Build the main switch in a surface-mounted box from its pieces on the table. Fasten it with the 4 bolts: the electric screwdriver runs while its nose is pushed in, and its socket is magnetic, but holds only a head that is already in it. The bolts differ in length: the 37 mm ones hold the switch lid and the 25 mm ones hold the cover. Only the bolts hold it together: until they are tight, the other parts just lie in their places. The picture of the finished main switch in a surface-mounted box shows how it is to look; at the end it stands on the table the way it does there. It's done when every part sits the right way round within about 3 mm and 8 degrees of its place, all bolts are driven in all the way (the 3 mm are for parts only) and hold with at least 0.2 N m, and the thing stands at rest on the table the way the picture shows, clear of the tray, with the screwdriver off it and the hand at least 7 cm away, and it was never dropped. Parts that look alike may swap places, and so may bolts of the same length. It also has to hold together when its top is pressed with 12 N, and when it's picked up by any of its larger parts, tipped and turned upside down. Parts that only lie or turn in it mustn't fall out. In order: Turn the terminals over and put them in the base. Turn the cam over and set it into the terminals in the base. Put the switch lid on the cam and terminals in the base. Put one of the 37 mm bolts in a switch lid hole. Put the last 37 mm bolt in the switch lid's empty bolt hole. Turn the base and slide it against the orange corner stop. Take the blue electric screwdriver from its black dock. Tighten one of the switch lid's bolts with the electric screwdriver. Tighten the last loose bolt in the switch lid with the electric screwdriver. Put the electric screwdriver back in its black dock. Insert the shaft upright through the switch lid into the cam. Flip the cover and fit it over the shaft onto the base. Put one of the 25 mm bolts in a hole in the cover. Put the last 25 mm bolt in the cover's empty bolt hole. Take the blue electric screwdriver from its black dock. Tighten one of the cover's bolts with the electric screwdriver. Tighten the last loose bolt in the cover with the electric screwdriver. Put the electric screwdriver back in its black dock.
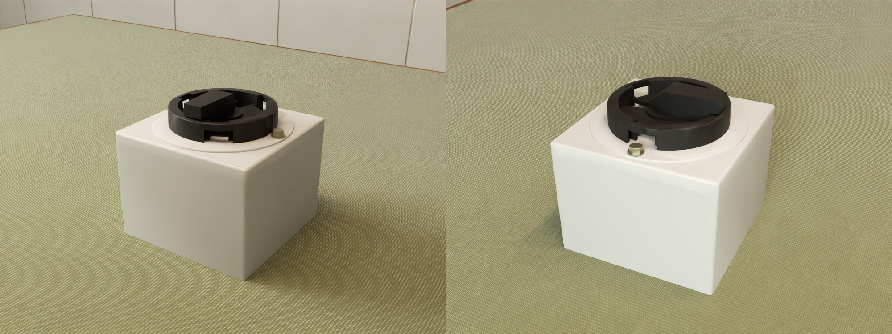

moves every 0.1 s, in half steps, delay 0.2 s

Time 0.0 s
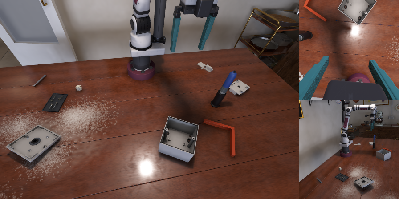C550 R530564348500600502402500482080

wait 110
R507504505498496502500
R514510510494492503500
R528520517491486508500
R539528525488480510500
R549536532484474513500
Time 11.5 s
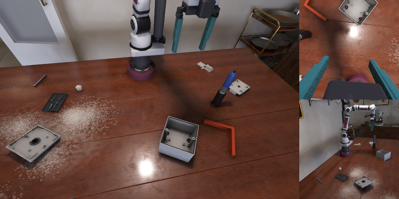C550 R532565349498600499402498478080

R555540537482472513500
R558542538480470514500
R560544540480470514500
R562544541480470514500
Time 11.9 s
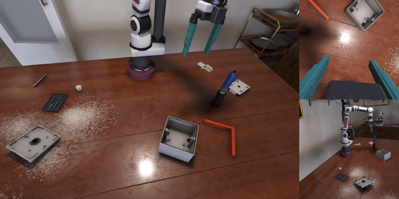C550 R542573355489598486409484462080

R564542541482470513460
R562540539482470511460
R562540539480470512460
R564540539480470512474
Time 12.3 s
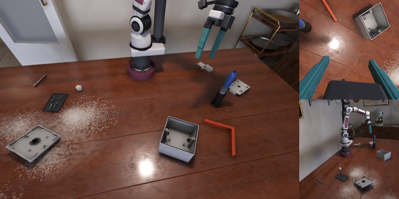C550 R555581364483593469421468447072

R566540539480470512500
R564542539480470512500
R562544537478470512500
R562546537478470512500
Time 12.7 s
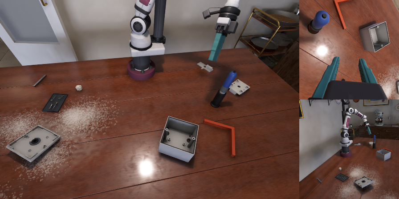C550 R568589372482585451437452439038

R562544539478470512500
R566542539477470510500
R568542538477470510500
R570542540476472511500
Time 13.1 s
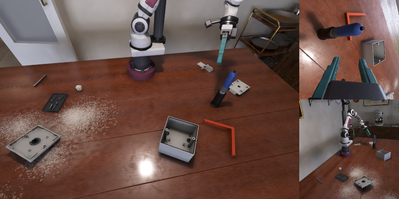C550 R581598379487574434456436437038

R570542540476472511500
R571542542475472509500
R569542542475470509500
R569542544473472509500
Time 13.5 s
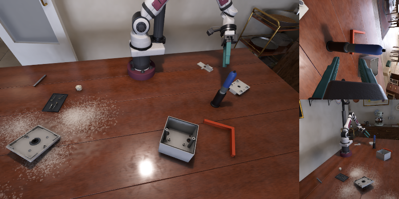C550 R595607388495561421474422443038

R569544544473472509500
R571544546471472507500
R571546546471472507500
R571546546470472505500
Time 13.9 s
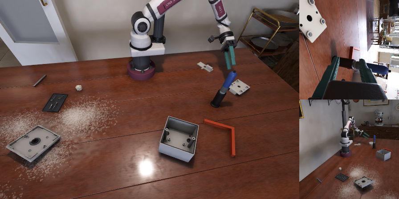C550 R609615397508545411490411455038

R571544546470472505500
R569540542472476505500
R564536537476478502500
R550526527482482501500
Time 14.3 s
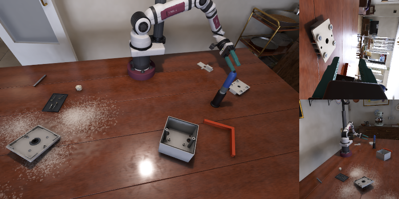C550 R623624407523526406501404473038

R536518518486486501500
R518510509
R507504503
R502500500
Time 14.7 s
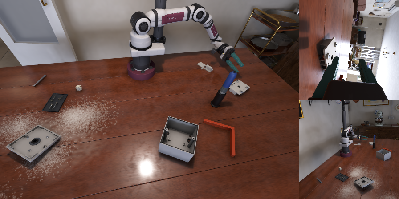C550 R632629412532515406504401485038

hold
hold
hold
hold
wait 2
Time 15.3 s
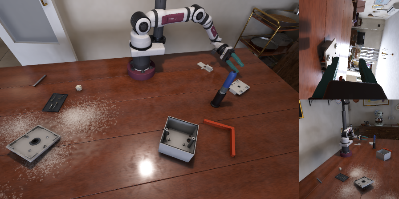C550 R633630412532515407504401486038

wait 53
R491502498503502504500
R480504493504506509500
R467508486507512515500
R452512480510518521500
R441512478513522524500
R433512476515524528500
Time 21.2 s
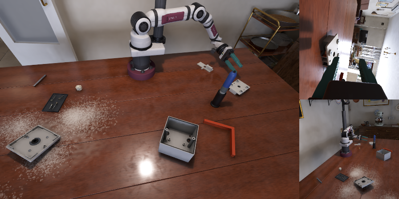C550 R629630411528519406509402483038

R428512474516524530500
R426512475516524530500
R426512475516526530500
R427512477516526530510
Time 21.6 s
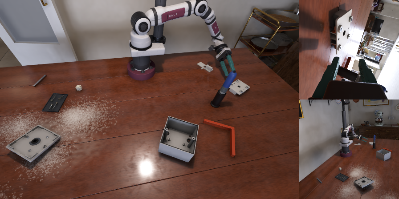C550 R616633406509532406524407471038

R429510476516526530500
R429510480516526530500
R433508490517524527500
R435508500519524525500
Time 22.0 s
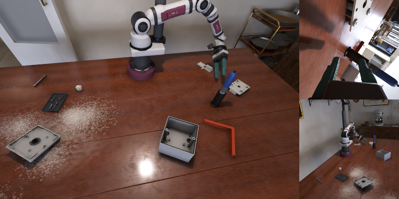C550 R601635401486541410536417457039

R439508509522524522500
R441510521526524522500
R440508529528524519500
R441506533528524519500
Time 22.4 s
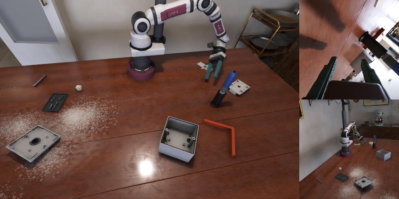C550 R588637400464548420541431440048

R443506533530524519500
R441506533530524519500
R443504533530524519500
R445504534528524519500
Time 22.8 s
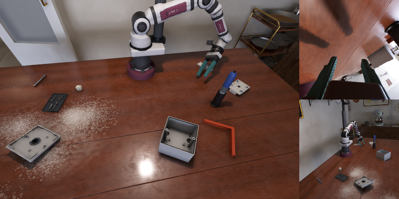C550 R577639406446556438538450422048

R446504536528524519500
R444504537530524519500
R445504534530524519500
R447506534528524517500
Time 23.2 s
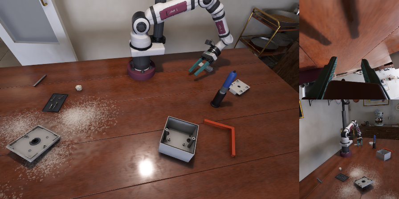C550 R565640413430559459529471409048

R448506536528524517500
R448504538530524517500
R456498539529526515500
R468494538528526511500
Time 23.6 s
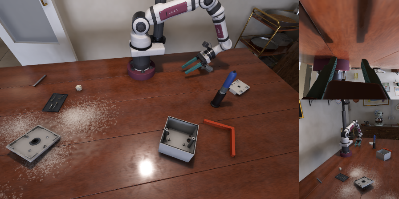C550 R554641420418555483516493401048

R485490539530526507500
R499486539529528501500
R508482541528530497500
R514480542526530495500
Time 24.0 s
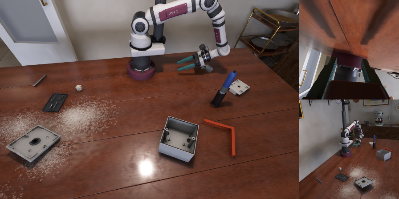C550 R547640428413549509498514401048

R516480544525530493500
R518480541527530493500
R518480541527530493500
R520480541528530495500
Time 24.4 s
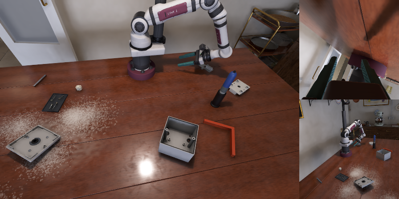C550 R550636437420548535479533408048

R522478541528530495500
R521476539527532493500
R521476539525532493500
R521476539526530495500
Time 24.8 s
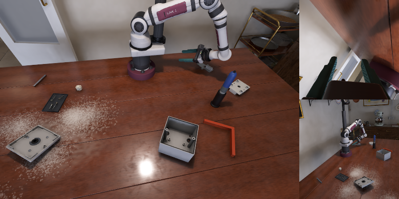C550 R554632445432542560463551422048

R521476539528530495500
R521476537527530493500
R525476534525530491500
R529478525521532492500
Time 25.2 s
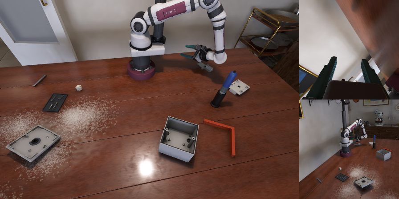C550 R558627453449531580451565442048

R537480512517532491500
R542484496512534488500
R548486483505536485500
R553488476503536485500
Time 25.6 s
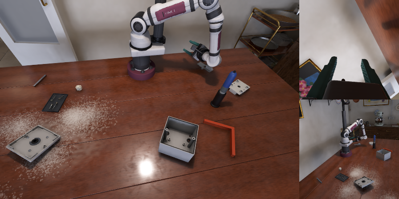C550 R564622458469521593445576465048

R554488472501536486500
R553486470501538484500
R553486470501538484500
R553486470503536485500
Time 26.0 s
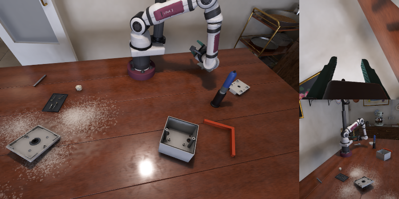C550 R575619454496520598446582481048

R553486470501536486500
R553484468501538484500
R553486468501538484500
R553486468503538483500
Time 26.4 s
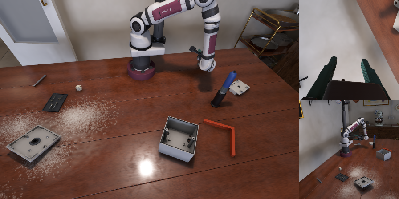C550 R586617448524518596453588495048

R553486466501538486500
R552488464501538486500
R550494460499536486500
R543500456497536486500
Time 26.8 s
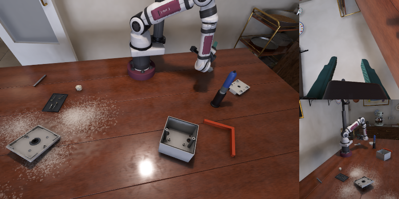C550 R596614441550512586464593508048

R531510446492538491500
R521518435489538494500
R513526426487538496500
R510532421485538497500
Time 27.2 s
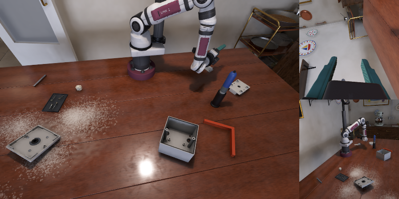C550 R605614431571509570475596513048

R509534417483538497500
R507532417484538499500
R509532417484538499500
R508534419484536499500
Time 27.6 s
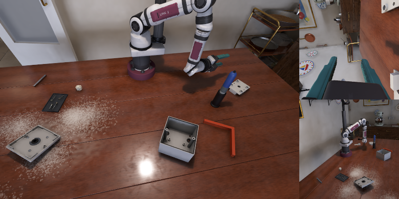C550 R607619415587512548481598509048

R506532424486534499500
R504526432487532498500
R505518448490524500500
R502512467494516499500
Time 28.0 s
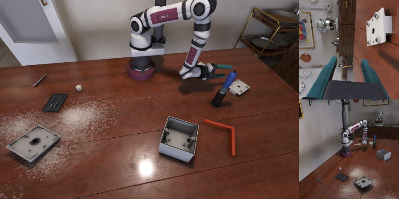C550 R609626399596515523484599503048

R501506484
R501502496498504500500
hold
hold
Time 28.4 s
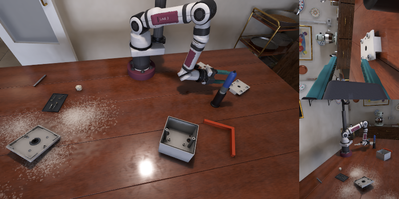C550 R609629391598515510485599500048

R500500500
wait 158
R500502500500500500503
R500510500
R502520500
R502534500500500500496
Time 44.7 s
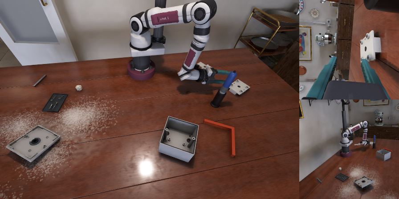C550 R609629391598515510485599499048

R502542502
R505542503
R513534502
R521524502
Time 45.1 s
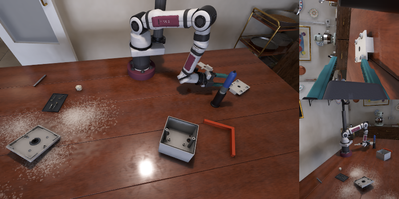C550 R610635391598515510485599499047

R527514501
R529506503
R525502504
R519502503
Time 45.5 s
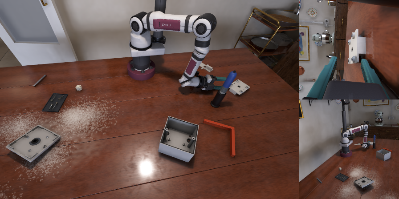C550 R614640391598515510485599499047

R513502502
hold
hold
R500500498500500500460
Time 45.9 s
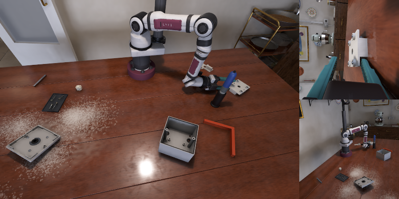C550 R618641392598515510485599499047

R500500498500500500460
R500500500500500500460
R500500500500500500460
R500500500500500500470
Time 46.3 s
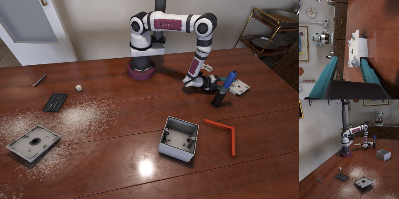C550 R618641392598515510485599499038

hold
hold
hold
hold
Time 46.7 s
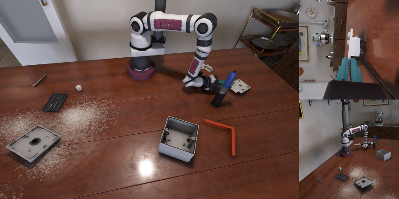C550 R618641392598515510485599499003

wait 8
R500498500
R498492500
R496484501504502499500
R491474504513502502500
R483464509519502503500
R476462513527504505500
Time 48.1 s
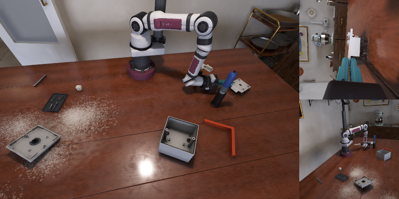C550 R618640392598516509484599500003

R472464515529504505500
R478472512525504504500
R485480509523504502500
R495490505539506503500
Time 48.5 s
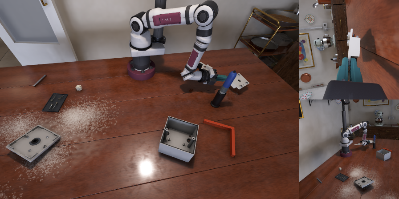C550 R613633394598518509481597517003

R498496502560510503500
R500498500580514506500
R500500500593518507500
R502500500599518508500
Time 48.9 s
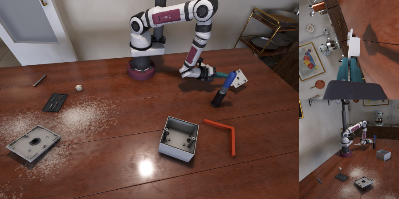C550 R611630395598518510479587545003

R500500502599518510500
R500500500599518510500
R500500500599520510500
R502498500601520508500
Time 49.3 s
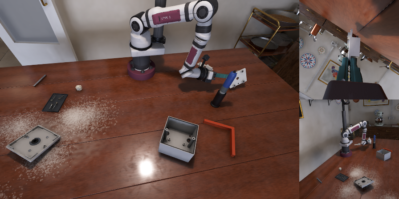C550 R611630396598517510484538591003

R500498500601520508500
R500500500601518510500
R500500500599518510500
R502498500599518510500
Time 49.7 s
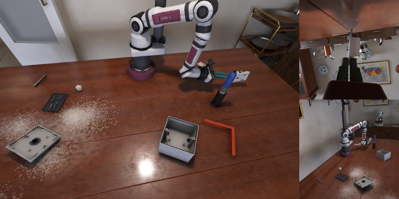C550 R611630396598516509497467594003

R500500500599520510500
R500500500589518508500
R498500500574514507500
R496506503550508505500
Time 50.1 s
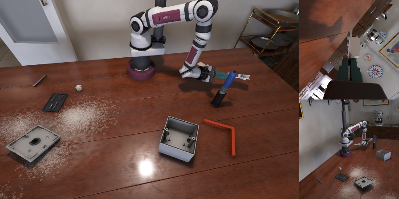C550 R611630396598517509511414549003

R491516506529504505500
R483528509523504504500
R476538513527506505500
R476542513527506505500
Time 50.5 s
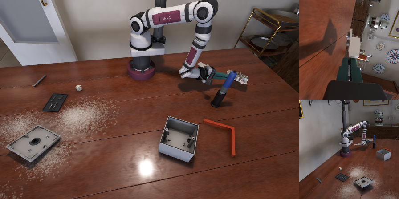C550 R611631396598518509517402512003

R478540514525504506500
R483532509517502503500
R491524504509500502500
R496514501
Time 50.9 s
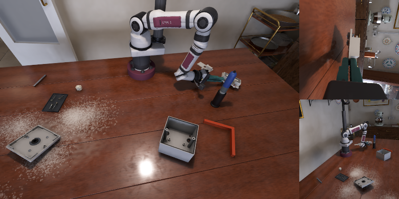C550 R606639399598520509520402493003

R500508500
R500504500
hold
R500500500500502500500
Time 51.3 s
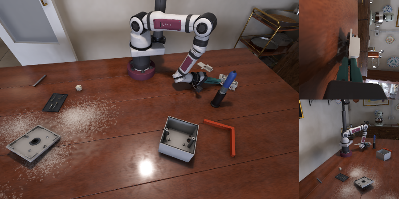C550 R605643399597521510522403489003

hold
hold
hold
hold
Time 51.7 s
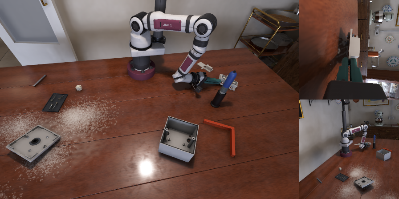C550 R605643399598520509521403489003

R500500500500500500525
hold
hold
hold
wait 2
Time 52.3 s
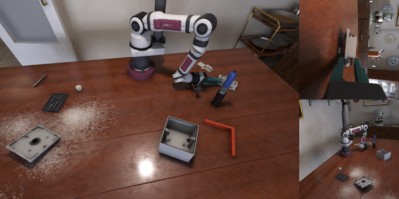C550 R605643399598520509521403489026

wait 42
R500500500500500502500
R500500500499498506500
R500500500497498515500
R500502498494498523500
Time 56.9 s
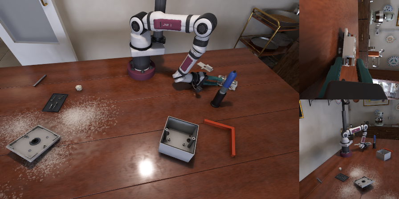C550 R605643399597521509522403489028

R500502500492498532500
R498504498490498536500
R494504499491498538500
R492504501491496540500
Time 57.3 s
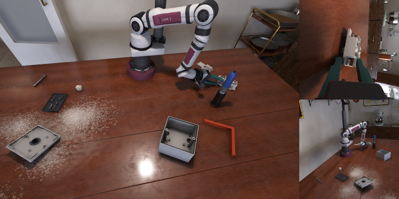C550 R605643399592538509539408494028

R490504500491496540500
R490506500491498540500
R486506499491498538500
R482506499490496536500
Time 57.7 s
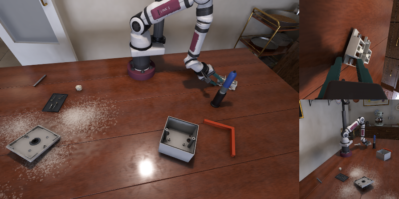C550 R603644399578562508562422500028

R479500498491496530500
R475490498494498521500
R475480498494496513500
R480474500493492505500
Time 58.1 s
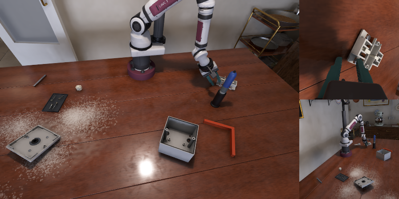C550 R600645399561579506578438506028

R486474501490486502500
R492480499486480501500
R496486501482472499500
R500490500479468498500
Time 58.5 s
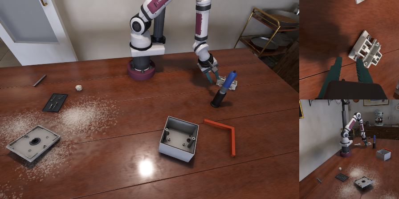C550 R596640399558581505580442515028

R500494500479468498500
R500496500477468498534
R500494500477468498500
R502494500477468498500
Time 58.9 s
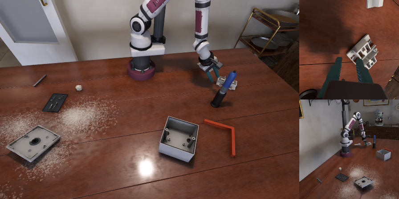C550 R596638399558581506573445540028

R502494500477466498500
R500494502477466498500
R498494500479468498500
R498494500480468500500
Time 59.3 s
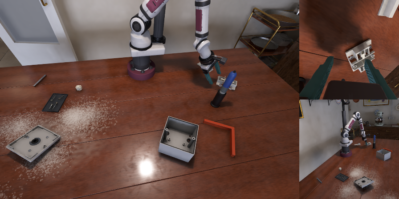C550 R596637399558581506560453565062

R500494500478468500500
R500494500477468498500
R500494500479468498500
R500494500479468498500
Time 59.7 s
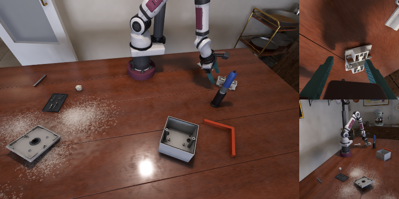C550 R596635399557582506542465584062

R500494500479468498500
R500494500477466498500
R500494500477466498500
R502492502479468498500
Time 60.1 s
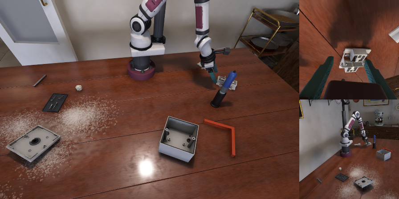C550 R595634400557582507521478595062

R502492502479468498500
R502492500479468498500
R500494500478466500500
R500494500478468500500
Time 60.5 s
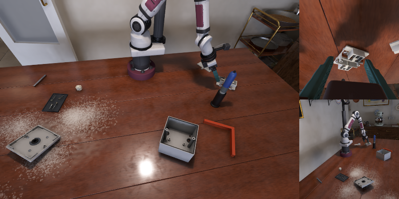C550 R596633400557582507497494600062

R500494500479468498500
R500494500479468498500
R500496500479466498500
R502494502479466498500
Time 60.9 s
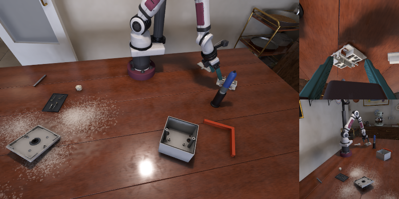C550 R596631399556583507474509596062

R502494500479468498500
R500494500477468498500
R500496500477468498500
R500494500479466498500
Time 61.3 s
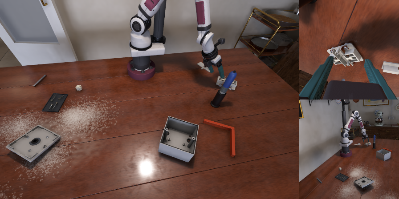C550 R596630399556583507453524585062

R500494500479466498500
R500492500479466498500
R500494500480468500500
R500494500480468500500
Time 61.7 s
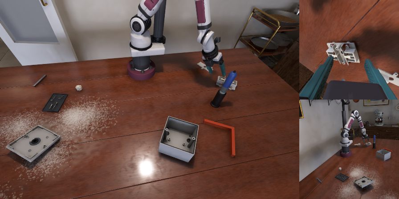C550 R596629399555583508435537566062

R500494500479468498500
R500494502479466498500
R500494500479466498500
R502494500479468498500
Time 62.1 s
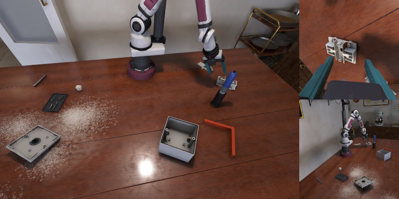C550 R596628399554583508423546543062

R500494500479468498500
R500492500477466498500
R500492500477466498500
R500494500479468498500
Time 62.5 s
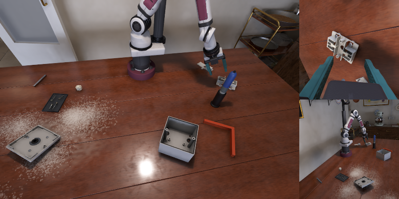C550 R596626399554584508416552516062

R500494500479468498500
R500494500479466498500
R500494500479466498500
R500494500479468498500
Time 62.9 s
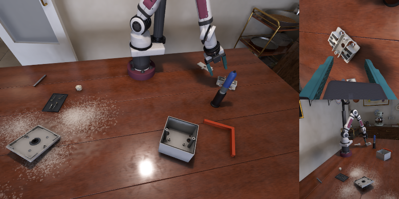C550 R596625399554584508417554488062

R500494500480468500500
R500494500480466500500
R502494500479466498500
R502494500479466498500
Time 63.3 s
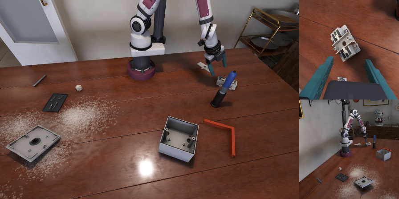C550 R596624399553585508424551461062

R500494500479468498500
R500492500479468498500
R500492500479466498500
R500494500479466498500
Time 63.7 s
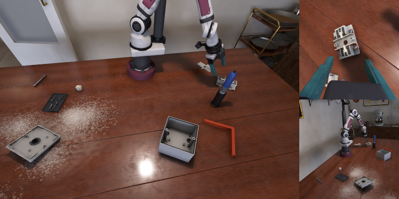C550 R596622399552585508437545437062

R500494500479466498500
R502494502479466498500
R502494502479466498500
R500494500479468498500
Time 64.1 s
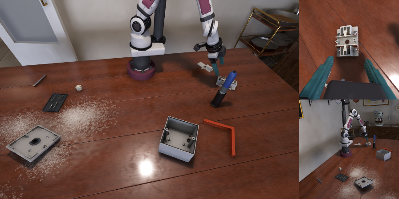C550 R596621399552585508456535417062

R500494500479468498500
R500494500481466497500
R500494502481466497500
R500494502479468498500
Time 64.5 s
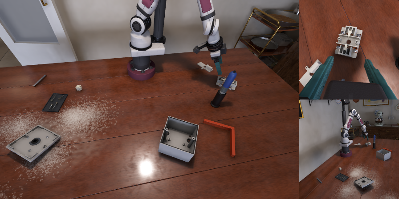C550 R596620400552585508478522405062

R502496502484476499500
hold
R500500500498496500500
hold
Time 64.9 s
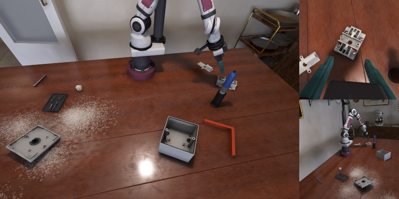C550 R597619400552585508498510401062

hold
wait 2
R500498500498494500500
R500496500490482500500
R500494500483472497500
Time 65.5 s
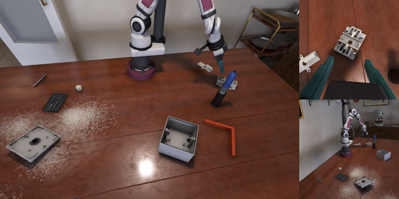C550 R597619400551585508499510401062

R500492500479468498500
R500492500479466498500
R500494500479466498500
R500494500481466497500
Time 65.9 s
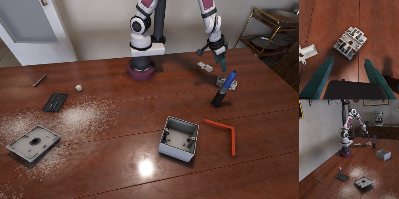C550 R597617400551586508518498402062

R500494500479466498500
R502494500479466498500
R502494500479466498500
R502492500481466497500
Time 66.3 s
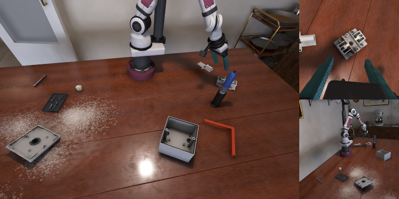C550 R597616400551586508541484411062

R500492500481466497500
R500494500479466498500
R500496500479466498500
R498496500481466497500
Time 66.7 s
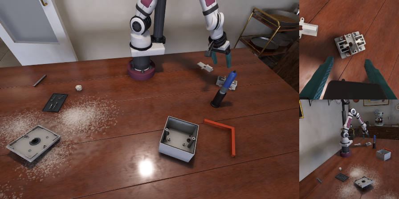C550 R597614400550586508561471426062

R498494500481468497500
R500494500479466498500
R502494500479466498500
R500492500481466497500
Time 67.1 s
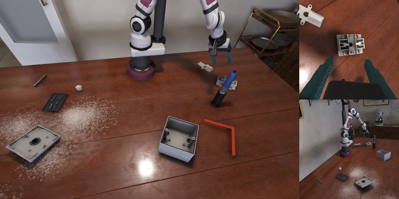C550 R596614400550586508576461448062

R500492500481466497500
R502494500481466497500
R502494500481466497500
R500494500481466497500
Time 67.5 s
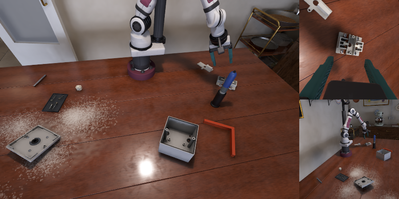C550 R597612400550586508585454474062

R500492500479466498500
R500494500481470497500
R500496500487478498500
R500498500496492501500
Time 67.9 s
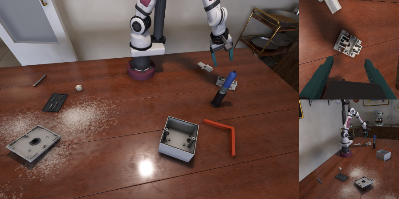C550 R597611400549587508587450502062

R502498500505506503500
R502500502511520506500
R502500502516528507500
R502500502518532507500
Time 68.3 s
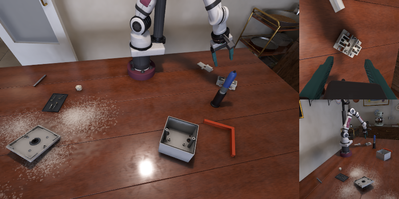C550 R597610400548587509587451506062

R502500500520534507500
R502500502520534507500
R502500502520534507500
R502500502518534507500
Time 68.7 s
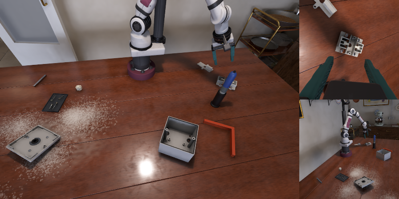C550 R597610400546589509588457479062

R502500502518534507500
R502500502518534507500
R502500502518534507500
R502500502518534509500
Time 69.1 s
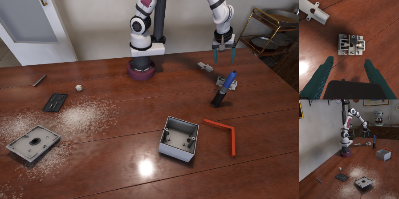C550 R598610401543590509582466453062

R502500502518534509500
R502500502518536507500
R502500502518536507500
R504500499516534507500
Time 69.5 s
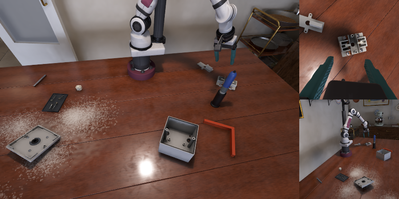C550 R598610401540591510569478431062

R504500499516534509500
R502500502516534509500
R502502502516536507500
R502502500516536507500
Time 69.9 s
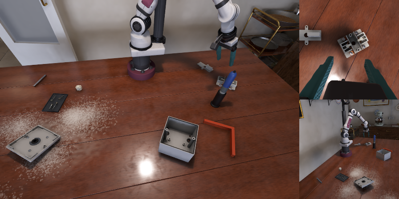C550 R599610401537592511550490414062

R502500500516536507500
R502500502514534510500
R502500502514534510500
R502500502514536508500
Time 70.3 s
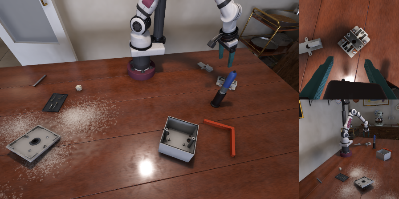C550 R599611401535593512526502404062

R502500502516536507500
R502500502514536508500
R504500499514536510500
R504502501514536510500
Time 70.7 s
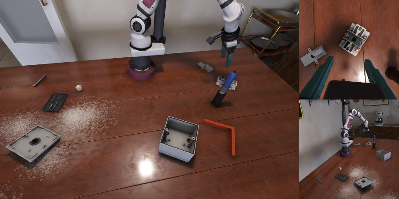C550 R600611401532594513501513401062

R504502499514536508500
R502500502512536508500
R502500502512536508500
R502500502512536510500
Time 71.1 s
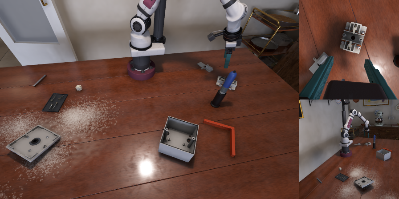C550 R600611401529595514474522406062

R502500502512536510500
R502500502512536508500
R502500502512536508500
R502500502512536508500
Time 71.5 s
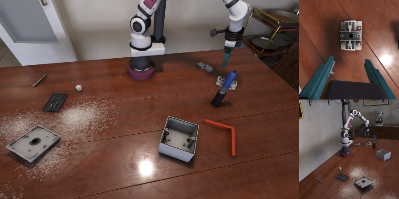C550 R601611401526596514449526418062

R502500502512536510500
R502500502510536510500
R502500502510536508500
R502500502510536508500
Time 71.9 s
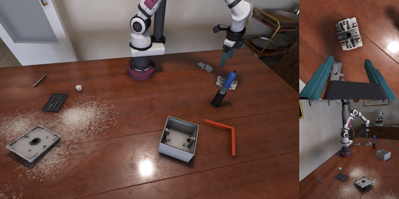C550 R601611402523596515428528437062

R502500500510536508500
R502502500510536510500
R502502500510538510500
R504500499508538511500
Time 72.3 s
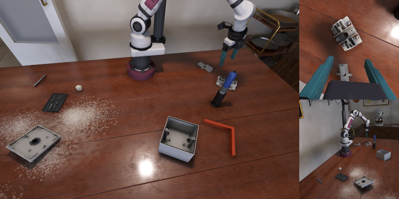C550 R601611402521597516412526460062

R504500501508536509500
R502500502508536509500
R502498502508538509500
R502498502508538509500
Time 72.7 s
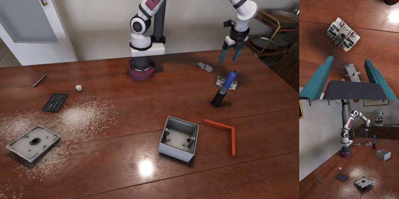C550 R602611402518597517403520486062

R502500502508538511500
R502502500508536511500
R502502500508536509500
R502500502506536509500
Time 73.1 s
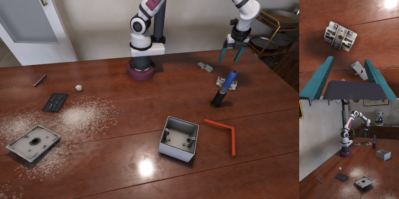C550 R602611402515597517402513514062

R502500502506538511500
R502500502506530509500
R502500500503516504500
hold
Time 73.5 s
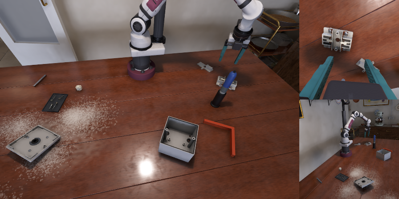C550 R603611402512598518408504539062

hold
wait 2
R500500500500502500500
R500500502503512504500
R502500502503526508500
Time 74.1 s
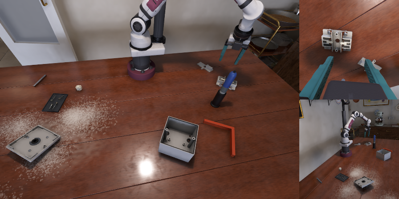C550 R603611402512598518410504543062

R502500502506536509500
R502500502506538511500
R502500502506538511500
R502500502504538511500
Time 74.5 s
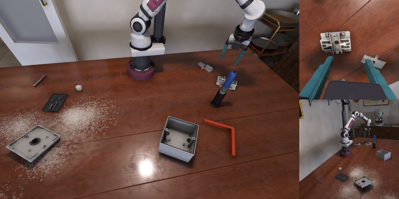C550 R603611403511598518420498560062

R504500501504538509500
R504500501504538509500
R502500500504538509500
R502500500504536511500
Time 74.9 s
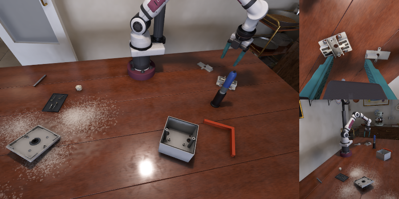C550 R604611403508598519439490579062

R502500500504536511500
R502500502502538512500
R502500502502538510500
R504500501502538510500
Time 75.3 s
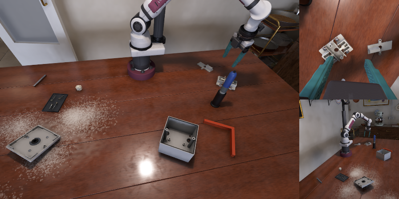C550 R604611403505598520463484592062

R504500499502538512500
R502500500502538512500
R502500502502538510500
R502500502500536510500
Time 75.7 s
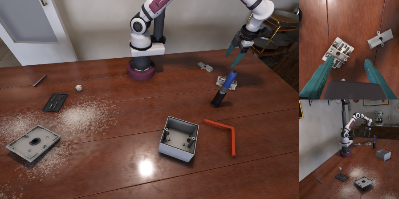C550 R605611403502598520491481598062

R502500500500536512500
R502500500500538512500
R502500500500538510500
R502500502500536510500
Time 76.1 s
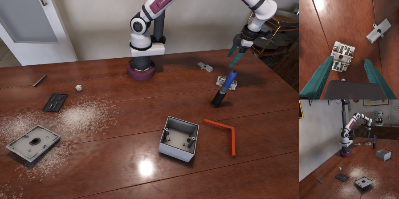C550 R605611404499598520519481596062

R502506502500534512500
R502514502500530512500
R505534503502520510500
R505556503502508510500
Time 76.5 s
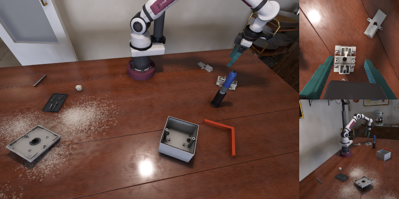C550 R606612404496598520544484588062

R505572503501498508500
R505578503501490508500
R504566501503488506500
R504548499502492502500
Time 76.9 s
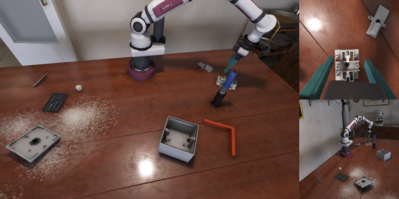C550 R607624404490597521549486586062

R502526500500496500500
hold
hold
hold
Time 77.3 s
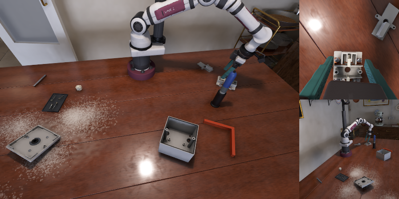C550 R607632405487597522545486588062

hold
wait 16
R500504500
R502512502
R501524504
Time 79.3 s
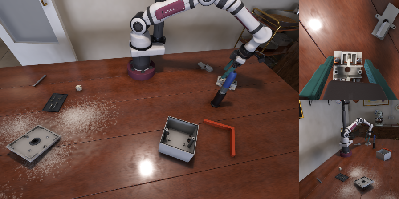C550 R608632405487597522545486588062

R501534506500498498500
R499540508
R496538509
R495530507
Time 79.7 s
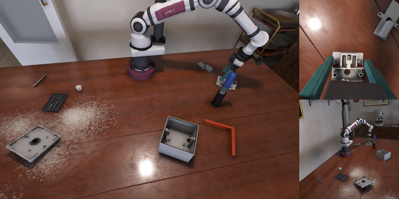C550 R608638406487597522544486589062

R499522506
R499514504
R500508500
R500504500
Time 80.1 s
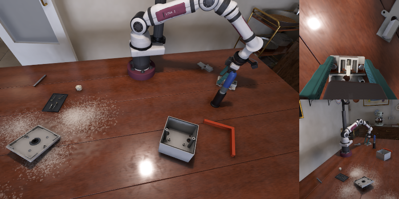C550 R607644407487597522544486589062

hold
hold
R500500500500500500461
hold
hold
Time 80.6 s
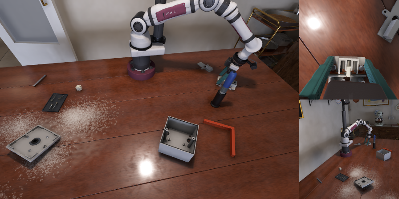C550 R607644407487597521544486589062

hold
hold
hold
hold
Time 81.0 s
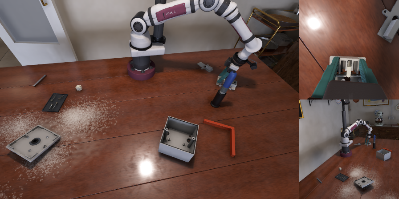C550 R607644407487597521544486589039

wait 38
R500498500
R498492498
R496486499
R483478497500498498500
R468470494499494496500
R446468485499488494500
R425470481499484494500
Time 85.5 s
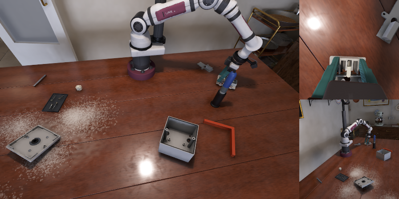C550 R605642407488597521544486589039

R409476478499482494500
R398480478499480492500
R395480481499478492500
R393480481497476494500
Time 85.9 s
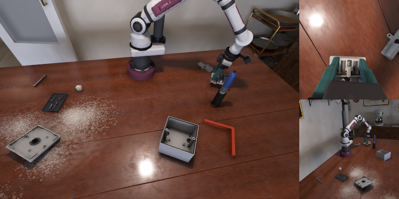C550 R592636403492598520534484593039

R400480478495476495500
R411480471495476493500
R424480463495472493500
R436482453495468493500
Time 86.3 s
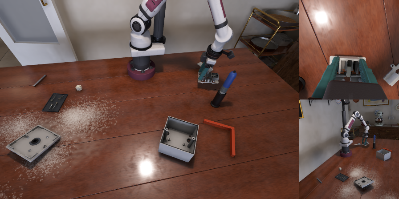C550 R571632399496598517518484597039

R447484445493466493500
R457484441490464492500
R458484439489462494500
R460484438487462494500
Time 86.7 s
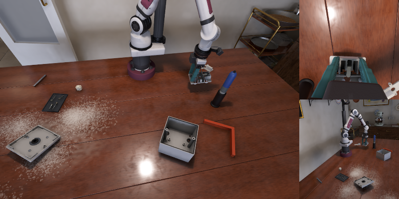C550 R557628390499599513496487599039

R460484438487462496500
R460484438487462498500
R458484437487464498500
R456484435488464500500
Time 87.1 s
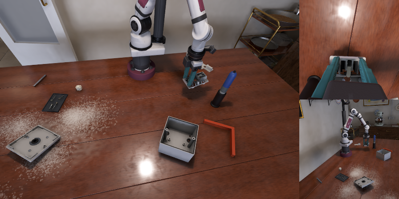C550 R549625378502600506470495595039

R455484433486462503500
R457484433487462504500
R459484430487464504500
R461484430487464506500
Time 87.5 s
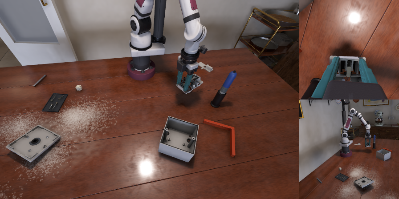C550 R540622365503600499446502584039

R466486425489466508500
R473488420489468508500
R481494410491472508500
R488498399491476508500
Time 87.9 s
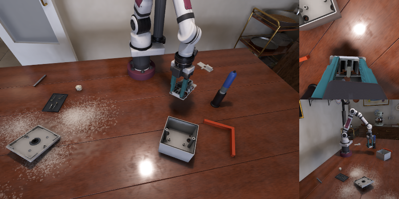C550 R532619351501600492427506568039

R492502392493478507500
R496502389493478507500
R498502389493480507500
R498502387493480507500
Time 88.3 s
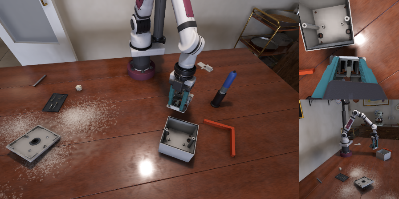C550 R529619332498599488415504553039

R495500393493480507500
R495500405493482507500
R495500428495488505500
R497500450496492503500
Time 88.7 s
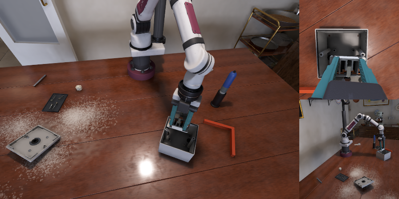C550 R529619310494599485409501540039

R499498474496494503500
hold
R500500498
hold
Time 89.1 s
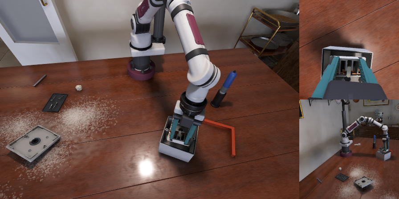C550 R528619299493598483406499534039

hold
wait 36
R502500500503502504500
R502504500504502509500
R504514501504504513500
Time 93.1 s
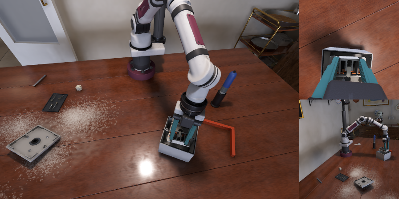C550 R528619299492598482406499534039

R504528501505504515500
R504544501504502513500
R503556504
R500562502
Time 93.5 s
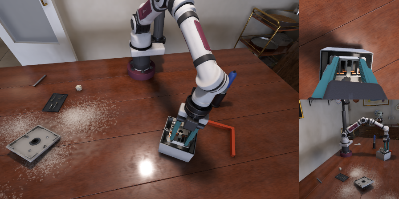C550 R529622299484598485407490536039

R500564502
R500556502
R502542502
R502526500
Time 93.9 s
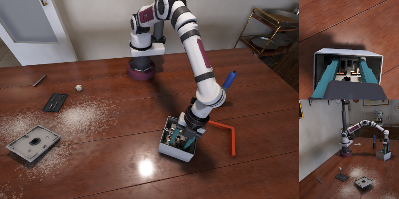C550 R529635299480597486408486536039

R500516500
hold
hold
hold
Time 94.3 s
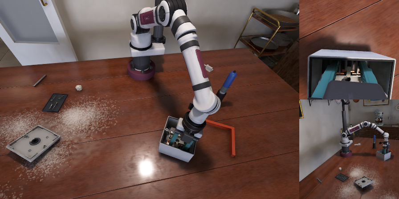C550 R529642299480597486408487536039

hold
R500500500
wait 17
R500502500
R500506500
hold
hold
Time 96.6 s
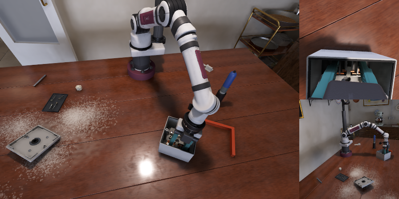C550 R529642299481597486408487536039

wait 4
R500500500500500500515
R500500500500500500509
hold
hold
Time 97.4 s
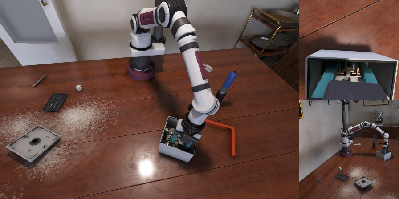C550 R529643299481597486408487536042

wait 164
R500498500
R500490500
R500474500
R500454500
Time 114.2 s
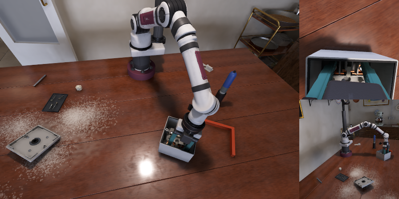C550 R529643299481597486408487536048

R498440500
R496434499
R488438502504502501500
R474448505506506501500
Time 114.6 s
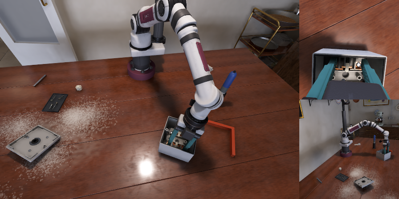C550 R529634299481597486407487536048

R455462508508508501500
R431478513512512500500
R410490520518514501503
R397498527520516500500
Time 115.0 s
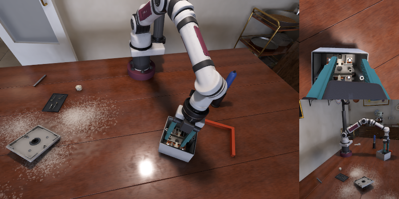C550 R524623300480598490409486538048

R392504532520518498500
R393508536520518496500
R395508539520516496495
R400510545522516496500
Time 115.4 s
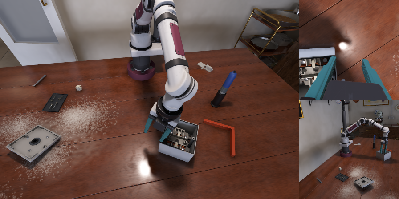C550 R504622305482598504413482546051

R401510547519518494500
R403510546519518492506
R403508548519518492500
R406508552519518490500
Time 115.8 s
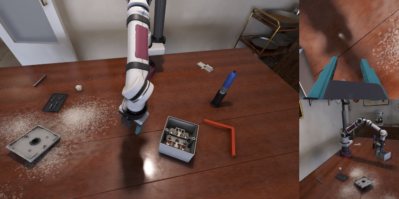C550 R484624313488597519418479553046

R406510554518518489500
R407510558516518487500
R408508562516518487500
R410508563514518487500
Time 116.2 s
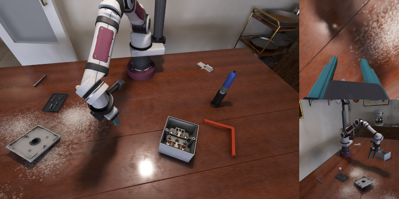C550 R464625323499595532423479561046

R412508565514518485500
R415508566513518483500
R419508570513518481500
R424508571511518482500
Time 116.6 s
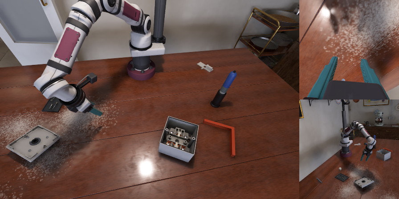C550 R446627336514591539430481569046

R424506573509518482500
R425508577507518480500
R425510581507520480500
R432512582506520479500
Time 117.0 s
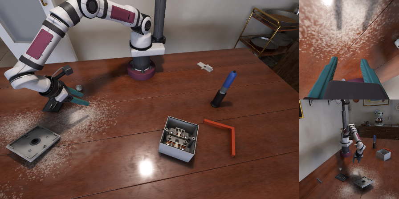C550 R430628350532585542437486576046

R437514581504520479500
R443524578502520479500
R450534570501518482500
R460546558499514486500
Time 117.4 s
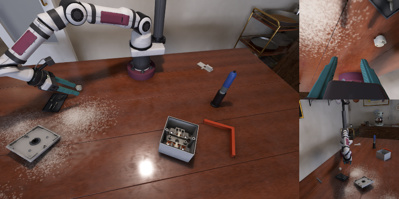C550 R416630366551577538448493585046

R471548544500510490500
R483542530501506494500
R491528516501504496500
R495514507
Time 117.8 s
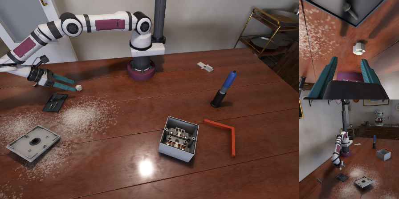C550 R407638378563571531457499590046

hold
hold
hold
hold
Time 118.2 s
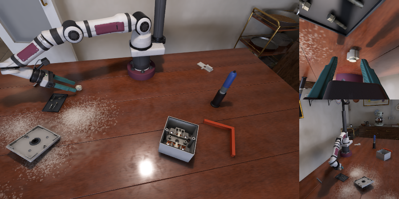C550 R406642381565569530459499591046

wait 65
R500500500498498500500
R500496500498494502500
R500492498498490502500
R500486498495482505500
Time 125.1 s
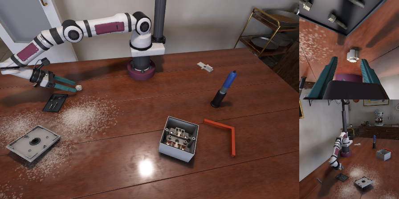C550 R406642381565570530458500591046

R502482500493474505500
R502482500493468507500
R502484498495466507500
R502488498495464507500
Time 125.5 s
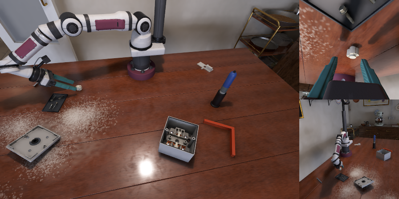C550 R407639380557573537445501584046

R504494497495462507500
R504498499497460505500
R504498499499462504500
R504500497500462502500
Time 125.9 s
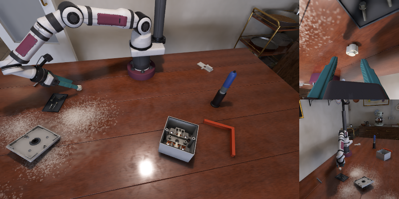C550 R407637380543577547425501566046

R504500497500462502500
R502500498502462502500
R502498498504462501500
R504500497506462501500
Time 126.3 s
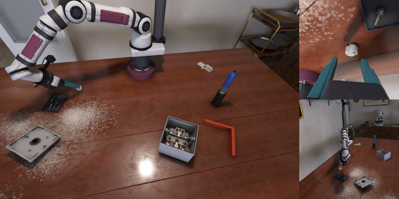C550 R408637380527578557410499543046

R506502497506462499500
R504506497508462499500
R504512499510464498500
R502516500510468498500
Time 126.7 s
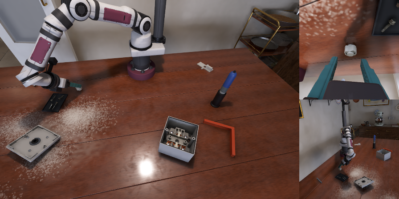C550 R409637379510575565402498517046

R500516498510472498500
R500512498508478499500
R502508500504486499500
R502504500502494500500
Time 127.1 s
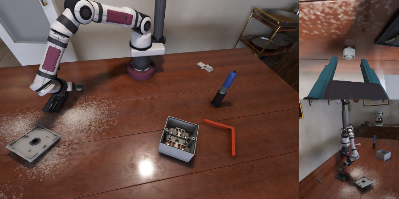C550 R409640379496571571400499495046

hold
hold
hold
hold
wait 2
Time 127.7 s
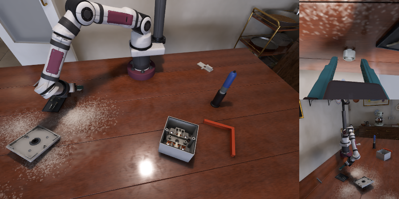C550 R409641379493570572400499491046

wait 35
R498502502
R499508508
R499514514
R498518521
R498520523
R499518518
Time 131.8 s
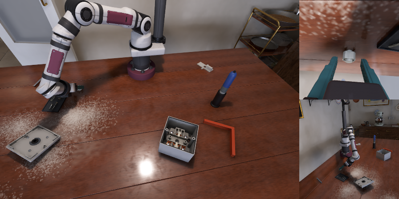C550 R409643381493570572400499491046

R500516512
R499512506
hold
R498502500
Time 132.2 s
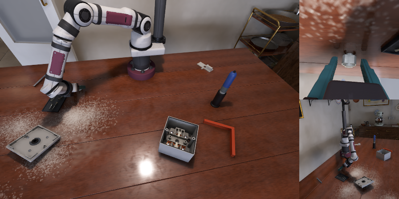C550 R409647384493569572400499491046

R500502498500498500472
hold
R500500500
hold
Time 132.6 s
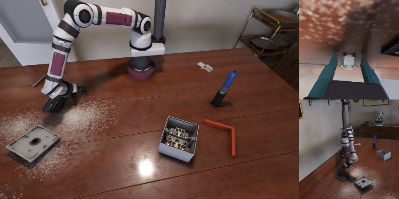C550 R409647384493569572400500490044

hold
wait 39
R502494500
R504488497498500502500
R511482492495502507500
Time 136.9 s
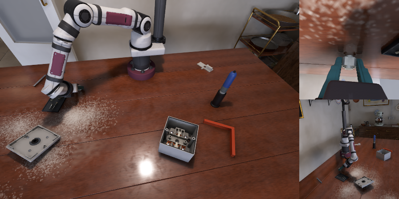C550 R409647385493569572400500490027

R518480487494502513500
R529484479491502520500
R538492473487502527500
R545496467483504532500
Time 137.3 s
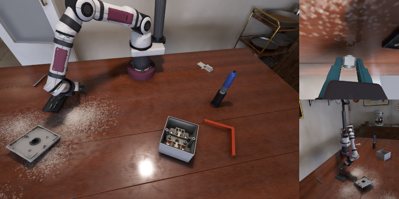C550 R411644382488571569401492491027

R548498465479506532500
R548500463477506531500
R548500461477504531500
R550502460475506529500
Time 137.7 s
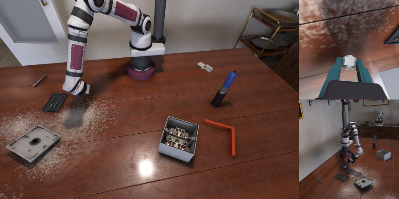C550 R420643376472575561405468495027

R550502462472506527500
R550500464472506523500
R550498464469506522500
R548500463467506520500
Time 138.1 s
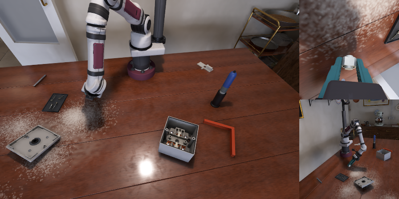C550 R430643368457577548414449505027

R548502461467506518500
R550500460466506516500
R552500460464506515500
R550500462462506513500
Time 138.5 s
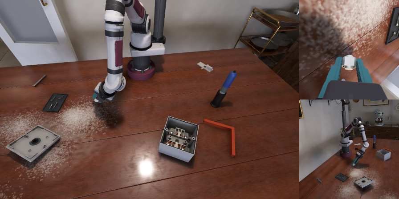C550 R440643360447578532424439521027

R550500462463506511500
R550500460463506509500
R552500460463506507500
R552500460460506503500
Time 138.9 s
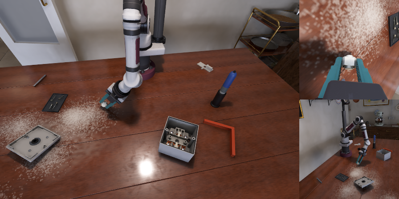C550 R451642352439578513431440540027

R553500458460504501500
R553498458461504499500
R554498460461504497500
R554498462460504493500
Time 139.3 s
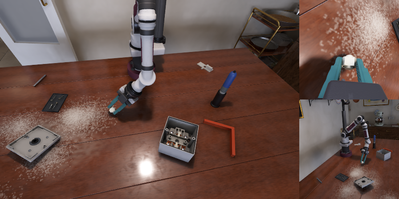C550 R462642344437577493435451558027

R556500459460504491500
R556500459461504489500
R554500462463504488500
R550504464465502488500
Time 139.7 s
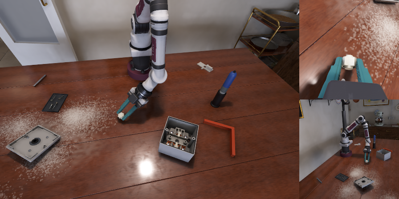C550 R473642336439575474435472571027

R545508467469502487500
R534514473477502488500
R523518484484500493500
R513520492
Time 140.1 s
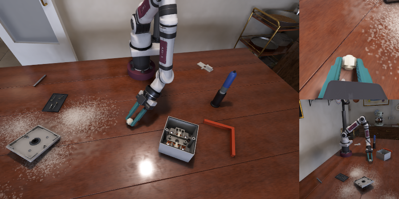C550 R483643329444572458435495576027

R506518497498500498500
R500512500
R500506500
hold
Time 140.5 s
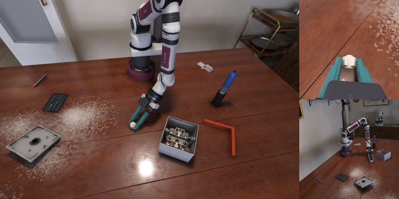C550 R485647327446571454435500576027

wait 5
R500500500500500500515
hold
hold
hold
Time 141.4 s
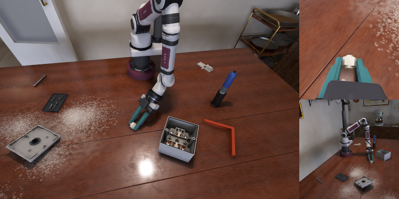C550 R485647327446571454435500576027

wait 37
R500498502
R503492504
R505482505
R507472507502500498500
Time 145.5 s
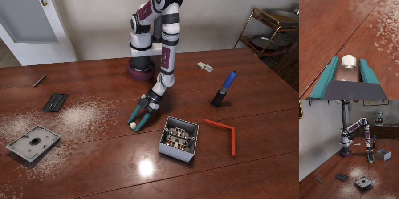C550 R485647327446571454435500576042

R507470507507500495500
R505472505512502490500
R500476502519502482500
R498480498526502477500
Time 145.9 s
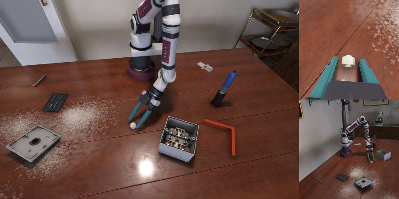C550 R487642329448573456435500576042

R495486497528502473500
R495490495528502473500
R495496495528500473500
R495500497529500470500
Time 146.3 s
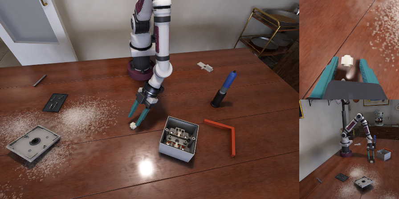C550 R486638329459586470436497577042

R495502497529502470500
R495504497529502468500
R498504498527500469504
R498502498527500469500
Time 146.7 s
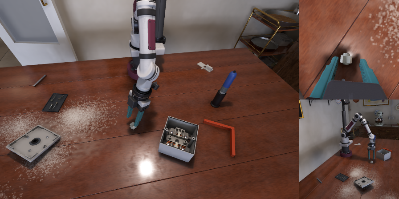C550 R485638328478597489436494577042

R498502498527500469500
R497500496527500469500
R497500496525500469500
R497500496525500469500
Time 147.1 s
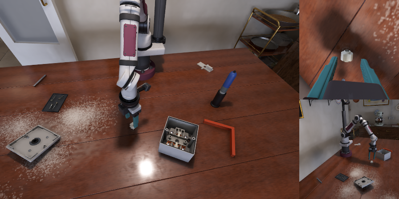C550 R485639328501600509436494576046

R495502497524500467500
R495502497524500467500
R495504497523502467500
R495510497523502469500
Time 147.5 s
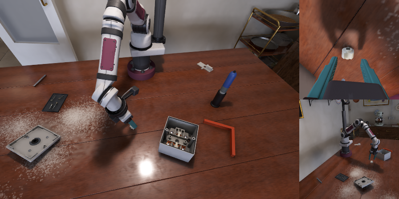C550 R484638327523594526435495575046

R495514497523502469500
R497514496521502472500
R498512498516502477500
R498510498511500484500
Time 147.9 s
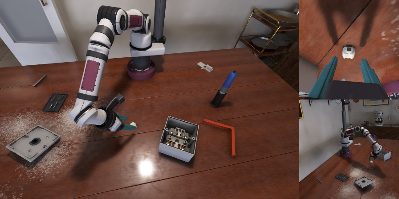C550 R483640326544580540435497576046

R500506500506500491500
R500502500503500495500
R500500500
hold
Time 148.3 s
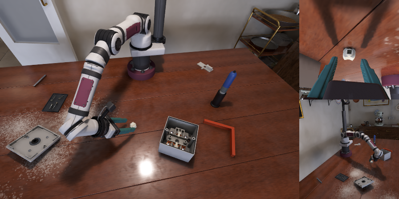C550 R483642325553570547435499576046

hold
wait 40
R500502500
R502508502
R507514505
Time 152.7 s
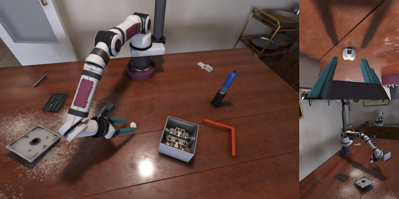C550 R483642325554570547435499576046

R514518508
R516518509500502500500
R514516510
R509514506
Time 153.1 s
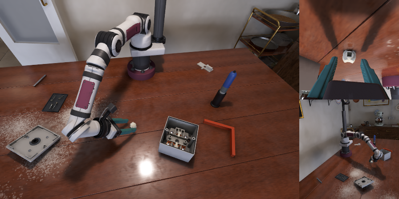C550 R484644326554570547435499576046

R505510503
R500508502
hold
hold
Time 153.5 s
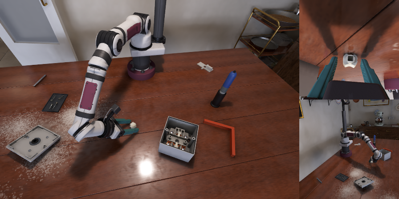C550 R486647328554570547435499576046

R500500500500500500472
hold
hold
hold
hold
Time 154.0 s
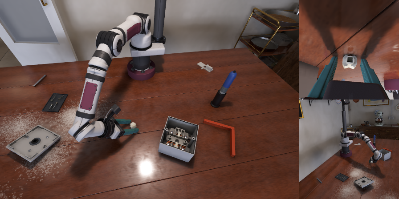C550 R486648328554570547435499576039

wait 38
R500498500
R500492502
R503484504501500504500
R507480505500500510500
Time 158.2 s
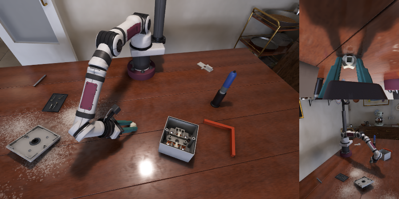C550 R486647328554570547435499576027

R511482506501500518500
R516488509501500526500
R521496512500500533500
R523500514499500537500
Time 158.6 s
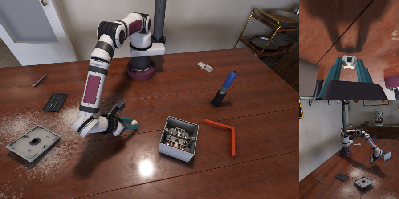C550 R488644329548574547436493576027

R523502514499502539500
R523502514497504539500
R523502516495504540500
R525500514495504538500
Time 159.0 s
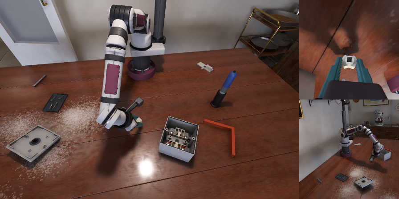C550 R492644332527585546441477577027

R523500512492504536500
R523500512490504536500
R523500512488504537500
R523500512486504535500
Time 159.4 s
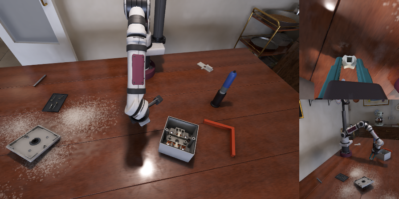C550 R497644335504591541451466580027

R525500512484504533500
R525498512482504534500
R525496512482506534500
R525496512481506532500
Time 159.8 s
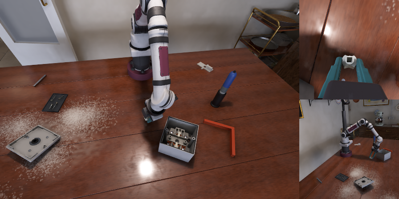C550 R502644338481593531462463585027

R525496512479504530500
R525496512477504531500
R525496512475504529500
R526496511474504527500
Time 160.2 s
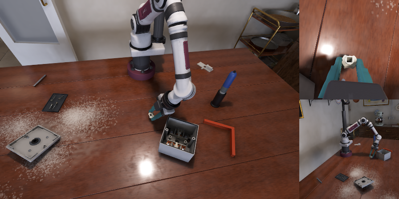C550 R507643340460590519473469591027

R526494511472504525500
R524494510472504525500
R524496510472502523500
R522502508473500521500
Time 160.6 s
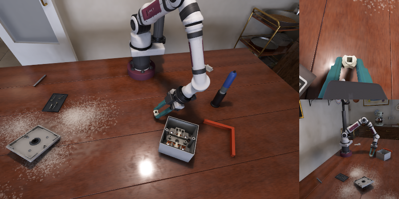C550 R512642342443582503480483596027

R518508507477500516500
R513514504484502511500
R509520502491500506500
R503520504496500503500
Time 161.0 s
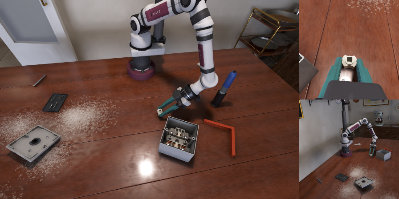C550 R516643344432572489482497598027

R502516502
R500510500
hold
hold
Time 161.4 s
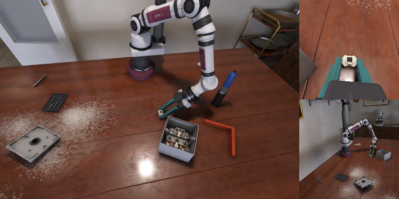C550 R517647344430570488482500598027

R500500500
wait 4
R500500500500500500515
hold
hold
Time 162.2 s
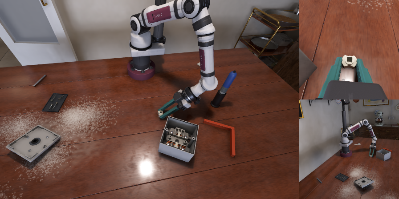C550 R517647344430571488482500598027

hold
hold
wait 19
R504494501
R506486501
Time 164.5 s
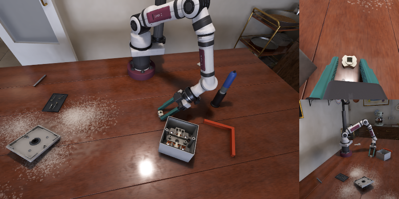C550 R517647344430571488482500598042

R509478502
R509472502504496499500
R509468502509492496500
R506468501513488494500
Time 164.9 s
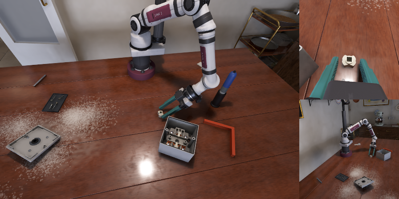C550 R518644345431571488482500598042

R504472499519482492500
R502478498523478490500
R498482498526476489500
R498486498524474487500
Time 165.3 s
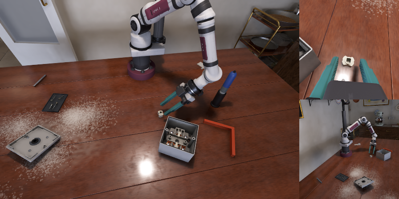C550 R520638344436576488471490595042

R498490500524472487500
R498494500524472487503
R498496500522472488500
R498498500520472486500
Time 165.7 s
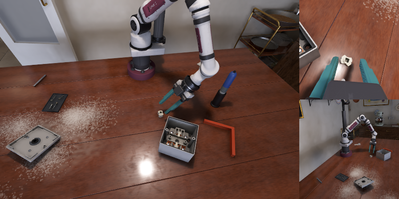C550 R519635344445583491452477585042

R498500500520470486497
R500498498520470486500
R498498498518470487500
R498498500518470485500
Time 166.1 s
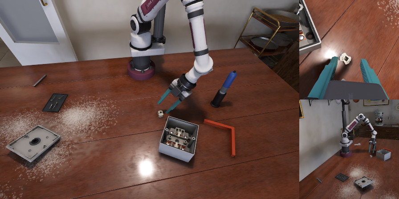C550 R519635344455589494433471569045

R498498500516468485500
R500496500514468485500
R500496500514468485500
R500498500514468485500
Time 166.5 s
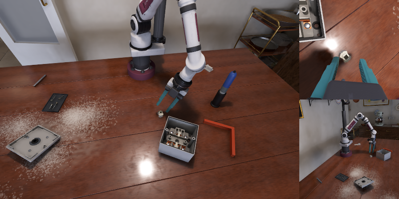C550 R518634344466594496417472549040

R500498498512466486500
R500498498511466484500
R498502500509466484500
R498506500507466484500
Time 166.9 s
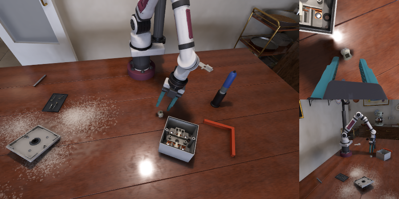C550 R518634344478597498406479525040

R500508498507466484500
R498512498507468484500
R498514500505470485500
R498512500502472487500
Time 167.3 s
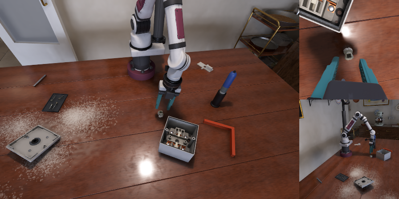C550 R518635344490599500401490501040

R500508500500480490500
R500506500501488494500
hold
hold
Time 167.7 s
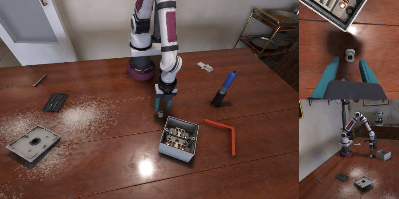C550 R518637344499600501401499484040

hold
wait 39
R500502500500498500500
R498510500
R498518500500496500500
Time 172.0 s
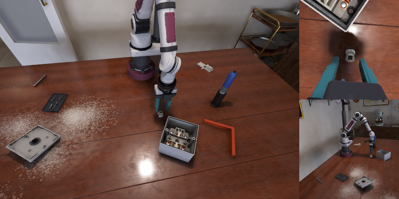C550 R518638344499600501402499482040

R496526501500496500500
R496530501500496500500
R498526500
R500518500
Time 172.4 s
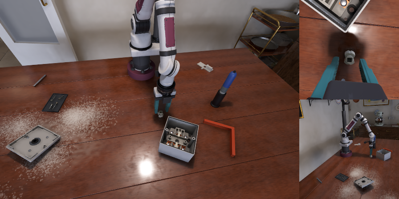C550 R517642344499600501402499480040

R500510500
R500506500
hold
hold
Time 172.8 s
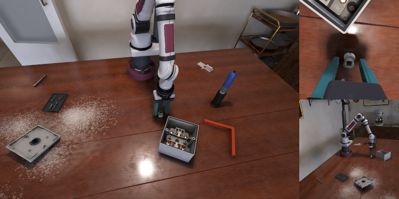C550 R517645344499600501402499479040

R500500500500500500472
hold
hold
hold
hold
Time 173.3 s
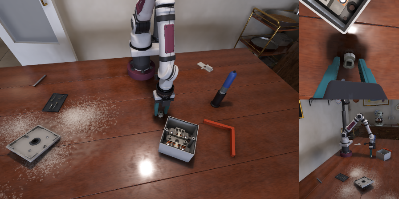C550 R517646344499600501402499479029

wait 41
R500496500
R500488500
R502476498
R503456493500502500500
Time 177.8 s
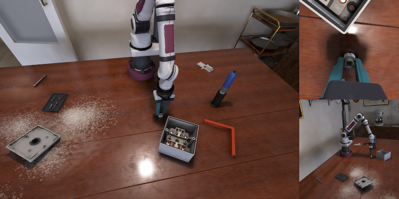C550 R517646344499600501402499479021

R506438489500506500500
R509420482500510500500
R513416473502512500500
R519426460502518500500
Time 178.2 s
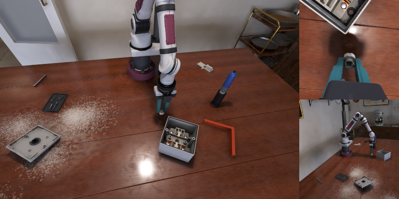C550 R518637343499600501402499481021

R523446449502524500500
R529466436500530500500
R533480425500534500500
R538492418498538498500
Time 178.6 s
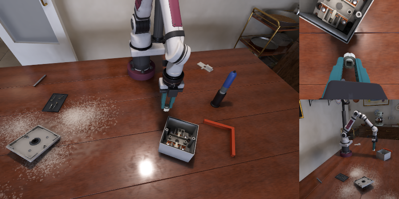C550 R521622335499600502400499493021

R536502420498538498500
R531512427498534498500
R527524438498528498500
R522540453496520499500
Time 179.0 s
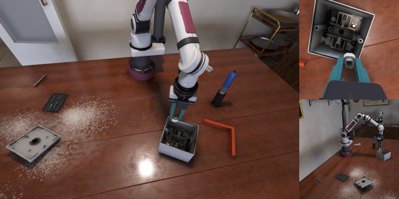C550 R528620320499600503402499519021

R515552471496512499500
R508556486498506498500
R501554496
R500544500
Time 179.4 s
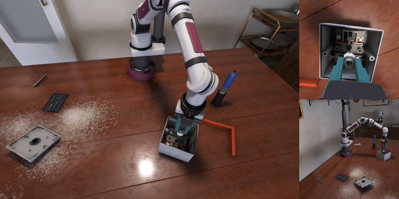C550 R533627310500600502406499533021

R498532500
R498520500
R498512500
hold
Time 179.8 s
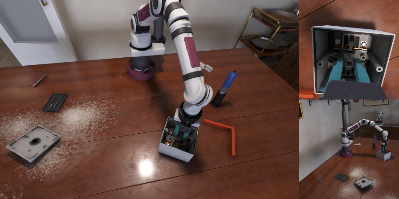C550 R533636310500600502406499534021

hold
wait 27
R500502498
R499504496
R500506498
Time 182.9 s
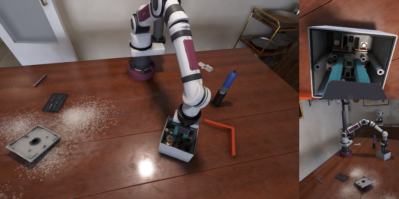C550 R533637310500600502406500534021

R500504498
R500504500
R500504500
R500506502
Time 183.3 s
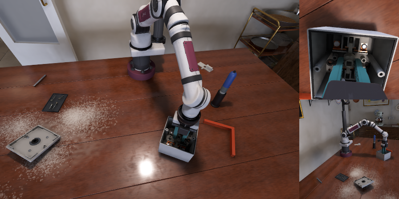C550 R533638309500600502406500534021

R500508502
R500508502
R500510502
R500514502
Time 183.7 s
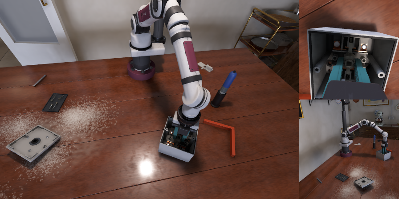C550 R533638309500600501406500534021

R500500500500500500500
hold
hold
hold
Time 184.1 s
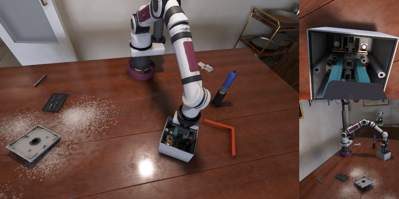C550 R533638309500600501406500534021

hold
hold
hold
hold
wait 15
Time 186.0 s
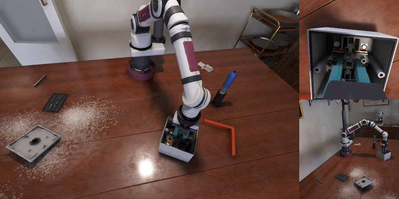C550 R533638309500600501406500534021

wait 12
R500500502
R501498504
hold
hold
R500500500502500500500
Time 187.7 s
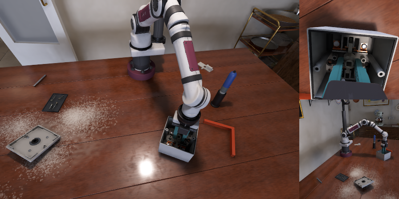C550 R533638309500600501406500534021

R500502500
R500504498
R500504498
R500504500
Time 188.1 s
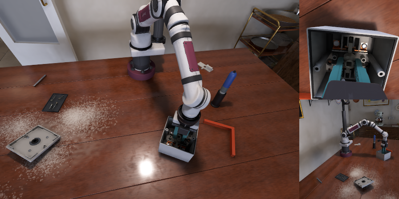C550 R533638309500600502406499534021

R500504500
R500506500
R500506500
R500506502
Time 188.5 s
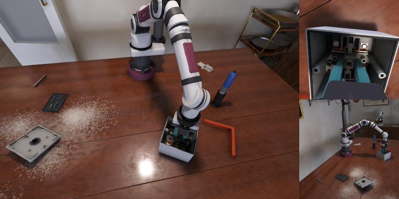C550 R533639309500600502406499534021

R500508502
R500508502
R500506500
R500504500
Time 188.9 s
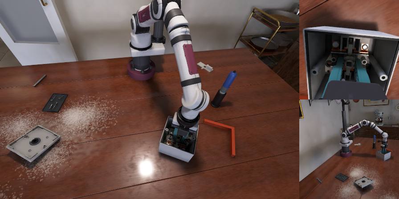C550 R533641309500600502406499534021

R500504500
R498504500
R498506500
R500504500
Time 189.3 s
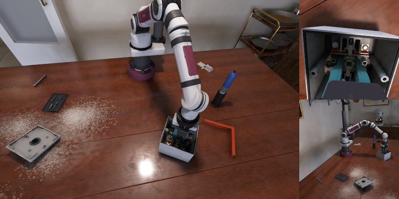C550 R533642309500600502406499534021

R500504500
hold
R500504500
hold
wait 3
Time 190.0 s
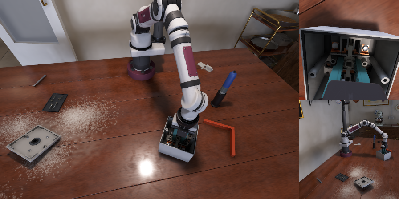C550 R533642310500600502406499534021

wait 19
R500504500500500500515
R500504500500500500506
hold
hold
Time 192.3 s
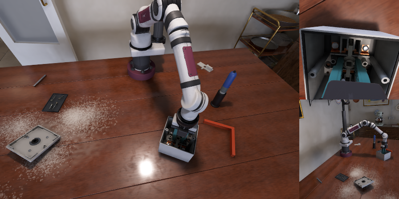C550 R533642310500600502406499534025

hold
hold
hold
hold
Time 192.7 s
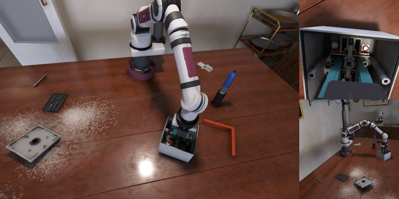C550 R533643310500600502406499534027

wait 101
R498496500
R498488500
R500472500
R500454500
R505440507
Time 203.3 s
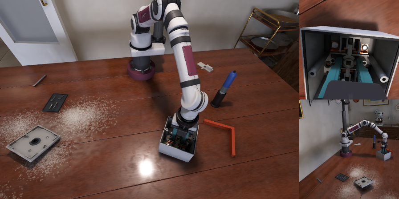C550 R532641310500600502406500534027

R517432515500496500500
R534440530500492500500
R549456544500488502500
R562472560500484502500
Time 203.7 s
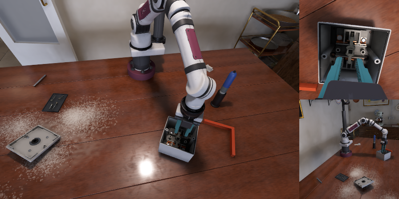C550 R535629311500600501405500532027

R571482568502480500509
R573490578502478500500
R570494585502478500500
R565498590502478500500
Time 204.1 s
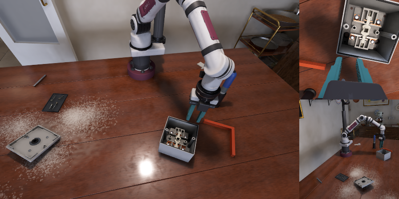C550 R547623324499600501402499521027

R560500595502478498500
R554502598502478498500
R553504600502478500500
R551506600504478499500
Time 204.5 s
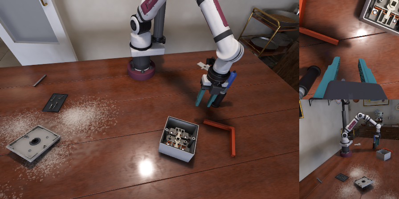C550 R560623342499600500400499505036

R551506599504478499500
R551504599502478500500
R551504600502478500500
R553506600502478500500
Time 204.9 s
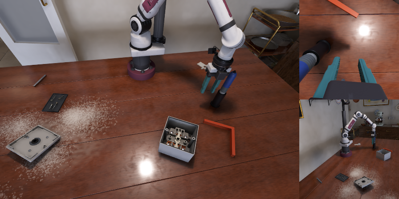C550 R571624362499600500401499490036

R553504600504478499500
R553504600504478499500
R553504600502480498500
R551504602502478498500
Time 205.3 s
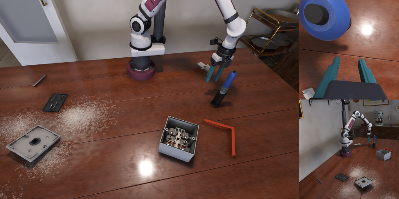C550 R581624382498600500403498475036

R549506603502478500500
R543512604504478499500
R537520603504478499500
R529528604502478498500
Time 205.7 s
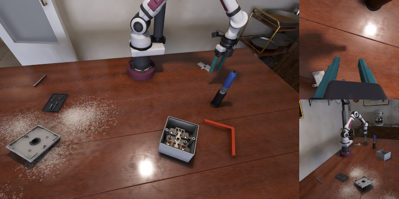C550 R591625403498600499408498460036

R521536606502478498500
R516538601504480499500
R513536591504482499500
R509530574502486498500
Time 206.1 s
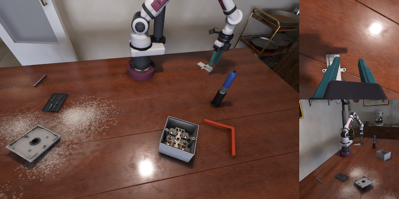C550 R596631424498600499415498447036

R507522550502490498500
R505512528502494500500
R502504512
R501502504
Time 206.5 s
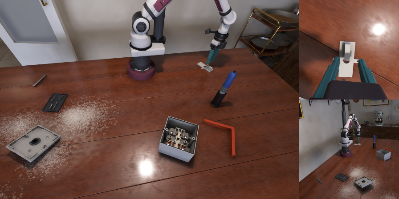C550 R598637437498600499421498439036

hold
hold
hold
hold
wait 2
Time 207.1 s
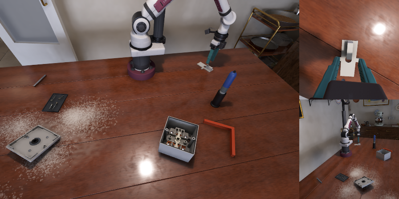C550 R598637438498600500421499439036

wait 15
R500502500
R502512498
R503524495
R503538495
R503542495502500500500
R501538496
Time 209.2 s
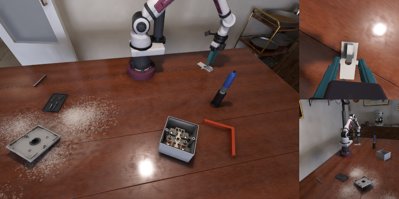C550 R599640437498600500421499439036

R502526498
R502514500
R500506500
R500502500
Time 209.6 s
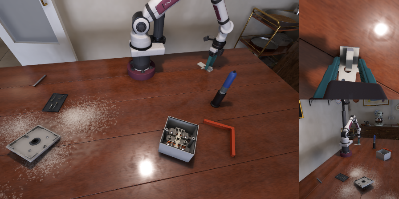C550 R599647437498600501421499439036

hold
R500500500500500500471
hold
hold
hold
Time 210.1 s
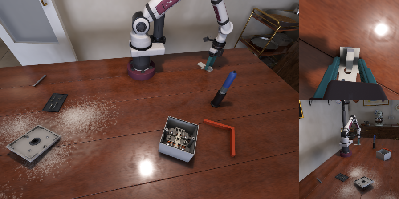C550 R599648437498600501421499439036

hold
hold
hold
hold
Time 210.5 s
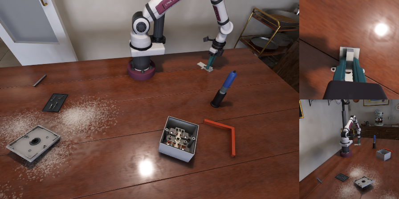C550 R599648437498600501421499439011

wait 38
R500496500
R500488500
R499474494
R499458482500504500500
R497444464500508500500
R496436446498512500500
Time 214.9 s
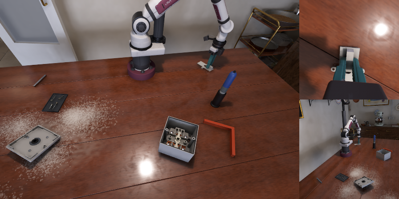C550 R599645436498600501421499439011

R494434432498514500500
R488434421498514502500
R480442414498516502500
R472454412498518502500
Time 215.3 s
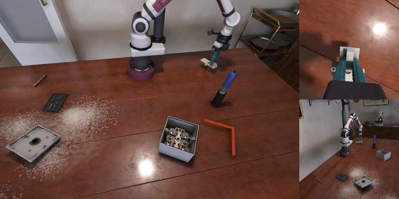C550 R598633426499600501417500445011

R463468407498520502500
R456482404498520502500
R454492403498520500500
R451498401498520500500
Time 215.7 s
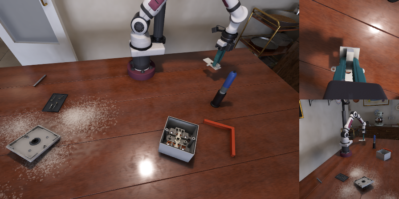C550 R593623409499600502410500455011

R451500399498520502500
R451500401498522502500
R451500401496522503500
R452498403496520501500
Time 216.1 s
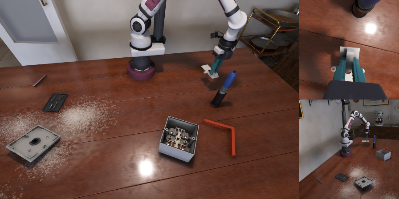C550 R583622389500600502405500468011

R452498403498520500500
R451498401498522502500
R451500399498522502500
R452500403496520503500
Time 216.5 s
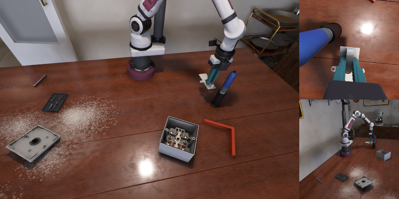C550 R574621370500600502401500483011

R452500403496520501500
R449502401498520500500
R447500400498522500500
R447500402498522502500
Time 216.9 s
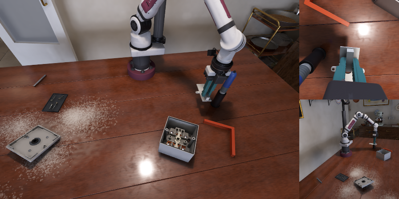C550 R564621350500600502400500498011

R446500402498520502500
R444500403498520500500
R438502406496520501500
R433506413496520501500
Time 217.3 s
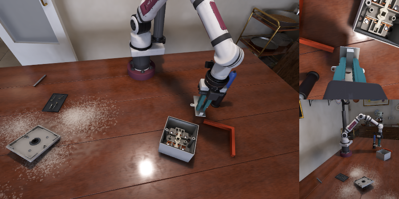C550 R553621330500600503401499512011

R429508422498520500500
R431506431498518502500
R441506446498514502500
R458506461498510500500
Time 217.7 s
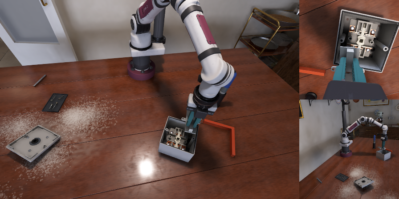C550 R540622313501600503404500526011

R473504474498506500500
hold
hold
hold
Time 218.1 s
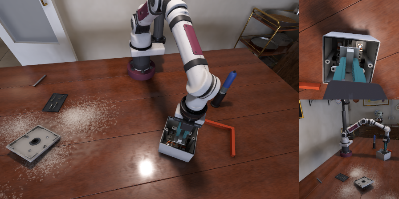C550 R531623304500600502406500534011

hold
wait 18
R500508500500502500500
R500518502
R500534500
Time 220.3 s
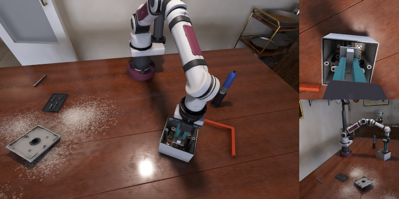C550 R530623304500600502406499534011

R500548498
R500554498
R500548498
R500532498
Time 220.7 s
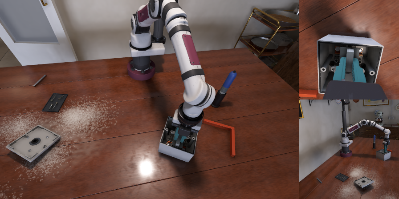C550 R530631304500600502406499535011

R500518500
hold
hold
R500498498500500502500
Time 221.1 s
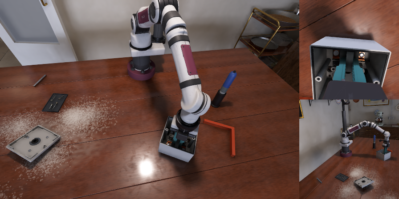C550 R530637304500600502406499535011

hold
R500500500
hold
hold
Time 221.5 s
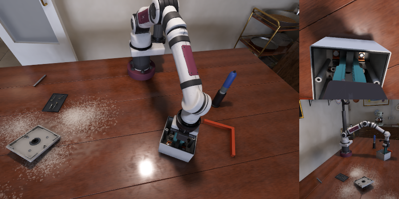C550 R530637303499600502406498535011

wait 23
R500502500
R502504502
R502506502
hold
R500504500
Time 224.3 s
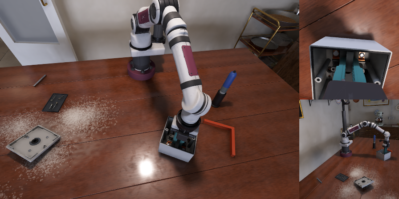C550 R531637304499600502406498535011

hold
R500504500
R500504500
R500504500
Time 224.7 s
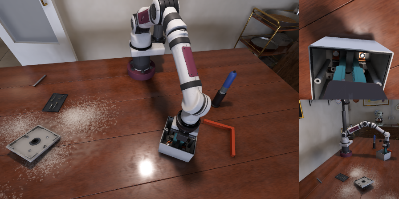C550 R531638304499600502406498535011

R500504500
hold
R500502500
hold
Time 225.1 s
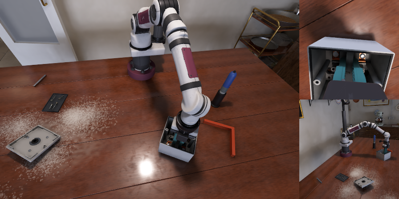C550 R531639304499600502406498535011

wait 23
R500500500
hold
R498500500
hold
hold
hold
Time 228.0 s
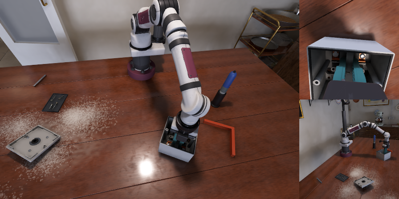C550 R530639304499600502406498535011

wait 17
R500500500500500500515
R500500500500500500511
hold
hold
hold
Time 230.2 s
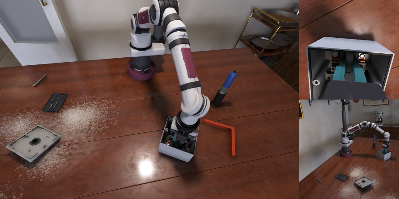C550 R530639304499600502406499535020

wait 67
R500498500
R500490500
R500478500
R500462500
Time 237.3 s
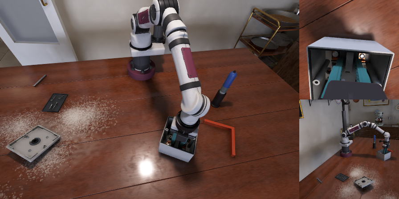C550 R530639304499600502406498535022

R494450499
R478444500500498500500
R458448502
R431460502500498500500
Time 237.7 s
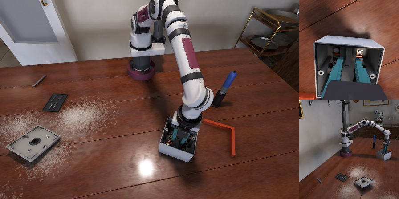C550 R530630304499600502406499535022

R413474504500496500500
R401482506502494500500
R396486511502494502540
R395492515500496502540
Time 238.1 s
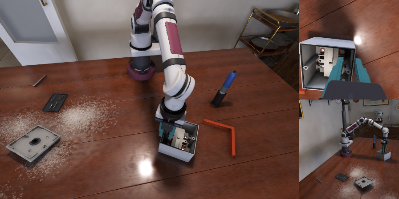C550 R515623304500600501405500532022

R396498519500496502540
R397504525500494502533
R396506531502494502500
R397508535502494502500
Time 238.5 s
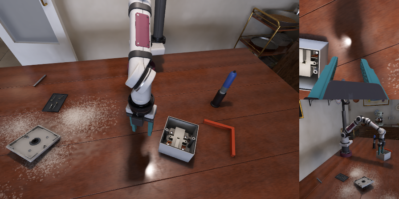C550 R494621307501600501404500529052

R397510535500494502500
R397510537500496502500
R399508537502496502500
R399508537502494502500
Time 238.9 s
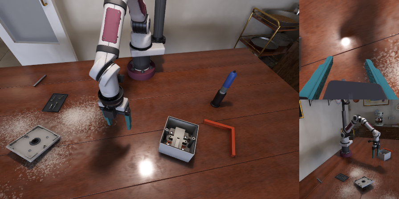C550 R473623314501600501403501525064

R397508539500494502500
R395510539500494502500
R395508539
R397508539501496504500
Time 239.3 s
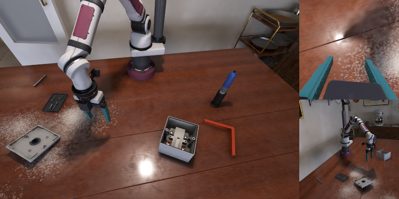C550 R453624322502600501402501521064

R398508541501494504500
R398508541500494502500
R396508541500494502500
R398510543500494502500
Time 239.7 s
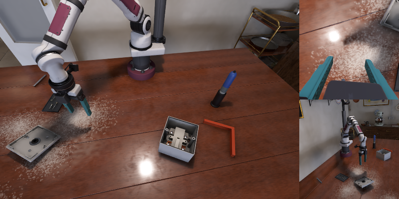C550 R432626330501600501402501517064

R401512547500494502500
R403516550500496502500
R408518555500496502500
R413522561501494504500
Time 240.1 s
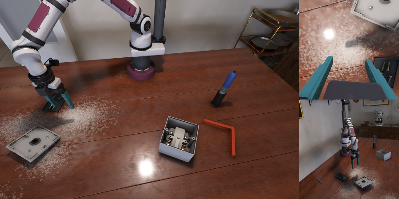C550 R412628339502600501401502513064

R420524563501494504500
R426524560500496502500
R436522550502496502500
R454516535
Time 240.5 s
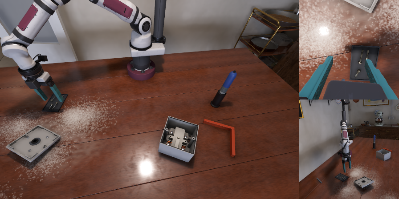C550 R395632351501600500400501510064

R471508521500498502500
R486504511
hold
hold
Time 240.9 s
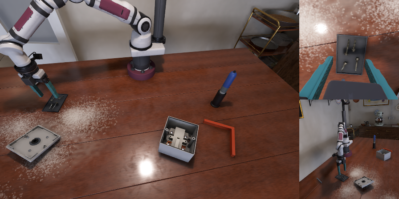C550 R387634358501600501400501508064

hold
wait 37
R497502505500500500468
R492504514
R488512523
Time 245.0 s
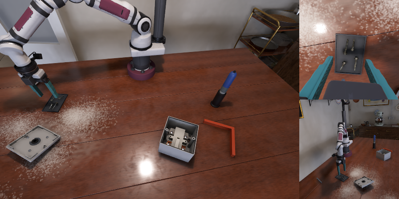C550 R386635358501600501400501508064

R485522531
R483528532
R487530527500502500500
R489528518
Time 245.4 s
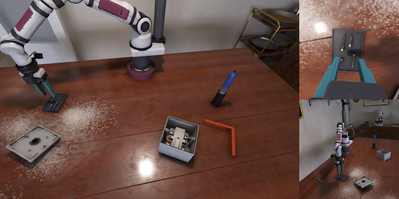C550 R384637362501600501400501508032

R495522507
R498514502
R500504500
hold
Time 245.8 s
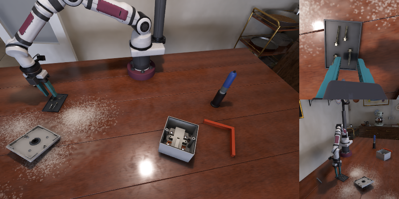C550 R382643366501600501400501509032

hold
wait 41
R500502500500500500480
R500506500
R500508500
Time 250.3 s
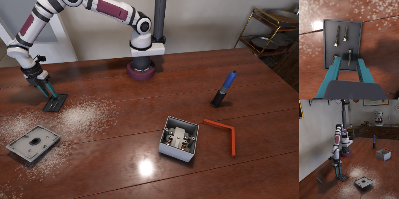C550 R382643366501600501400501509032

R500510500
R500510500
R500510500
R500510500
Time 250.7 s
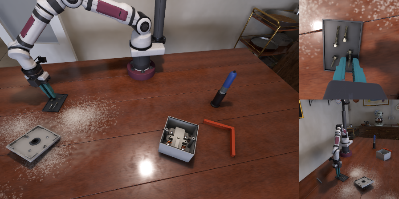C550 R382645366501600501400501509012

R500510500
R502510500
R502508500
R500508500
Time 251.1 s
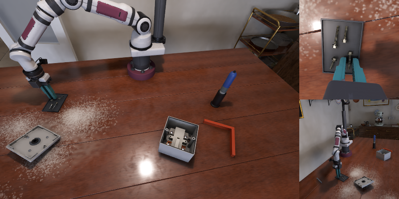C550 R382647366501600501400501509012

hold
R500504500
hold
hold
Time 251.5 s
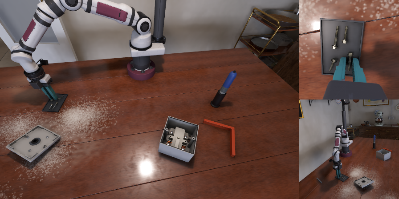C550 R382648366501600501400501509012

R500500500500498500488
hold
hold
hold
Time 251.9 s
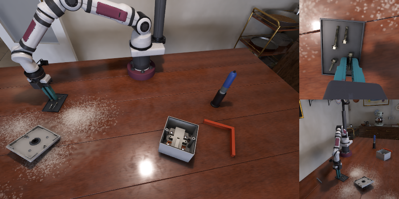C550 R382649366501600501400501508004

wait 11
R500496500
R500488500
R509482502500498500500
R521480504500496500500
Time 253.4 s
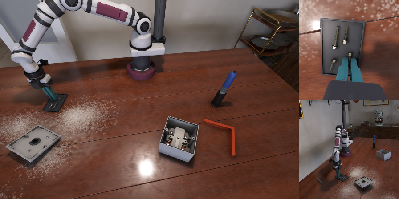C550 R382648366501600501400501508004

R544482506502490500500
R567484508502486500500
R583490511500480498500
R594498515500478498500
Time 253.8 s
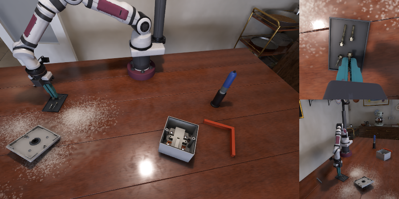C550 R387645367500600501400500504004

R594506513502478498500
R585510511502480498500
R566514506501484496500
R548520505499490496500
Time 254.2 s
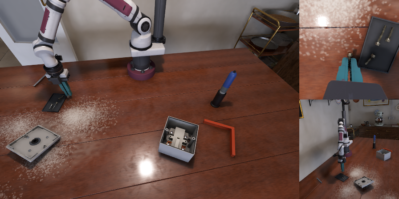C550 R405644369499600501401499490004

R527520503500494498500
R513518502
R504512501
R500508500
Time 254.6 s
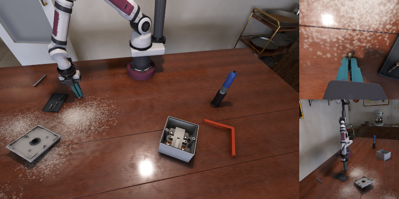C550 R415647370501600501402501482004

hold
hold
hold
hold
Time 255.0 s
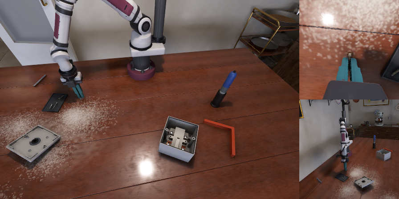C550 R415649370501600501402501481004

hold
hold
R500500500500500500517
hold
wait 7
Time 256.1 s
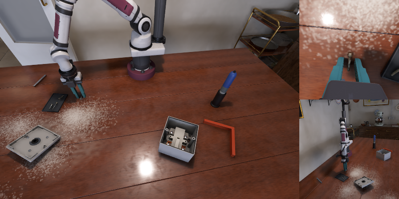C550 R415649370501600501402501481021

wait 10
R500498500
R500492500
R502488500504500499500
R502484498510500500500
R501484496516500501500
R501488496525500504500
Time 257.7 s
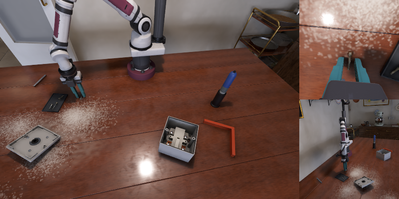C550 R416648370501600502402501482021

R503492495533500504500
R501496496538500505500
R501498494538500505500
R501498494538500507500
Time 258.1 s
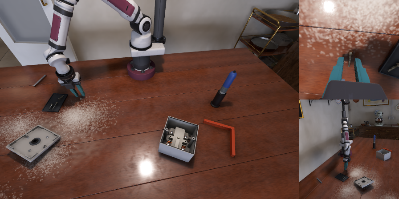C550 R416645370499598518402503482021

R501496494538500507500
R501496494538500507500
R501496494538500507500
R501496494538498507500
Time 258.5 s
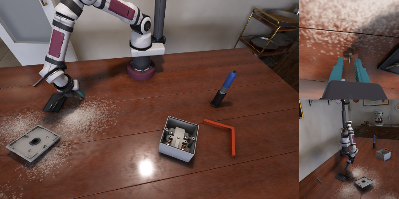C550 R416645368495590544402503483021

R501494494536498510500
R502494491536498510500
R502496491536498510500
R501496494534498508500
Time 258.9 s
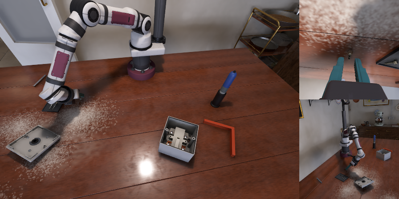C550 R416643367490574566402502483021

R499496496528500507500
R499496496520500507500
R501498496511498504500
hold
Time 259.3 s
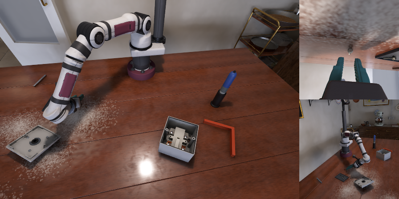C550 R416642365486556581402500483021

hold
hold
hold
hold
hold
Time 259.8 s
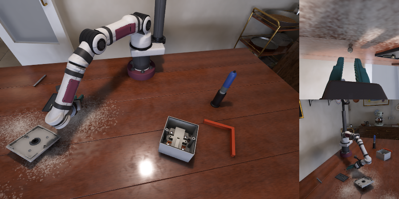C550 R417642364484552584402499482021

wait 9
R498504502
R499510506
R498518513
R497522515
R496520513
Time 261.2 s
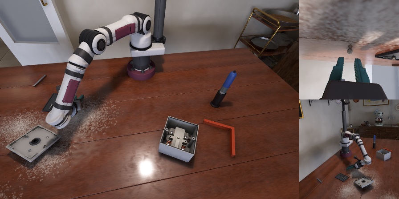C550 R416643365484552584402499482021

R497516507
R498512502
R500510502
R500506502
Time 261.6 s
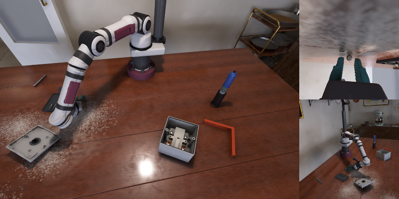C550 R416647367484552584402499482021

R500504500
R500504500500500500479
hold
hold
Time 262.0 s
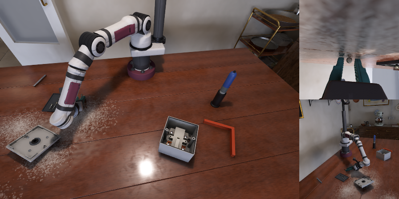C550 R416648368484552584402499482021

hold
hold
hold
hold
hold
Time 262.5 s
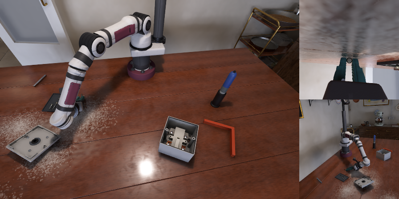C550 R416648368484552584402499482011

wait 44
R500500498
R500492498
R503476495498498500500
R510456488494496501500
R520442478490494500500
R535438471486490501500
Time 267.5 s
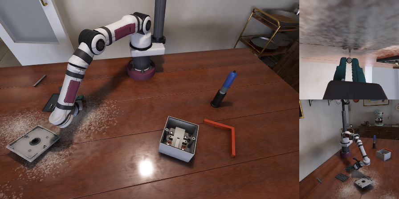C550 R416645367483553583402499481011

R552446464480486500500
R570460459474482501500
R581472455471482497500
R588480449469480496500
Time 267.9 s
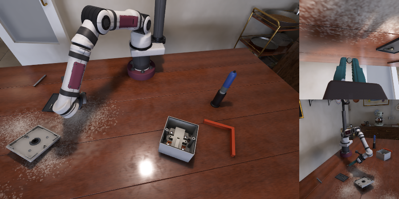C550 R424634361475563574404495472011

R592484447466480494500
R592484447466480492500
R592486447468480490500
R594488448467480488500
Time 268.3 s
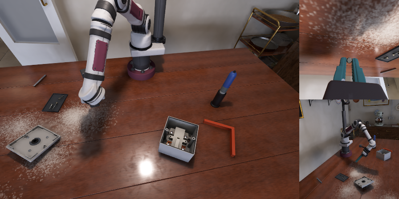C550 R442629350466577554409489460011

R599488449469480485500
R600484447468480483500
R602484447470480481500
R602484447472480479500
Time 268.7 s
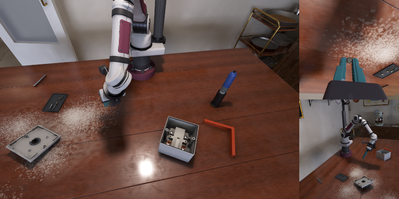C550 R462627340466589530415485449011

R602482449473478476500
R602482449473478474500
R602482449475480472500
R604482446477480472500
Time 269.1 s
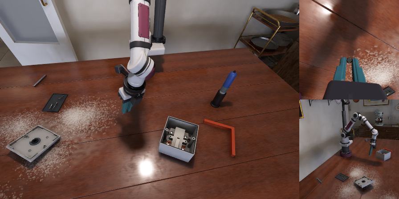C550 R482623330476597507421485440011

R604482446478478469500
R604480446478478469500
R607478450480480467500
R607476454484480466500
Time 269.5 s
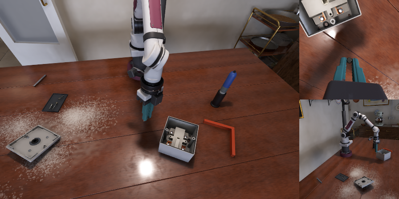C550 R503619319495599490428490431011

R606482458486478466500
R605492462488478466500
R592508469490482469500
R575528478493486475500
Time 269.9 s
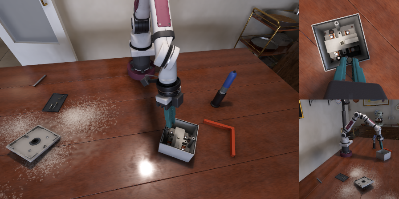C550 R525616311519596480437497422011

R554546486494490481500
R531554494496494489500
R514554497
R504546499
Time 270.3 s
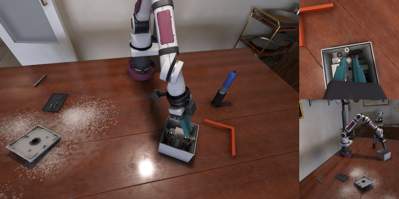C550 R539622307536591479444503417011

R502532500
R500518500
R500508500
R500504500
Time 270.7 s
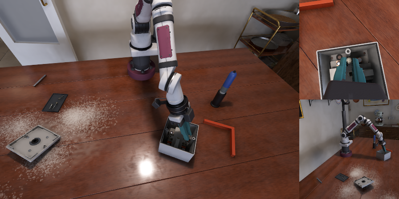C550 R540630307537590479445503417011

hold
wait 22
R498502498
R496504499
hold
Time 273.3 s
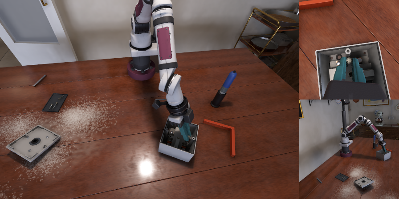C550 R540631307537590479445503417011

R500504500
R500504500
R500504502
R498504502
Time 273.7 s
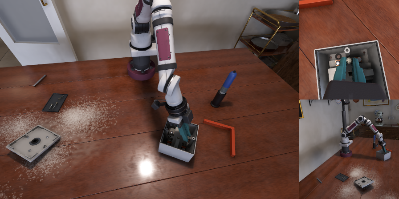C550 R540632306537590479445503417011

hold
R500502500
R500504500
hold
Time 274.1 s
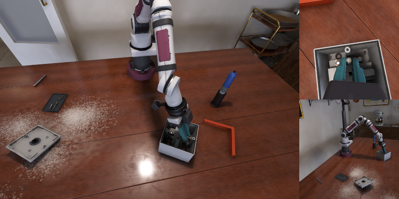C550 R540633307537590479445503417011

R500504498
R500508500
R500510500
R500510502
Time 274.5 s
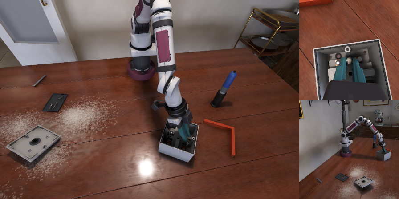C550 R540633307537590479445503417011

R500512502
R500512500
R500512500
R500510500
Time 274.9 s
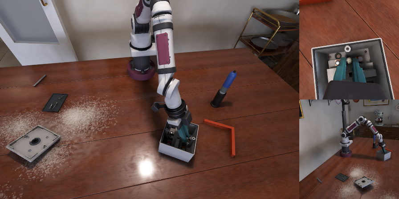C550 R540636307537590479445503417011

R500508500
hold
hold
hold
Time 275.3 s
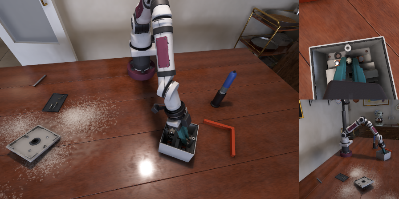C550 R540638307537590479445503417011

hold
hold
R500500500500500500514
R500500500500500500506
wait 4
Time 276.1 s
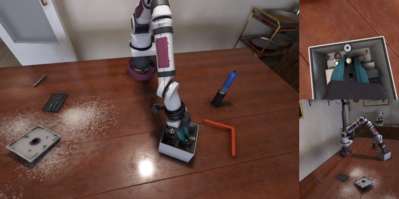C550 R540638307537590479445503417017

hold
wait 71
R500498500
R498492500
R498478500
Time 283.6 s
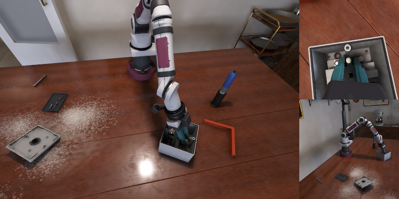C550 R540638307537590479445503417017

R500460500
R498446500502502500500
R494436499502504500500
R484442499504510499500
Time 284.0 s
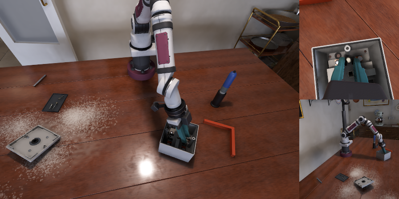C550 R539633307537590479445503417017

R475458498506518499500
R463478499509526496500
R455492498511532496500
R449502497512536498515
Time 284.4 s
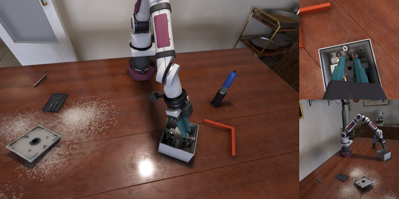C550 R536622307536591478439505421017

R447504498512538498500
R447506498512538498500
R447506498512538498500
R447508498512538498500
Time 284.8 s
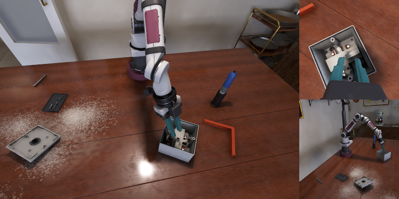C550 R526621306532592477422513439027

R447508500510538498500
R447508501509538496500
R447508501509538496500
R448506503509538496500
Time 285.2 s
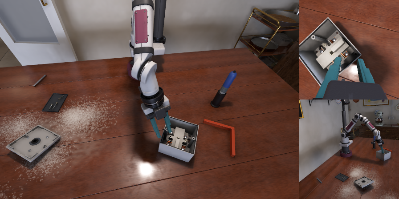C550 R515623306528593476409518464032

R448508505510538498500
R448508505510538498500
R446508506509538496500
R447508508509538496500
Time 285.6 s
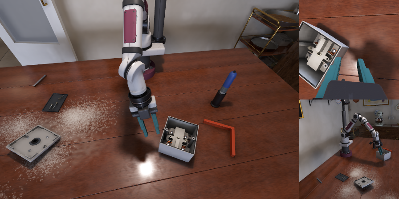C550 R504624307524594475403523491032

R447508508509538496500
R447506508509538496500
R447504510509538496500
R447504510509538496500
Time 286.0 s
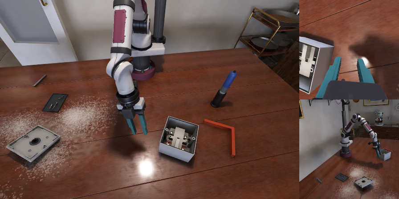C550 R493626308520595476405525519032

R447504510508540497500
R447506512508540499500
R449506511508538499500
R448506514508538497500
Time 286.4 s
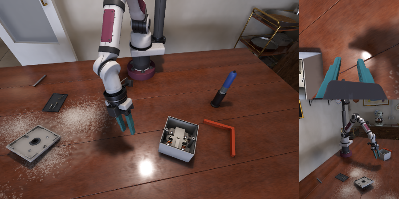C550 R482627310517596477415526546032

R450506513508538497500
R448506514508538497500
R448506514508538497500
R448506516508540497500
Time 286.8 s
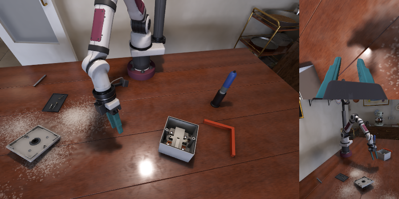C550 R472628313513597478432525569032

R448506516506540497500
R448504518506540497500
R449504520506538497500
R451506519508538497500
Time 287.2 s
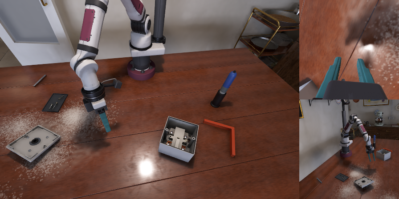C550 R461629316510597480455523586032

R450506517508538497500
R450506517506540497500
R451506519506540497500
R451506523506538497500
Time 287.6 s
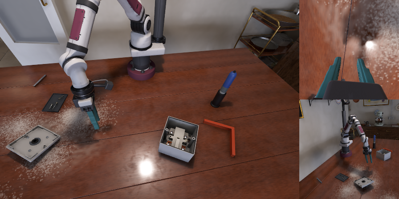C550 R451630320508598482481519596032

R449506523506538499500
R451506523506540499500
R451504523506540497500
R454504525504538497500
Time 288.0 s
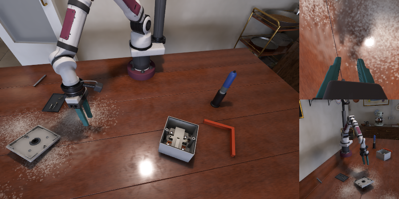C550 R441631324505599484508516598032

R454504525504538497500
R454506525506538499500
R452506525506540499500
R454506527506540497500
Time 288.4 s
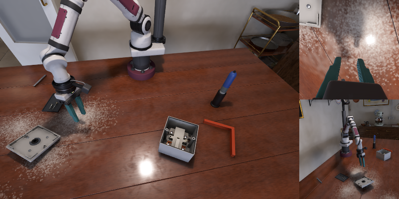C550 R431632329504599486536512593032

R456506524504540497500
R456506526504538499500
R456506528504538499500
R457506530506540497500
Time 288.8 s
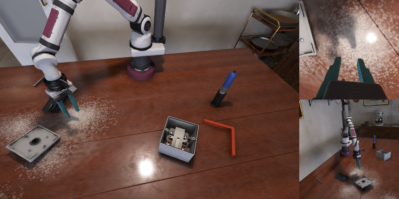C550 R422634334502599489561507579032

R457506530506540497500
R456506528504538499500
R457506530504538499500
R459506530504540499500
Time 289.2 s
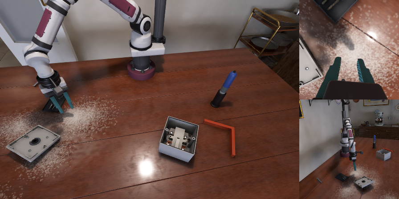C550 R413635340502600492581504559032

R459506532504540499500
R459506532504538499500
R459506532504538499500
R461506530504540499500
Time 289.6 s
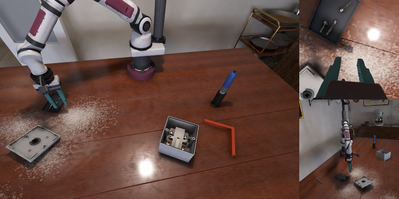C550 R404636347501600494594501534032

R461506532506540499500
R463506531506538499500
R465508533504536499500
R471514528502530502500
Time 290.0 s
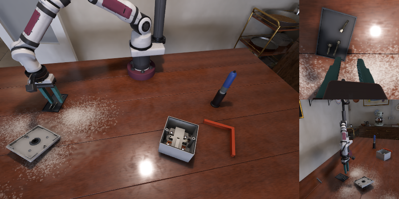C550 R396637353501600497600499507032

R477520520502522502500
R488522512502512500500
R495520505502506500500
R498514500
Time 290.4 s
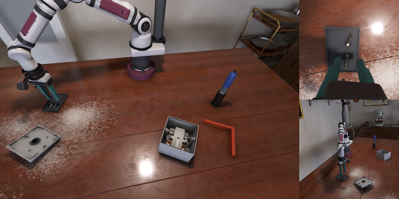C550 R390640358501600499599499485032

hold
R500502500
hold
hold
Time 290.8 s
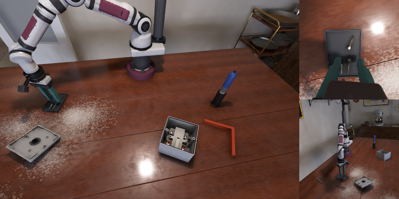C550 R389643359501600500598499482032

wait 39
R500502500500502500486
R502506500500508500500
R502510502500512500500
R502510502
R500510502
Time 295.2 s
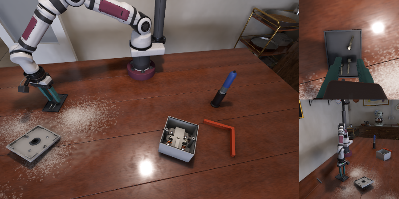C550 R389644359501600500598499480023

R500510500
R500510500
R500510500
R500510500
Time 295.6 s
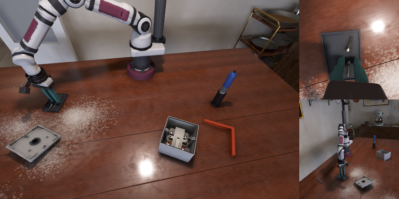C550 R390646359501600500597499477018

R500508500
R500506500
R500506500
hold
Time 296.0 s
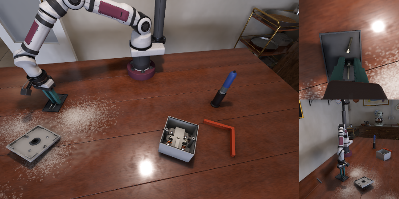C550 R390648359501600500597499477018

hold
R500500500498500500482
hold
hold
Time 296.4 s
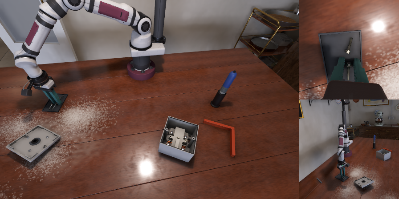C550 R390649359501600500597499477018

hold
hold
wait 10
R502494498
R504486497
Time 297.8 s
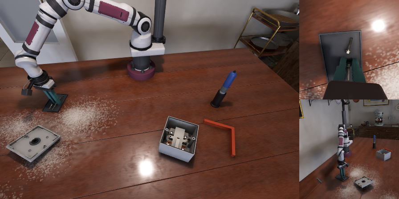C550 R390649359501600499597499477011

R512480490500498500500
R525476479500494500500
R542482464500490500500
R558488451500486500500
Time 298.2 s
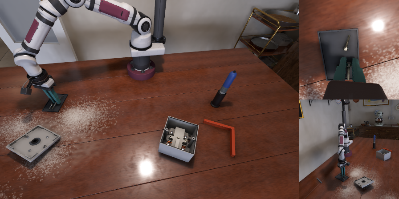C550 R391646358501600499598499478011

R565500445500484498500
R562508450500486498500
R548518463500488498500
R532520474
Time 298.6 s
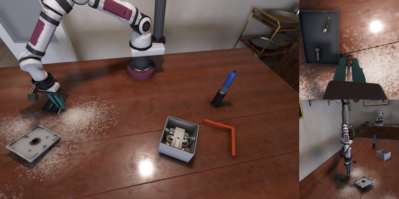C550 R403644348501600500599499488011

R516520487
R505518495498498500500
R500512500
R500508500
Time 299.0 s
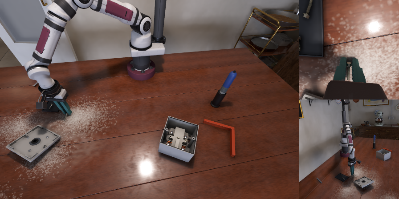C550 R409648344501600500600499492011

hold
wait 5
R500500500500500500514
R500500500500500500510
hold
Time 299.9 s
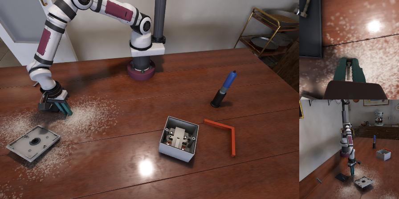C550 R409649344501600499600499492011

hold
hold
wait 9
R498494500
R498488500
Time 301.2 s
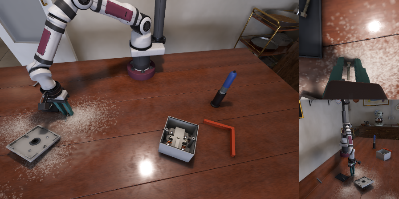C550 R409649344501600499600499492021

R500484500494500499500
R500484500488500500500
R500486500480500500500
R502490498472500501500
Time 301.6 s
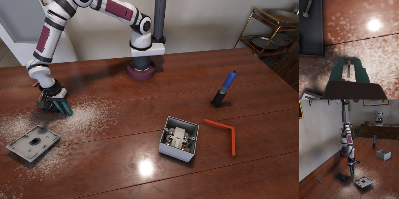C550 R409647344501600496600499493021

R500494498465500500500
R500496500462500501500
R500498500462500501500
R500496500462502503500
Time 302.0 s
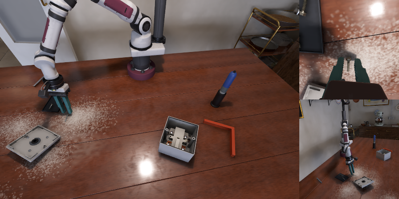C550 R409645343501597475600497493021

R500496500462500503500
R498496500462500503500
R498494498462500503500
R498494498460500503500
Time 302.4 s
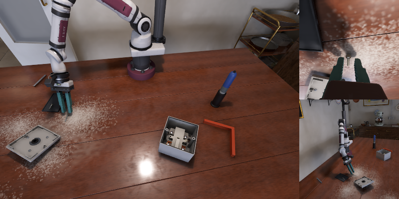C550 R409645343499587450600498493021

R498494500460500503500
R496492503462500503500
R498492502464500505500
R500494502468500504500
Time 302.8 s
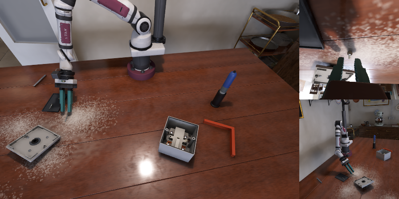C550 R408643343496569428600498493021

R498496500476500502500
R500496500484500501500
hold
hold
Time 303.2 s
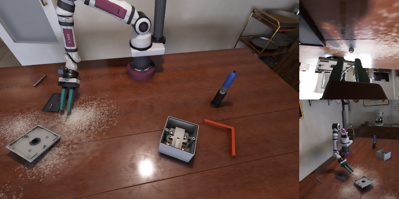C550 R408642344495554416600499493021

hold
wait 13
R500504498
R503510495
R504516491
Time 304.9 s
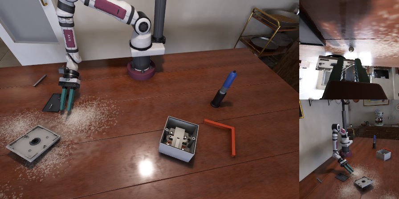C550 R408642344494552415600499493021

R504520489498498500500
R504522489
R503518493
R499512496
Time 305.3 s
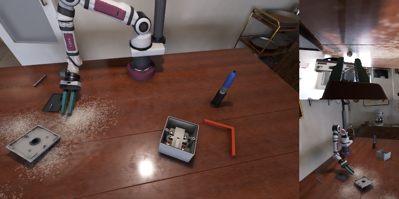C550 R409646342495551414600499494021

R498508498
R500506500
R500504500
hold
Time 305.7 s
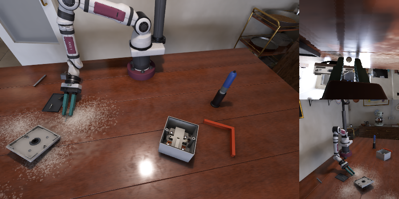C550 R409648341495551414600499494021

R500502500502500500479
hold
hold
hold
hold
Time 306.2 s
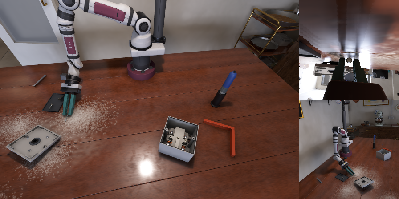C550 R408648341495552415600499494011

R502502500500500500500
hold
hold
hold
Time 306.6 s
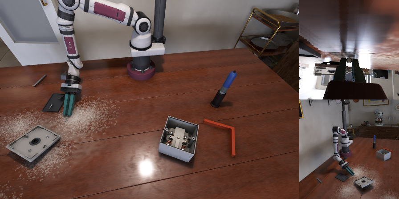C550 R408648341495552415600499493011

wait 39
R502500500
R502494500
R506482499502498500500
R516464497504496501500
R529450493508492501500
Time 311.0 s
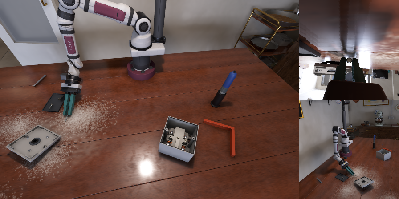C550 R409647341495552415600499493011

R545440488514488499500
R558434485520484498500
R570434483524482500500
R576440482525480502500
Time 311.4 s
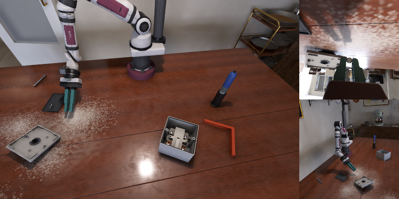C550 R416637339499559419600500499011

R580454481527478503500
R584468483529476503500
R588480482529476503500
R590488480529476505500
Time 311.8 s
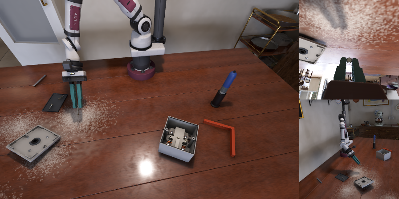C550 R432626336509573432599500513011

R592492479530476507500
R592494479530476509500
R590496480530476509500
R587496478528476511500
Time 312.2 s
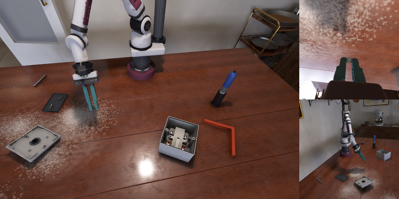C550 R450624332515586452596500529011

R585494478528476511500
R584490479527476513500
R583490477527476515500
R585490476525478516500
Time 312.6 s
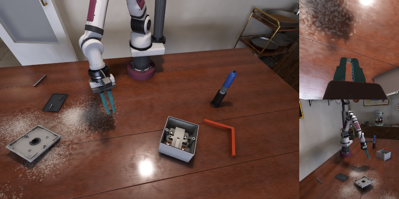C550 R468623328513596474589501545011

R585490476525478516500
R584488479524476518500
R584488479522476520500
R585488478522478520500
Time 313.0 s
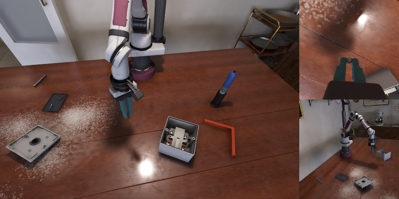C550 R485620324502600493581502559011

R585488478522478520500
R581490477520476521500
R581492477518476523500
R581496475516478523500
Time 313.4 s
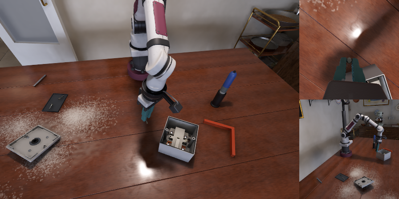C550 R502617319486599509570504572011

R579502475516478523500
R571510477514480522500
R558524481511482518500
R542538486508488513500
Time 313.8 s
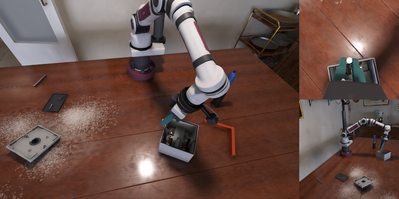C550 R518617314467593517557505582011

R525550491503492506500
R511552496500496502500
R502544498
R500532498
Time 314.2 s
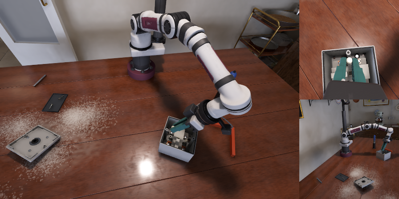C550 R526624312458589518550505586011

R498520498
R498510500
R500504500
hold
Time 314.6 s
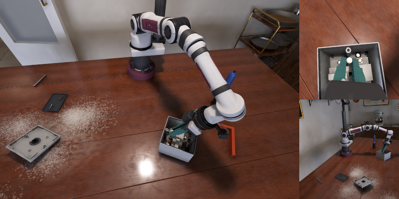C550 R526630312458589518550505587011

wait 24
R500504500
R502510500
hold
R502506500
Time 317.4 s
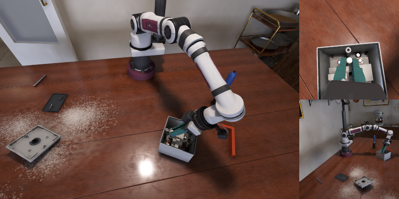C550 R526631312458589518550505587011

R500504498498500500500
R500504498
R500502500
R500504500
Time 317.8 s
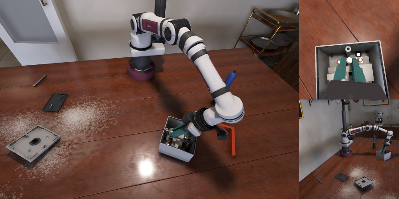C550 R526633312458589518550506587011

R500504500
R500504500
R500506500
R500510500
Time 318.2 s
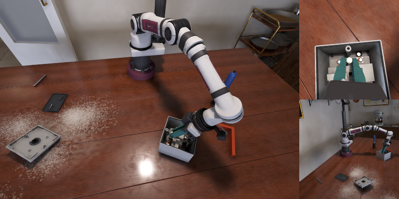C550 R526633312458589518550506587011

R500512500
R500512500
R500512500
R500512500
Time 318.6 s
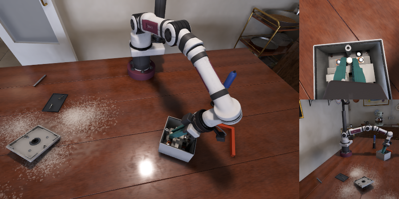C550 R526635312458589518550506586011

R500510500
R500508500
hold
hold
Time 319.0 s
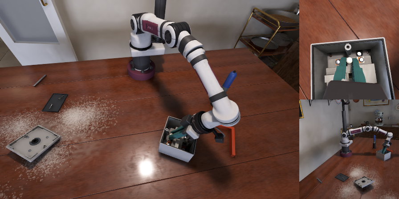C550 R526637312458589518550506587011

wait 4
R500500500500500500514
R500500500500500500506
hold
hold
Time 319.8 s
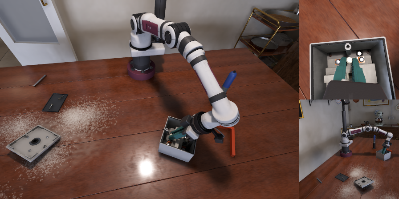C550 R526638312458589518550506587011

hold
hold
hold
hold
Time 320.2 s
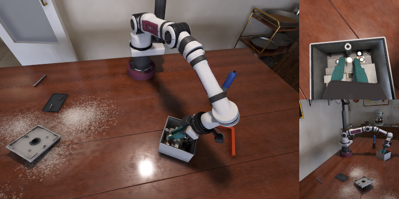C550 R526638312458589518550506587017

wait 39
R500498500
R500494500
R500482500
R500466500
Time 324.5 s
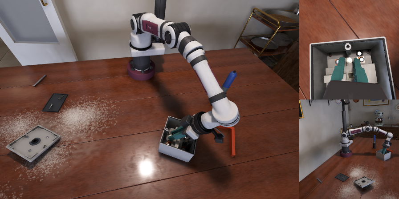C550 R526638312458589518550506587017

R500452502
R500442502500498498500
R505446505499496494500
R510456510497494486500
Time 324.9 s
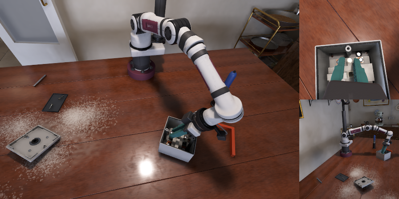C550 R526631312458589517550506587017

R518474519494492481509
R523492526493490473500
R528506529492488469500
R530512529492488465500
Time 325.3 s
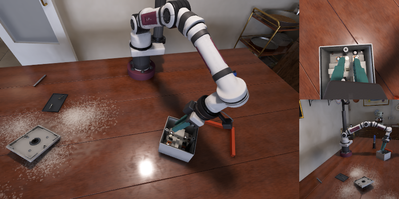C550 R528623314466593513546504589017

R532512529492488467500
R527510528492490469500
R523506524493492475500
R515504518495494483500
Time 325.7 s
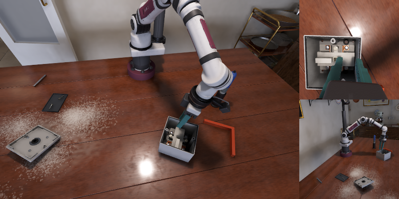C550 R534625320487599505539500592026

R510502508498496490500
hold
hold
hold
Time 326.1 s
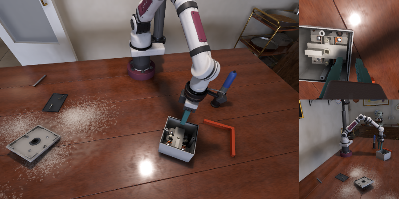C550 R537626324500600501534499594026

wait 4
R500500502
hold
hold
hold
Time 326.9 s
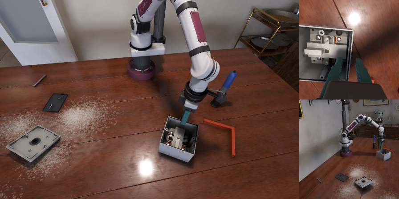C550 R537626324500600501534499594026

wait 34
R500502500
R500508500
R500516500
R500528500
R498534500
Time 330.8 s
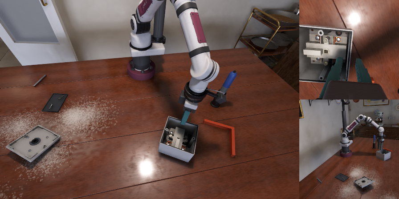C550 R537627324500600501534499594026

R500528500
R500518500
R500510500
hold
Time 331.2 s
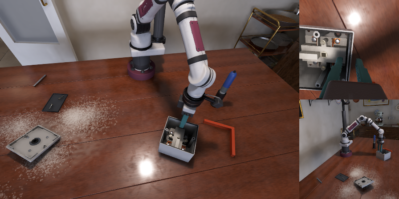C550 R537633324500600501534499594026

hold
R500500500500500498474
hold
R500500500500500500500
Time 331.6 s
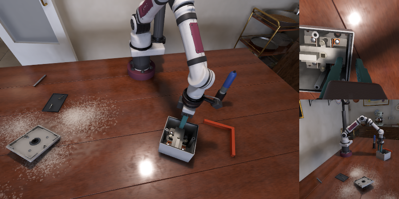C550 R537634324500600501534499594026

hold
hold
hold
hold
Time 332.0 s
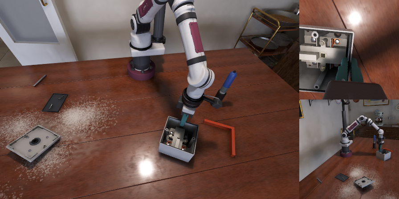C550 R537633324500600501534499594005

hold
hold
hold
hold
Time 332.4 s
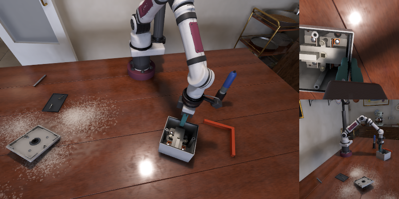C550 R537633324500600501534499594005

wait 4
R502500500502498500500
R504500499502494500500
R508502497502486500500
R509502496500478500500
R512500498502470500500
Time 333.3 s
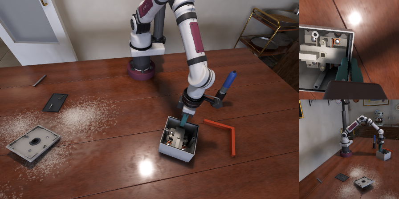C550 R538633324500600501533499594005

R515500495502466500500
R517500495502462500500
R516500497502460500500
R516500497502460500500
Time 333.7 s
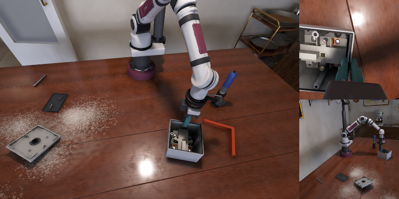C550 R540634322500600501513499599005

R516500497502460500500
R515500495502460500500
R515500495502460500500
R517500495502462500500
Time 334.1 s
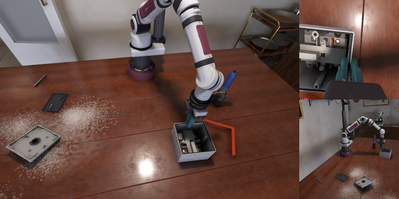C550 R543634322500600501484499599005

R517500495502462500500
R517500495502460500500
R515500495502460500500
R516500497500460500500
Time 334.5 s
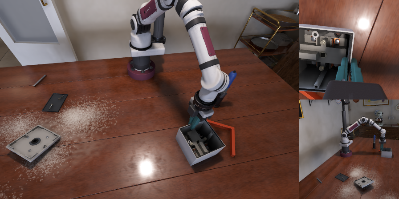C550 R547633320500600501459499591005

R516500497500460500500
R517500495502460500500
R517500495502462500500
R517500495502460500500
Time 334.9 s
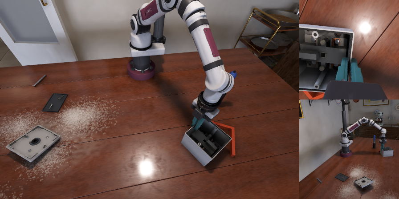C550 R550633319500600501435500576005

R515500495502460500500
R513500496500462500500
R514500497500464500500
R512498498500470500500
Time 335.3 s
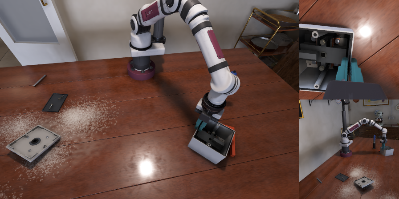C550 R553633318500600501416499555005

R510498498500474502500
R508500499500482500500
R506500499500488500500
hold
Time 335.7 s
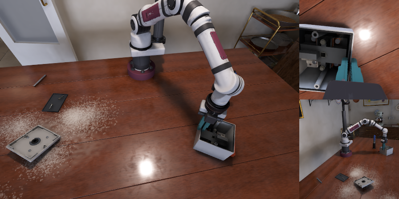C550 R556633317500600502407500537005

hold
R500500500500498500500
hold
hold
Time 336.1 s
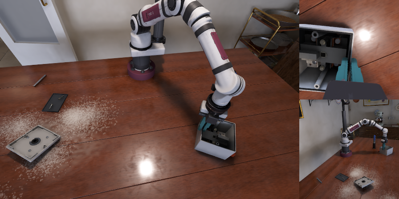C550 R556633317500600502406500534005

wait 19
R500500502
R507500503
R516500507
R520500509500498500500
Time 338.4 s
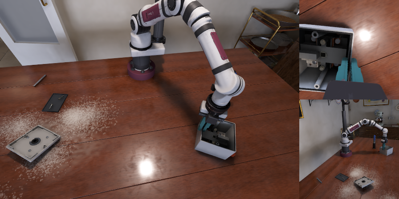C550 R556633317501600501406500534005

R516502507
R511502506
R507500505
R507500505
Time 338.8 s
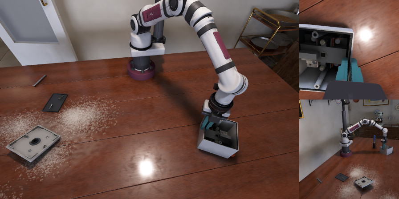C550 R559634318501600501406500533005

R507500505
R509500504
R507502505
R505502503
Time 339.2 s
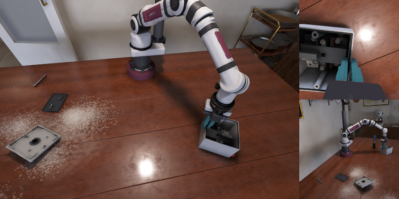C550 R561634319501600501406500533005

hold
hold
hold
hold
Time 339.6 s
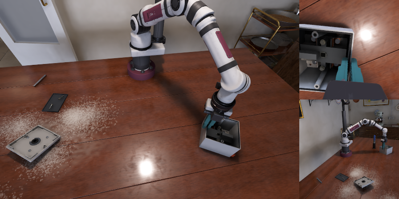C550 R561634319501600501406500533005

hold
R504502501500498500514
R504502501500498500513
hold
R498500500
hold
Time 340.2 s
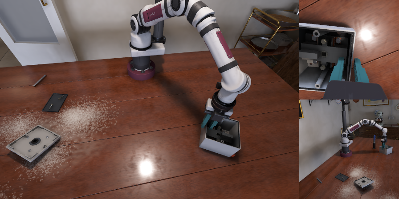C550 R562634320501600501406500533018

hold
R500500500
hold
hold
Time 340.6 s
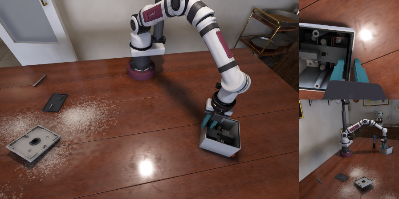C550 R562634320501600501405500533018

hold
hold
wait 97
R500494500
R500486500
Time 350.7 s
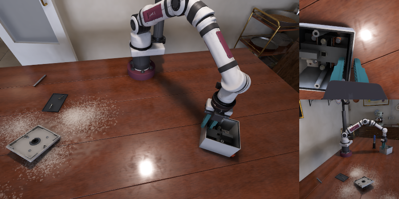C550 R562634320501600501405500533018

R500472498
R498454498
R500434500
R503418504
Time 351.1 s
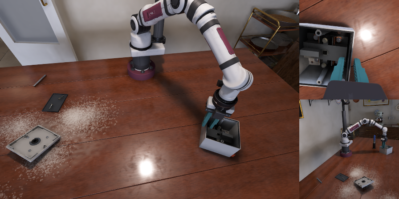C550 R562630320501600501405500533018

R506408511500496500500
R512408520498490500500
R523418535498484502500
R536436552496476503500
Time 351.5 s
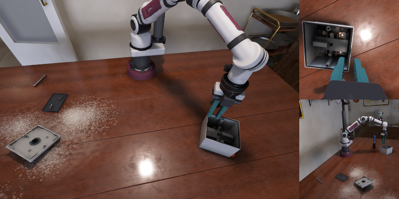C550 R562613321501600500405501531018

R547450569494468501538
R553458578494464501500
R556462583494462501500
R558464583494462501500
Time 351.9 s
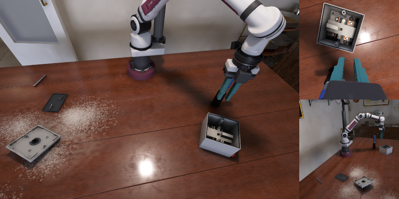C550 R570600332501600496401501513023

R560464583494462501500
R560466585494462501500
R555474579496464501500
R545486569496470499500
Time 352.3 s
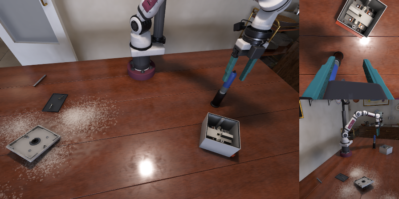C550 R582592349501600491401500486056

R532500551498478498500
R520508533498484498500
R511510516500492500500
hold
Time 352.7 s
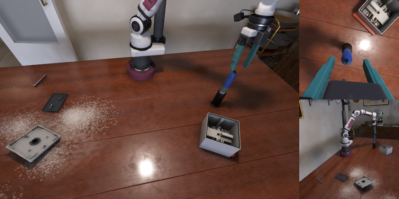C550 R590590361503599488405499467056

R500502502
hold
hold
hold
hold
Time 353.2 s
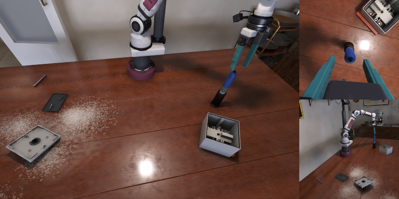C550 R591591363503599488406499465056

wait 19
R500508500
R498518498
R498538498
R496558499
R498574498
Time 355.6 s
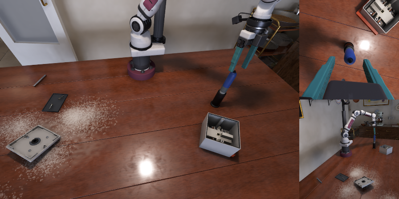C550 R591593362503599488406499465056

R500580498
R502578498
R500570500
R500552500
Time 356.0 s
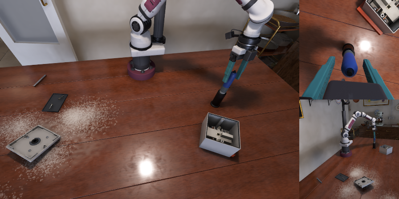C550 R590609362503599488406499465056

R500534502
R500516500
hold
R500500500
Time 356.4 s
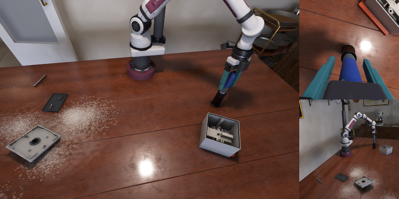C550 R590618362503599488406499465056

R500500500500498500460
R500500500500498500460
R500500500500500500460
R500500500500500500460
R500500500500500500464
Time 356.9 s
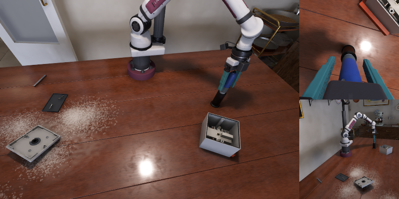C550 R590619362503599488406499465050

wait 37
R500498500
R500488500
R500476500
R498456500
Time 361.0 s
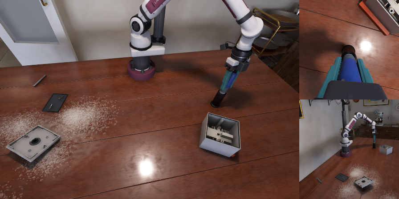C550 R590619362503599488406499465029

R498440500
R500424500
R499422496
R497428482500502500500
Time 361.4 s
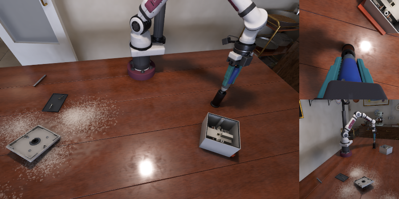C550 R590611362504599488406499465029

R491442463500504500500
R485464438500506500500
R476480415496508503500
R472490401498510502500
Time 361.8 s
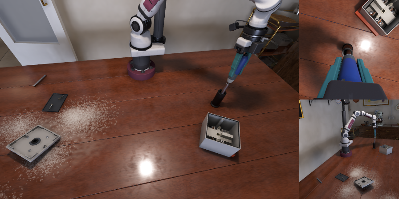C550 R589596359504599490406501466029

R470494394498510500500
R472498389498510500500
R472500391498510500500
R472502391498510500500
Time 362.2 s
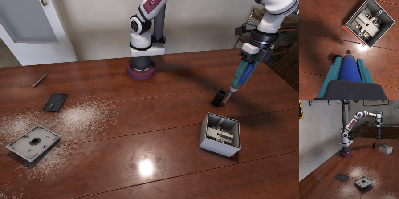C550 R584594340502599489404499472029

R473504395496510501500
R477516407496508501500
R482528426498506498500
R489538453
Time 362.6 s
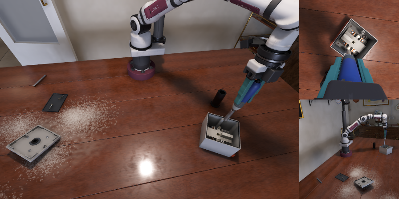C550 R578594318501599489402499479029

R495540474498502500500
R498532490
R500520498
hold
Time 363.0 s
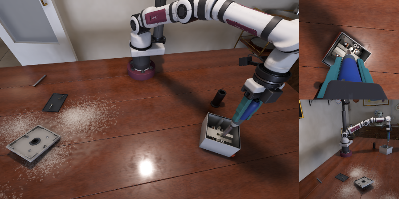C550 R575601308501599488402499482029

hold
hold
hold
R500500500
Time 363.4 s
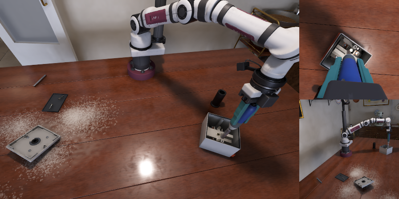C550 R575604307501599488402499482029

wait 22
R498500498
R493502497
R491504496
R491504496500500498500
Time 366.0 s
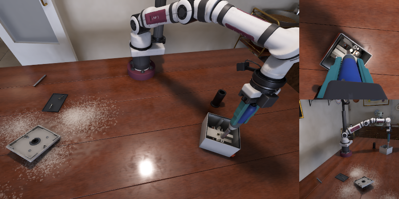C550 R575604307501599488402499482029

R491502496
R493502497
R496504499502500500500
R498506500
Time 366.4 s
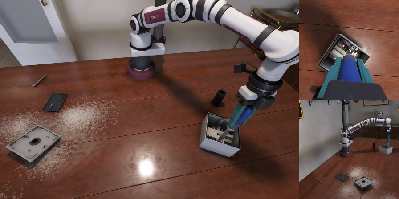C550 R573605306502599488402499482029

R500508500
R500508500
R500508502
R500506502
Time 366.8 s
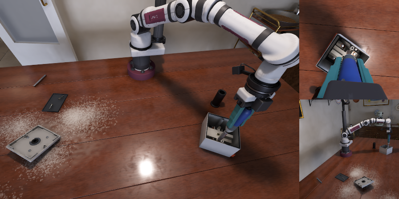C550 R573606306502599489402500482029

R502504500
R500506500
R500508500
R498508502
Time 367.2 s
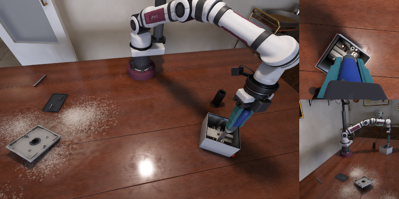C550 R573607306502599488402500482029

R500508502
R500508502
hold
R500508502
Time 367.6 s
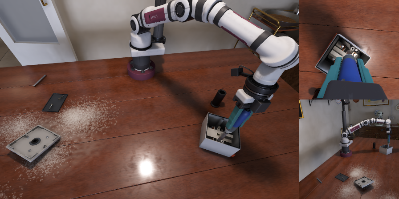C550 R573608306502599488402500482029

hold
hold
R500508500
R500506502
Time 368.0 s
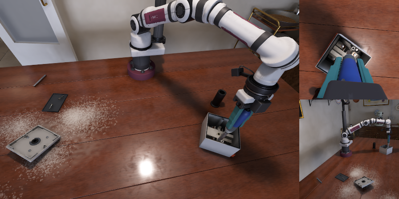C550 R574608306502599489402500482029

R498506500
hold
R498508500
hold
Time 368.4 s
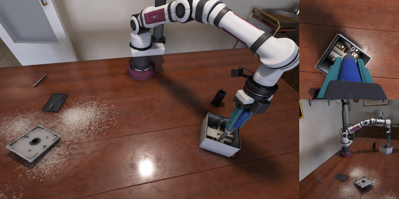C550 R573609306502599488402500482029

R500508500
hold
R500508502
hold
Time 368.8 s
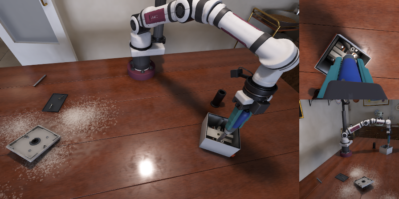C550 R573609306502599488402500482029

hold
R500508502
hold
R500510500
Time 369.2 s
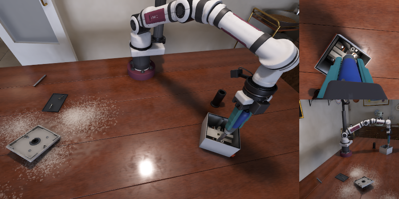C550 R573609306502599488402499482029

hold
R500510500
hold
hold
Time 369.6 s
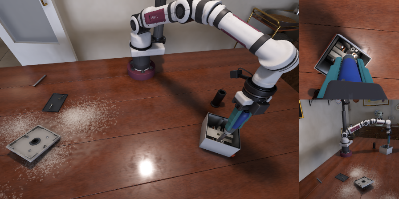C550 R573610306502599488402500482029

R500510500
hold
R500510502
R500510502
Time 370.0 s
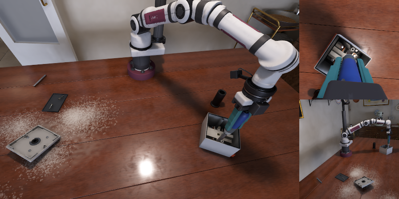C550 R573610306502599488402500482029

R502510502
hold
R500510502
hold
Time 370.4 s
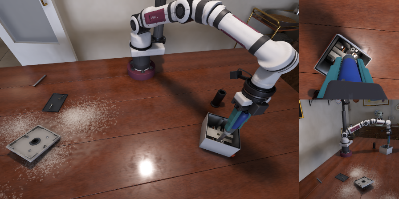C550 R573611306502599488402499482029

R500510500
hold
R502510502
hold
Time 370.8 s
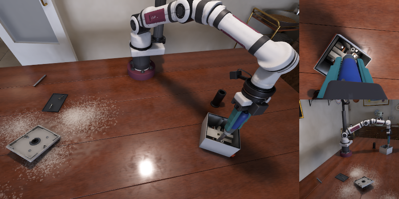C550 R573611306502599488402499482029

hold
hold
R500508500
hold
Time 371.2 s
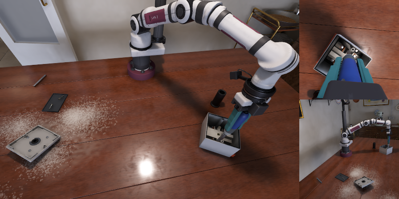C550 R573611306501599488402499482029

hold
hold
hold
hold
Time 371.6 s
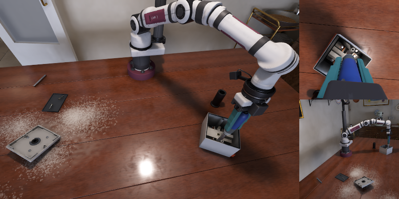C550 R573611306502599488402499481029

hold
hold
hold
R504502499
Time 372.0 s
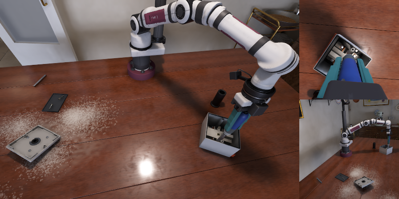C550 R573611306501599488402499482029

R504498499
R506494499
R506492499
R504490497
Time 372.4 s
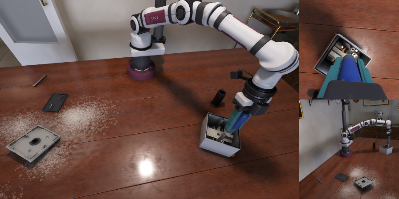C550 R573611306501599488402499482029

R504486497
R504484497
R504484499
hold
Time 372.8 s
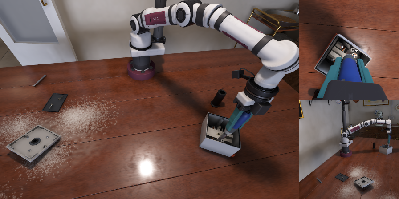C550 R574609306501599489402499482029

hold
hold
hold
hold
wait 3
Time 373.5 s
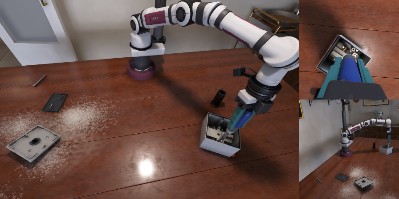C550 R574608306502599489402500482029

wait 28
R498494502
R499488506
R502482512
R504480520
R505480528
R507484537
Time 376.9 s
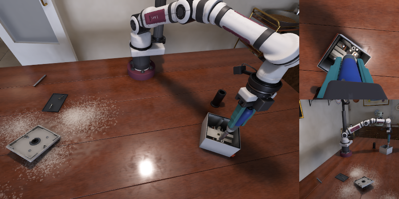C550 R574606307502599488402500482029

R508492541
R506498542
R503502536
R499502531
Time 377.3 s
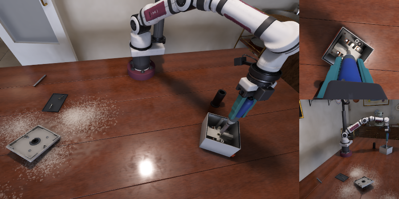C550 R576603313502599488402500482029

R498502523
R497500515
R498500509
hold
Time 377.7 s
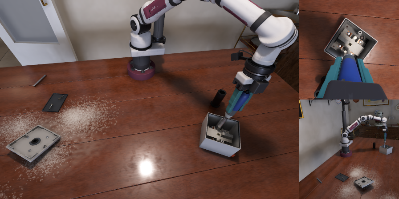C550 R576604320502599488402500482029

hold
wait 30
R502500500
R506502499
R510502500
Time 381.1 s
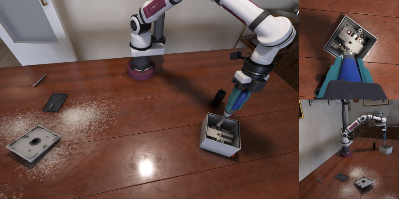C550 R575604321502599488402500482029

R512502500
R512504500
R510504500
R508504501
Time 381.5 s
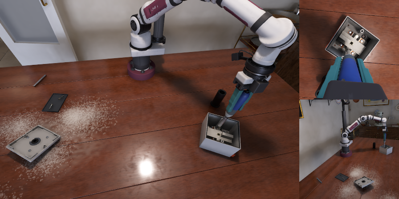C550 R577604321502599488402499482029

R504504499
R500506500
R498508500
R500510500
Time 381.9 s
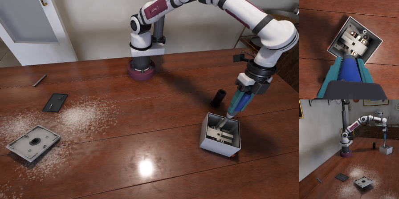C550 R579606321502599488402499482029

R500508500
R500506500
hold
R498502500
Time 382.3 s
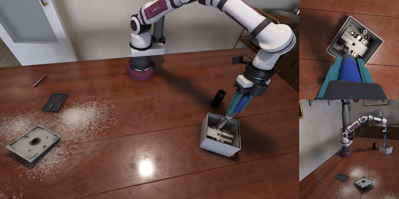C550 R579608321502599488402500482029

R500502500
R500504500
hold
hold
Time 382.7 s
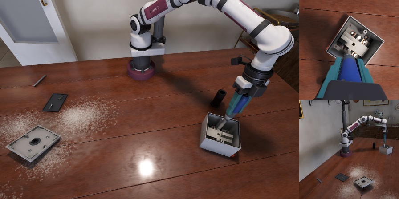C550 R579608321502599488402500482029

R500504502
hold
R500506502
R498506502500500500500
hold
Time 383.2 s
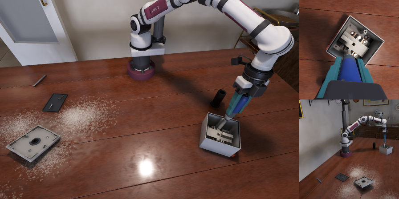C550 R579609321502599488402499482029

hold
R498506500
R498506498
R498506498
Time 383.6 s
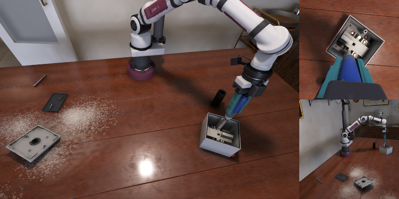C550 R579609321502599488402500482029

R498508498
hold
R500508498
R500508500
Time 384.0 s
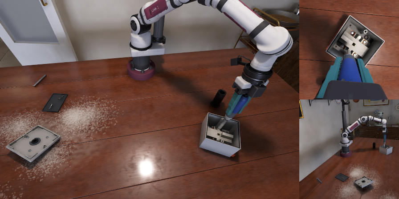C550 R578609321502599488402500482029

hold
R498508500
R498508500
R498510500
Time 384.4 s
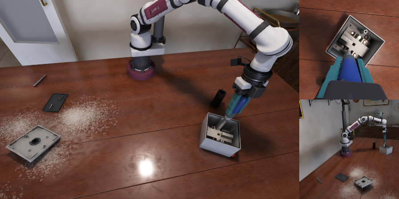C550 R578609321502599488402500482029

R498510500
hold
hold
hold
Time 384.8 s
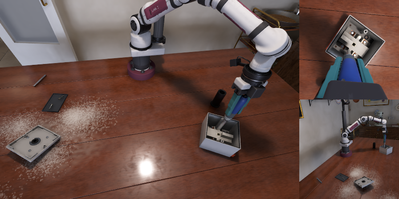C550 R578610321502599488402500482029

hold
R498510500
hold
hold
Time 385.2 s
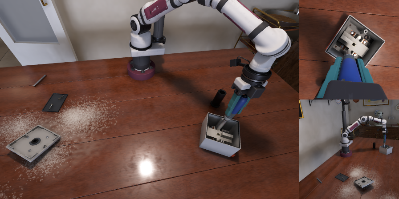C550 R578610321502599488402500482029

R498510500
hold
R498510500
hold
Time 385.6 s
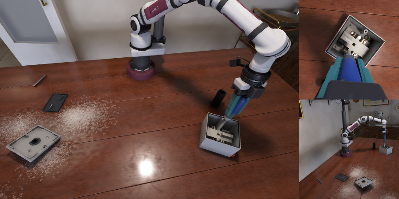C550 R578610321502599488402500482029

R498510500
R500510500
hold
hold
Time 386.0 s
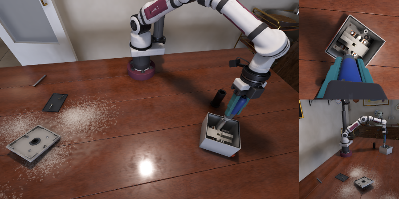C550 R578611321502599488402500482029

hold
hold
hold
hold
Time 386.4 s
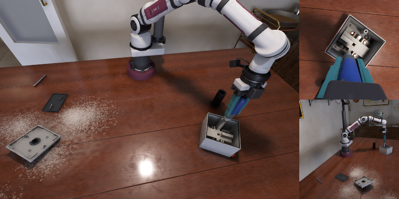C550 R578611321502599488402500482029

hold
hold
hold
hold
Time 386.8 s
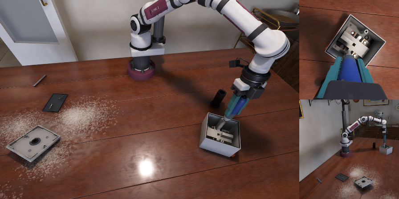C550 R578611321502599488402500481029

hold
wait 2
R500506502
R503502504
R505496505
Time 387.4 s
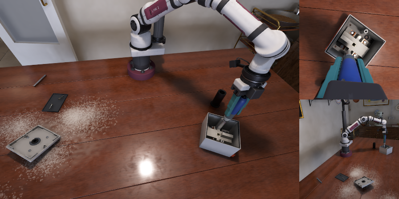C550 R578611321502599488402500482029

R507494505
R505492503
R504488501
R502486502
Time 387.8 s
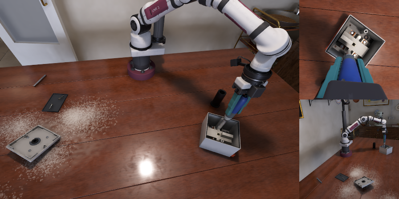C550 R579610321500599487402498482029

R502486502
R500488500
hold
hold
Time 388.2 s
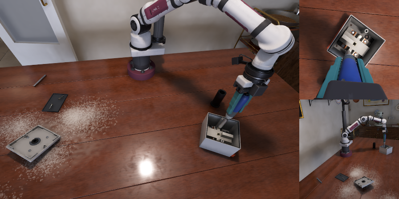C550 R579608322502599488402499482029

hold
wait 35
R500490500
R500480500
R500464500
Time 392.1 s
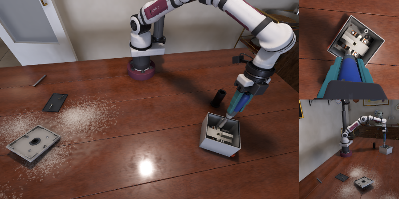C550 R579607322502599488402499482029

R500450502
R502450510
R504458520500498500500
R512472543500494500500
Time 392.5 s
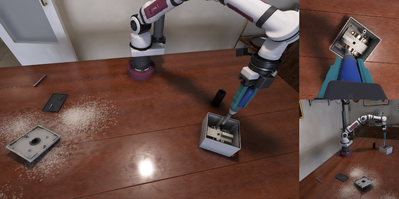C550 R579599322502599488402500482029

R518484566500490500500
R524490589500488502500
R529494602502488502500
R530494606502488500500
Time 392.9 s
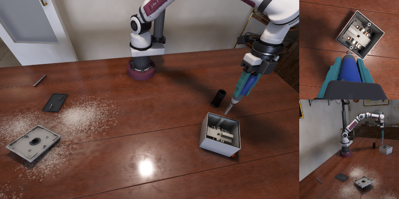C550 R582595332502599487403499477029

R527494603502488500500
R522496589502488500500
R520502574502490500500
R513508550502494500500
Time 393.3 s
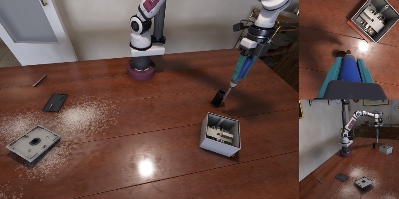C550 R588594353503599487405499469029

R507510529
R504508511
R501502504500498500500
hold
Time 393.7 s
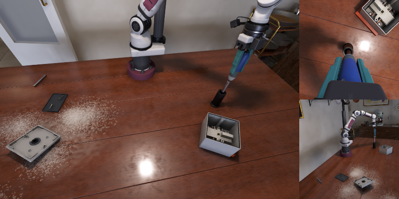C550 R590595362504599488406499465029

R500498500
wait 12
R500502500
R500506500
R502512500502502500500
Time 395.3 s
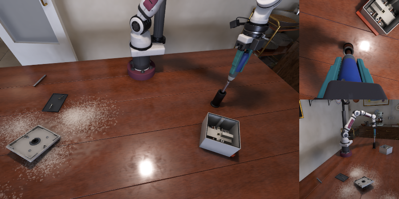C550 R590596362504599488407499464029

R502516500
R502526500
R502536500
R500546502
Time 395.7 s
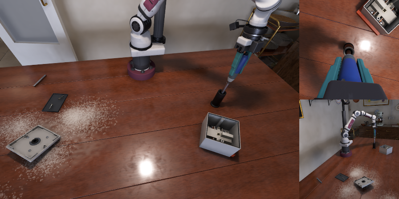C550 R591598362504599489406500465029

R500552500
R500554500
R500550500
R500540502
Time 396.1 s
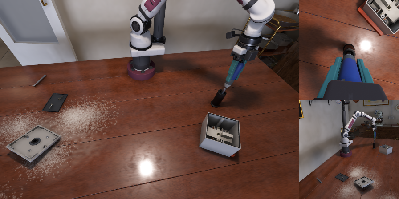C550 R591608362504599489406499465029

R500530502
R498520502
R498512500
R500504500
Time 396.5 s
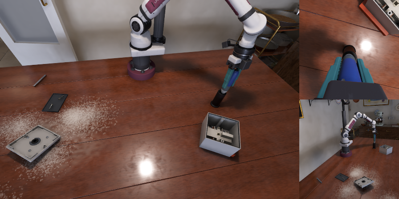C550 R591617362504599489406499465029

hold
hold
hold
hold
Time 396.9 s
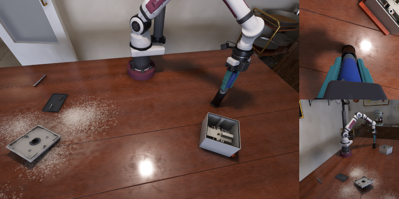C550 R590618362503599489406499465029

hold
R502502502500500500523
hold
hold
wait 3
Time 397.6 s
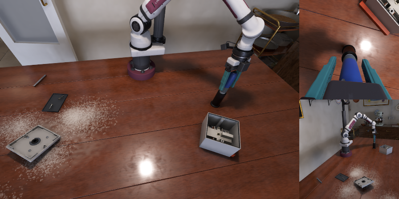C550 R591619362503599488406499465052

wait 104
R500498500
R500488500
R500476500
R502454500
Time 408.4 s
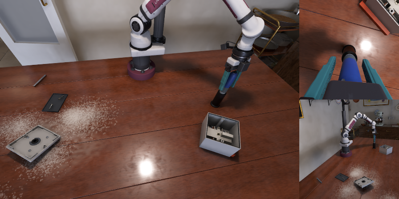C550 R591618362503599489406499465052

R502434498
R498418500
R493410505
R476420511
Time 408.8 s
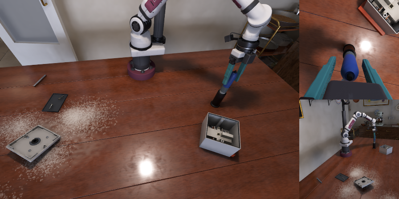C550 R591607362503599488406499465052

R455438518500502500472
R429462525500502502500
R410478533
R401488536501502504500
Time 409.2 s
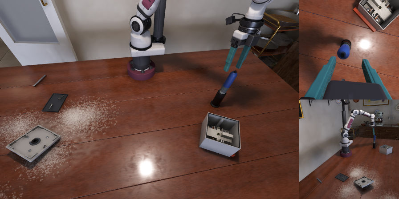C550 R585592365504599488406500466044

R399492539503504504500
R399498527503504504500
R399504512503506506500
R397512492501508508500
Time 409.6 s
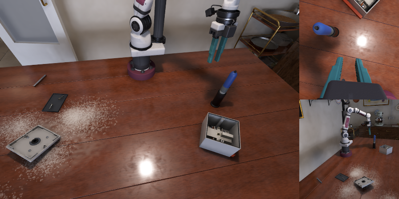C550 R565590372504599488406500467024

R398520476501510508500
R400526463503510508500
R401528457503510506500
R398530456501510506500
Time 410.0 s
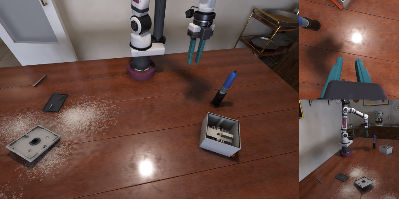C550 R544592369501599489404498472024

R395530460501510506500
R395526468501510508500
R393524473501510506500
R394526477501510506500
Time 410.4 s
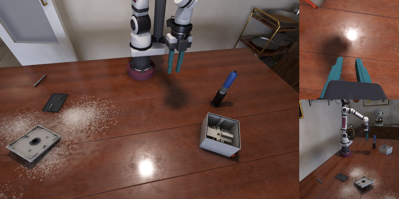C550 R524598361499600492402497479024

R392526479503510506500
R392526485503510506500
R390524490503510506500
R391524495501510506500
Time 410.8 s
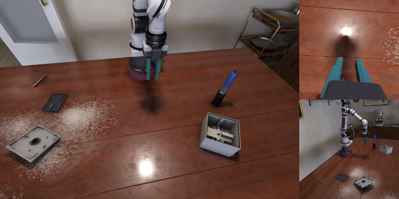C550 R503603357497600495401496485024

R391524502501508504500
R390526508503508504500
R390524512503508504500
R391522514503510504500
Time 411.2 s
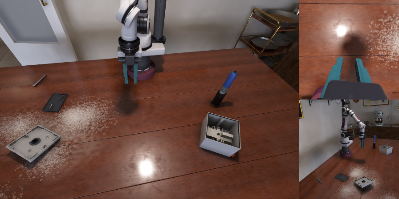C550 R481608356497600496400497491024

R389522516503510504500
R390524520503508504500
R393524524503508504500
R396522529503508504500
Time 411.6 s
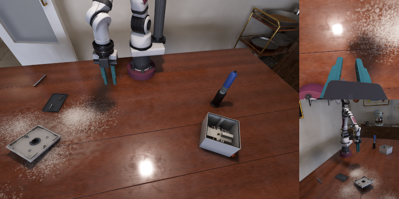C550 R459613359497600498400497498024

R398522533503508504500
R400524541503510504500
R401524547503510504500
R404524552502508502500
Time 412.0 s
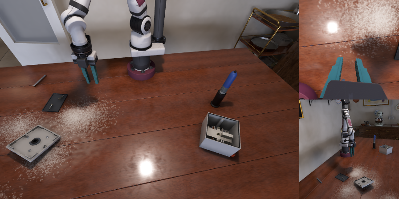C550 R438617365498600499400498503024

R406524554504508501500
R409524559504510501500
R414524563502510502500
R415524566500508502500
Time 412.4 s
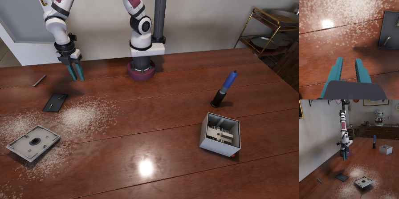C550 R419622375499600501400499509024

R415526568502508502500
R417526570502508500500
R419528570502508500500
R416528562502508502500
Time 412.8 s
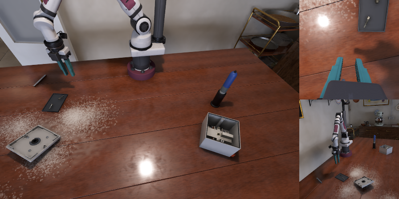C550 R402627388500600501401500515024

R412528551502508502500
R405528534
R400532518500504502500
R396534511
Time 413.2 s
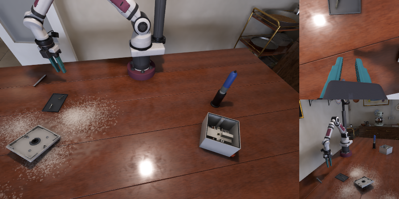C550 R384632400502600501402501521024

R396534507
R400530508500502502500
R408526507
R428522505499502504500
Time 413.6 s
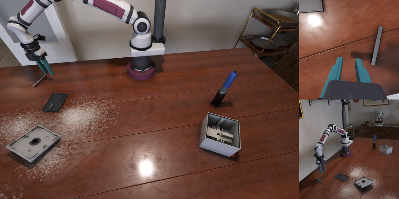C550 R364638401502600501402502522024

R450518503
R472510503
hold
hold
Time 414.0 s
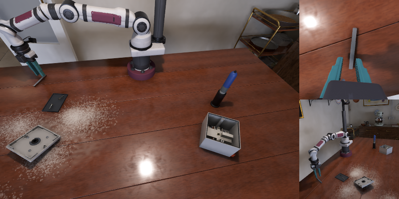C550 R351642402502600501403501523024

R498502498
hold
hold
hold
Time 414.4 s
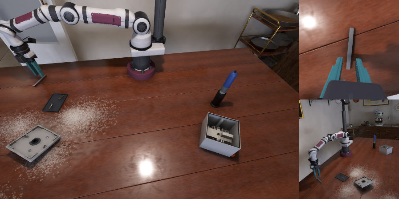C550 R350642403501600500403501523024

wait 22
R500502500
R500506502
R501512504
R501520504
R501526504
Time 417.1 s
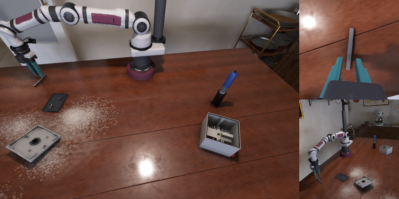C550 R350643403501600500403501523024

R500524502
R498518502
R498512500
R500510500
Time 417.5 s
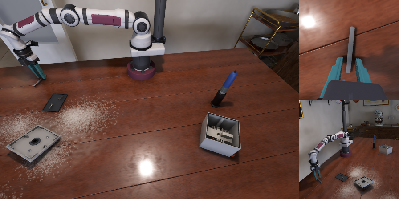C550 R351647403501600500403501523024

R500506500
hold
R500502500500498500476
hold
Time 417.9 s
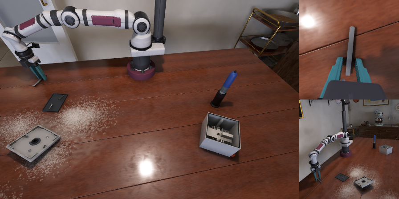C550 R350650403501600500403501523024

R500502500
hold
hold
hold
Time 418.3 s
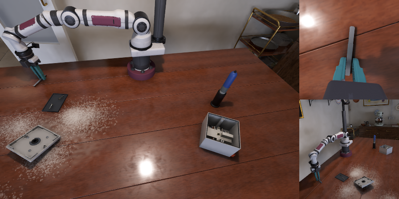C550 R350650404501600500402500522009

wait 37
R502500500
R504494499
R508488497
R516480487500494500500
R535478477500488500500
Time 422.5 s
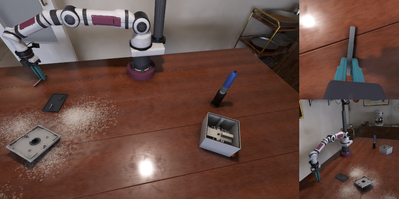C550 R351649403501600500403501522008

R557482465500480500500
R575488454500474498500
R588492445502472498500
R592496445500470498500
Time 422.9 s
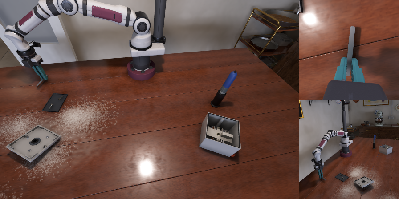C550 R359645398500600500401500512008

R591496443500468498500
R591496441499468496500
R592498438499470496500
R592500438500470498500
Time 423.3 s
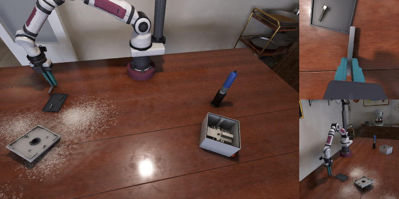C550 R377644386499600501400499490008

R592500438500468498500
R592498438500468498500
R590498439499468496500
R589500441499468496500
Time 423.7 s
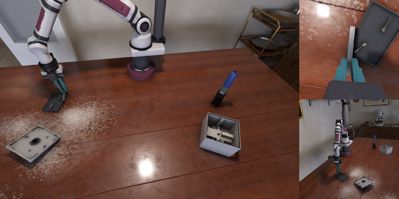C550 R396644374499600501405500469008

R591500441500468498500
R589500441500470498500
R584504446500472498500
R573510452498476498500
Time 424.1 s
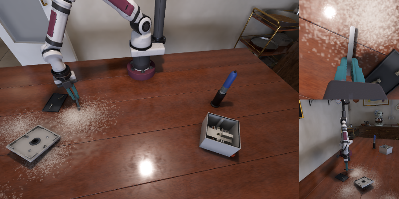C550 R415644362499600502414500449008

R553516466498482498500
R533520480499490496500
R514520489500494498500
R503518495
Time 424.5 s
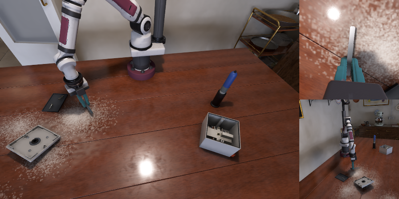C550 R428647354500600501423501436008

R500512498
hold
R498502498
hold
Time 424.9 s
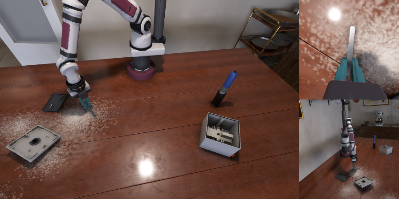C550 R429650353500600501424501435008

hold
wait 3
R500502500500500500515
hold
hold
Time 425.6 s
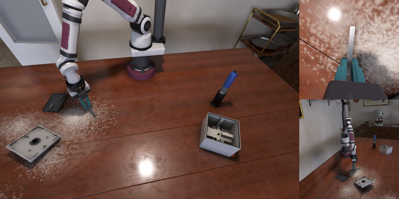C550 R429650353500600501424501435008

hold
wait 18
R498500500
R498496500
R498488500
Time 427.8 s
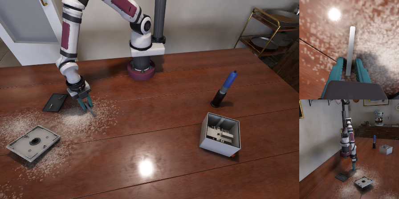C550 R429650353500600501424501435023

R500476498
R502468498504500501500
R503464495509500504500
R507466493516500509500
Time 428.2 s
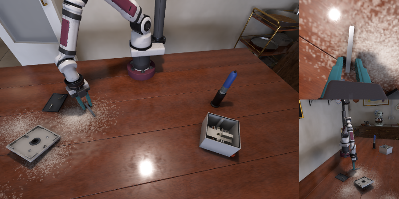C550 R429646353500600501424501435023

R512474488523500514500
R516480485530500517500
R517490483532500519500
R517496483532500521500
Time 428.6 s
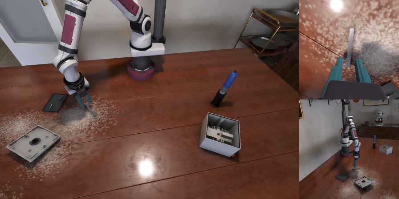C550 R430640351492599514424503435023

R515500481531500523500
R515502481529500523500
R517504481529500523500
R517506481527498526500
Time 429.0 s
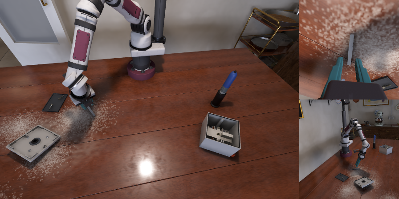C550 R434639347478591536423506436023

R517506481527498526500
R517506481527498526500
R517510481525498528500
R515516481523496528500
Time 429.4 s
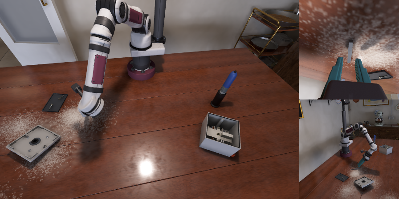C550 R437640343462576552423505437023

R513520481521496525500
R513520483518496521500
R510516490513498516500
R505510495508498511500
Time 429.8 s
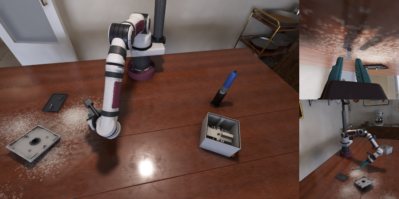C550 R440643339449558563423501436023

hold
R500502500
hold
hold
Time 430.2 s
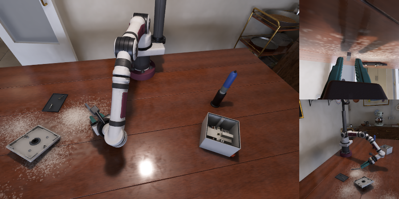C550 R441645338444552565424499435023

hold
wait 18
R497500505
R494502509
R488504514
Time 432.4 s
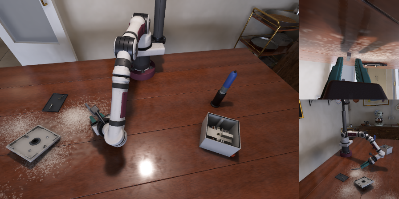C550 R441645338444552565424499435023

R485508517
R486510515
R492510510
R497508505
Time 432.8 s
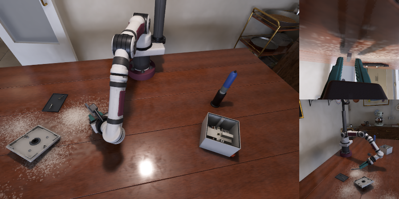C550 R439646341444552565424499435023

R498508502
R500508500
R500508500
hold
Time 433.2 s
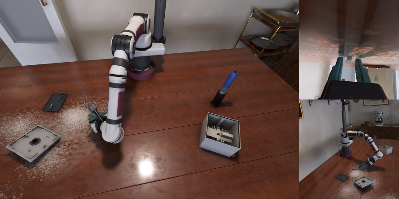C550 R438648342444552565424499435023

R500504500
R500504500500498498477
hold
hold
hold
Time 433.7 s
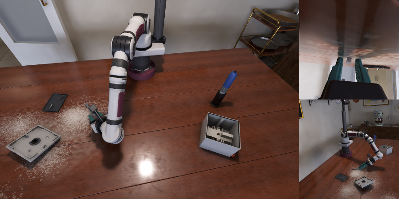C550 R438648342444551565424500435023

hold
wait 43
R502500502
R502490502
R508472501496500499500
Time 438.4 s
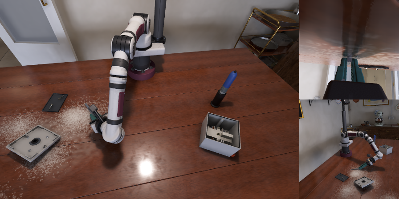C550 R438648342444552564425500434008

R516452497494498499500
R531438492489494498500
R551432489485490495500
R568440485479488494500
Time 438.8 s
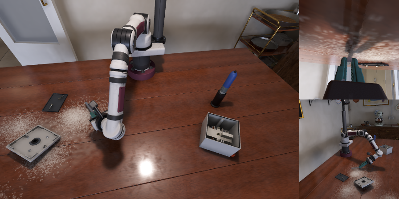C550 R440643342444554562425498434008

R580454483474486491500
R588466480471484487500
R594474479470484483500
R597476476470484481500
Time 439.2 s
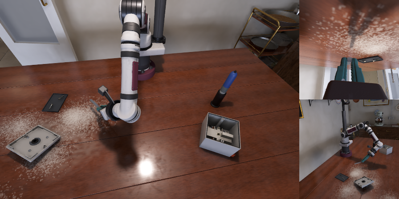C550 R452631339441565548431491428008

R599478476470484481500
R603478473472484479500
R607478472473484474500
R609476472473484472500
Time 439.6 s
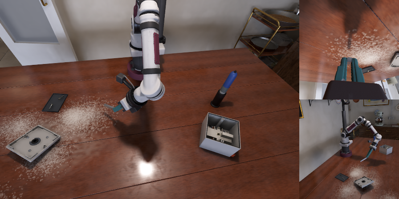C550 R471626334445579525439482423008

R607478474475482472500
R609478476477482472500
R609474476480484469500
R611470476482484467500
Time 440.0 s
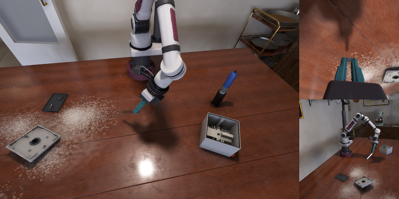C550 R493621329457590503445476420008

R615470473483484464500
R615470475483484464500
R616470477487484462500
R614470479489482461500
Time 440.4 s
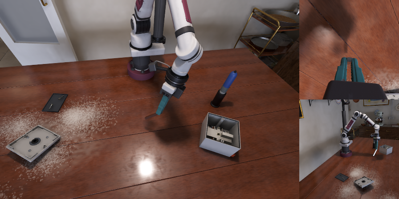C550 R516616324478597486449477417008

R614470477491482461500
R614468479493484461500
R614468481497484462500
R615472483499482462500
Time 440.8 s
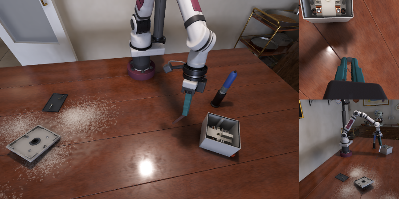C550 R539610320505597478454483413008

R615478483501482461500
R605492485501484463500
R587512488502488469500
R561532491502492477500
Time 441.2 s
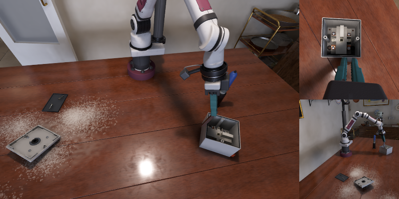C550 R562605317532592479461493408008

R538548495501494486500
R518550499
R506544499
R500532498
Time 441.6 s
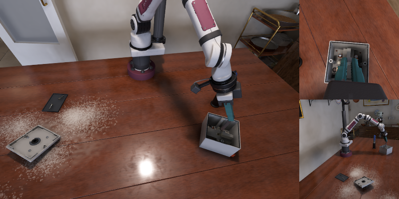C550 R575610315548586484466501406008

R498520498
R498510500
hold
R500502500
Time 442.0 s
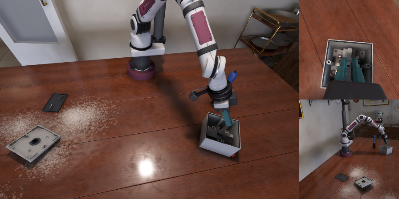C550 R576617315549586484467501406008

hold
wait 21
R498502500
R494504499498502500500
R494504499
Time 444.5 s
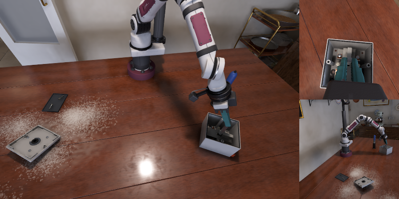C550 R576618315549586484467501406008

R498504498
R500504500
R500504500
R500504500
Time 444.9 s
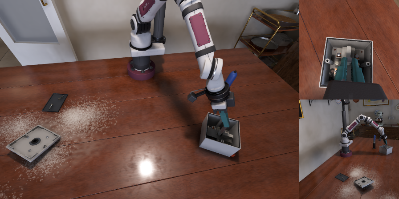C550 R575619315549586483466500406008

R500504500
R500504500
R500506500
R500508498
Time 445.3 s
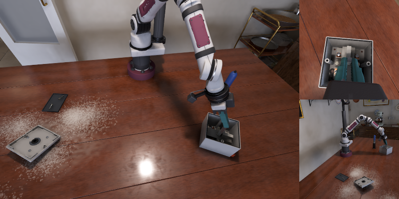C550 R575620315549586483466500406008

R500508498
R500510500
R500512500
R500512500
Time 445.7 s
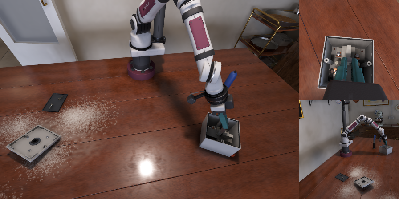C550 R575621315549586483466501406008

R498512500
R500512502
R500510502
R500506500
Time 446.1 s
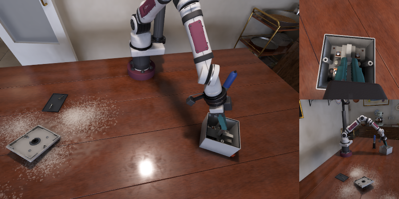C550 R575624315549586483466500406008

hold
R500506500
hold
R500500500500500500500
hold
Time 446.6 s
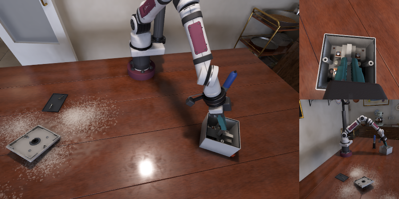C550 R575624315549585483466501406008

hold
hold
hold
hold
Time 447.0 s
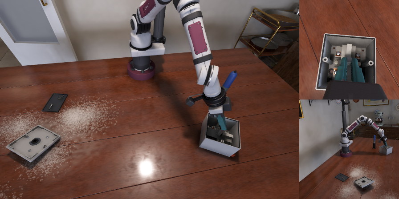C550 R575624315549585483466501406008

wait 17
R500500500500500500514
R500500500500500500510
hold
hold
hold
hold
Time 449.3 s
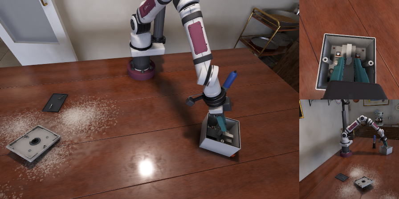C550 R575624315549585483466501406018

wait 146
R498494500
R496488501
R488480500500502502500
R477476496500504502500
R459478487502510502500
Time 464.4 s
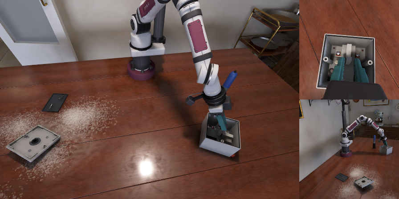C550 R574623315549585483466501406018

R441486476502518502500
R421496466503524504500
R406506462505528505500
R397510462505530505500
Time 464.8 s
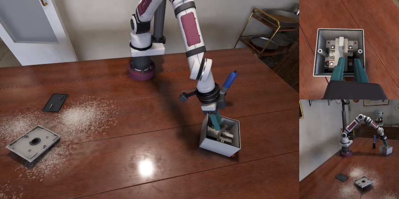C550 R565619311547586479457501410018

R392512465505532505512
R392510467505532505500
R392508467505532505500
R392510467505532507500
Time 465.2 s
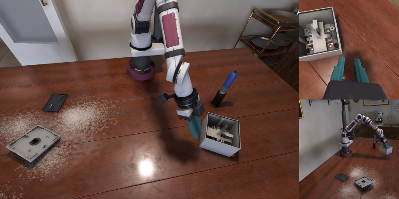C550 R544621304539588473439503421018

R393512469505532507500
R389514473505532505500
R388514478505532505500
R389514482505532505500
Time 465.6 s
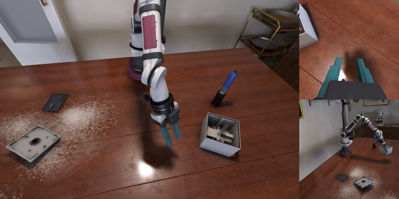C550 R522622297530590469423504436030

R389512484505532505500
R388510486505532505500
R386510488505530503500
R385510493505530503500
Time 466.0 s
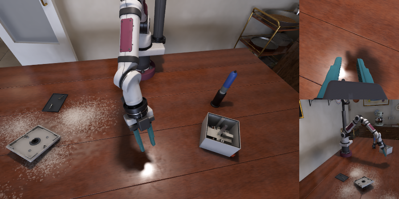C550 R499625294521592467411504455030

R383508495505532505500
R384508497505532505500
R386508499505532503500
R384508501505532503500
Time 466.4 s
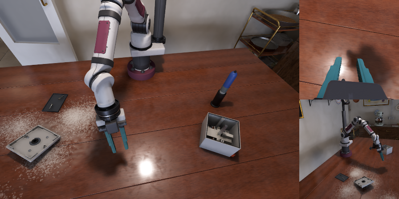C550 R476626292512594467403504475030

R385506505505532503500
R386506509505530503500
R386508513505530503500
R387510515505532503500
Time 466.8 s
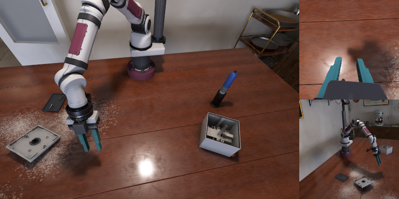C550 R453628293505595469400504497030

R388512519507532503500
R391512524507532503500
R393510528505532503500
R401508526505530503500
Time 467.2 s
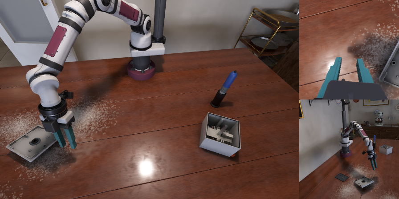C550 R430630297498596473402503518030

R413506524505526503500
R436504518502520502500
R455504512502514502500
R477502506
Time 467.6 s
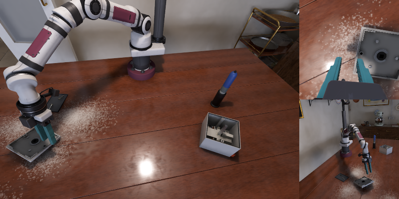C550 R411631302492597477407501537030

R490502502
hold
hold
hold
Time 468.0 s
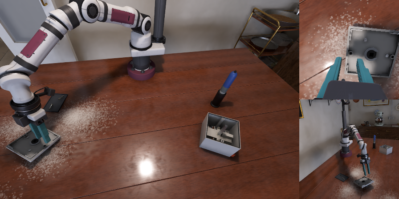C550 R406632303490597478409500541030

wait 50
R500504498
R497512492
R496524489
R493536485
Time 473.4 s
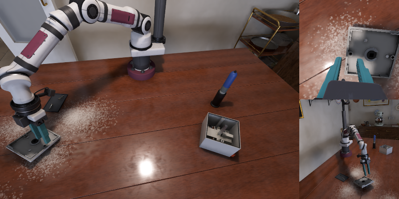C550 R406632303490597478409500541030

R494538487500502500500
R494532489
R497522492
R497512496
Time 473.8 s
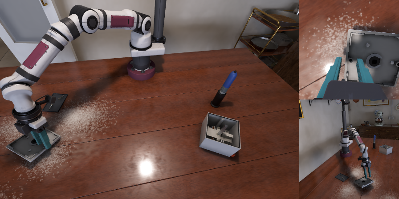C550 R405639300490597479409500541030

R500504498
hold
R500500500
R498500500500500500470
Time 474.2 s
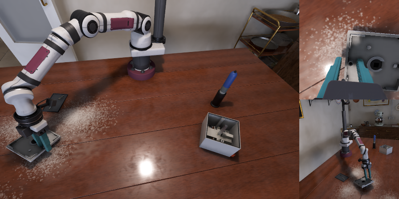C550 R405642299490597479409500542030

hold
R500500500
hold
hold
hold
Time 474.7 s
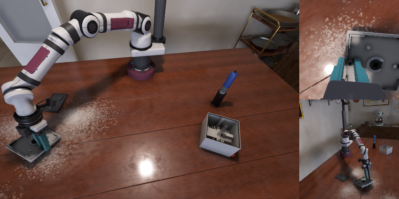C550 R405641299490597479409500542018

hold
hold
hold
hold
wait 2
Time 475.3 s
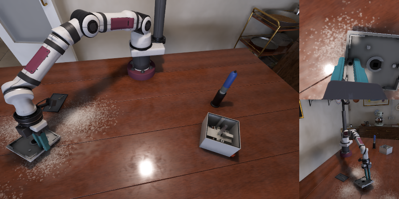C550 R405641299489597479409499542017

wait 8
R502500500
R502496500
R507488503
R514482508500504498500
R524480520500510498500
R541482533502516500500
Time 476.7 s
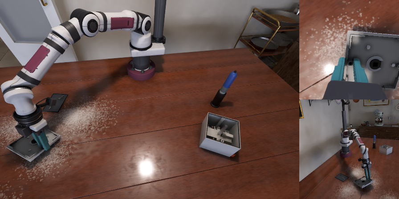C550 R405640300490597479409500542016

R557488546502524500500
R572494558504530497500
R579498565504532497500
R582502568504532497500
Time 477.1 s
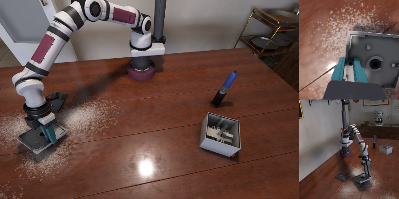C550 R413637306488597480414500552016

R582502570504532499500
R582500570504532499500
R582498570502534500500
R584496572500534500500
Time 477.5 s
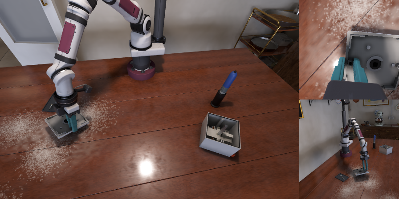C550 R429637320484597484429500570016

R577500567500532500500
R567504557502528500500
R552510541502520500500
R536514528500514502500
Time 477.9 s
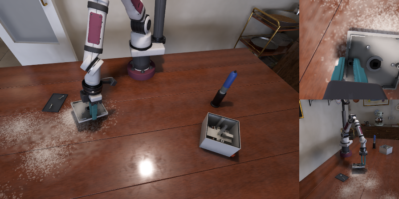C550 R445636334479597488447500585016

R519516515500508500500
R509516506
R502512502
R500506500
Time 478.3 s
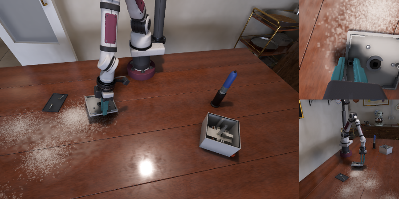C550 R453639340477597490457499590016

hold
R500502500
hold
hold
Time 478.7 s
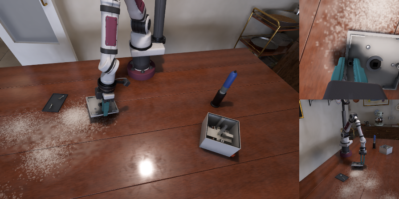C550 R453641340478597491457499590016

hold
hold
R500502500500500500515
R500502500500500500514
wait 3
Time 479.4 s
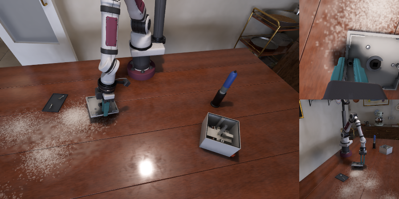C550 R453641340477597491457499590024

hold
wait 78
R500496500
R502490502
R505482503500500498500
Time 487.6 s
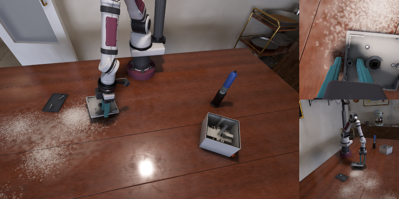C550 R453641340478597491457499590030

R505472505501498496500
R500466510502494489500
R492468514503490481500
R485474517501486473500
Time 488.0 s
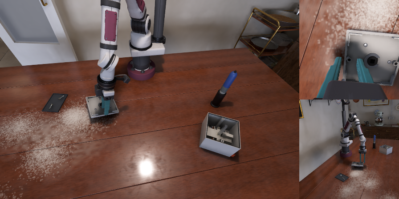C550 R454636341480597491456500590030

R483478517501484469500
R483482517496482468500
R481486516494480467500
R481490518492480467500
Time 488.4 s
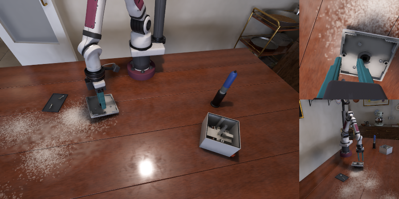C550 R451631344500599490448509585030

R481494518490480467500
R481496518488480468495
R479496516486482468500
R479496516482484471500
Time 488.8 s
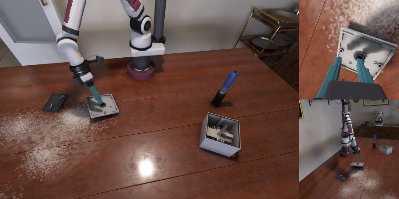C550 R447629348526595484442528576030

R479498516480484471500
R481496516479484471500
R479494516477486474500
R478492514475488474500
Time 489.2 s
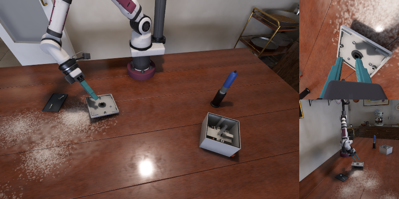C550 R443628351548584477443551564025

R476492515473488474500
R476492515471490475500
R476492515471492477500
R478494514470494479500
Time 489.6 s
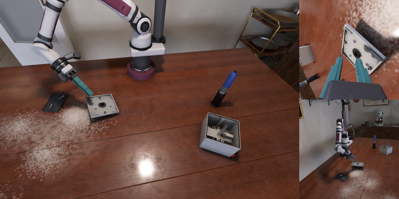C550 R438626354565568467449572548025

R478494514468494479500
R478496514468496479500
R478498512466498480500
R478502512466498482500
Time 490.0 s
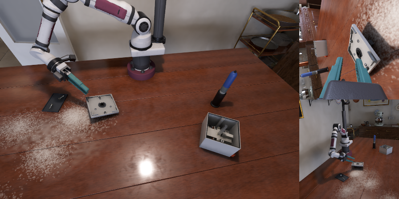C550 R433624357576549457460587528025

R476506513466500482500
R476508513467502484500
R477510510469502487500
R483508509476502490500
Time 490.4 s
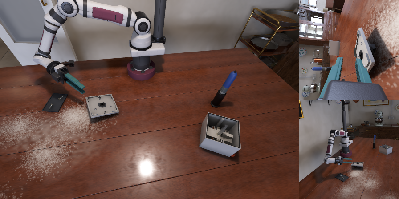C550 R428625360581527448472596505025

R489506506482502493500
R494502503489502496500
hold
R498500500
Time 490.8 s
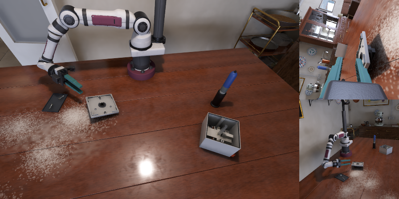C550 R425627361582513444478597490025

hold
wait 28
R500500500500500500503
R500504500
R502512502
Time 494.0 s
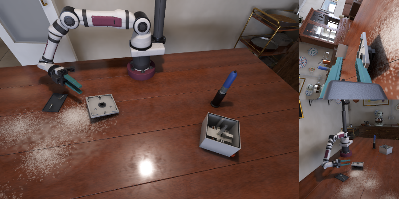C550 R424626361582512444479597489025

R502526502
R502538502
R502542502
R506540499500500500500
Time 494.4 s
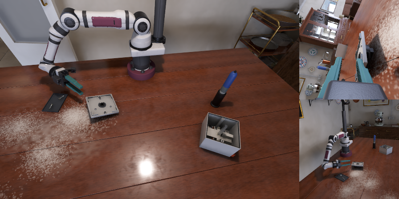C550 R425629361582512444479597489028

R513532494
R520520486
R523510484
R525506483
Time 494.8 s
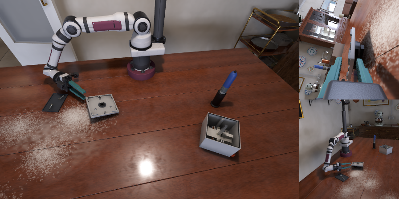C550 R426637361582511444479597489028

R522504486
R516502489
hold
hold
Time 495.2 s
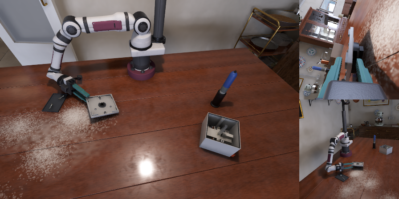C550 R431639358582511444479597489028

R500500500500500500472
hold
hold
hold
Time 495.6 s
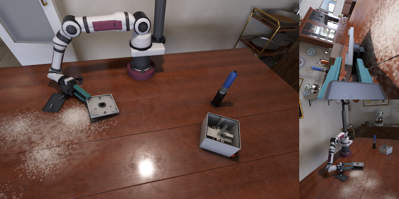C550 R432639357582511444479597489028

hold
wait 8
R500496500
R500490502502500500500
R503480504506502497500
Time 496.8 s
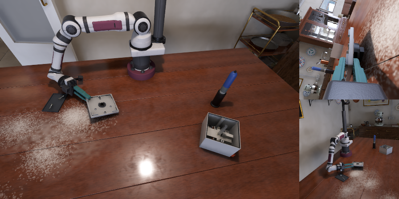C550 R432639357582512444479597489014

R505468507511502492500
R508460511518504489500
R511460514524504487500
R511464514526504487500
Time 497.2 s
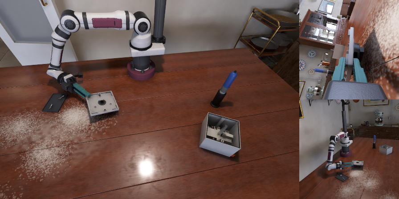C550 R433634358581513443481598495014

R506472511521502490500
R503482508522504486500
R503490504536506473500
R502496502554512460500
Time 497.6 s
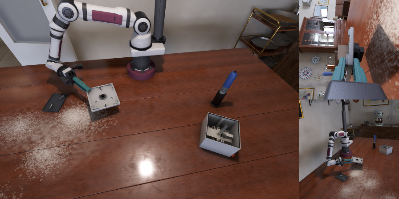C550 R435628361581517444488598513014

R500500500570514451500
R500500500577516445500
R500500500581518442500
R500500500583518440500
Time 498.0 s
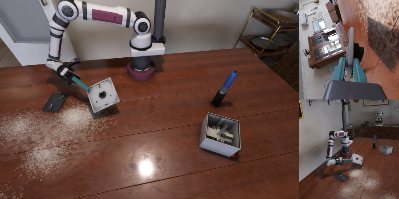C550 R435627361581517444518584551014

R500500500583518440500
R500500500581518442500
R500500502583518442500
R500498502583518440500
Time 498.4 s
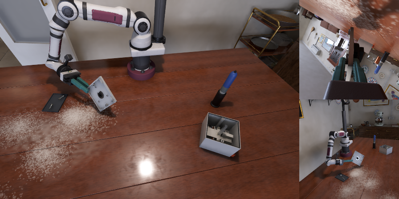C550 R435627361581516443551528581014

R500498502583518440500
R500500500581518442500
R500500500581516442500
R502498500579516443500
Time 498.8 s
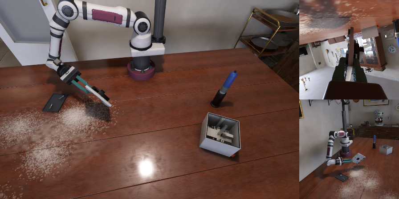C550 R435627362581516443558458570014

R502498500570516449500
R502502500556512461500
R500510502535506477500
R503522508520504486500
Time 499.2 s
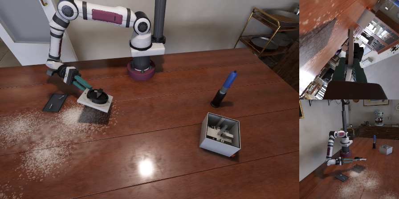C550 R435627361580516442538412529014

R508538513520506488500
R513546514524506489500
R510546512524506489500
R508540511519506492500
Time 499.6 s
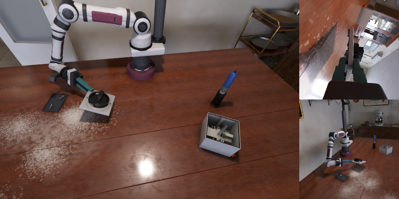C550 R437633363580518443529405510014

R503530508511504494500
R501520504506502497500
R500512502
R502506502
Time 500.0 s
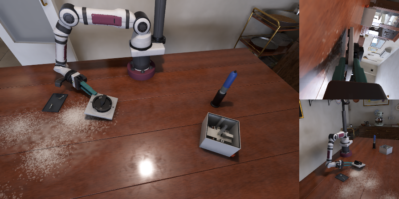C550 R438640365579521443524403498014

hold
hold
hold
hold
hold
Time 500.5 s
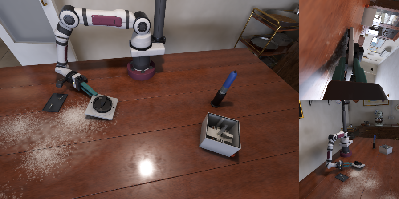C550 R438641365579520442523403498014

hold
R500502500502498502525
hold
hold
R500500498502500500500
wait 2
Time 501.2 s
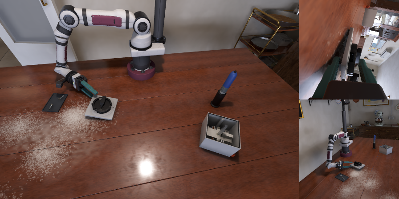C550 R438642365579521443524403497039

hold
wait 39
R502500500503500504500
R502500500508500509500
R502502500515502516500
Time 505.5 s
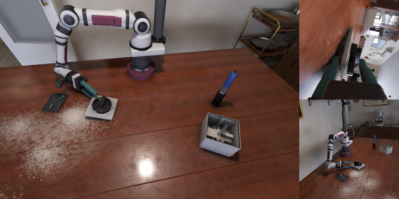C550 R438642365579521443524403497039

R500504500520502521500
R500504500523502524500
R498504500525502528500
R494506503528502529500
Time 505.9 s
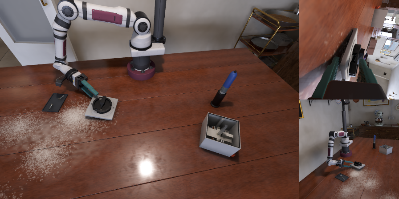C550 R438642365575537445535407486039

R491506504528502529500
R489506506528502529500
R487508506527502528500
R485506509525502526500
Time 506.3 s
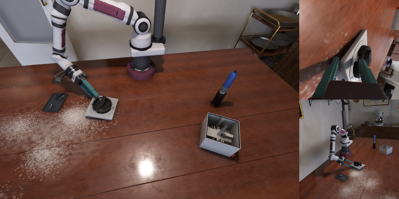C550 R438644365564561454552421468038

R484504511521502525500
R480494514515502518500
R480482512510500512500
R489474506508496511500
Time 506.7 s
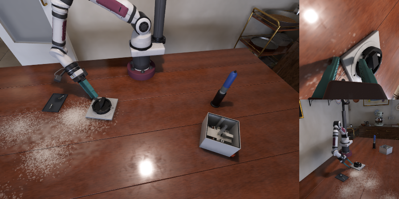C550 R435645367550579464565438455039

R500472498506490513500
R512476490507484517500
R519480484510478523500
R527484481511476526500
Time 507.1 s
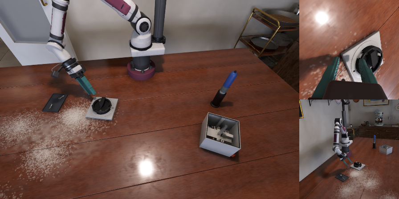C550 R433639368544585471572447455039

R529488480511474528491
R531488478511474528500
R528488477509474529500
R528486477509474527500
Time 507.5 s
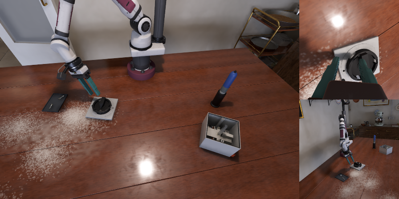C550 R439637364530594485588466465032

R528484477509476527500
R526484477509478525500
R520486478506478523500
R516492485505484517500
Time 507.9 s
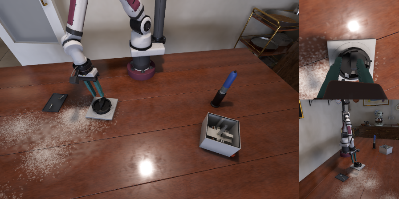C550 R444634359512599496597488480030

R512494490504490511500
R507498495
R502500498500498500500
hold
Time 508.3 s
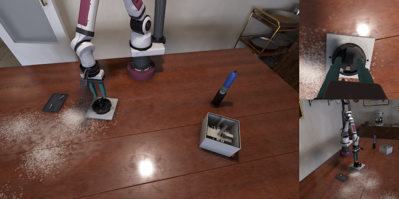C550 R448632357500600501600500490030

hold
hold
hold
hold
hold
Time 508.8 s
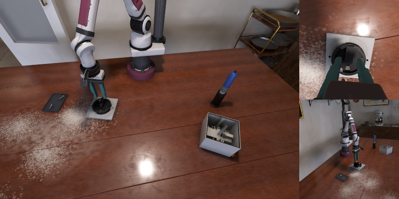C550 R447632357501600500600499491030

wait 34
R500502500
R502510498
R502522498500502502500
R499536496
R497544496
R500538498498502500500
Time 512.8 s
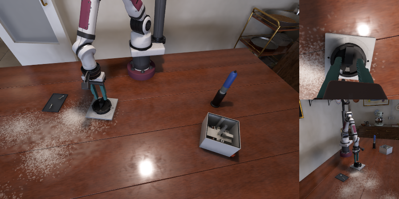C550 R448635356500600501599500490030

R500526500
R500514500
R500508500
hold
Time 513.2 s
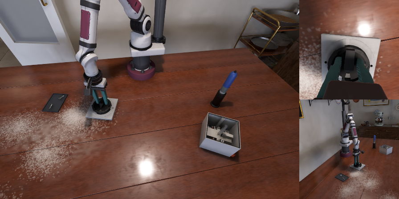C550 R447642356500600500599500489030

hold
R500500500500500500470
hold
hold
hold
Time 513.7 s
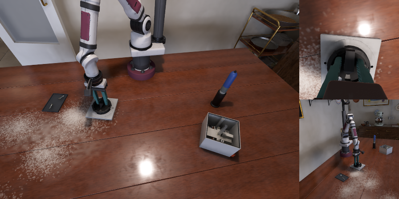C550 R447643356500600500599500489030

hold
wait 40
R498498500
R498492500
R500484500
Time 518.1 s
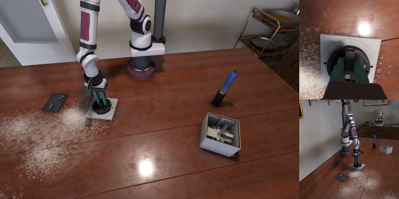C550 R448643356500600500599500489019

R506466497500498500500
R513446492500496500500
R526436487500490500500
R541434482502486500500
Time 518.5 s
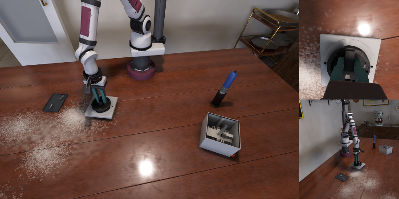C550 R448638356500600500599500490019

R562444481502480500500
R578456480500476498500
R592468481500474498500
R598476482499472496500
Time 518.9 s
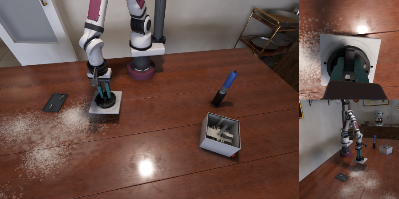C550 R458626352498600501600502501019

R605484483499470496500
R607486484499470496500
R607486486502470498500
R607484484502470498500
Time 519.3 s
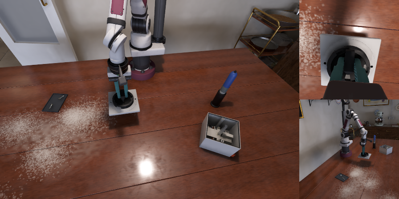C550 R478621348499600500598501521019

R607484483499470496500
R607484484499470496500
R607484484499470496500
R605486487501470496500
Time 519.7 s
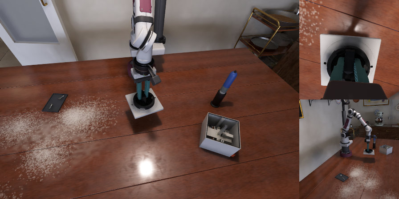C550 R499618345498600500591501541019

R605486485501470496500
R607484483500470498500
R607484483500470498500
R607484484499470496500
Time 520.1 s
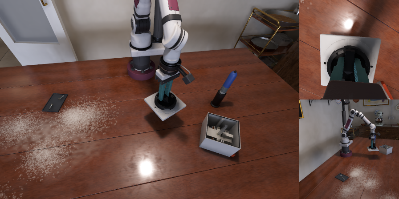C550 R520615342499600501580500560019

R607482486499470496500
R605482487500470498500
R603482485500470498500
R602484481499470496500
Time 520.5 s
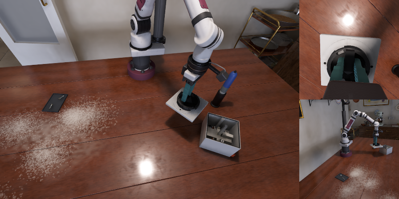C550 R542611340499600501566500575019

R605488483499470496500
R603492485500472498500
R596500493500474498500
R585506499500476498500
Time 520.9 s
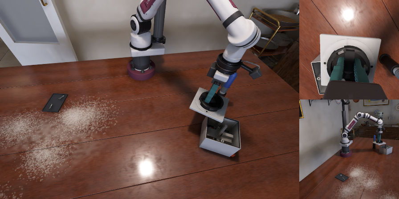C550 R562609336499600501549500587019

R564510505499482496500
R544510506500488498500
R523508504500494498500
hold
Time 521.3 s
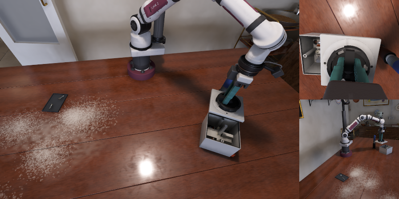C550 R577610336499600501536499593019

hold
hold
hold
hold
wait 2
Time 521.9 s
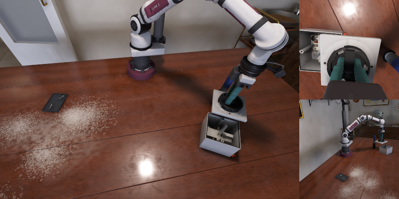C550 R579611337500600501534499594019

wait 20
R500500498
R496500489
R491500473
R483500454
R479502441500502500500
R477504431
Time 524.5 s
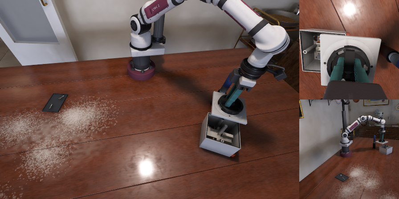C550 R578611333500600501534499594019

R479506431
R483510442498500502500
R491512461
R496512480
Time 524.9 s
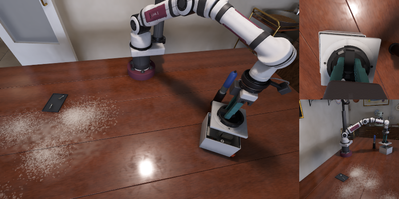C550 R573612320500600502535498594019

R499510492
R500506498
hold
hold
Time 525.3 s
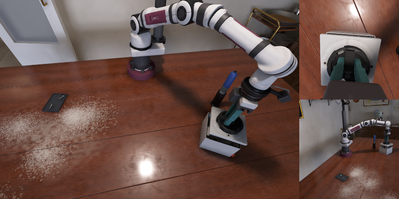C550 R573614316499600501535499594019

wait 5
R500500500
R500504500
R500506500
R500508500
R500510500
R500510502
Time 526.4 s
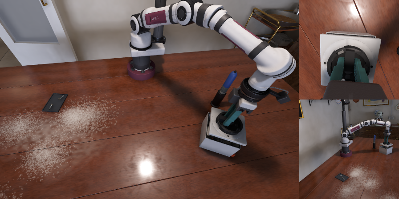C550 R573615316499600501535499594019

R500508502
R502508502
R500510502
R500510500
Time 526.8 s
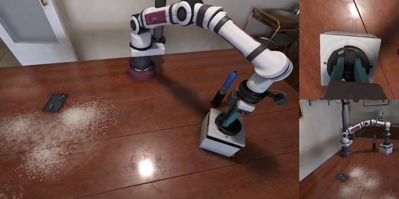C550 R573617316499600501535499594019

R500508500
R500508500
R500506500
hold
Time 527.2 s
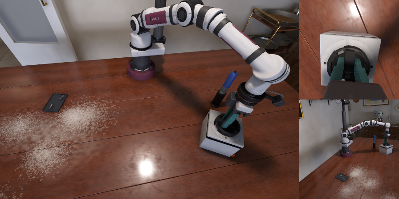C550 R573620316499600501535499594019

hold
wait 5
R500498498501502504500
R497498496499502508500
R497502496
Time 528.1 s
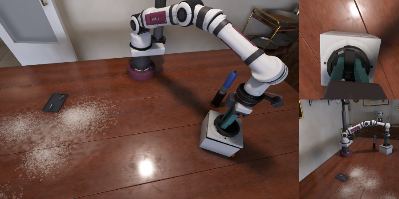C550 R573621316499600501535499594019

R500506500
R502506502
hold
R501502504502498500500
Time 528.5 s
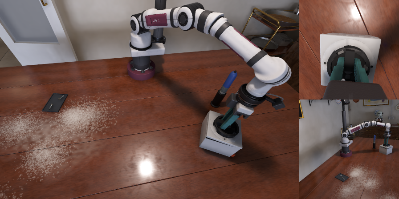C550 R572621316495600501536501593019

R499504506504498499500
R499504506
R501504506
hold
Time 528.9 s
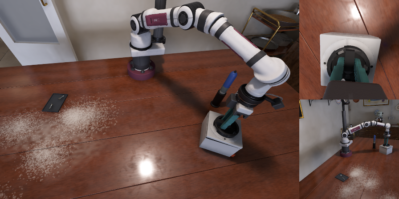C550 R573622316496600501535501594019

R503504504
R502504502502502500500
R504506501
R508506501502502498500
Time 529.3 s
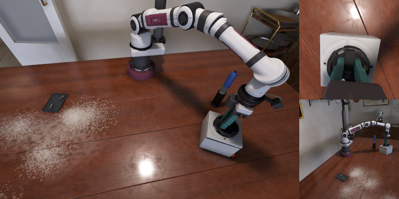C550 R573622316496600502535500594019

R508506499499500496500
R508506499
R508506497499500494500
R508508497
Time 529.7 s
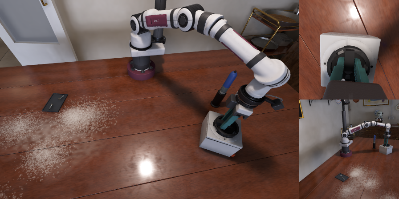C550 R573622316496600502535499594019

R507508495497500494500
hold
R505508493
hold
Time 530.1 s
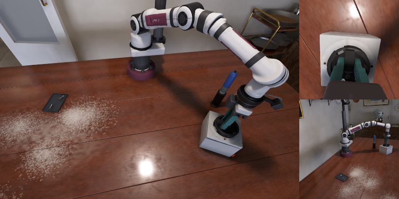C550 R573622316497600502535499594019

R502508491
R501508494
R499508496
R498508498
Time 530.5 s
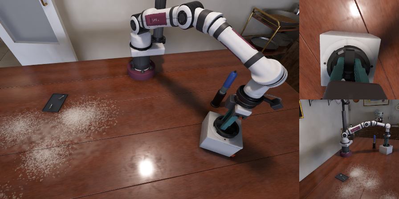C550 R573622316499600502535499594019

R496506501
R496506503500500500500
R500506502
R504506501
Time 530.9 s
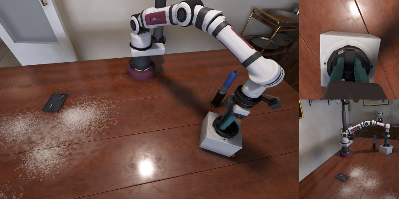C550 R572623316499600501535499594019

hold
hold
R504506499
hold
hold
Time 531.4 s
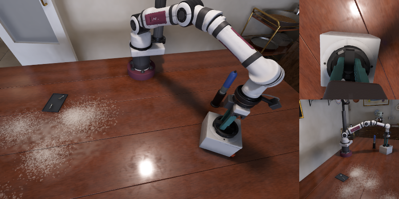C550 R572623316499600501535499594019

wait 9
R502504500
R502502502
R500500502
hold
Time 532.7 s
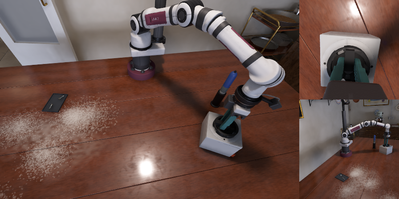C550 R573623316499600501535499594019

R500500502
R498502502
hold
R500504500
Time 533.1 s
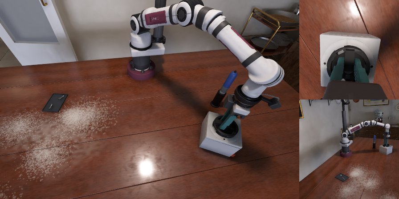C550 R573623316499600501535499594019

R504504497
hold
hold
hold
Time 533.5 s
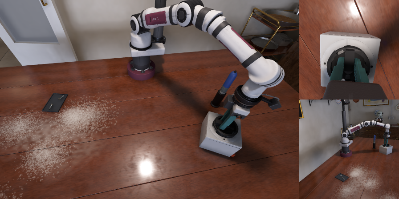C550 R572623316499600502535499594019

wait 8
R504502497
R504500497
R502498500
hold
R500500500
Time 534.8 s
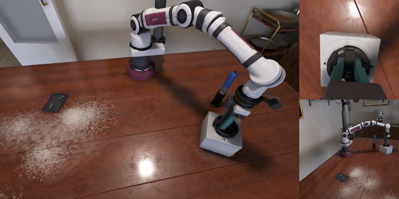C550 R573623316499600502535499594019

hold
R500502500
hold
R502504498
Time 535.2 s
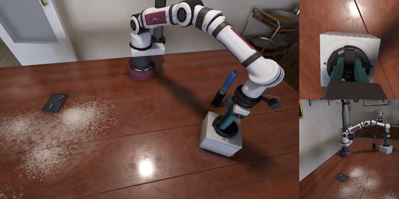C550 R572623316499600501535499594019

R504504497
hold
hold
hold
hold
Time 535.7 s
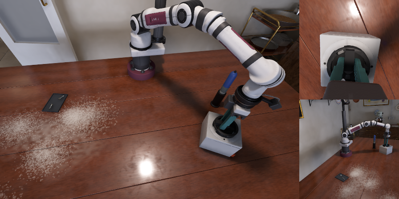C550 R573623316499600502535499594019

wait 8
R504498497
R504492497
R502484498
R502482498
hold
hold
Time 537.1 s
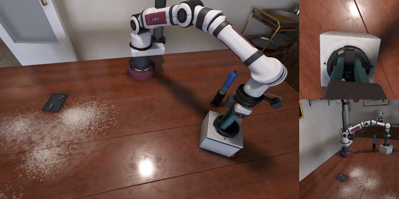C550 R573621316499600501535499594019

hold
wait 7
R498500498501500506500
R496500499502502512500
R496504499502502512500
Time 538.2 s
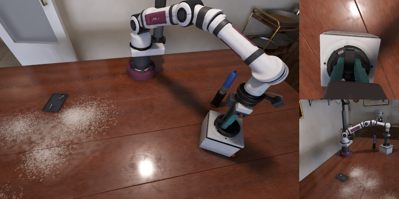C550 R573620316499600501535499594019

R500508500
R502506502
R501504504
R501502506
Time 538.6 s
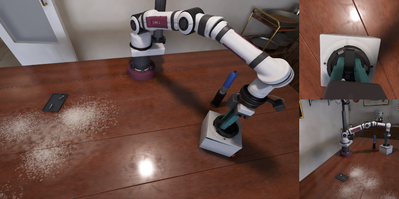C550 R572621316493600502536500593019

R501504506502500500500
R501504504504500499500
R501504504
R503504506
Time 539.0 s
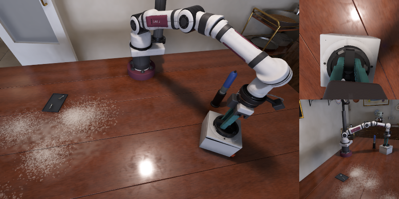C550 R573622316493600502536501593019

R503506506
hold
R504504501
R506504501502500498500
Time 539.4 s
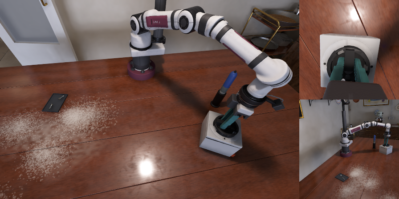C550 R573622317493600503536500593019

R508504501
R508506499499500494500
hold
R506504499497500496500
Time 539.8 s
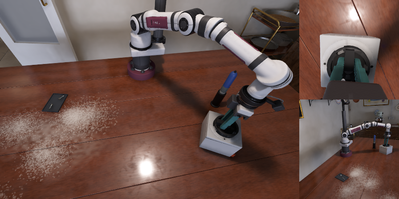C550 R573622316494600504535499593019

R506506497499500496500
hold
R503506495499500496500
hold
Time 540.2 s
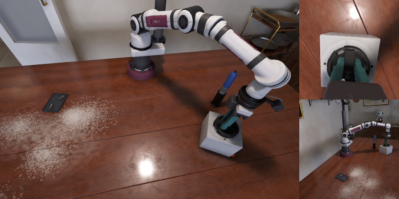C550 R573622316495600503536499593019

R503506493
R501506494
R499506494
R497506496
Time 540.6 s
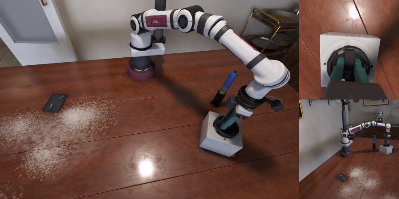C550 R573622316496600503536499593019

R496506499
R496506501
R498506502
R502506502
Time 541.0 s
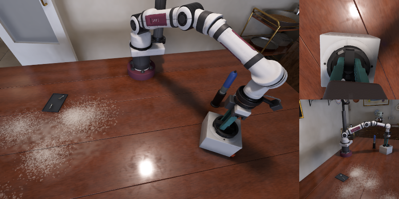C550 R572623316497600502535499594019

R504506501
hold
hold
R502506500
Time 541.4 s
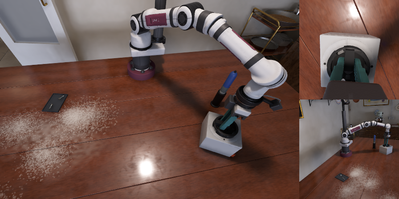C550 R573623316497600502536499593019

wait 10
R502502500
R502500502
R500500502
R498500502
R498502500
hold
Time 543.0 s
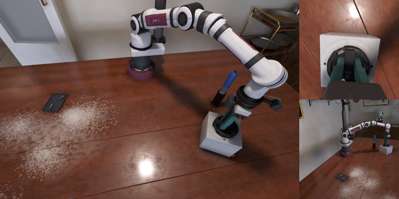C550 R573623316497600502536499593019

R500502498
R502504500
hold
R504504499
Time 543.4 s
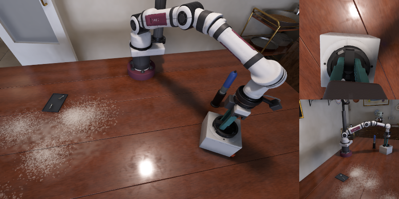C550 R572623316497600503536499593019

hold
hold
R502506500
hold
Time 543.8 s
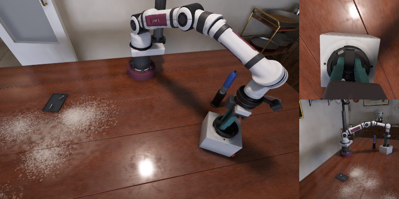C550 R573623316497600503536499593019

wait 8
R502502500
R500500500
hold
R498500500
hold
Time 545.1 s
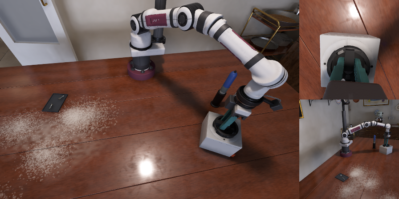C550 R573623316497600503536499593019

R498502500
R500502500
R502502500
R502504500
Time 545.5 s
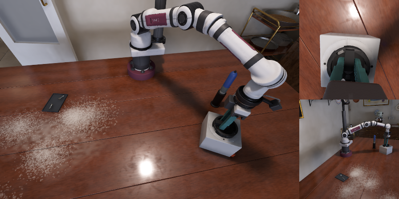C550 R572623316497600502536499593019

R504504499
hold
hold
hold
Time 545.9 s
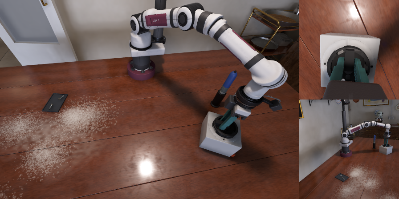C550 R572623316496600502536499593019

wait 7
R502504500500500498515
R502504500500500498510
R502502502
R500500500
hold
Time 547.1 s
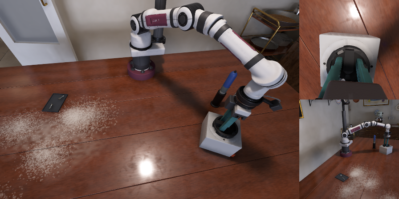C550 R573623316497600502535499594033

hold
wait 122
R500496500
R500488500
R496478499500502498500
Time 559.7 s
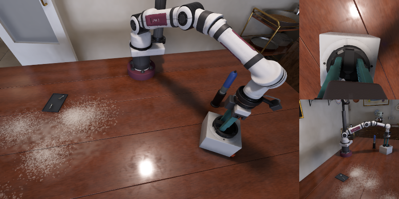C550 R573623316497600502535499594029

R487470496499502496500
R472472493499506492500
R452480484498510490500
R429494480498514488500
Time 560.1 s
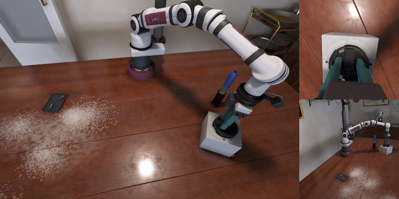C550 R572619316498600502536499593029

R411506480497518486500
R401512480497520486500
R395514483497520486500
R396514485496520487488
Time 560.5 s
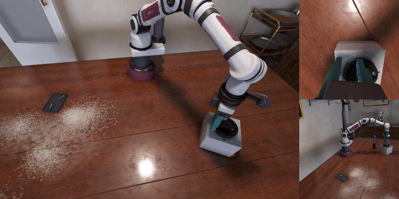C550 R558618312508600500545497589029

R396514485496522487500
R396514487494522487500
R393516491494520487500
R391516495492520489500
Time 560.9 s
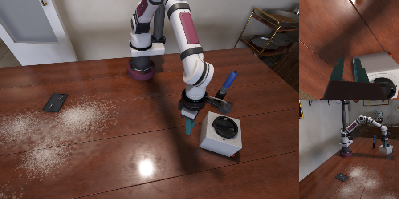C550 R537620309518598495557494582017

R390514498492520489500
R392512501492520489500
R393510505492522489500
R396512509490522492500
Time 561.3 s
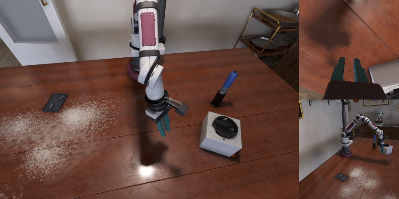C550 R515624308527595486568492573017

R394516511490520492500
R395516513488520492500
R393514517488520492500
R394512521488520492500
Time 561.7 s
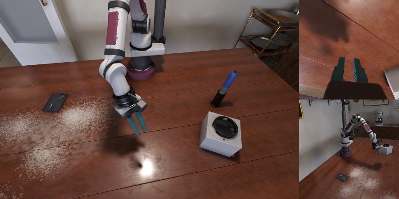C550 R493626309531592475577491563017

R394514523489522494500
R395514525487522494500
R395516527487522494500
R396516531487522494500
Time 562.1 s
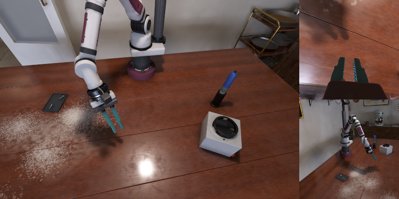C550 R472629313533586462585490551017

R396514533485522497500
R397514535485520497500
R397514537485522497500
R397514539486522499500
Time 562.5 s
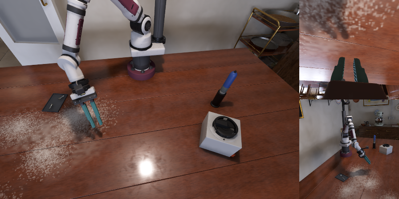C550 R450631319529580448592491538017

R398514545484522499500
R399516549484522501500
R401516551484524501500
R404516552484524501500
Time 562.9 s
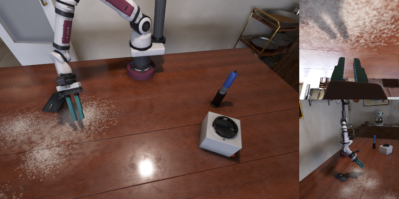C550 R429634328522573435597492525017

R405516556484524503500
R405514560482524503500
R408514564482524503500
R413514561485524505500
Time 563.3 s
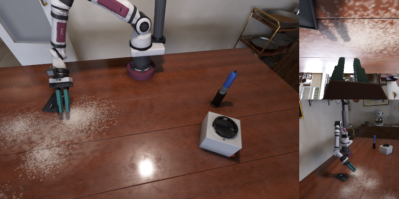C550 R409638339510565424599495509017

R421512557487522506500
R436510548489520504500
R453506533491514504500
R473502517494508503500
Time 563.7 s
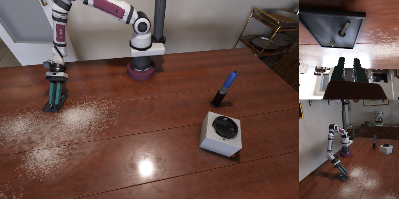C550 R391640352496556417600497493017

R487500508
hold
hold
hold
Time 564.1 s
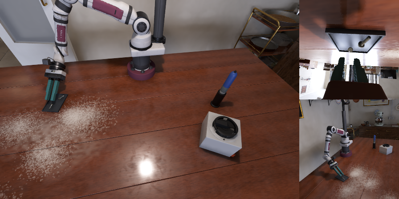C550 R385641357489552415599498487017

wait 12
R499504496
R501510492
R500516490
R502522487
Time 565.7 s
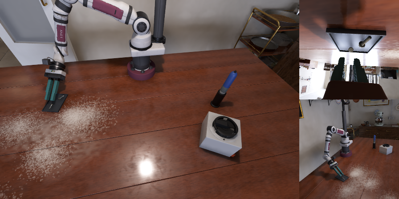C550 R384641357489552415599499486017

R502522489
R501516494
R499512496
R500508498
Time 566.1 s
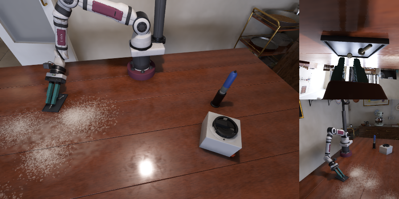C550 R385645355489552415599499487017

R500506500
R500504500
hold
R500502500500500500483
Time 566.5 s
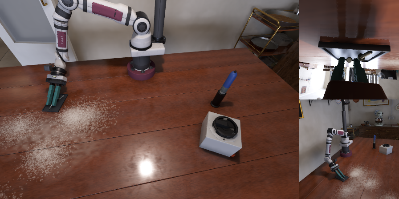C550 R385647354489552415599499487017

hold
hold
hold
hold
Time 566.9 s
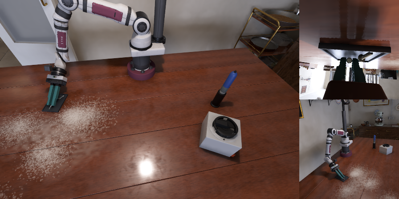C550 R384647354489552415599499486011

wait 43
R500498500
R502492500
R506476497502496500500
R514458489502494502500
R529446479507488505500
R545442467511482506500
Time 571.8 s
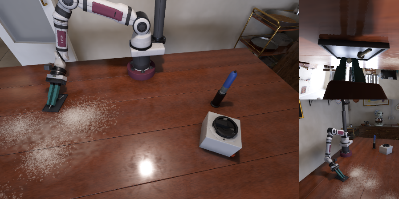C550 R385645354490552415599499487011

R561446458514476510500
R575458452516472511500
R584470448516468511500
R589480443518466511500
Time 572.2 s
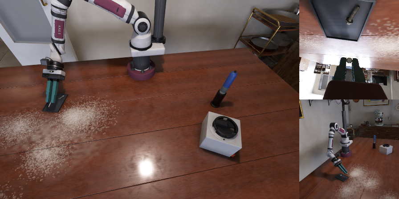C550 R393634348496558419600504498011

R593486442519466513500
R596488446517466515500
R599490449517466515500
R599490451517466515500
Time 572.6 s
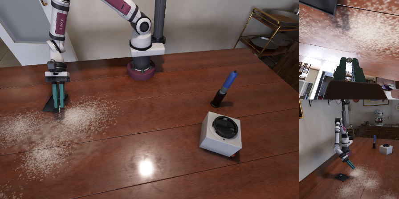C550 R411629337507569428597512521011

R599490453515464516500
R600490459515464516500
R603490463513466516500
R601490465513466516500
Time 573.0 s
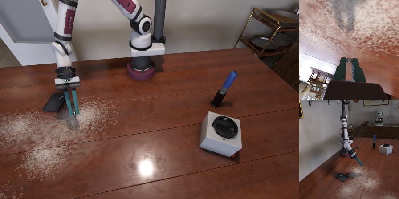C550 R431627327514578439587519545011

R602490469513466516500
R603488473513464518500
R603486475511464518500
R602488477511464518500
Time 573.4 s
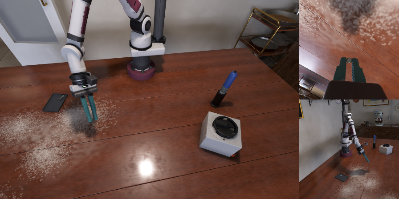C550 R452625320517586451572524566011

R604488481511466516500
R607488483509466517500
R609488482510466519500
R607488486510464519500
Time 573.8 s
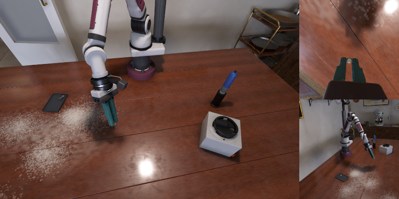C550 R472623316515592463550525583011

R606488491508464519500
R606488493508464519500
R605488495508466519500
R605488497506466519500
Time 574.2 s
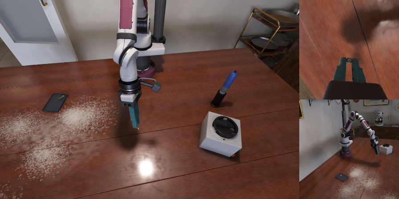C550 R494621314509596472525525594011

R604488501506466519500
R603488506506466519500
R603488510506466519500
R602490512504464520500
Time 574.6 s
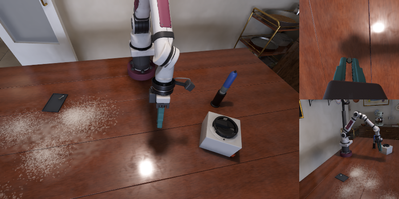C550 R515618313500597478498522597011

R600490514504464520500
R601488516503466518500
R601486520502466520500
R600488522502466520500
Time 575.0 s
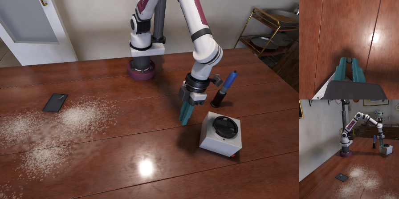C550 R535615315490597479471517594011

R598488525500466520500
R596488525500466520500
R594492525500466520500
R590500524499466518500
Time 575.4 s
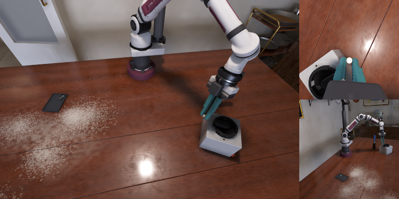C550 R556613320481595477448510585011

R580512524499470516500
R565526521499476514500
R546532516500482510500
R524532510499490504500
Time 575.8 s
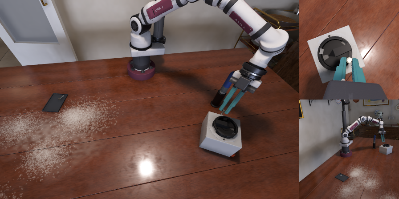C550 R574612325473592472429501570011

R509526502
R502518500500498500500
R500510500
R500504500
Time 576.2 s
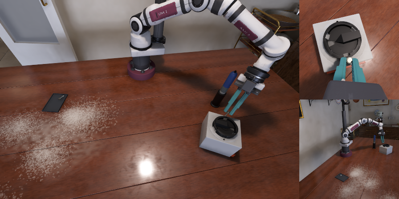C550 R580618327471591469424498564011

hold
hold
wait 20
R500504502500500498500
R502508502498500498500
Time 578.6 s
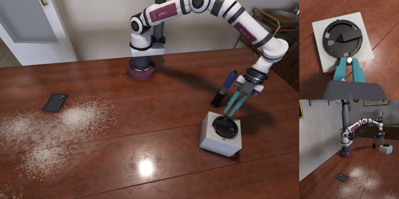C550 R580620327471591469423498564011

hold
R500504500
hold
R498506502
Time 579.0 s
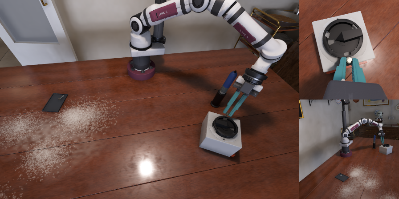C550 R580620327472590468423499564011

R500502500
hold
R500502500
hold
hold
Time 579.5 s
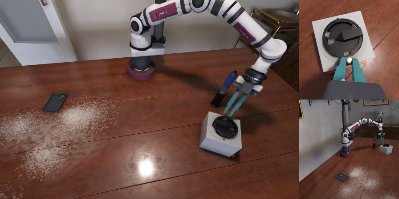C550 R580621328472590468423499564011

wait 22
R498502500
hold
R498500498
hold
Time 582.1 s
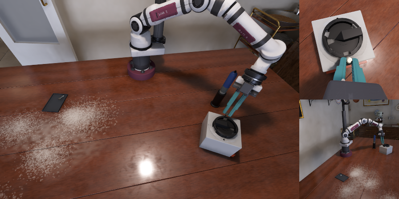C550 R580621328472590468423499564011

R498500498
hold
R498502498
R498504498
hold
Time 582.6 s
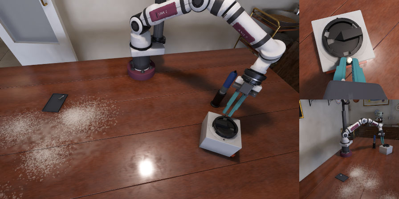C550 R580621328473591468423499564011

hold
R497502496
R500502498
hold
R500502502
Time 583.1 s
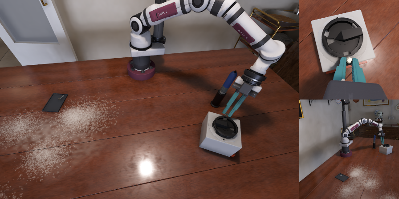C550 R580621328473591468423499564011

R498502502
R496500499
R497500496
R499500494
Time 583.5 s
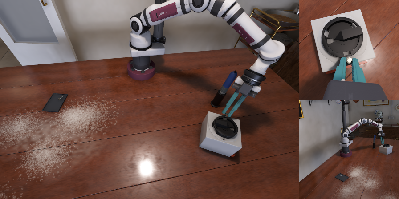C550 R580622328472590468423499564011

R499502496
R500504498
R500506500
R500508498
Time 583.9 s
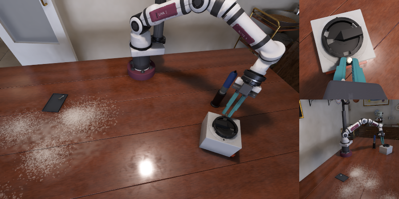C550 R580622327472591468423499564011

R498506498
hold
R500500500
hold
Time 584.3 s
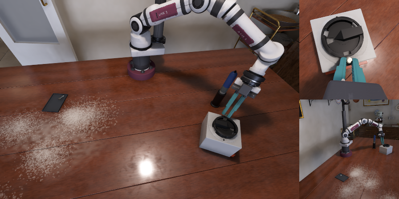C550 R580623327472590468423499564011

hold
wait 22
R500500500500500500514
R500500498500500500506
hold
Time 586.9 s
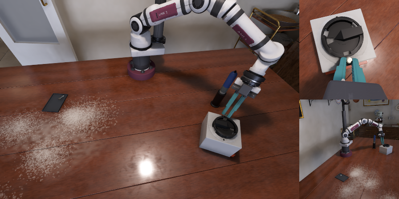C550 R580623327472590468423499564011

hold
hold
hold
hold
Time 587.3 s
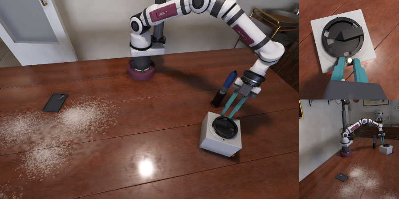C550 R580622327472590468423499564017

hold
hold
hold
hold
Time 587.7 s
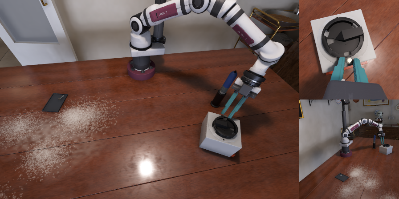C550 R580622327472590468423499564017

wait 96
R498498500
R500492500
R496482499
R485472497502500500500
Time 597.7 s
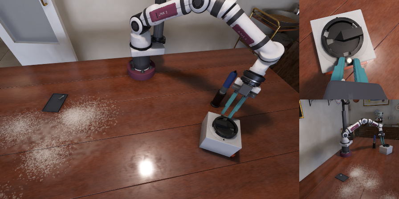C550 R580622327472590468423499564017

R466466492504500501500
R445464486509500502500
R425472477511500504500
R408488474513500504500
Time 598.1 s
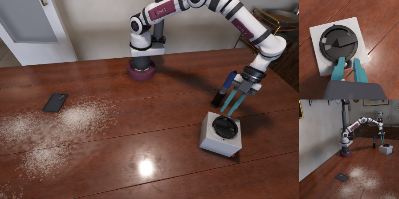C550 R575616326472591470423498564017

R400500474513498504500
R396504476513498504500
R395508481513498504515
R395510483513498504500
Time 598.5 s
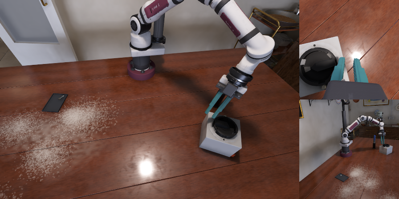C550 R557614321471593477422491562017

R394510487513498504500
R392506489513498502500
R391506492512498500500
R391506493512498500500
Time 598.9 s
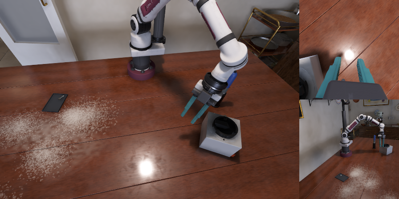C550 R535616318471594486421485560032

R390508498512498500500
R391508504510498500500
R392506508510498498500
R392506510510498498500
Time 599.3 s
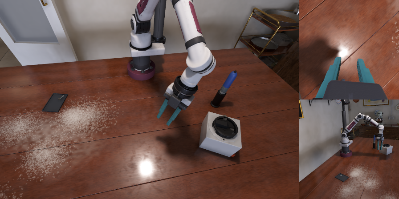C550 R513618317473596493420481557032

R392508510509498496500
R392506512509496496500
R393506516508496497500
R394508521508496497500
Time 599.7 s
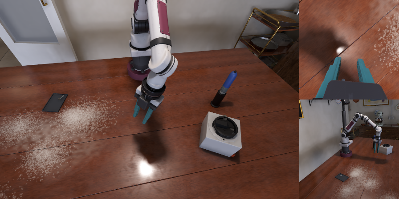C550 R491619319476597499418481554032

R395510525508498497500
R395512527506498497500
R395510527505496495500
R396508529505496495500
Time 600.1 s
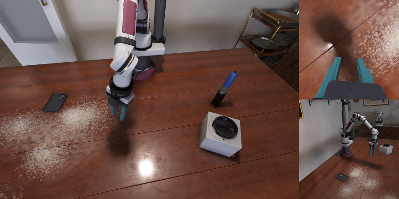C550 R470621324481598504416482551032

R398506533505496495500
R401506536503496495500
R402508542503496495500
R403510548503496495500
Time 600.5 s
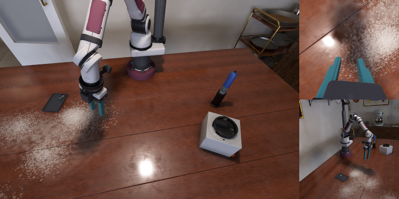C550 R449622330486599506414485548032

R404510552501496494500
R402508554501496494500
R403506556501496494500
R405504558499496496500
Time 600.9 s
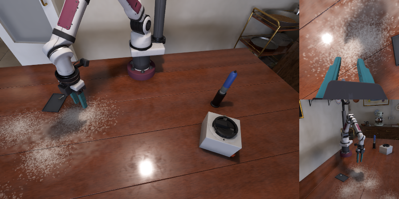C550 R430624340492599506412490546032

R409506559499496496500
R412508561499496496500
R415514560497494496500
R419522559497494496500
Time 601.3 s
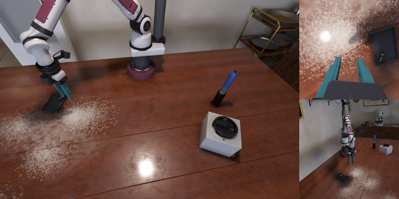C550 R411625351497600505410495543032

R429536556497496496500
R440550550498498498500
R455558541498498500500
R469558530
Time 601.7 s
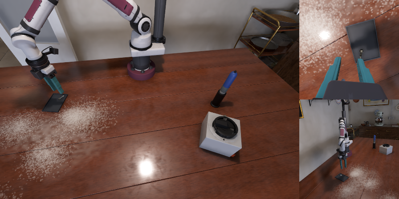C550 R396631363501600502409500541032

R481548520500498502500
R491532508
R496516503
hold
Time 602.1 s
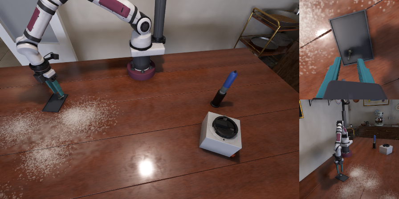C550 R391642368501600501408501539032

R500502500
hold
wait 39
R500500500500500500480
R500504500
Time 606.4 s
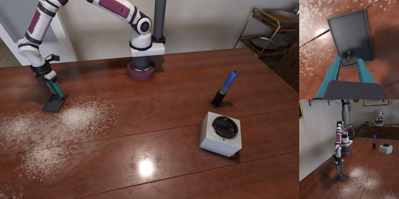C550 R391643369501600501408500539032

R502508500
R502512498
R502512498
R500510498
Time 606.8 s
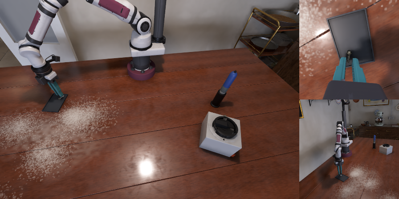C550 R391644368501600501408500539012

R500510500
R500510500
R500510500
R500510500
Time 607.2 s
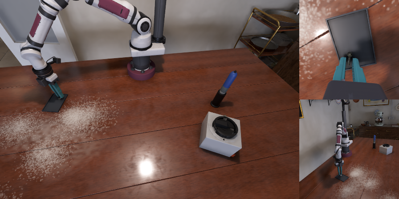C550 R391646368501600501408500539012

R500508500
R500506500
R500504500
hold
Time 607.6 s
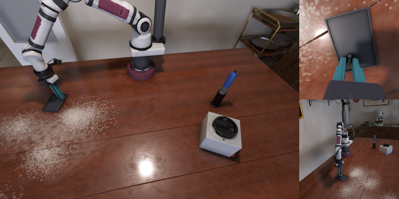C550 R391648368501600502408500539012

R500502500
R500502500500500498488
hold
hold
hold
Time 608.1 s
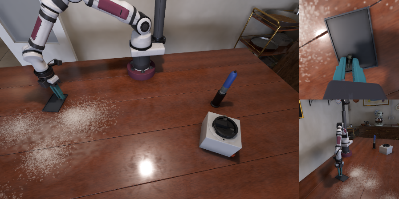C550 R391649368501600501408500539012

hold
hold
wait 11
R500494500
R502488500500498500500
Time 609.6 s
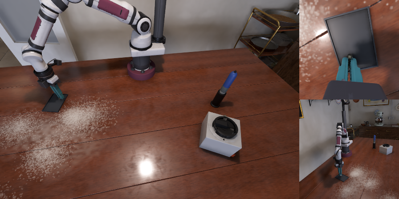C550 R391649368501600501408501539004

R514482499500494500500
R530478499500490500500
R556482494500482500500
R581488487500474500500
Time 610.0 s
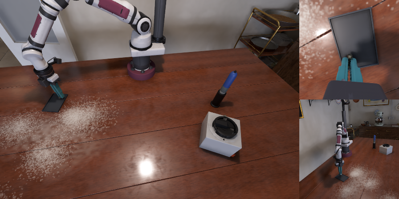C550 R393646368501600501407501537004

R597494486500468498500
R605500485502464498500
R607502484502462498500
R605500485500462498500
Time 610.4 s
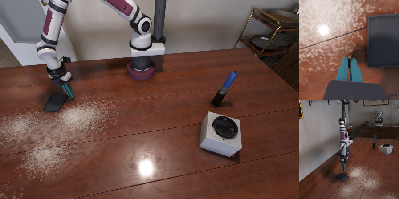C550 R409644366500600501402500519004

R597502486499464496500
R589506488501468496500
R572514493501476496500
R550518495500484498500
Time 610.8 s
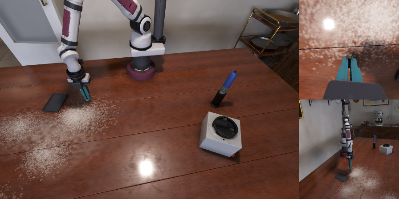C550 R430644363500600501400500493004

R528522497500490498500
R512520500
R504514499
R502508500
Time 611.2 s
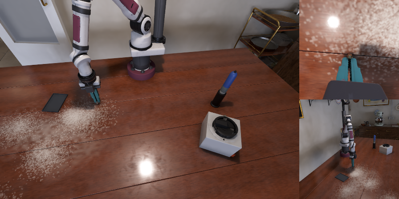C550 R439648362501600502402501482004

hold
hold
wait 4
R500500500500500500517
hold
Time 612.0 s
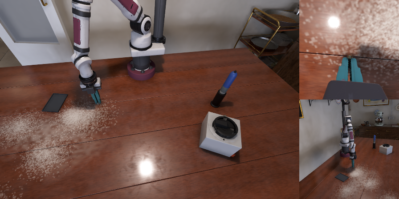C550 R439649362501600502402501482004

hold
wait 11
R500498500
R500494498
R500488498502500500500
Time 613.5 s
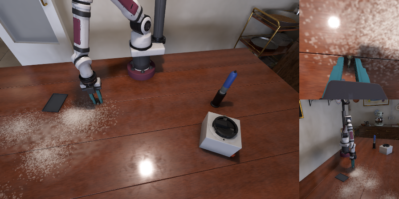C550 R439650362501600502402501482021

R500484498508500501500
R500484498516500501500
R500490498525500504500
R502494498531500504500
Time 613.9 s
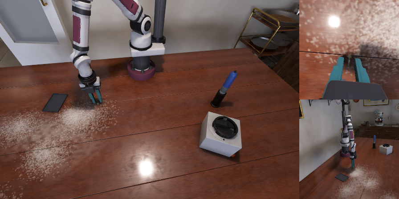C550 R439647362501600504402501482021

R501496496536500506500
R501498496540500505500
R501500496540500505500
R501498496538500507500
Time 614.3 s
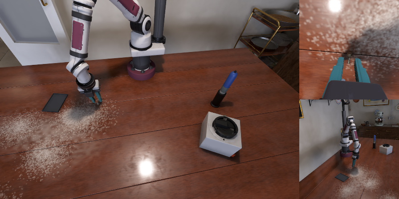C550 R439645361498597525402502483021

R501498496538498507500
R501496494540498507500
R501496494538500507500
R501496494538500507500
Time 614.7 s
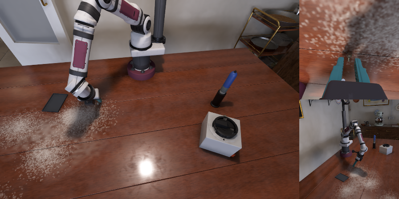C550 R439645360493586551402502483021

R501496496538498507500
R501496494538498509500
R501496494538498509500
R501496492538498509500
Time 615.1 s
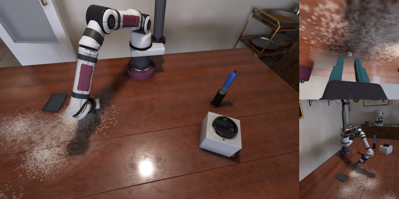C550 R440644358489569572401502483021

R499496492536498508500
R501496494530498507500
R501498496521498506500
R502500498513498504500
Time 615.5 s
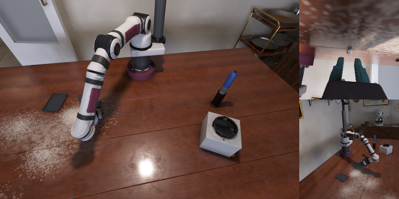C550 R440643356485547587402500482021

R500500500506500501500
hold
hold
hold
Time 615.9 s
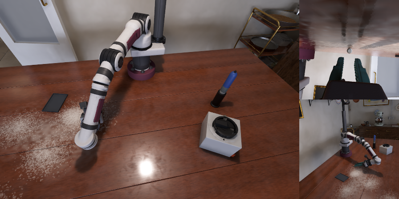C550 R440643355483537591402499482021

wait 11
R500502502
R499506508
R499512514
R499518518
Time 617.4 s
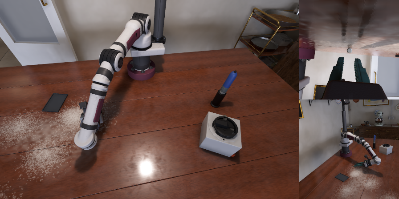C550 R440643356483537591402499482021

R499520518500498500500
R498516513
R499512504500500500500
R498510500
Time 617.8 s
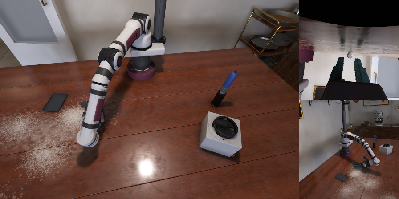C550 R440646359483537591402499482021

R500508500
R500504500
R500504500500500500479
hold
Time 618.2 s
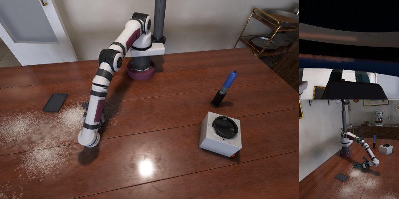C550 R439648360483537591402499482021

hold
hold
hold
hold
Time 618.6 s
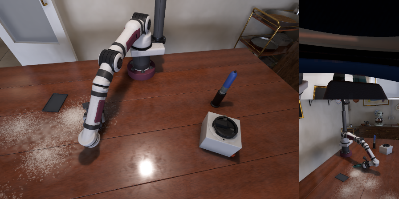C550 R440648360483536592402499482011

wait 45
R498498498
R500490498498498500500
R511478494494496501500
R526468487490492500500
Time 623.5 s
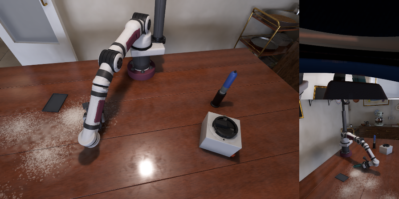C550 R440648360483536592402499482011

R547464479484488499500
R566464472479484498500
R581462463475482494500
R590460457472482493500
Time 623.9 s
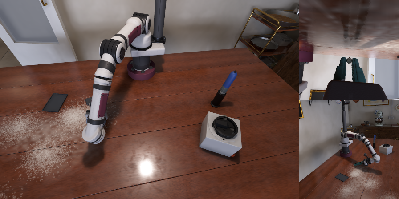C550 R445642357477543588403498476011

R595464454470480491500
R597470454470480489500
R599472453469480487500
R599472453471480487500
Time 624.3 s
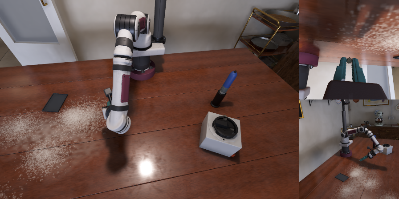C550 R462635349467559573407495462011

R600476455471478485500
R598478456472478483500
R597478454472480481500
R599480453474480480500
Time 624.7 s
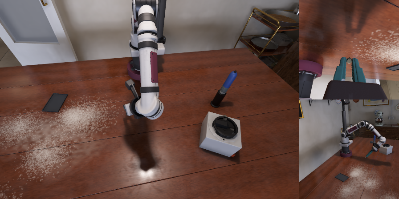C550 R482629340463576554414493450011

R601480453474478478500
R605478450475478476500
R605476450475480476500
R605476452477480476500
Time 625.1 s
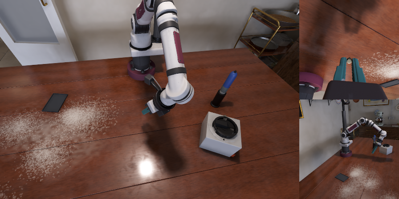C550 R502625331466588533422493438011

R606476456479478473500
R606474456480478471500
R607476454482478469500
R607478454484478468500
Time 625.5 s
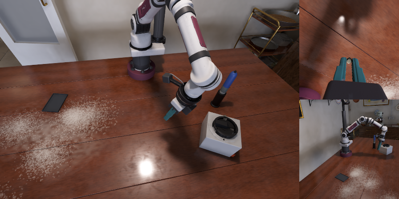C550 R523620321478597514430495428011

R607480454484478468500
R605482452486478468500
R604488455488480468500
R602494457488480468500
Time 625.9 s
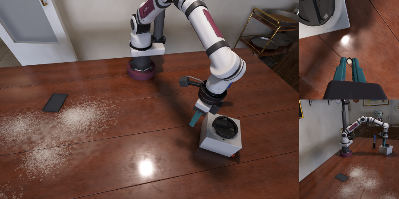C550 R545616312497600501441499419011

R587504466489482472500
R569514475492486477500
R542520484495492485500
R521524490
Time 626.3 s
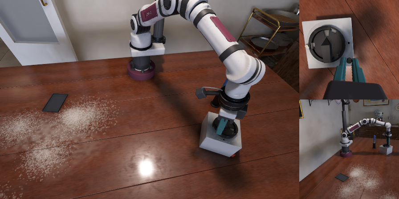C550 R565614305518598495453504412011

R507520495
R504514497
hold
hold
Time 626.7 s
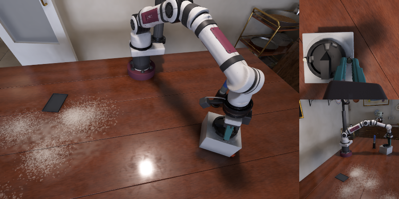C550 R571619302524597494457505410011

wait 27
R498502500
hold
R498504500502498498500
hold
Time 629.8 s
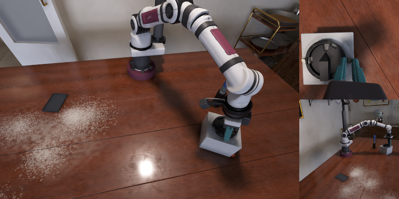C550 R571620302524597494457505410011

R500504500500500500500
hold
R500502502
hold
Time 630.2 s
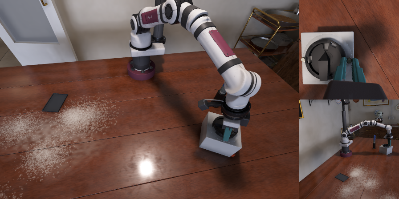C550 R571620302525597495457506410011

hold
R498502500
R500502498
hold
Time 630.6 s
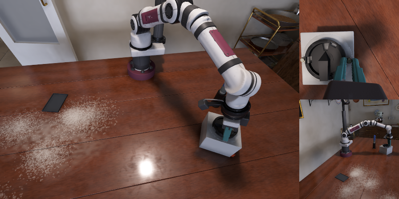C550 R571621303525597494457506410011

R502500500
R502500502
hold
R498502500
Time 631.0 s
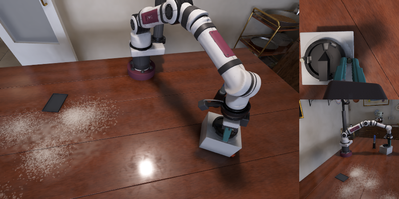C550 R571621302525597495457506410011

hold
R498504498
R500504498
hold
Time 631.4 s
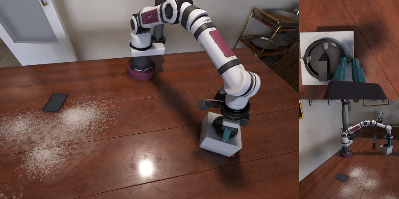C550 R571621303525597495457506410011

R500502500
hold
hold
hold
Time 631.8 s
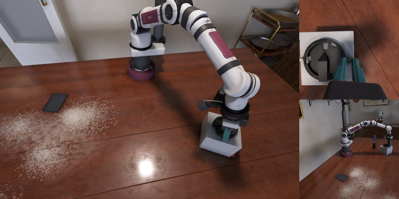C550 R571621302525597495457506410011

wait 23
R500502500500500500514
R500502500500500500506
hold
R502502502
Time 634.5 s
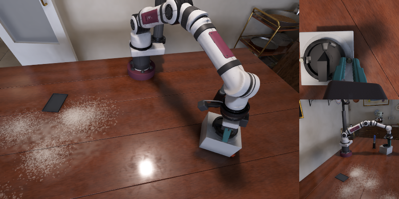C550 R571621302525597495457506410020

hold
hold
hold
hold
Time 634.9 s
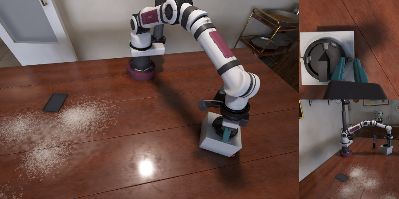C550 R571621302525597495457506410017

hold
hold
hold
hold
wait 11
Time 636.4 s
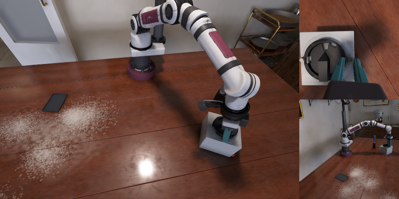C550 R571621302525597495457506410017

hold
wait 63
R500498500
R500494500
R503480508
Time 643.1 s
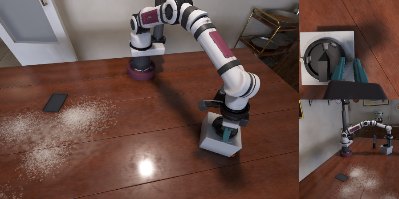C550 R571621302525597495457506410017

R505466517
R510452535500498500500
R518442554500496502500
R523438571
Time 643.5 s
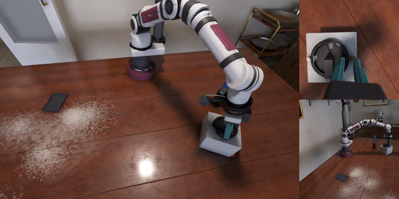C550 R571617305525597494457506410017

R527442582498496502500
R531450590498494502500
R534458595501494504539
R534460597501494504500
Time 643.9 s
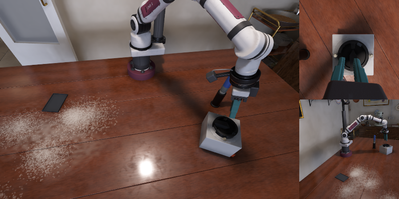C550 R576605319524597493460504409017

R534460599
R534462599500496502500
R535468601500494502500
R534474597500494500500
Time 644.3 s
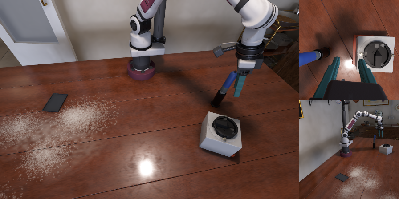C550 R583596339522597493462502407044

R531480590500494500500
R523488571
R517496550
R511502528502498500500
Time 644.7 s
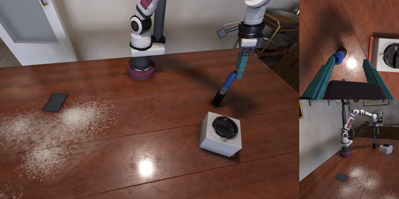C550 R589591358522597492466500406056

hold
R501500504
hold
hold
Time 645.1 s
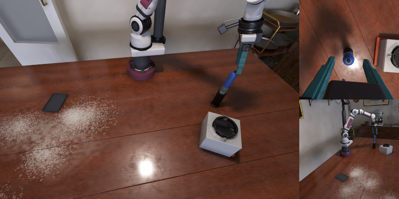C550 R591591363522597492466500406056

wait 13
R500502500
R500512500
R500526498
R502548498
R504566499
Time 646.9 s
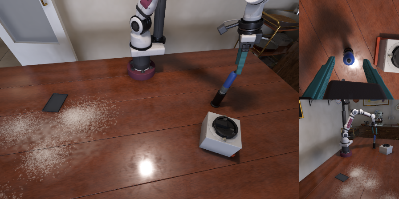C550 R591592363522597493467500406056

R502578500
R500580500
R500574500500500500500
R500564502
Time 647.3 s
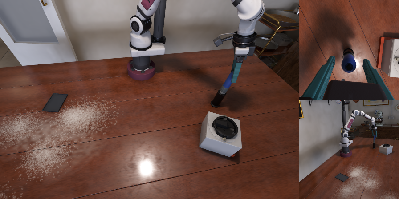C550 R592605363522597493467500406056

R500544500
R500524500
hold
R500502500
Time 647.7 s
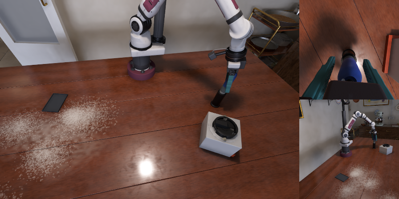C550 R592618363522597493467501406056

R500500500500500500460
R500500500500500500460
R500500500500500500460
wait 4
R500500500500500500460
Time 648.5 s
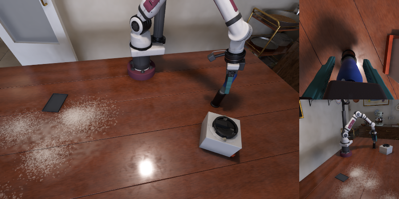C550 R592619363522597493467500406056

R500500500500500500470
hold
hold
hold
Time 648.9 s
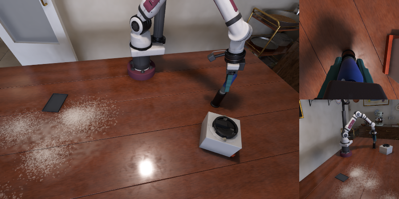C550 R592619362522597493467500406029

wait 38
R500496502
R500486502
R498470502
R500450500
R500434500
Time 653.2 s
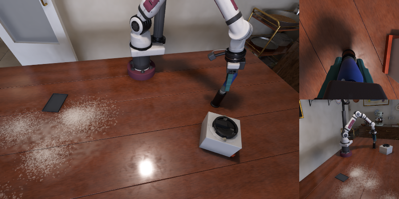C550 R592618363522597493467500406029

R500424500
R499422494500502500500
R496426478500504500500
R489438459500510500500
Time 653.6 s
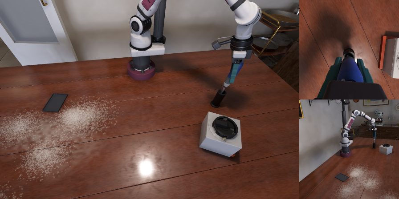C550 R591604363522597493466500406029

R482454434500516500500
R476468415500522500500
R472478401498526500500
R469482396498528500500
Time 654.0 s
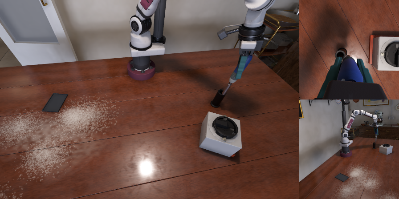C550 R589593353521597492459501409029

R470482392498528500500
R472484389498528498500
R470486390498528498500
R468488394498526500500
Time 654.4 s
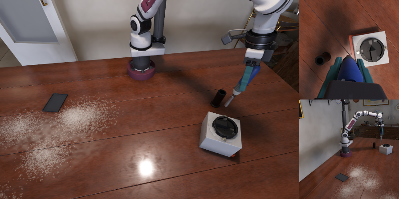C550 R582589332518598488442501419029

R470490402498526500500
R474498415498522498500
R481508438498516498500
R489514459498510500500
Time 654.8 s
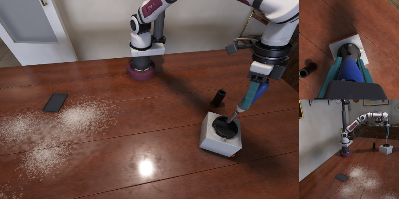C550 R576587311516598485428501431029

R496516480
R499512494
hold
hold
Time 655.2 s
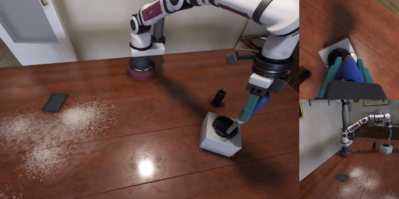C550 R574590304515597484424501435029

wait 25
R497500496
R494502491498500498500
R494502489
R494502489
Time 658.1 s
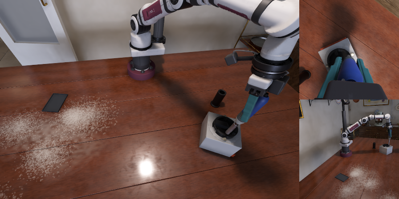C550 R574590304515597484424501435029

R496502489498500500500
R496502489
R497502492
R497506496
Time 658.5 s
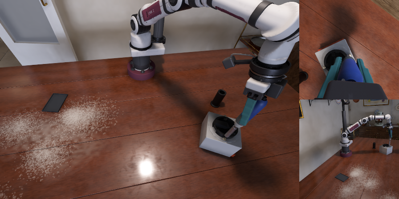C550 R573591302516597482424501435029

R498508500
R500508502
R500506502
R500506502
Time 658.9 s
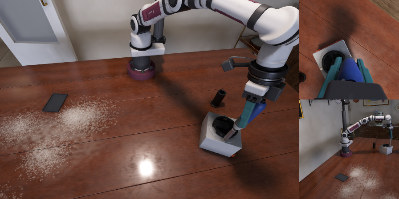C550 R572593301516597482424500435029

R500504500
R500506500
hold
R500508500
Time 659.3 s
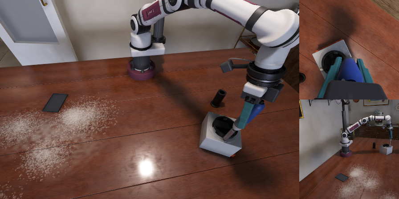C550 R572594301516597482424500435029

hold
R500508500
hold
R502508498
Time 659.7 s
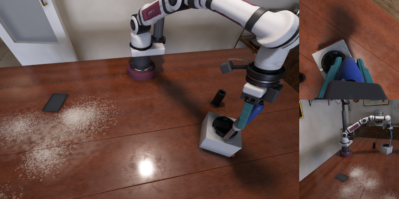C550 R572594301516597482424500435029

hold
R500504500
hold
R498506500
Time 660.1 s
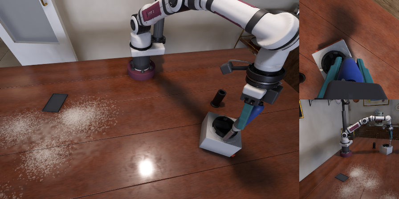C550 R572595301516597482424500435029

hold
R498506498
hold
R500508498
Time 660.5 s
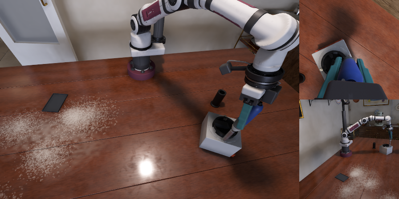C550 R572595301516597482424501435029

hold
R502508498
hold
R500508498
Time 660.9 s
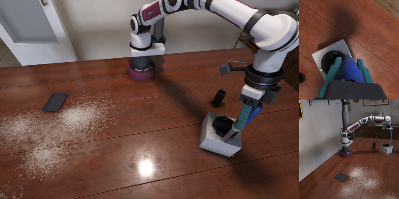C550 R572595301516597482424501435029

hold
R500508500
R500508500
hold
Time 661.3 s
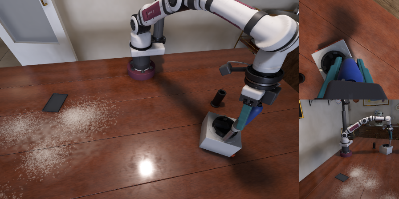C550 R572596301516597482424501435029

R500508498
R500510498
hold
R500510500
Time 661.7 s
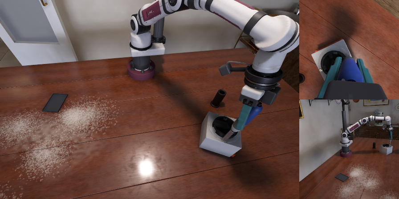C550 R572596301516597482424500435029

hold
hold
R500510498
hold
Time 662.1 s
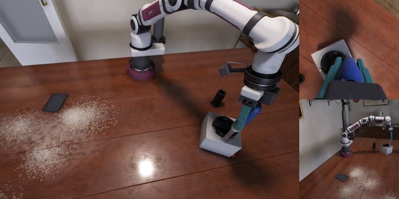C550 R572597301516597482424500435029

R500510498
hold
R500510498
R500510498
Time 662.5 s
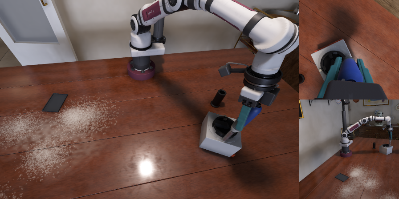C550 R572597301516597482424501435029

R500510498
R500510498
R500510498
R500510498
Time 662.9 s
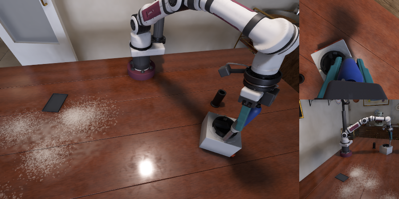C550 R572597301516597482424501435029

hold
hold
hold
hold
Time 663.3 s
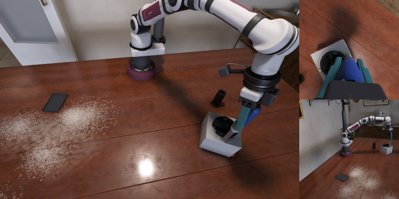C550 R572597301516597482424501435029

hold
hold
hold
hold
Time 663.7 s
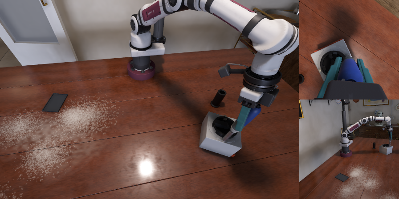C550 R572597301516597482424501435029

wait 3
R502504498
R502498498
R504496497
R504494497
R504492497
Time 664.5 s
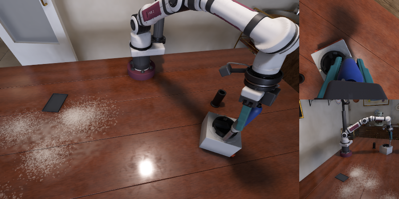C550 R572597301516597482424500435029

R502488498
R502484498
R502486498
R500492500
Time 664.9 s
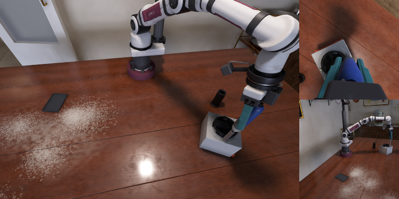C550 R573595301515597482424500435029

hold
hold
hold
hold
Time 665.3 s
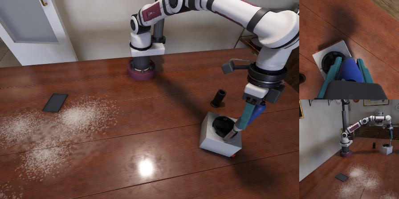C550 R573594300516597482424500435029

hold
hold
hold
hold
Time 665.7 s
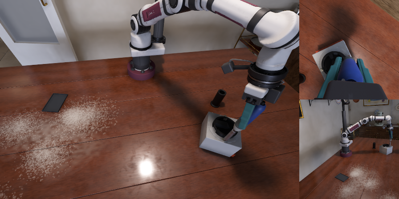C550 R573594300516597482424500435029

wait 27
R500496500
R500490502
R501484506
R502476512
R503474518
R507474527
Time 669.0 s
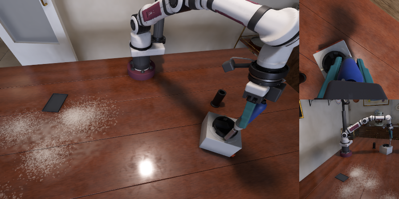C550 R573593301516597482424500435029

R510480535
R514486542
R517494550
R518498552
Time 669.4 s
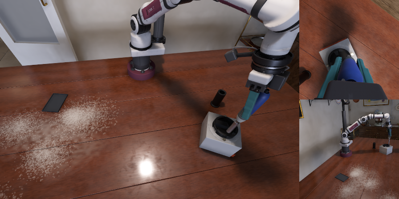C550 R574588306516597481424500435029

R516502552
R511504547
R506506542
R500510533
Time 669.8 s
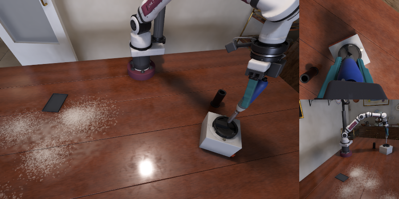C550 R578588316516597481424500435029

R496512525
R495510515
R496506509
hold
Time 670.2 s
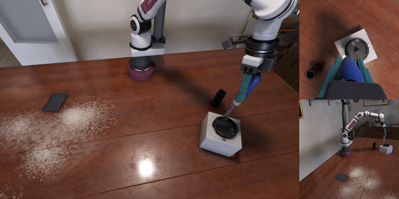C550 R578590323516597481424500435029

hold
hold
hold
hold
hold
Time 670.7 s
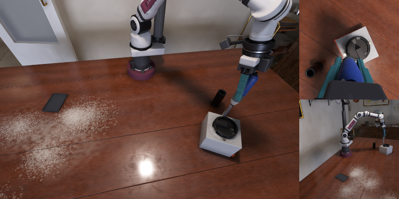C550 R578591324516597482424500435029

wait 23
R502500502
R507500503
R511502504
R511502504
R511502504
R509500504
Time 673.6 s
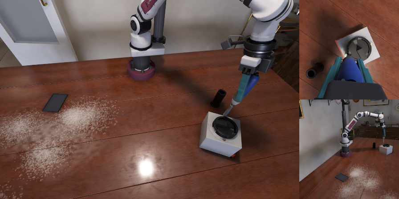C550 R579591325515597482424500435029

R507502505
R505504503
R502506500
R500508498
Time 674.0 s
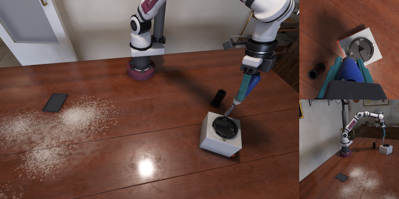C550 R581592325516597482424500435029

R500508498
R500508500
R498506500
hold
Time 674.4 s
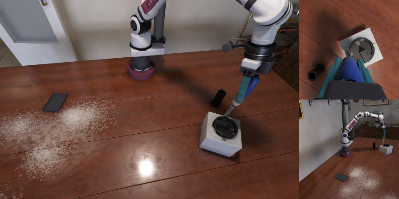C550 R581594325516597482424500435029

R500506500
R500506500
R500506500
R500506500
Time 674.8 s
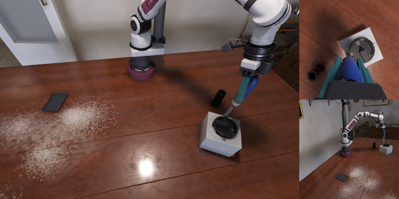C550 R581594325516597482424500435029

R500508500
hold
R502506500
R502504500500500500500
hold
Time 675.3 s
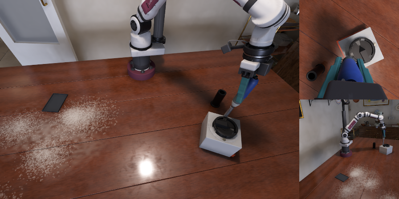C550 R581595325516597482424500435029

R500504500
R498504500
R498506498
R498508498
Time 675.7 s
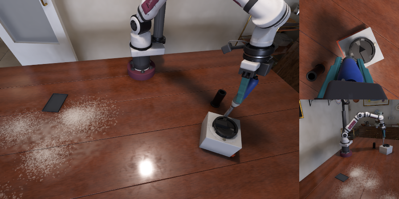C550 R581595325515597482424500435029

hold
R500506498
R502508498
hold
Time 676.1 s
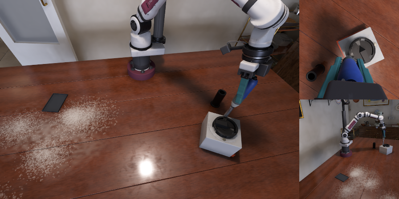C550 R581595325516597482424501435029

R500508500
R500508500
hold
R500508498
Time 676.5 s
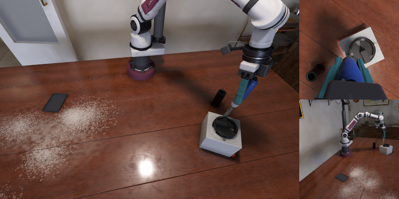C550 R581596325516597482424500435029

hold
R500508500
R500508500
R500508500
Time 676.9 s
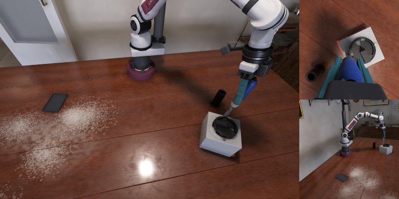C550 R581596325516597482424501435029

hold
R500508498
hold
R500508498
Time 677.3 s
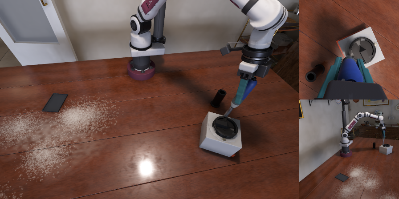C550 R581596325516597482424500435029

R500508500
R500510500
hold
hold
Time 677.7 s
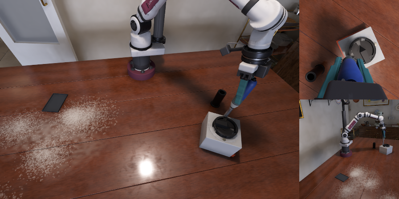C550 R581597325516597482424500435029

R500510498
hold
hold
hold
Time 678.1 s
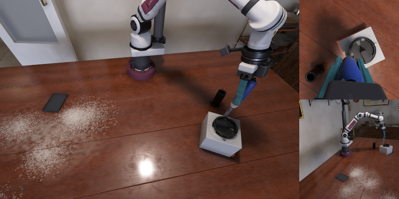C550 R581597325516597482424500435029

hold
hold
hold
R500508500
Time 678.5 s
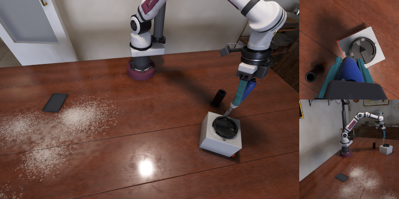C550 R581597325516597482424501435029

hold
hold
hold
hold
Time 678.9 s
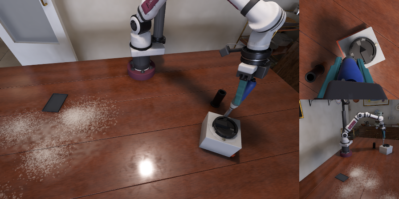C550 R581597325516597482424500435029

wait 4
R502504500
R504500501
R506496501
R505494503
R504494501
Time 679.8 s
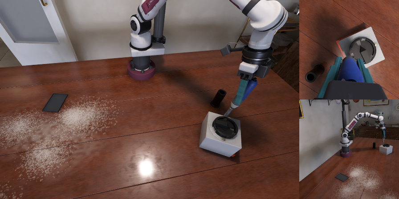C550 R581597325515597481424499435029

R504490501
R502486502
R502482502
R502486500
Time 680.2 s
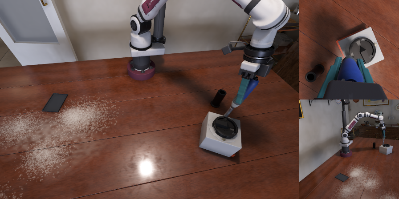C550 R581596326514597481424498435029

R500492498
hold
hold
hold
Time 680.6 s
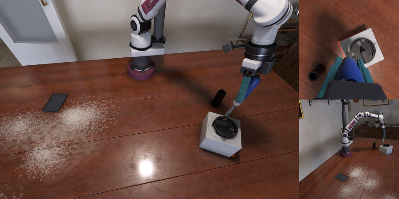C550 R582594326516597482424500435029

hold
hold
hold
hold
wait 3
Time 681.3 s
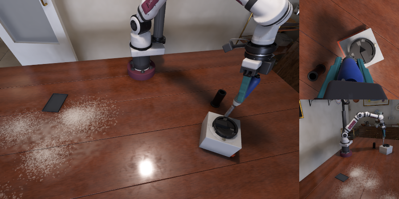C550 R582594326516597482424500435029

hold
hold
hold
hold
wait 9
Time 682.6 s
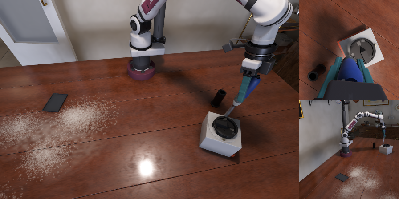C550 R582594326516597482424500435029

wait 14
R500494502
R500484502
R502478512500496500500
R507474525500490500500
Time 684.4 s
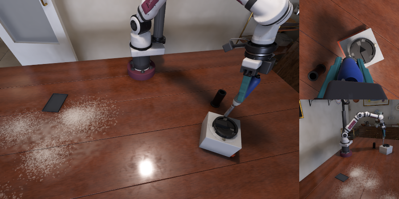C550 R582593326516597482424500435029

R512478543500482500500
R517488562502474502500
R521500580502468502500
R522510589500464502500
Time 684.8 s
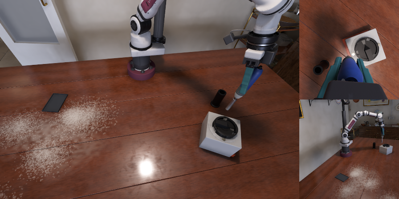C550 R584589332517597483430500428029

R523514593502464502500
R523516591502464502500
R521516582502466500500
R518518564502472500500
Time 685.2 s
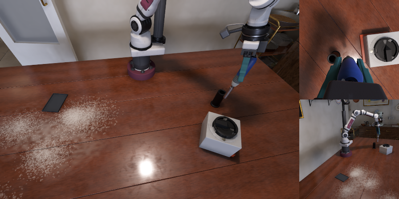C550 R588591350520597488450499414029

R512518545502482502500
R507516525502490500500
R502512510
R500504502500498500500
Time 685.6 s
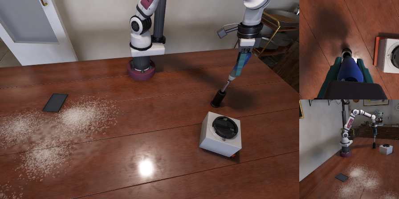C550 R591595362521597492465500406029

hold
hold
hold
hold
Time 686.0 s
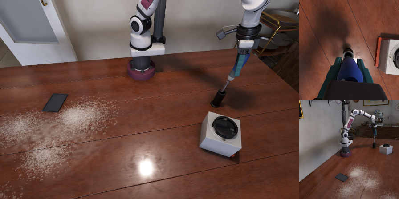C550 R592596362522597492467500406029

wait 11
R500502500500500498500
R502506500499500496500
R502510500499500496500
R500516500499500496500
R500526500
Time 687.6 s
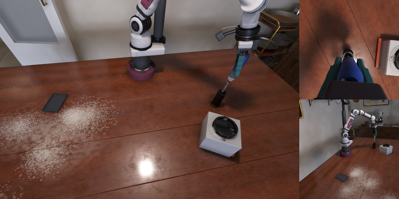C550 R592597362523597492467500406029

R500534500
R500542500
R498550500
R498554500
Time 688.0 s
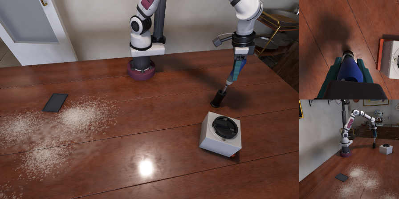C550 R592603362525597492467501406029

R500552500
R500544500
R498534500
R498522500
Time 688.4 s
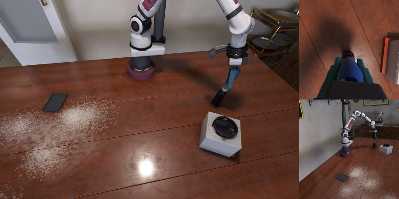C550 R592614362525597492467501406029

R500512500
R502506500
hold
hold
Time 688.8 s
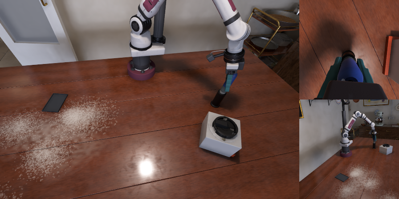C550 R592619362524597492467501406029

hold
hold
hold
R502500500498500498523
R502502500
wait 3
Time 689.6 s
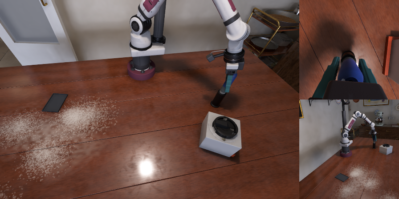C550 R592619362524597492467500406045

R502494500
R502484498
R500468498
R500452498
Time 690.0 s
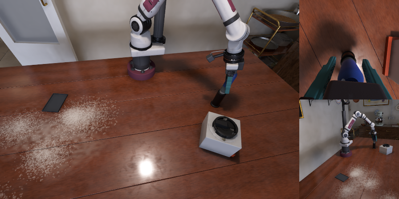C550 R592619362525597491467500406052

R500436500
R500422502
R498422502
R498430502
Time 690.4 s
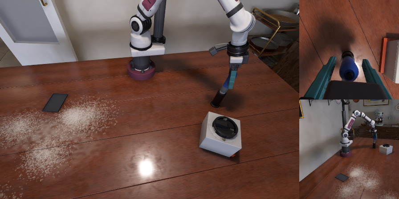C550 R592609362525596491467500406052

R500444500
R502462500
R500480500
R500492500
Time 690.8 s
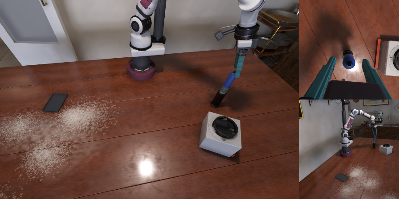C550 R592595362525596491467500406052

hold
hold
hold
hold
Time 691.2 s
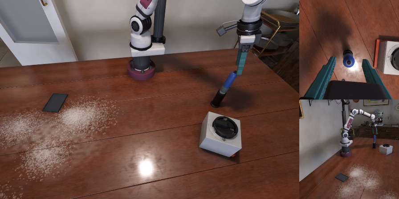C550 R592592362525597491467500406052

hold
hold
hold
hold
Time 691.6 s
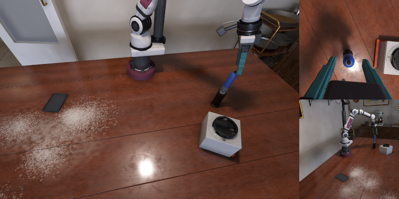C550 R592592362525597491467500406052

hold
hold
hold
hold
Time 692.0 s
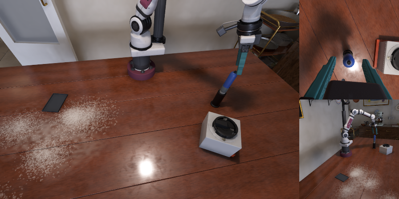C550 R592592362525597491467500406052

done
